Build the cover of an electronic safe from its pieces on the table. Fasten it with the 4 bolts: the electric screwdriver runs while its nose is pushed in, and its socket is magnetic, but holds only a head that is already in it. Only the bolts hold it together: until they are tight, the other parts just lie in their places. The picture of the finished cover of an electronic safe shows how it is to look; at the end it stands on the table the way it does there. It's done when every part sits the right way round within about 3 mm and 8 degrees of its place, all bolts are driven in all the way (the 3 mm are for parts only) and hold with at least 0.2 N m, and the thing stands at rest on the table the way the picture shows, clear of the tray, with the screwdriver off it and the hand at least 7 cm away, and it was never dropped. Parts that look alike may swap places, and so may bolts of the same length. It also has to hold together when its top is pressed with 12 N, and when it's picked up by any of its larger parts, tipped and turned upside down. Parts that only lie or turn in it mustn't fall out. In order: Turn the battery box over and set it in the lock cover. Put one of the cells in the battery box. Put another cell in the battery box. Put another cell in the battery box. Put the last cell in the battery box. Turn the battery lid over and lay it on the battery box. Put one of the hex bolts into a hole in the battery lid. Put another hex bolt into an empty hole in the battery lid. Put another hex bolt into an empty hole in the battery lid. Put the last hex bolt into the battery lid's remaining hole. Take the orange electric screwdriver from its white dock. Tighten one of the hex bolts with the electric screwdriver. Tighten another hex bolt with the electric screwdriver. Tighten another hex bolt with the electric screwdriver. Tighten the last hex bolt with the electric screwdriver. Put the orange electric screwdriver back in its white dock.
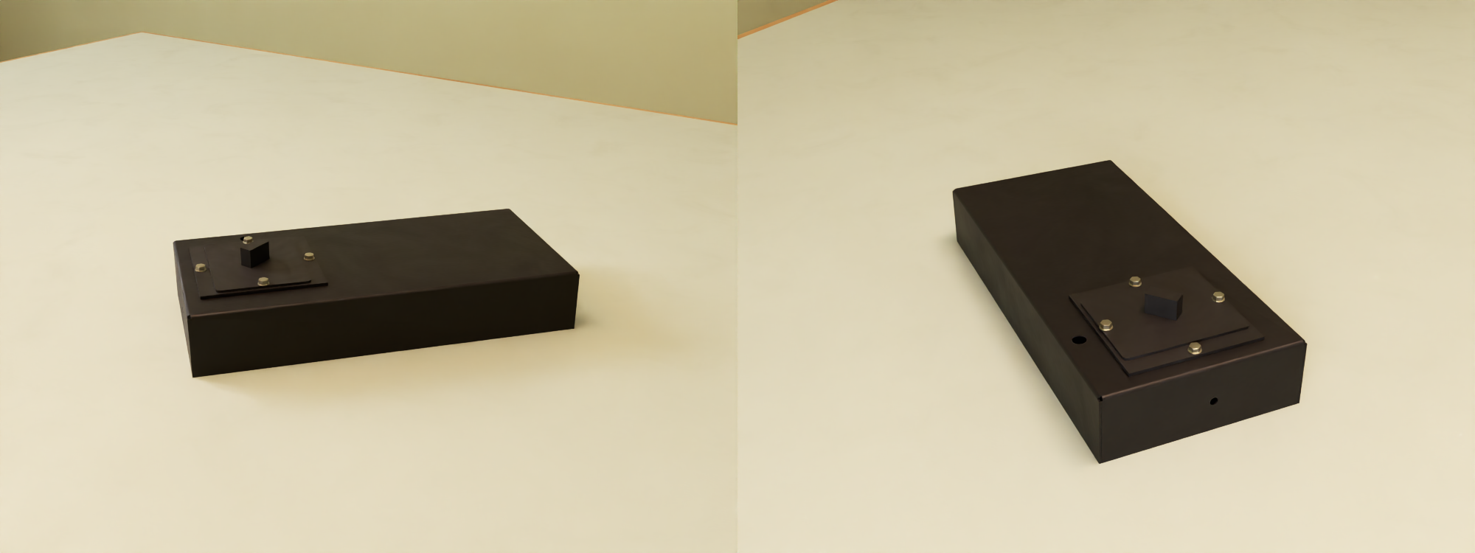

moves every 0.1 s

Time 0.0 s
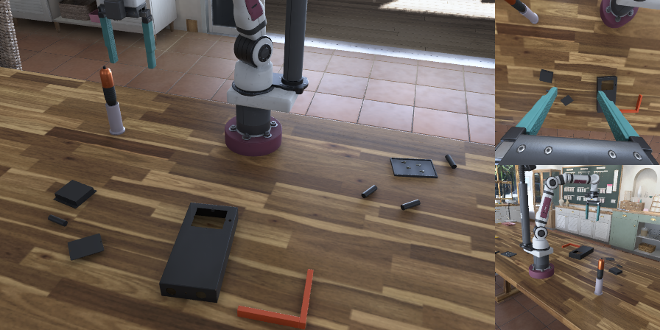C537 R439606481500600500595500468080

hold
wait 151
R499503500501499501500
R496510499505497502500
R492518498509494503500
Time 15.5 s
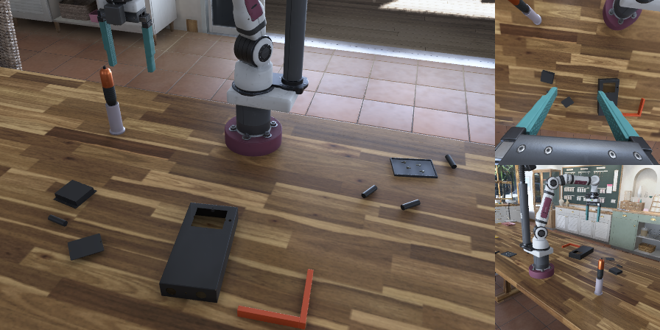C537 R438608481498600505596503471080

R489524498512491505500
R487528498513489506500
R486529497514488507500
R486529497514487506500
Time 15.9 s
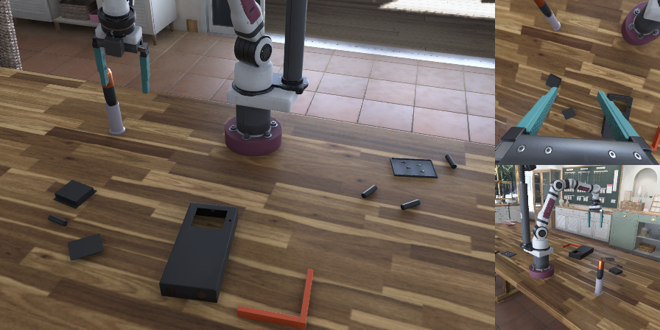C537 R433620480488596523598515488080

R486528497514487506500
R486527497514487506500
R486527497513487506500
R487527497513487506500
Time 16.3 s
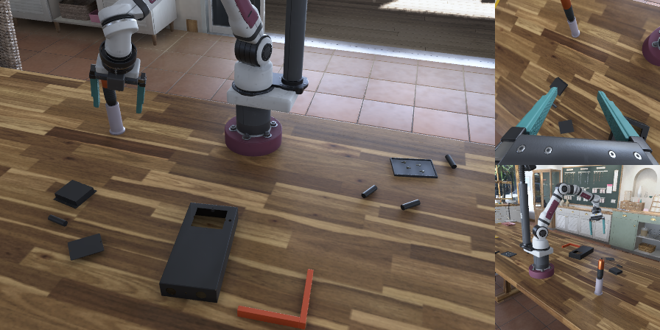C537 R427630479476590537597522508080

R487527496513487505500
R486527496513486505500
R485527496512485505500
R486527496512485504500
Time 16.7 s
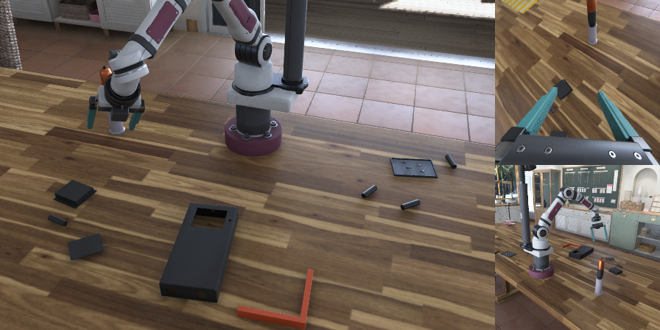C537 R421643477460578548590525535080

R486528495512485503500
R485528495512485503500
R485528495512485503500
R486529494511484503500
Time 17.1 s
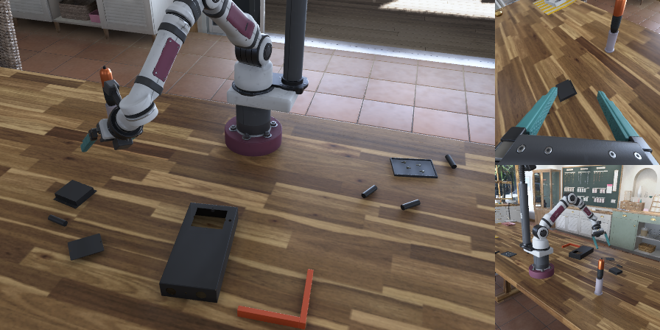C537 R415655475446567551580520557080

R486530493511484502500
R485530494511484502500
R484531494510483501500
R484533493510483500500
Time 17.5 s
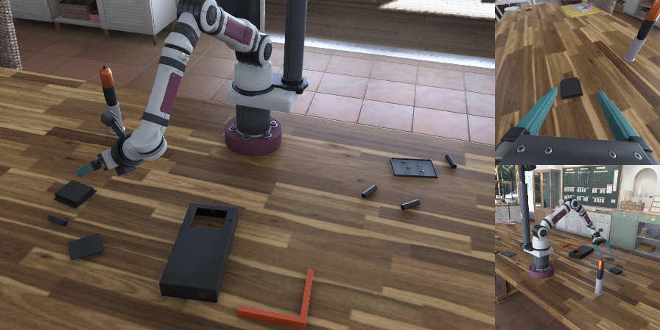C537 R408668472433558547563510577080

R483534493510483500500
R484531493508485500500
R488525495506488499500
R492517496504492499500
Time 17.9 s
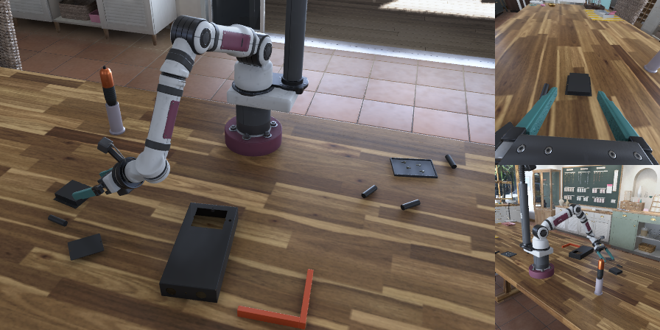C537 R403680470425553540548500588080

R496508498
hold
R500500500499499500500
hold
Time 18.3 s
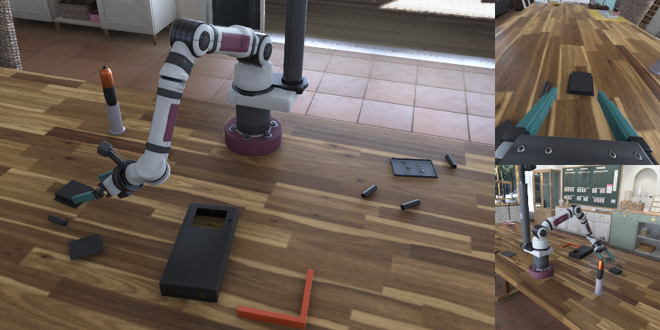C537 R402682469424553539545500589080

hold
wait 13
R499500501
R496505504
R493510508500501500500
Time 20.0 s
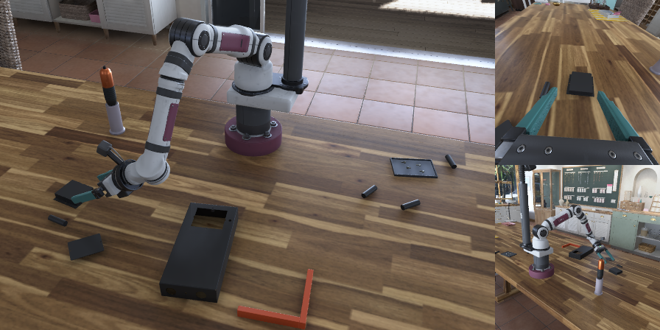C537 R402682470424553538545500589080

R490514511
R488516512500501500500
R489513510
R492510507
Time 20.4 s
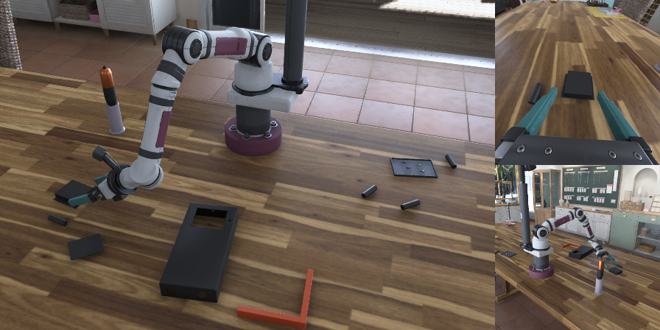C537 R397688474425553540547500589080

R494508505
R493507505
R493506504
R493506504
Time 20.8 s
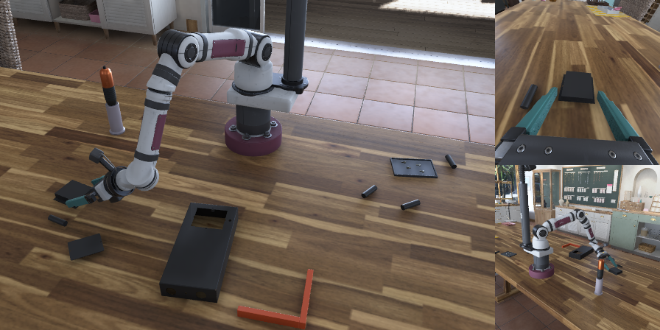C537 R394691476425553540547500589080

R496504502
hold
hold
R500500500500500500493
hold
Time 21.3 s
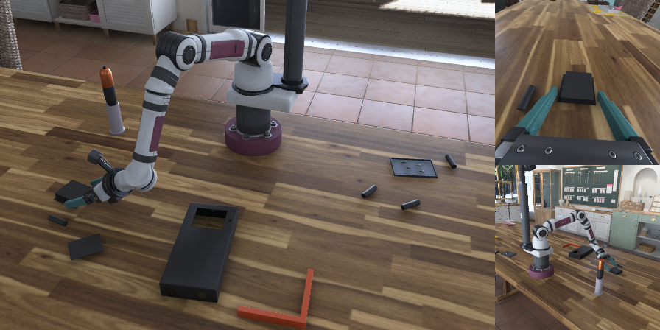C537 R393692477425553539546500589080

hold
R500500500500500500493
hold
R500500500500500500493
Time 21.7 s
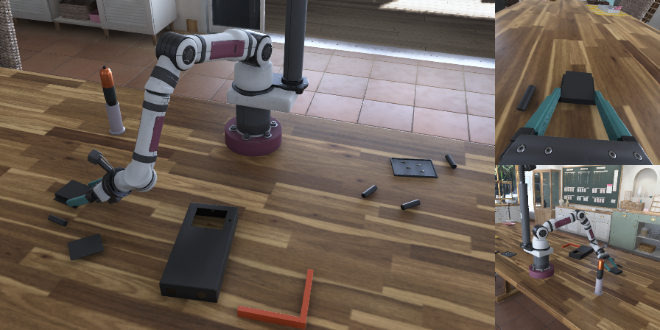C537 R393692477425553540547500589066

hold
R500499500500500500493
hold
R500500500
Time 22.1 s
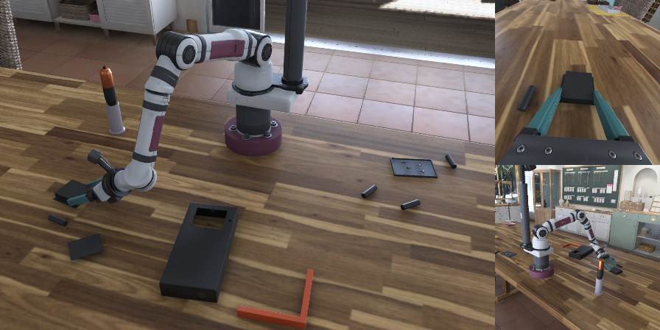C537 R393692477425553539547500589061

hold
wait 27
R500498500
R501490500499501499500
R502483500498501496500
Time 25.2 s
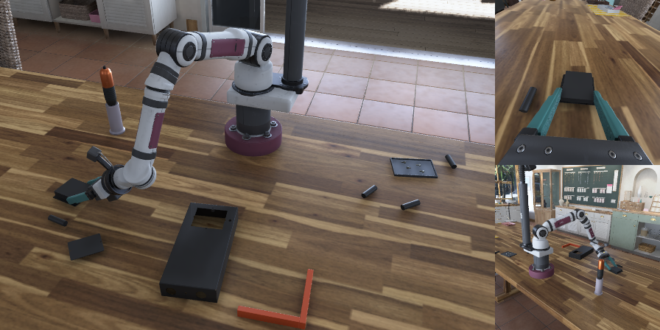C537 R393690477426554539547500588061

R504481499496503491500
R505483498493505487500
R506486497491506485500
R507488496490506484500
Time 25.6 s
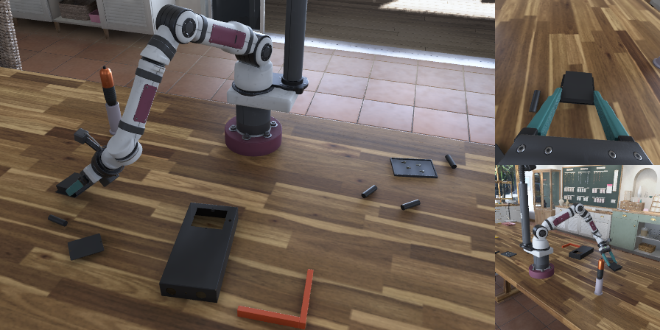C537 R396683476440571537553500585061

R507490496490506484500
R508492496490506485500
R508492496489506485500
R508492495489506485500
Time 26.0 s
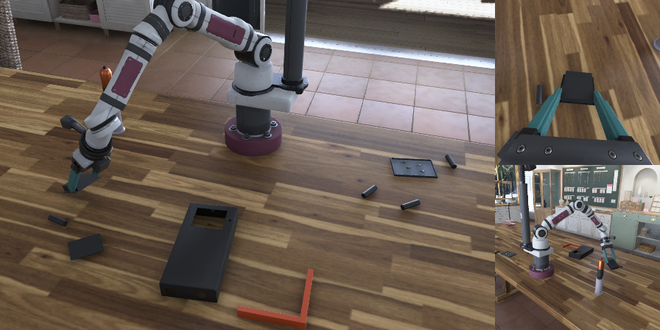C537 R399679474460587529560500580061

R507493495489506485500
R507494496489506485500
R507495495488506486500
R507495495487506486500
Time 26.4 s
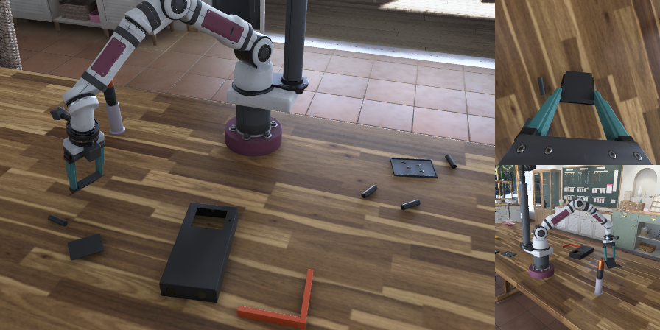C537 R402677472482597517567500575061

R507495495487506487500
R508496495487506487500
R507497494487506487500
R507497494487506487500
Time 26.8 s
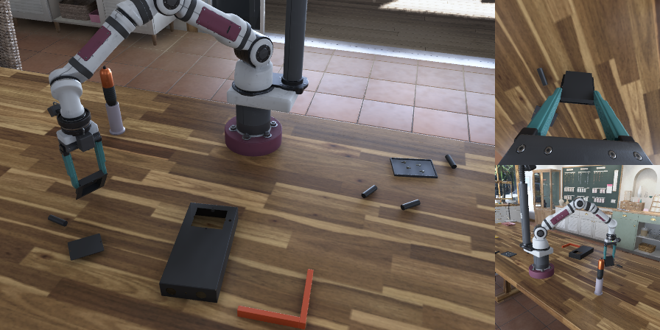C537 R405675470501600499573500568061

R507498495486505487500
R507498494486505488500
R507499494486506488500
R507499494486506488500
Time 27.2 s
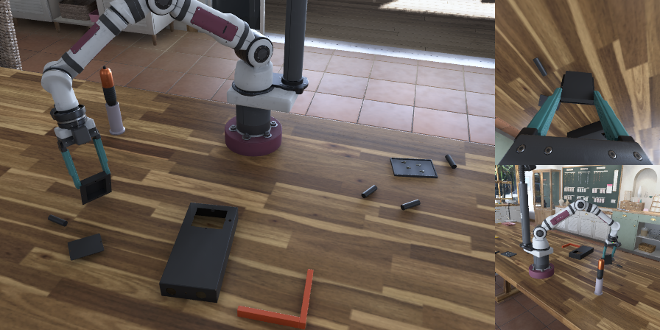C537 R408674467518596478578500562061

R506500495485506488500
R506500495485506489500
R505501494485506490500
R505501494485506490500
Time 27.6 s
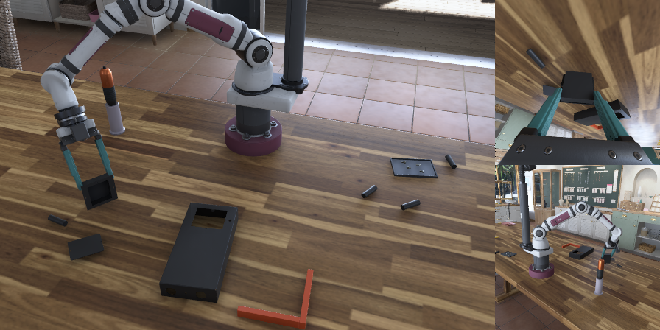C537 R410674465528587459583500556061

R506503494485506490500
R505505495485505491500
R503507496488504493500
R502507497492503496500
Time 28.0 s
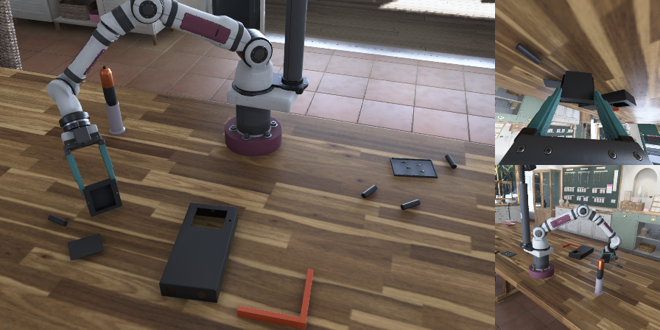C537 R412677463535572439587500550061

R501508499496502498500
R501509499
R500509500500500499500
R500509500
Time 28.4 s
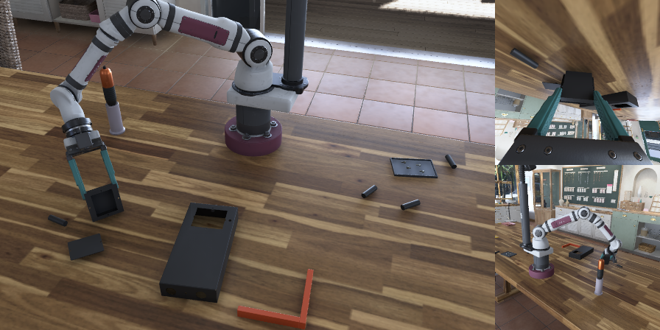C537 R413680462535570437587500549061

hold
R500502500
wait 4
R500501500500500500514
R500501500500500500509
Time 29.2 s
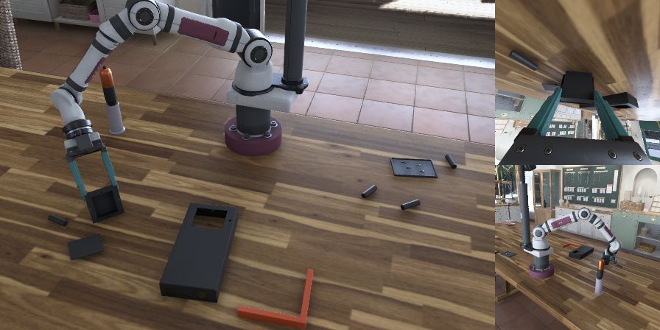C537 R413681462535569437587500549061

hold
hold
hold
hold
R500500501
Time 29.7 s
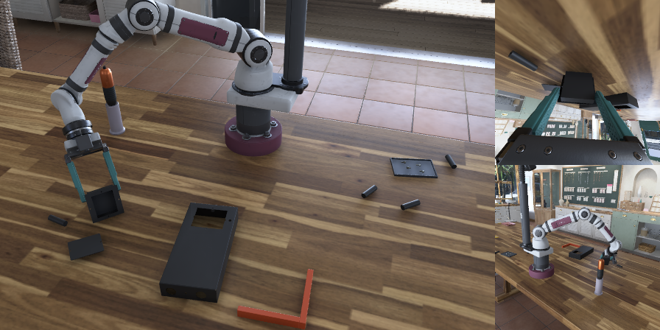C537 R413681462535569437587499549070

R497500506
R493501511
R492503514
R492505515
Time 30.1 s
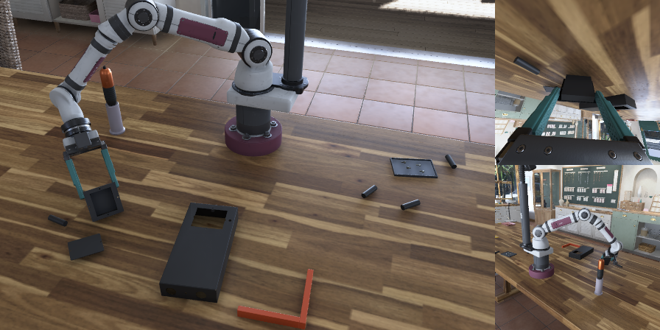C537 R411682465535569437587500549070

R492508514
R492509513
R494511511
R495512510
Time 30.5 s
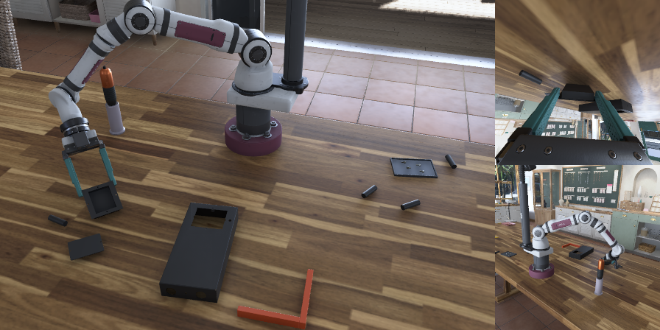C537 R407686472536569437587499549070

R495513509
R495514509
R496514509
R495511508
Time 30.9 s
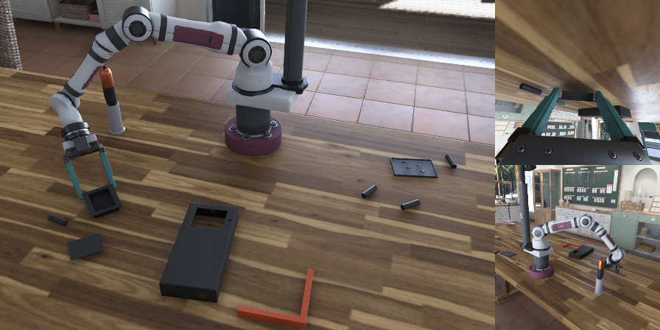C537 R405691475536569437587499549070

R495506509
R494500510
R494493510
R495488509
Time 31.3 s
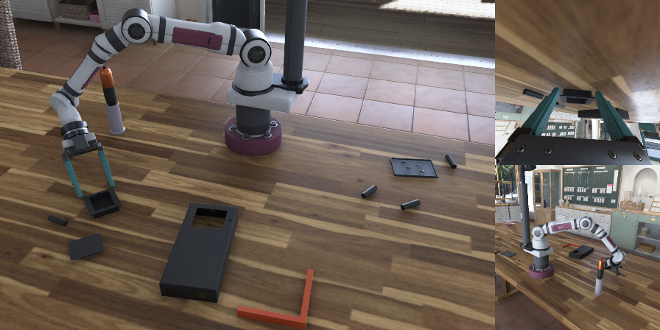C537 R403692479536569437587499549070

R497491506
hold
hold
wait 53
R500500500500500500460
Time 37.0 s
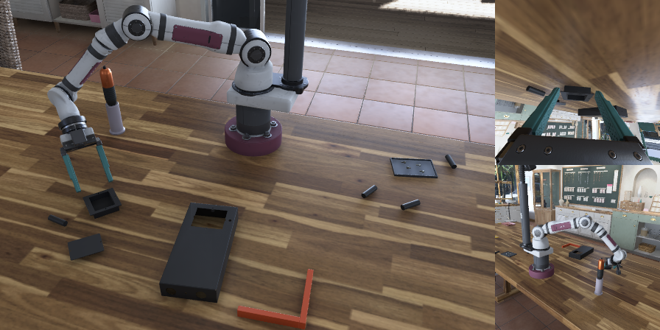C537 R402689481535569437587500549070

R500497498503500502460
R502493495507500504460
R504490493511500506500
R505490491514500507500
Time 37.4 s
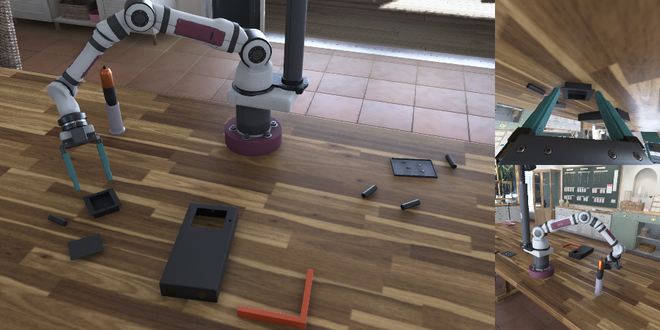C537 R403686479530578445588500548070

R505490490515499508500
R506491490516499508500
R506492490516500508463
R505493490515500509500
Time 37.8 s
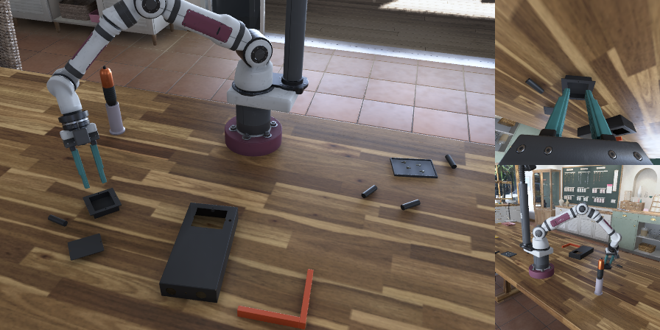C537 R406683475520592465587499548023

R505495491515500509500
R506497491515500508500
R505498490516500508500
R505500491516500508500
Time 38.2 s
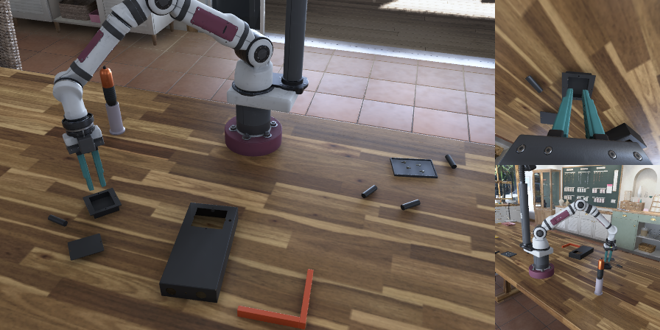C537 R408682471508599487587499549018

R504501492513500508500
R504502493511500506500
R502501496507500504500
R501501498
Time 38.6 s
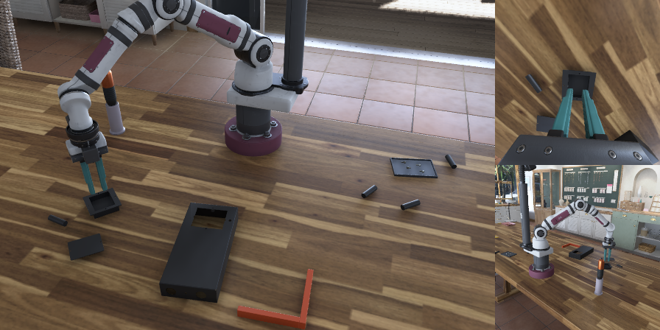C537 R409682468500600500587500549018

hold
hold
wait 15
R500500500500500500503
R500507501
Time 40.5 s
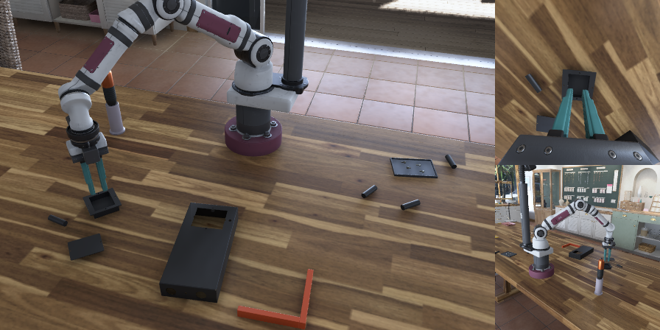C537 R409683468500600500587500549018

R501516501
R501521501501500500496
R500519501
R500516501
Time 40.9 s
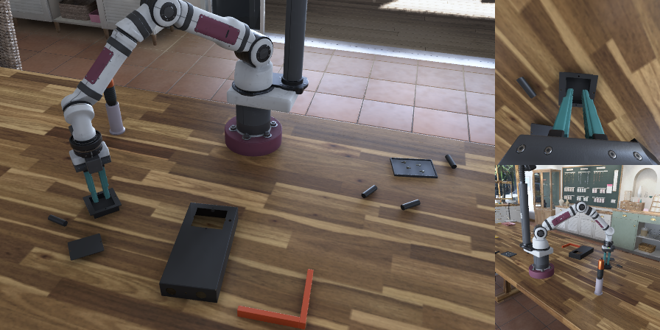C537 R409690469500600501587499549017

R500513500
R501508499
R500503499499500500526
hold
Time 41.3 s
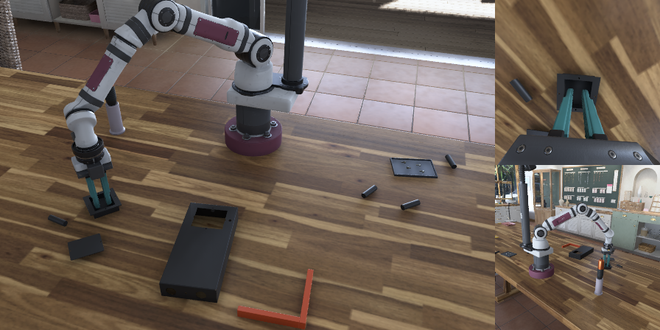C537 R409694469500600500587500549017

hold
hold
hold
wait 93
R500496500
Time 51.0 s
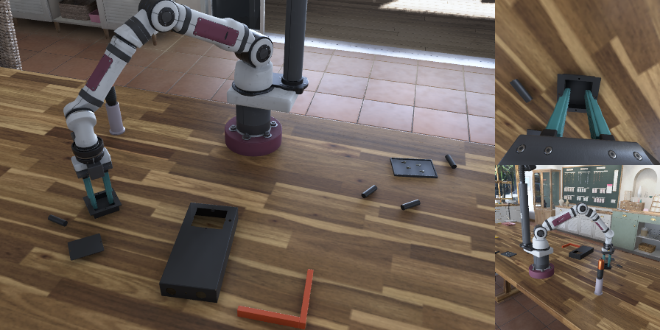C537 R409694469500600500587500549028

R501488500500499500500
R506481498500497500500
R515478495500495500500
R524477492500491500500
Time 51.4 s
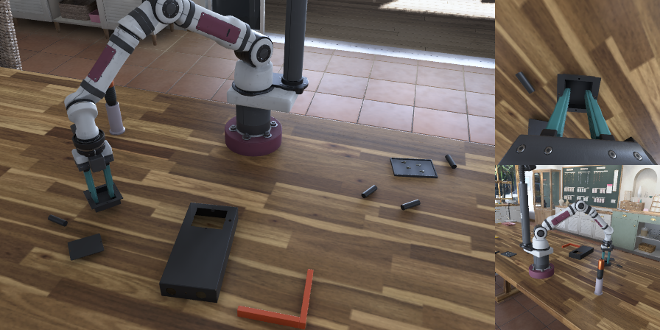C537 R412687468500600500585500552028

R533478490501488500500
R540480488501486499500
R543483487500485499500
R543485487500484499500
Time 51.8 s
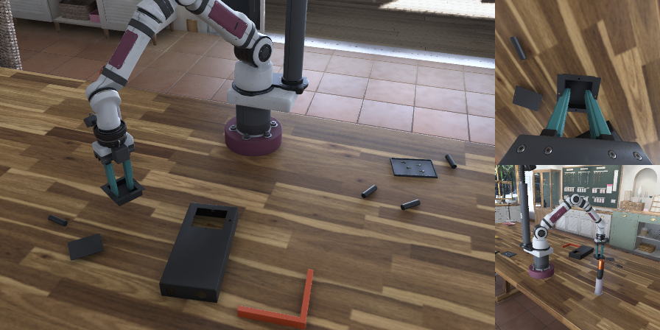C537 R428678463499600500574500567028

R544487486500484499500
R544489486500484499500
R545491486500484499500
R546494486500484499500
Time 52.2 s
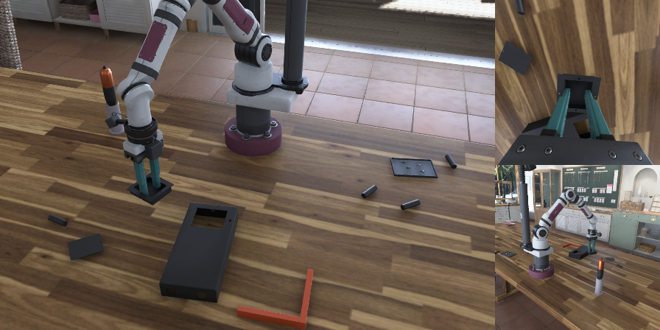C537 R444674458499600500559501581028

R546497486500484498500
R547500486500483498500
R546502486500483499500
R544504486500484499500
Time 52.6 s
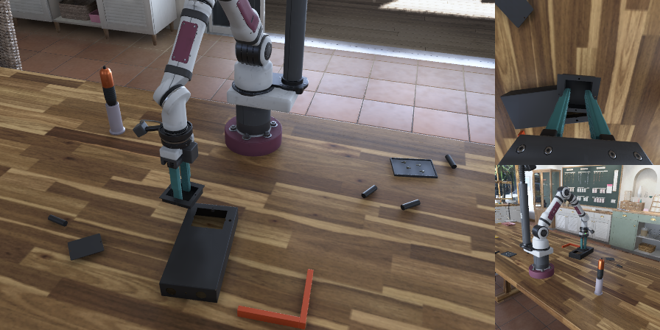C537 R465673452499600500535500594028

R542506487500485499500
R536508489500488498500
R527508492499491498500
R516506495499494499500
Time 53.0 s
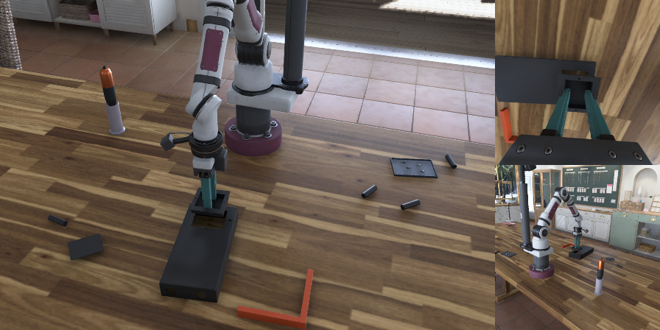C537 R480676448500600500518500598028

R508503497
hold
hold
hold
hold
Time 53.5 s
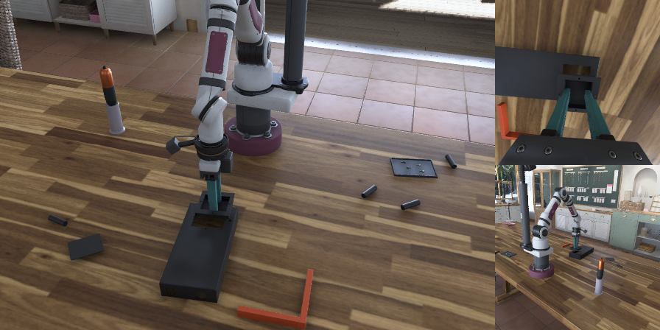C537 R482677447500600500516500599028

hold
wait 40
R498501500
R497503499
R497504499
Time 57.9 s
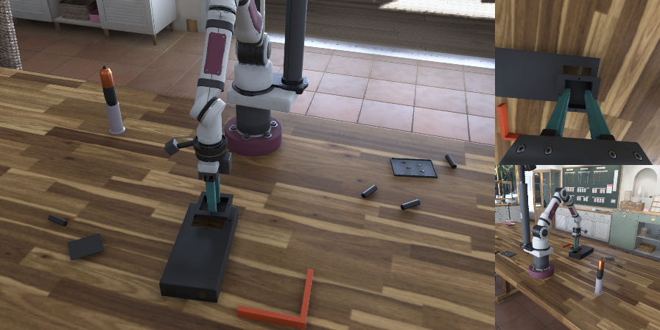C537 R481678447500600500516500599028

R497505499
R496504499
R496504499
R497504500
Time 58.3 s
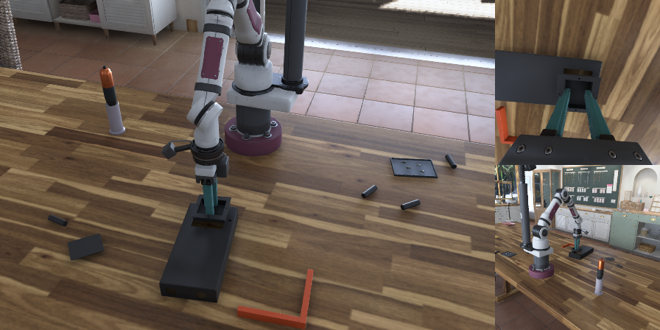C537 R479680446500600500516500599028

R497504500
R497504499
R497504498
R497504499
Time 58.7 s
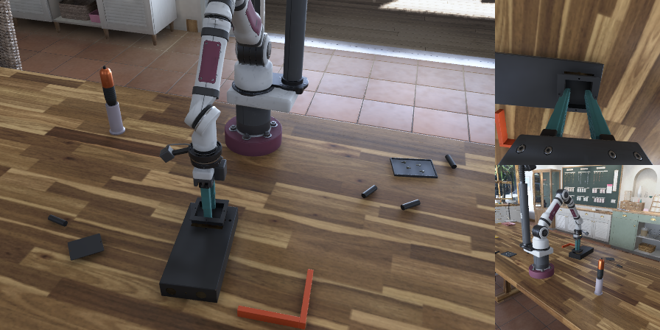C537 R478681446500600500516500599028

R498504500
R499504500
R500504500
R500503500
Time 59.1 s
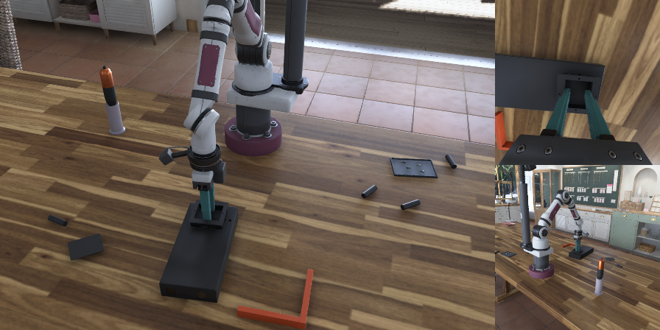C537 R478683446500600500516500599028

hold
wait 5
R500501500
R500502500
R500503500
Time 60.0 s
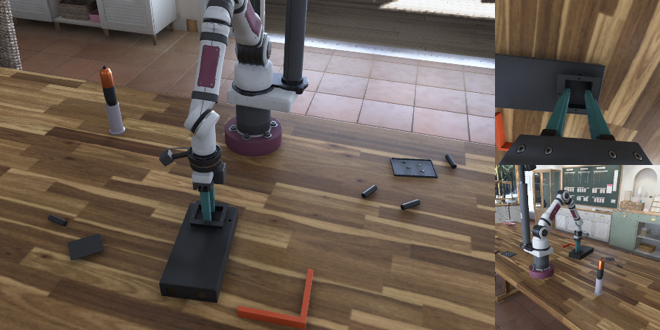C537 R478684446500600500516500599028

R500503500
hold
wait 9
R500503500
hold
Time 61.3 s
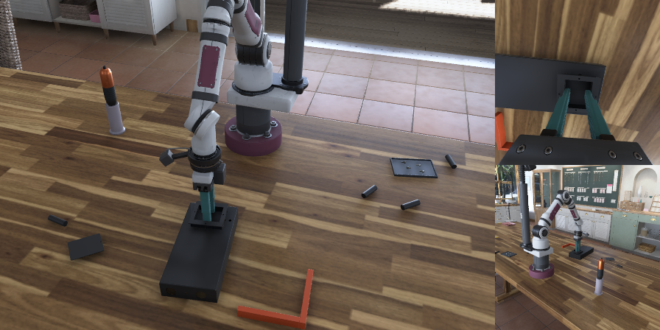C537 R478684446500600499516501599028

R499503501
R500503502
hold
R501503502
hold
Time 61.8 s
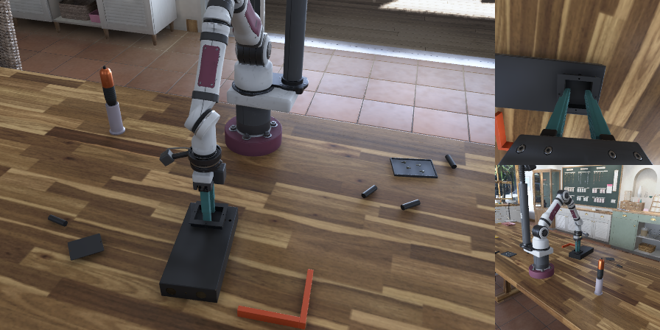C537 R478684446500600499516501599028

R501503501
R501503500
R501503499
R500503499
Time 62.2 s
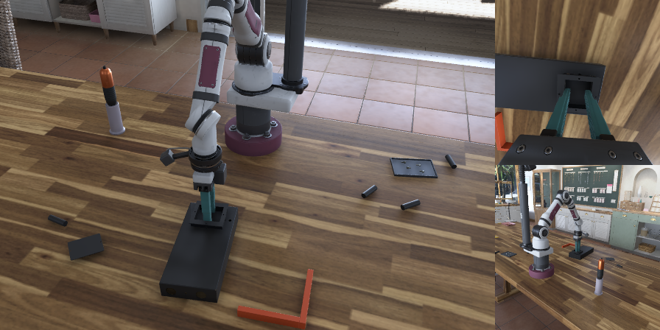C537 R478684446500600499516501599028

R499503498501500499500
hold
R499502498
R498502498
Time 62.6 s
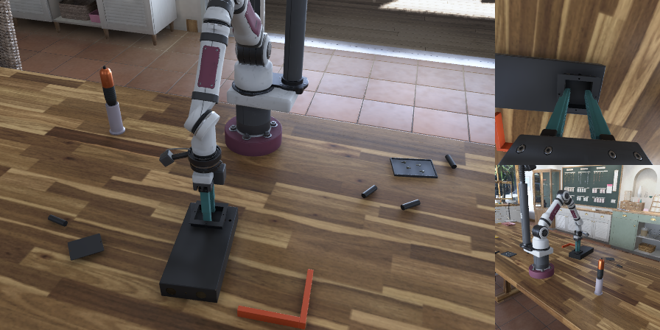C537 R478684446500600500516500599028

R498502500
R500503502500499500500
R501503502
hold
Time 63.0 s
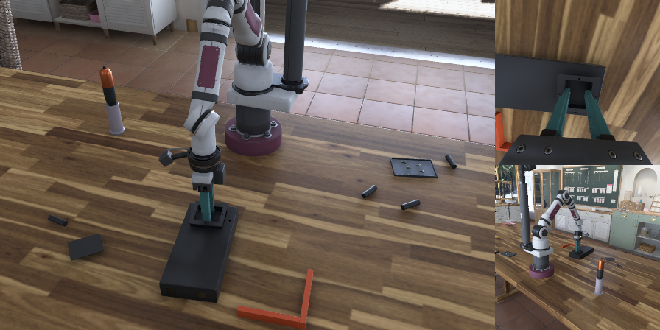C537 R477684446500600500515500599028

hold
R500502502
hold
R501503503
hold
R501503504
R502503504
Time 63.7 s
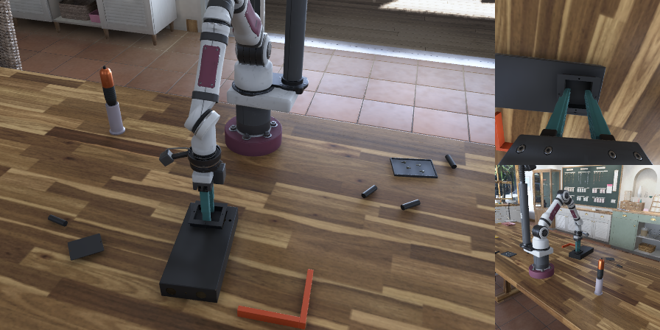C537 R477684446499600499515501599028

R503503505
R504503504
hold
R502503500
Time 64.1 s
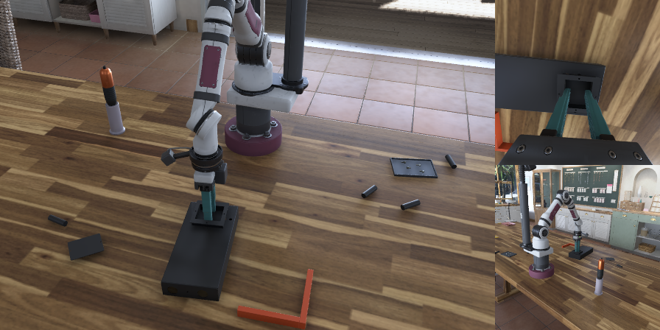C537 R478684447500600500515500599028

R501502500
hold
R500502500500500500500
R500503500
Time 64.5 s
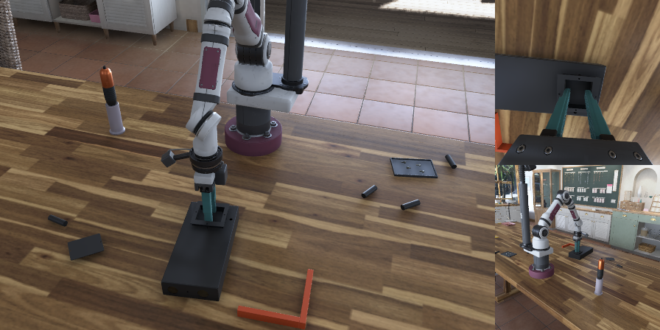C537 R478685447500600500515500599028

R500503500
R500502500500501500500
R500502500
R500503500
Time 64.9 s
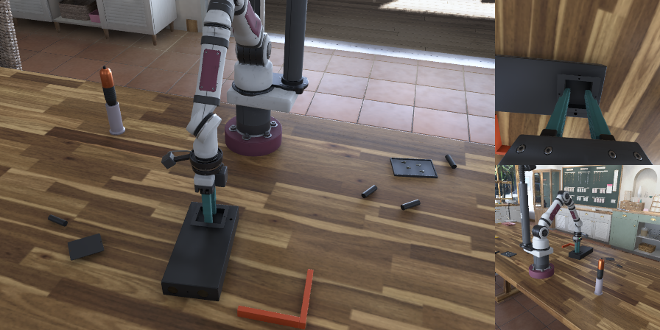C537 R478686447500600500516500599028

R500503500
R500503500
R500503500
R500503500
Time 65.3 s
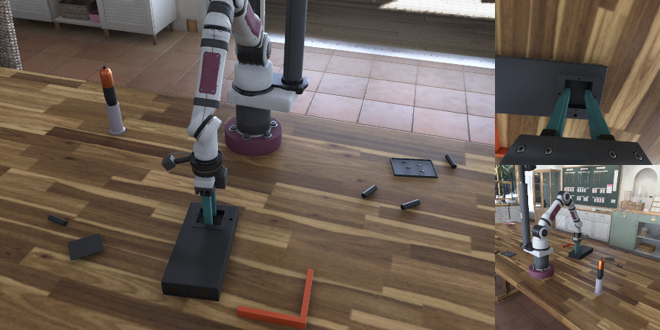C537 R478687447500600500516500599028

R500503500
R500504500500500500500
R500504501500500499500
R500503501
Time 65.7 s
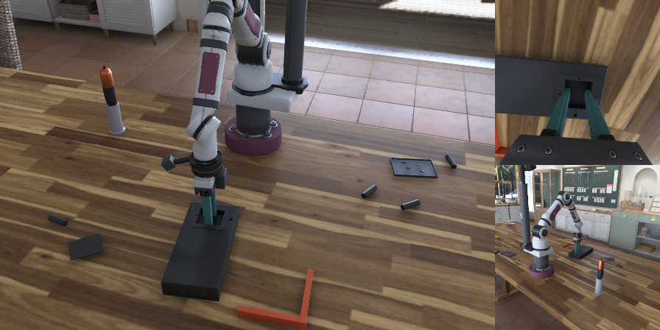C537 R478687447501600500516500599028

hold
R500502500501500500500
hold
R500500500500500500500
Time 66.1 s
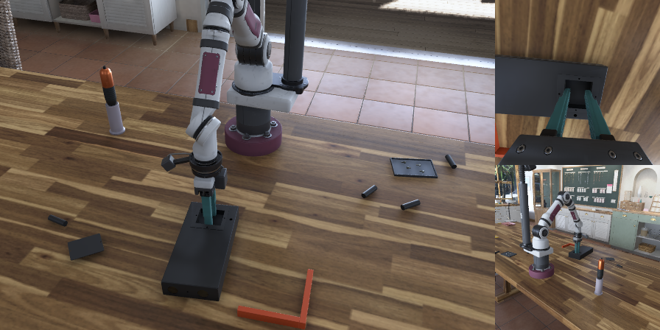C537 R478687447500600501516499599028

hold
hold
hold
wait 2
R500500500500500500493
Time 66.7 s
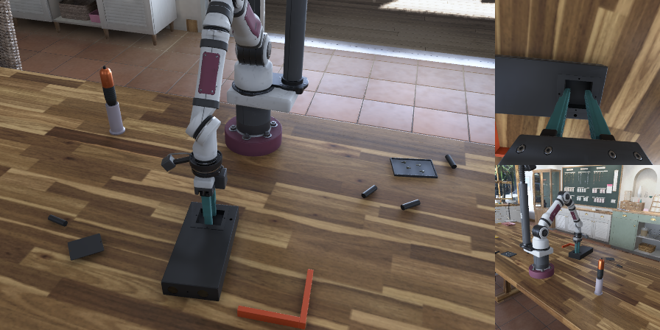C537 R478687447500600501516499599028

hold
R500500500500500500493
R500500500500500500497
R500499500
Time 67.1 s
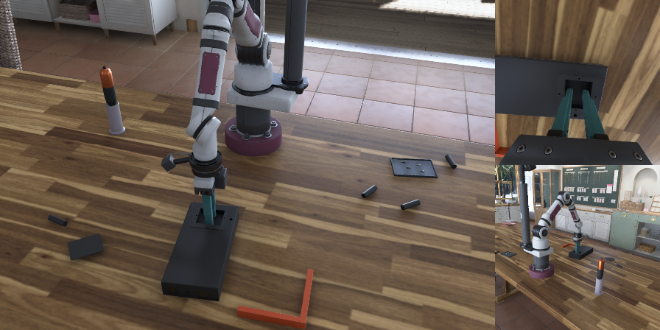C537 R478687447500600501516499599018

R500493500
R500486500
R499480500
R499477500
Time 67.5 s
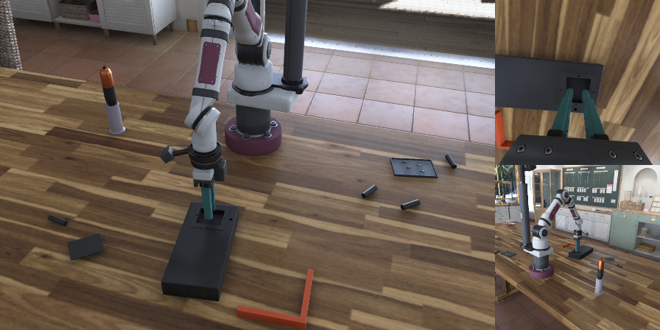C537 R478681447500600500516500599018

R500479500
R500483500
R500490500
hold
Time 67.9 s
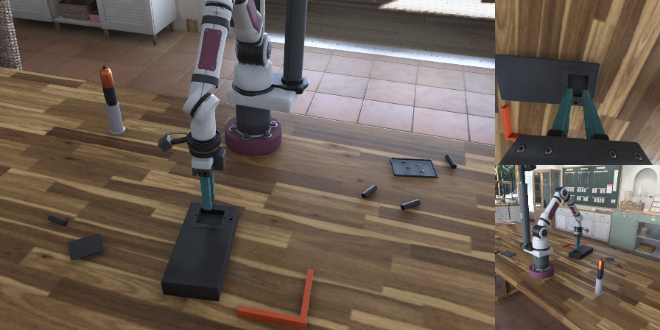C537 R478675447500600500516500599018

hold
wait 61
R499500500500500500540
R494501499499503499540
R486502499499508498540
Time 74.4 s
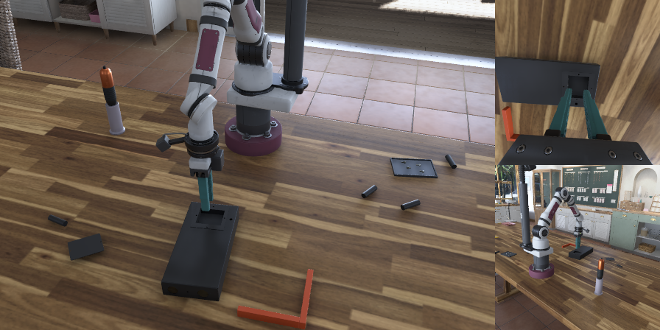C537 R476675447501600500519500598030

R477504498499513497539
R470505498499516496500
R466505498498518495500
R465506498498518496500
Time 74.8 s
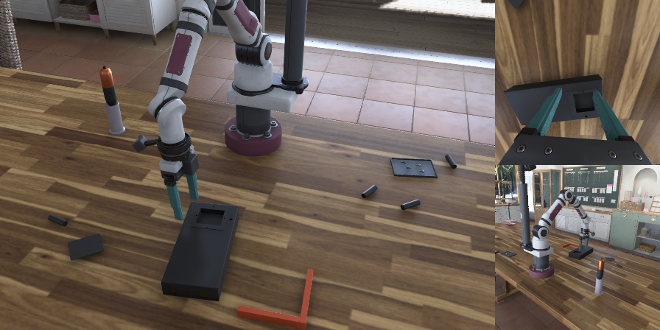C537 R466677446507600498538499592061

R465505497498519496500
R464505496497519496500
R464505496497518497500
R464505496497518497500
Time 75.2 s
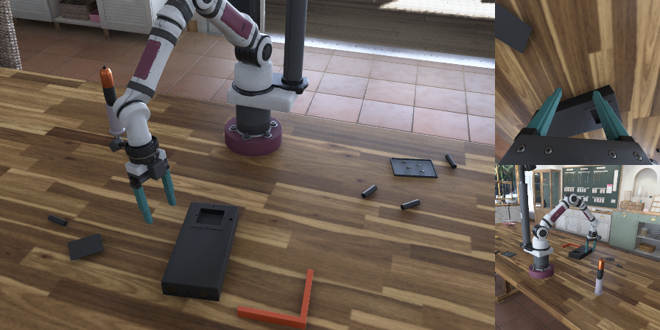C537 R449679444513599491564499577061

R465505496496519498500
R464505496496519498500
R464505496496519498500
R464505495495519498500
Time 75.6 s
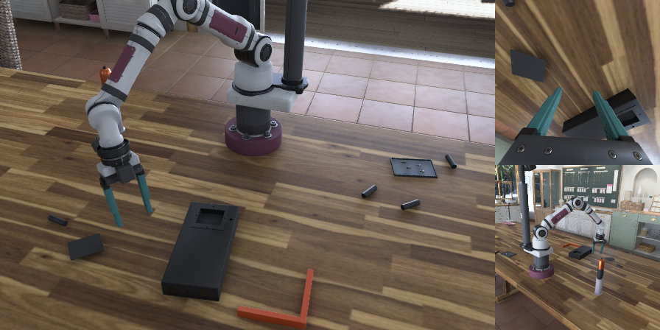C537 R434681442513597482582499557061

R463505495495518498500
R463505496495518498500
R463505497495519499500
R463505497495519499500
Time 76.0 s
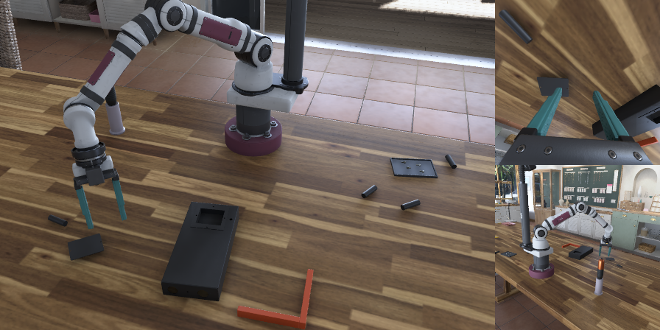C537 R419684441510595472594499533061

R463505496495519500500
R462505495495519500500
R462505495495519500500
R462505496494519501500
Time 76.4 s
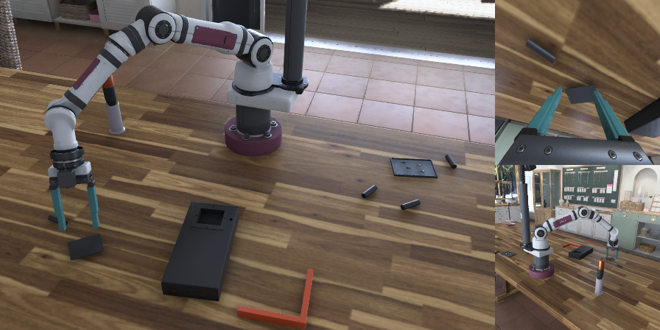C537 R405686439504594465600499510061

R462504497494519501500
R462505497495518501500
R462505497495519502500
R462505496495519502500
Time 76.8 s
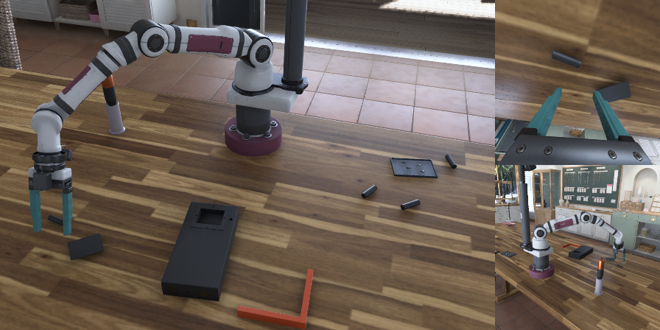C537 R387688438492590458598499480061

R461505496495519503500
R462505496495518503500
R468504497495515503500
R476502497496512502500
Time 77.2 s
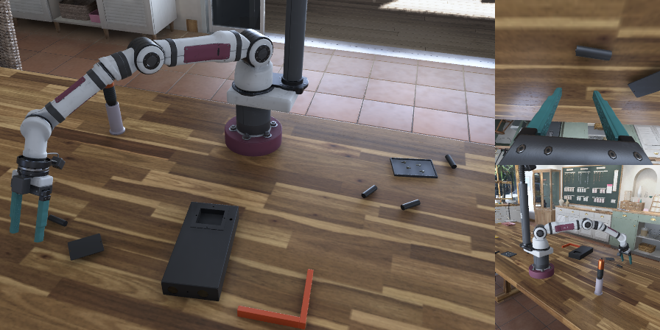C537 R373690437480587456591500458061

R486501498498507502500
hold
hold
hold
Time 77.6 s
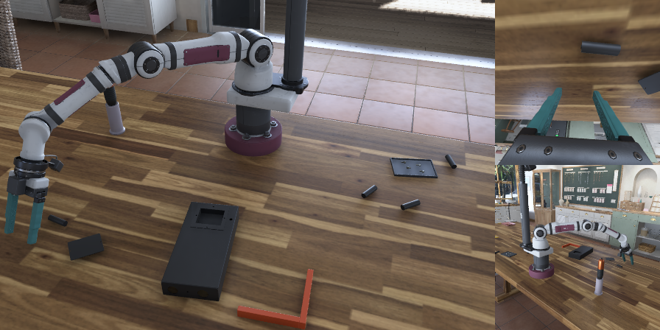C537 R371690437477587456589500454061

hold
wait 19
R504499504503501498500
R509499509507500496500
R514499513511500494500
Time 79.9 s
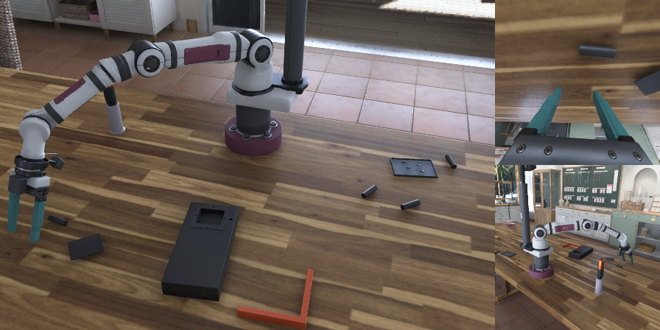C537 R372690439479589460589500454061

R517498517514500493500
R519498519515500492500
R520498519515500492500
R519499519513500493500
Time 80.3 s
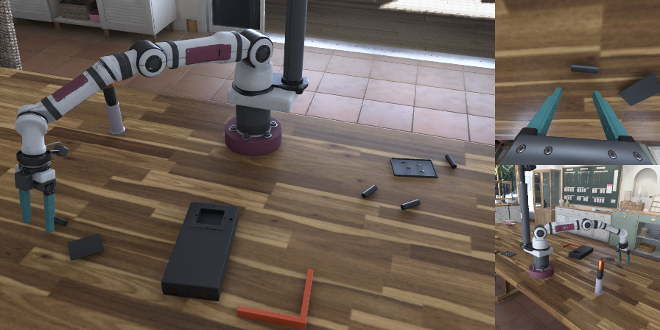C537 R379689446488597478589500454061

R516500518510500495500
R513503517506500496500
R510505515
R507507511
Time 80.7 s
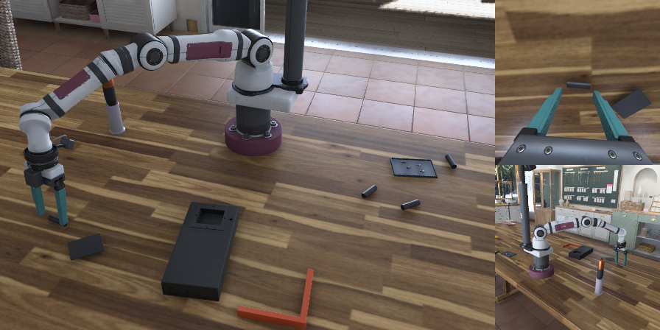C537 R384690452493599487588500453061

R504508506
hold
R500502501
R500500500501500500497
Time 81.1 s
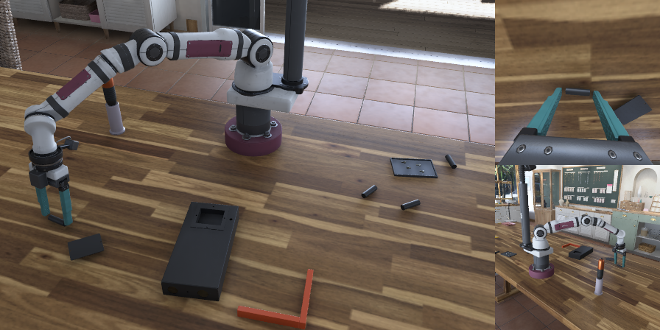C537 R386692454493599487589500453061

hold
R500500500
R500500500500500500497
hold
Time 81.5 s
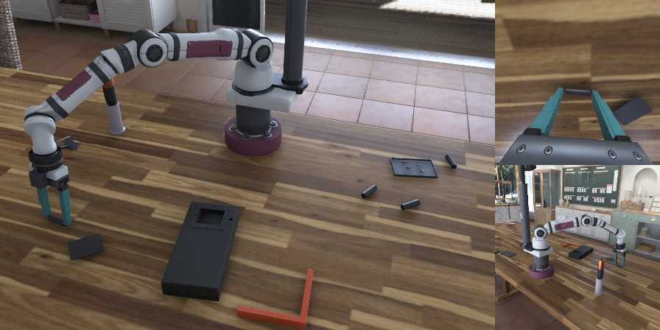C537 R386692454493599488589500453055

R500500500500500500497
hold
R500500500500500500497
hold
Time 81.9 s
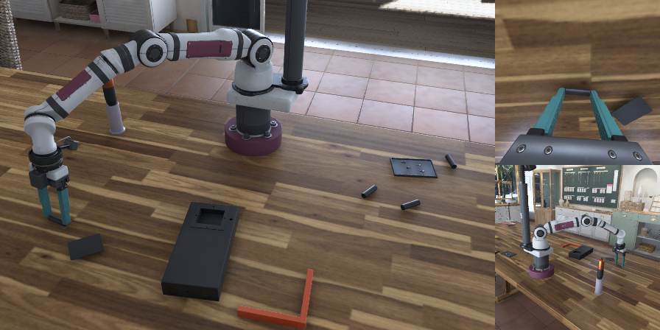C537 R386692454493599488589500453049

R500500500500500500497
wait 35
R501495500
R502487500
R509482499500504500500
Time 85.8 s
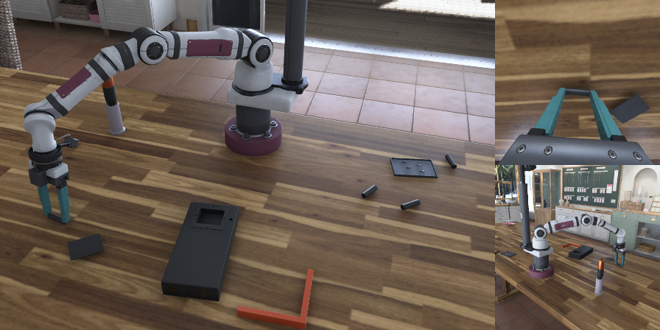C537 R386690454493599488589500453048

R522483498501509499500
R533486498501513499500
R540488498502517499500
R545490497502519498500
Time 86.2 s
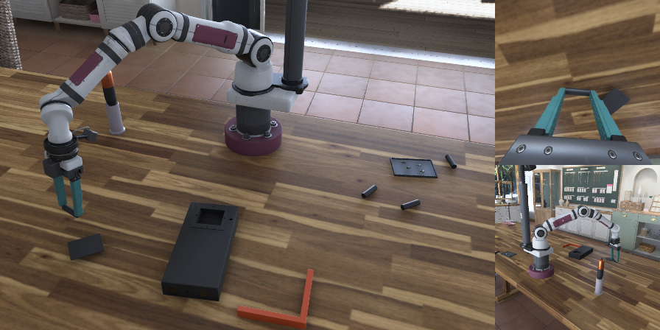C537 R398683454491599490579501438048

R546491497502519497500
R546493497502519497500
R546494496502519497500
R546494496502518497500
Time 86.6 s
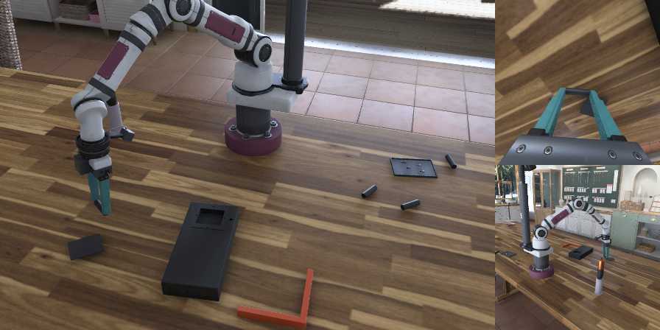C537 R417680452492600495559501419048

R547494496501519497500
R547496496501519497500
R547497497501519497500
R547497497501519497500
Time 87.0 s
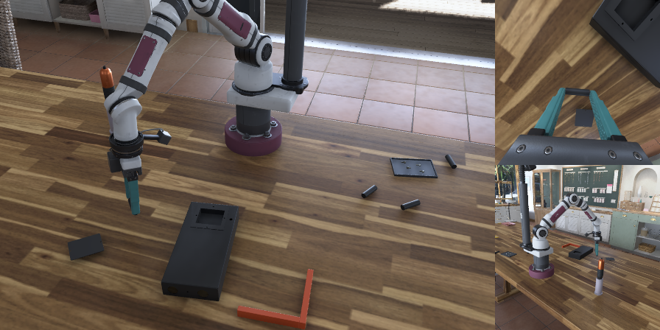C537 R436678451493600498535501407048

R546498496501519496500
R546499496501519496500
R547500496500519497500
R547501496500519497500
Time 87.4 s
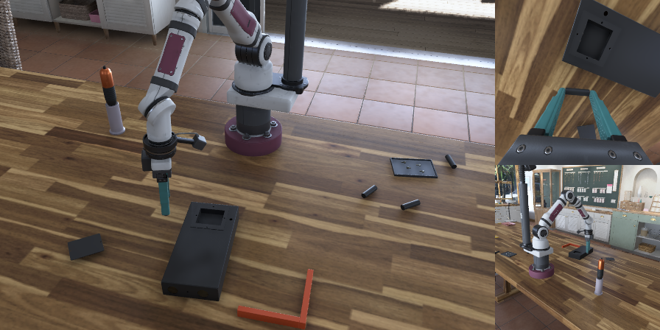C537 R455677449496600500509500400048

R545501496500518497500
R538501497500515497500
R528502498500511497500
R518502498500507498500
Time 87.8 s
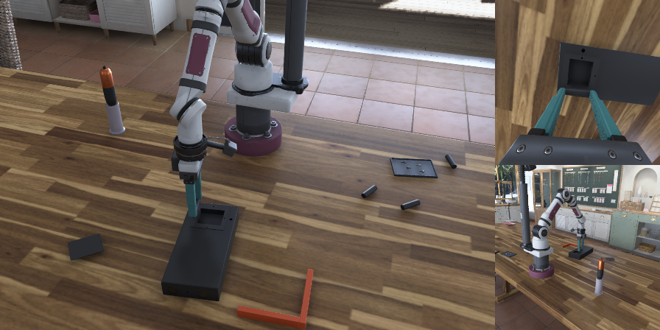C537 R471678448499600501487500401048

hold
R502500500500501499500
R500500500
hold
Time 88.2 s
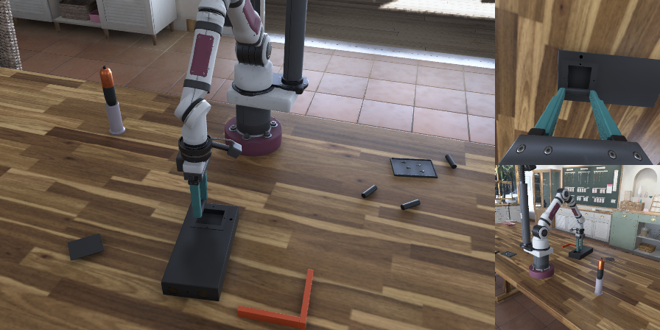C537 R473678448500600501484501401048

hold
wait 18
R500501500501500500500
R500503500504500499500
R501505500507500499500
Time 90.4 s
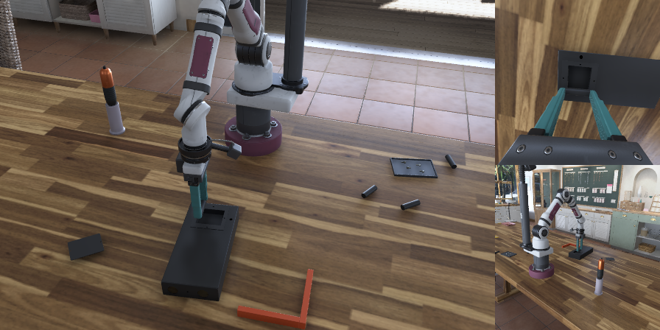C537 R473679448500600503484503401048

R501505500508500499500
R500505500507500499500
R500506499
R500506499
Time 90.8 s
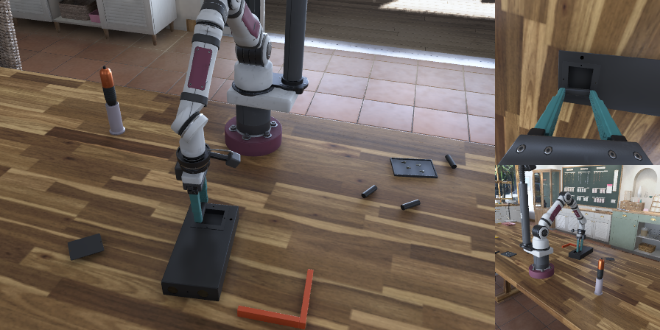C537 R473681448502599512484513402048

R500504498
R499502498499500500500
R500502499496500500500
R500503500492500501500
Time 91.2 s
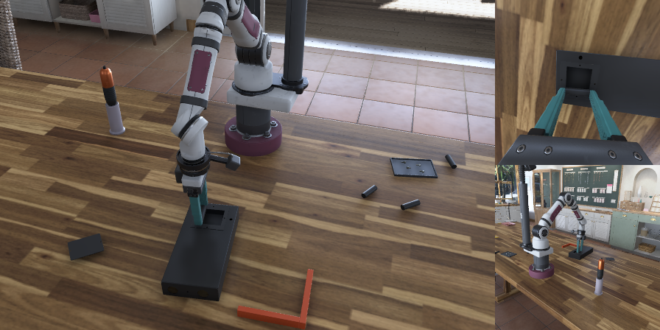C537 R473682447502599510484510402048

R500504500491500502500
R499504500493500501500
R499504500
R499503500499500500500
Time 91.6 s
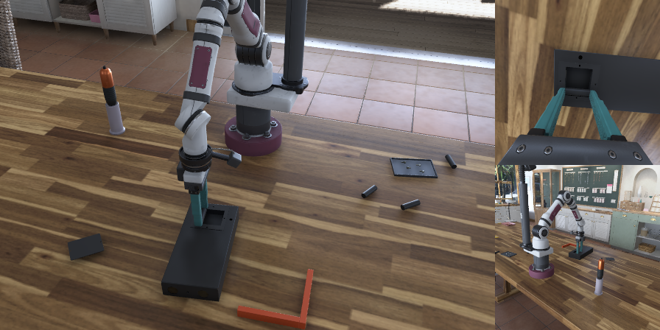C537 R473684447500600500484500401048

R500502500
hold
hold
hold
hold
hold
R500501500500500500507
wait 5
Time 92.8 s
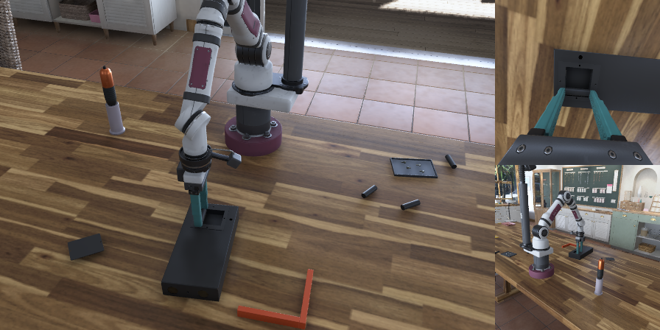C537 R473684447500600500484500401052

hold
hold
R500498500
R501492500
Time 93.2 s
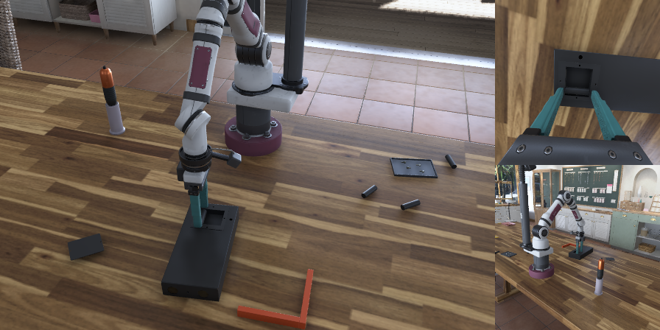C537 R473684447500600500484500401055

R501486500500500500507
R500482500
R500482500
R500484500
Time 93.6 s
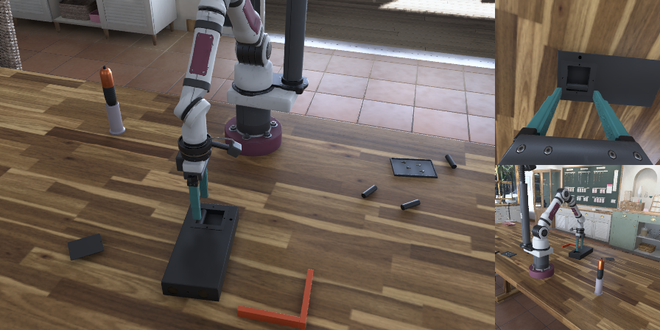C537 R473677447500600500484500401062

R500490500
R499496500
R499499500
hold
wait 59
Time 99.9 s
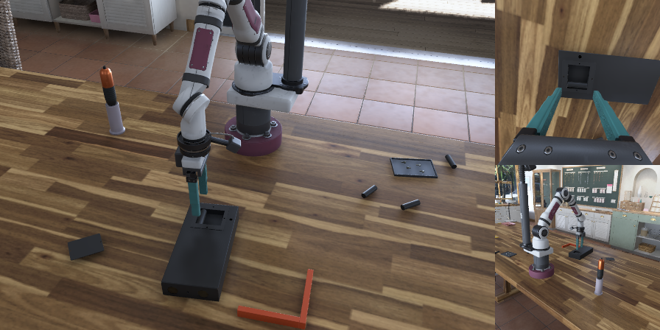C537 R473675447500600500484500401062

R504500500501500500500
R513502499502502500500
R523503497502504499500
R534504496503505499500
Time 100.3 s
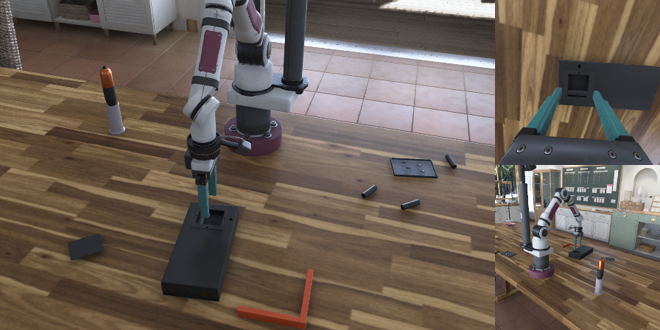C537 R480676447501600503481503402062

R542505497505506499500
R547506500506507499500
R548506503505507499500
R549506505505507499500
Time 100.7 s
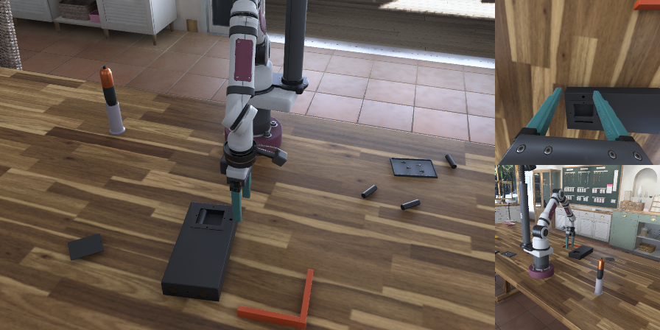C537 R499678447501599510471510405062

R549507508506507500500
R548506510506507501500
R546506513506508502500
R545506515506508502500
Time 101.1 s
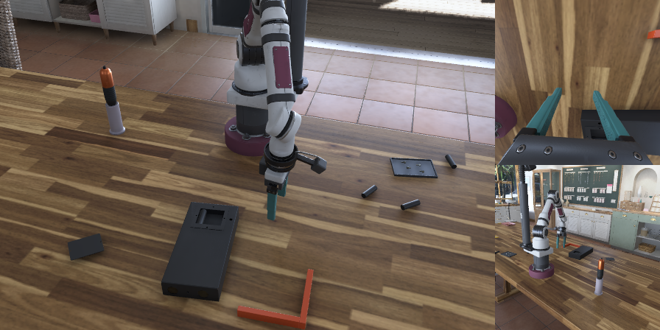C537 R518681452499598519461517410062

R545506518506507503500
R544506521506507504500
R543506523505508505500
R541506525505508506500
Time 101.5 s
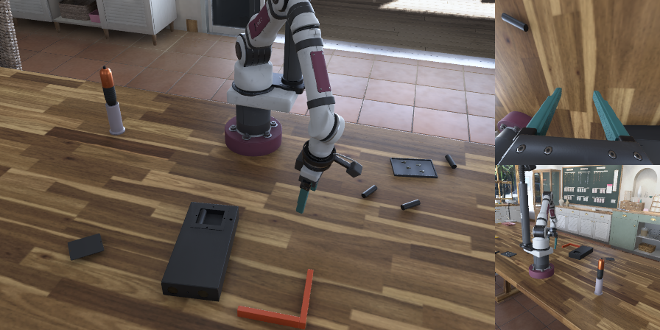C537 R537683461493596526450520416062

R539506528505508506500
R537506530505508507500
R535507533504508508500
R533506534503507509500
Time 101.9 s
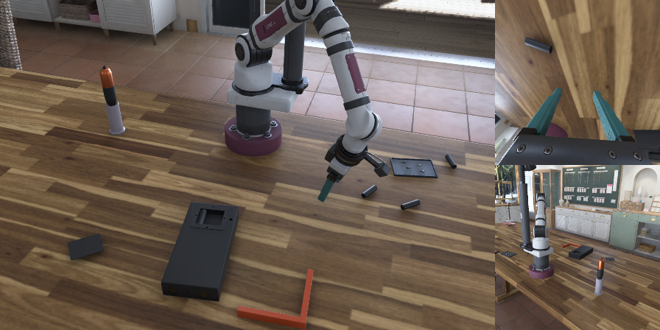C537 R552686473485593533439517423062

R531506536503507510500
R530506538502508510500
R527507539501507510500
R523506538501507511500
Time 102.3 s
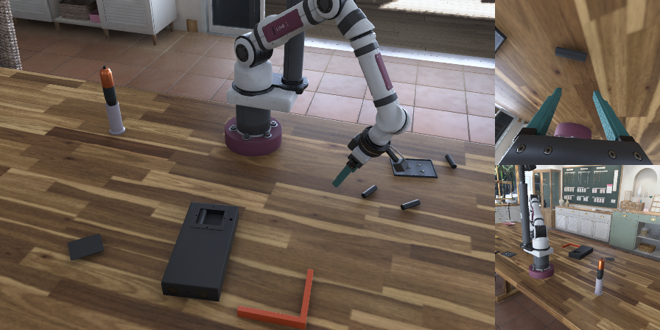C537 R563688489474589536430508429062

R518505534500506510500
R513504527500505507500
R508503518500503505500
hold
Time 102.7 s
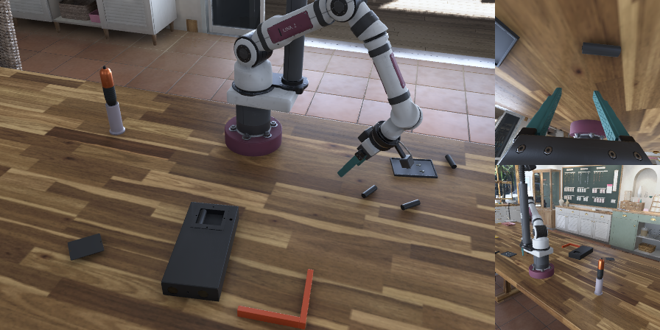C537 R568690499466587537425499433062

R501500502
hold
hold
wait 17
R500500499
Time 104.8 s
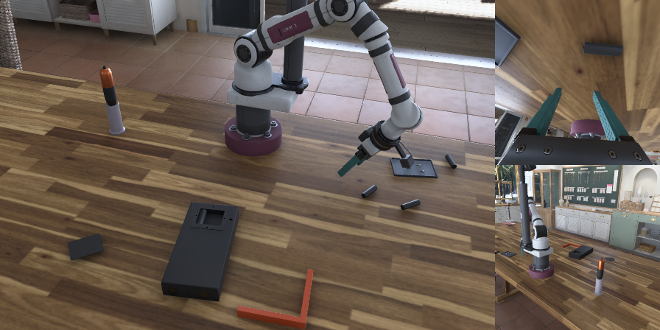C537 R568690499467586538425500434062

R503499492498500498500
R506499484495500495500
R510498474492500493500
R512498467490500491500
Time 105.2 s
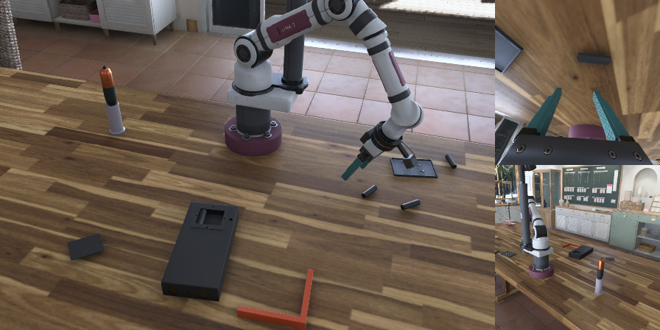C537 R570689493472590532425500434062

R513499468490500491500
R513500473491500493500
R512502479494500496500
R511505484
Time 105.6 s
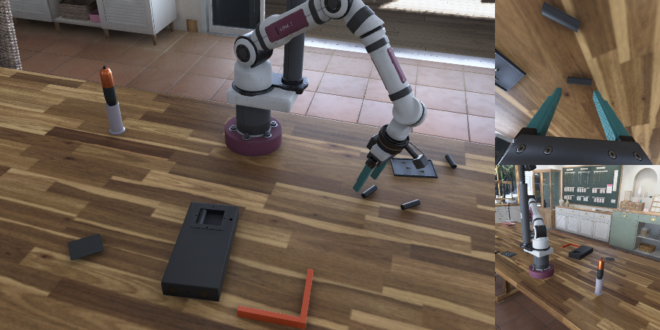C537 R576690481481596522425500434062

R508507489
R504508494
R502506498
hold
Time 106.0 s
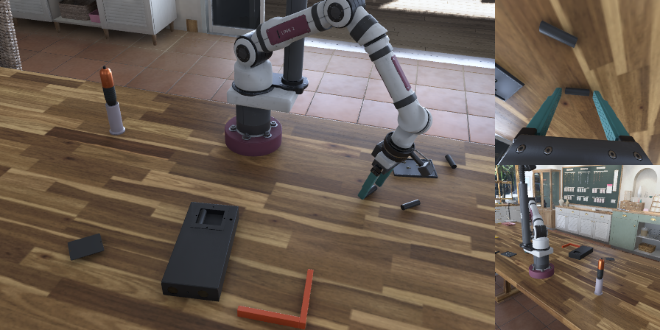C537 R578692478481596521425500434062

hold
R500500500500500500497
hold
hold
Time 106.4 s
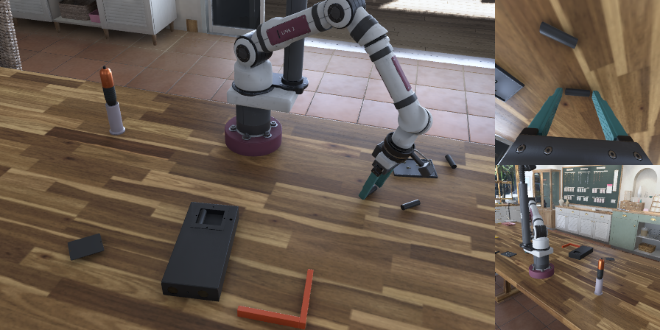C537 R578693478481596521425500434059

R500500500500500500497
hold
R500500500500500500497
hold
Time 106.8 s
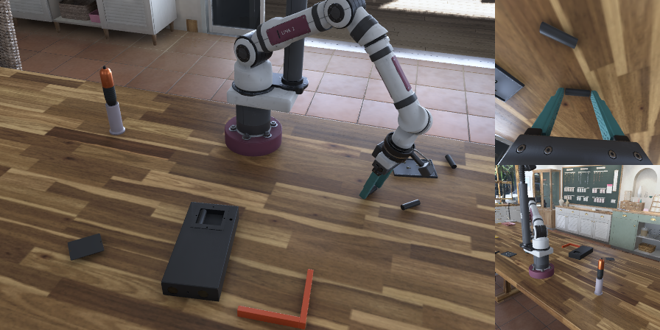C537 R578693478481596521425500434053

R500500500500500500497
hold
R500500500500500500497
hold
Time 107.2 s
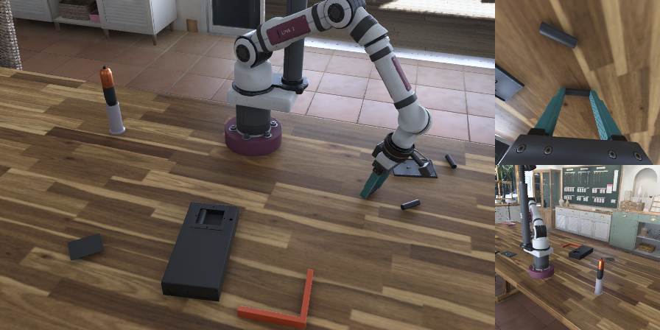C537 R578693478481596521425500434048

R500500500500500500497
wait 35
R499498500
R498490499500498499500
R497483498500496499500
R493484494499490500500
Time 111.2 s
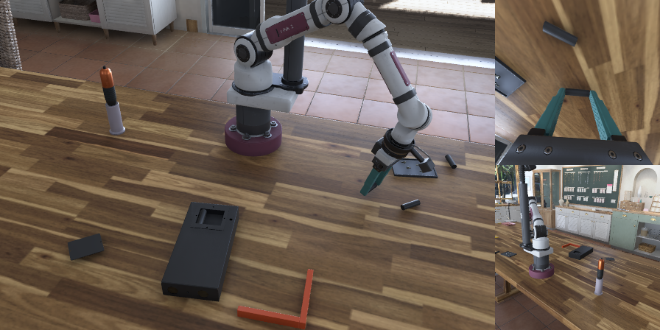C537 R577689478482596520427501432048

R489489489499484500500
R486493487499481499500
R485495487499481499500
R484497488499480499500
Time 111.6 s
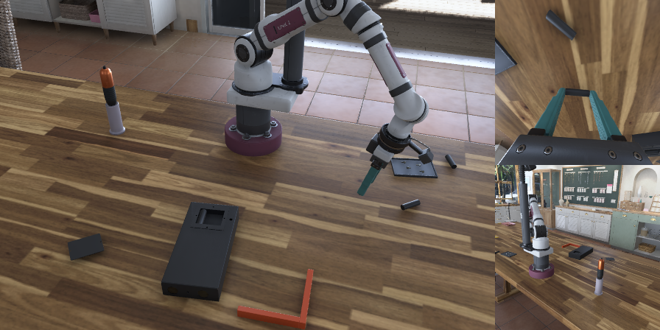C537 R573685473479597515443500418048

R484497488500480499500
R485497489500480500500
R485496488499481500500
R485496488499481499500
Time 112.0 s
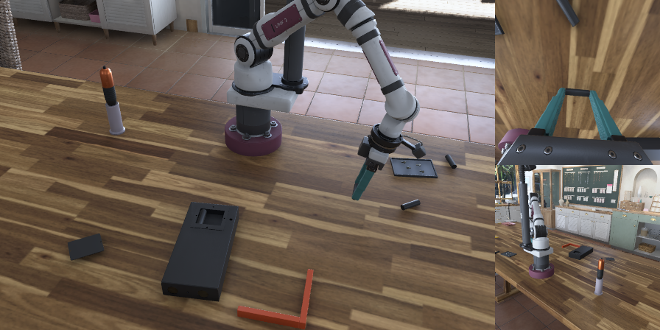C537 R566684468477597507473501404048

R484497489500481499500
R485497489500480499500
R484497489500480499500
R485496490499481499500
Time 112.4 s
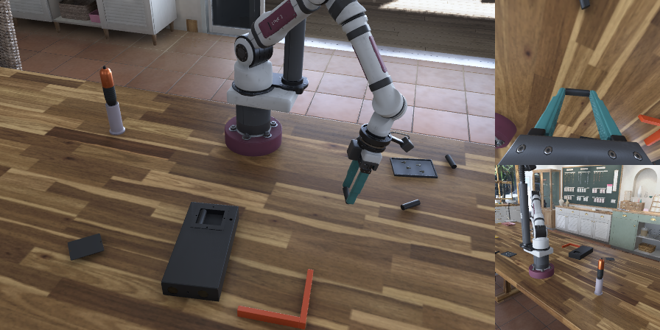C537 R559683463478598501501501400048

R485496490500481499500
R484497490500481499500
R484498490500481499500
R484497491500481499500
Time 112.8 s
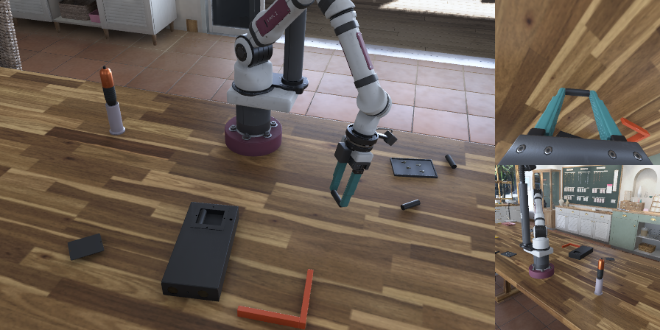C537 R552681459481598495529500404048

R484497491500481499500
R484498491501481499500
R484498492501480499500
R484497492501480500500
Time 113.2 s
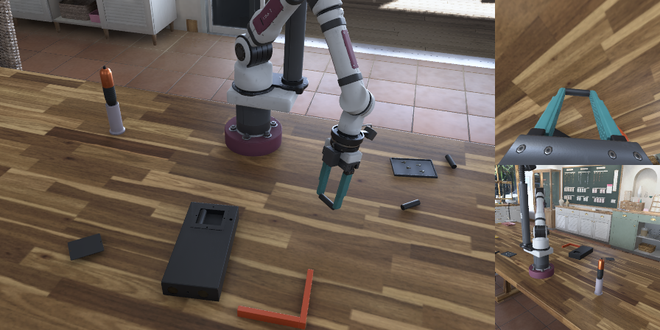C537 R546680455486599491555500416048

R484497492500481500500
R484498492501481499500
R483498493501481499500
R483498494501481500500
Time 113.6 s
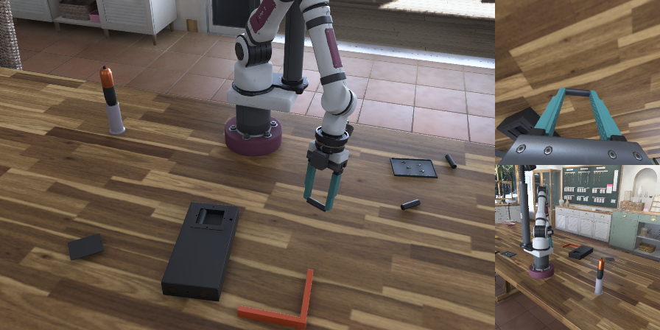C537 R540680452490599489574500432048

R483498495501481500500
R483499494501481500500
R483499494501480500500
R483499495501480500500
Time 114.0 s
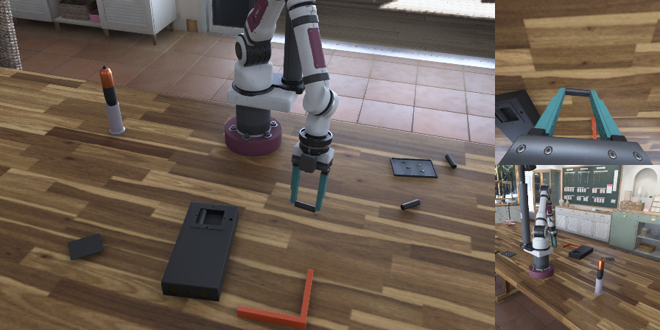C537 R532679449494599488591500459048

R483498496501481500500
R483498496501481500500
R482499495501481500500
R482499496502480500500
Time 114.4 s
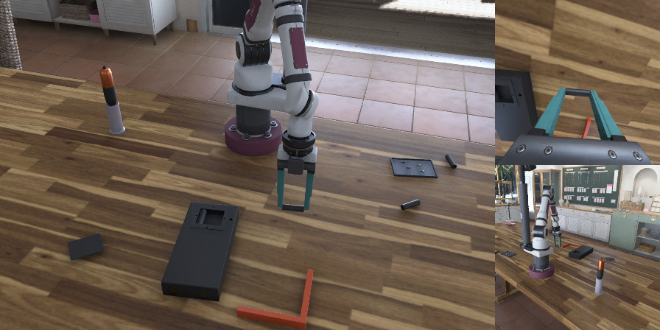C537 R525678447499599489599500486048

R482499496502480501500
R482499497501481501500
R482500498501481501500
R482500498501480501500
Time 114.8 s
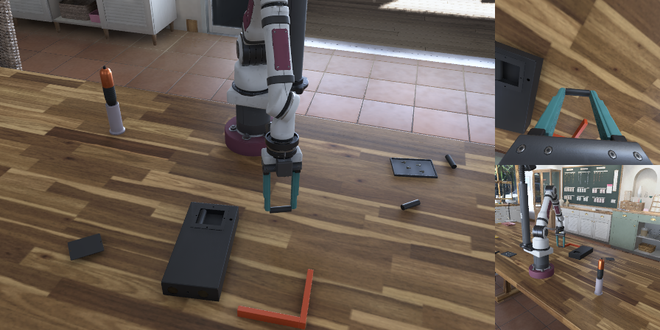C537 R517678446501600491599500514048

R483499498501480501500
R482499498501481501500
R482499498501481501500
R482500498501481501500
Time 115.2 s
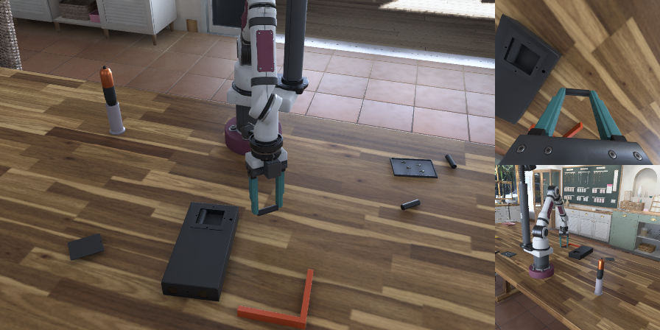C537 R510678445503600493591500542048

R482500499501480501500
R482500499501480502500
R481499499501481502500
R481500500501481502500
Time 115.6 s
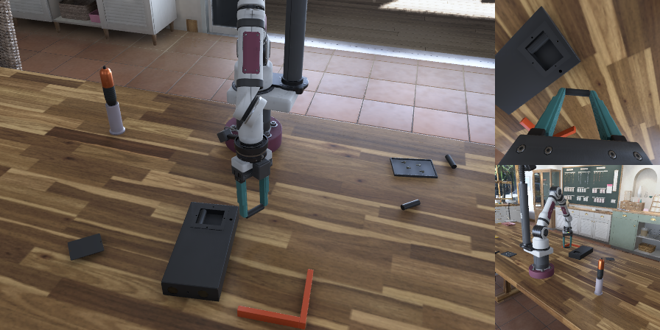C537 R502678445503600496575500566048

R482500500501481501500
R482500501501481501500
R481500501501481502500
R481500501501481502500
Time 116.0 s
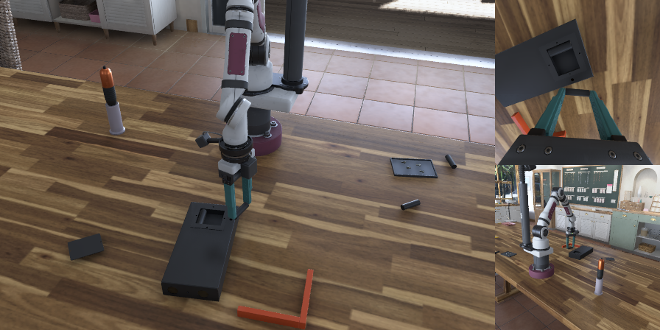C537 R495678445503600498557500582048

R481500501501480502500
R482500501500480502500
R482501501500481502500
R484502501500484502500
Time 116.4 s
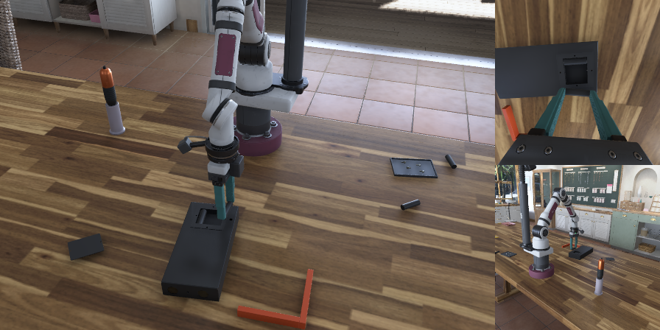C537 R487678445501600500528500596048

R487502501500487501500
R493500501500492501500
hold
R500500500
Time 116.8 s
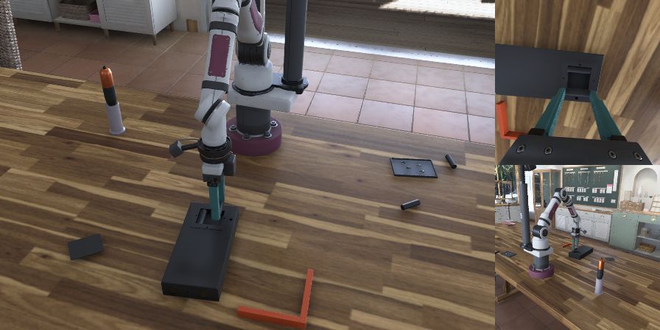C537 R483678446500600500515500599048

hold
hold
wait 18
R499502500497500500500
R499504500494500501500
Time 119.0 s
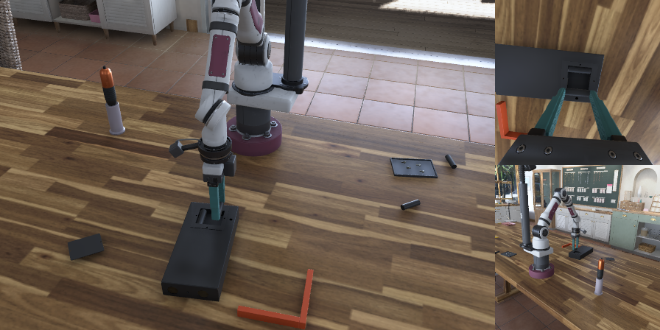C537 R483678446500600498516502599048

R500505500492500501500
R500505500492500501500
R499505500495500501500
R500506500
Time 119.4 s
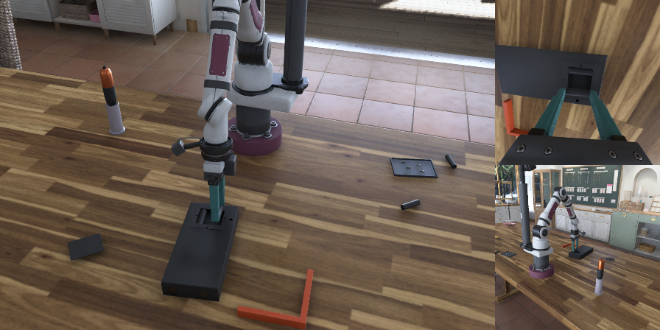C537 R483681446498599488516512598048

R501505502
hold
R500501502502500500500
R500502500506500499500
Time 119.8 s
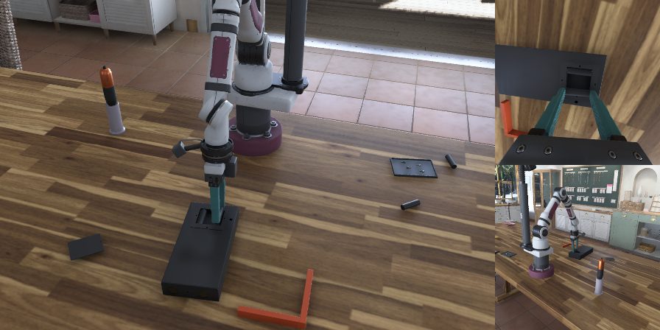C537 R483682446498599488515512598048

R501504500508500499500
R501505500508500499500
R500505500505500499500
R500505500
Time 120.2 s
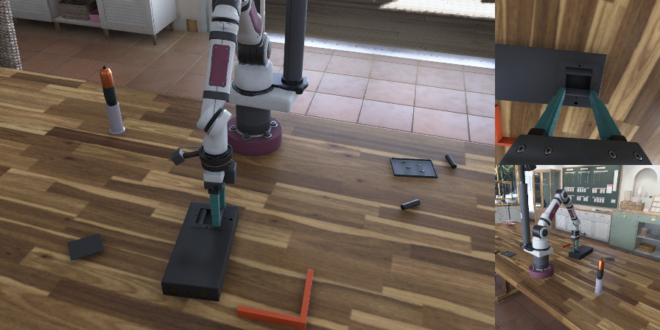C537 R483684446500600500516501599048

hold
R500501500500500500500
R500501500
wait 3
R500501500500500500507
hold
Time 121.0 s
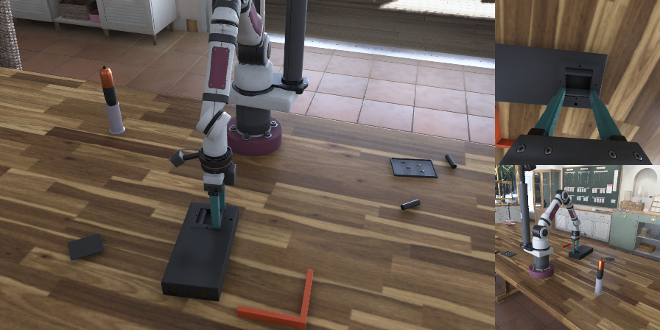C537 R483684446500600500516500599048

hold
hold
R500499500
R500494500
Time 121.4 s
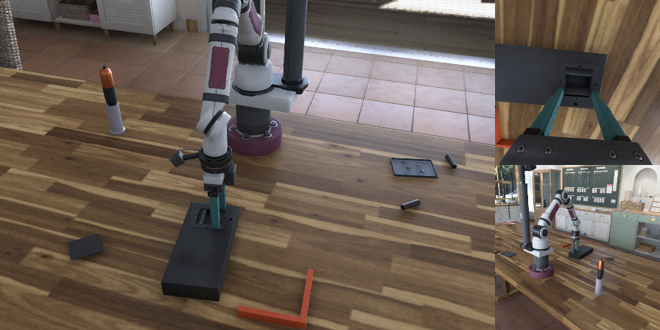C537 R483684446500600500516500599055

R500488500500500500507
R500483500
R500481500
R500484500
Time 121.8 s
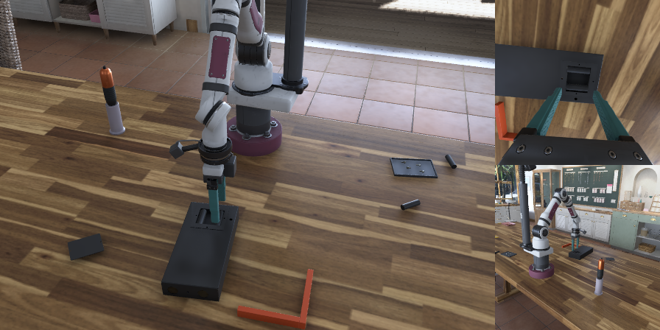C537 R483678446500600500516500599062

R500488500
R500493500
hold
hold
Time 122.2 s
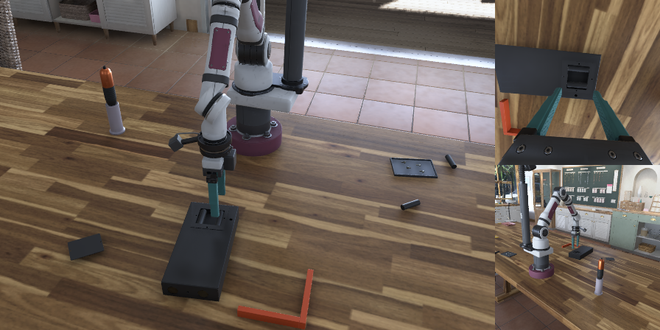C537 R483675446500600500516500599062

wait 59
R501500500
R508501500500501500500
R518503500501503501500
R530504500501506502500
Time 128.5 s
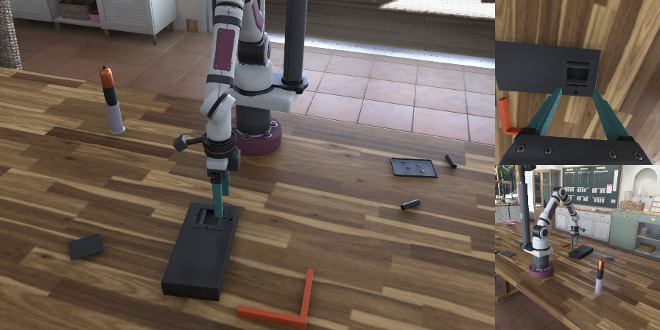C537 R487675446499600500518500598062

R540506500500508502500
R545506500500508502500
R548506500499508502500
R549506499498509501500
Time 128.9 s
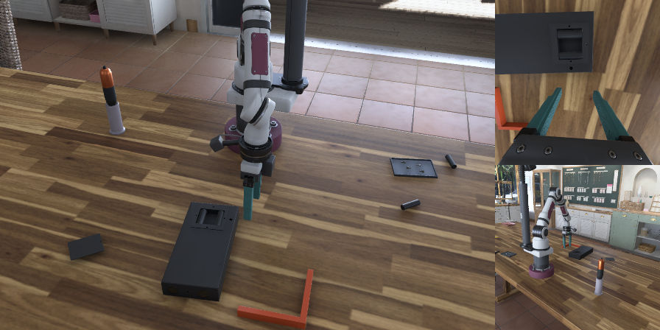C537 R505678446495600501529501596062

R549506498498509501500
R549506498497509500500
R549507498496509500500
R550507498495510499500
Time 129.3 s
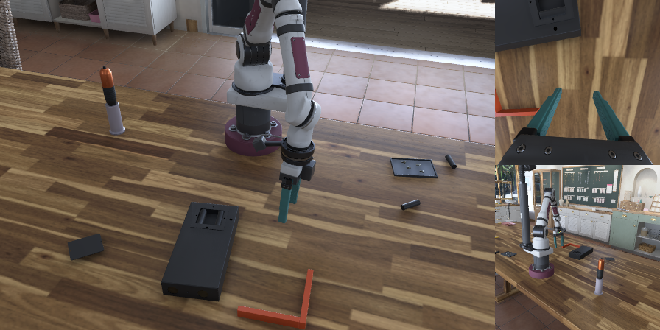C537 R522680446493600498539505592062

R550506498495510498500
R550506498494510497500
R550506498494511497500
R550507498494512496500
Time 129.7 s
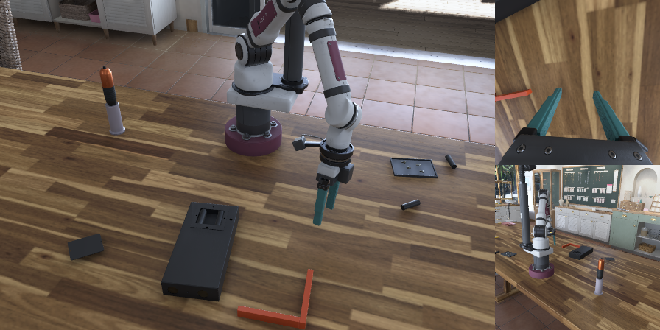C537 R545683445492599490554512583062

R551507498494512495500
R551506498494512494500
R551506497494513493500
R551506497494514492500
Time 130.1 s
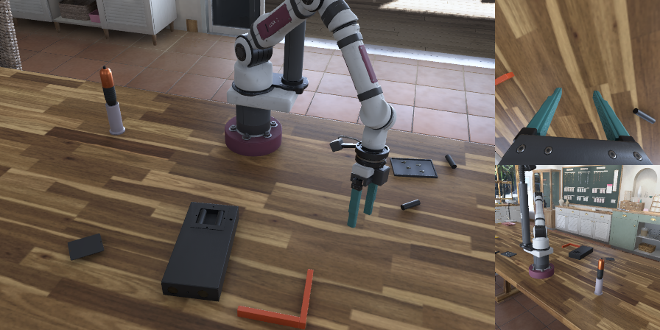C537 R566686444496598483569515570062

R551506498493514491500
R551506498494514490500
R551506498495514489500
R549506498495514488500
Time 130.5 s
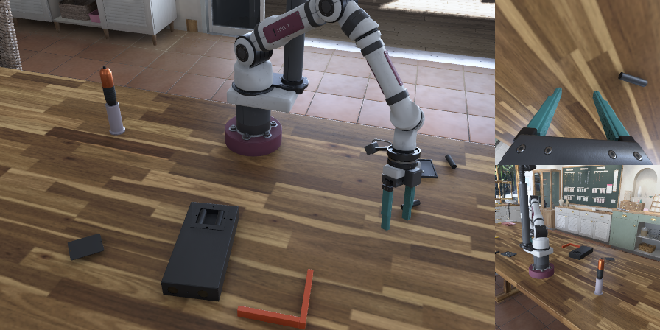C537 R587688443503597475584511553062

R545505498496513488500
R536504499497511490500
R526502499498508493500
R515501499498504495500
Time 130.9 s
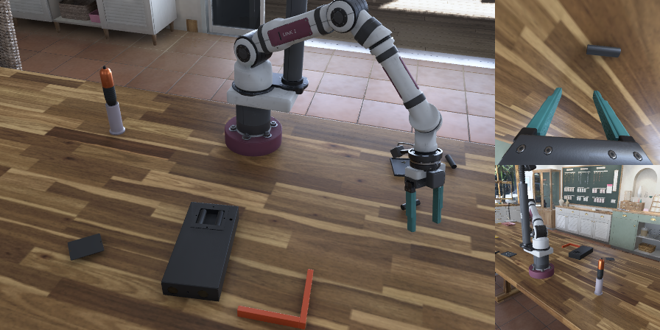C537 R603690443511595469592502538062

hold
hold
hold
hold
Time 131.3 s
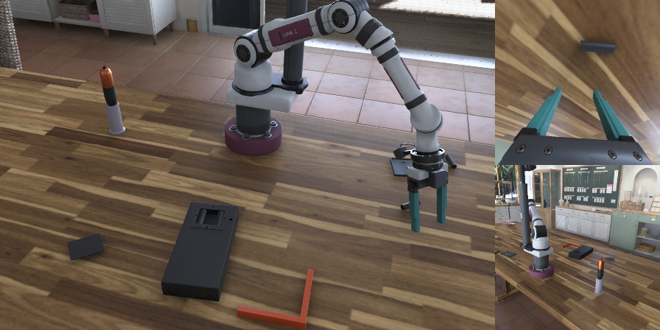C537 R604690443513594468593500538062

hold
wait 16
R500500501501500500500
R499499508505500502500
R498499517509500504500
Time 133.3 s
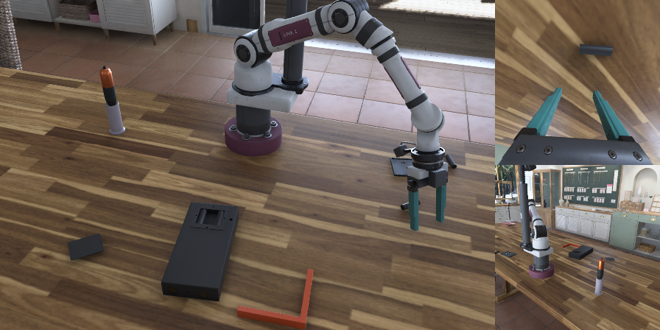C537 R604690445511595472593500538062

R498498525514499506500
R498498530517499507500
R498498531517499507500
R497499529514499506500
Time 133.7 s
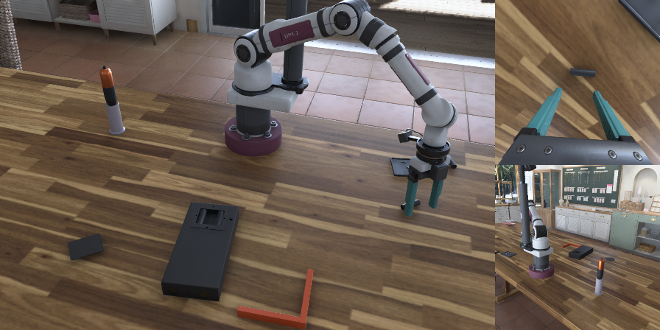C537 R603689457502600494592501539062

R495502525509499503500
R493505520505500501500
R495507514
R497507507
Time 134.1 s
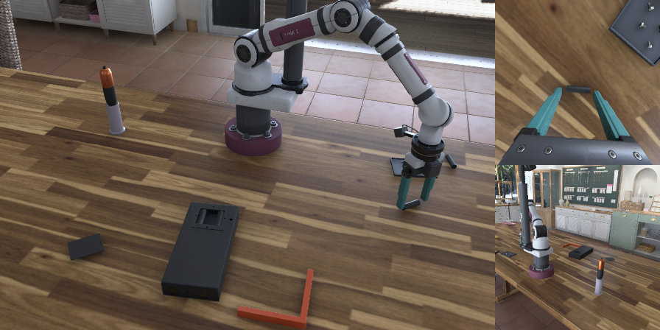C537 R601691464500600500592500539062

R499505503
hold
hold
R500500500500500500497
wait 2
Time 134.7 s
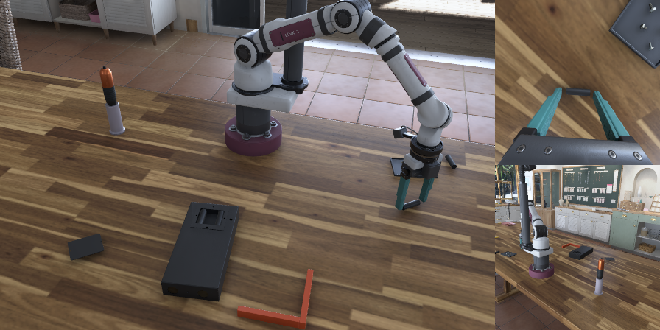C537 R600692465500600500592500539062

hold
R500500500500500500497
hold
R500500500500500500497
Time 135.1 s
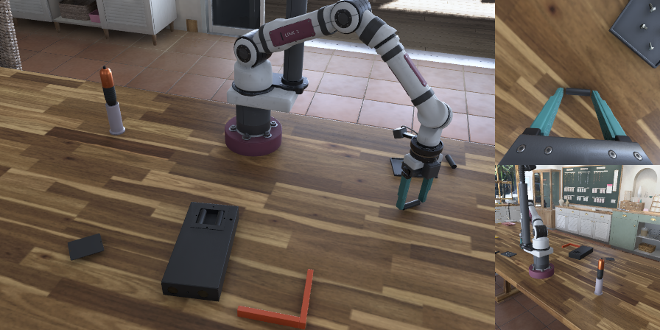C537 R600692465500600500592500539056

hold
R500500500500500500497
hold
R500500500500500500497
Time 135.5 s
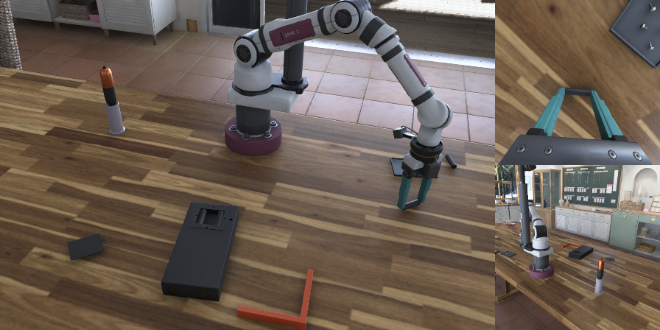C537 R600692465500600500592500539050

hold
R500500500500500500497
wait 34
R499497500
R498489499500499501500
R493483498501497501500
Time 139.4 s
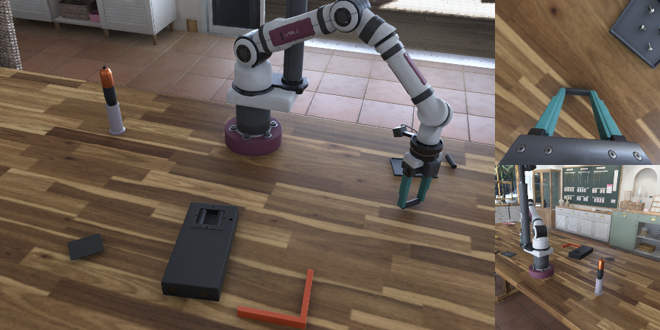C537 R600690465500600500592500540048

R482483495501494501500
R470486491501491501500
R460489488502488502500
R455492487502487502500
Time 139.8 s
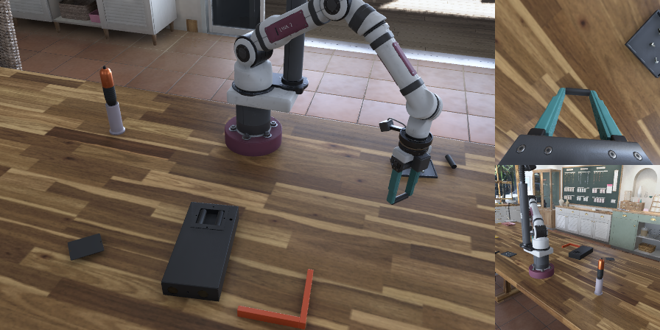C537 R589684461499600502586500550048

R453493487502487502500
R452493488503487502500
R452493489503487501500
R452494490502488501500
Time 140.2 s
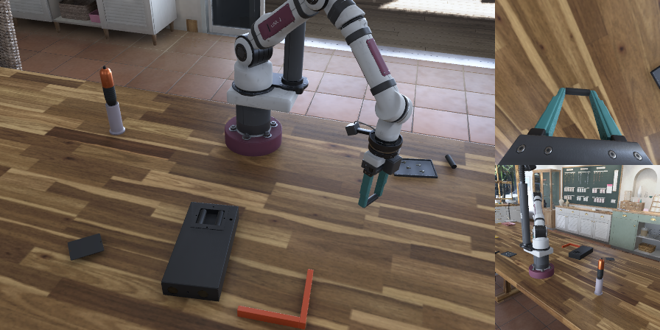C537 R572682457498600504577499564048

R452495490501488501500
R452495491501488501500
R452496491501489500500
R452496491501489500500
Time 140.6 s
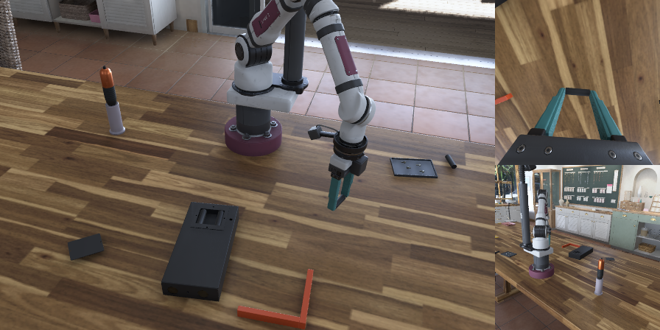C537 R550679452498600506563497577048

R452497492501489500500
R451497493501490500500
R451498494500490500500
R451499495500490500500
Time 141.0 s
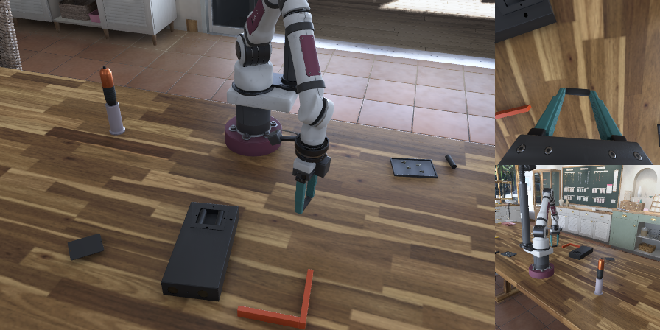C537 R530678449499600507551495586048

R451499495499490500500
R451499496499490499500
R451499496498490499500
R450500496498490500500
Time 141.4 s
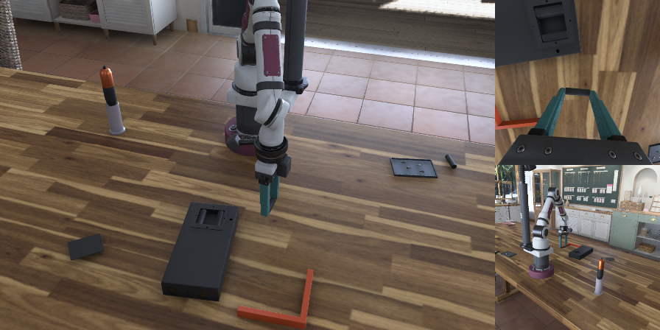C537 R510677448501600505538495592048

R450500497498489501500
R451500497498489501500
R453501498498489501500
R458502499498491501500
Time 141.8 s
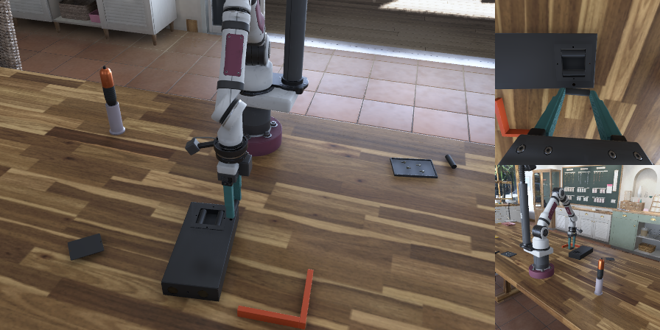C537 R490677446501600502523497597048

R468502500498493502500
R479502500498495502500
R489501499
hold
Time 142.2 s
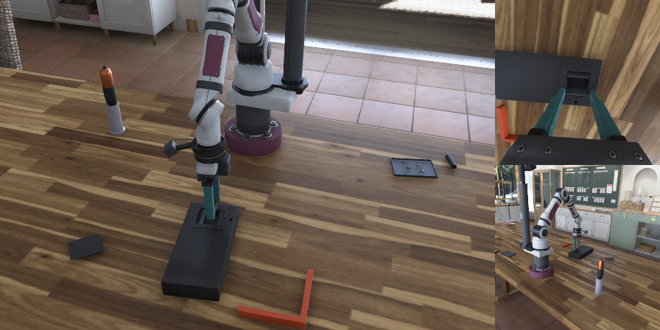C537 R480678446500600500516500599048

hold
hold
hold
hold
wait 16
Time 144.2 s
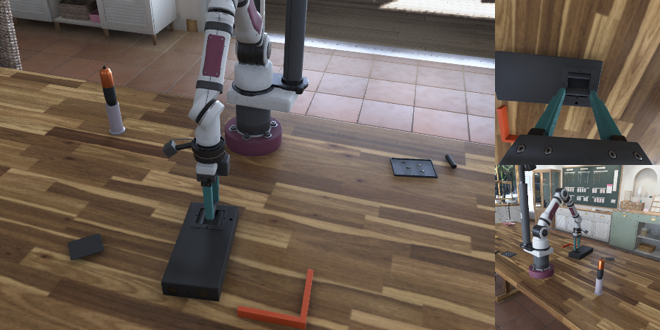C537 R480678446500600500516500599048

R500502500503500499500
R501504501506500499500
R501505501508500499500
R501506501508500499500
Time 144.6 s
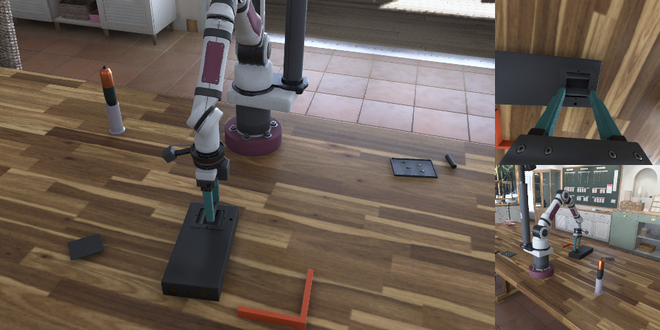C537 R480680446501600509516491598048

R500506500506500499500
R500506499
R500505498
R500503498
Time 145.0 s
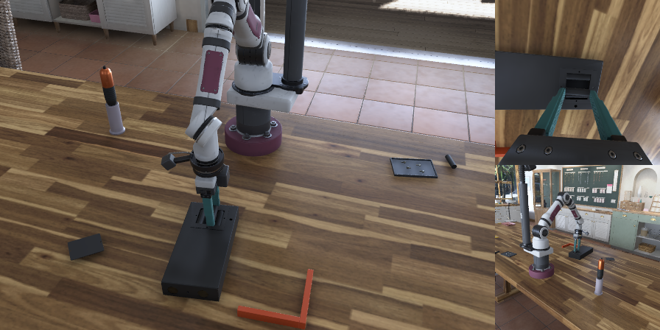C537 R480682446502599513516487598048

R500502498497500500500
R500502499494500501500
R499503500492500502500
R500504500491500501500
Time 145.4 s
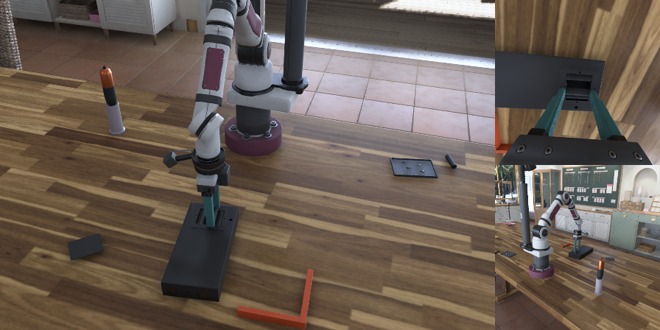C537 R480683446500600504516496599048

R500504500494500501500
R500504500
R500503500
hold
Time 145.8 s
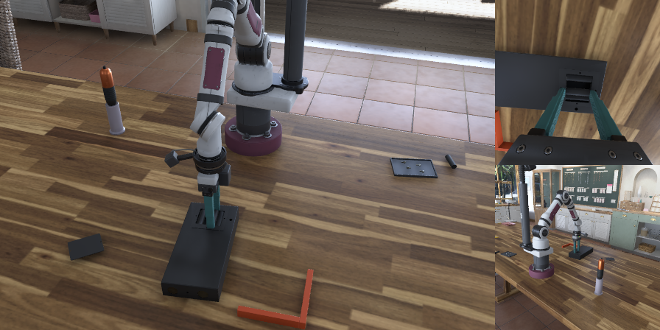C537 R480684446500600500516500599048

hold
hold
hold
hold
R500501500500500500507
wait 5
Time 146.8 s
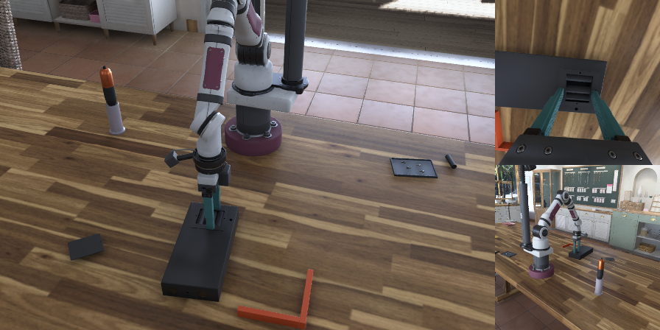C537 R480684446500600500516500599055

R500500500
R500495500
R500489500500500500507
R500484500
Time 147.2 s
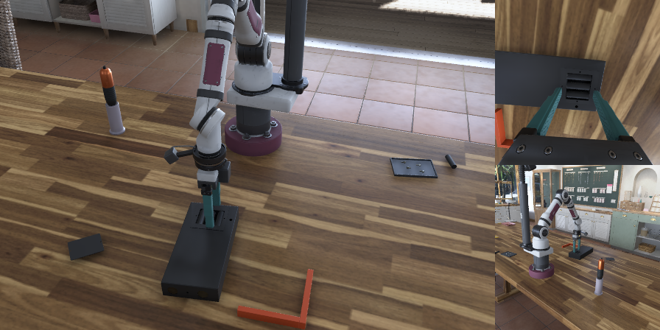C537 R480681446500600500516500599062

R500482500
R500483500
R500486501
R500492501
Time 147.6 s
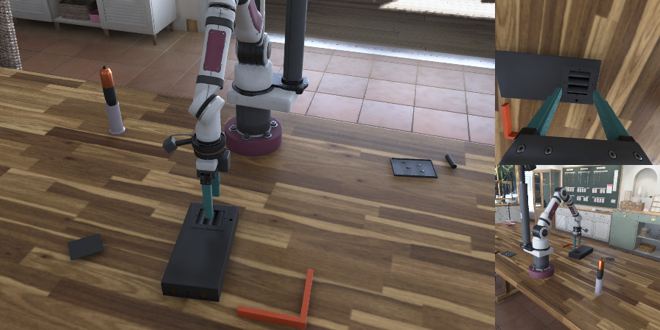C537 R480675446500600500516500599062

hold
hold
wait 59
R502499500
R512498501500499499500
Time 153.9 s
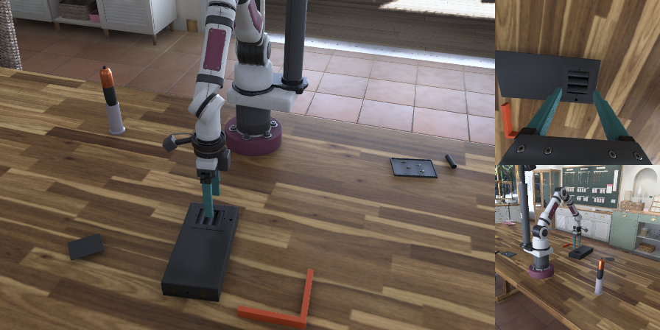C537 R480675446500600500516500599062

R524497502501499499500
R536496503501498499500
R545496505502497499500
R550497506502497499500
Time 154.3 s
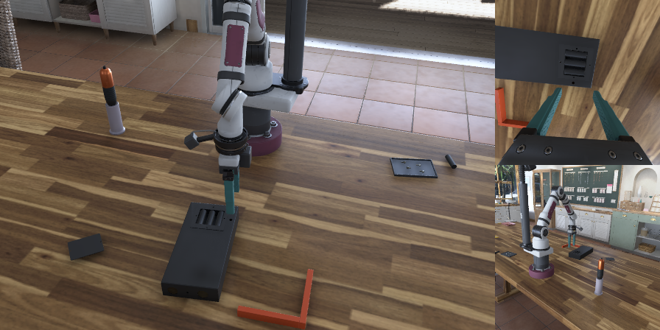C537 R494673447500600502513498599062

R552497507502497499500
R552498508502496498500
R551499509501495498500
R552499509501495498500
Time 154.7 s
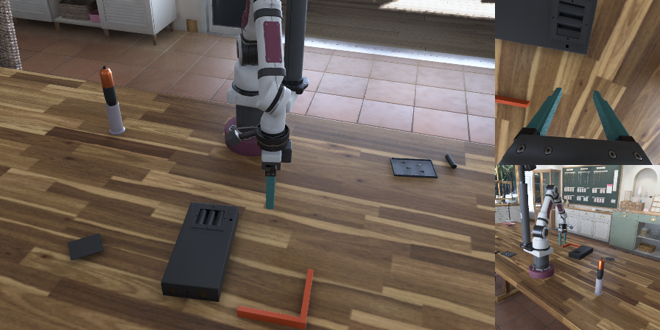C537 R513672450500600504508496600062

R552499509501496498500
R552500509501496498500
R552500510501495499500
R552501511501495499500
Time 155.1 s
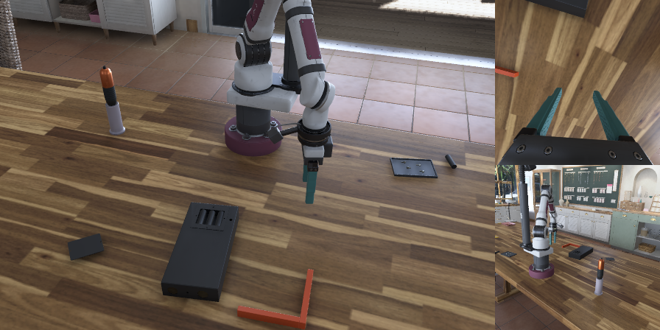C537 R537672455500600505501495600062

R552502512500495498500
R551503513500496497500
R550503513500496497500
R550503513500496498500
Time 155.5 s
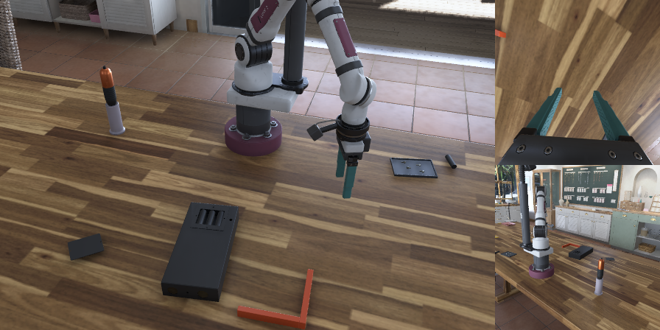C537 R558673460501600505494495600062

R551503514499497498500
R550504515499497497500
R550505515499498496500
R550505516500498496500
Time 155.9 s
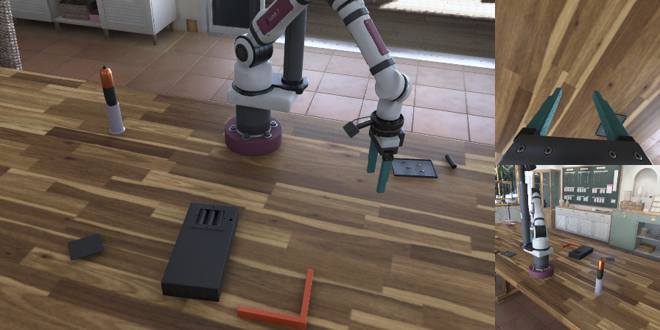C537 R576674465502600503490497599062

R550505517500498496500
R550506517499499496500
R550507518499499496500
R550507519499499496500
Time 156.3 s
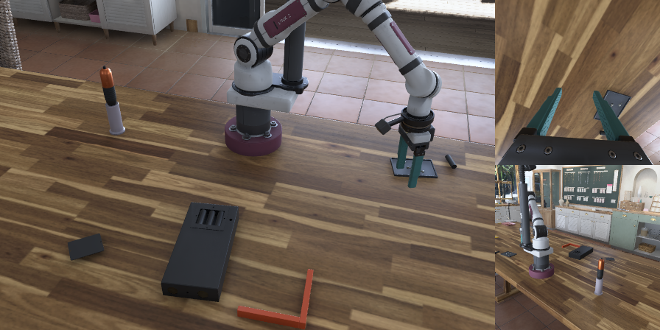C537 R599677473506600502488499599062

R549507519500500495500
R549508520500501494500
R549508521500501494500
R548509522500501494500
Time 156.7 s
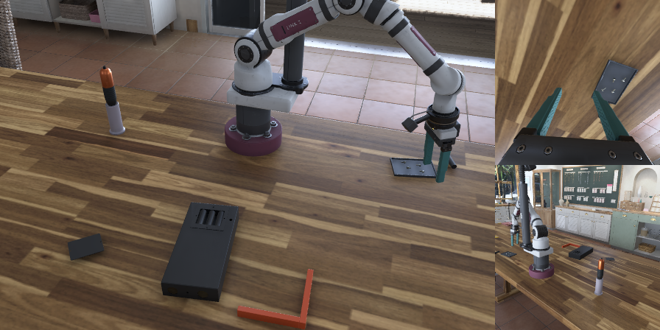C537 R619680482512599502488500599062

R547509522500501494500
R548509523500501493500
R548510524500502493500
R547510524500502492500
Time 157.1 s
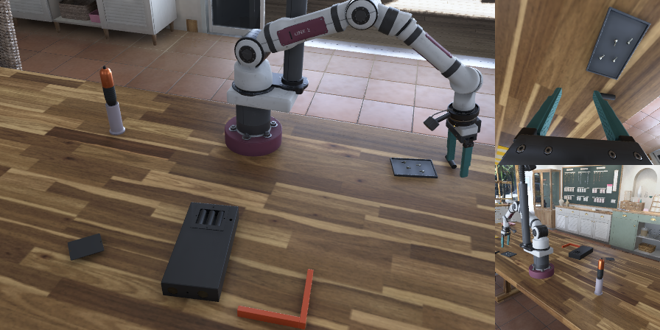C537 R639684491519598501490501600062

R547510525501502491500
R546510525501502491500
R542510523501502492500
R533509519501502493500
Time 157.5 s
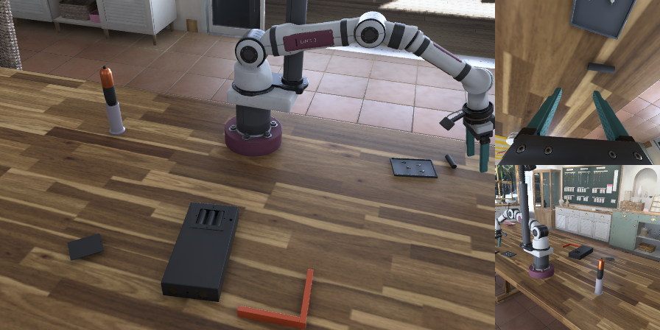C537 R657688502528596501493500600062

R523507513501501494500
R513504506
R505501502
hold
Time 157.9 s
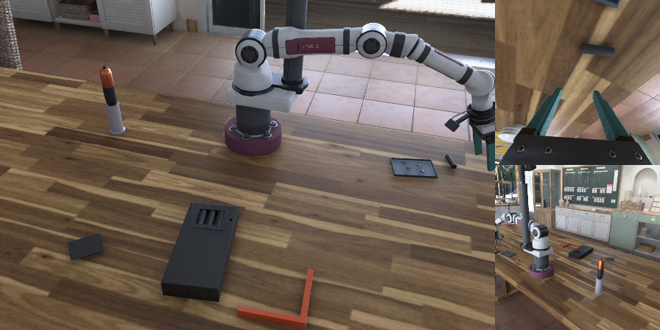C537 R663690505533594502494500600062

hold
hold
hold
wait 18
R498500501
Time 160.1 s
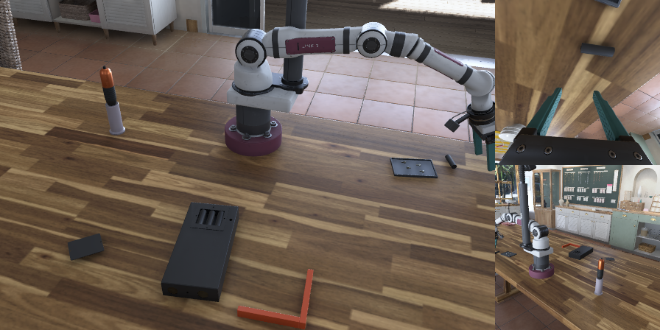C537 R663690505533594502494500600062

R491500503500501503500
R482499505500501507500
R473498507499502511500
R468497508499502512500
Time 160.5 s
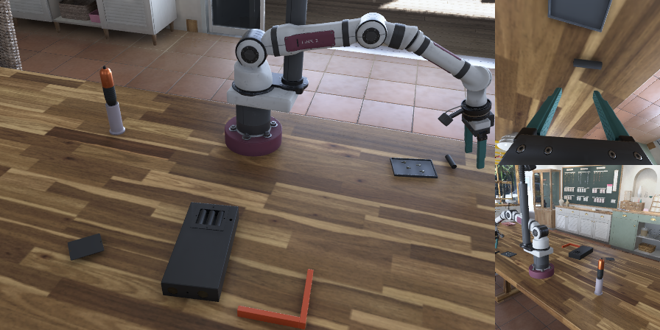C537 R656690507526597501496500600062

R469499508500501511500
R473501506500501509500
R478503503
R483505501
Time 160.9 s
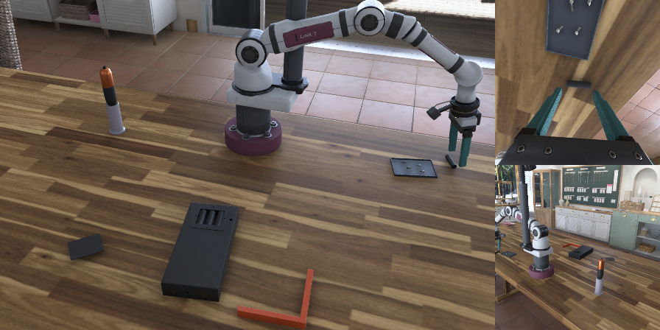C537 R644690509515599500498500600062

R489507500
R494507500
R497504500
R499502500
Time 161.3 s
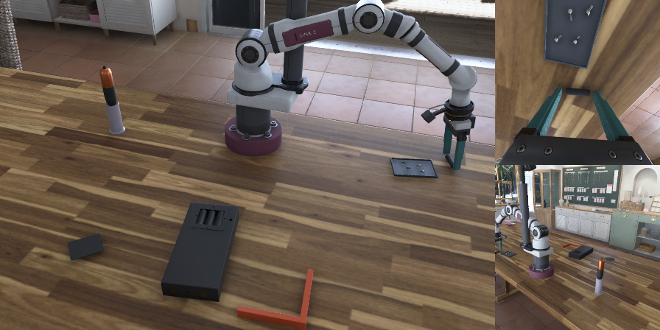C537 R642693509514599500498500600062

hold
R500500500500500500497
hold
hold
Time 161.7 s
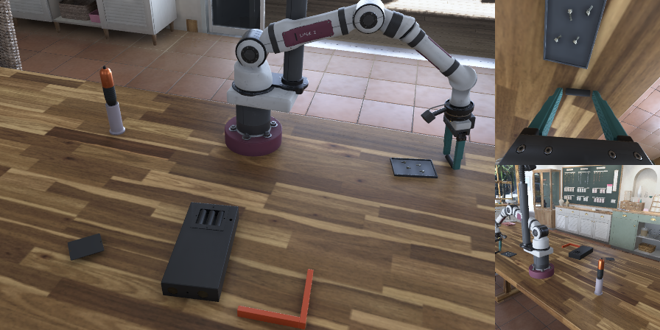C537 R642693509514599500498500600059

R500500500500500500497
hold
R500500500500500500497
hold
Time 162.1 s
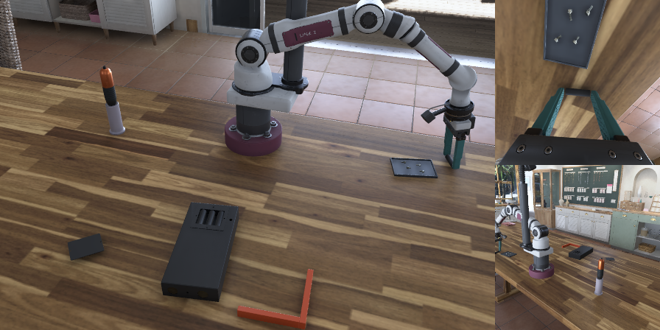C537 R642693509514599500498500600053

R500500500500500500497
hold
R500500500500500500497
hold
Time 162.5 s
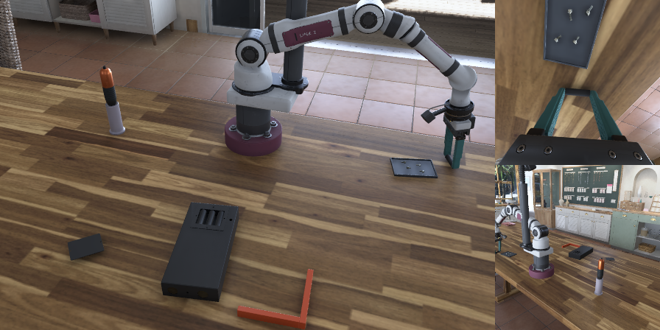C537 R642693509514599500498500600049

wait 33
R500498500
R499490499
R495483495500499501500
R485484487500499503500
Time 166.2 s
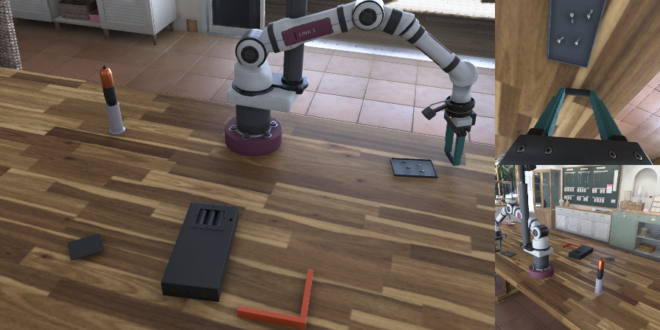C537 R641689509514599500497500600049

R475488479500499504500
R466492473500498504500
R461494470500498505500
R459495469500498505500
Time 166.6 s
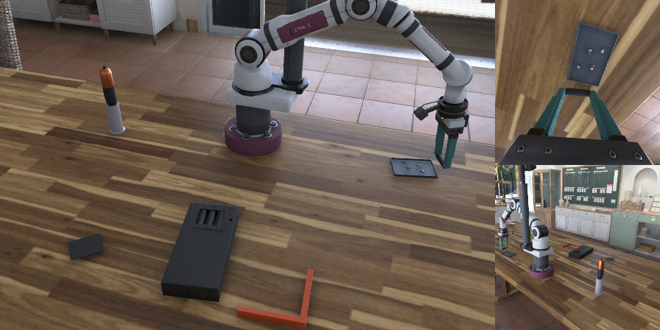C537 R628685498509600501495500600049

R458495469501499505500
R457496470501499505500
R457496471501499505500
R456496472
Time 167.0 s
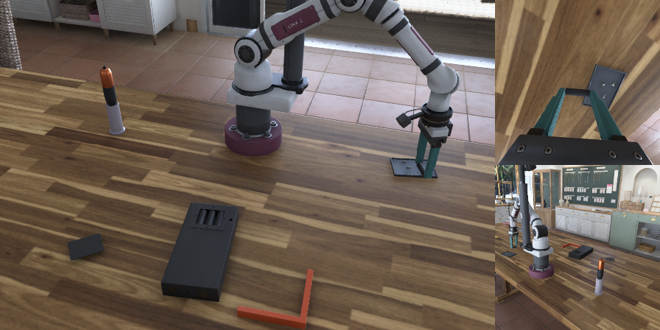C537 R611683486504600502493498600049

R456495474501500504500
R455496475501501504500
R455497476501501504500
R455498478501501503500
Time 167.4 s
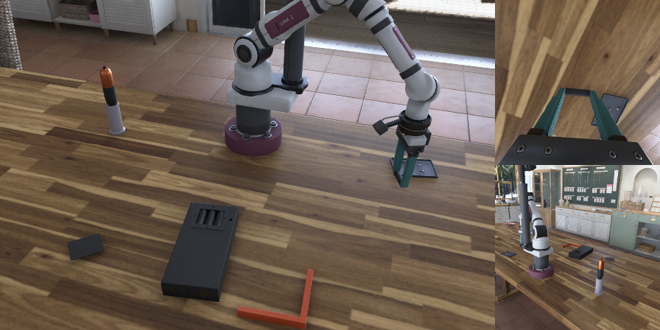C537 R593681475500600504494496600049

R454497479501501503500
R453497480501501503500
R453496481501502502500
R453497481501502502500
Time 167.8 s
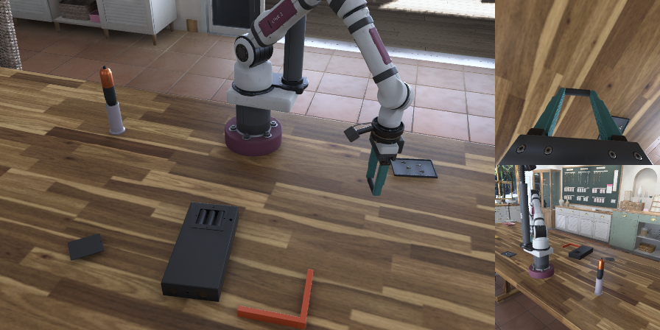C537 R574680467499600506496494600049

R453498482501502502500
R453498483501503502500
R452498484501503501500
R451498485501503501500
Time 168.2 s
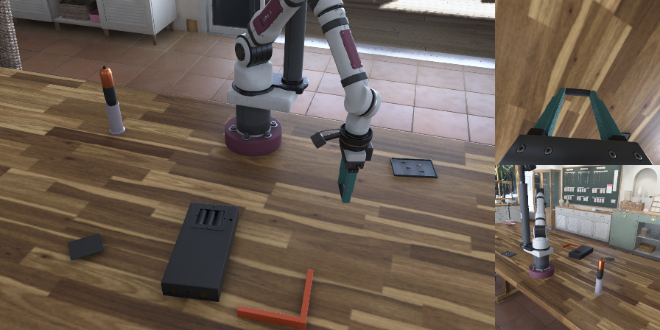C537 R554679460498600508499492600049

R450499486500504501500
R450499487500504501500
R450499488500504500500
R451499489499504500500
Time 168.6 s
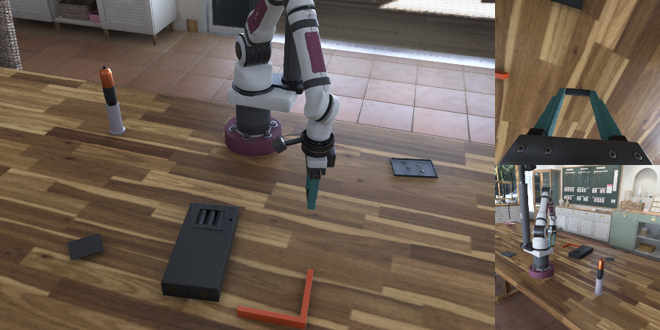C537 R534678454500600508505492600049

R451499490499504501500
R451499490499503501500
R450500491498503501500
R449500492498503501500
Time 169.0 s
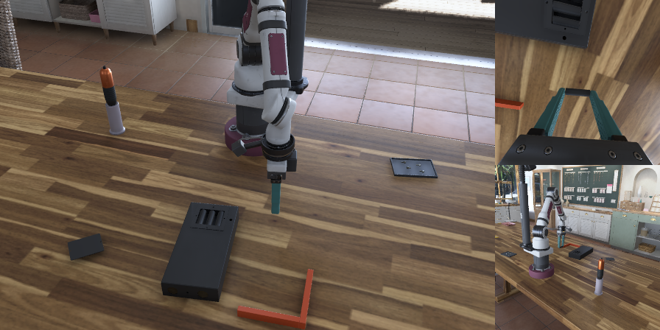C537 R513678450501600507510493599049

R449500493498504501500
R449500494498503501500
R449501495497502501500
R450501495497502502500
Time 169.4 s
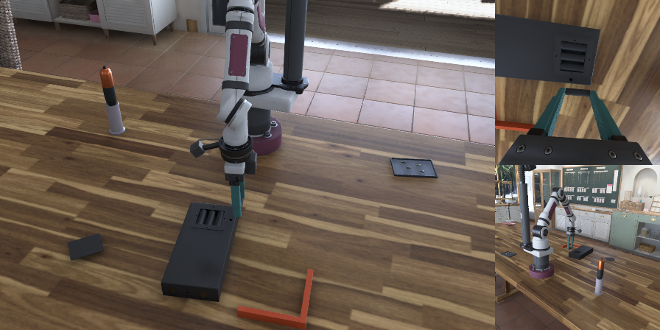C537 R492678448502600504514496599049

R454502496497502502500
R464502498
R475501500
R487501500499500502500
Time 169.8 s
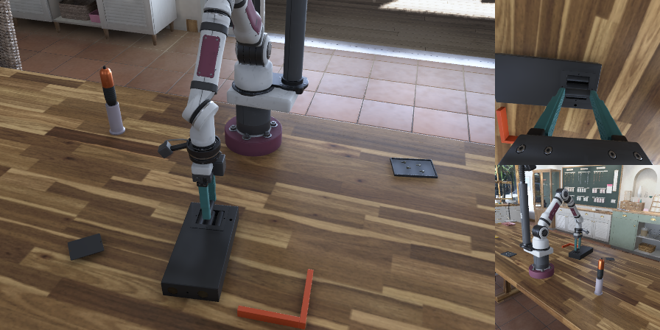C537 R477678447501600501515499599049

hold
R499500500
hold
hold
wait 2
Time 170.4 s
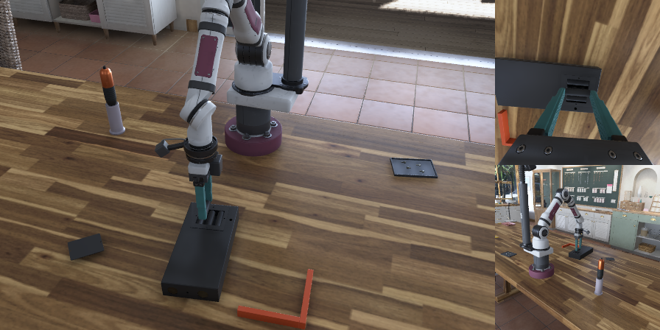C537 R476678447500600500515500599049

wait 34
R500502500497500500500
R500504500493500501500
R500505500492500501500
R500505500492500501500
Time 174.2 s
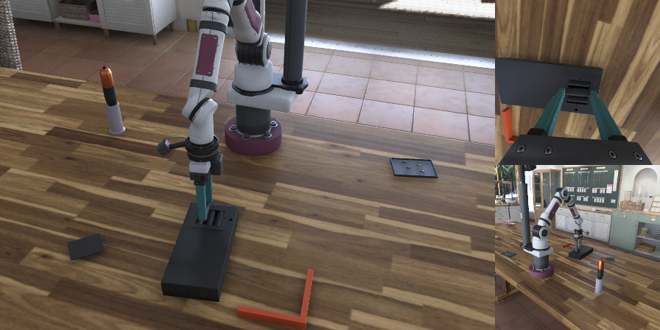C537 R476680447499600493515507599049

R500505500
R500505500
R500504501
R500503502
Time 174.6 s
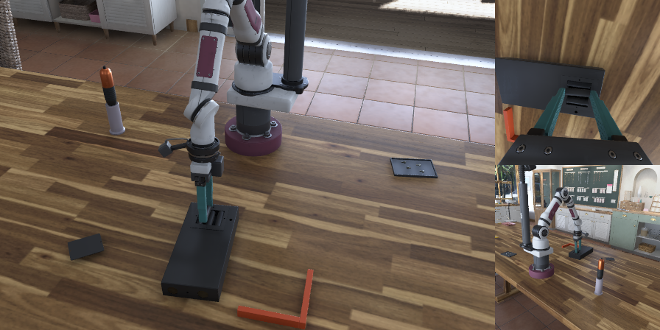C537 R476682447498599488515512598049

R500502502503500500500
R500503500506500499500
R501504500508500499500
R502505500508500499500
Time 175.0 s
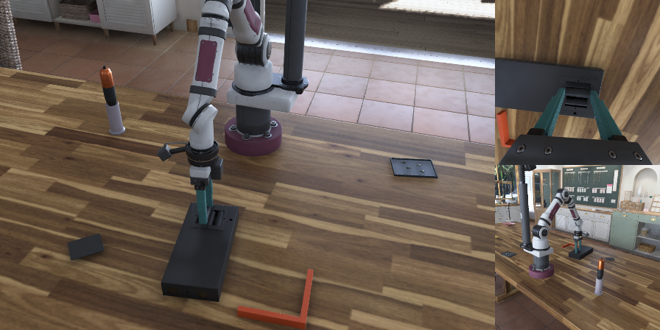C537 R476683447499600496515504599049

R501505500505500499500
R501504500
hold
R500501500
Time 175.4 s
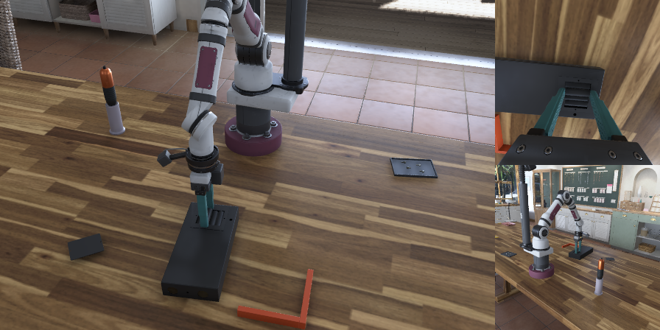C537 R476684447500600500515500599049

hold
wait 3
R500501500500500500506
hold
hold
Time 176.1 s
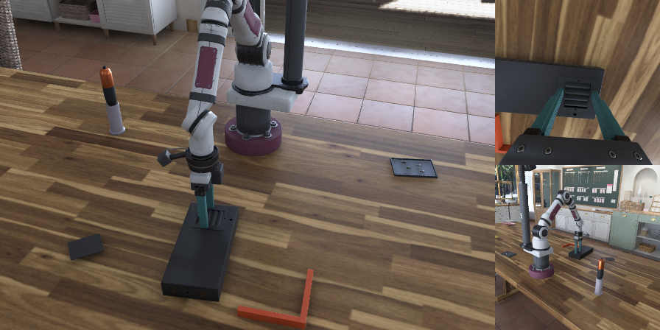C537 R476684447500600500515500599055

hold
R500500500
R500495500
R500488500500500500507
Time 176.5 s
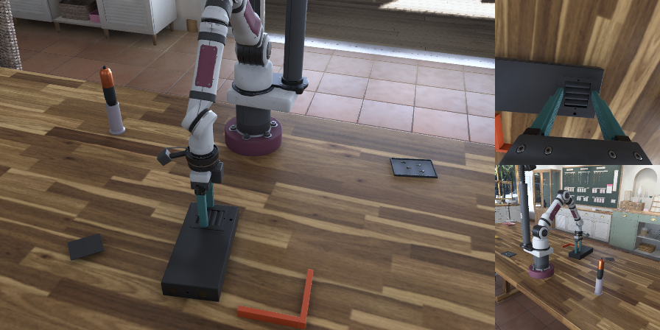C537 R476683447500600500515500599061

R500483500
R500482500
R500483500
R500487500
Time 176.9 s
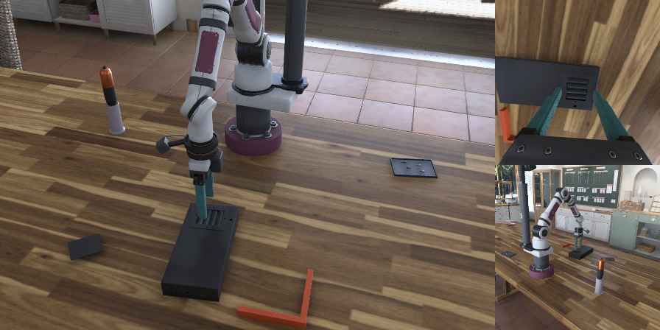C537 R476677447500600500515500599062

R500493500
hold
hold
R500500500
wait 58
R499500500500500501510
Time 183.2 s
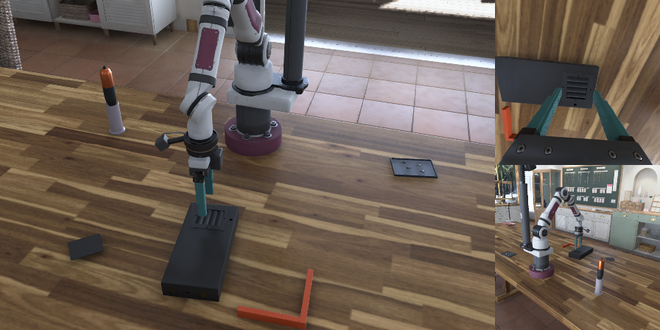C537 R476675447500600500515500599062

R492501499501498505500
R484502498501495510500
R477503497502493514500
R472503496502492517500
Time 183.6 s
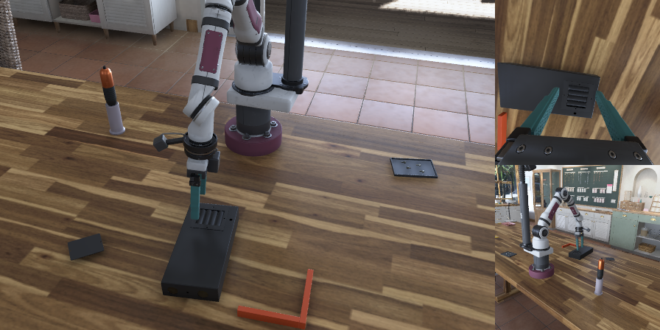C537 R472675446491600501511500599072

R470503495502491518500
R469502495501491518500
R468502495500490518500
R467502495500490518500
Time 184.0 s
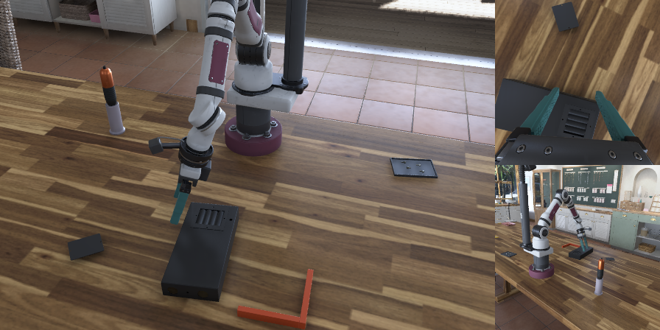C537 R458677444464593500496499600072

R465503493500490518500
R463503492499489518500
R461503492498488517500
R459503491497487516500
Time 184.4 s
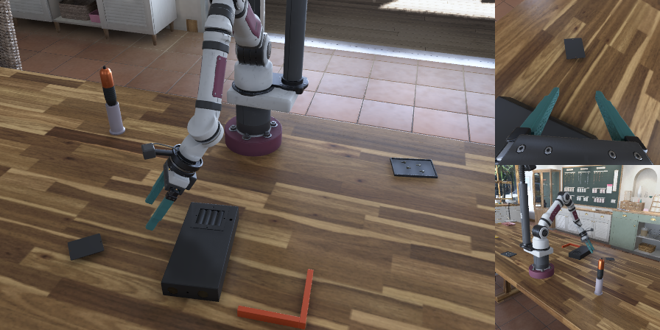C537 R442678441444582492481497598072

R457503490495486514500
R458503490494486511500
R467503492495489507500
R477502494496493505500
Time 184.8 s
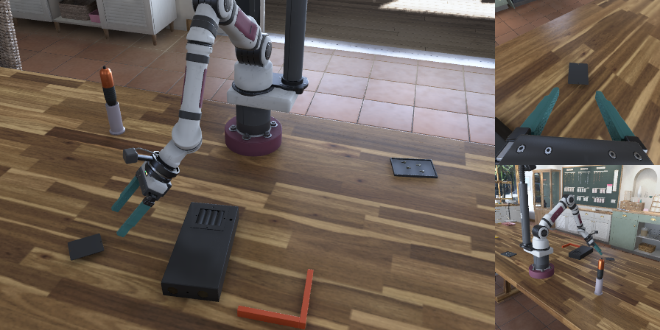C537 R426680438435572476464499593072

R488501497498496503500
hold
hold
hold
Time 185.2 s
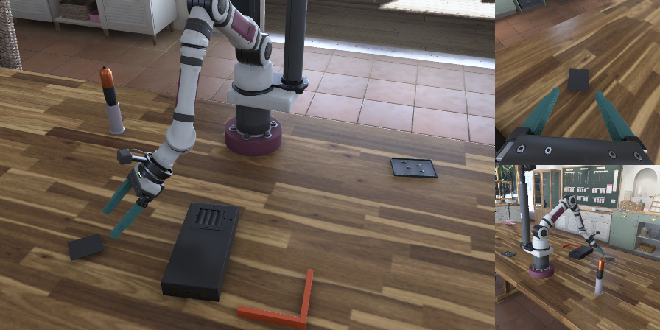C537 R423680437434570472461500592072

hold
hold
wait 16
R496504499
R491511497
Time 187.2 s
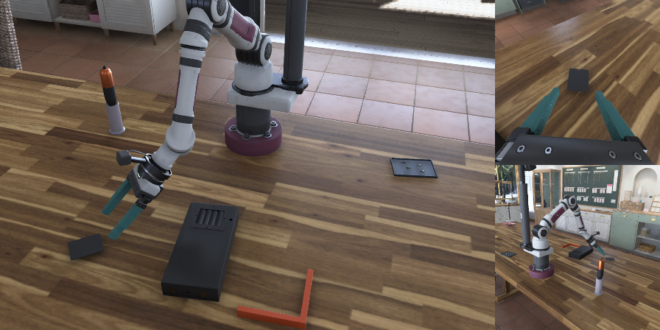C537 R422681436434570472461500592072

R487518496
R485520496499500500497
R487517496499499500508
R491512496
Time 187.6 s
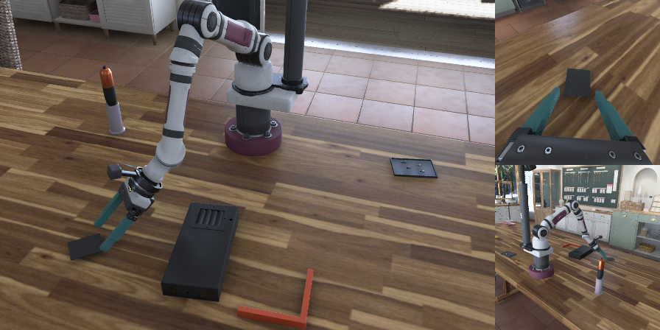C537 R416689435434570472461500592070

R494509497500500501497
R495508498
R495507497
R495507497
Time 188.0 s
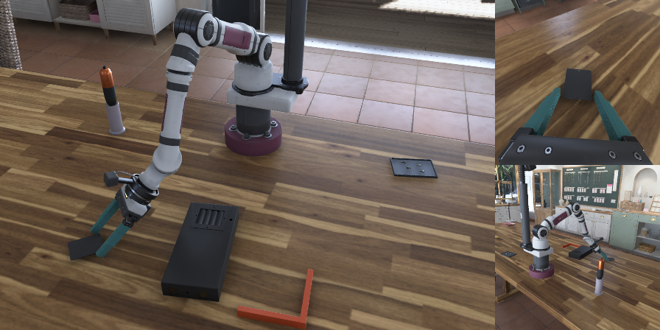C537 R414692434434569472461500592067

R496505498
hold
hold
R500500500500500500497
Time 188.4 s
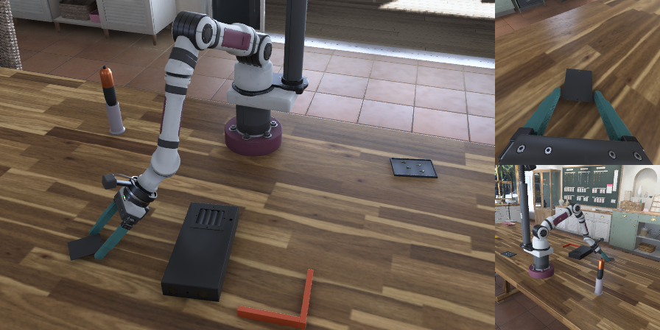C537 R413693433434569472461500592067

R500500500500500500496
R500500500500500500508
R500500500500500500497
hold
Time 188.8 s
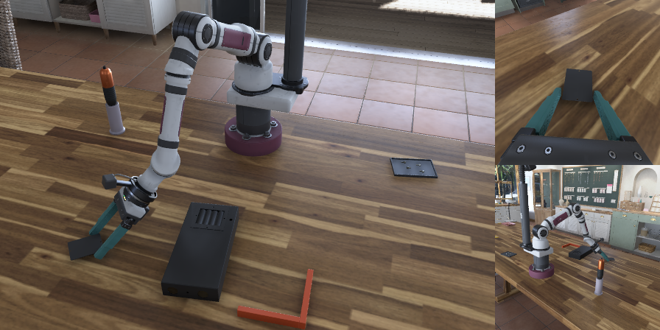C537 R413693433434569472461500592062

hold
R500500500500500500497
hold
R500500500500500500497
hold
hold
R500500500500500500496
R500500500500500500508
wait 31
R500499500
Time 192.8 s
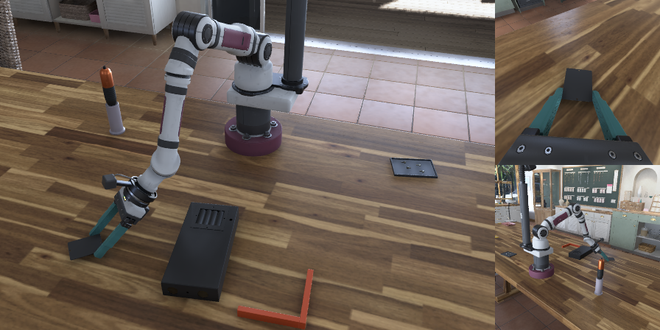C537 R413693433434569472461500592057

R500492500
R501483500500502500500
R503477501501508500500
R506476503501514500500
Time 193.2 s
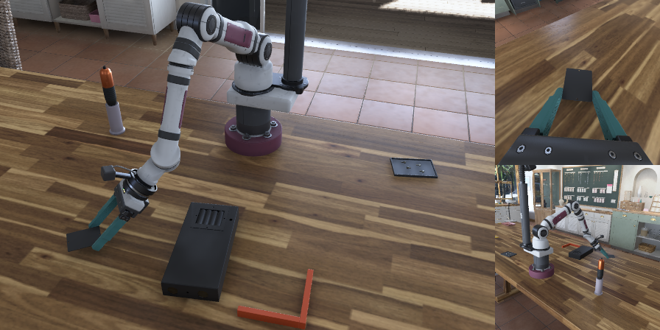C537 R414686433432569477467499595057

R508479504502517499500
R509483504502519496500
R510488504501519493500
R510491503499517491500
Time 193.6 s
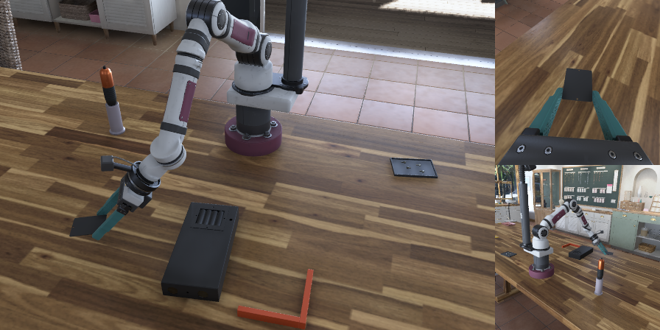C537 R417680435432573494490499599057

R510493502498516489500
R510494502498515487500
R510495501498514486500
R509496501497512485500
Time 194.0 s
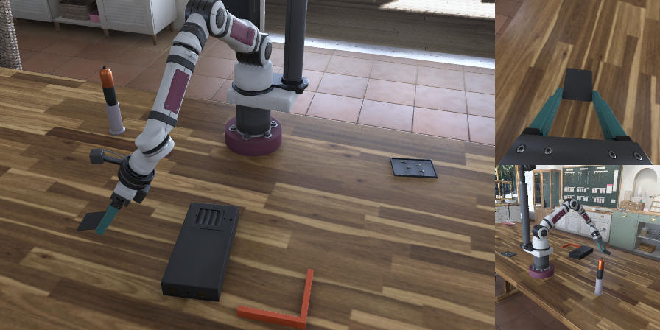C537 R422677436448585506514502599057

R509498500495511484500
R509498500495510484500
R510498500495510484500
R510499500494509483500
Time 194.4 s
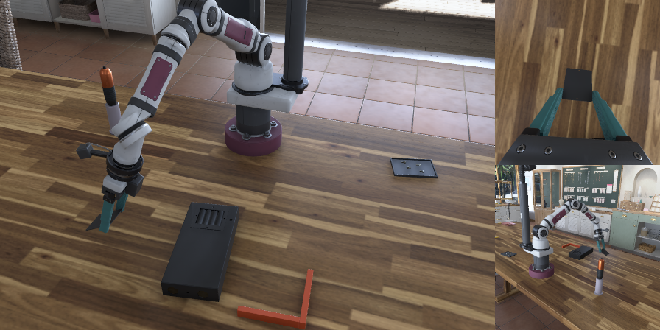C537 R426676436470595506529504596057

R509500499494508483500
R508500499493507483500
R509500499493507483500
R509500498492506483500
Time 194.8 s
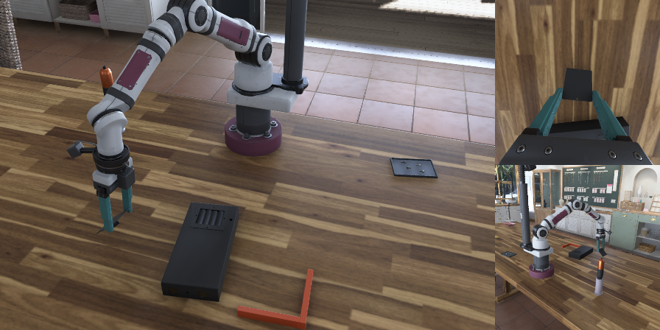C537 R430676435494600498540504591057

R509500498492506483500
R509500498492506483500
R509500498491506483500
R508500498490506483500
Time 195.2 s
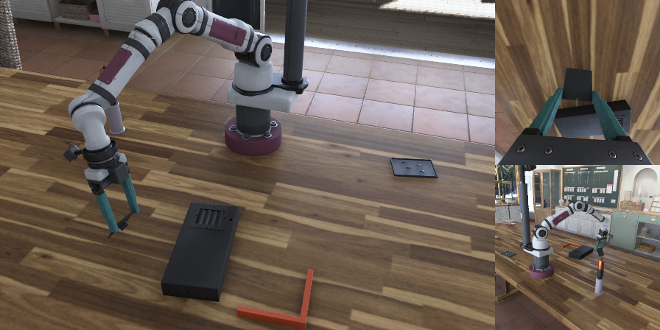C537 R434676434518597485549504587057

R507500498490506483500
R507501497490505484500
R508501497490505484500
R507500497490506484500
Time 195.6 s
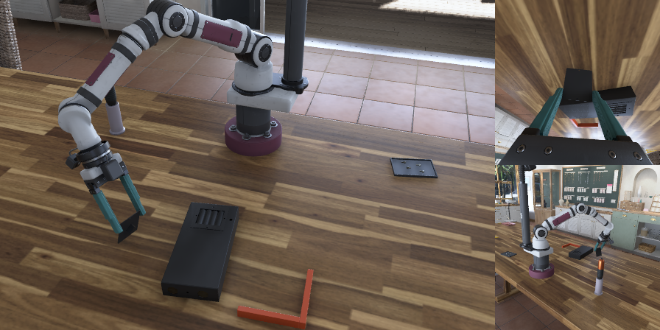C537 R437676433536589471556504583057

R507500498489507485500
R506500498489507485500
R506501497489507485500
R506501497489508485500
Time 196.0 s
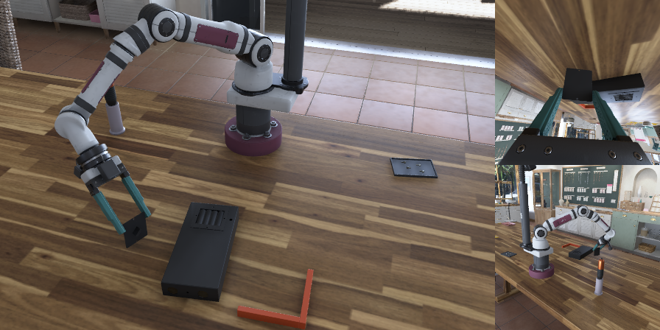C537 R440676432551571452566503575057

R506502498490509486500
R505502497490509487500
R503504498492507490500
R502507499495505493500
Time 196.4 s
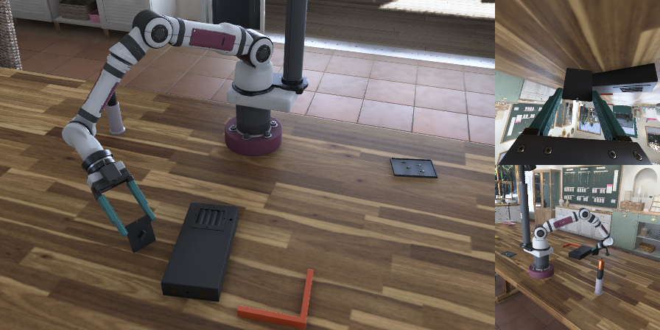C537 R441677431556555438574500567057

R500509500
R500509500499501499500
R499509501500500501500
R497508504502500502500
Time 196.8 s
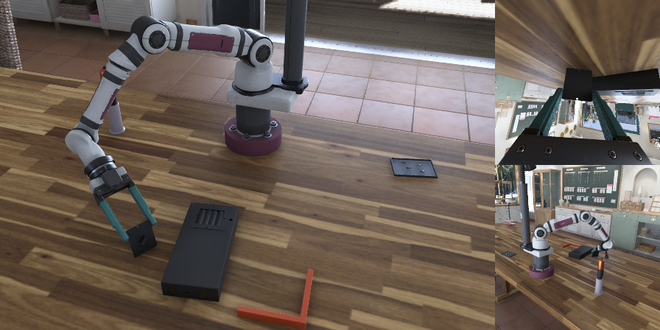C537 R441681431555554437575500566057

R495508506504500503500
R492508509506500505500
R491510510507500506500
R492511510507500507500
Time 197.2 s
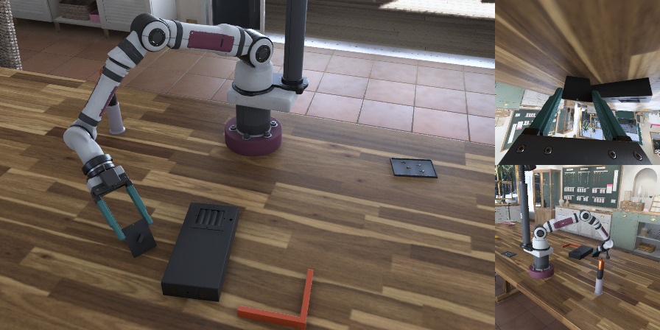C537 R438684435552562441575500566058

R493513508507500506500
R494514507508500506514
R495514506507500506511
R496513505507500506500
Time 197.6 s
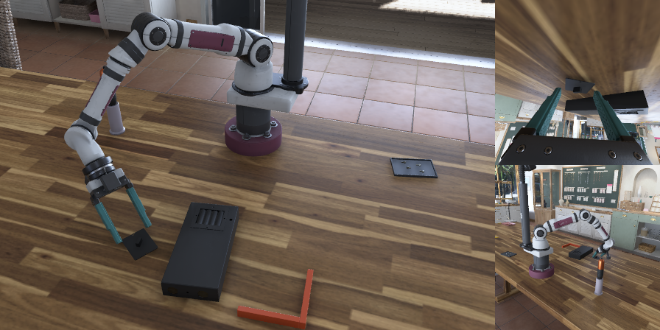C537 R435690438546572447575500566070

R497511504506500505500
R498509502505500504500
R499506502
R499503501
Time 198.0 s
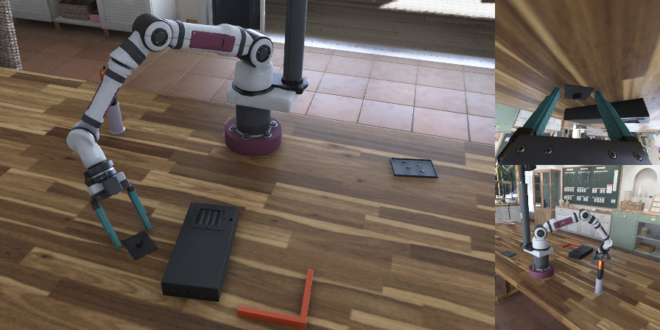C537 R435693439543576452575499566068

hold
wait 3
R500499500
R500494500
R500489500
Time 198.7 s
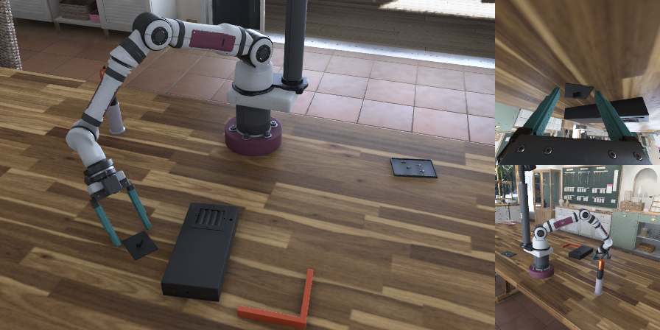C537 R435692439543576452575500566068

R500487500
R500489500
R500493500
hold
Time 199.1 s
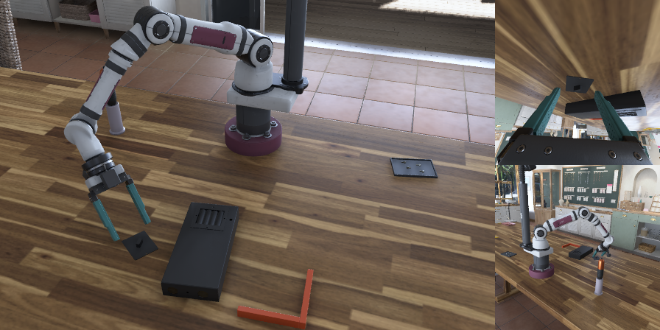C537 R435688439543576452575499566068

hold
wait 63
R500500500503501500462
R501499499508504500500
R502498498512506499500
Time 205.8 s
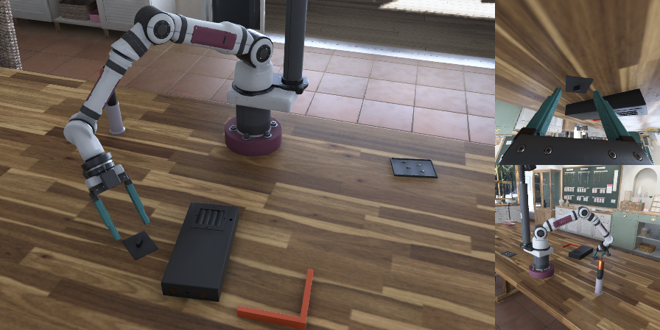C537 R435688439542579455577496564056

R502498498514508499500
R502499499515509500500
R502499499515510501500
R502498499515511502500
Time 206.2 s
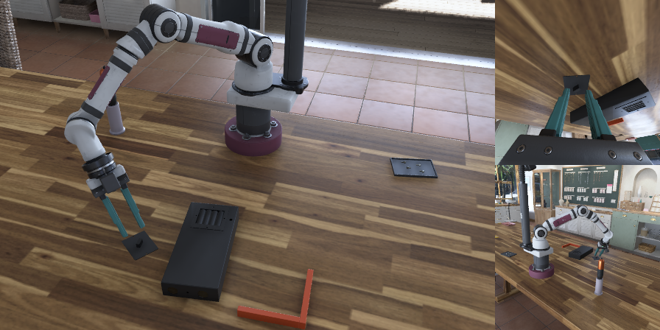C537 R436687438537587467584484551030

R502498499514511503500
R501498498514512504500
R501498498513512504500
R501497498512513505500
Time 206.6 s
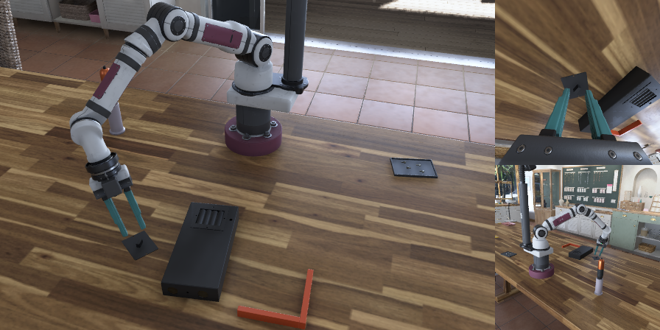C537 R436686438529593478592480535030

R502498499511513506500
R501498498511513507500
R501497498510514507500
R501497498509514507500
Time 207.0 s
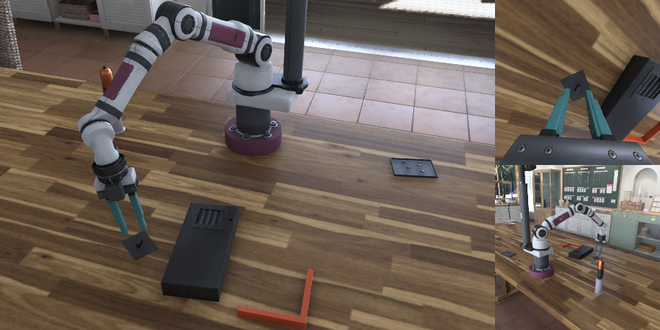C537 R436685437515598491598486511030

R501497498508514508500
R501497498507514508500
R501498498505512508500
R501498499504509506500
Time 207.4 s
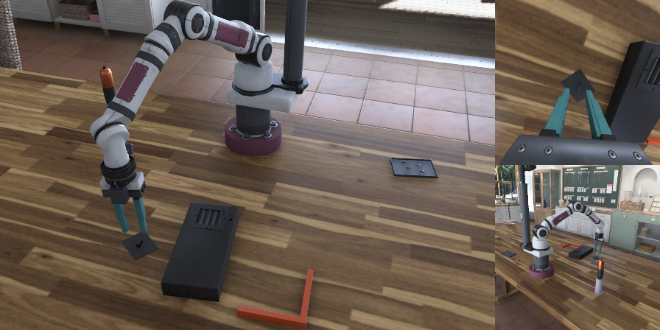C537 R437684436504600498600495492030

R500499500
hold
R500500500500500500500
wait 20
R500501500
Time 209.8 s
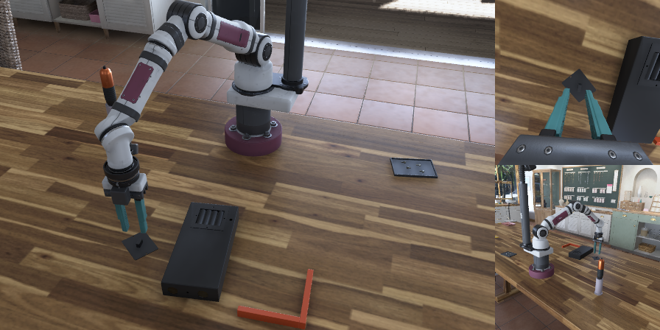C537 R437684436500600500599500487030

R501507499500503500500
R502515498500506500500
R502518497500506500500
R502517498500505500500
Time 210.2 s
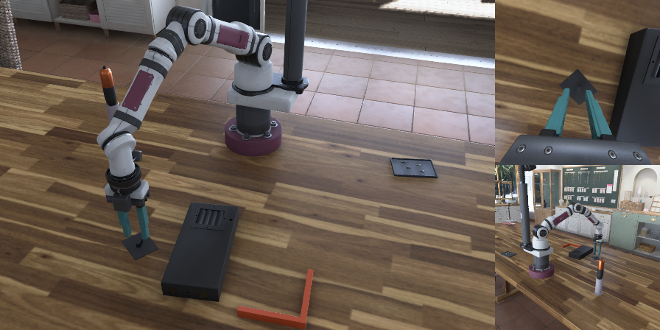C537 R437688435500600501598500481030

R502514499
R501512500
R500508500
hold
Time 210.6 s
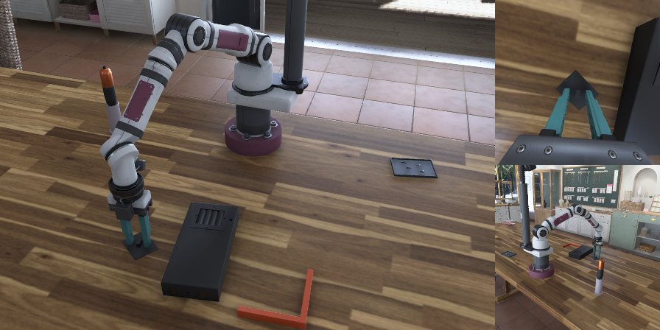C537 R438694435500600501598500478030

hold
R500500500500500500495
hold
R500500500500500500495
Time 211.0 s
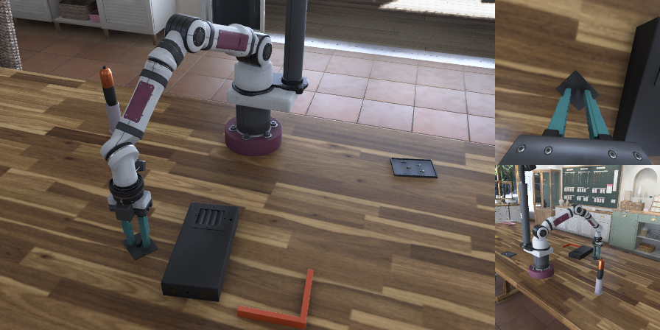C537 R438694435500600501598500478025

hold
R500500500500500500495
hold
R500500500500500500495
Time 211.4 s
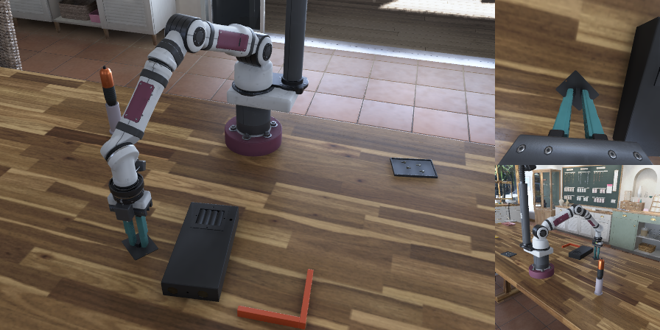C537 R438694435500600501598500478016

hold
R500500500500500500497
hold
R500500500500500500497
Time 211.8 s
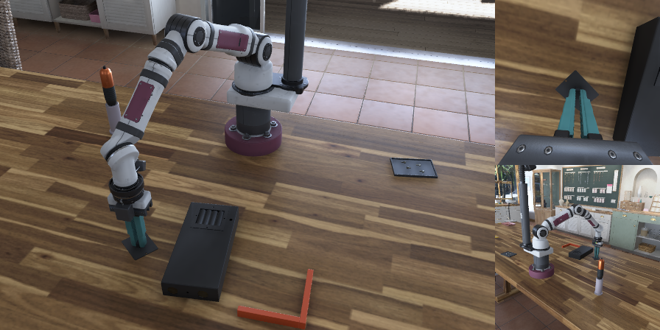C537 R438694435500600501598500478008

hold
hold
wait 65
R500499500
R501492500
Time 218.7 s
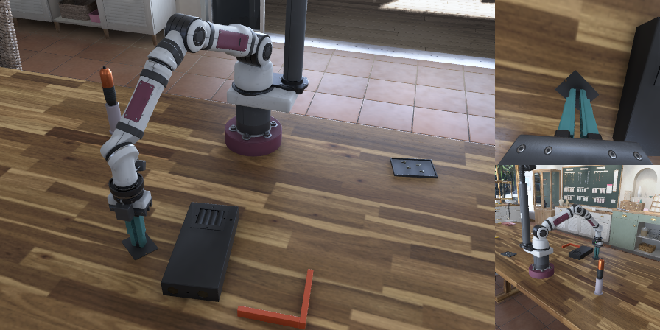C537 R438694435500600501598500478007

R502483500
R506475501500497500500
R512469503500493500500
R520465506500489500500
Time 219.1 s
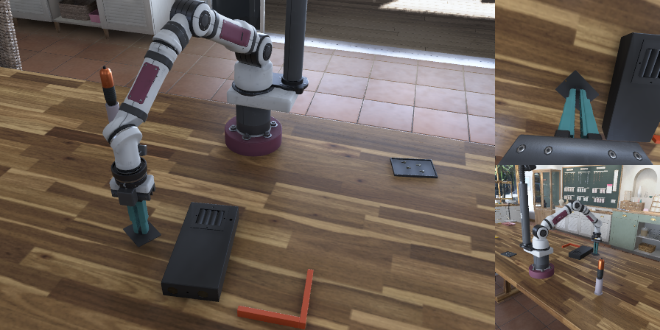C537 R442682436500600500599500484007

R526464507500485500500
R531467508501483500500
R534471509501481499500
R535479510501481499500
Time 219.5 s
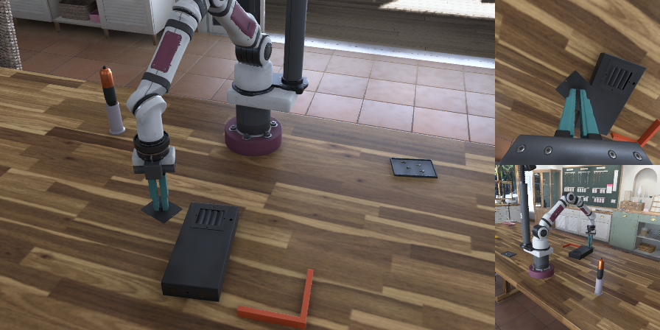C537 R454669439499600500600501510007

R534487510501481499500
R534496509501481499500
R535504509501481499500
R534513509501481499500
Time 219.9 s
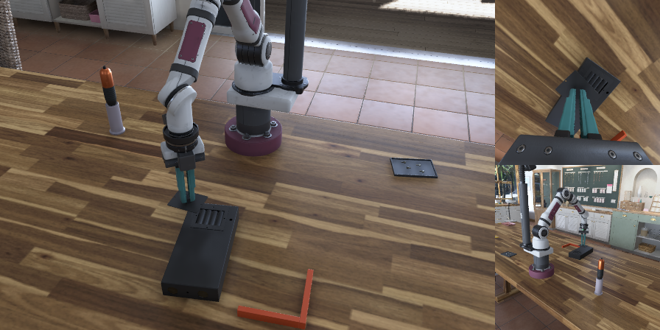C537 R469669443499600500593501536007

R532519509501482499500
R525519507500486499500
R517516505500491499500
R509510503500495500500
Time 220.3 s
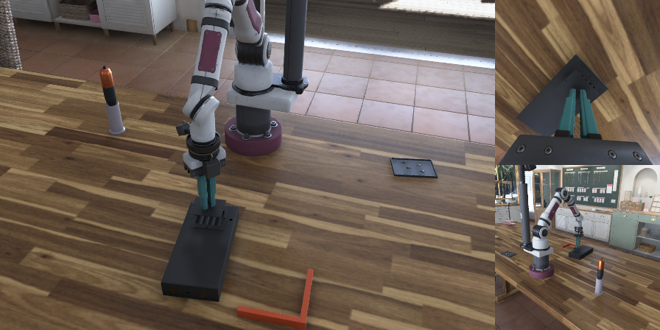C537 R478676446500600501585500552007

R503504501
hold
hold
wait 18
R500501500
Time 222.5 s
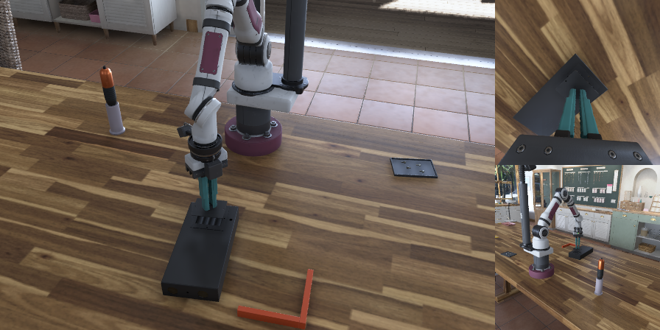C537 R478676446500600500585500553007

R500503500
R500505500
R500505501
R500505501
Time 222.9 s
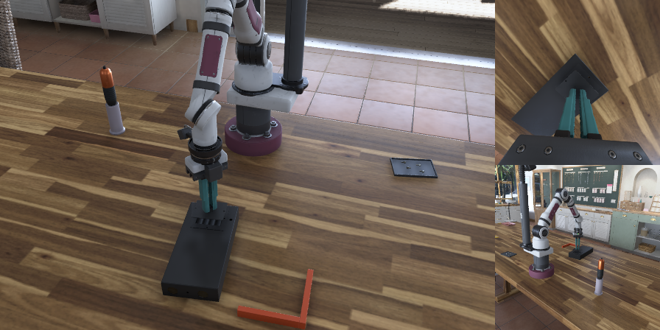C537 R478678446500600501585500553007

R500505500
R500505500
R500505500
R500505500
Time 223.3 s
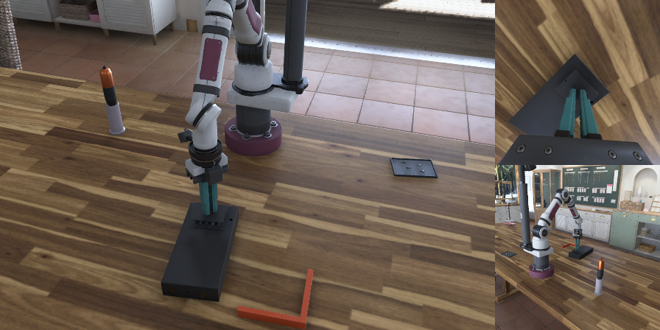C537 R478680446500600500585500553007

R499505500
R499505500
R500504500
R500503500
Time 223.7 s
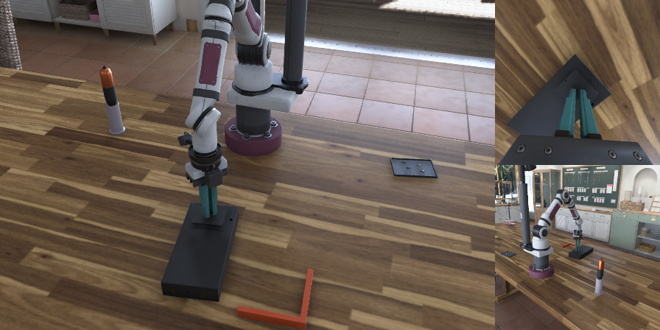C537 R478682446500600500585500553007

R500502500
hold
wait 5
R500500501
hold
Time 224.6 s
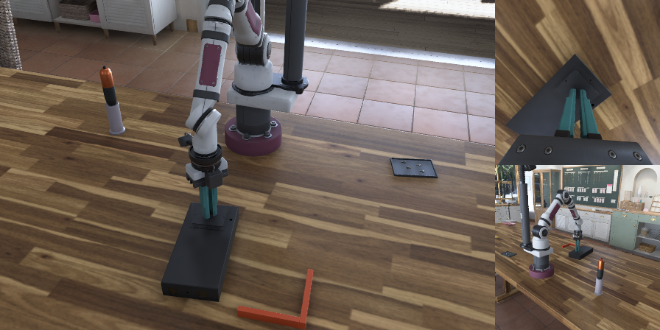C537 R478683446500600500585500553007

hold
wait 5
R500501500
hold
R500502500
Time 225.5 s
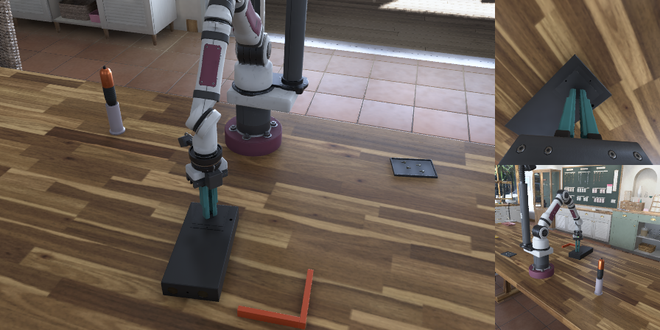C537 R478683446500600500585500553007

R500502500
R500502500
R500502500
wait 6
R500502500500500500515
hold
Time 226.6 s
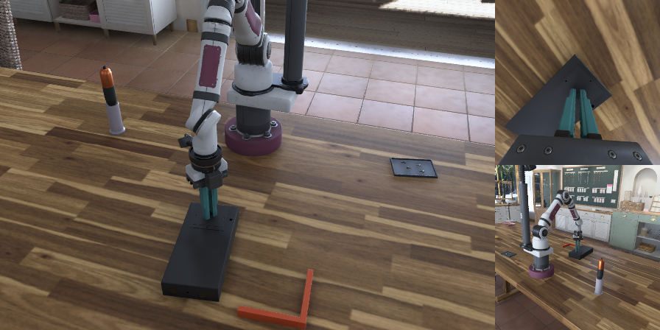C537 R478684446500600500585500553007

hold
hold
hold
R501495500
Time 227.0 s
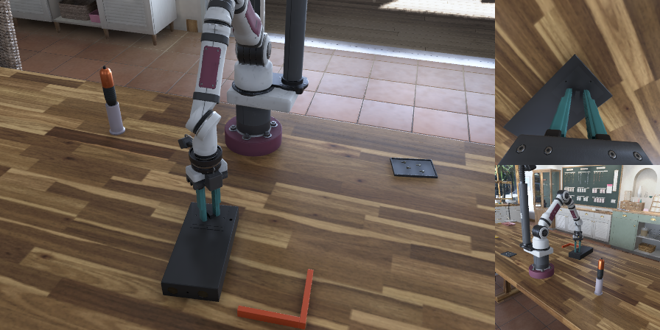C537 R478684446500600500585500553022

R501488500
R503483496
R506481491
R507482489
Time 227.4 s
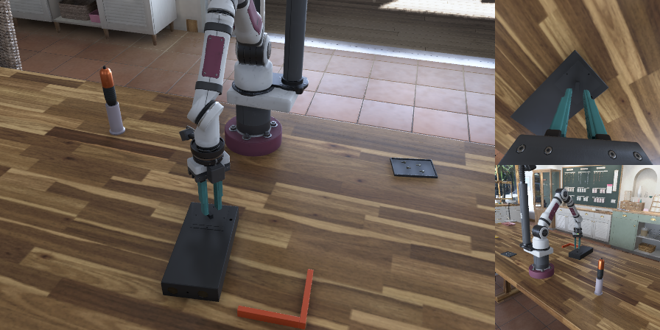C537 R480677444499600500585500553022

R506485489
R504491493
hold
hold
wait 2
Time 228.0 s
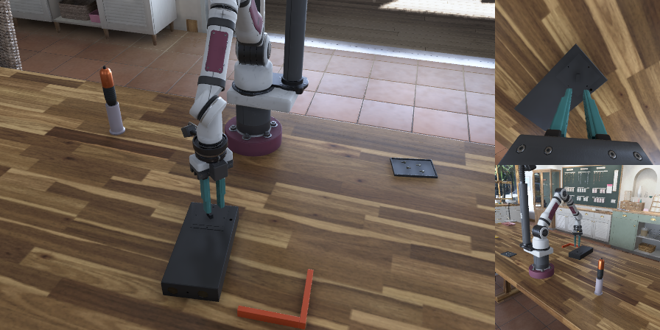C537 R481674442500600500585500553022

hold
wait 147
R503500500500501500506
R511501500500505499500
R521502501500510499500
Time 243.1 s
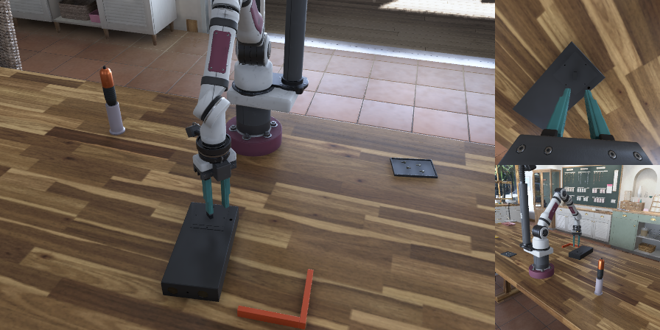C537 R484674442500600500587500549028

R531503503500515500500
R539503505499518500500
R541504505499519499500
R542504506499520499500
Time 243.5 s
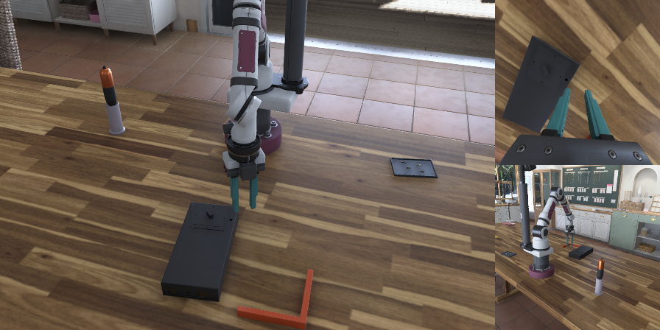C537 R500675444500600499597501525028

R542505507499520499500
R542505508499519499500
R542505509499519498500
R542505510499520498500
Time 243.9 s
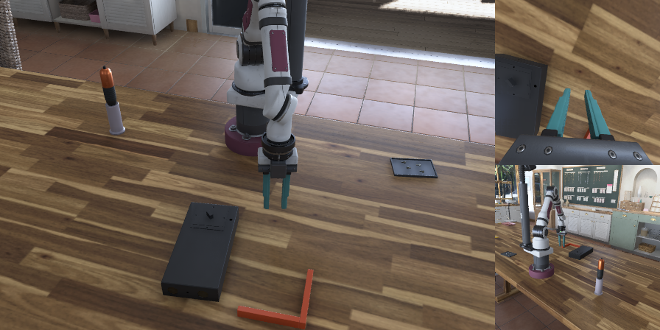C537 R517677447499600497600501496028

R543505511499520499500
R543505511499519499500
R543505512499519499500
R543505514499520499500
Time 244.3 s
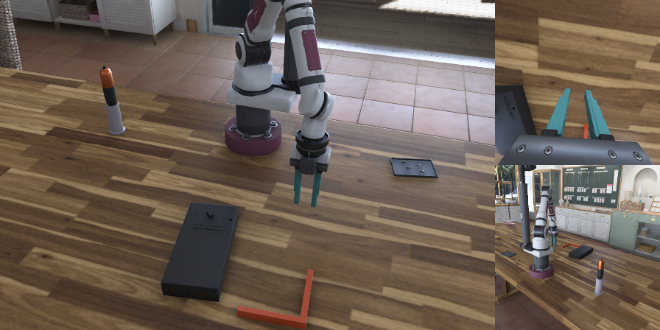C537 R535679452498600495595501469028

R543505515500520499500
R543505516500520499500
R543505517499519499500
R542505517499519499500
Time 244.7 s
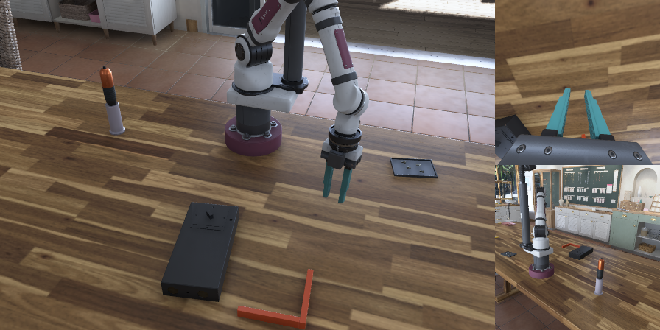C537 R553682459496600495582500443028

R542505518500520499500
R541504519500520499500
R540504521500519500500
R540504522500519500500
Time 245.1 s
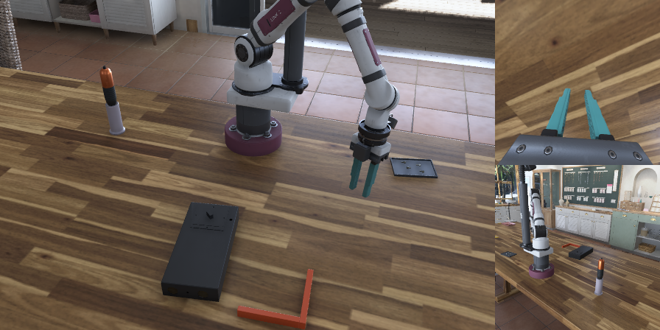C537 R567683466494600495566501425028

R540505523499519500500
R540505524499520499500
R540505525500520499500
R539504526500519500500
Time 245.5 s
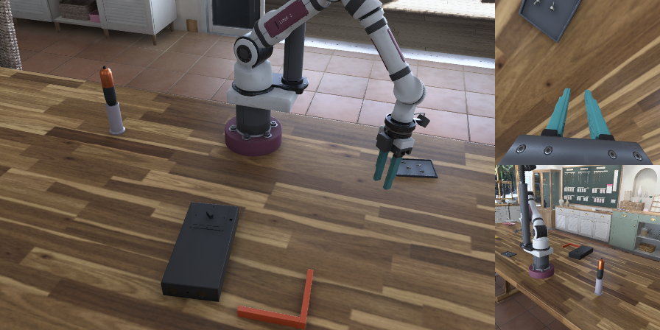C537 R586685477491600496539500408028

R538504527500519500500
R537505527500520500500
R536505528500520500500
R535505529501519500500
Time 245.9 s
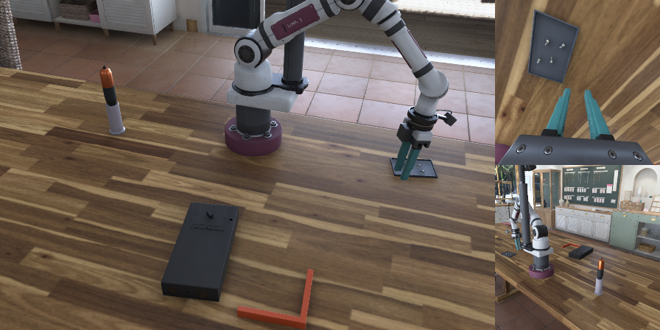C537 R601687489488599498511499401028

R535505530501519499500
R535505530500520499500
R533505530500519500500
R528504527501517500500
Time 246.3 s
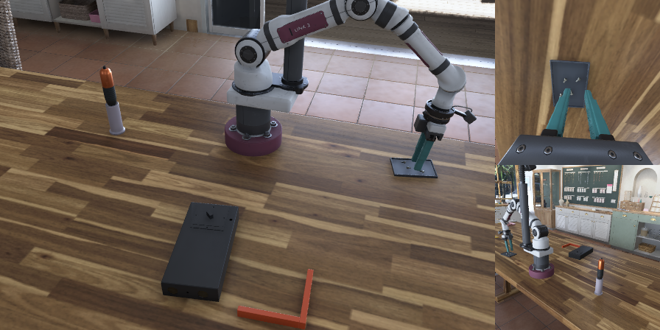C537 R614689501487599501484499401028

R522503521501513500500
R515502514501509499500
R507501507500504499500
hold
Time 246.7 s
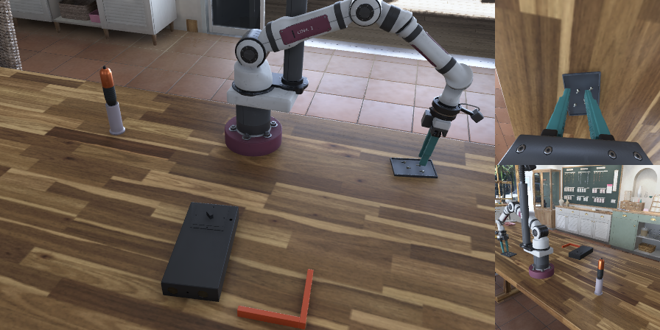C537 R619690506488599503473499404028

hold
hold
hold
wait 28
R500501500501502501485
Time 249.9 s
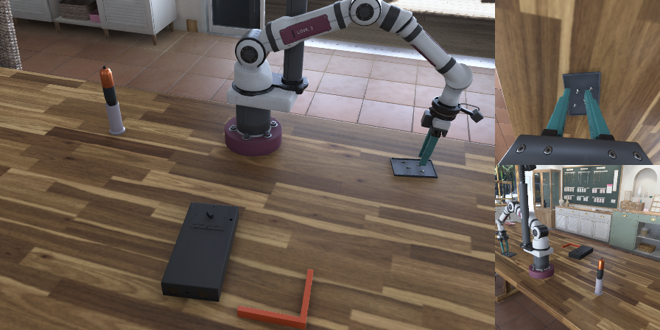C537 R619690506488599503473500404028

R500503499501507501500
R500504498501511502500
R501504498501514503500
R501506498501514503500
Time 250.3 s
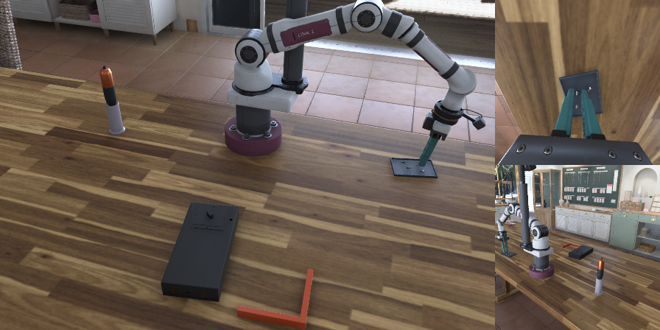C537 R620691506485599507458500409013

R500506499501511502500
R500506499501506501500
R501505499500503500500
R500505499
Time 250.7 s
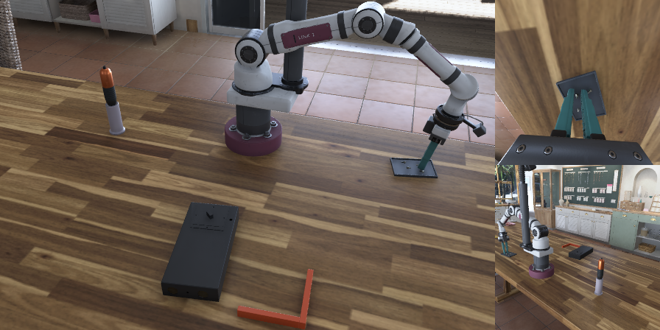C537 R620694505484598509450500414013

hold
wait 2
R500501500500499500487
hold
hold
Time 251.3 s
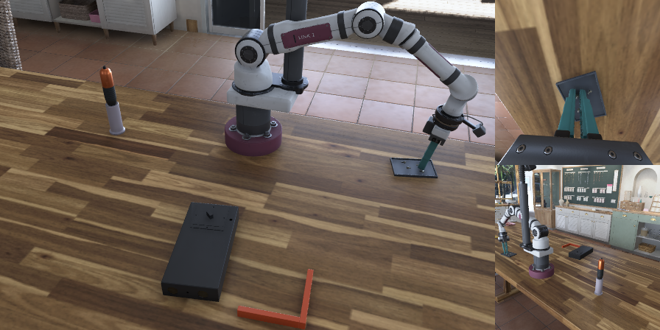C537 R620694505485598509450500413007

hold
hold
hold
hold
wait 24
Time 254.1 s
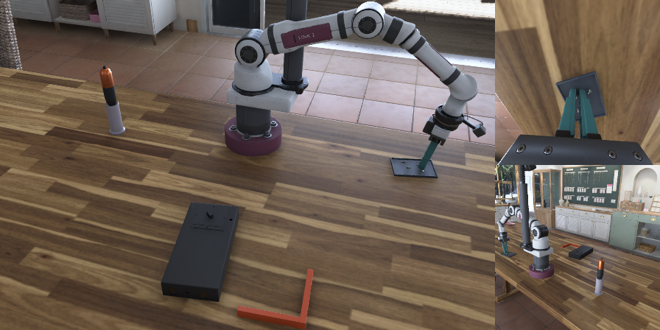C537 R620694505485598509450500413006

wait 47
R498498499
R496490498501500500500
R492483493503499500500
R482483484506496500500
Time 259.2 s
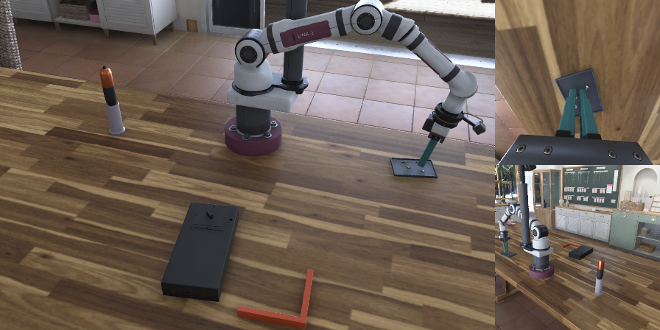C537 R618690504485598510451502413006

R473486476509494500500
R467488472511494500500
R464488470512495499500
R462488471512495497500
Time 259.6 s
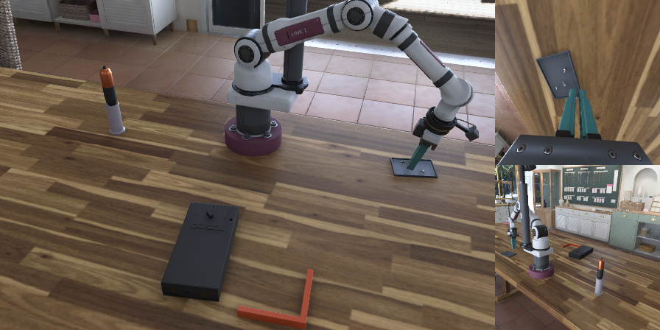C537 R606685493486596524458516411006

R461489472512495496500
R461490472511496495500
R461490473511497493500
R461490475511497491500
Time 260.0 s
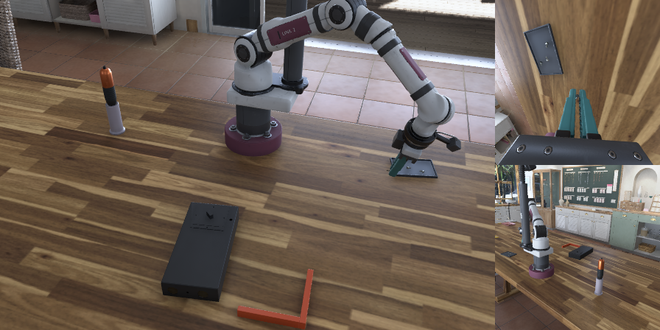C537 R592681483491593537464531412006

R460491476510498490500
R459492476509499489500
R458493477508500488500
R458494479507500486500
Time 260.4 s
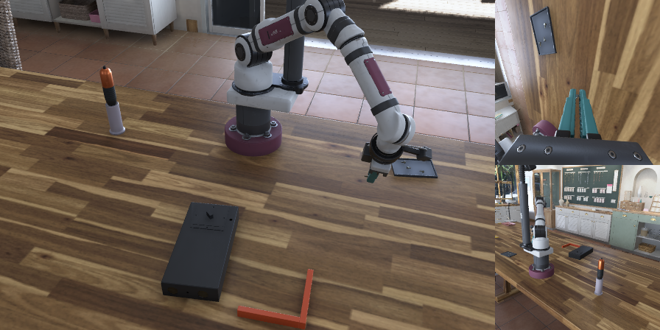C537 R573677471508586550473550418006

R458494480506501485500
R458494480504502484500
R458495480502503483500
R458496482501503483500
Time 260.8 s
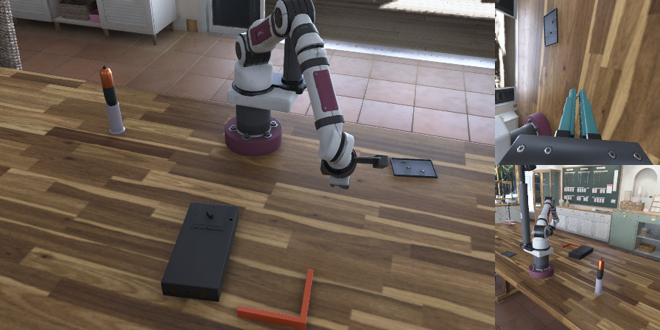C537 R555674463529578555484560422006

R458497484499504483500
R458497485497505483500
R459497486496505483500
R461498486494505483500
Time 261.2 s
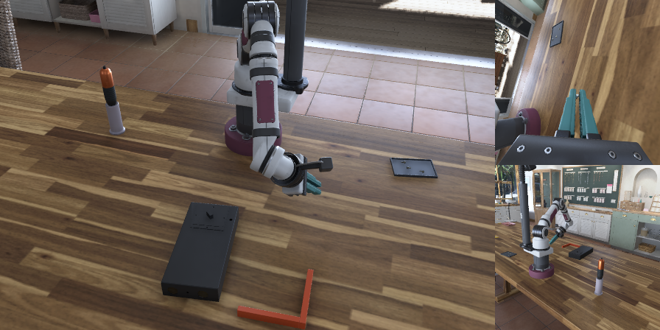C537 R538673456552570549494561421006

R462499487492505484500
R462500489491505485500
R463500490490506486500
R464501491489506487500
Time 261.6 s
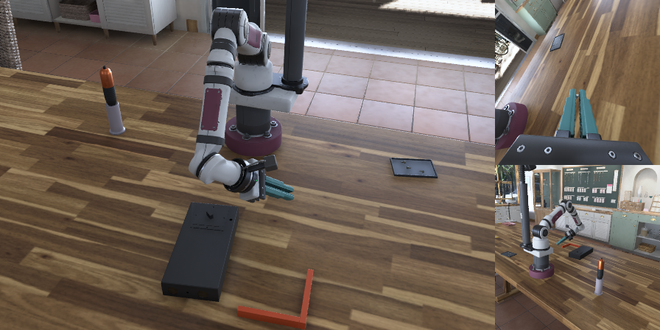C537 R522672451571561536500551414006

R464501491488506488500
R464502492487506489500
R465502492486507489500
R465502493485507490500
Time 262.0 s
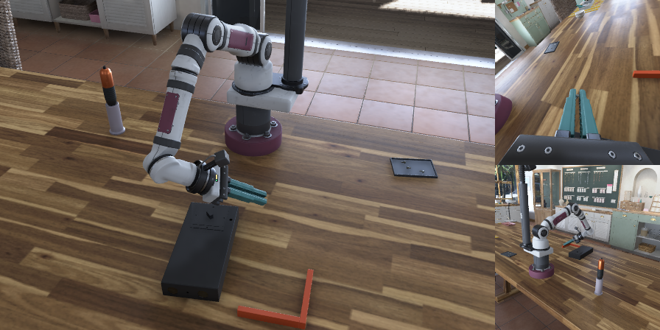C537 R507673448584552518499534406006

R466502494484506492500
R466503495484506493500
R468504496485506494500
R472506497486506495500
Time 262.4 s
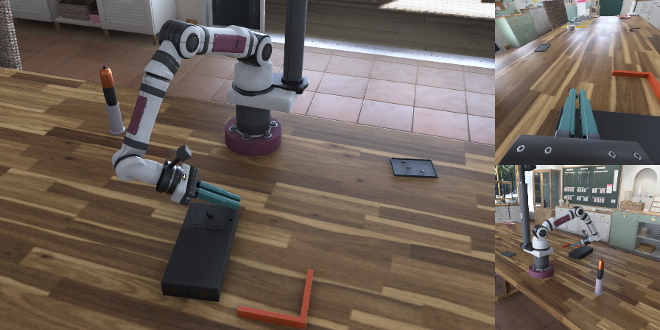C537 R493674446590544499493512401006

R479508498488505497500
R487511499493503498500
R494511500497501500500
hold
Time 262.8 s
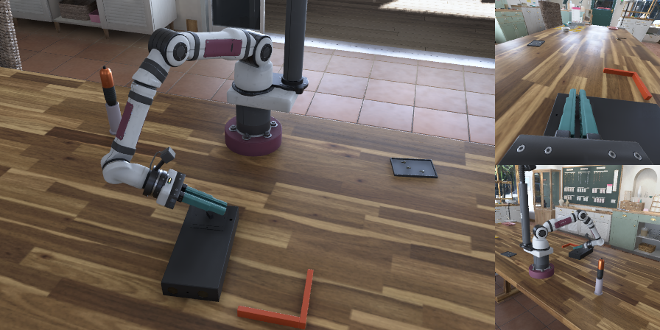C537 R487678445591540490489501401006

R500502500
hold
hold
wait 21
R500501500
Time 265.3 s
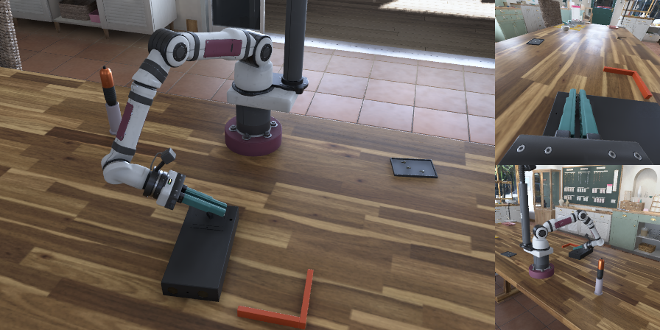C537 R487678445591540490489501401006

R500502500
R500503500
R500503499
R500503500
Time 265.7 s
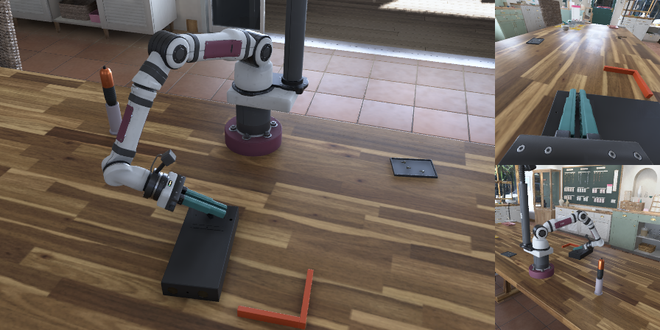C537 R487679445591540490489501401006

R500502500
hold
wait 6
R500500501
hold
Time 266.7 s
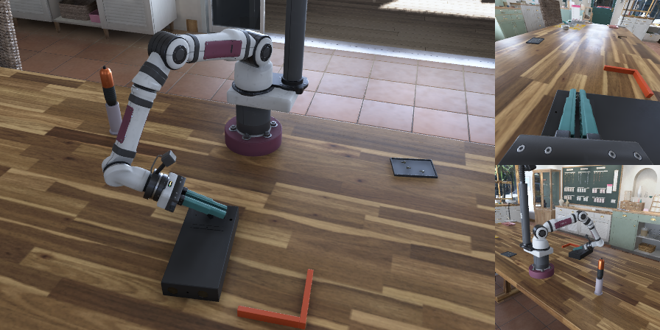C537 R487680445591540490489501401006

hold
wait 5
R500501500
R500502500
R500502500
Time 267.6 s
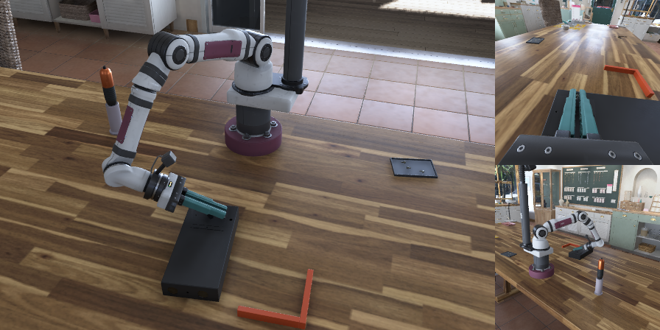C537 R487680445591540490489501401006

hold
R500501500
R500502500
R500502500
hold
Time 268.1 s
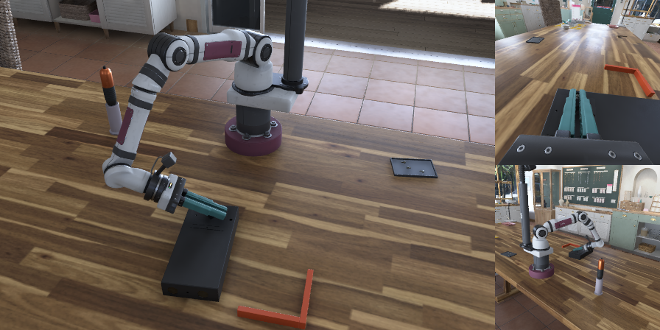C537 R487681445591540490489501401006

R500501500
hold
hold
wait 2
R500500500500500500515
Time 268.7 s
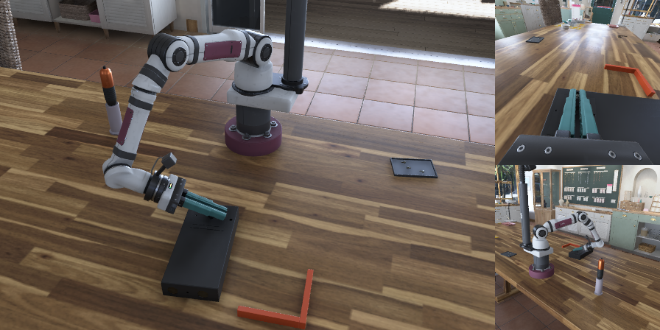C537 R487681445591540490489501401006

R500500500500500500508
hold
hold
hold
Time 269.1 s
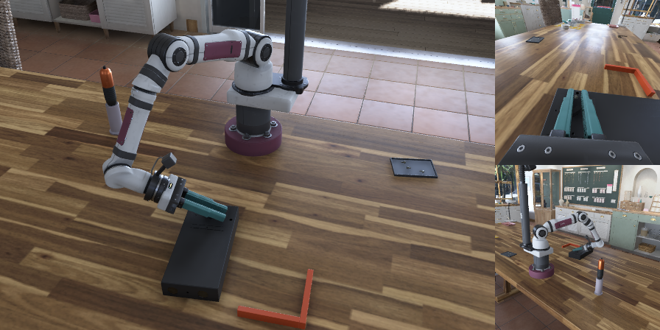C537 R487681445591540490489501401014

hold
hold
R500497500
R500492500
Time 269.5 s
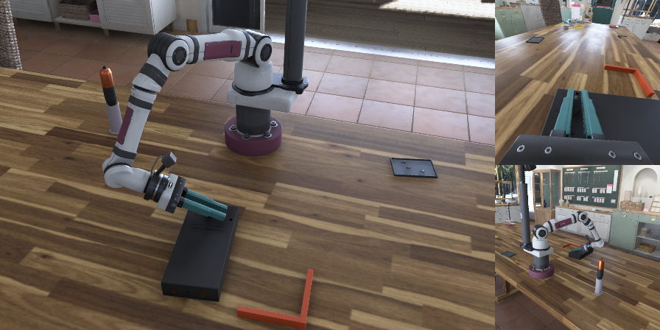C537 R487680445591540490489501401014

R500489500
R500488500500500499514
R500490500
R500493500
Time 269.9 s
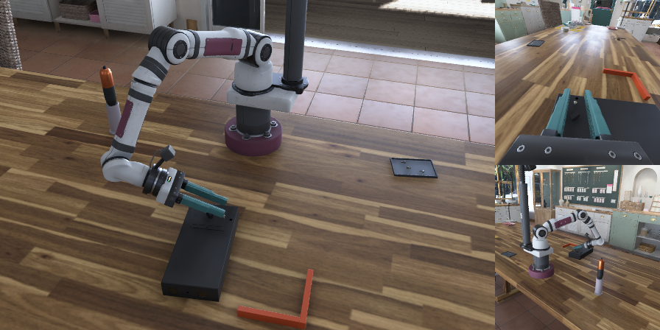C537 R487676445591540490488501401028

hold
hold
hold
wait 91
R502500500499499501500
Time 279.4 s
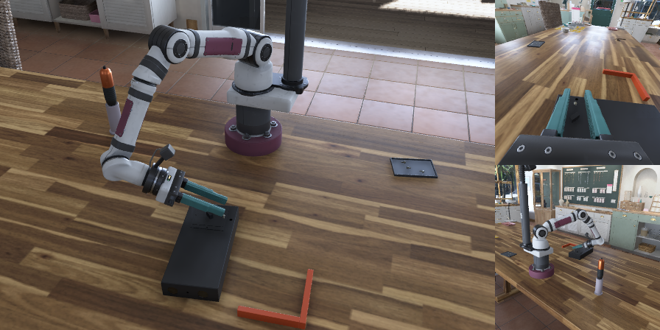C537 R487676445591540490488501401028

R509501500498496503500
R517502501498491506500
R524503502497487508500
R527504502496485509500
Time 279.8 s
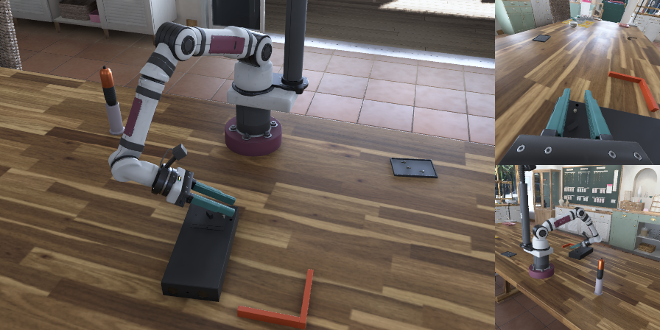C537 R493676446589546499500497400028

R528504502496484509500
R529504503495483508500
R529504503495483508500
R528504504495484508500
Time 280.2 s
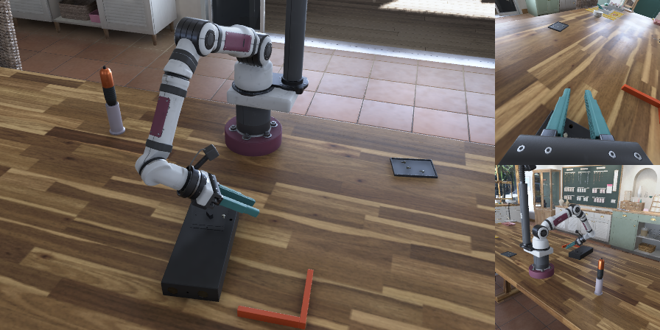C537 R505678447580558516525491404028

R527503505494484507500
R527503505494483507500
R527503505494483507500
R528503506494483506500
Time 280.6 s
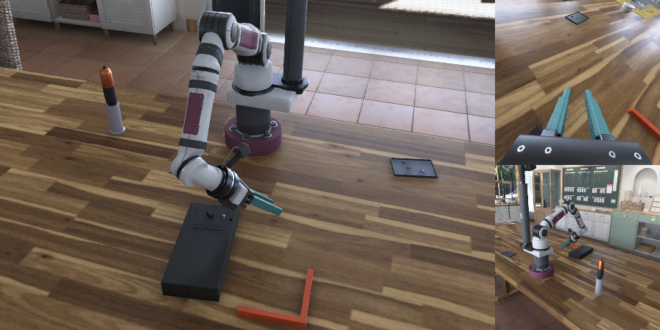C537 R517680449568568528549488413028

R527503507493483506500
R527503508493483505500
R526503508493483505500
R526504508493483505500
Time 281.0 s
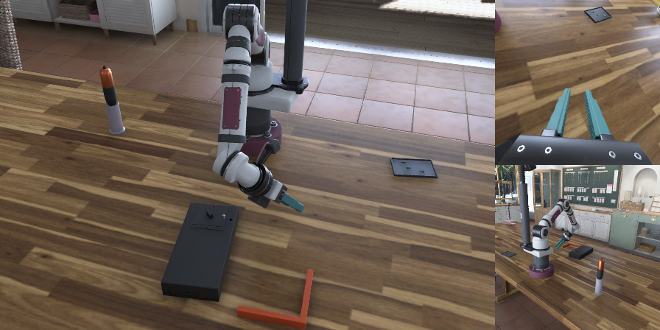C537 R528681452554576537570485430028

R526503508493483504500
R526503509493483504500
R526503509493483503500
R526503509493483503500
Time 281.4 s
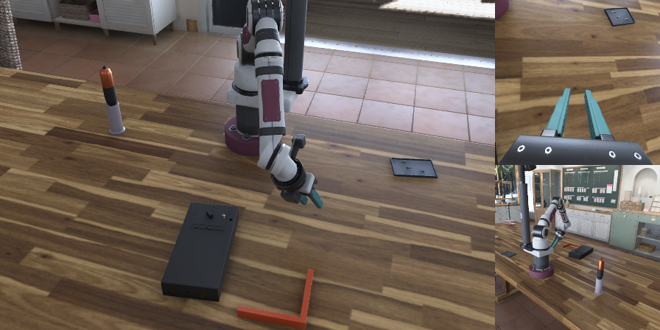C537 R539683456539583540586483451028

R526503509493483503500
R526503509493483502500
R527502510492483502500
R527502511492483502500
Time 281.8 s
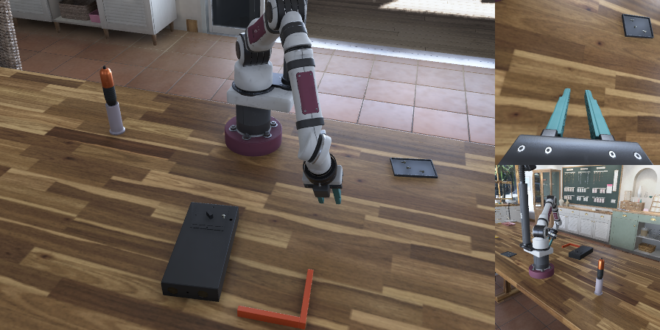C537 R550684460525589539596483476028

R526502512492483501500
R525502512493483500500
R525502512493482500500
R525503513493482500500
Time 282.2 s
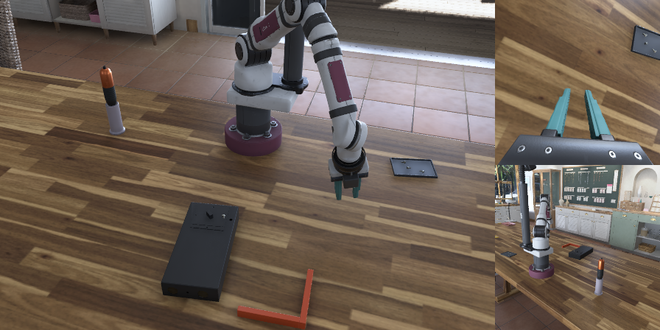C537 R561685465514593534599484504028

R526503514493483500500
R526502515493483500500
R526502516492483499500
R526502516492483498500
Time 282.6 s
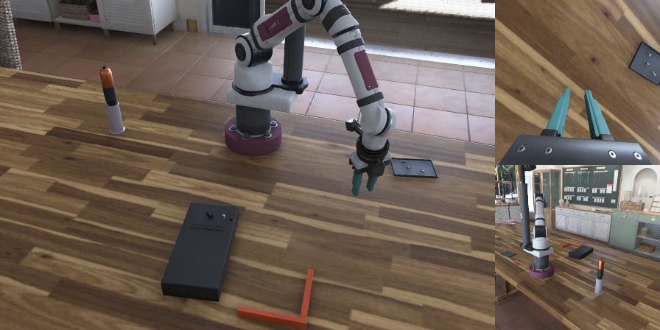C537 R572686471506596526594486530028

R526502517493482498500
R525502518494482499500
R525502518493483498500
R526502518493483497500
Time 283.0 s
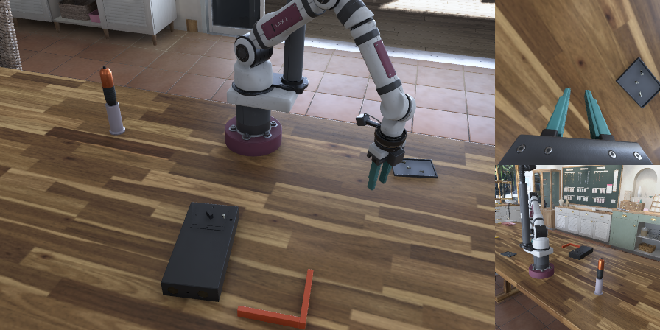C537 R581687477502598518585489552028

R526502520493482497500
R526502521494482497500
R525501522494482497500
R525501522494483496500
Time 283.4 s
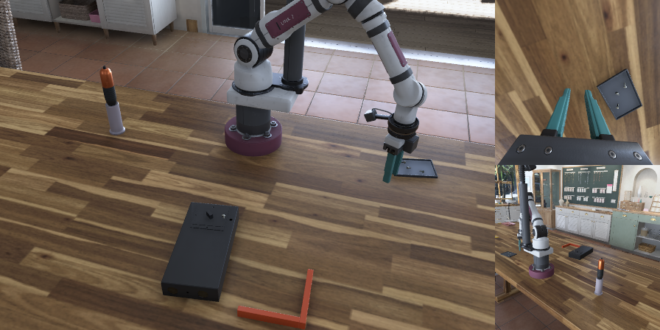C537 R592688486502600509568492573028

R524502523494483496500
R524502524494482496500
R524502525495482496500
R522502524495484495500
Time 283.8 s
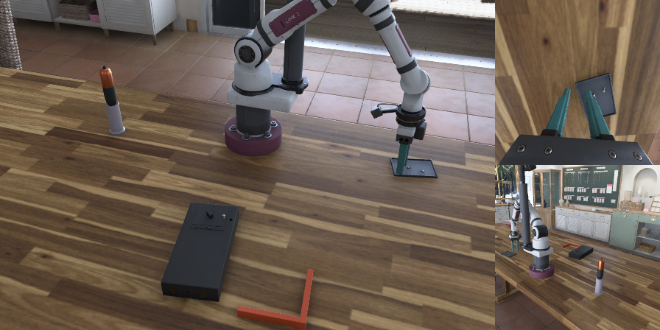C537 R604689497507600499543498590028

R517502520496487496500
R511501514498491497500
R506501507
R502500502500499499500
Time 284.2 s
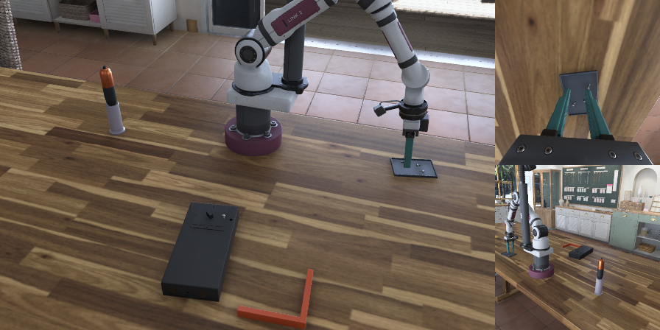C537 R609689503511599497531500595028

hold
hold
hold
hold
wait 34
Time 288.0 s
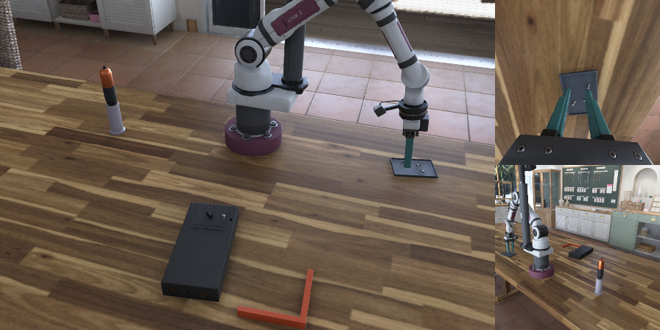C537 R609689503511599497531500595028

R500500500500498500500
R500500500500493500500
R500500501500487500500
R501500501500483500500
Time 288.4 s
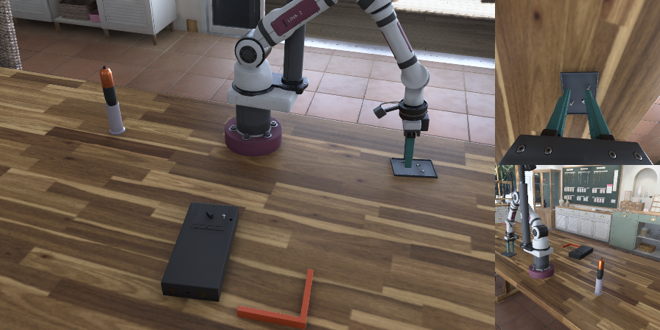C537 R609689504512599498518500598028

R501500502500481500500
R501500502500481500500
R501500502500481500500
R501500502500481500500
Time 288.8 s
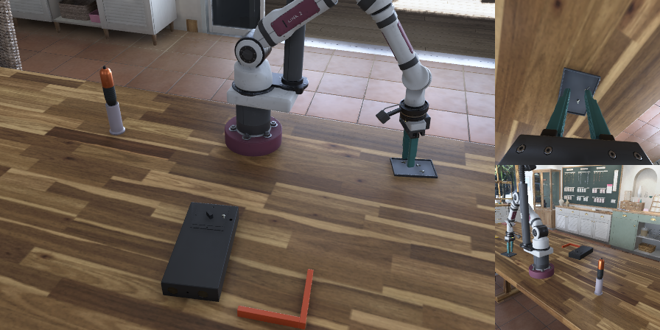C537 R610689504512599502490500600028

R500500502500480500500
R500500501500481500500
R501500501500481500500
R501500502500481500500
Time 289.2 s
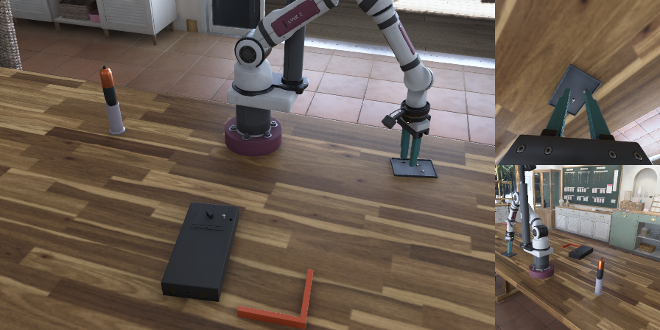C537 R610689505511599504466500594028

R500500502500481500500
R500500501500481500500
R500500501500481500500
R500500502500481500500
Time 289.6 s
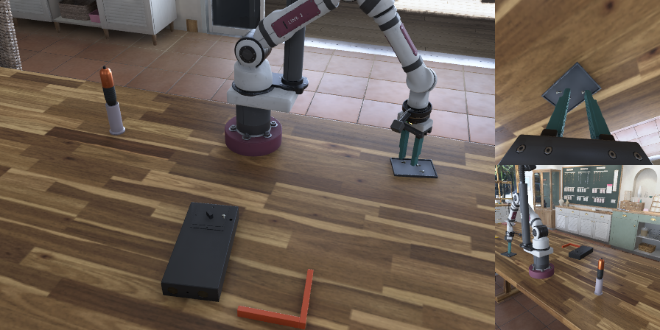C537 R610689506509599508439499579028

R500500502500481500500
R500500501500481500500
R500500501500481500500
R500500501500481500500
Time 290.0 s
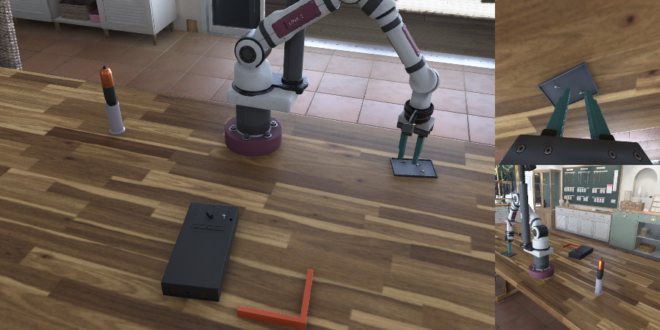C537 R610689506506599510419499559028

R501500501500481500500
R501500501500481500500
R500500501500481500500
R500500501500481500500
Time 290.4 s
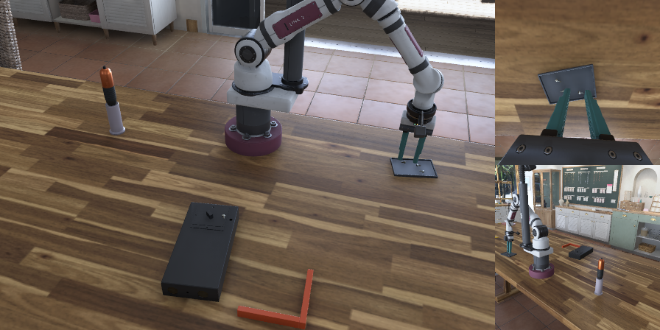C537 R610689507503599511406499534028

R500500501500481500500
R499500502500481500500
R500500501500481499500
R500500501500481500500
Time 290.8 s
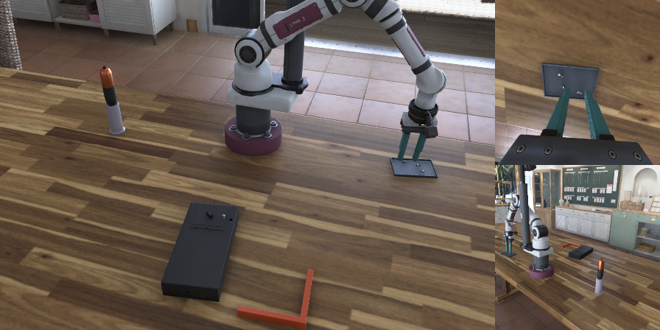C537 R610689507500599512400500506028

R500500501500481500500
R500500501500481500500
R500500501500481500500
R500500501500481500500
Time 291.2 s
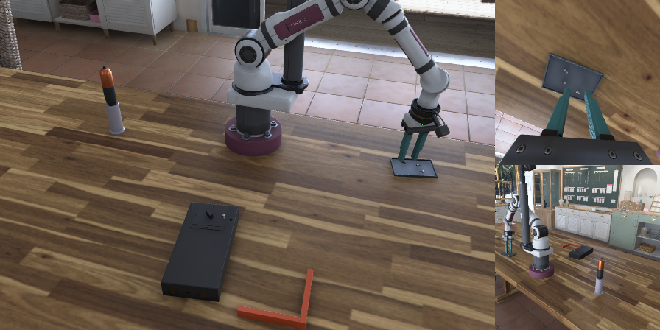C537 R610689508497599512402499478028

R500501501500481500500
R500500501500481500500
R500500501500481500500
R500500500500481500500
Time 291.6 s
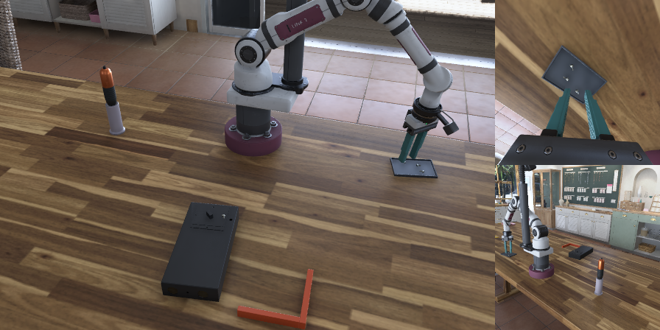C537 R610690508493599510412499452028

R500500500500482500500
R501500501500483500500
R501500501500486500500
hold
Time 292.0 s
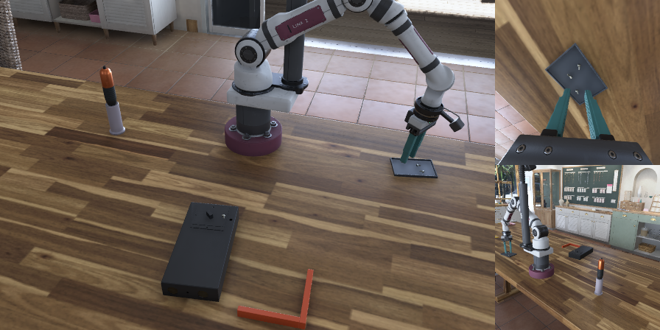C537 R610689508491599509425499434028

R500500500500498500500
hold
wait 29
R500501500500499499482
R500503500499497498500
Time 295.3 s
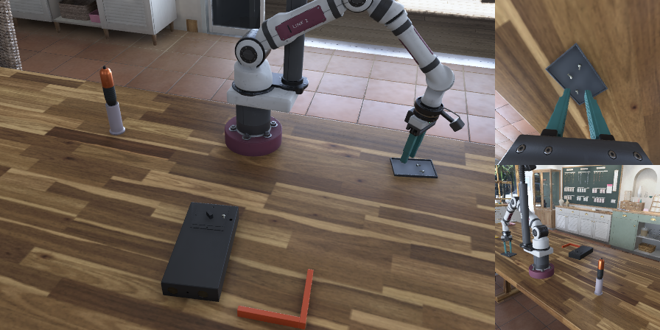C537 R610690508492599509426500433028

R500505501497495497500
R500506501497494497500
R500506501497494497500
R501505500498496498500
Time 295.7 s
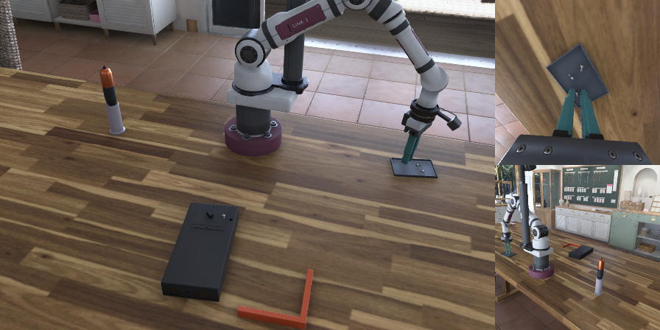C537 R610692509495600504431500427010

R500505500
R500505500
R500504500
hold
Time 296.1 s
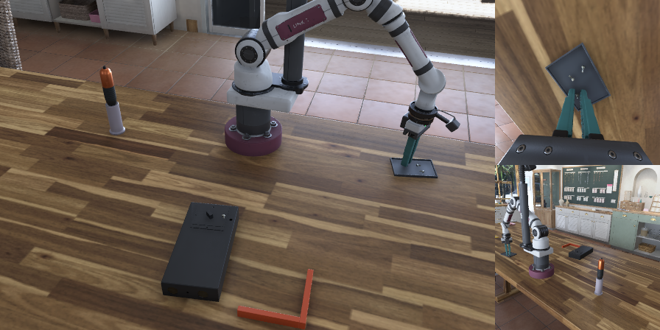C537 R610694509496600504432500426010

R500501500
hold
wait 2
R500500500500500500490
hold
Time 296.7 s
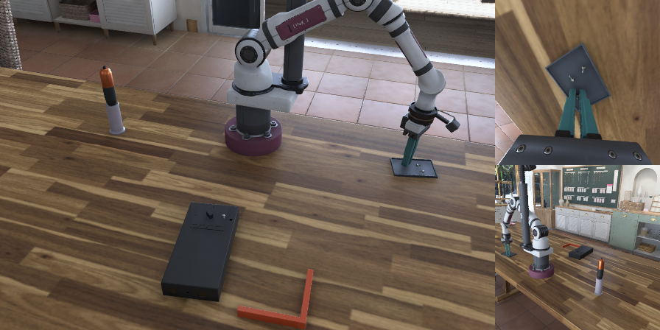C537 R610694509496600503432500426006

hold
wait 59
R499498499
R498491497500503501500
R495486494501507501500
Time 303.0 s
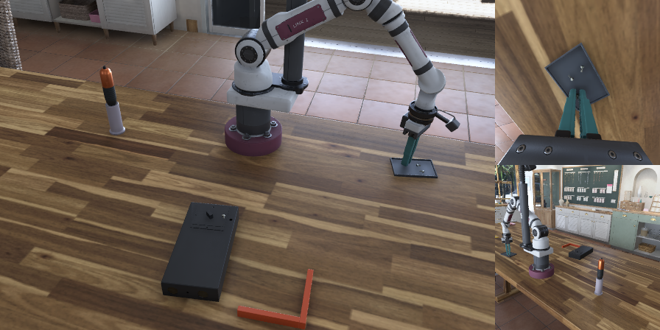C537 R610693508496600504431500427006

R491489489501513503500
R488495485502517504500
R487497483502519504500
R486498483502519504500
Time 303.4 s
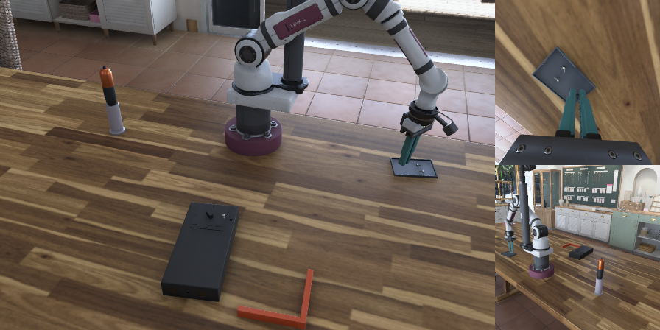C537 R605689503493599508417498445006

R486497484502519504500
R486497484502518505500
R486497484502518505500
R485498485502519505500
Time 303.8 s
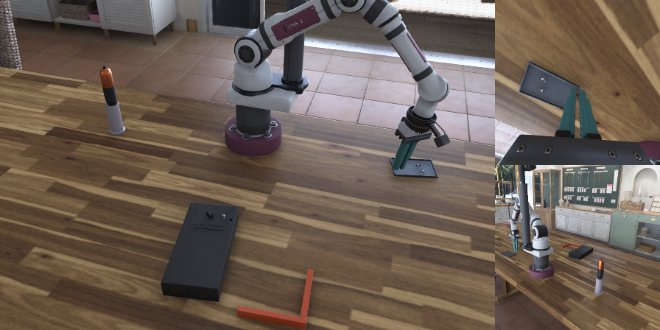C537 R599688496490599513405494469006

R485498485501519504500
R485498485501519504500
R485497486502519505500
R485497487502519505500
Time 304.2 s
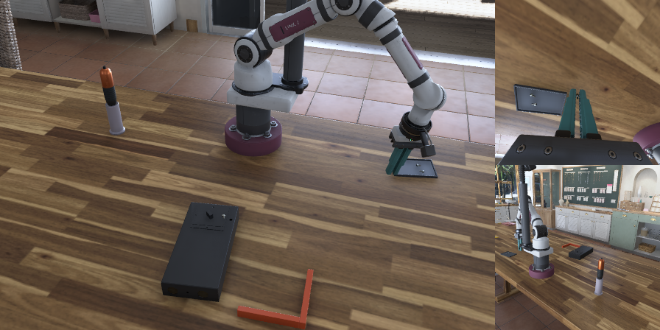C537 R593687490488597519401489497006

R485497487502518505500
R485498487502518505500
R484497487503518505500
R484497487503519505500
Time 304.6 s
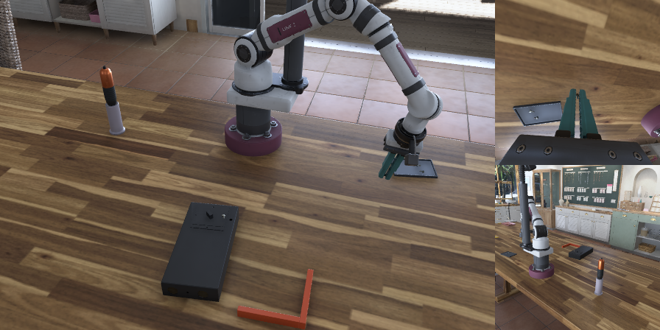C537 R587686484488596526404482523006

R484497487502519505500
R484497487502518505500
R484497488503518505500
R484497488503518505500
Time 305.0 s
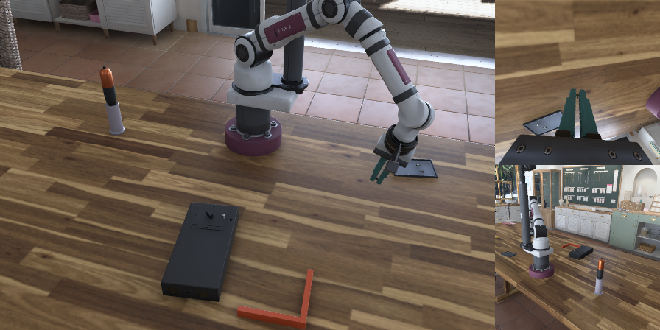C537 R580685479490594533415474547006

R484497488503519505500
R484497489503518505500
R484497489503518506500
R484497489503518506500
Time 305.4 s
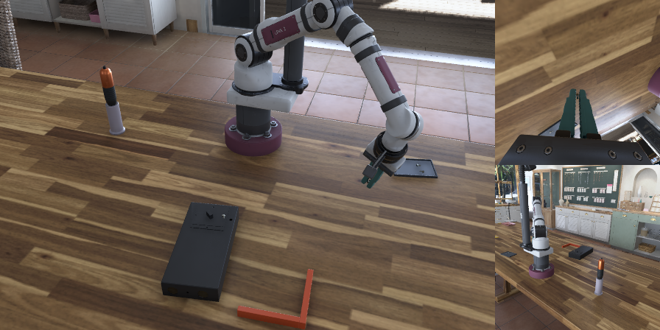C537 R573683474493592539433466566006

R484497490503518505500
R483498490504518505500
R483497490504518505500
R483497490504518506500
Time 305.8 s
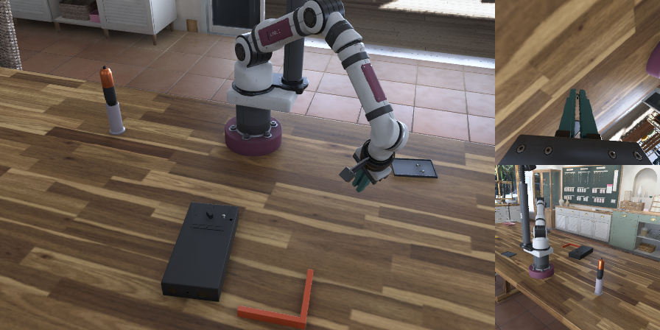C537 R567682470497589545453459578006

R483497491504518506500
R482497492504518505500
R482497492504518505500
R483497491505518506500
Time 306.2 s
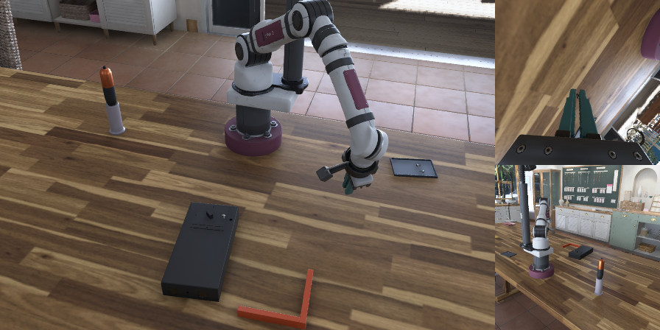C537 R559681466504586551481451585006

R483497491505518506500
R483497492505518505500
R483497492505518505500
R482497492506517505500
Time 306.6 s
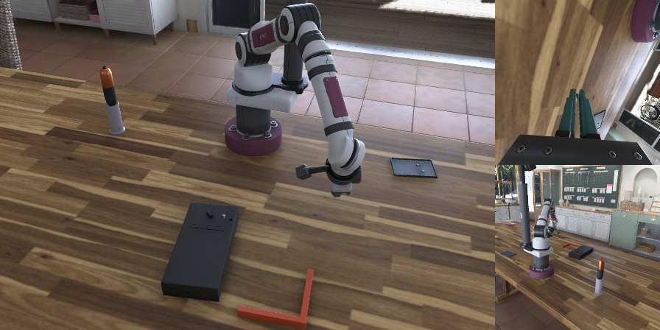C537 R552679462512583555508444583006

R482496492506517505500
R482496492506518505500
R483497492506518505500
R482497493506517505500
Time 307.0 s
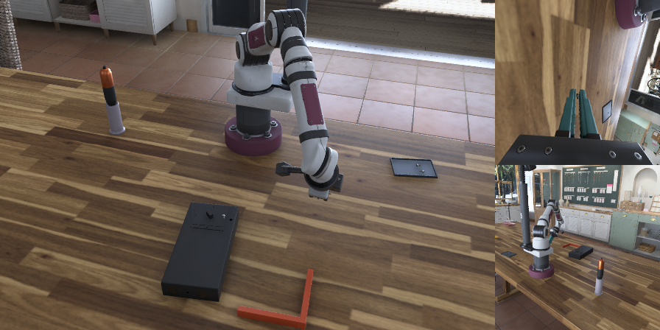C537 R545678458521579558532439572006

R482497494506517505500
R482497494507518505500
R482497494507518504500
R481497494507517504500
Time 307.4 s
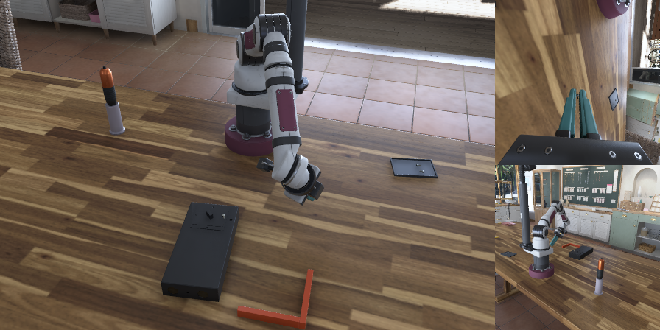C537 R537676456531575558553435554006

R481497494508517504500
R482497495508517504500
R482497495508517504500
R482497495508517504500
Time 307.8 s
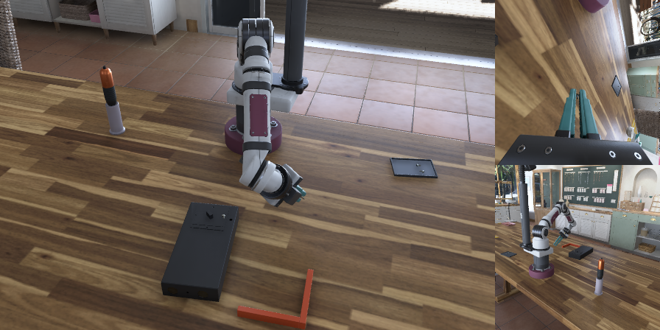C537 R529675453542570557568434532006

R482497495509517504500
R481497495509517503500
R480496495509517503500
R481496495509516503500
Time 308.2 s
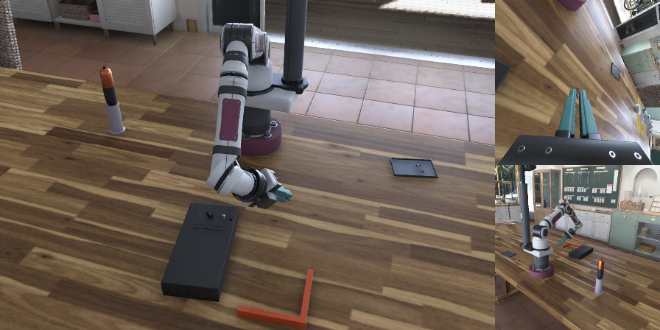C537 R521674451553565554576435505006

R481497496509516503500
R481497496509516503500
R480496497510517502500
R480496497510516502500
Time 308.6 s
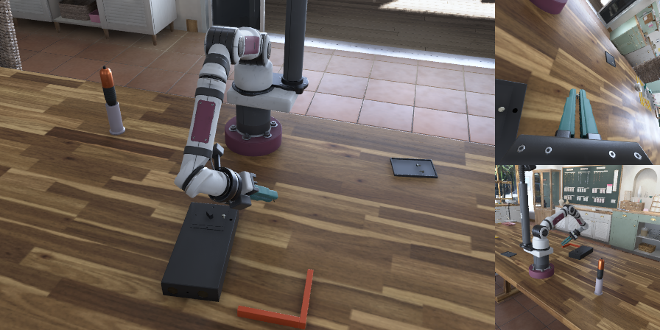C537 R513672449563560549576439477006

R480497497510516502500
R480497497511516501500
R480498497511516501500
R481498497511516501500
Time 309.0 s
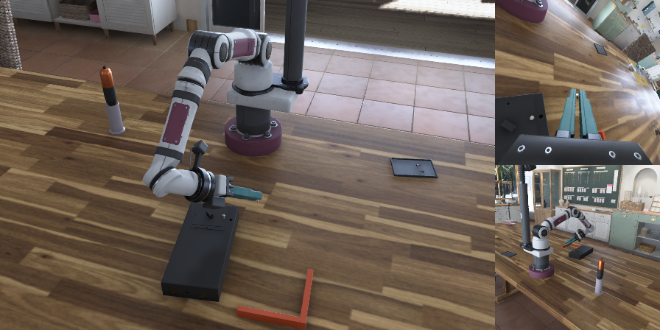C537 R504671448573555542569446451006

R481497498511516500500
R480496499511516500500
R479497498511516500500
R479497498512515499500
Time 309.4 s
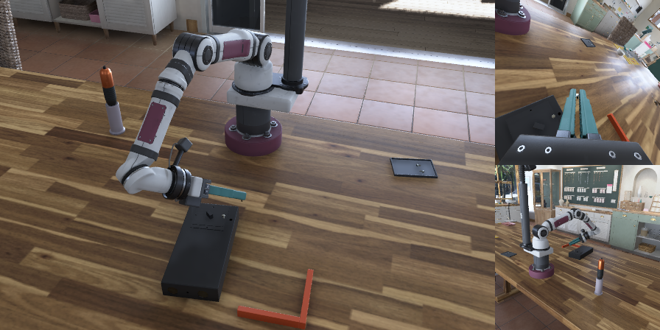C537 R496669447581549532555456428006

R479497499512515499500
R479497500512515499500
R479497500512515498500
R479498501512515497500
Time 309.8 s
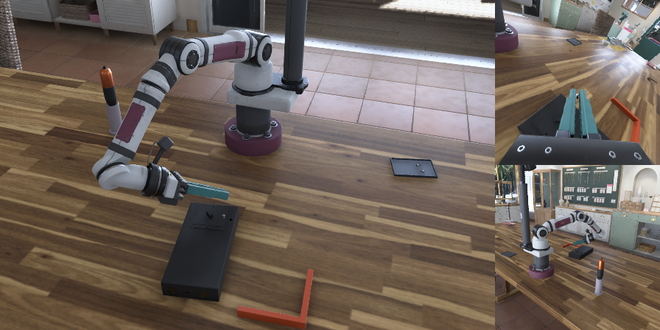C537 R487668447588542521536470412006

R479498501512515497500
R479498501512514497500
R479499501513514497500
R479501501513514496500
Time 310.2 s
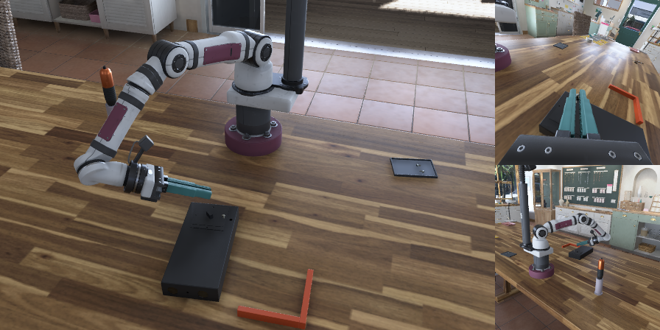C537 R478667447593536509515486402006

R480504501513514495500
R482509501511512495500
R489518501507507497500
R496525501503502499500
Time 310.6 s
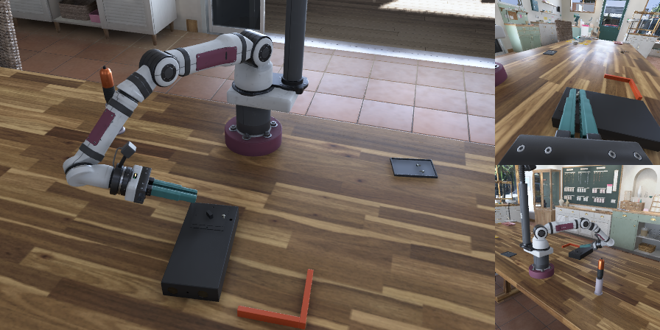C537 R471671448596529499499501400006

R500523501
R501516500500500500500
R500508500
hold
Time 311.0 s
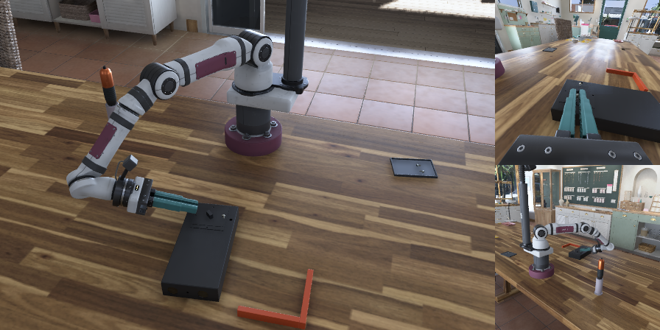C537 R471678448596528499499501400006

hold
hold
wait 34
R500501500
R500502500
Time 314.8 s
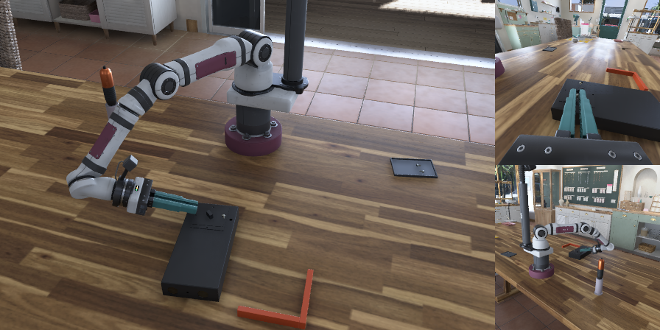C537 R471679448596528499499501400006

R500503500
R500503500
R499503500
R499503500
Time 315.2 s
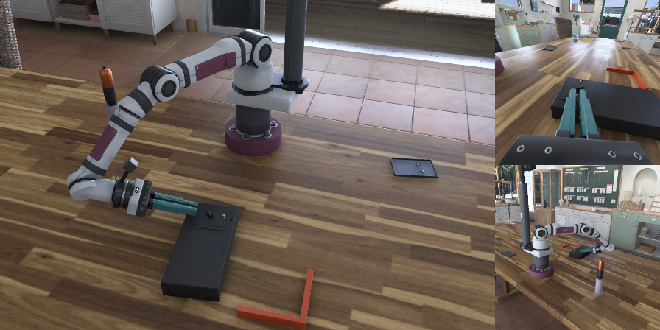C537 R471680448596528499499501400006

hold
hold
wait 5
R500501500
R500502500
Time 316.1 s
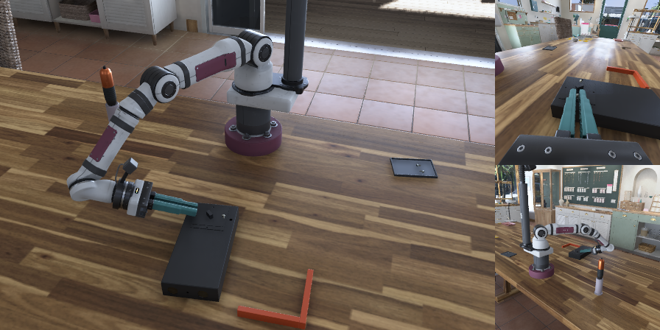C537 R471681448596528499499501400006

R500502500
R500502500
R500502500
R500502500
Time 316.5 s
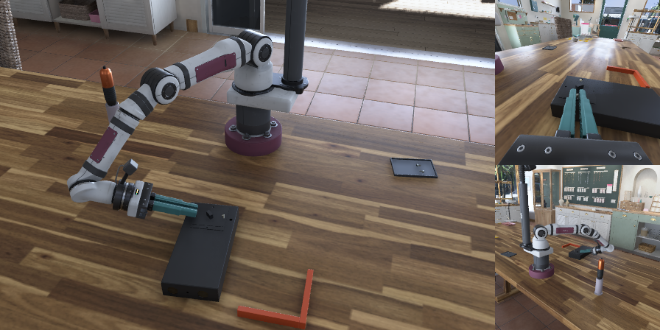C537 R471681448596528499499501400006

R500502500
R500503500
hold
hold
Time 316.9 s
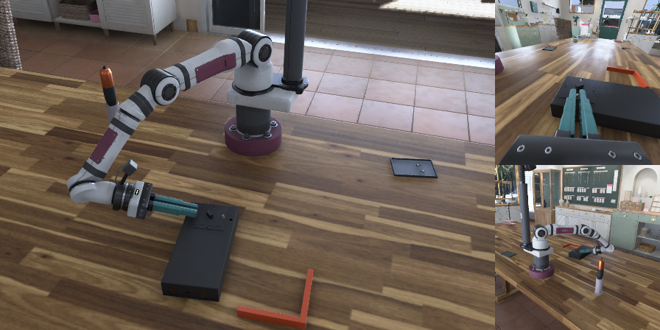C537 R471681448596527499499501400006

hold
hold
hold
hold
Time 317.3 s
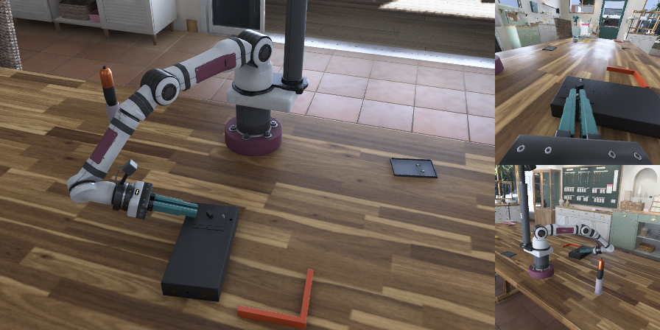C537 R471681448596527499499501400006

R500501500
R501498500
R501498501
R501498501
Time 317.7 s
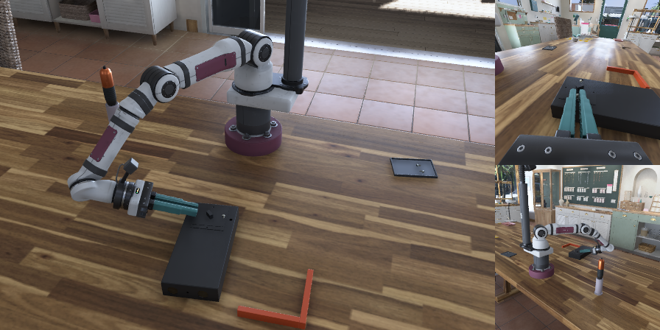C537 R471681448596528499499501400006

hold
hold
hold
hold
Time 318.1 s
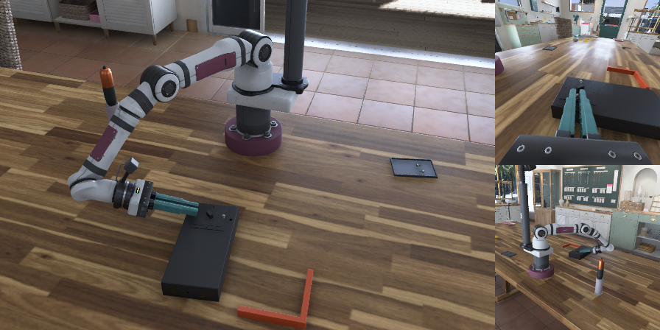C537 R471680448596528499499501400006

hold
hold
hold
R500501500
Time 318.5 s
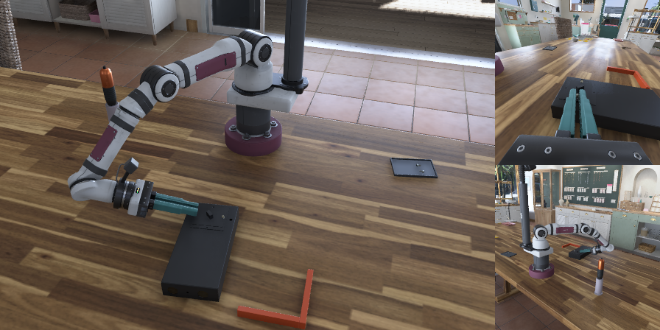C537 R471680448596528499499501400006

hold
R500502500
R500502500
R500502500
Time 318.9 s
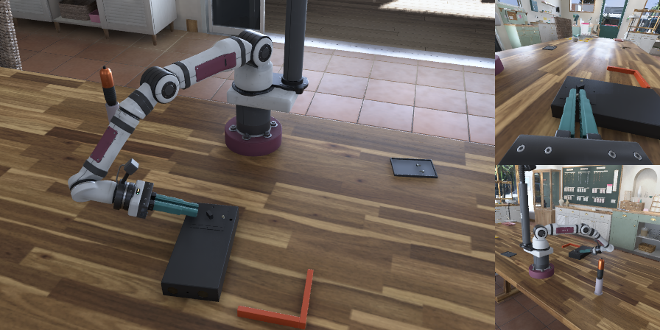C537 R471681448596528499499501400006

hold
R500502500
hold
hold
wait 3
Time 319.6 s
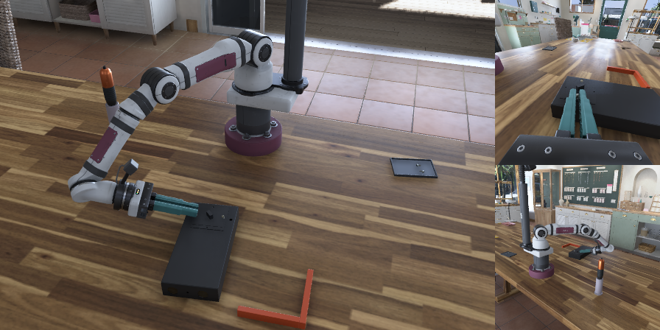C537 R471681448596528499499501400006

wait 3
R500500500
R500498500
hold
R499499500
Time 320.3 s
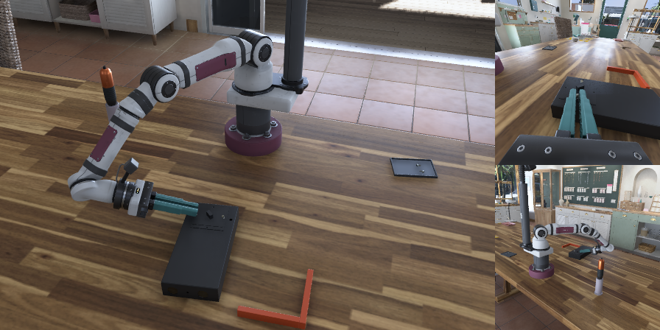C537 R471681448596528499499501400006

hold
hold
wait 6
R500501500
hold
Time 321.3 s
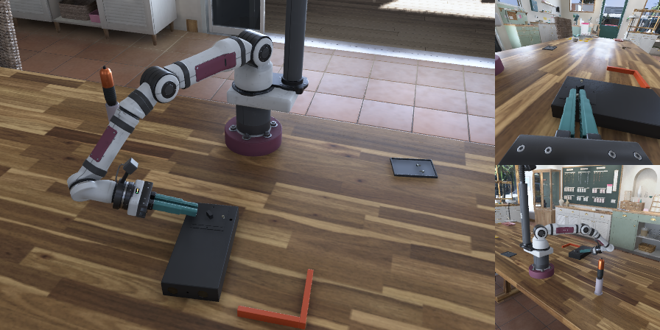C537 R471681448596528499499501400006

R500501500
R500501500
R500502500
R500502500
hold
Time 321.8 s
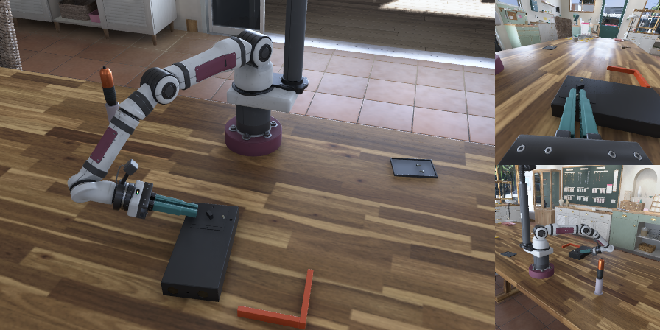C537 R471681448596528499499501400006

hold
hold
hold
hold
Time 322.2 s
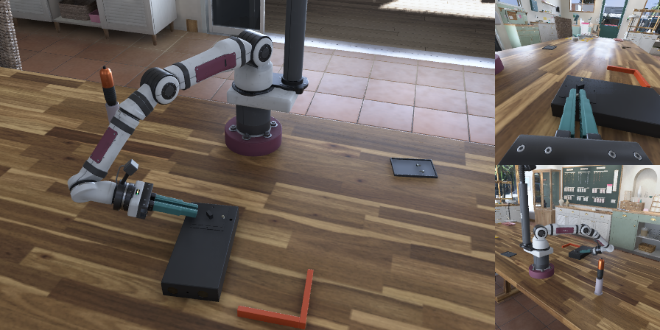C537 R471682448596528499499501400006

hold
hold
R500501500
R500502500
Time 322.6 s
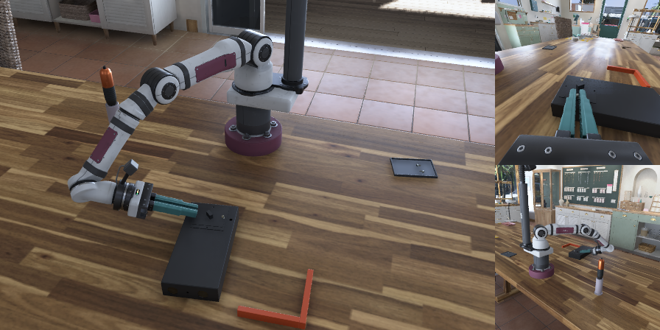C537 R471682448596528499499501400006

R500502500
R500502500
R500502500
hold
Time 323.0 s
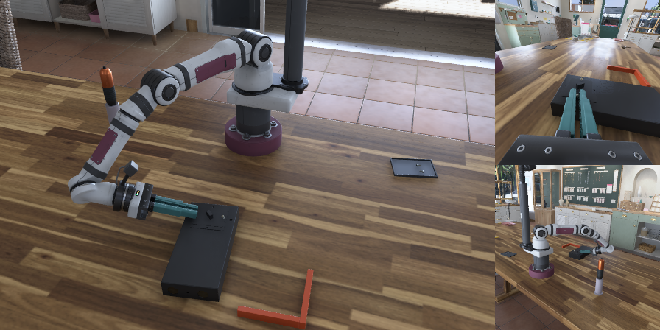C537 R471682448596528499499501400006

hold
hold
hold
hold
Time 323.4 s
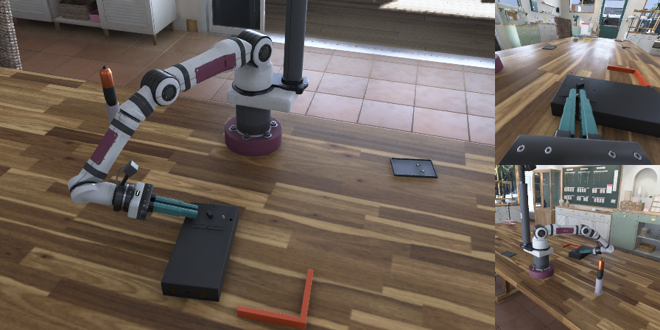C537 R471682448596528499499501400006

hold
R500500501
R500498501500500501514
R500498500500500500508
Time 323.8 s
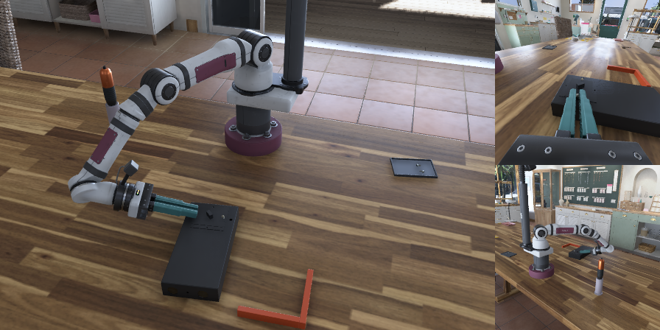C537 R471682448596528499499501400006

hold
hold
hold
hold
R500499500
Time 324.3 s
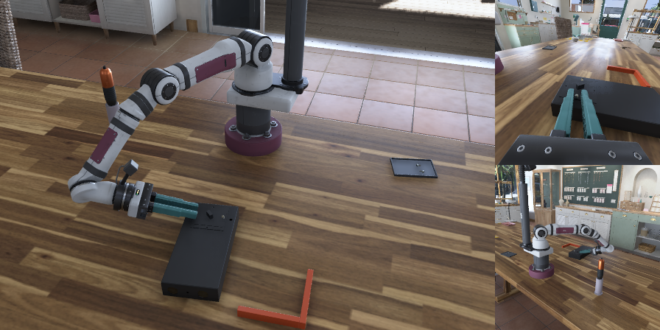C537 R471682448596528499499501400014

R500497500
R500495500
R500491500
R500489500500500500514
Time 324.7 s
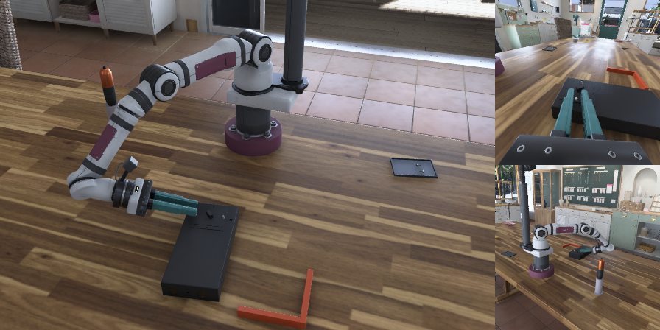C537 R471679448596528499499501400014

R500491500
R500495500
hold
hold
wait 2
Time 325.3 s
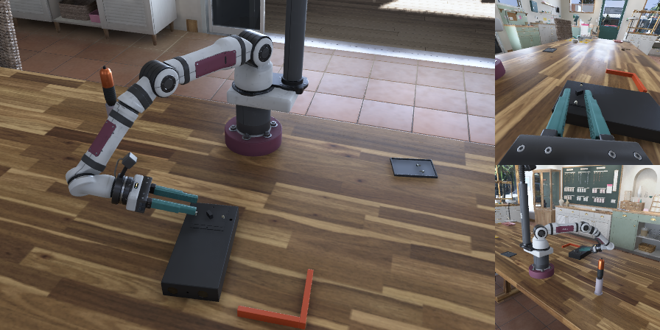C537 R471677448596528499499501400028

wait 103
R504498500500498501500
R512495500498495503500
R520493499496490505500
R527492498494486506500
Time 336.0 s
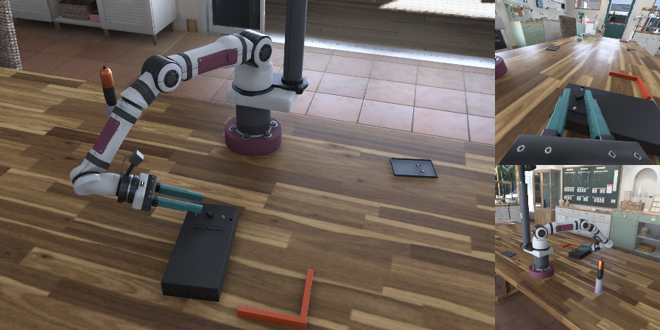C537 R474676448595531503503499400028

R530492499493484507500
R531492500492484507500
R531493500492483507500
R531494500492483506500
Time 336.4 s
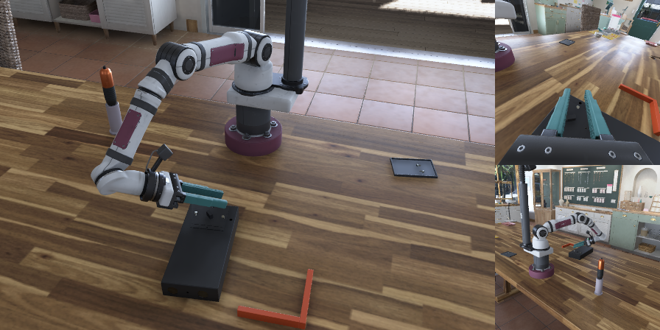C537 R486673448589541520526490404028

R531495500492483506500
R530495501491483506500
R530495502491483505500
R530496503491484504500
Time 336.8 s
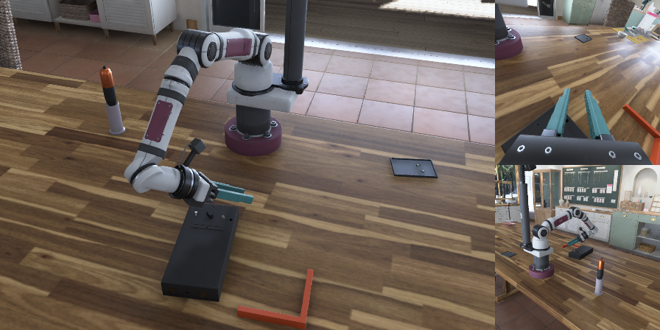C537 R501670448576554537553482417028

R530497503491484504500
R529498504491483504500
R529498505491483504500
R529498505491483503500
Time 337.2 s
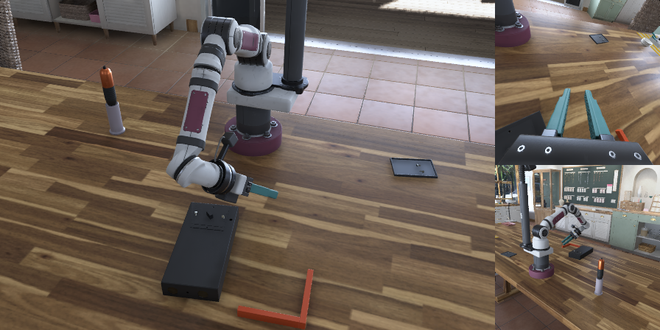C537 R513669450562564546573476436028

R528498505491483503500
R528499505491483502500
R528499506491484502500
R528500507491484502500
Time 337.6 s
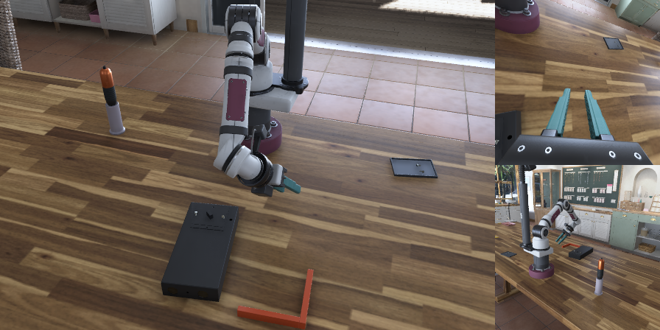C537 R525669453547572550587472459028

R528500507491483501500
R528500507491482501500
R528500507491483501500
R528500508491483500500
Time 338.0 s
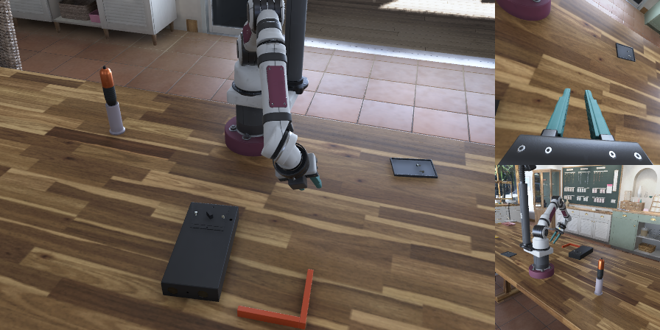C537 R537669456533580550594470486028

R528501509492483499500
R528501509492483499500
R528502509491483499500
R528503510491483499500
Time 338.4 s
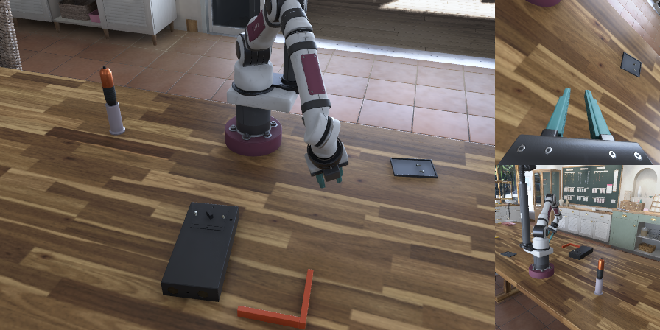C537 R549670459521586547594470514028

R528503511492483499500
R528503511492483498500
R529504512492483498500
R529504513492483498500
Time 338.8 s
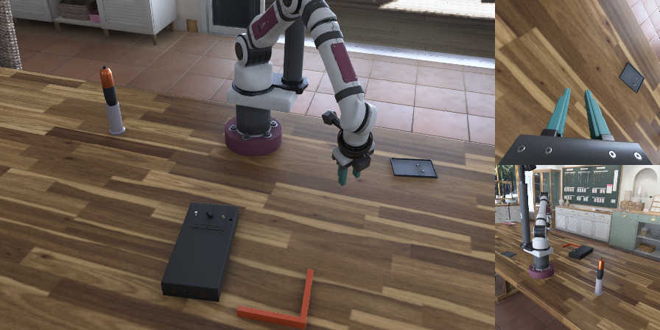C537 R561671464511591540587472541028

R528504514492482497500
R528505514492482497500
R529506515493483497500
R529506516493483497500
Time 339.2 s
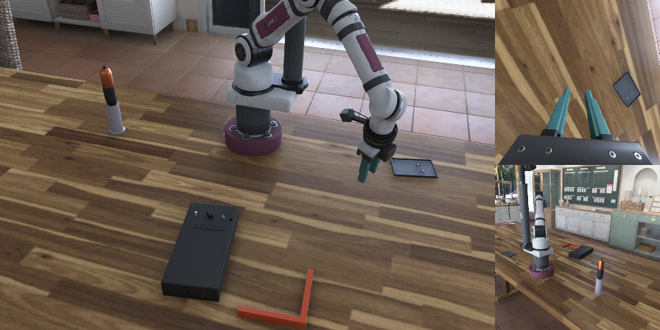C537 R573674470504595531572475565028

R529506517493483496500
R529506517493482496500
R529507519493482496500
R529507520493482496500
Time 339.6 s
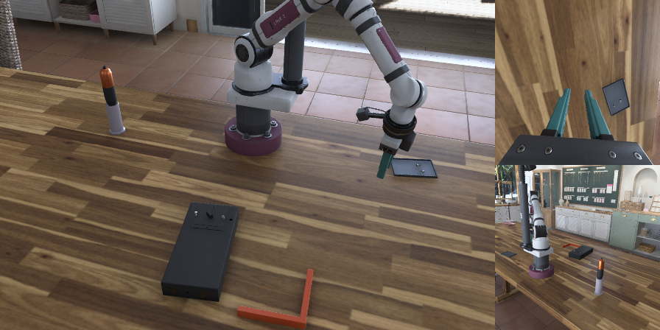C537 R585676478502598522551480584028

R529508520494483495500
R529509521494483495500
R529509522494482495500
R528510523494482495500
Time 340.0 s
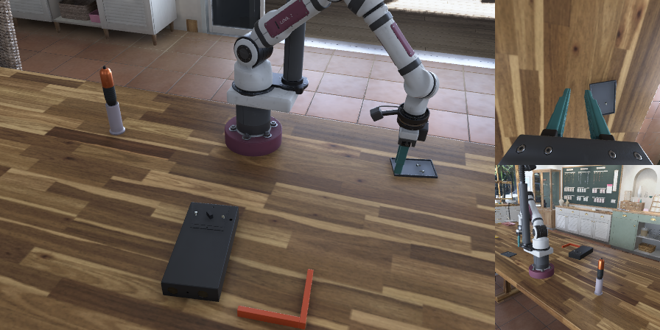C537 R597680487503599513526486595028

R528511524494482495500
R527511525494482495500
R527512526494483494500
R526513526495483494500
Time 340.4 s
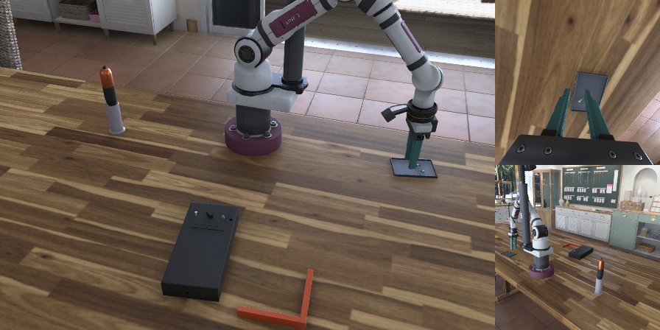C537 R609685497507600506500494600028

R522512524496485495500
R516510518497488496500
R510508511498493498500
R505504505
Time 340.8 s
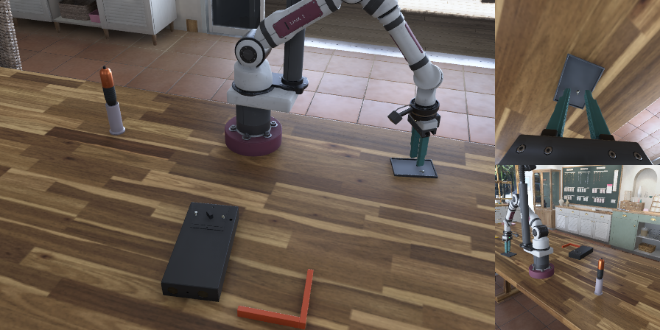C537 R616689505511599502482500598028

hold
hold
hold
hold
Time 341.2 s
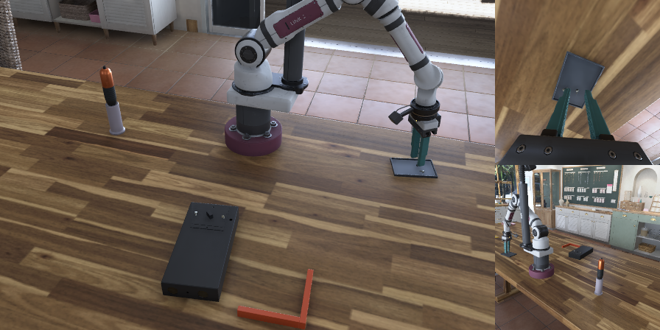C537 R616689506511599502482500598028

hold
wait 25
R500500500500500499485
R499503500
R499507500500501500500
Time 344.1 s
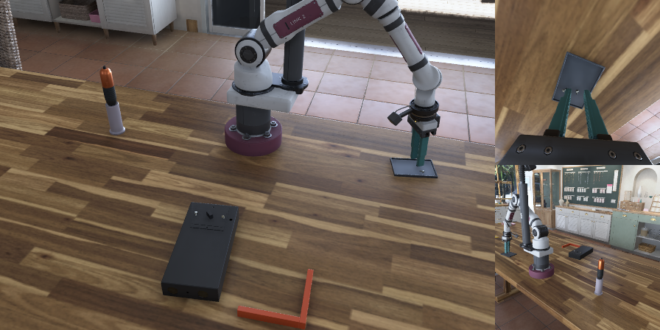C537 R616690506512599502482500598017

R500509500
R500508500
R500506500
R500505500
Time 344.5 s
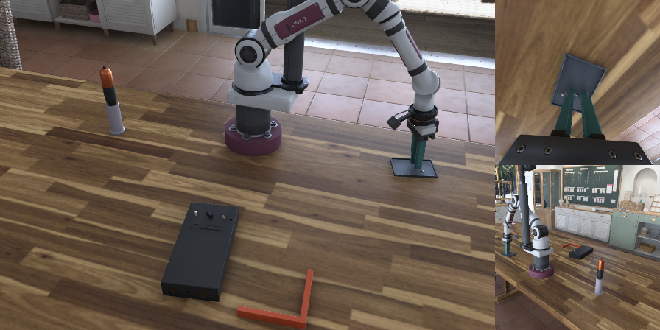C537 R616693506512599502483500599013

R501503500
hold
hold
R500500499500500500487
hold
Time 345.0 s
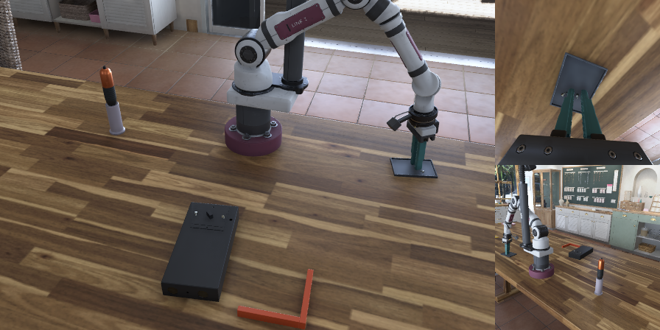C537 R616694505512599502483500599010

hold
hold
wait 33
R499498500
R497490497
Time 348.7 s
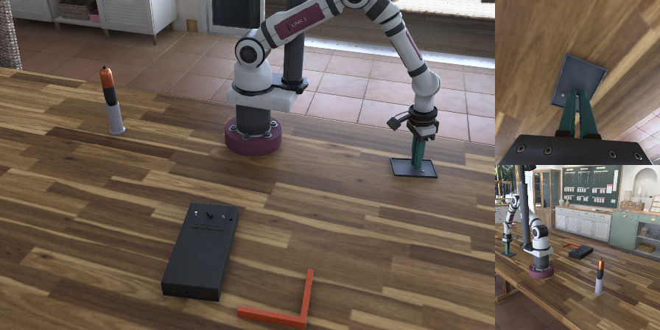C537 R616693505512599502483500599006

R493484490499501502500
R483486477497502505500
R473491467496502507500
R466493463495502508500
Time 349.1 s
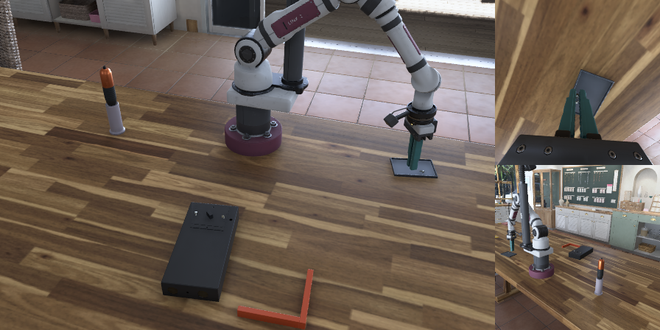C537 R608688495506600498485502599006

R463493462494502509500
R461494462493502510500
R459494464494503511500
R457494466494503512500
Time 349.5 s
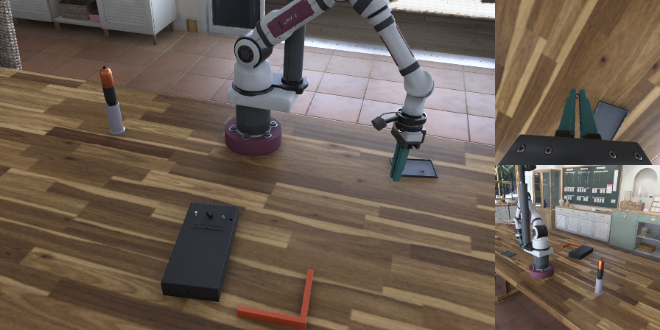C537 R592685480492599491488508599006

R456494467494502512500
R455495469494502513500
R454495471494503513500
R452494473495503513500
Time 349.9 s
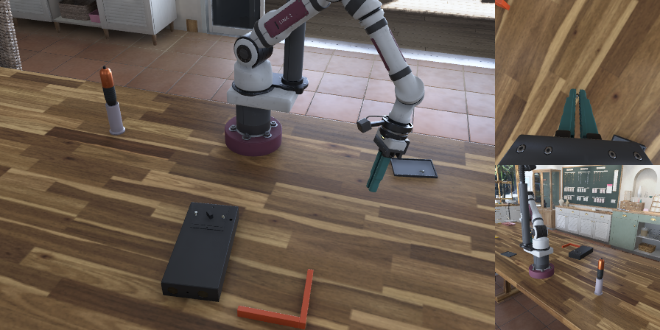C537 R573683467476596484489514598006

R451494475495502514500
R450494477495502515500
R449494478496502515500
R448494481496502515500
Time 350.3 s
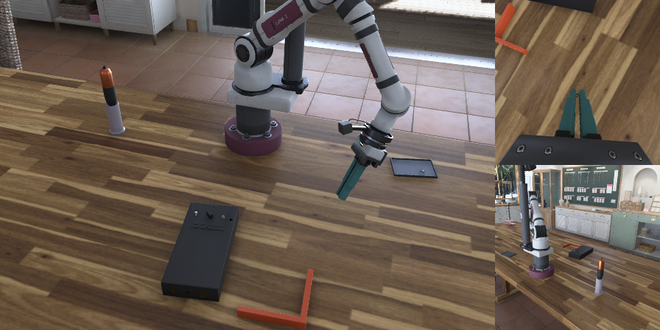C537 R552680457458588480489517598006

R447494484497502516500
R446494486497502517500
R446494488498501517500
R446495491498501517500
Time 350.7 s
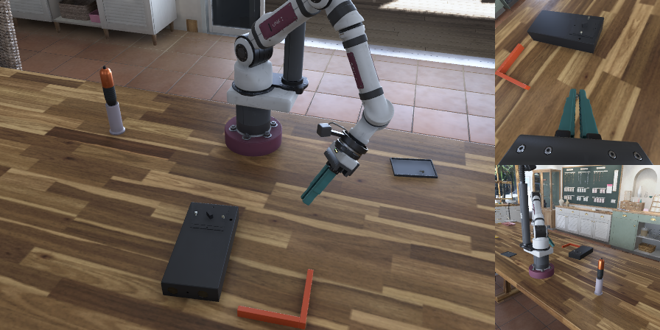C537 R530678452439576479487517598006

R446495494499501518500
R445495497500501518500
R445495499501500518500
R445496502502500518500
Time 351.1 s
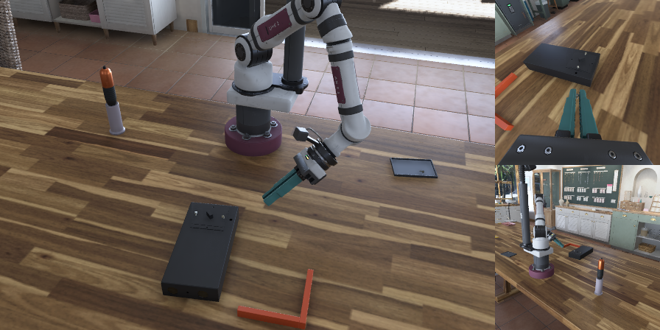C537 R507676450423560480485513598006

R446496504502500518500
R447496507503499517500
R450497508504499516500
R458500509504499514500
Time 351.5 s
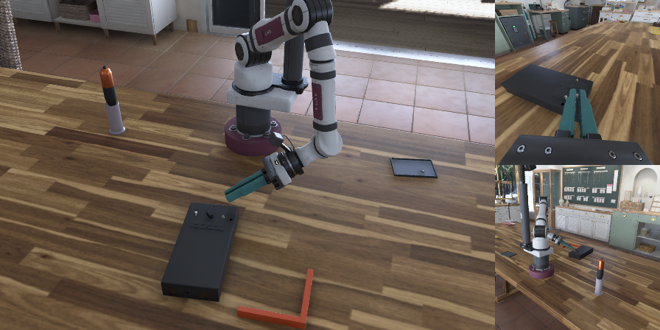C537 R485675453411542482482504598006

R468503508504499511500
R481508505
R491510502501500503500
R497507501
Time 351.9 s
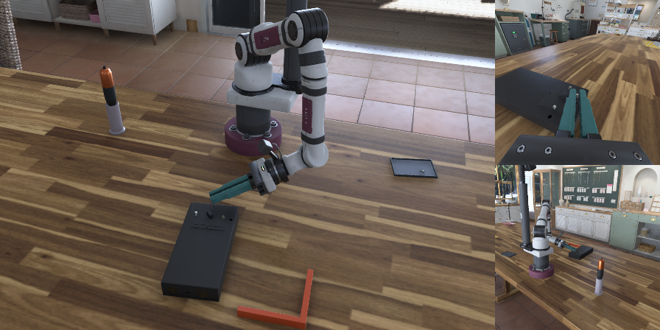C537 R478678455408535482481500598006

hold
hold
hold
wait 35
R501502500
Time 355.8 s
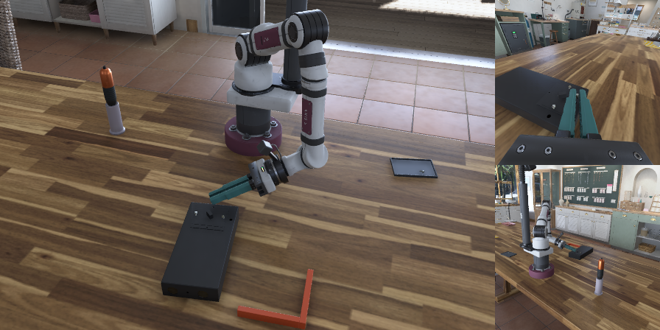C537 R478678455408535482481500598006

R501503500
R501503500
R501503500
R501503500
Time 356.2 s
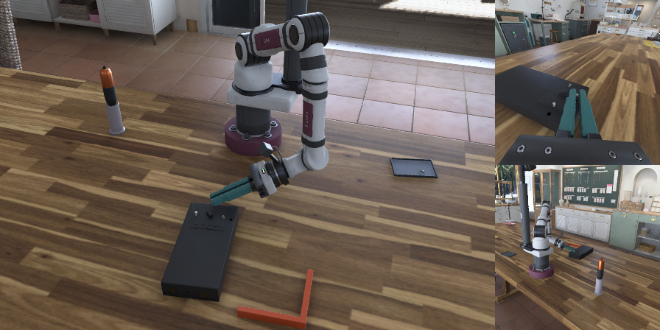C537 R479680455408535482481500598006

R501503500
R501503499
hold
R500501500
hold
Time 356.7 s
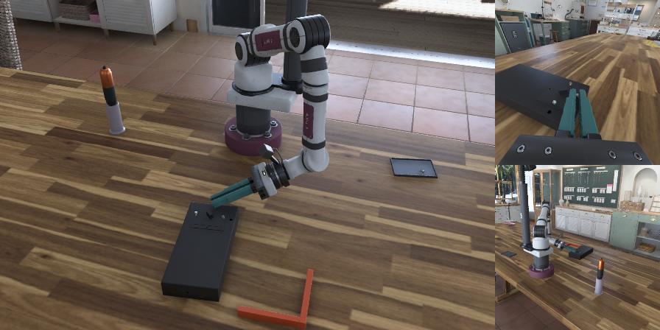C537 R479681455408535482481500598006

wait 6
R500501500
hold
hold
hold
R500501500
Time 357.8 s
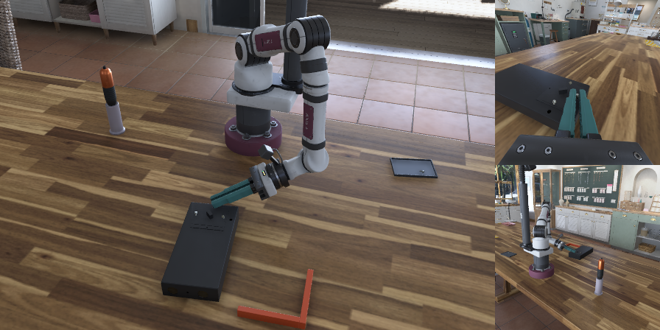C537 R479681455408535482481500598006

hold
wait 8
R500501500
hold
hold
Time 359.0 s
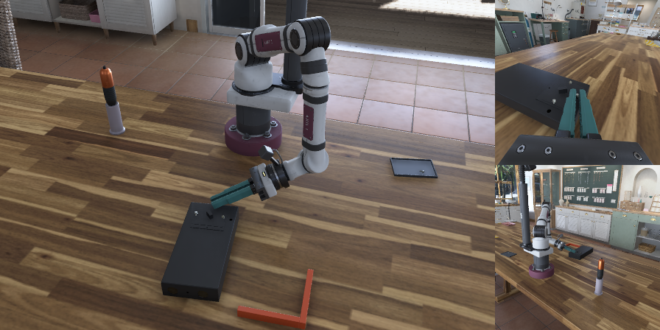C537 R479681455408535482481500598006

hold
hold
hold
hold
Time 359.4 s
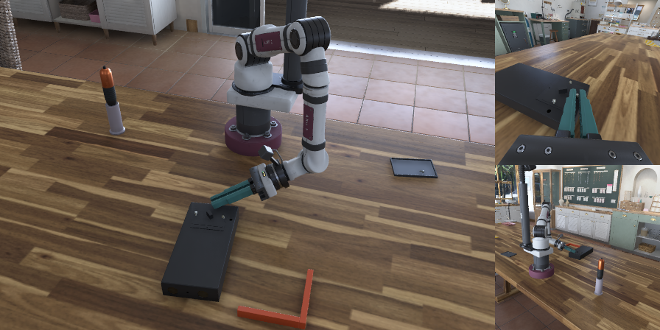C537 R479681455408535482481500598006

hold
hold
R500501500
hold
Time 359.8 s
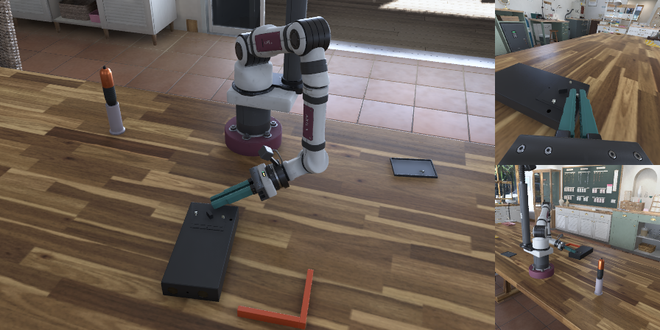C537 R479682455408535482481500598006

hold
hold
hold
hold
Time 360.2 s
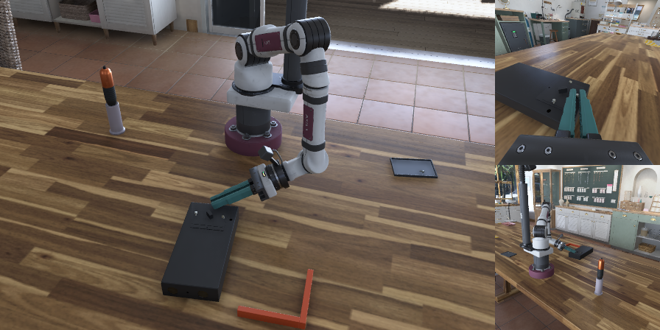C537 R479682455408535482481500598006

hold
hold
hold
hold
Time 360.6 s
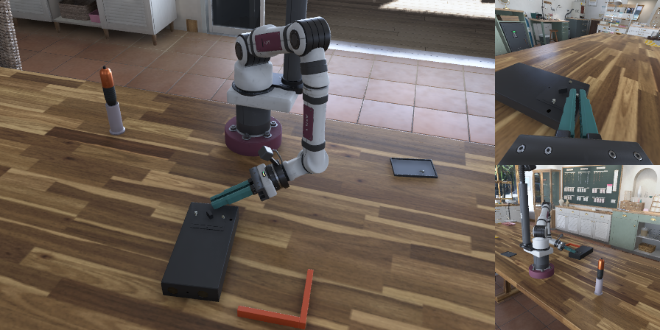C537 R479682455408535482481500598006

hold
hold
R500500500500500500515
R500499500500500500508
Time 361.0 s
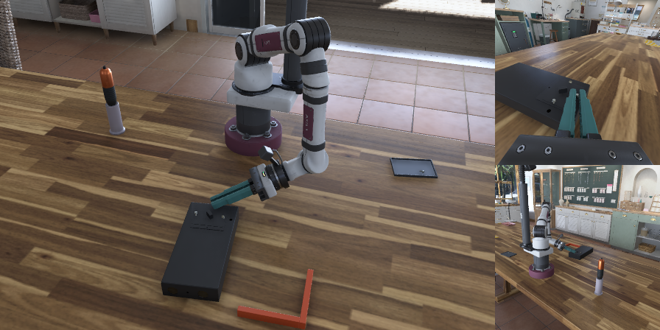C537 R479682455408535482481500598007

hold
hold
hold
R500497500
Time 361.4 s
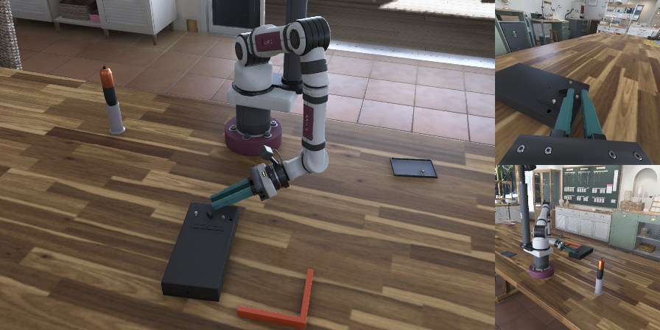C537 R479681455408535482481500598014

R500492500
R500489500
R500488500500500500514
R500491500
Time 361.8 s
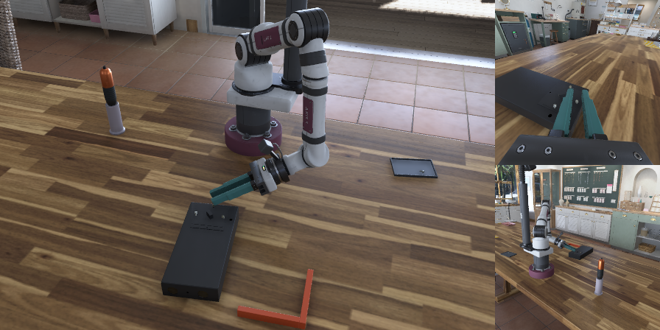C537 R479677455408535482481500598024

R500494500
hold
hold
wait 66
R503500499501499500500
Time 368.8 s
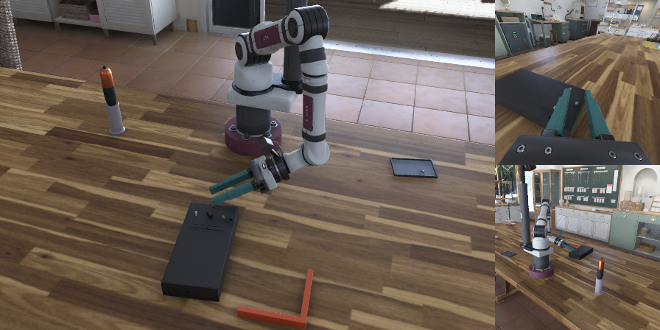C537 R479676455408535482481500598028

R512500497504498499500
R522499495507496497500
R534500493511494495500
R542501493513492493500
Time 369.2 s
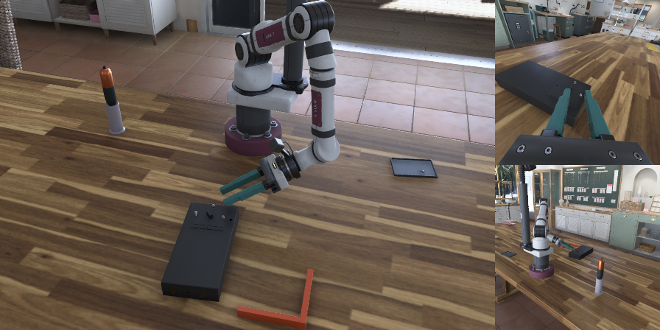C537 R488676453410540481476491597028

R546502494514491492500
R546503495515490492500
R546503497515489492500
R546503498514488491500
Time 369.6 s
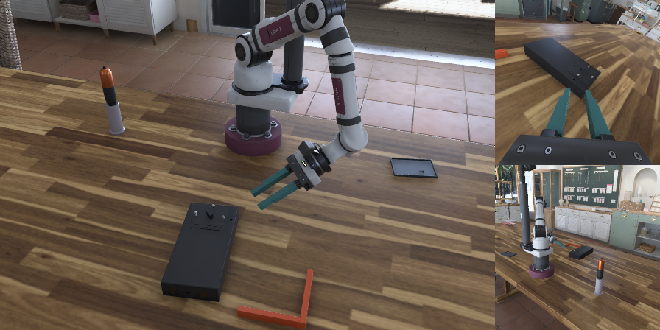C537 R507677451418553479461475589028

R545503500514488491500
R545504501514488492500
R544503503513488492500
R543503504513487491500
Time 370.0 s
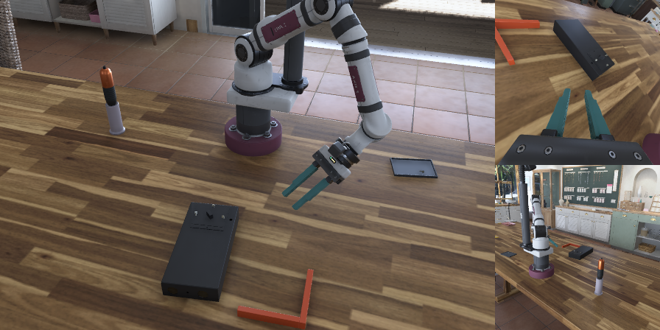C537 R526678452429566477443464574028

R542503506513487492500
R543504507512487492500
R542504508512486492500
R541504509512485492500
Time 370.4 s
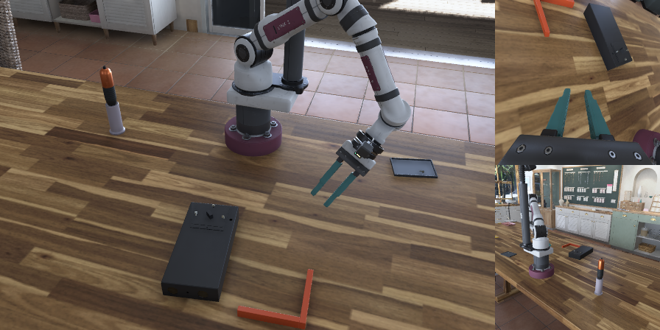C537 R543679455441577477426460555028

R541504511511485492500
R541505513511485492500
R540505514511485493500
R539505515510485493500
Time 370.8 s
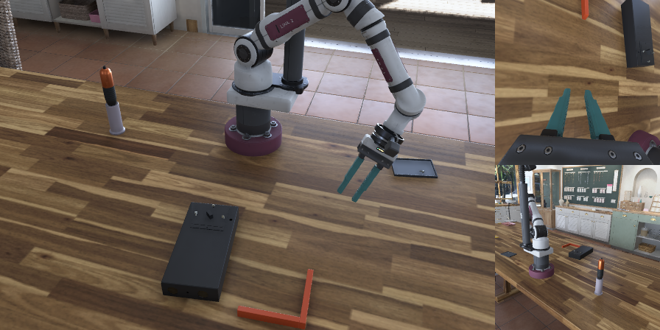C537 R560681460453586478413461531028

R538505516510484493500
R538505516510484493500
R537505517510484493500
R537505518509484493500
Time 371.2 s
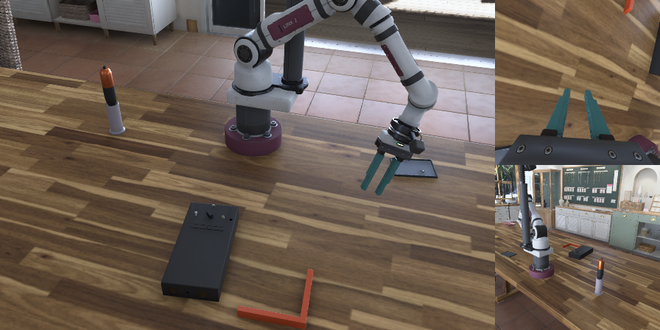C537 R574683466464591481407465508028

R537505520509483493500
R536505522509483493500
R536505523509483493500
R535506524508483493500
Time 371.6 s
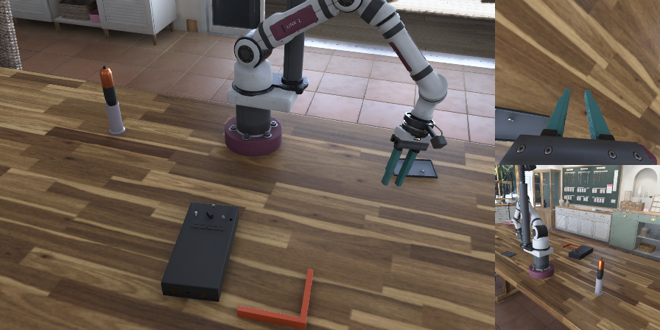C537 R591685476478597486406475478028

R535506524507483493500
R533506525507483493500
R532505527508483493500
R532505529507483493500
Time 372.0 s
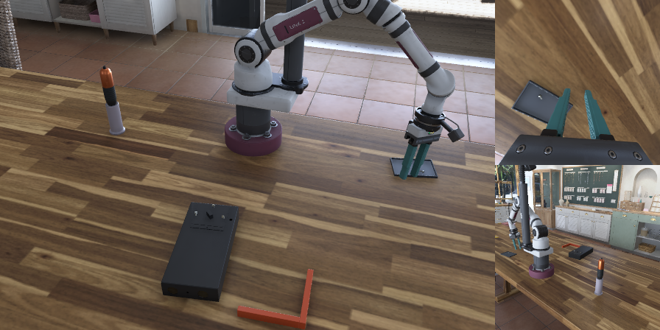C537 R605687487489599492413487453028

R531506528507483493500
R527506526506484494500
R520505522505487495500
R514503515503491496500
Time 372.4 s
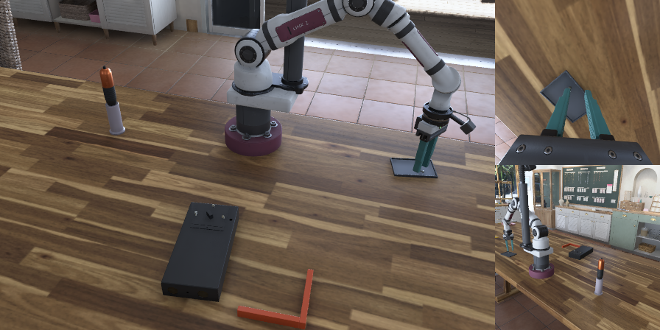C537 R615689497497600498423496436028

R507502507
R502501502
hold
hold
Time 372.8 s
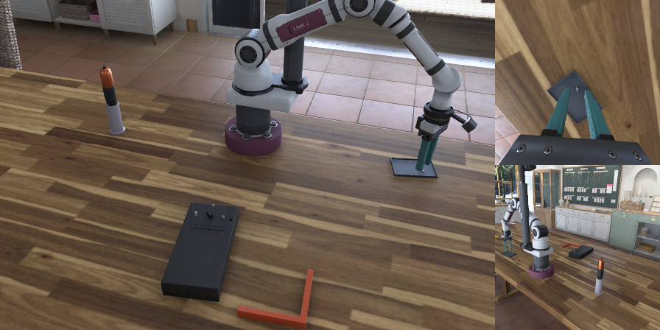C537 R618690499500600500427500432028

hold
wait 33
R500501500500500500482
R500504501
R501506501500499500500
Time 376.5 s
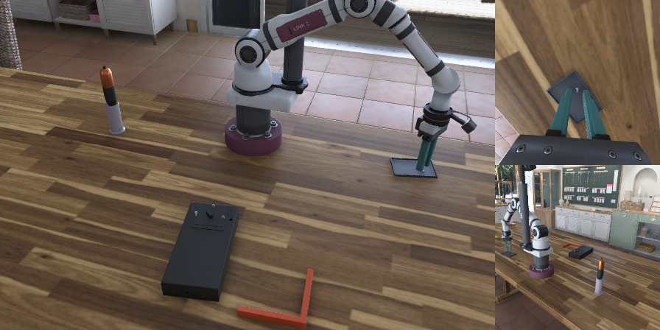C537 R618690500500600500427500432021

R501506500
R501505500
R500505500
R500505500
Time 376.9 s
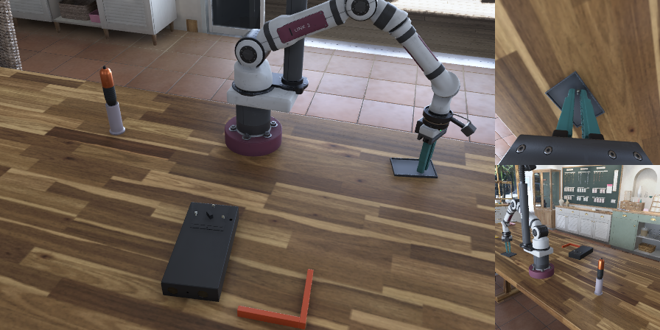C537 R618693500500600500428500431010

R500504500
R500503500
R500502500
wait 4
R500500500500500500497
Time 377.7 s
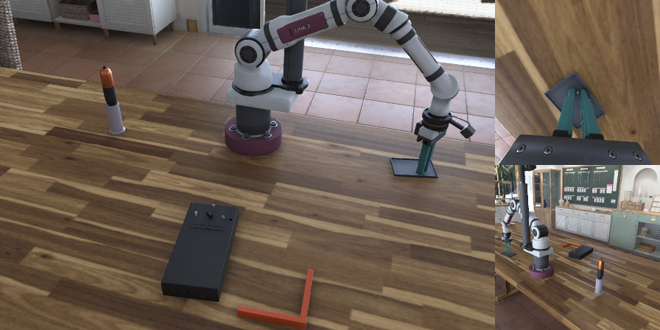C537 R618694500500600500428500431010

hold
hold
hold
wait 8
R500498501500503500500
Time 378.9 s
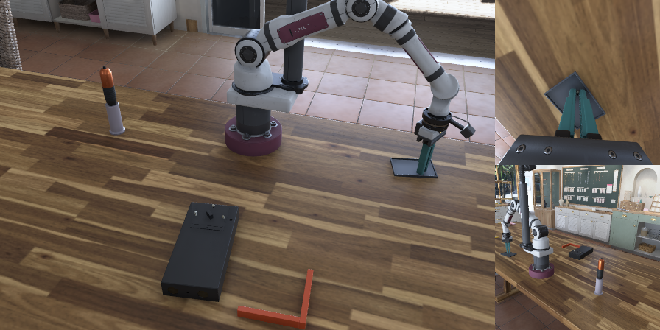C537 R618694500500600500428500431006

R501497501500507500500
R501498502500511500500
R501500502500515500500
R501500503500517500500
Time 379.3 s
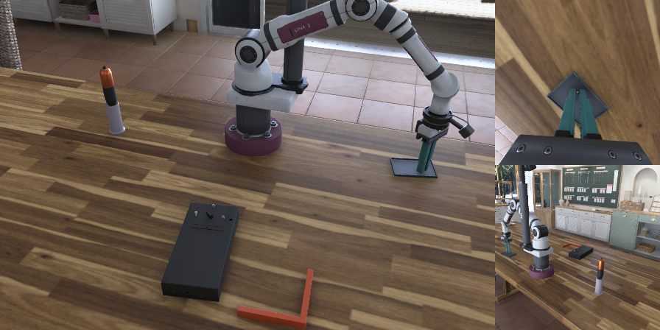C537 R618693500500600500418500443006

R501500503500517500500
R501500503500516500500
R501501502500514500500
R501502502500510500500
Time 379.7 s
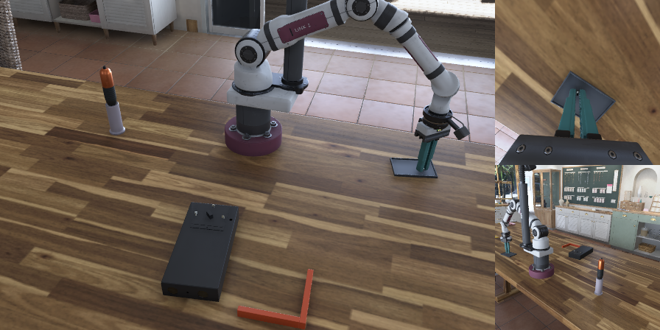C537 R619694501500600500407500463006

R501502501500505500500
hold
hold
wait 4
R500500500500501500505
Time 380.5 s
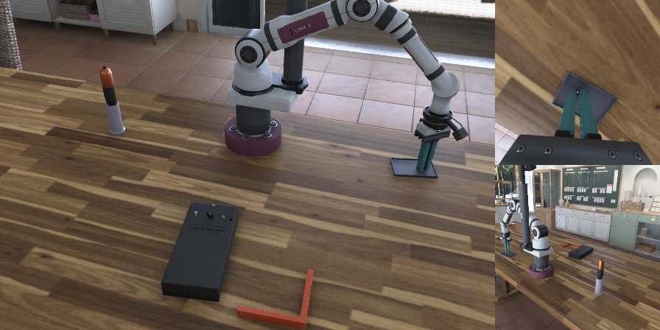C537 R619694502500600500406500467006

hold
hold
hold
R500498500
R500495500
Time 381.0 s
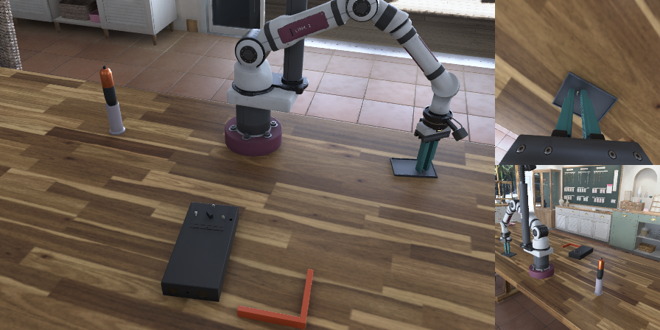C537 R619694502500600500405500468011

R500492500
R500492501
R500494501
R500497500
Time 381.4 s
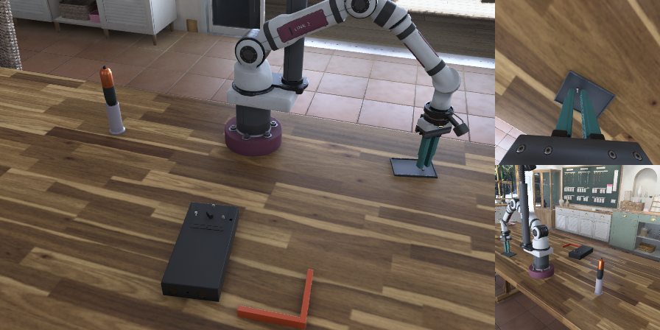C537 R619691502500600500405500468011

hold
hold
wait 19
R500500500500500500516
R500499498502500501500
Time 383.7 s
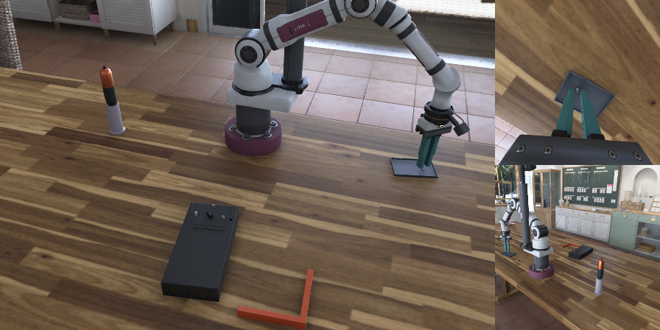C537 R619691502500600500405500468017

R501498496506500502500
R501498495508500502500
R501498495508500502500
R501498497506500502500
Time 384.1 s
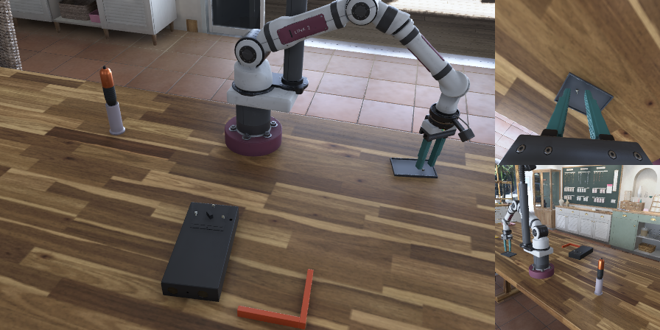C537 R619690500497600508405500468027

hold
hold
hold
hold
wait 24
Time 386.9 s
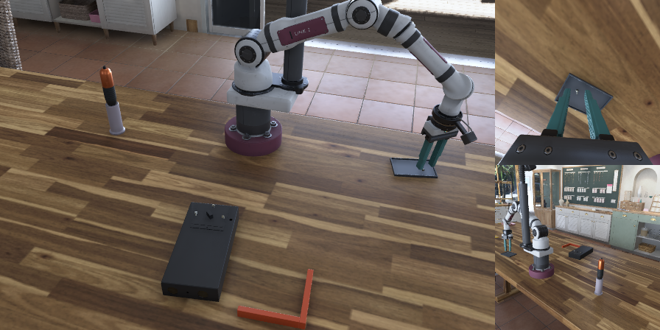C537 R620690500496599512405500468027

R501501500500499500485
R501504500500495500500
R501507501500492500500
R501508501500493500500
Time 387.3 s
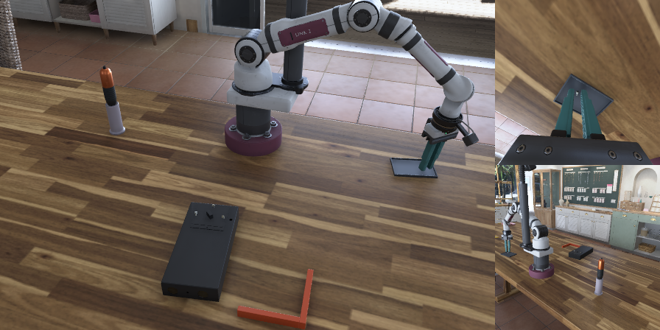C537 R620692500495599511408499461012

R501507500500496499500
R500506500500498499500
R500505500
R500503500
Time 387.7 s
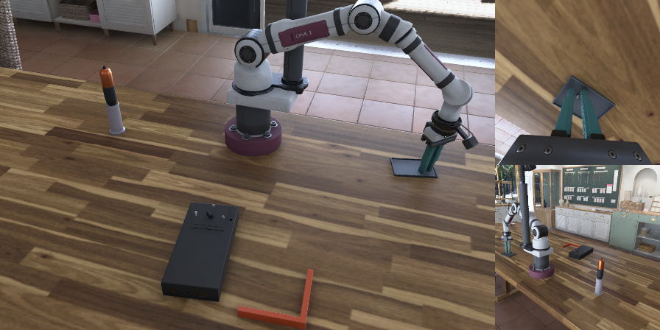C537 R620694500495599511409500458012

hold
R500501500500500500487
hold
hold
hold
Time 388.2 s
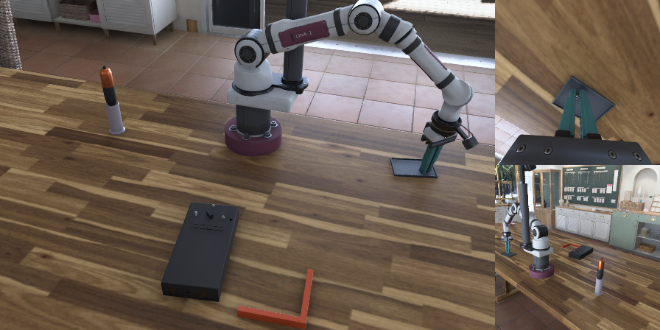C537 R620694500495599511409500458006

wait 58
R498495498500501501500
R495487496499502502500
R485485490498505504500
R473488482496510508500
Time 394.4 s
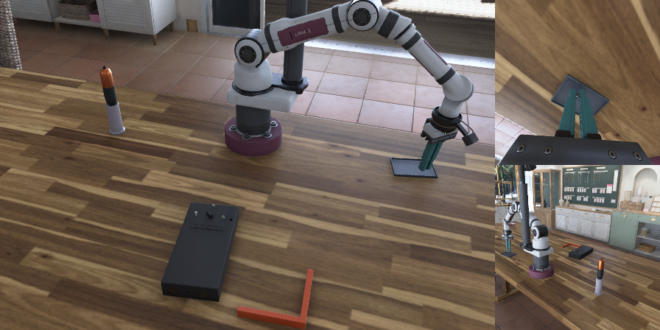C537 R617690498493599510408497462006

R465491475495514510500
R462493472494515512500
R460494473494515512500
R459494474493515512500
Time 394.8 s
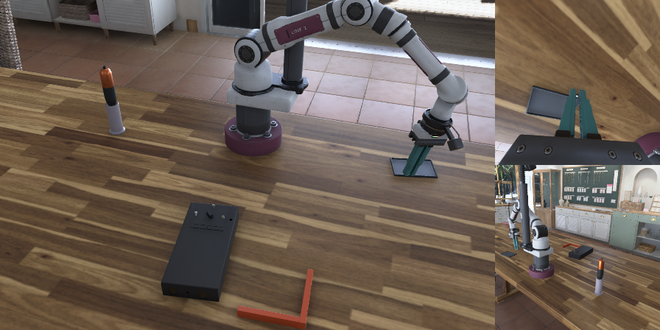C537 R602687487481598505403482482006

R458494475493515512500
R457493476492516512500
R458493477492516512500
R459494477492515512500
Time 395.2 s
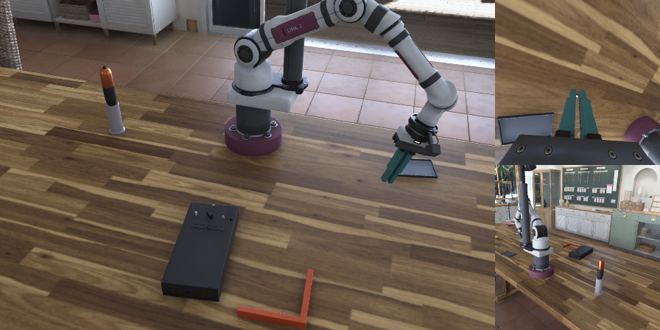C537 R585684477467594501406467507006

R459494477492515512500
R458494478491515512500
R458494479491515512500
R457495480491515511500
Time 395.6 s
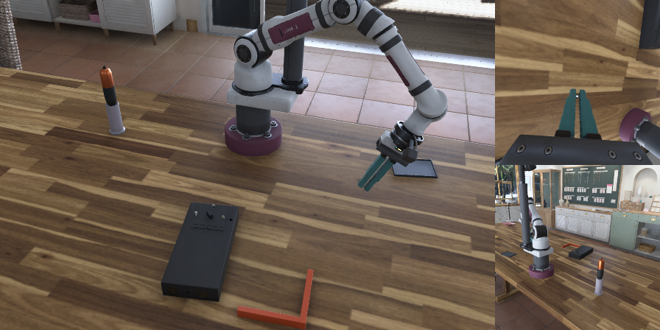C537 R568682468453588500416455531006

R458495481491515511500
R458495482491514511500
R458495482490514512500
R458496482490514512500
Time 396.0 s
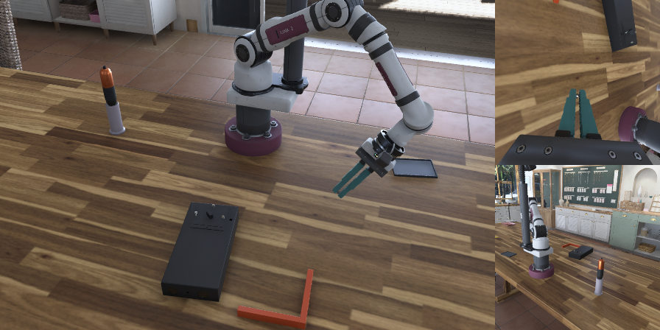C537 R551680460440580500432449553006

R458496483490514511500
R458495484490514511500
R458496485489514511500
R458496486489514512500
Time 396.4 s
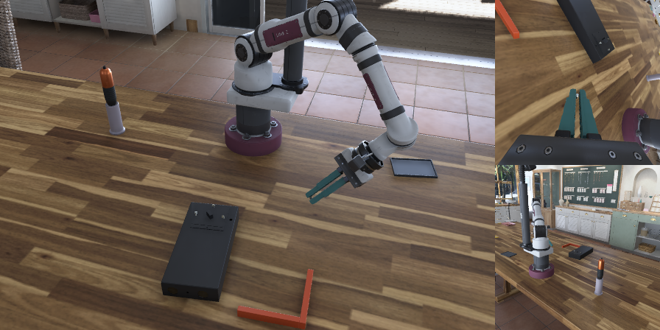C537 R533678453430571503452450572006

R459496486489513512500
R459496487489513511500
R458497488488513511500
R458497488488513511500
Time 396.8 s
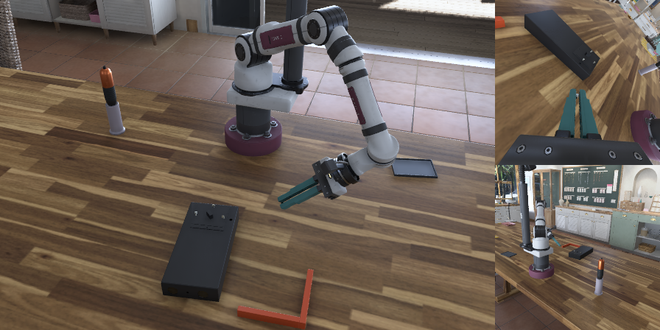C537 R518677448422562507472455585006

R459498488488512511500
R460498489488512511500
R460498490487511511500
R460498491487511511500
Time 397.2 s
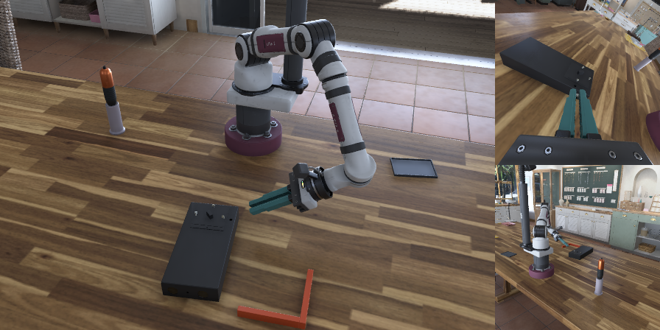C537 R499675443414550513497470595006

R460499491487511511500
R460499491487511511500
R463500492487509511500
R467501494488508510500
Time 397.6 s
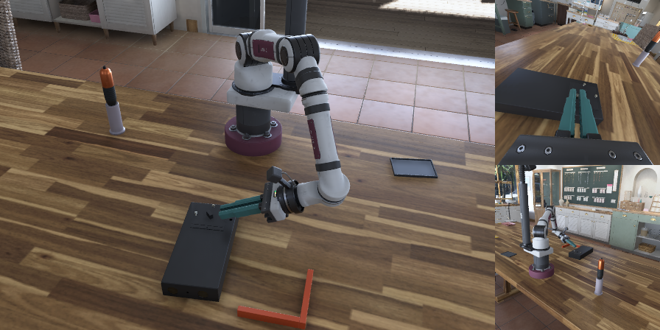C537 R485675440411541518514487598006

R476505495491506507500
R486510497494503504500
R494510499497501502500
R498505500
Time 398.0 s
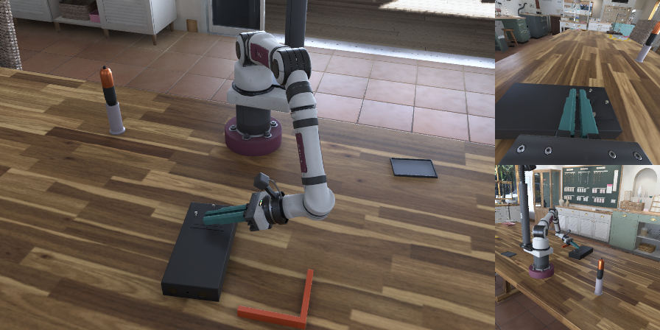C537 R476678438408535521522500598006

hold
hold
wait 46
R500501500
R499502500
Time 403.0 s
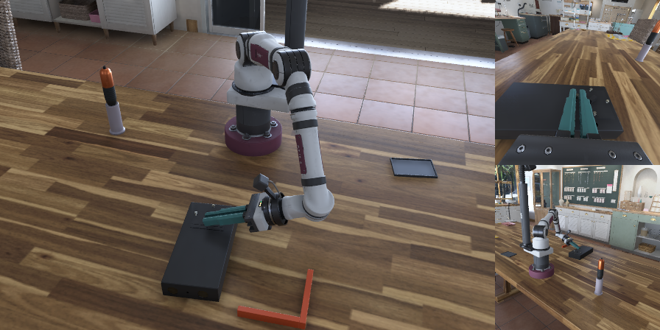C537 R476679438409535521522500598006

R499503499
R500504499
R500504500
R500503500
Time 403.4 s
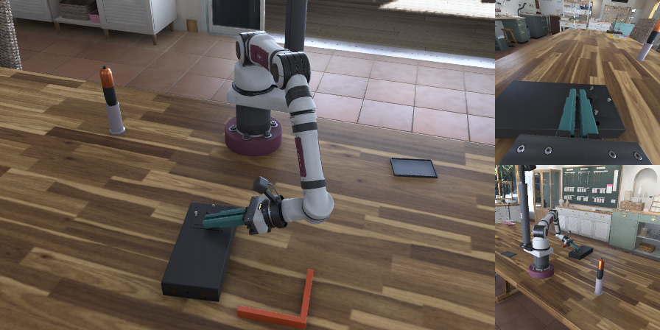C537 R476680438409535521522500598006

R500502500
hold
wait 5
R500501500
R500502500
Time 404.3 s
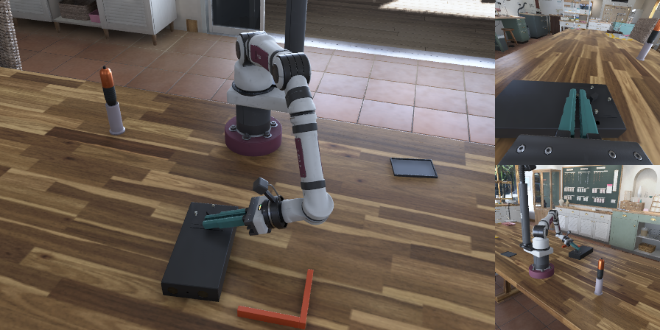C537 R476681438409535521522500598006

hold
R500501500
R500501500
R500502500
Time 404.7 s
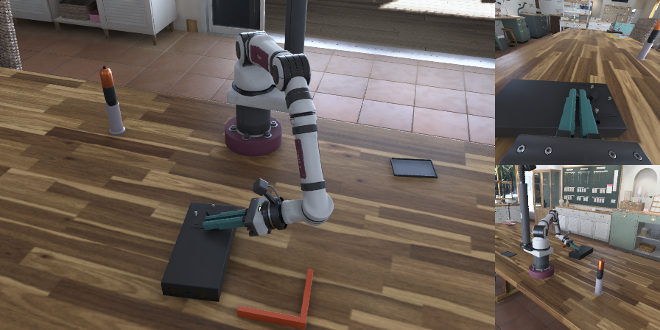C537 R476681438409535521522500598006

R500502500
hold
R500503500
hold
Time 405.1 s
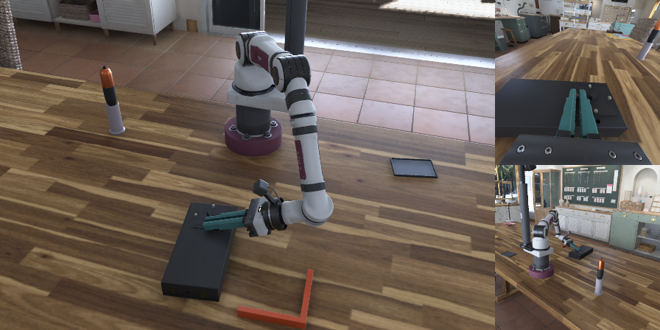C537 R476682438409535521522500598006

hold
hold
hold
hold
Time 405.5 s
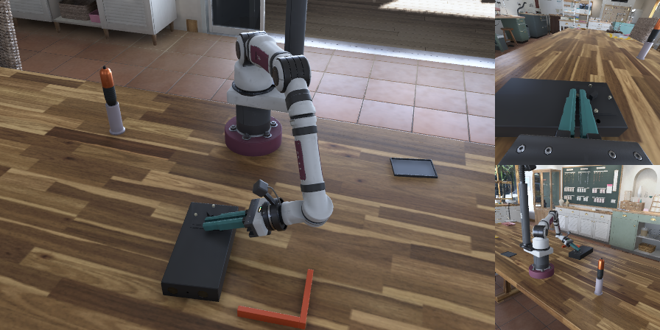C537 R476682438409535521522500598006

R500499499
R500498499
R500498499500500500514
R500498500500500500508
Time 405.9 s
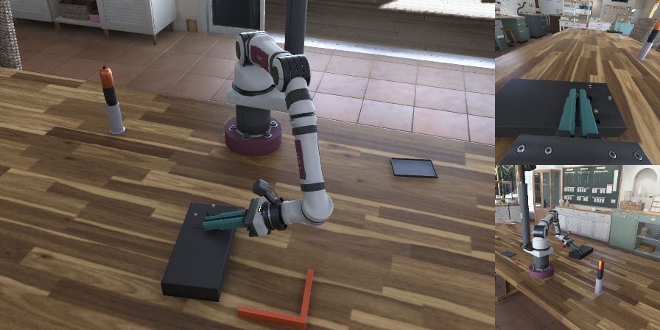C537 R476682438409535521522500598008

R500499500
R500500500
hold
hold
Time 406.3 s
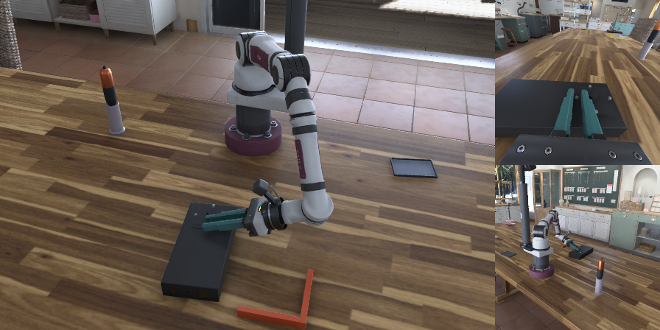C537 R476681438409535521522500598014

R500499500
R500496500
R500493500
R500490500
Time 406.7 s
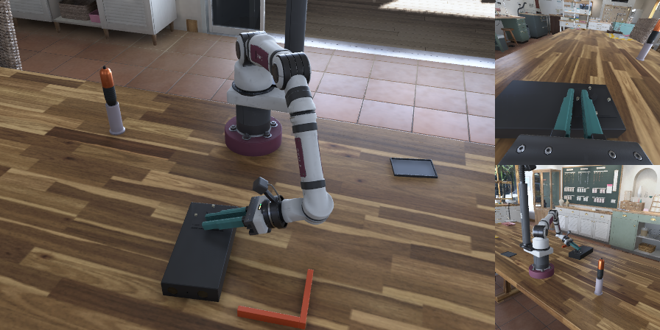C537 R476680438409535521522500598014

R500489500500500500514
R500491500
R500495500
hold
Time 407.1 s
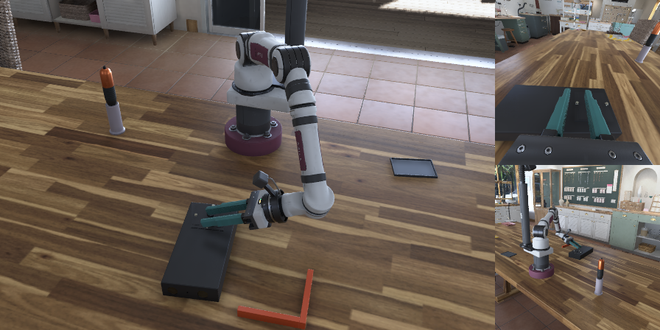C537 R476676438409535520522500598028

hold
hold
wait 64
R498499501500500500532
R492495505500501498500
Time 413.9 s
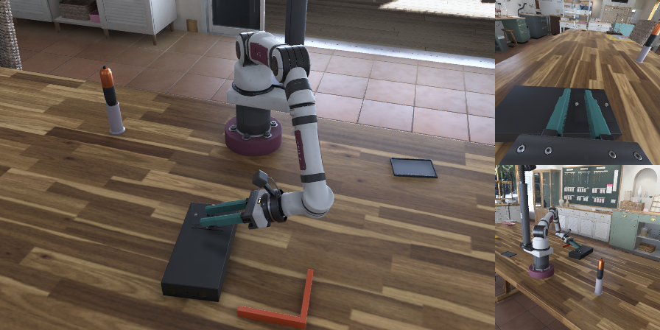C537 R476676438409535521522500598028

R484489510499503496500
R475484516498504493500
R468481521498505491500
R465480525497506490500
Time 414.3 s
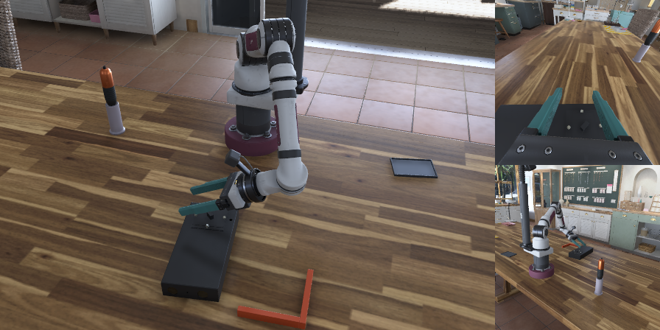C537 R464669445414546525527500596060

R464480527497506490500
R465481529497506490500
R465482530497506490500
R466482531497506490500
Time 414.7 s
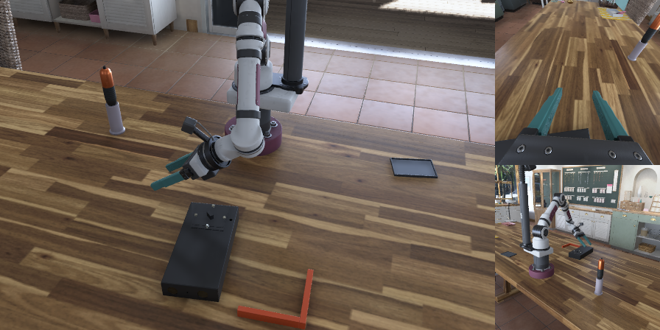C537 R449662457425559528535500594060

R467482532496506490500
R468482533496506491500
R469483534496507491500
R470484536496507491500
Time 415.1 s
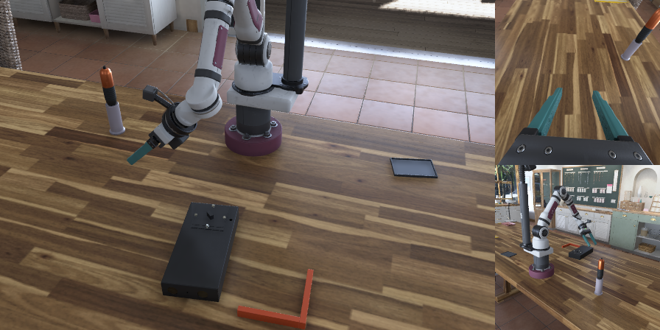C537 R436655471437572530543500590060

R471484537496506490500
R472485538496506491500
R473485538495506491500
R474487540495506491500
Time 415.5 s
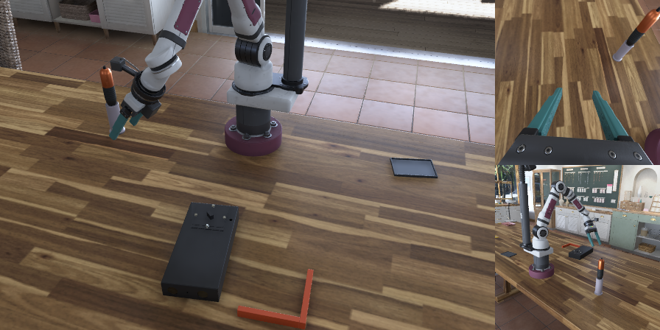C537 R424648487451582529550500586060

R475487541495506491500
R477488541495506491500
R478488541495506491500
R479489542494506492500
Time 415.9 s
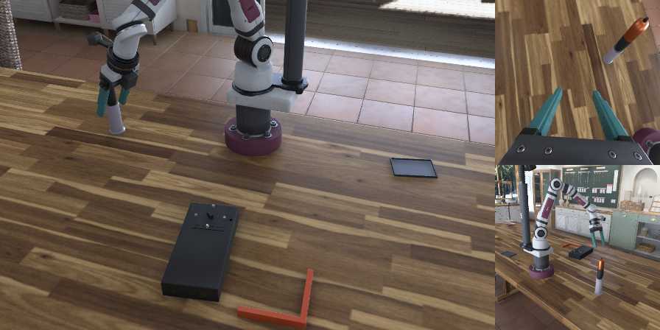C537 R416644502463589525556500583060

R481489544494506492500
R482489544494506492500
R484489545494506491500
R485490546494507491500
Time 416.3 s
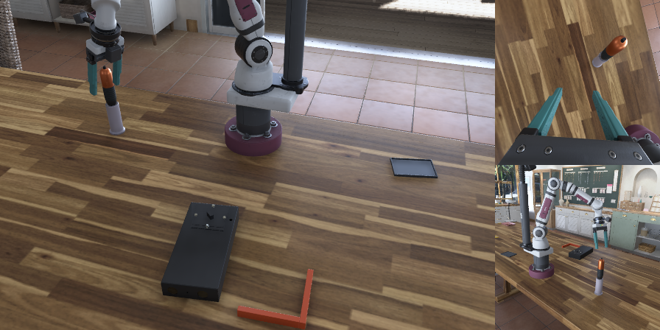C537 R408639523479596517564500577060

R487491547494507491500
R488492548493506492500
R490493547493506492500
R491494546493506492500
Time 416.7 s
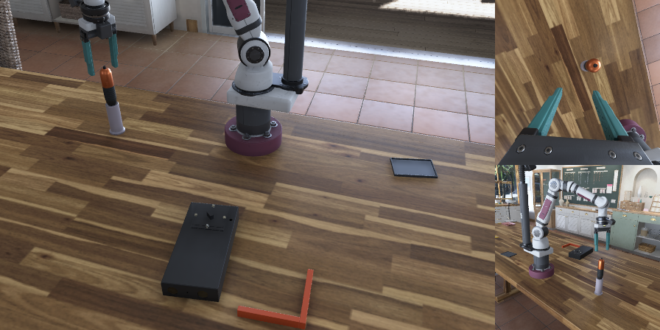C537 R403636542492599507571500570060

R493496543493506493500
R495498534495504495500
R497500524497503496500
R498501512
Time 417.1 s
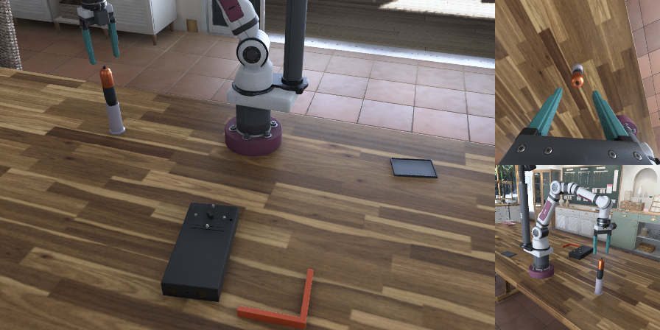C537 R402635554500600500575500566060

R499500504
hold
R500500500500500500500
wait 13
R499504500
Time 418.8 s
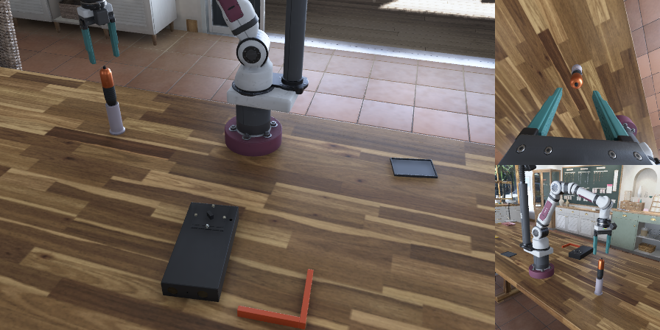C537 R401635555500600500575500566060

R498512501
R497521502
R496526502
R496529501
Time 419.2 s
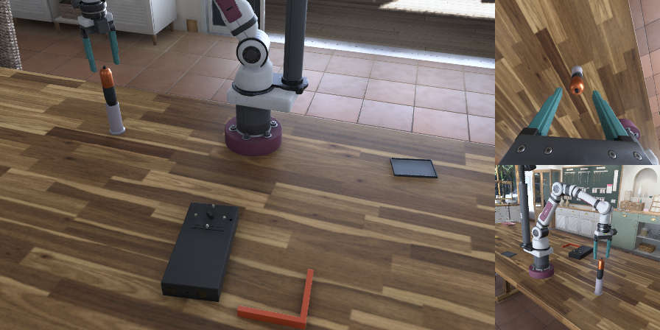C537 R400643555500600500575500566060

R497529501
R498529500
R500530500
R500528500500500500488
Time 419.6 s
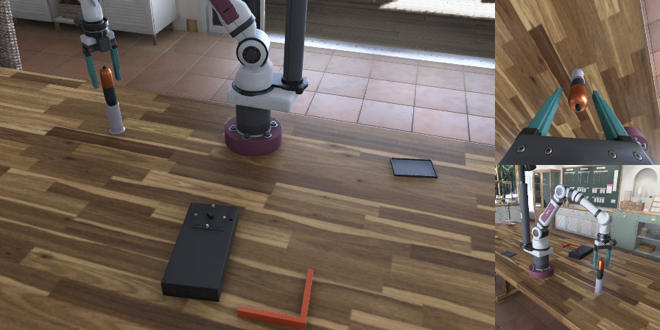C537 R399656555500600500575500566060

R500523500
R500518500
R500515500
R500510500
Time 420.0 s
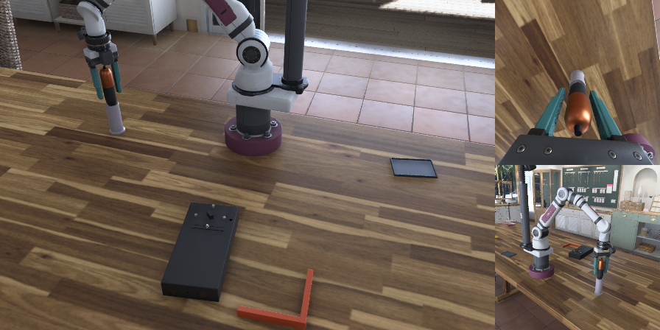C537 R399664556501600500575499566048

hold
R500501500
hold
R500500500500500501460
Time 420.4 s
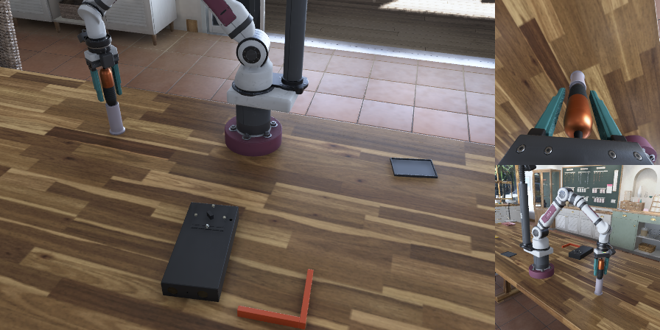C537 R399666556500600500575500566048

R500500500500500501460
R500500500500500500460
R500500500500500500462
R500500500500500500500
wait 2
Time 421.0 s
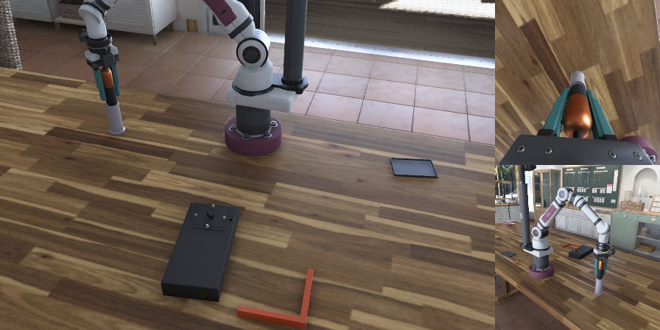C537 R400666556500600500575500566034

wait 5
R500499500
R500492500
R500483500
R500475500
R500473500
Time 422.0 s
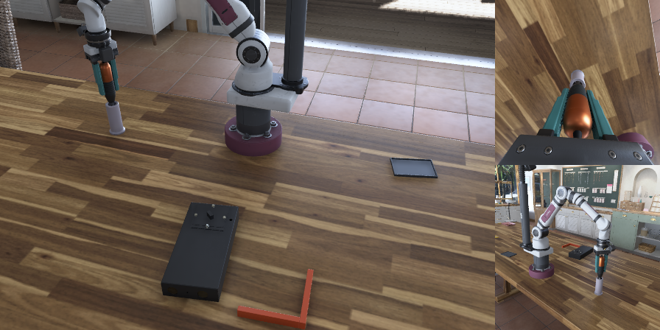C537 R400660556500600500575500566034

R500472500
R500471500
R500471500
R500472500
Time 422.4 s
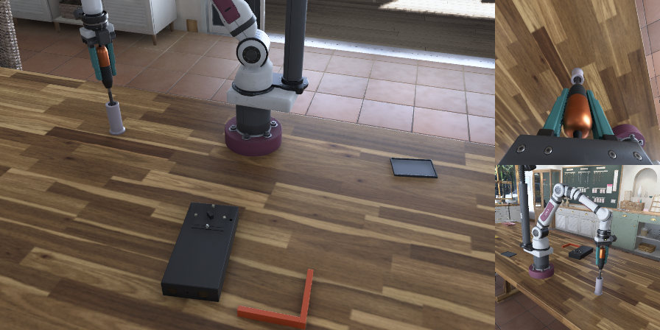C537 R400648556500600500575500566034

R500475500
R500479500
R500487501
R499494501
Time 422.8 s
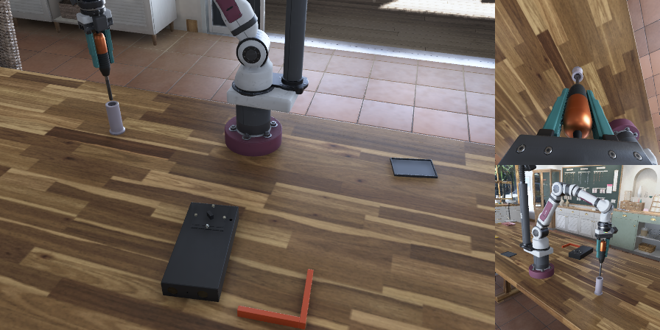C537 R400639556500600500575500566034

hold
hold
hold
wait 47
R501499493
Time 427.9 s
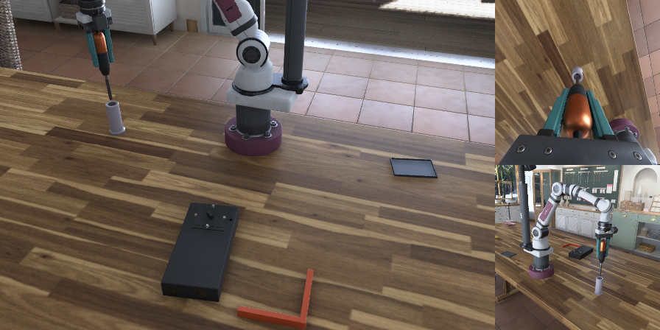C537 R400639556500600500575500566034

R503498483
R506498471500501499500
R509498460
R511497453500501499500
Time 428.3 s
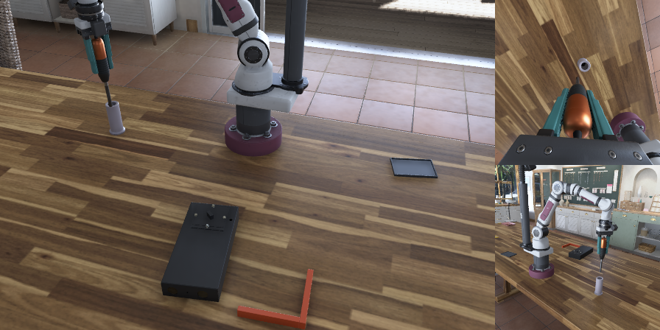C537 R402639542500600501576499565034

R513497451
R515498452499501499500
R516500452
R518500452499500499500
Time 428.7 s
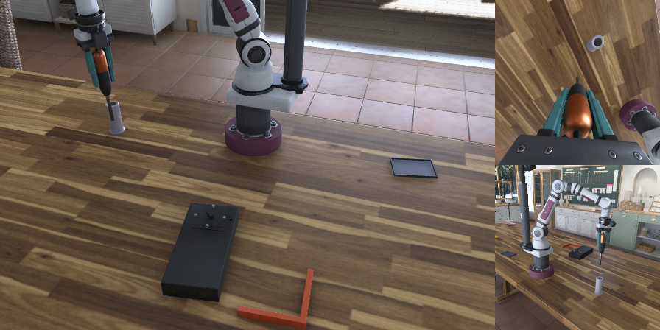C537 R409639522501600501576498564034

R520499452
R521500453
R522501453500499499500
R523501455
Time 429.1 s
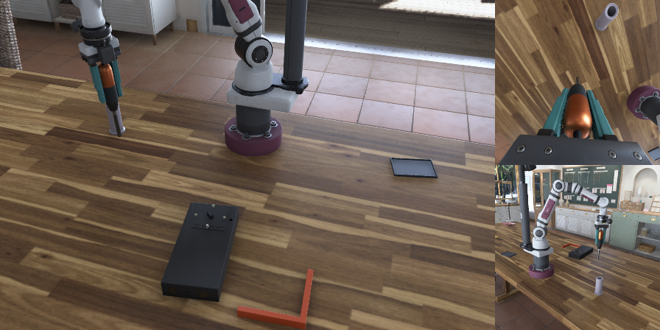C537 R417639503502600502576497565034

R524501456
R525501457499499500500
R527502457
R529503458499499499500
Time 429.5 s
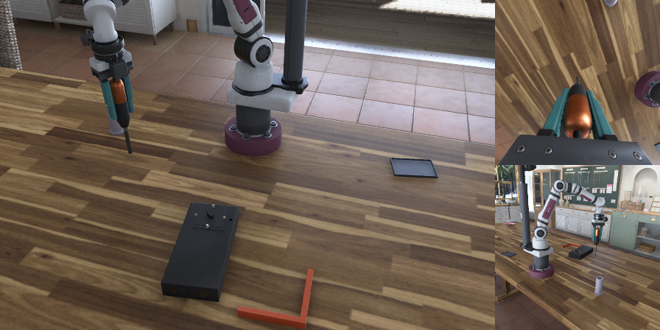C537 R428640485501600503575498566034

R530503458499499499500
R530502460499499500500
R532502461499499500500
R533503462
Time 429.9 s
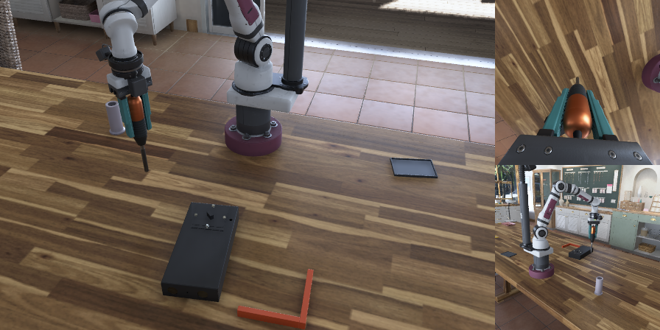C537 R441642468501600502574498567034

R535504463
R536505463
R536505464499499500500
R537506465499500500500
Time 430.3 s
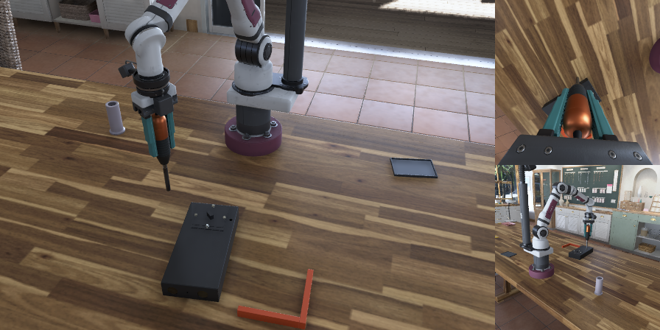C537 R456644453500600502574498568034

R539506467
R540506469498501500500
R539505471
R534505476499501499500
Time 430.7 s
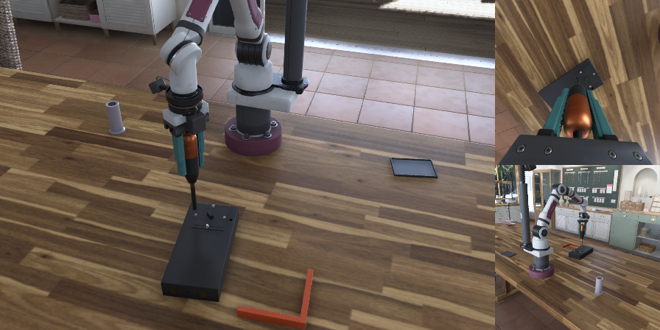C537 R472647441499600501574500567034

R526504482499501499500
R516503490
R507501496
hold
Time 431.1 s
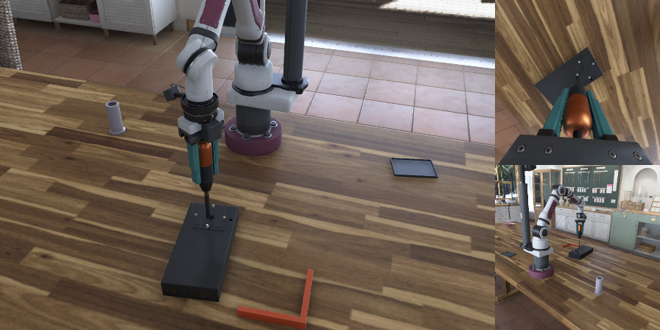C537 R478648437500600501575500566034

hold
hold
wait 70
R499502500
R498505500
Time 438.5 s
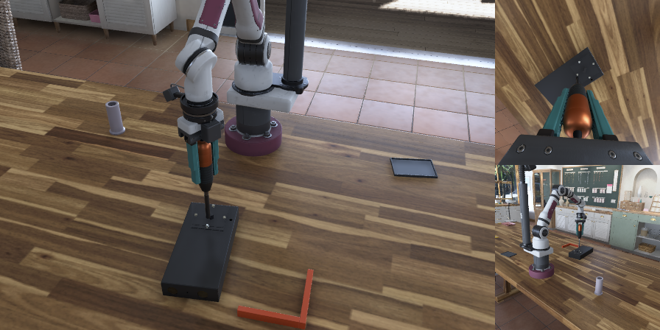C537 R478648437500600500575500566034

R498507501
R498506502
R499503501
hold
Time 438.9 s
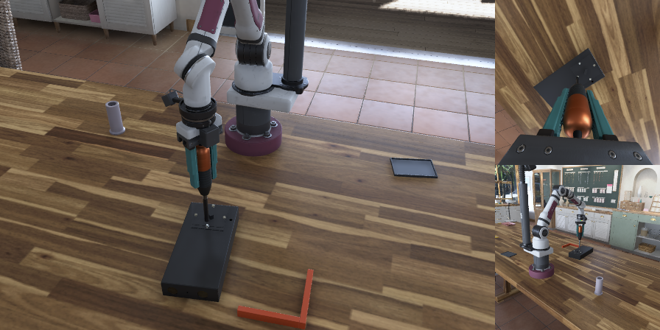C537 R477651438500600500575500566034

hold
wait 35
R500500500
R500502501
R500503501
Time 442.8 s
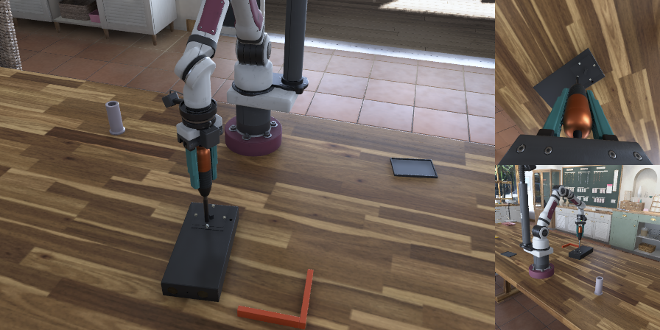C537 R477652438500600501575500566034

R500503501
R500503501
R500503501
R500502501
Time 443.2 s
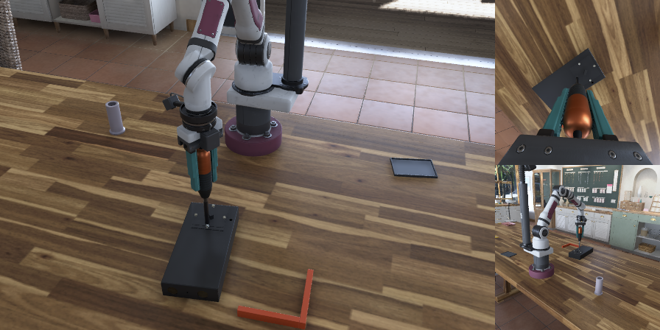C537 R477654438500600500575500566034

hold
R500500500
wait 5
R499499500
hold
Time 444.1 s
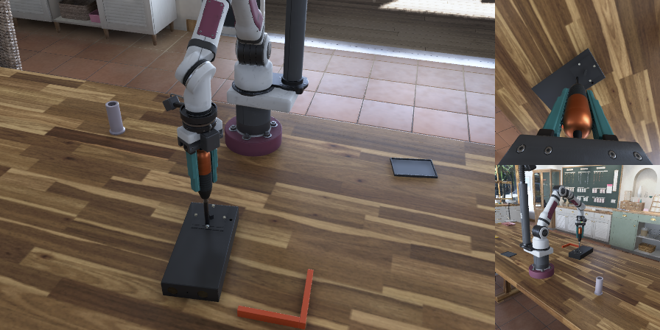C537 R477654438500600500575500566034

R499499500
hold
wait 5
R501499500
hold
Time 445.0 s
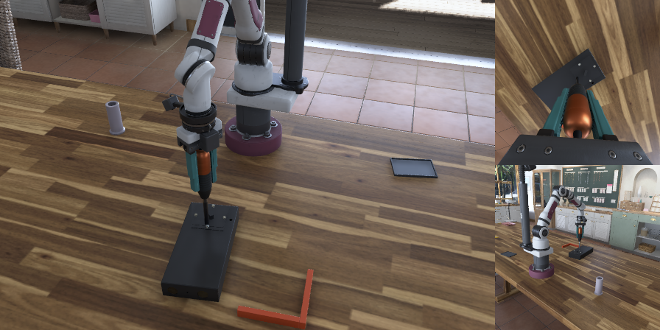C537 R477654438500600500575500566034

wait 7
R500500500
R500501500
hold
R500500500
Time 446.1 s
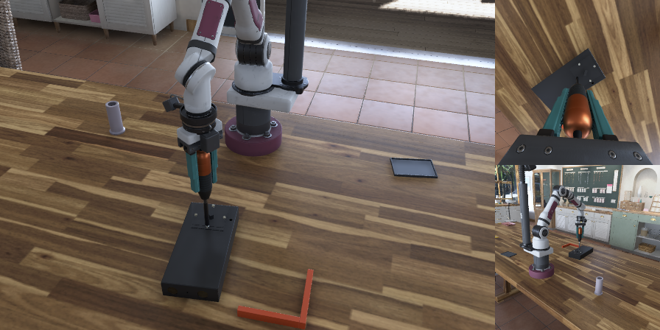C537 R477654438500600500575500566034

R500500500
hold
hold
R500500500
hold
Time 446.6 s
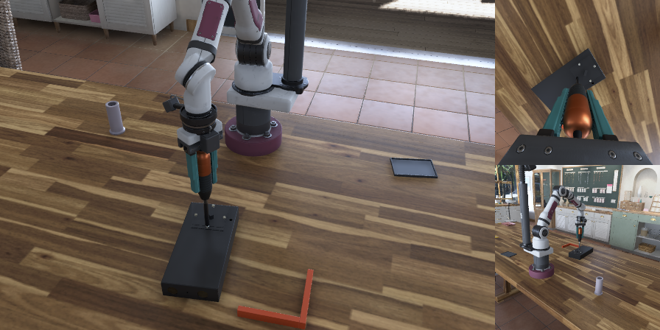C537 R477655438500600500575500566034

R500500499
hold
R499500499
hold
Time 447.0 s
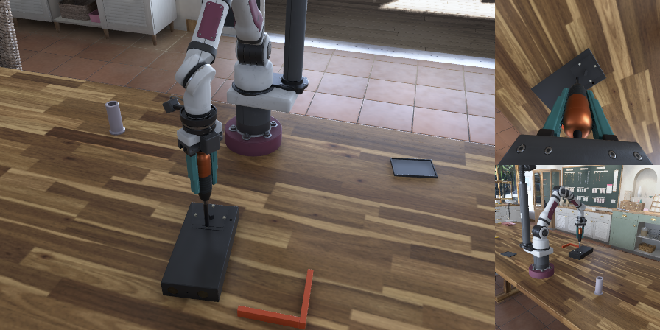C537 R477655438500600500575500566034

hold
hold
hold
hold
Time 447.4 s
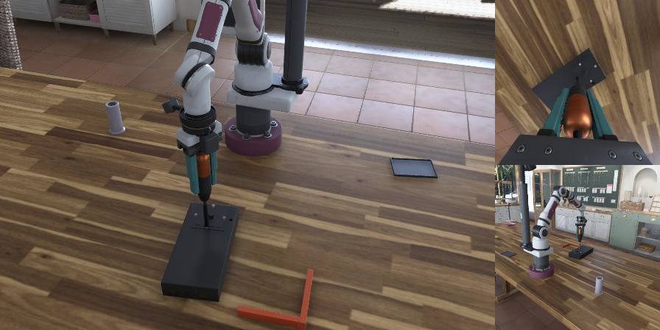C537 R477655438500600500575500566034

hold
hold
hold
hold
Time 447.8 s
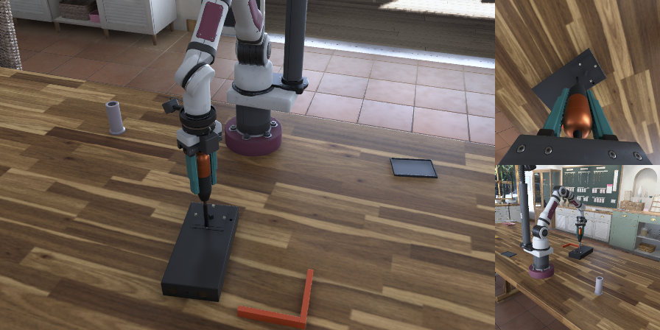C537 R477655438500600500575500566034

hold
hold
hold
hold
hold
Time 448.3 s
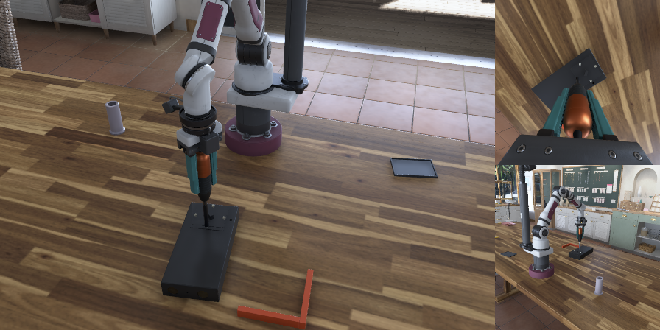C537 R477655438500600500575500566034

R500500500
R500501500
R500502500
R500503500
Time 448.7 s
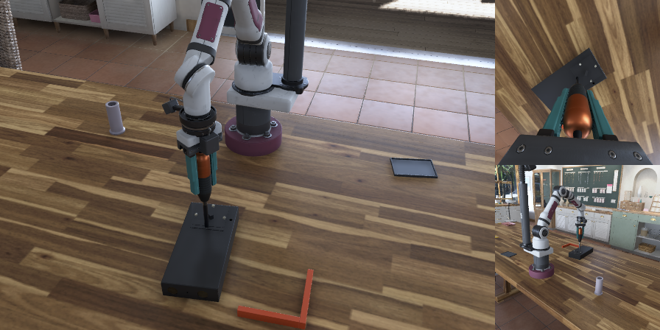C537 R477655438500600500575500566034

R500505500
R500505500
R500505500
hold
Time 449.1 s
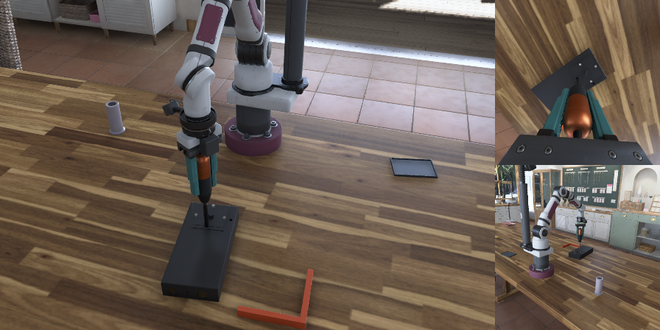C537 R477656438500600501575500566034

hold
R500504501
hold
hold
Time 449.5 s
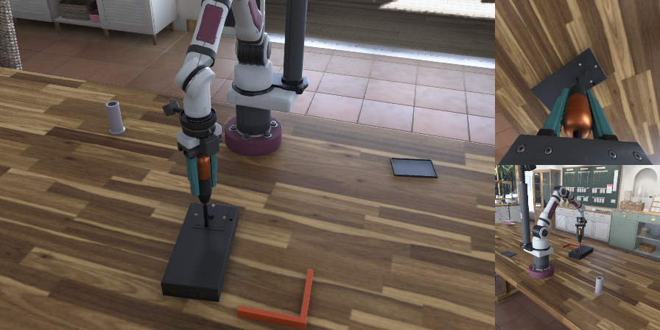C537 R477657438500600500575500566034

R500504500
hold
hold
R500504500
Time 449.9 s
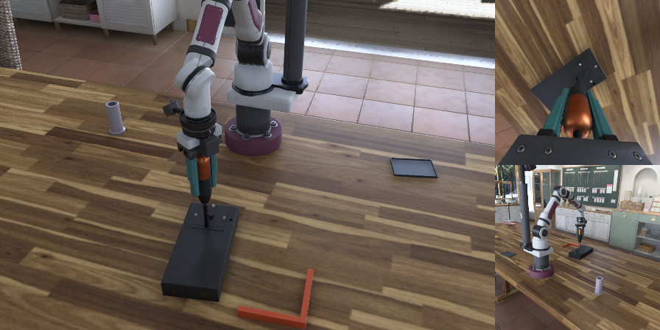C537 R477657438500600500575500566034

R500505500
hold
hold
R500505501
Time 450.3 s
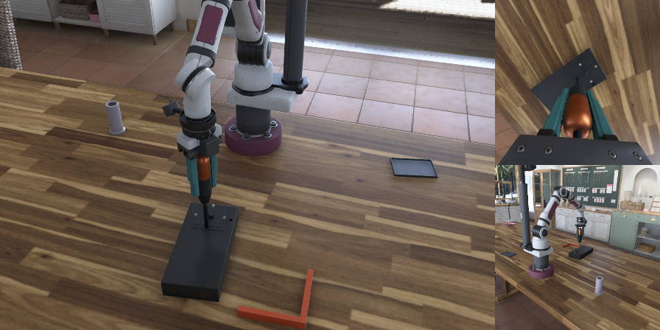C537 R477657438500600501575500566034

hold
R500506500
hold
hold
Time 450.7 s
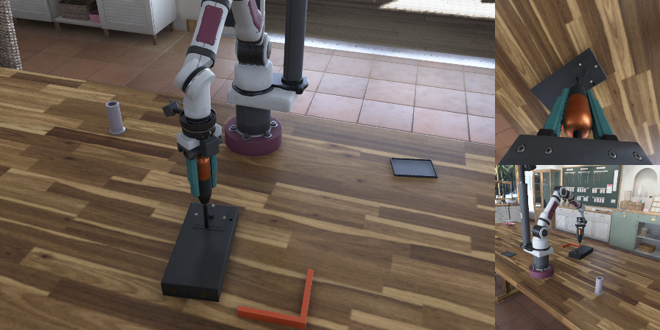C537 R477657438500600501575500566034

R500506501
hold
hold
hold
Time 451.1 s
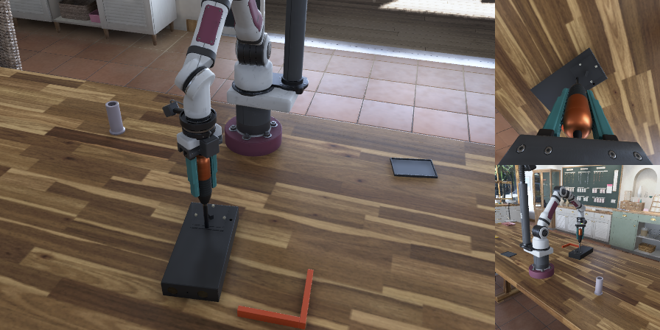C537 R477657438500600500575500566034

hold
hold
hold
hold
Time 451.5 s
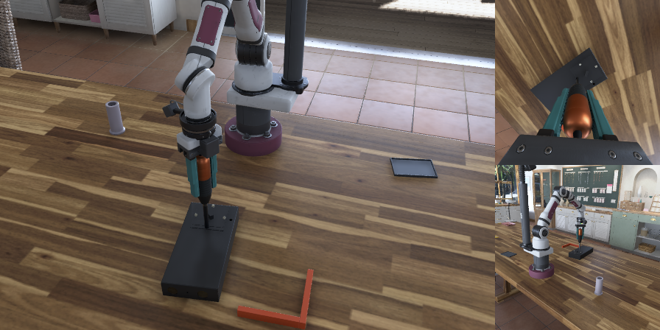C537 R477657438500600500575500566034

hold
hold
hold
hold
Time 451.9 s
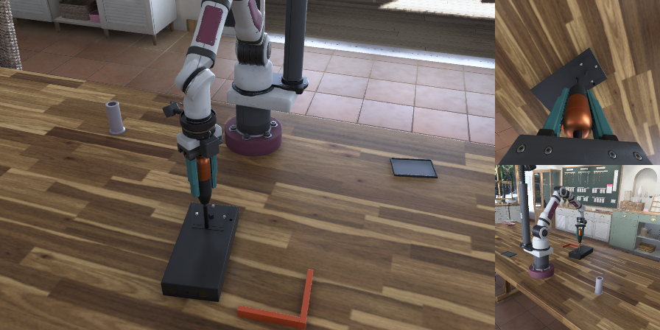C537 R477657438500600500575500566034

hold
hold
hold
hold
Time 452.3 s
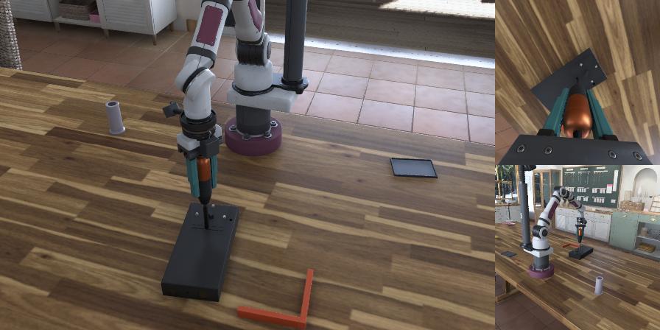C537 R477657438500600500575500566034

hold
hold
hold
hold
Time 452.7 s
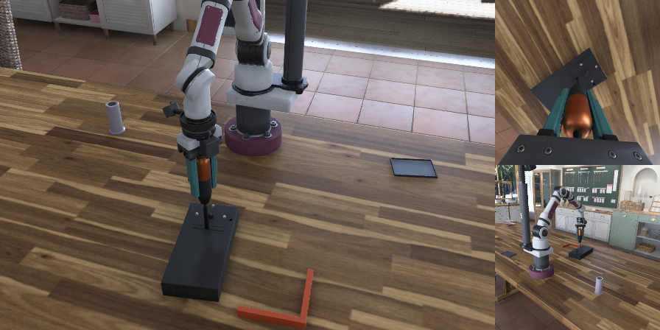C537 R477657438500600500575500566034

hold
R501503501499500501500
R502499503497500502500
R503497506495500503500
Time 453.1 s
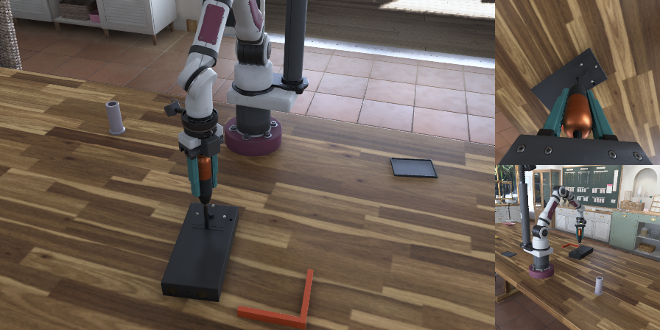C537 R477657438499600499575501566034

R504498508492500504500
R506500510491500505500
R506501511491500505500
R506502511491500505500
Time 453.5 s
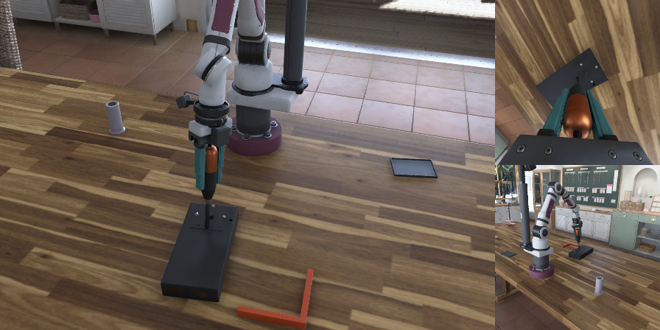C537 R479657442491598484574517565034

R505502511491500505500
R506503511492500505500
R505503510493500505500
R505503510495500504500
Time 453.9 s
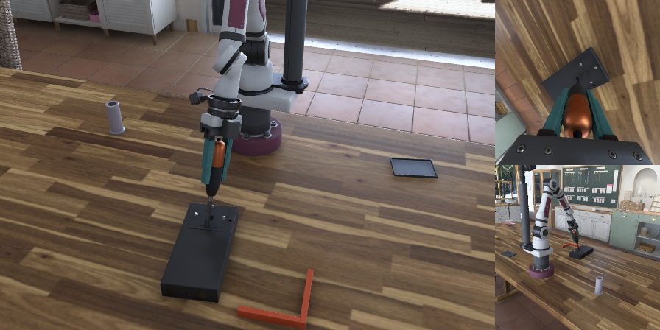C537 R481658446483593469572533561034

R504502509496501503500
R504500507497500502500
R505495506
R504491504502500500500
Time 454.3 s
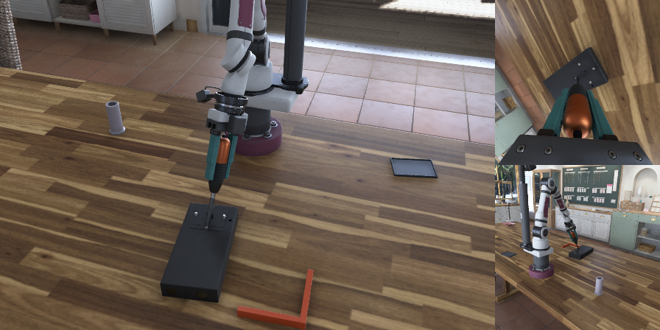C537 R483658449480591464570539559034

R502486500504501498500
R501484497508501496500
R503487494512500493500
R505490491515500491500
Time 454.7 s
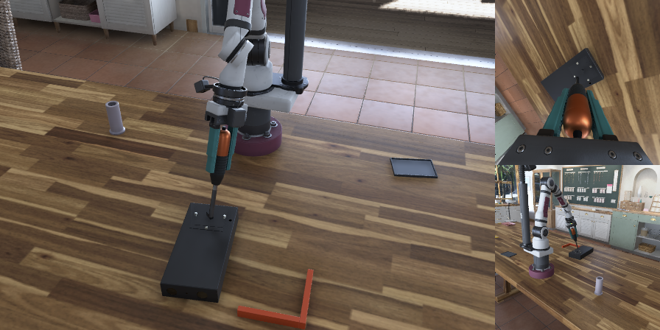C537 R484652448485596475573528562034

R505491490516500491500
R505492491515500491500
R505495493512500492500
R504499494509501494500
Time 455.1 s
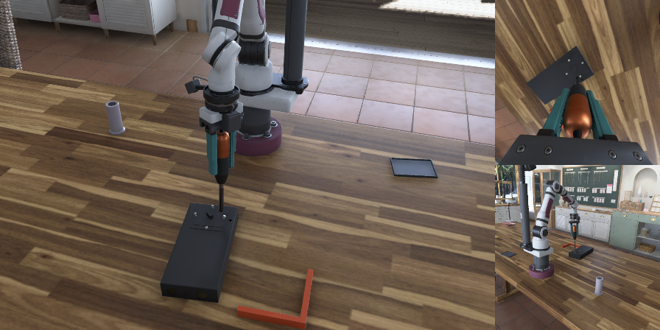C537 R486649445498600496575504566034

R501504497505501497500
R500506499502500499500
hold
hold
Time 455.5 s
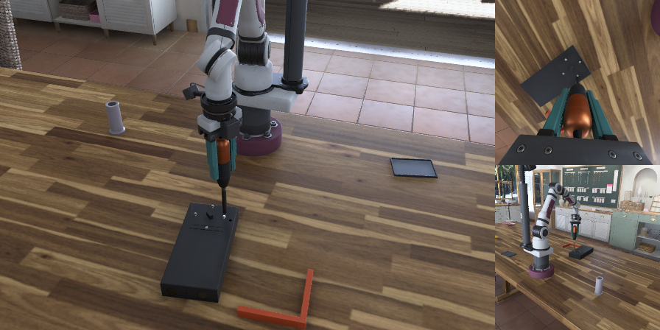C537 R487651444500600501575499566034

R500499500499500500500
hold
hold
hold
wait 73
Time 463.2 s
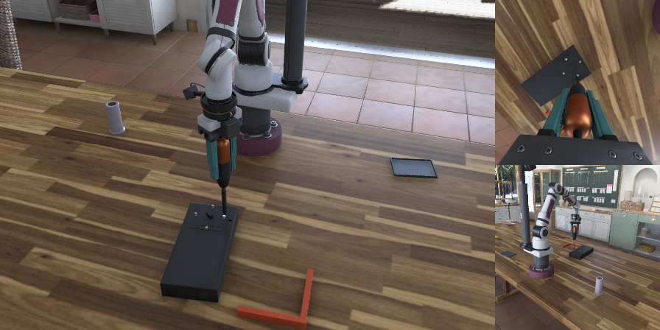C537 R487651444500600501575499566034

R499499502
R499499504
R499499504
R499499502500500501500
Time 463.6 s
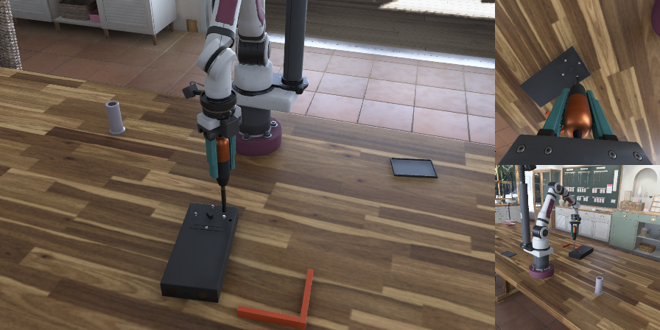C537 R486651445500600500575499566034

R500499500
hold
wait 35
R500500500
R500502500
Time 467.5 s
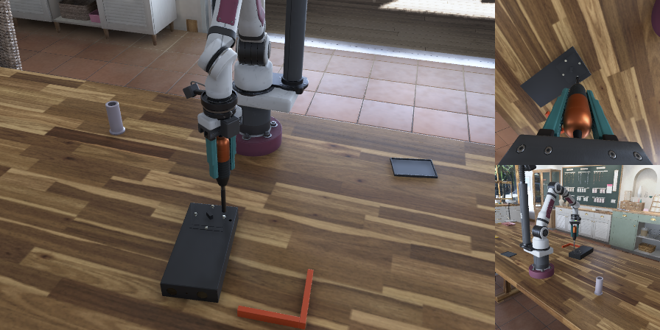C537 R486651445500600500575500566034

R500503500
R500503501
R500503501
R499503500
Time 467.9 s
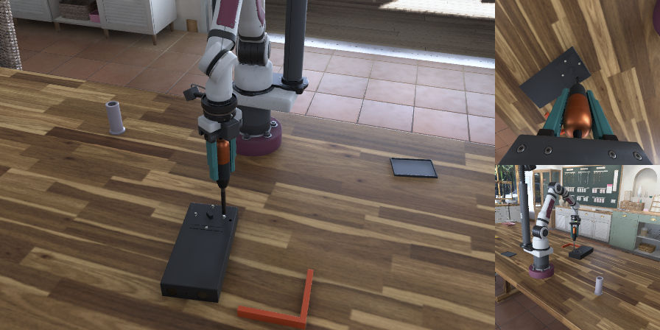C537 R486653445500600500575500566034

R499502500
hold
hold
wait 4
R500500500
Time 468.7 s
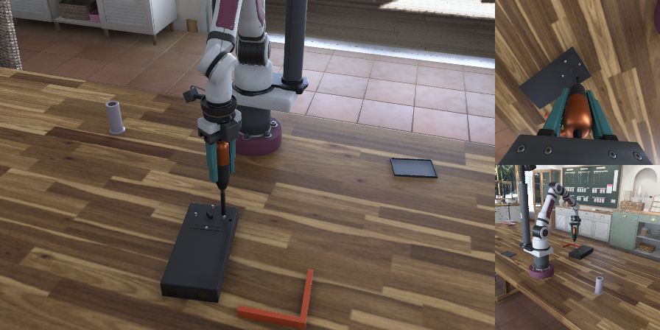C537 R486653445500600500575500566034

R500501500
R500501500
R501501500
R500501500
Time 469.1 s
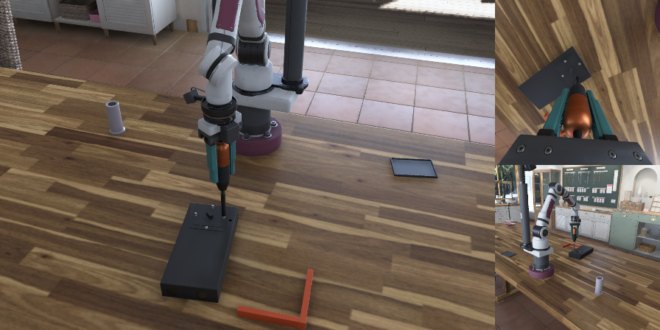C537 R486654445500600500575500566034

R500501500
R500501500
R500502501
R500502500
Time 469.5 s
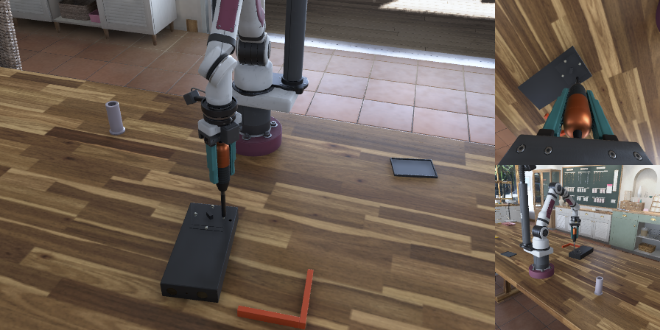C537 R486655445500600500575500566034

hold
R500501499
R500501498
hold
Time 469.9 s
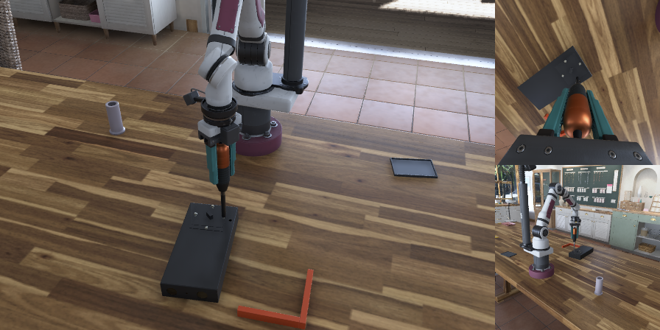C537 R486655445500600501575500566034

R501501498
hold
hold
hold
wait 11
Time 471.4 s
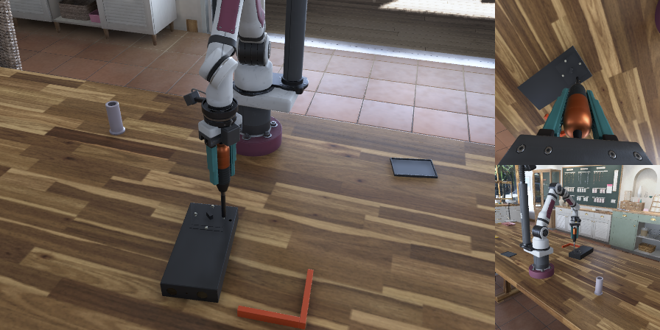C537 R486655445499600501575500566034

R500502498
hold
R501503498
R501505498
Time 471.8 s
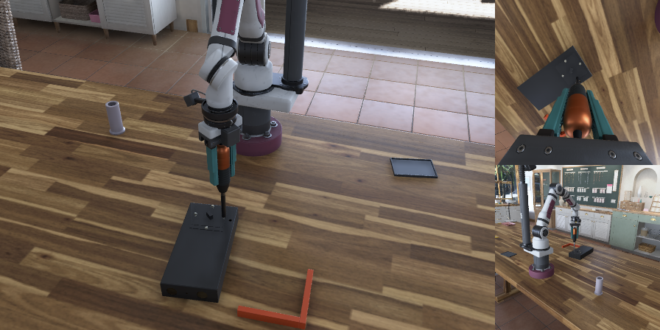C537 R486655444499600502575499566034

R501506498
R500506499
hold
hold
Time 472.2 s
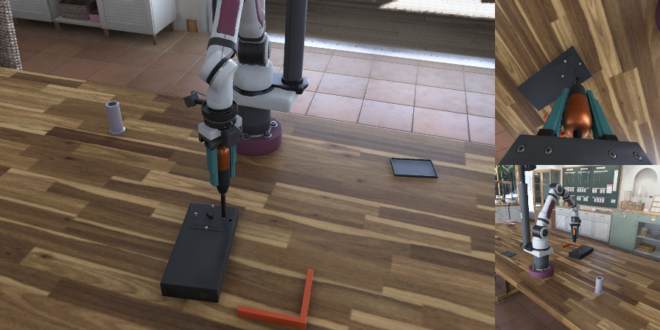C537 R486656444499600502575499566034

R501506498
hold
hold
R500507499
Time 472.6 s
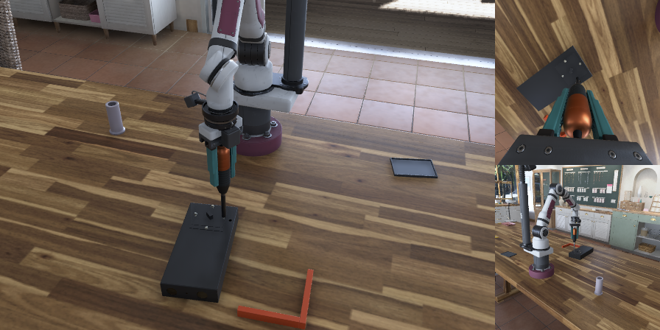C537 R486656444499600502575499566034

hold
hold
R501508498
hold
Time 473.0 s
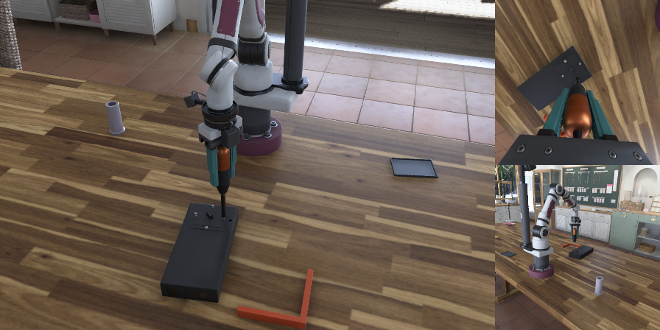C537 R486656444499600503576499566034

hold
hold
R501509499
hold
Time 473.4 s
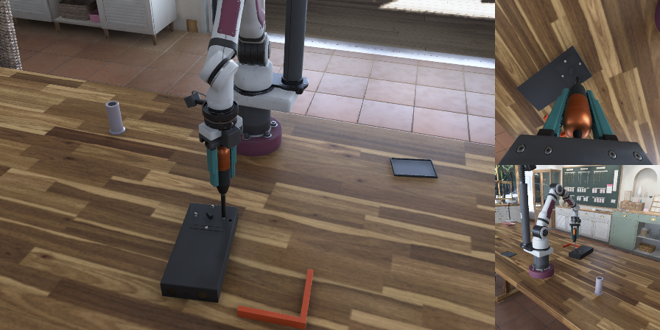C537 R486656444499600502576499566034

hold
R500508500
R500509500499500499500
hold
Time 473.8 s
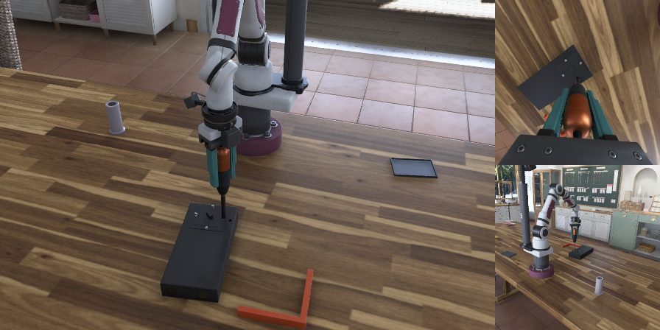C537 R486656444499600501575500566034

hold
hold
R501509500
hold
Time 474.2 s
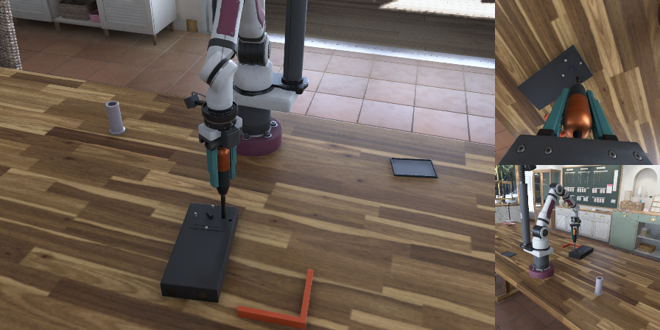C537 R486656444499600501575500566034

hold
R500509500
hold
hold
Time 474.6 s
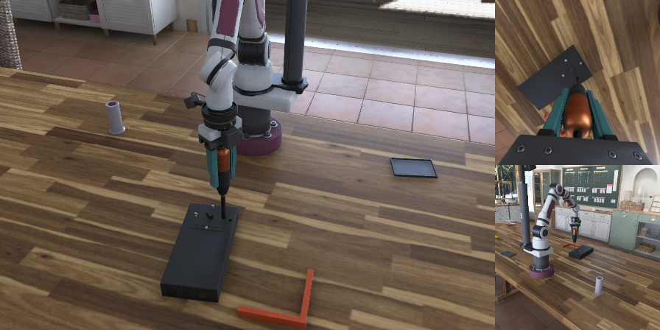C537 R486656444499600501575500566034

hold
hold
hold
hold
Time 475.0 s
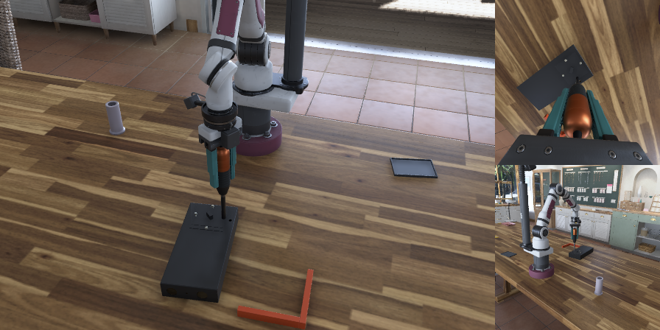C537 R486656444499600501575500566034

hold
hold
hold
hold
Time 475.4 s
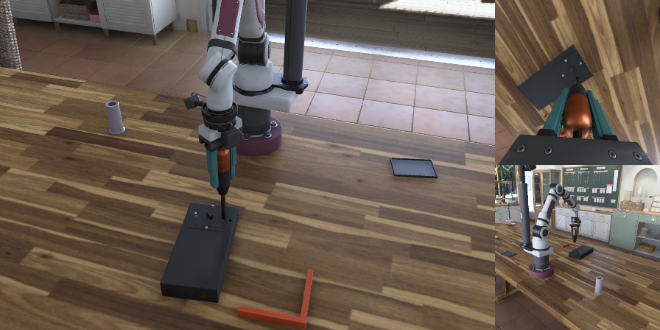C537 R486657444499600501575500566034

hold
hold
hold
hold
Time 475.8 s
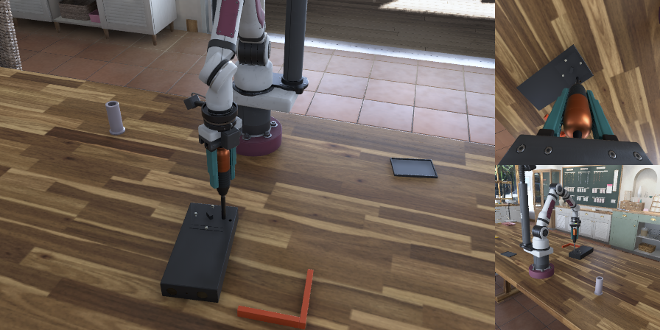C537 R486657444499600501575500566034

hold
hold
hold
R501507500
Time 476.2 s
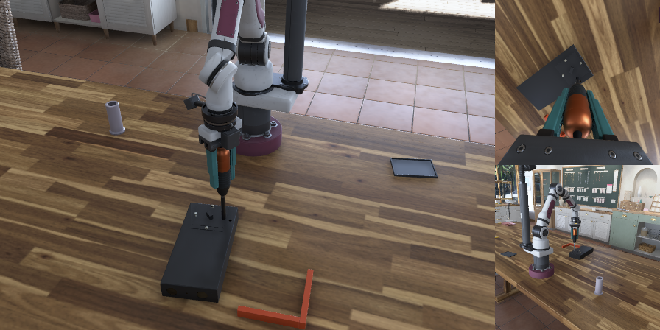C537 R486657444499600501575500566034

hold
hold
hold
hold
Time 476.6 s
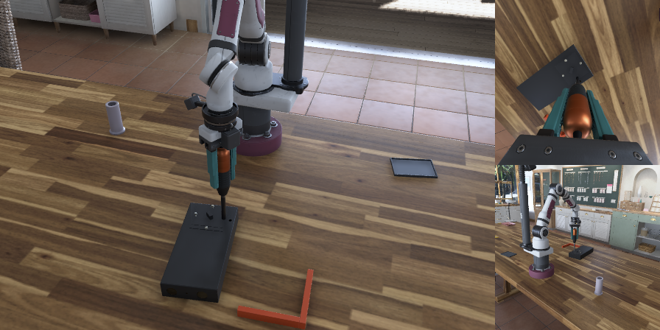C537 R486657444499600501575500566034

hold
hold
hold
hold
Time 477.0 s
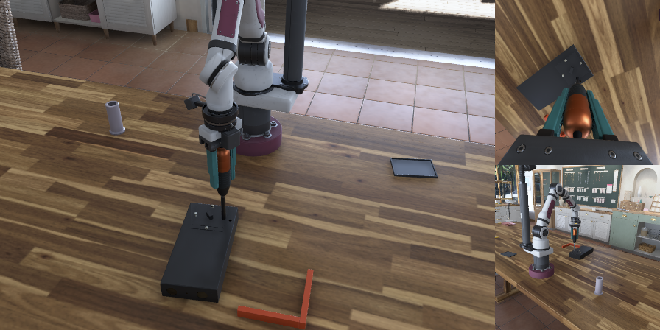C537 R486657444499600501575500566034

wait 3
R500504498501500499500
R500500496504500499500
R499498493507500499500
R499500490509500499500
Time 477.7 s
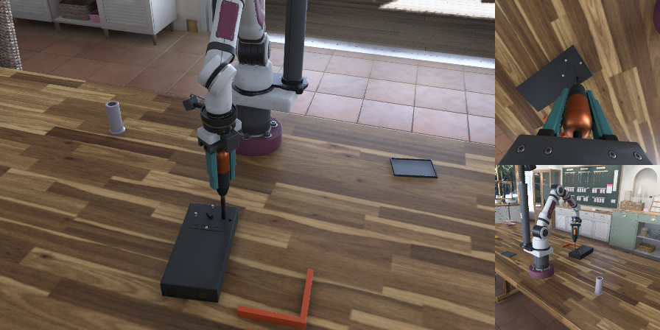C537 R486656443500600505575497566034

R498503489510500498500
R498503488510500498500
R498503487510500498500
R498503487509500498500
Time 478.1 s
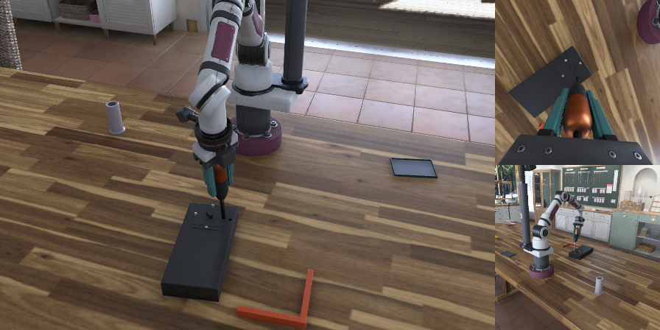C537 R485657438503597525575481563034

R498504487509500498500
R498504487508500498500
R498503488507500499500
R498502490505500499500
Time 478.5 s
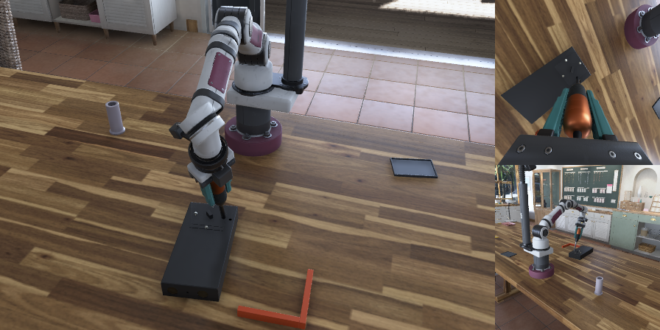C537 R485658434505592539574471560033

R499499492503500499500
R499494493
R499489498499500500500
R499485506496500501500
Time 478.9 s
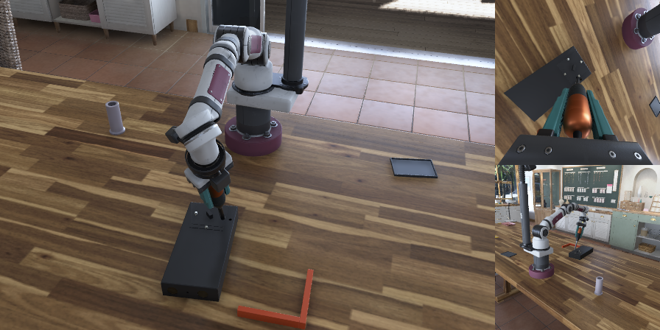C537 R484656431506591541574468559034

R497485515492500501500
R495488524488500502500
R494491529486500502500
R494492531485500502500
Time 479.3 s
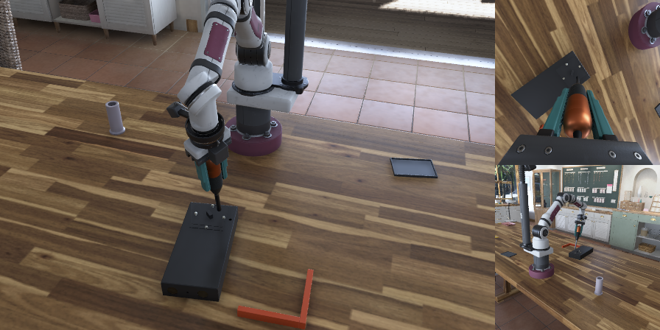C537 R482652440504597526575480563034

R494492530485500502500
R494493529485500502500
R495495524488500502500
R497498517493500502500
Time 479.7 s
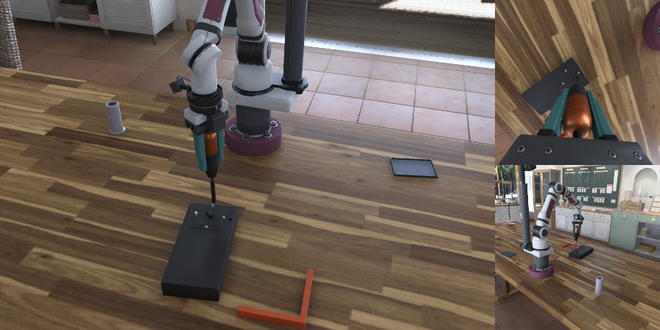C537 R480650451501600503575497566034

R499502510497500501500
R499505504
R499505501499500500500
hold
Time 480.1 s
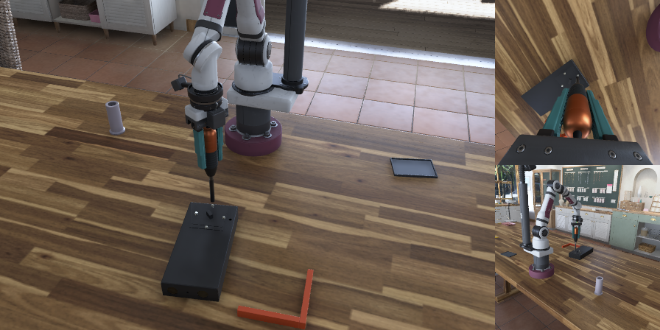C537 R480652454500600500575500566034

hold
hold
hold
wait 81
R500501501
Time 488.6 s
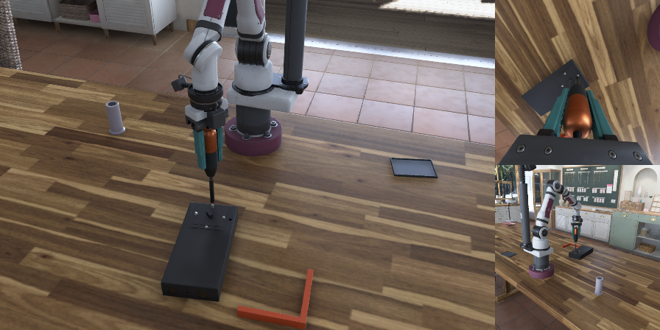C537 R480652454500600500575500566034

R500505502
R500507502
R500506501
R500504501
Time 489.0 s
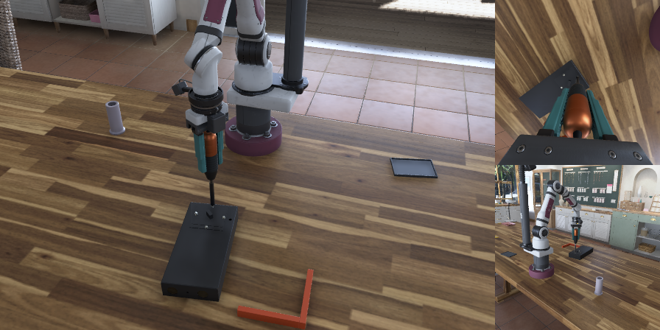C537 R480655455500600500575500566034

R500503501
R500503500
R500504500
R500505501
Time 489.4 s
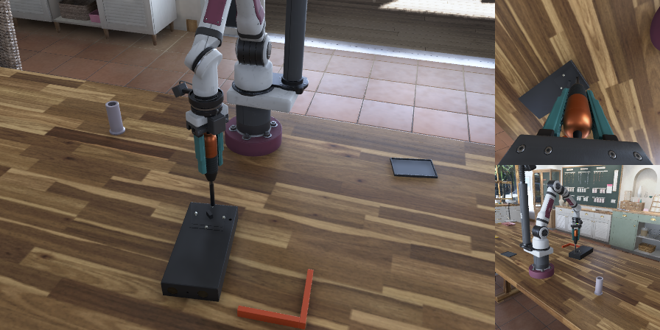C537 R480655455500600500575500566034

R500506501
R500506501
R501506500
R500505500
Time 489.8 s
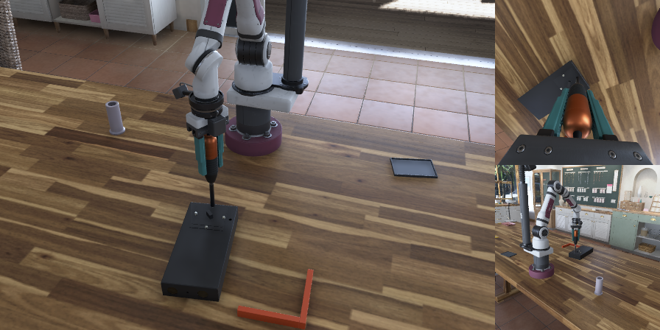C537 R480656455500600500575500566034

hold
R500505501
hold
hold
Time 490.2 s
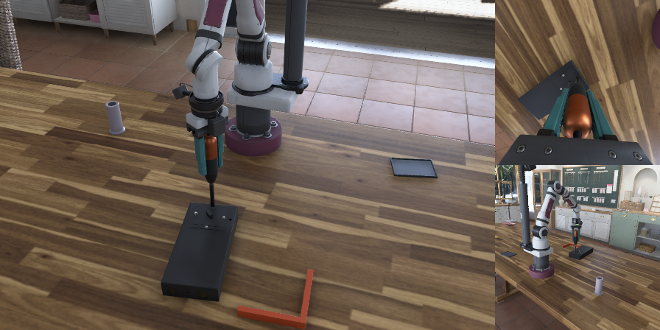C537 R480657455500600499575500566034

hold
R500505501
hold
R500506501
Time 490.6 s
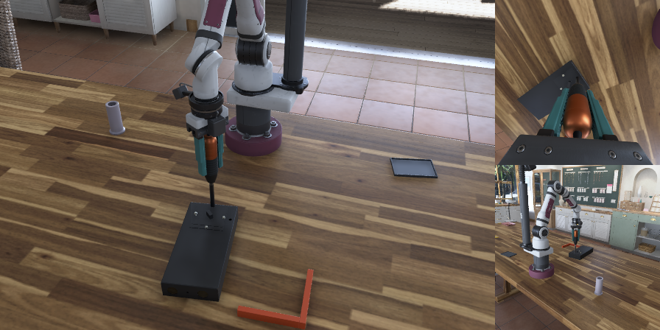C537 R479657455500600499575500566034

hold
hold
R500506501
R500507501
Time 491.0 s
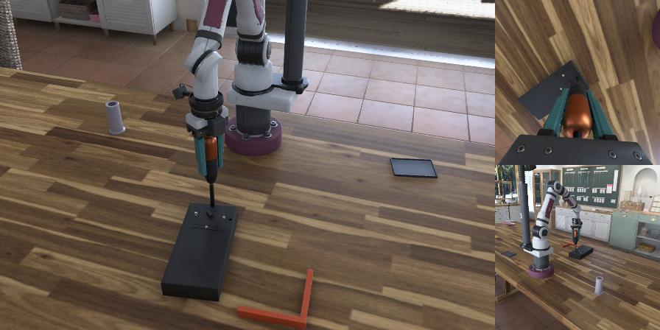C537 R479657455500600499575500566034

hold
hold
hold
R500507501
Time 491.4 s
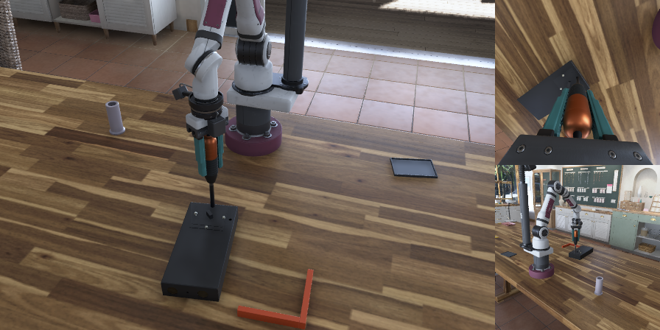C537 R479657455500600499575500566034

hold
R501508501
hold
hold
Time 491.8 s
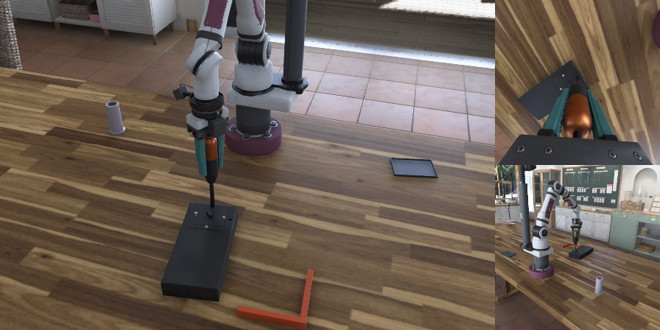C537 R480657455500600500575501566034

hold
hold
R500507501
hold
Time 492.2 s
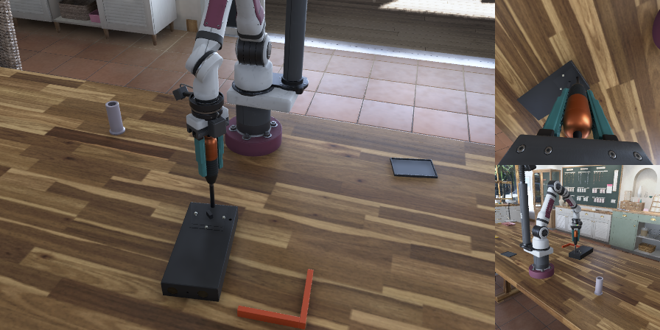C537 R480657455500600500575500566034

hold
hold
hold
hold
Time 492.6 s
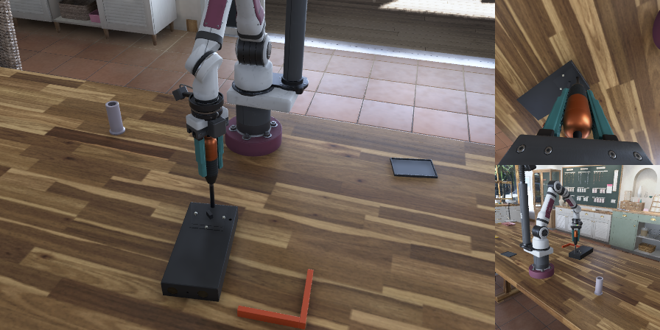C537 R479657455500600500575500566034

hold
hold
hold
hold
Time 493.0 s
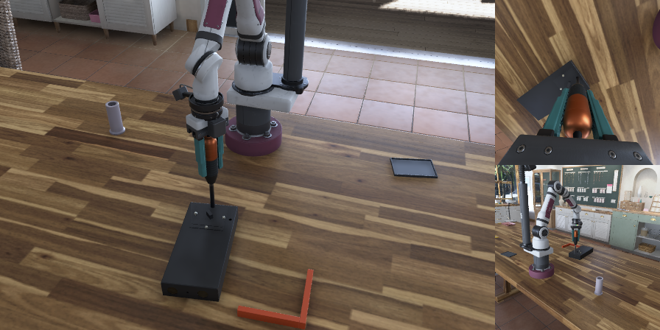C537 R479657455500600500575500566034

hold
hold
hold
hold
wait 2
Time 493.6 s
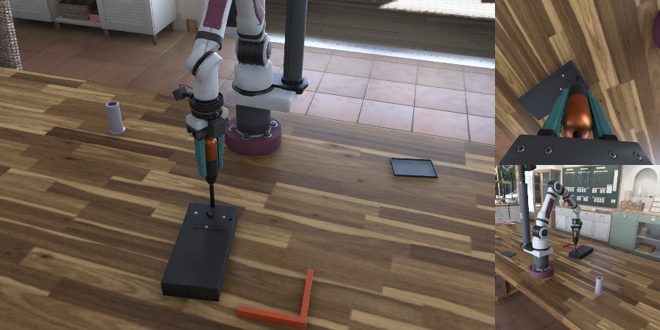C537 R479657455500600500575500566034

hold
hold
hold
R500506501501500500500
R500503499502500500500
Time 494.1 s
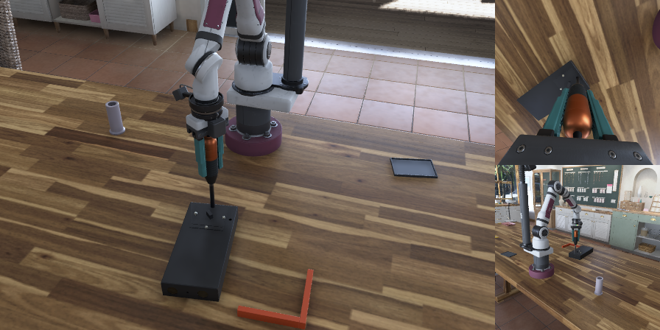C537 R479657455500600500575500566034

R500498496504500499500
R499498492508500499500
R499501490510500498500
R498502488510500498500
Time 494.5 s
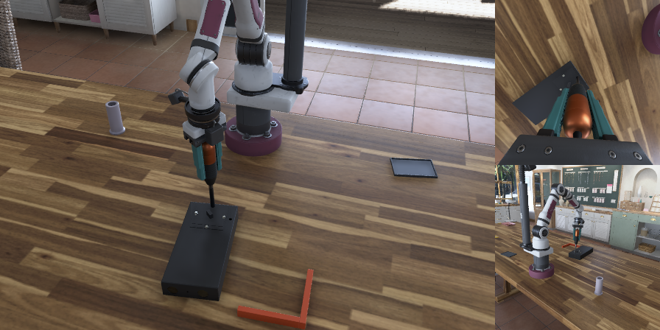C537 R479657451502599513575490565034

R498502488510500498500
R498503487510500498500
R498503487509500499500
R498503487508500499500
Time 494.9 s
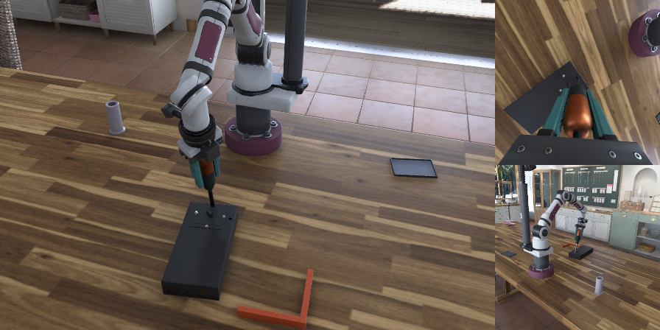C537 R478658447504595531575476562034

R498503487507500498500
R498503489507500499500
R499502490505500499500
R499498492502500500500
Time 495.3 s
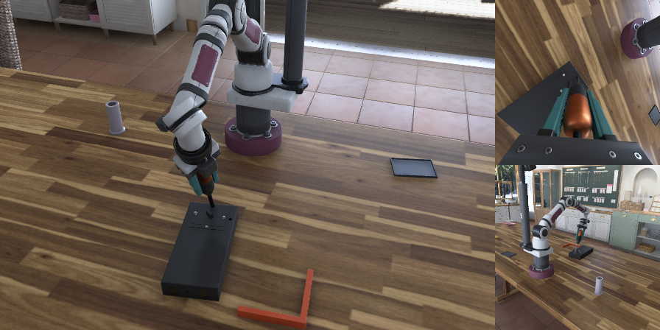C537 R478659443506590542574467559034

R499492493
R498487497496500500500
R496484502494500501500
R493485506489500502500
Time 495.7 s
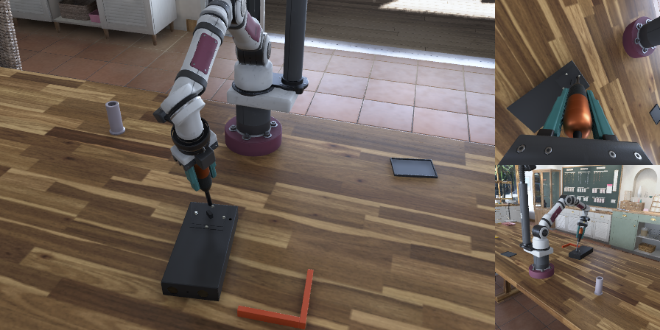C537 R476654442505594535574473561034

R491487508485500502500
R490489510483500503500
R491490510482500503500
R492493509484500503500
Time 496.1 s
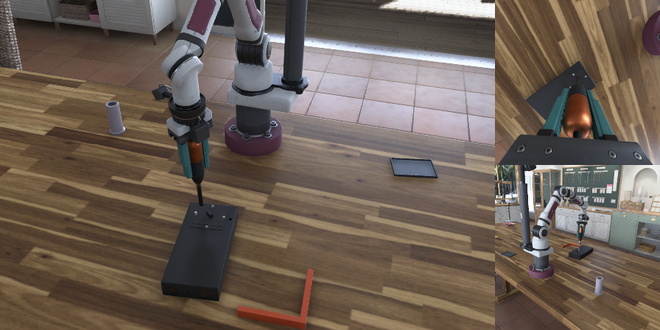C537 R473650446502600510575492566034

R493495507487500502500
R495500504493500501500
R498505502
R499505500500500500500
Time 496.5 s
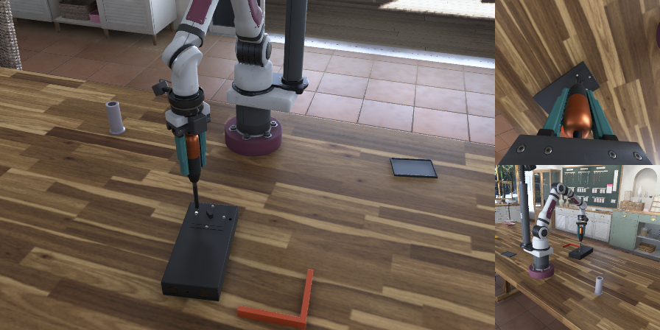C537 R471651448500600501575499566034

hold
R500499500
hold
hold
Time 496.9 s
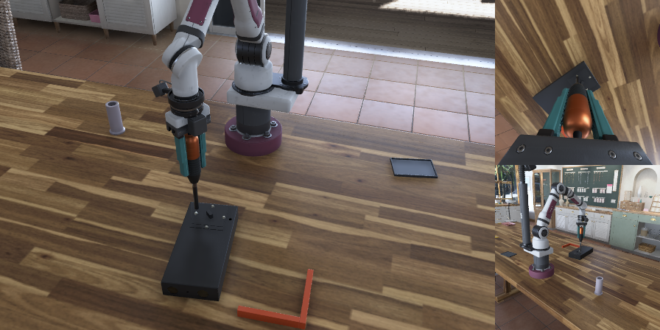C537 R471651447500600501575499566034

hold
hold
hold
hold
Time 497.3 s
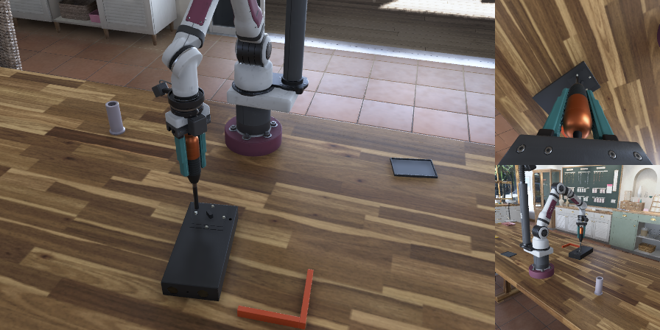C537 R471651447500600501575499566034

hold
hold
hold
hold
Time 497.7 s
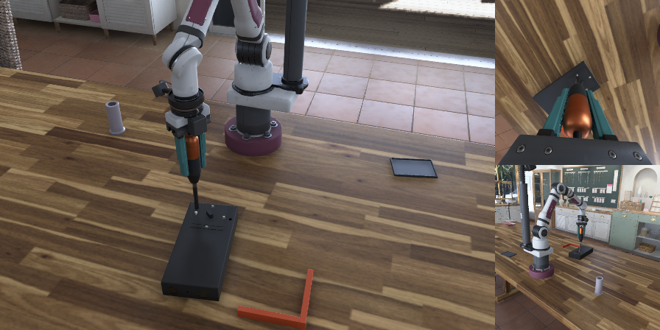C537 R471651447500600501575499566034

hold
hold
hold
hold
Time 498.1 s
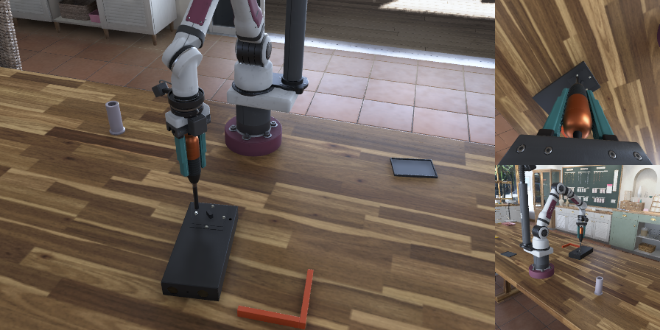C537 R471651447500600501575499566034

hold
hold
hold
hold
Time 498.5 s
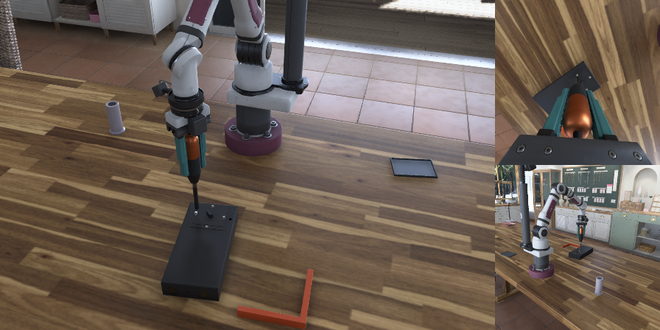C537 R471651447500600501575499566034

hold
hold
hold
hold
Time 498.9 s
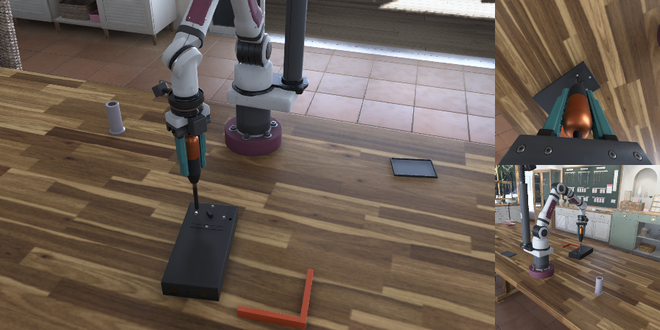C537 R471651447500600501575499566034

hold
hold
hold
hold
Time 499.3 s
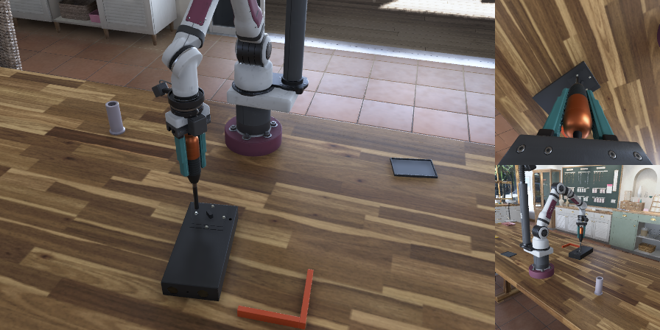C537 R471651447500600501575499566034

hold
hold
hold
hold
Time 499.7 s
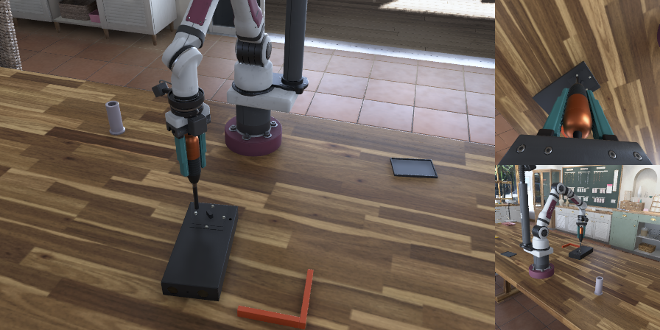C537 R471651447500600501575499566034

hold
hold
hold
hold
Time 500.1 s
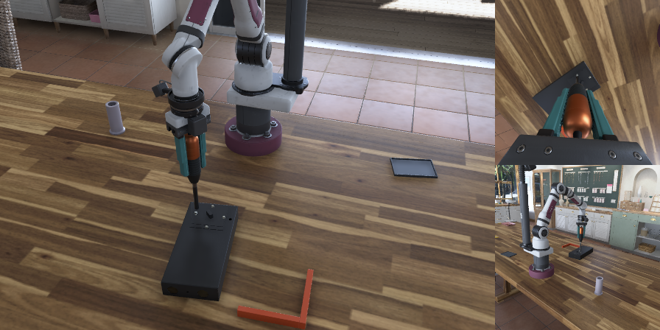C537 R471651447500600501575499566034

hold
hold
hold
hold
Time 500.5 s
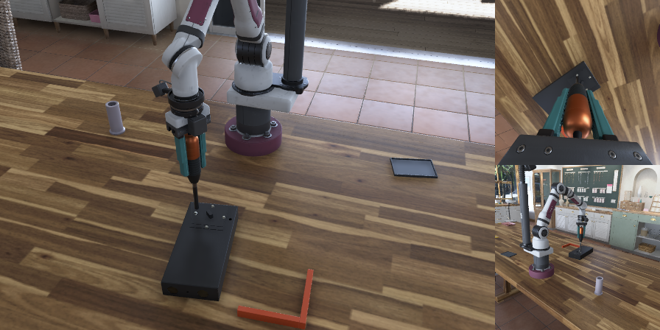C537 R471651447500600501575499566034

hold
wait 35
R499499501
R498499501
hold
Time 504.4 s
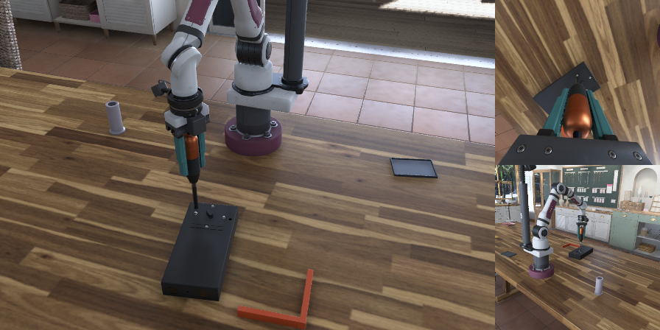C537 R470651448500600501575499566034

hold
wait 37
R500501500
R499503501
R499504501
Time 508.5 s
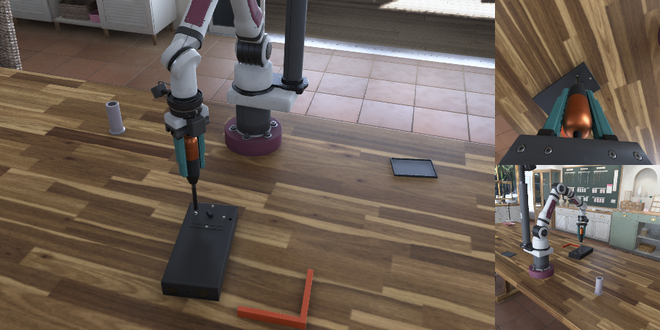C537 R470652448500600501575499566034

R499503500
R499503500
R500503500
hold
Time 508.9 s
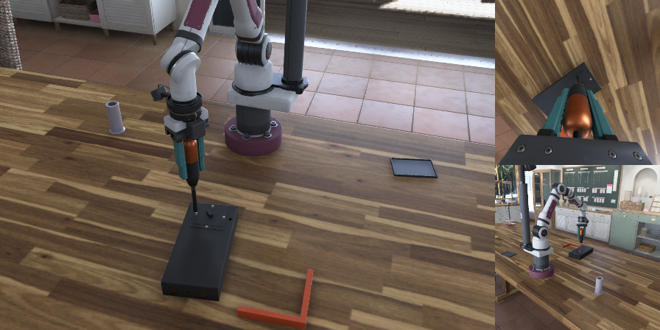C537 R470654448500600501575499566034

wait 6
R500500500
hold
R500500500
R500500500
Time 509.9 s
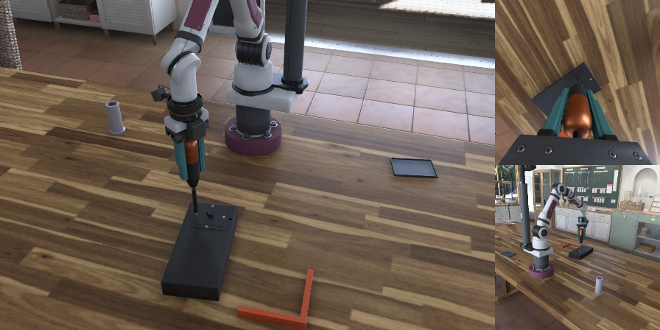C537 R470654448500600501575499566034

hold
R500500500
R499500500
R500500500
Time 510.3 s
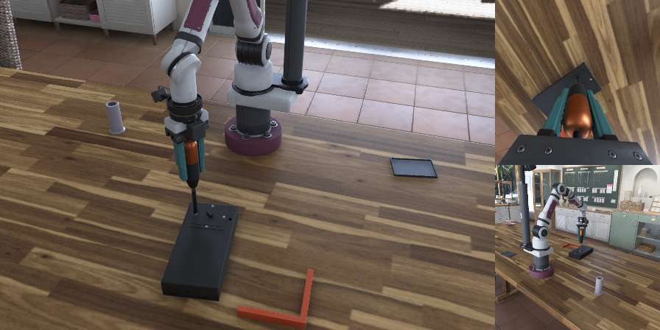C537 R470654448500600501575499566034

R500500500
R500500499
R500500499
R500501499
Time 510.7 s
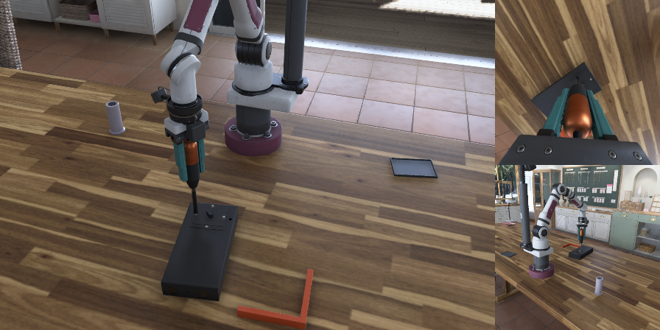C537 R470655448500600501575499566034

R500501499499500501500
hold
hold
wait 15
R500502499
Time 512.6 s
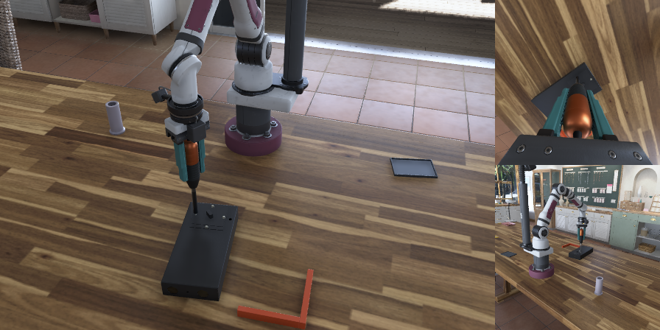C537 R470655448500600501575499566034

R500503499
R500504499
R500505499
R500506499
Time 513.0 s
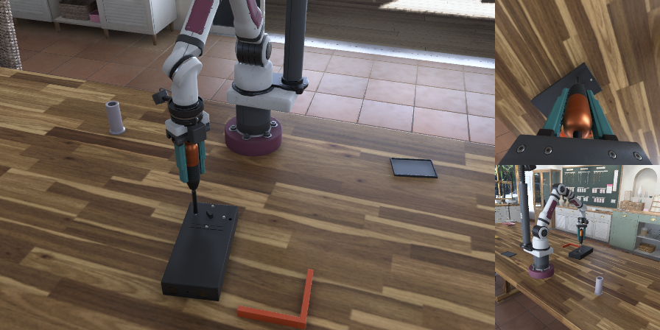C537 R470656448500600501575499566034

R500506499
hold
hold
hold
R500506499
hold
R500507499
hold
hold
R500508499
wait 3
R500509499
hold
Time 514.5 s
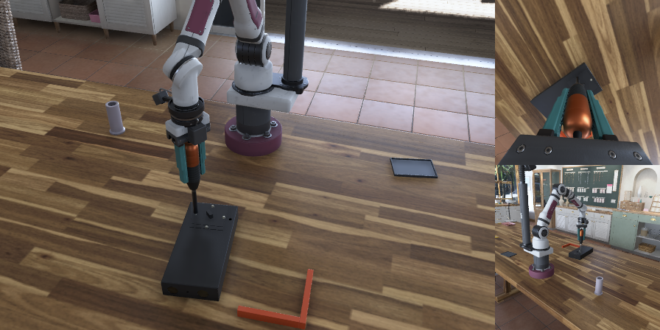C537 R470656447499600502575499566034

hold
R500510500
hold
hold
R499511499
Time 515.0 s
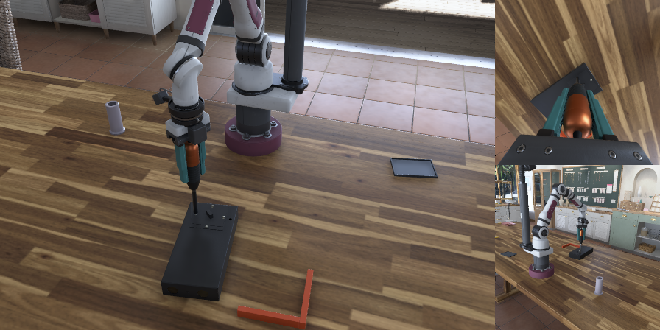C537 R470656448499600502575499566034

hold
hold
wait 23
R500510500
R500509500
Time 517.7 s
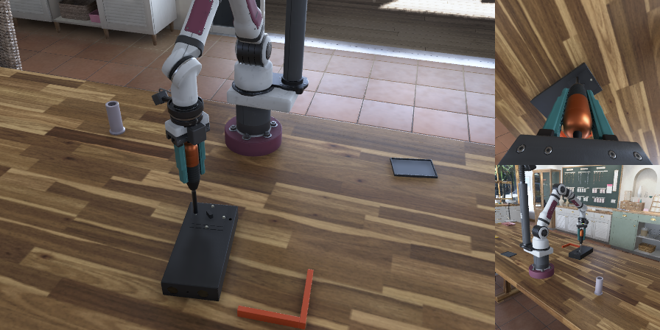C537 R470656447500600502575499566034

R500508499
R500507499
R500505499
R500504499
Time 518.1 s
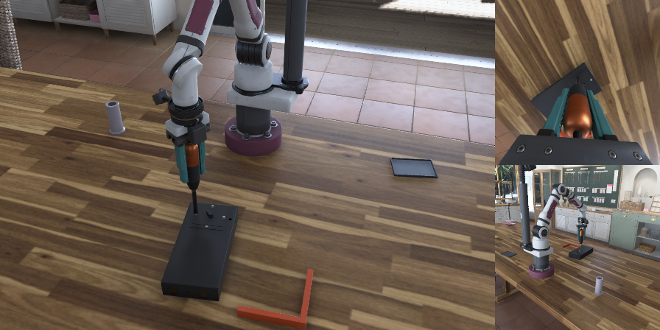C537 R470656447500600502575499566034

R500503499
R500502499
R500501499
R500498499
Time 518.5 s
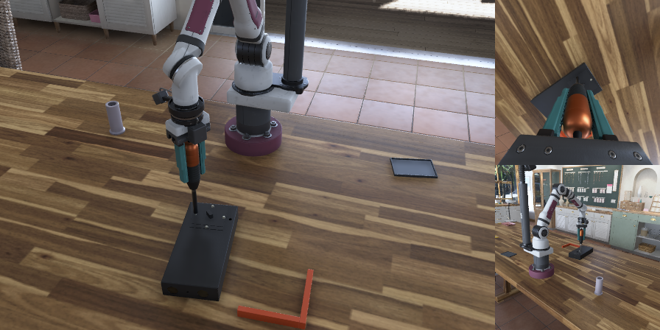C537 R470656447499600502575499566034

R500492499
R500487499
R501482500
R502482500
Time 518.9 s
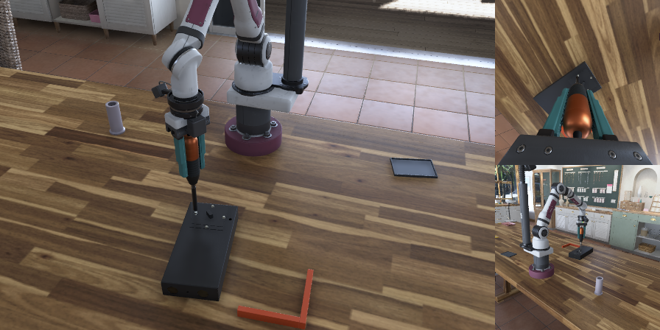C537 R470651447500600500575500566034

R501488500
hold
hold
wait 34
R500500500
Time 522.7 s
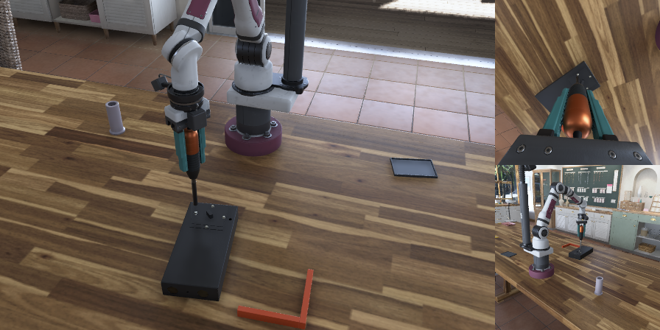C537 R471648447500600500575500566034

R500503500
R499505501
R499506501
R499506501
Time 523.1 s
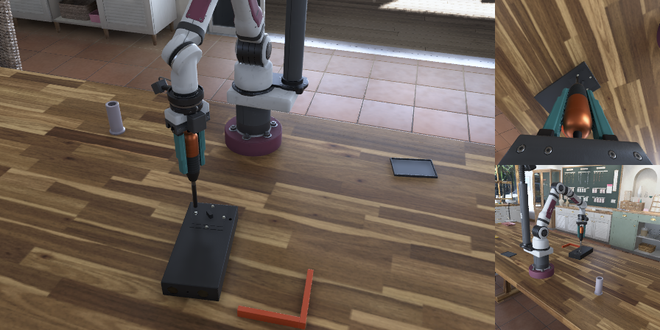C537 R470650447500600500575500566034

hold
hold
R500499500
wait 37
R500501501
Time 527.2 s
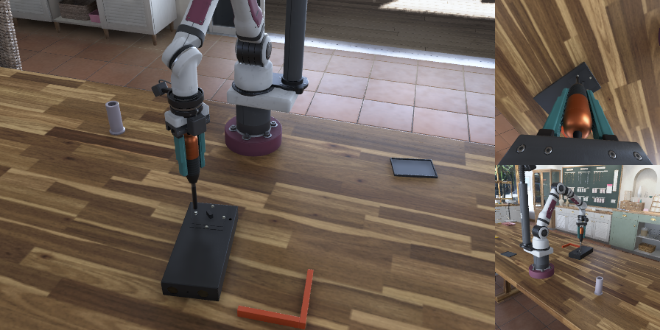C537 R470651448500600500575500566034

R500503501
R500504501
R500503501
R500503501
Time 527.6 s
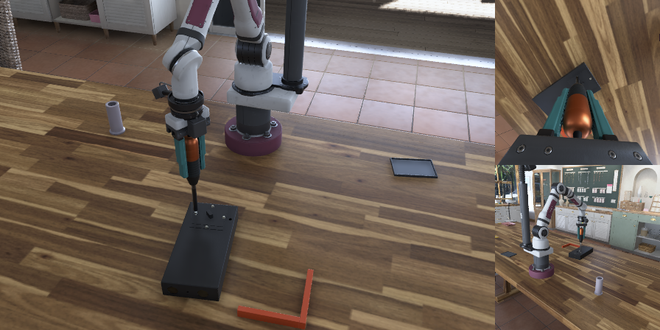C537 R470653448500600500575500566034

R500502501
hold
R500500500
hold
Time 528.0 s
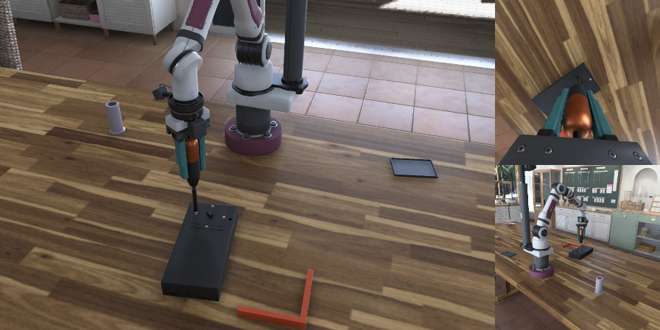C537 R470654448500600500575500566034

R500499500
hold
hold
R499499500
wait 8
R500500500
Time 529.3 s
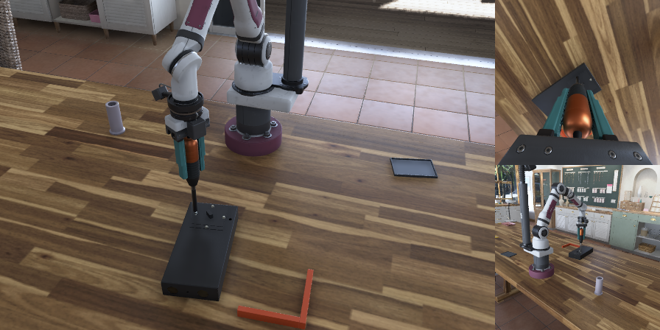C537 R470654448500600500575500566034

R500501500
R500502500
hold
R500501500
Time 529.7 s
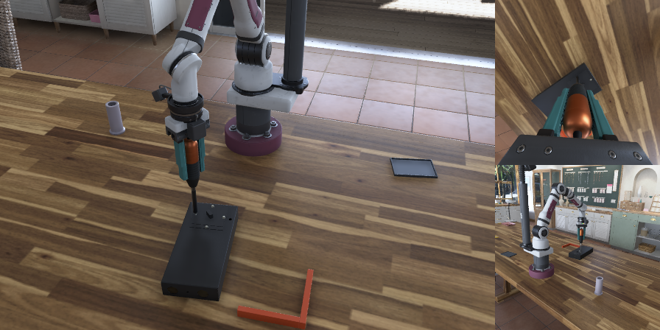C537 R470654448500600500575500566034

R500502500
hold
R500501501
R500500500
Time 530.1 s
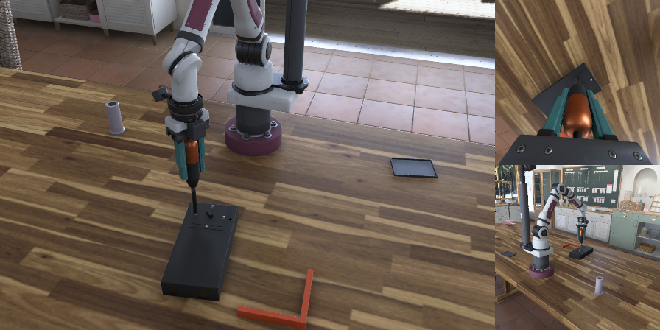C537 R470654448500600500575500566034

R500501500
R500501499
R501502499
R501501499
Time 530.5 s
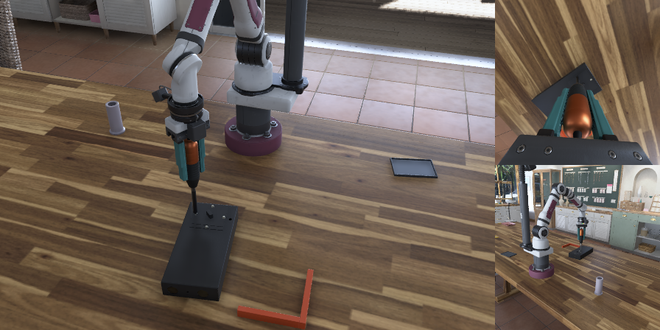C537 R470655448499600500575500566034

R500501499
R500501499
hold
hold
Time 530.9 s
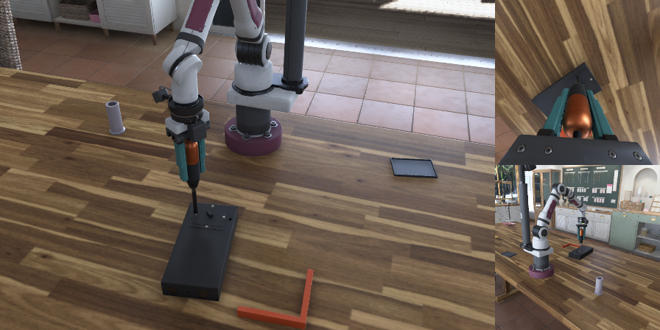C537 R470655448500600501575500566034

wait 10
R500501499
R500502499
R500503499
R500505499
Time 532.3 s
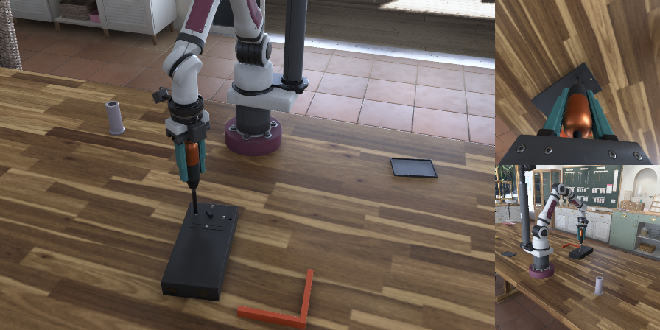C537 R470655448500600501575500566034

R500506499
R500506499
R500506499
hold
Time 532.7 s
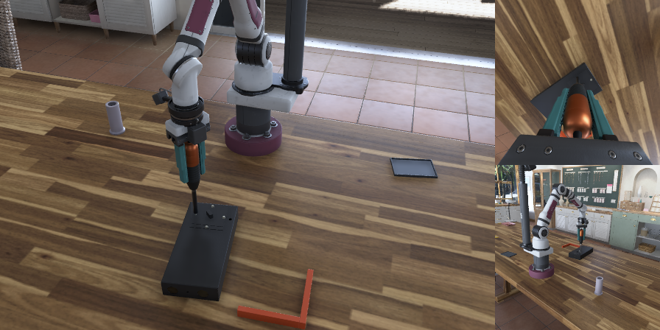C537 R470656448500600502575499566034

hold
R500507500
hold
hold
R500508499
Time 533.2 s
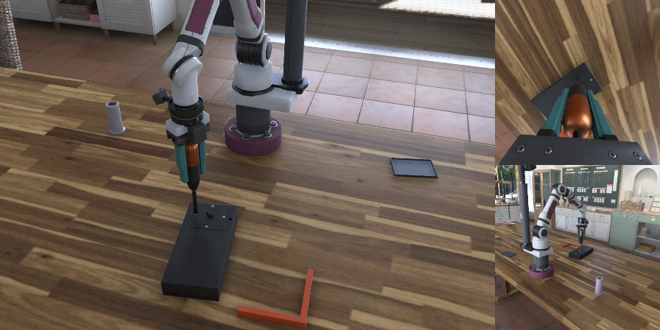C537 R470656448500600501575500566034

hold
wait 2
R500509500
hold
R500510499
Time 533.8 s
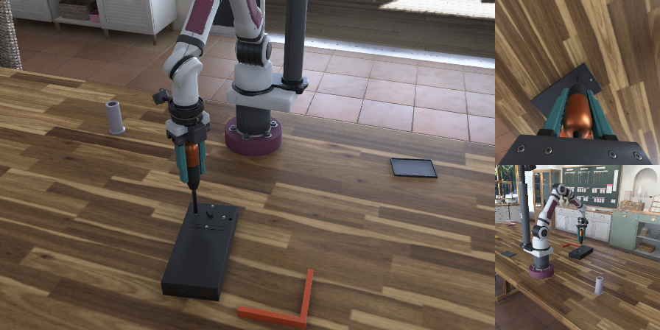C537 R470656448500600501575500566034

hold
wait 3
R500511500
hold
hold
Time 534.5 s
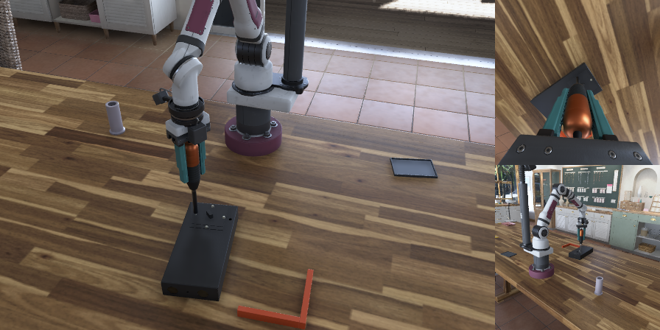C537 R470656448500600501575499566034

hold
hold
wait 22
R500510499
R500508499
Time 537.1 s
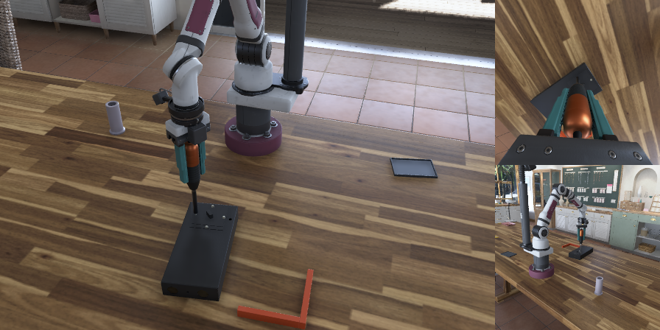C537 R470656448500600502575499566034

R500507500
R500506500
R500505499
R500504499
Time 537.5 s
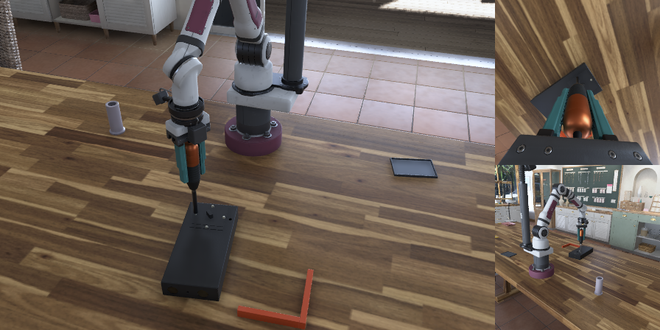C537 R470656448500600501575499566034

R500503499
R500501499
R500500499
R500495499
R501488499
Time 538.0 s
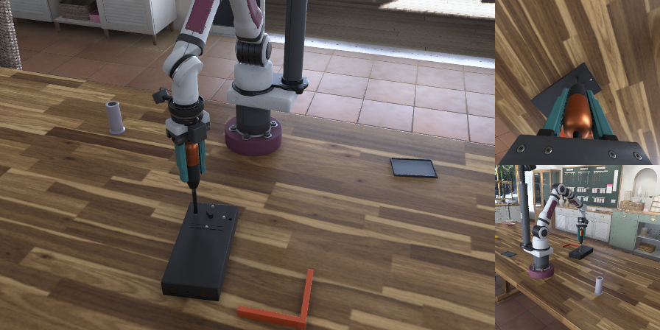C537 R470655448500600501575500566034

R501483499
R501481500
R501486500
hold
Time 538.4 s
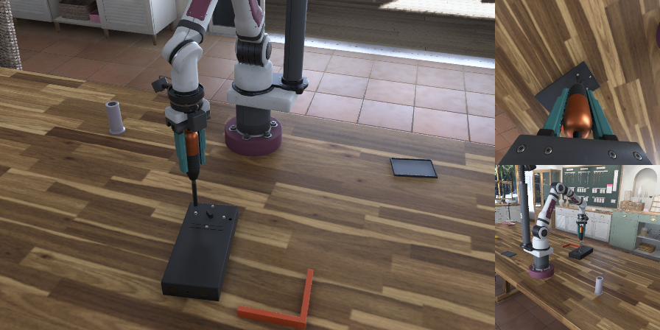C537 R471649447500600500575500566034

R500498500
hold
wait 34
R500501500
R499504500
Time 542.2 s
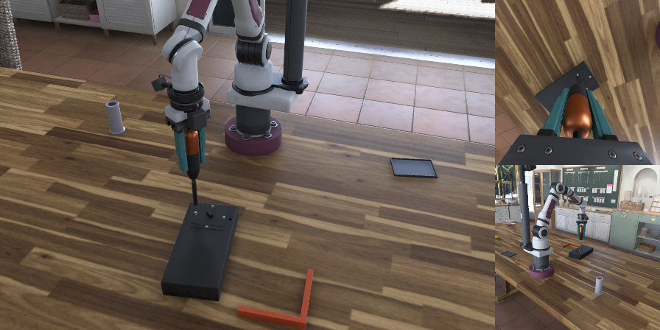C537 R471648447500600500575500566034

R499506501
R499506502
R499504501
hold
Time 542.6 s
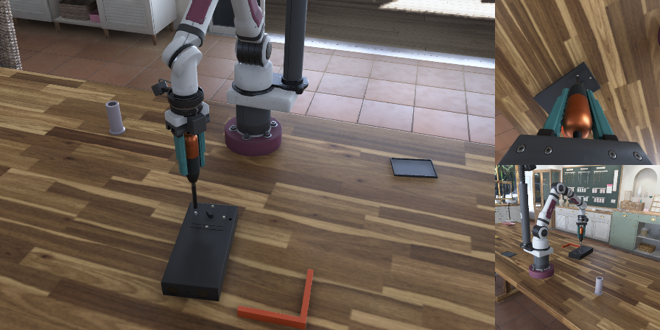C537 R470651448500600500575500566034

hold
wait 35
R500500500
R500502501
R500503501
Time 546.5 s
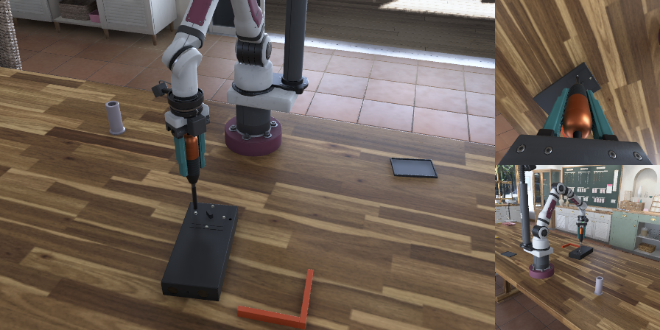C537 R470652448500600500575500566034

R500503500
R500503500
R500503501
R500502501
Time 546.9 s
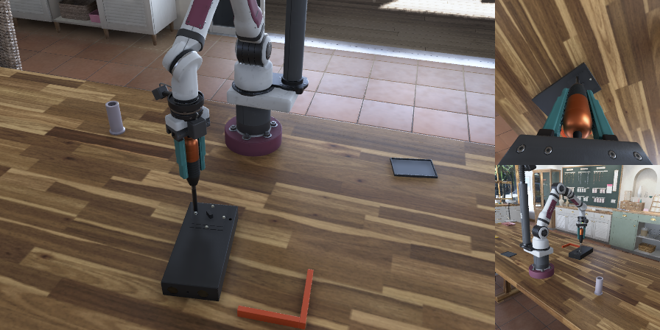C537 R470653448500600500575500566034

R500501500
hold
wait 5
R500500500
R500501500
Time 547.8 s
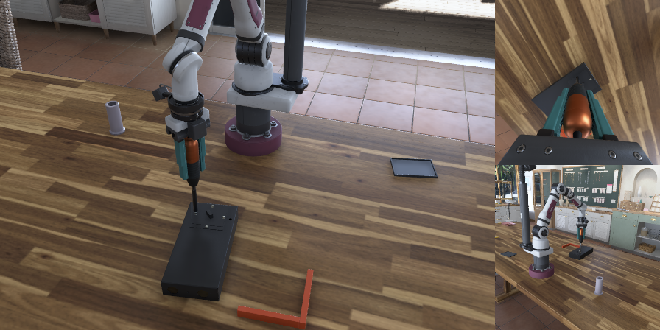C537 R470654448500600500575500566034

R500502500
R500502500
R500502500
hold
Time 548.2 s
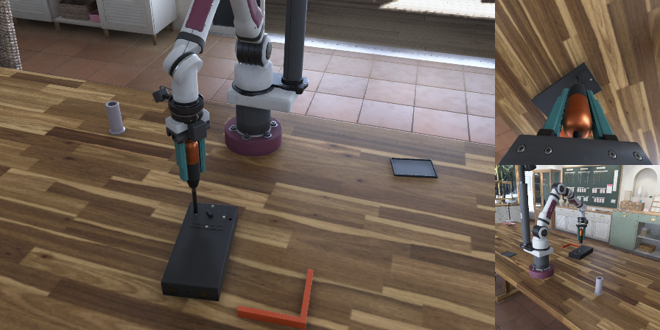C537 R470655448500600500575500566034

R500502501
hold
R500501500
R500500499
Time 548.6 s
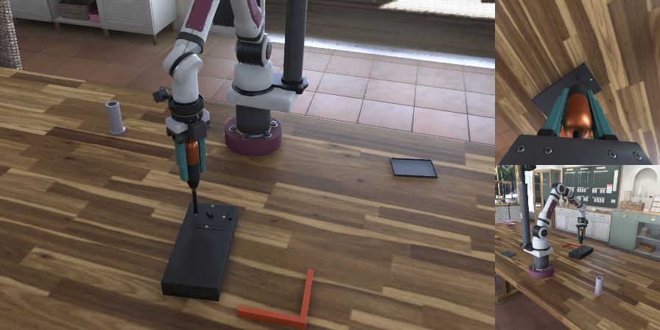C537 R470655448500600500575501566034

hold
R500501499
R500501499
hold
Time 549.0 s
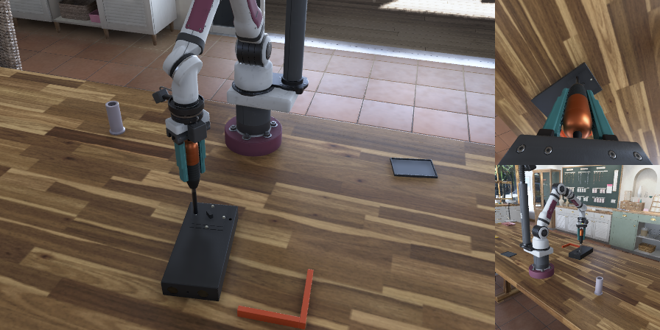C537 R470655448500600500575500566034

R500501499
hold
hold
hold
hold
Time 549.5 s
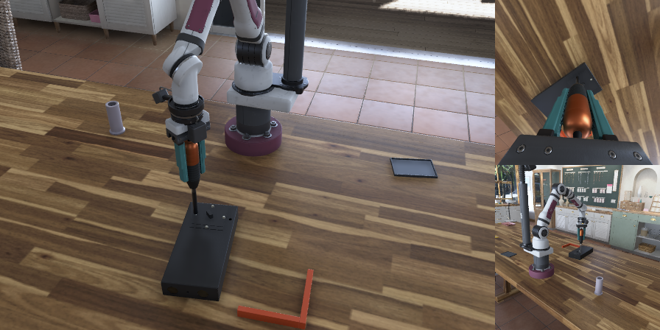C537 R470655448500600501575500566034

hold
hold
hold
hold
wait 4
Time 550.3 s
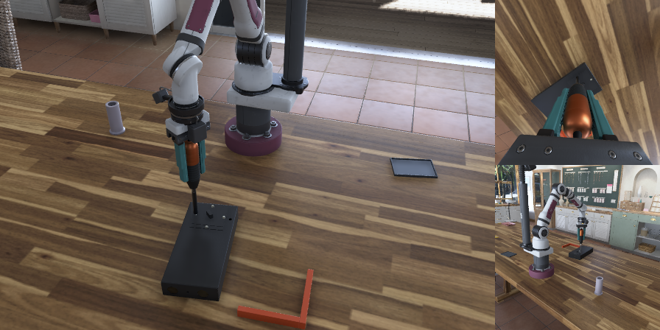C537 R470655448500600501575500566034

R500502499
R500503499
R500504499
R500505499
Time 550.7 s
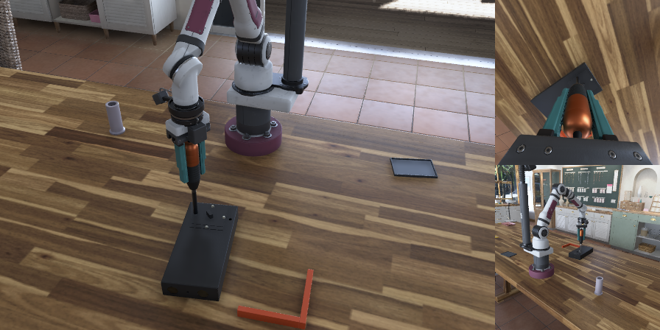C537 R470656448500600501575500566034

R500506499
hold
R500505499
R500505500
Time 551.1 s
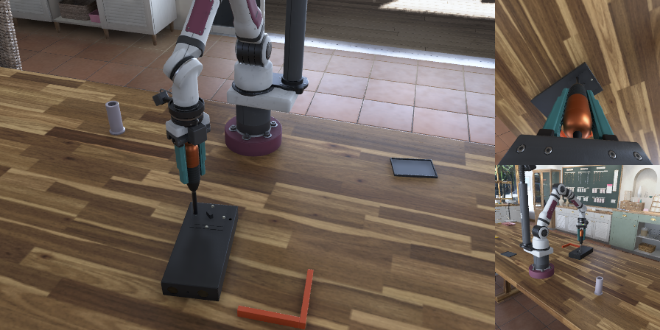C537 R470656447499600501575500566034

R500505500
R500506500
hold
hold
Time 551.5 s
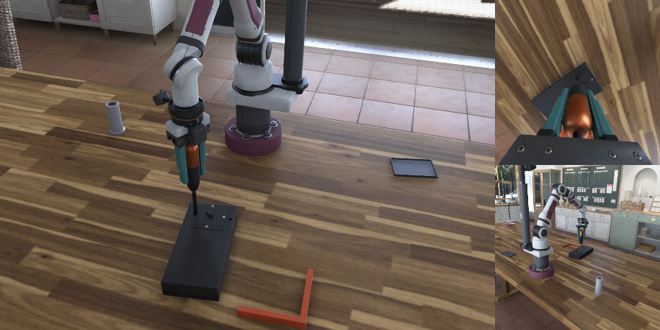C537 R470656447499600501575500566034

R500506500
hold
R500507500
hold
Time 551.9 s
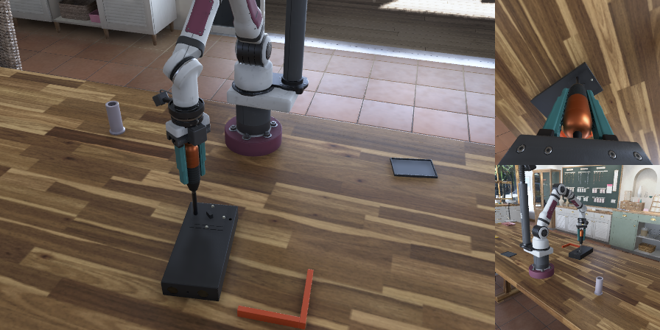C537 R470656447499600501575500566034

hold
R500507500
hold
R500507500
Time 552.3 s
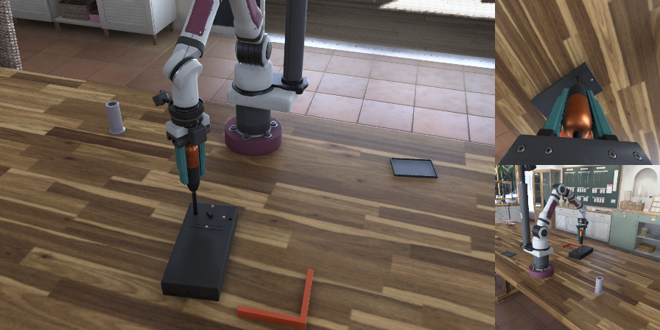C537 R470657447500600501575500566034

hold
R500508500
hold
hold
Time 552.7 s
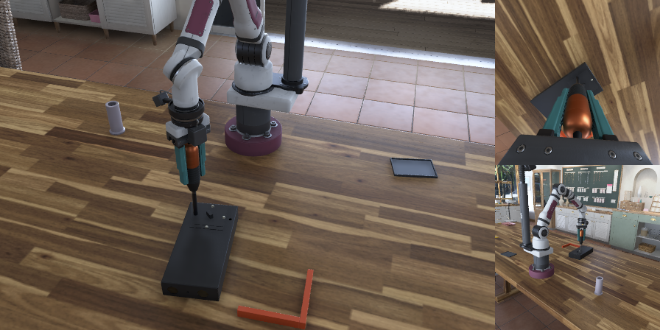C537 R470657447500600501575500566034

R500508500
hold
hold
hold
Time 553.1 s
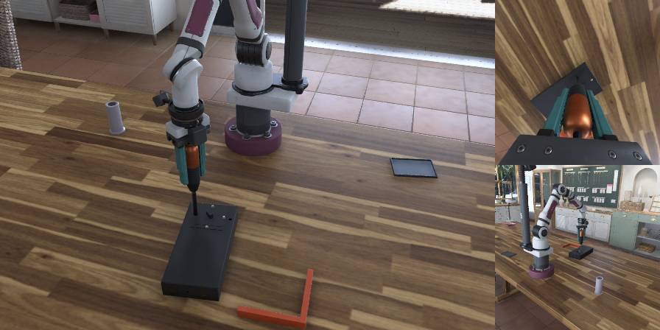C537 R470657447500600501575500566034

hold
hold
hold
hold
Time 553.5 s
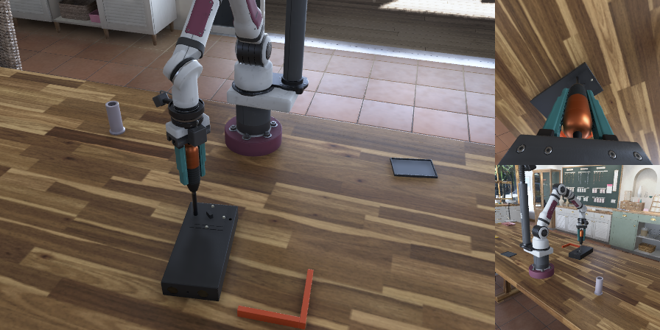C537 R470657447500600501575500566034

hold
hold
hold
hold
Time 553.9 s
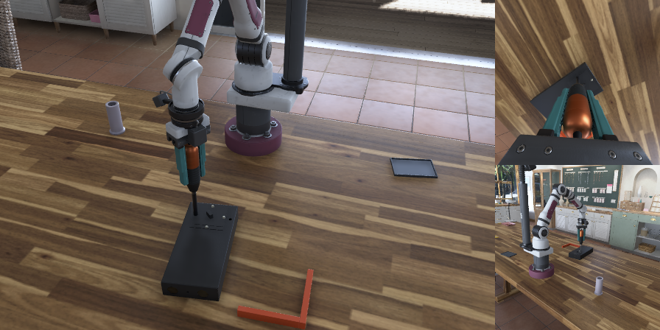C537 R470657447500600501575500566034

hold
hold
hold
hold
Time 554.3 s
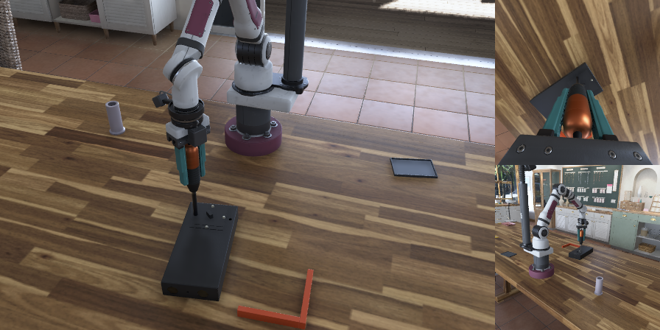C537 R470657447500600501575500566034

hold
hold
hold
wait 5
R500506499500500499500
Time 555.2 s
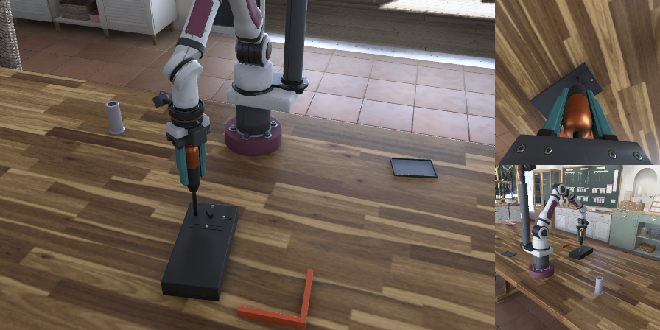C537 R470657447500600501575500566034

R500502497503500499500
R499499495505500499500
R499499492508500499500
R498502490510500499500
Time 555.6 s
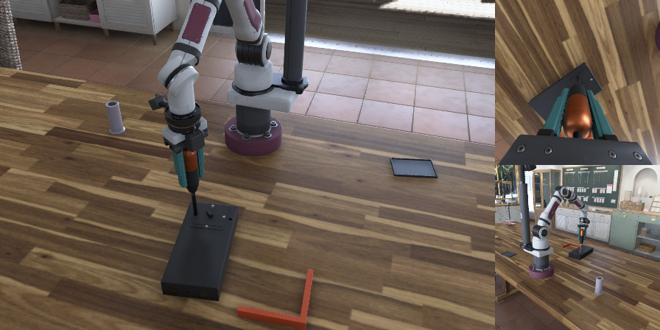C537 R470656445501599511575492566034

R498503488511500498500
R498503487510500498500
R498504487510500499500
R498504487509500499500
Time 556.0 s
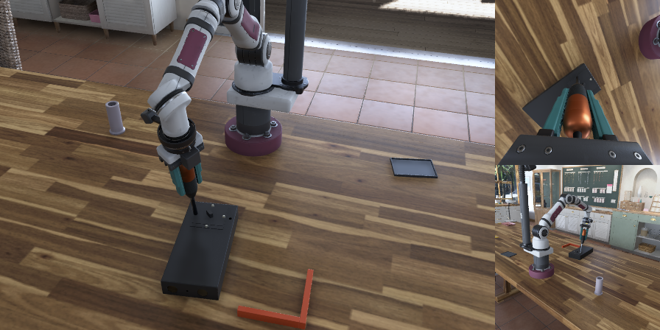C537 R469657441503596527575479563034

R498504487508500498500
R498504487507500498500
R498503489506500499500
R499501490504500499500
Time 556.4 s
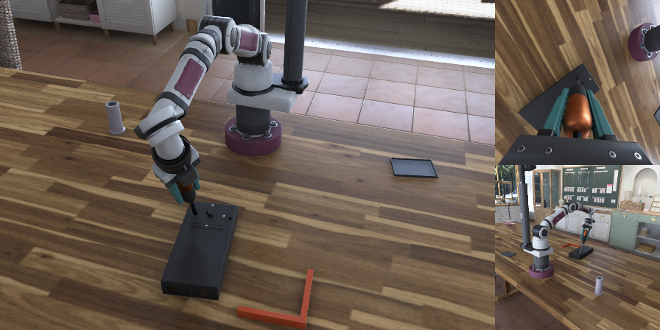C537 R468659436505591542574468559034

R499497491
R499492494
R500489497500501500500
R500490499
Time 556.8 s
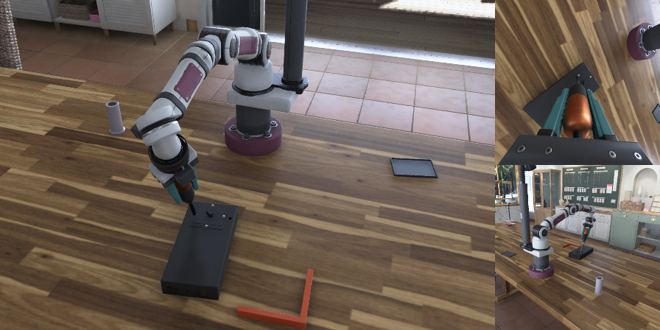C537 R468655434506591542574468559034

R500494500
hold
hold
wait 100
R495498506501499499500
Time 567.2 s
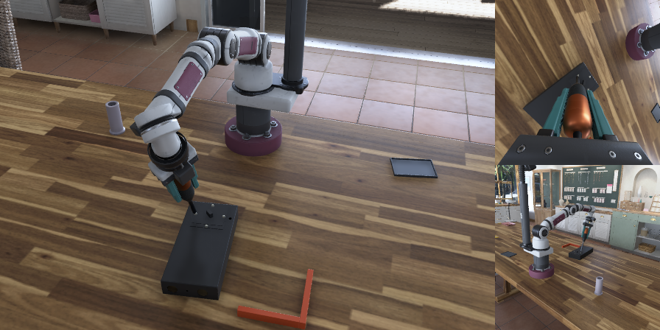C537 R468655434506591542574468559034

R489495513501498497500
R481492522501498496500
R475490531502498494500
R471489536502497493500
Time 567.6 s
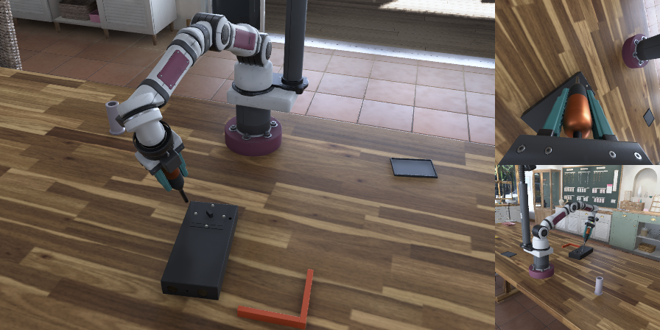C537 R461652442510590543571463560034

R470489537500497493500
R470490538499498494500
R471490539498499494500
R472490539498500495500
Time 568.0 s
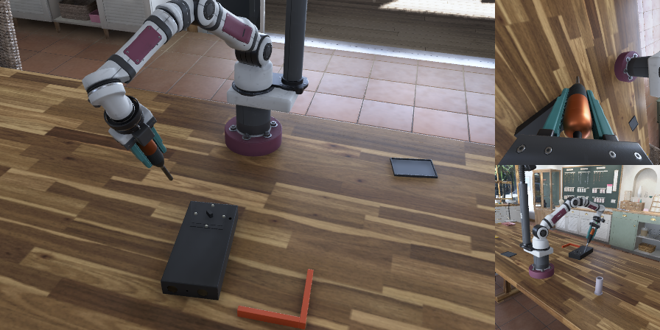C537 R450649456517589542565458563034

R473491540497500495500
R473492540496500495500
R473492540495500496500
R474492540495501498500
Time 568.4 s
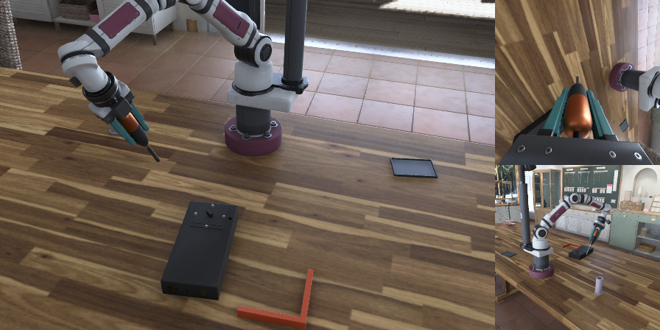C537 R437645474525590535562457566034

R474492541494502499500
R475493542493502499500
R476493542493502500500
R477493542494502501500
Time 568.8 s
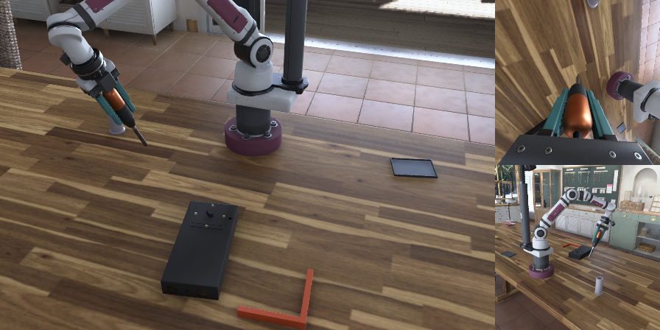C537 R427643492527593525564463568034

R477493543494503502500
R477494544494503503500
R478494544493503503500
R479494545494503504500
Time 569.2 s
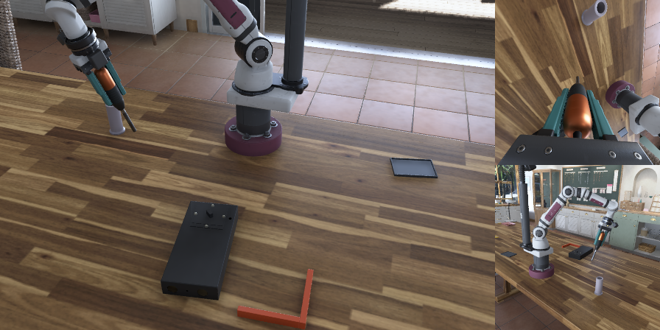C537 R419641507525596515567471568034

R479494545494503506500
R480495546495502507500
R481495546496502507500
R481496546496502507500
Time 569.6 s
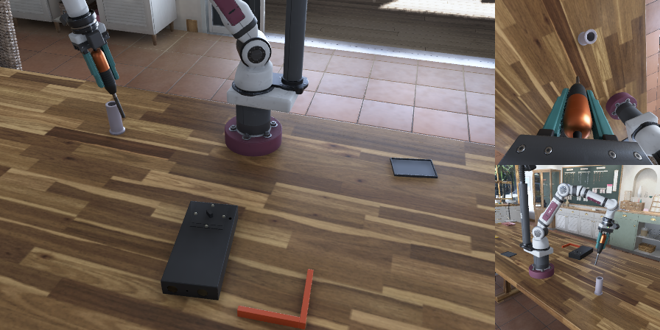C537 R409638528517598504572485568034

R481496547497502507500
R483496547498502508500
R484497547498501509500
R486503540499501507500
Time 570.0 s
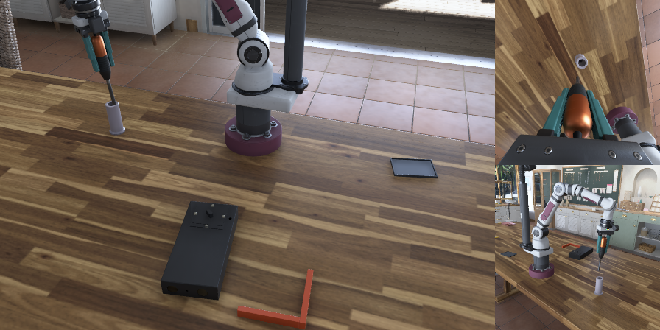C537 R402637548506600498575496566034

R490512528500500505500
R495520516501500503500
R498525507
R499527502
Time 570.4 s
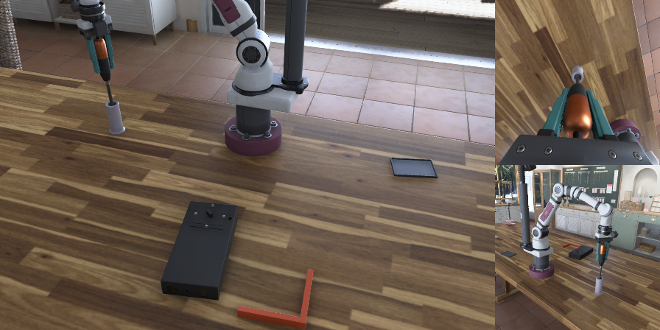C537 R399645556502600498575500566034

R500528500
R500525500
R500519500
R500516500
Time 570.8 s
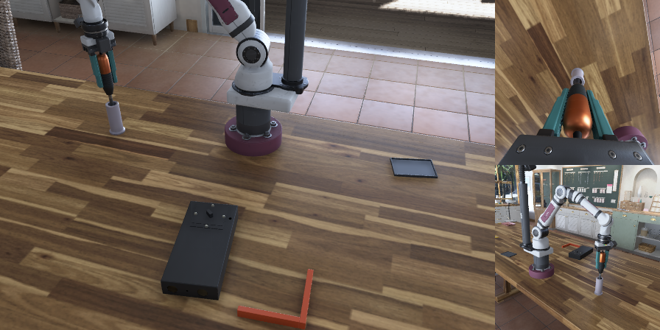C537 R399656556502600498575500566034

R500515500
R501514499
R501513499
R500511500
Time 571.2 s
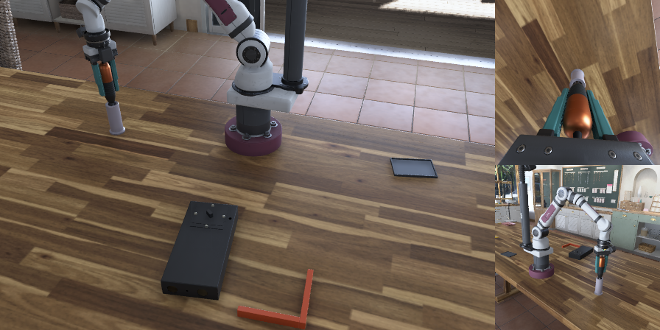C537 R400662556502600498575500566034

R500507500
R500505500
R500505500
hold
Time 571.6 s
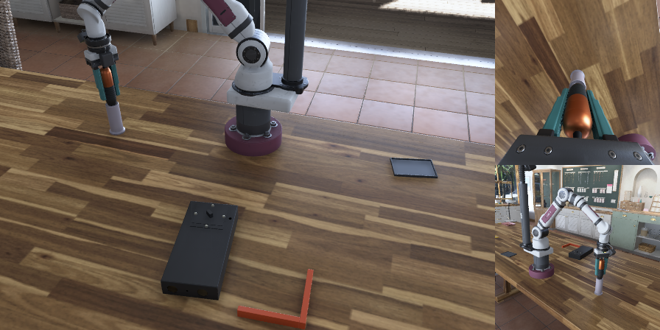C537 R400666555502600498575500566034

hold
hold
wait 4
R500501501500500500522
hold
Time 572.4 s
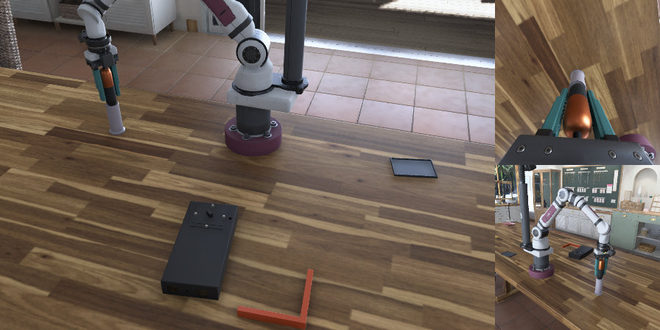C537 R400666556502600498575500566043

R500501500
hold
R500496500
R500487500
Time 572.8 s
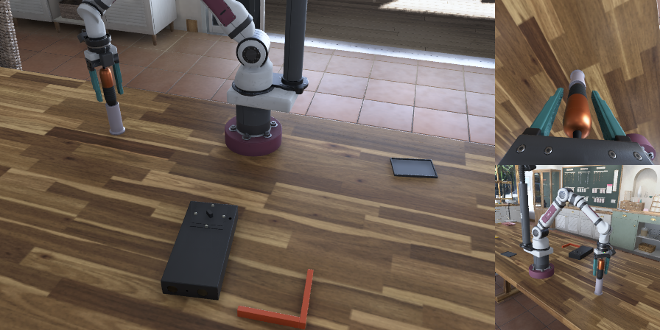C537 R400665556502600498575500566056

R500478500
R501471500
R501466499
R501465498501500500500
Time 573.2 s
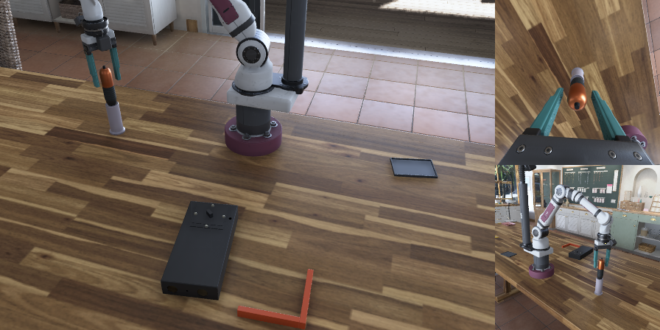C537 R400654556501600498575500566056

R502466496
R503466496501500501500
R503470496
R503476497
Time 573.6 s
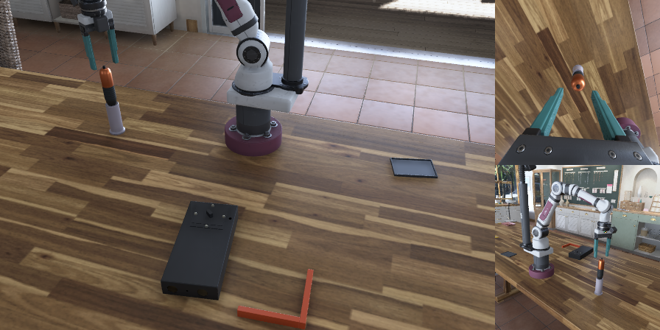C537 R401640554500600500575500566056

R502485499
hold
R500499500
hold
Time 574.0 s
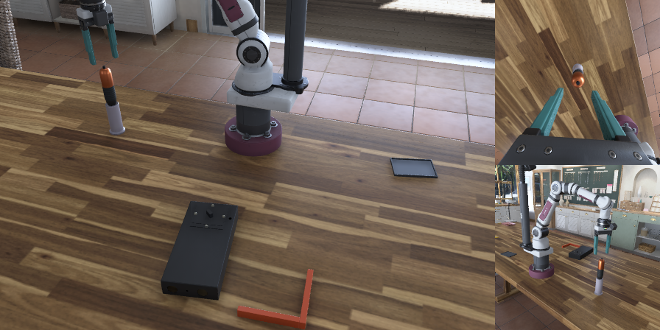C537 R401636554500600500575500566056

hold
hold
hold
hold
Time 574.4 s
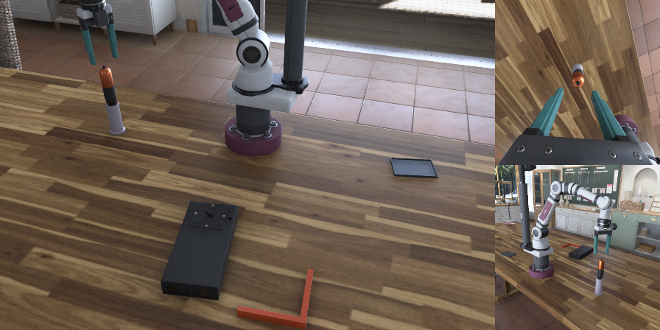C537 R401636554500600500575500566056

hold
hold
hold
hold
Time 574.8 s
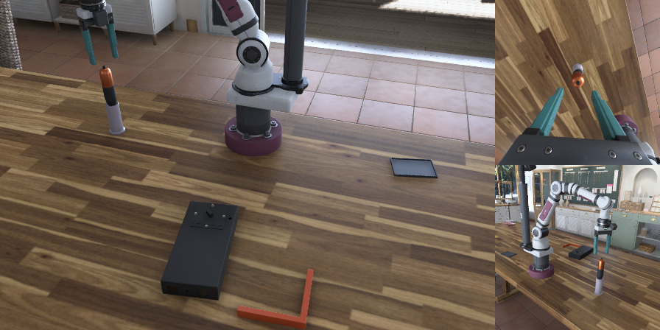C537 R401636554500600500575500566056

done
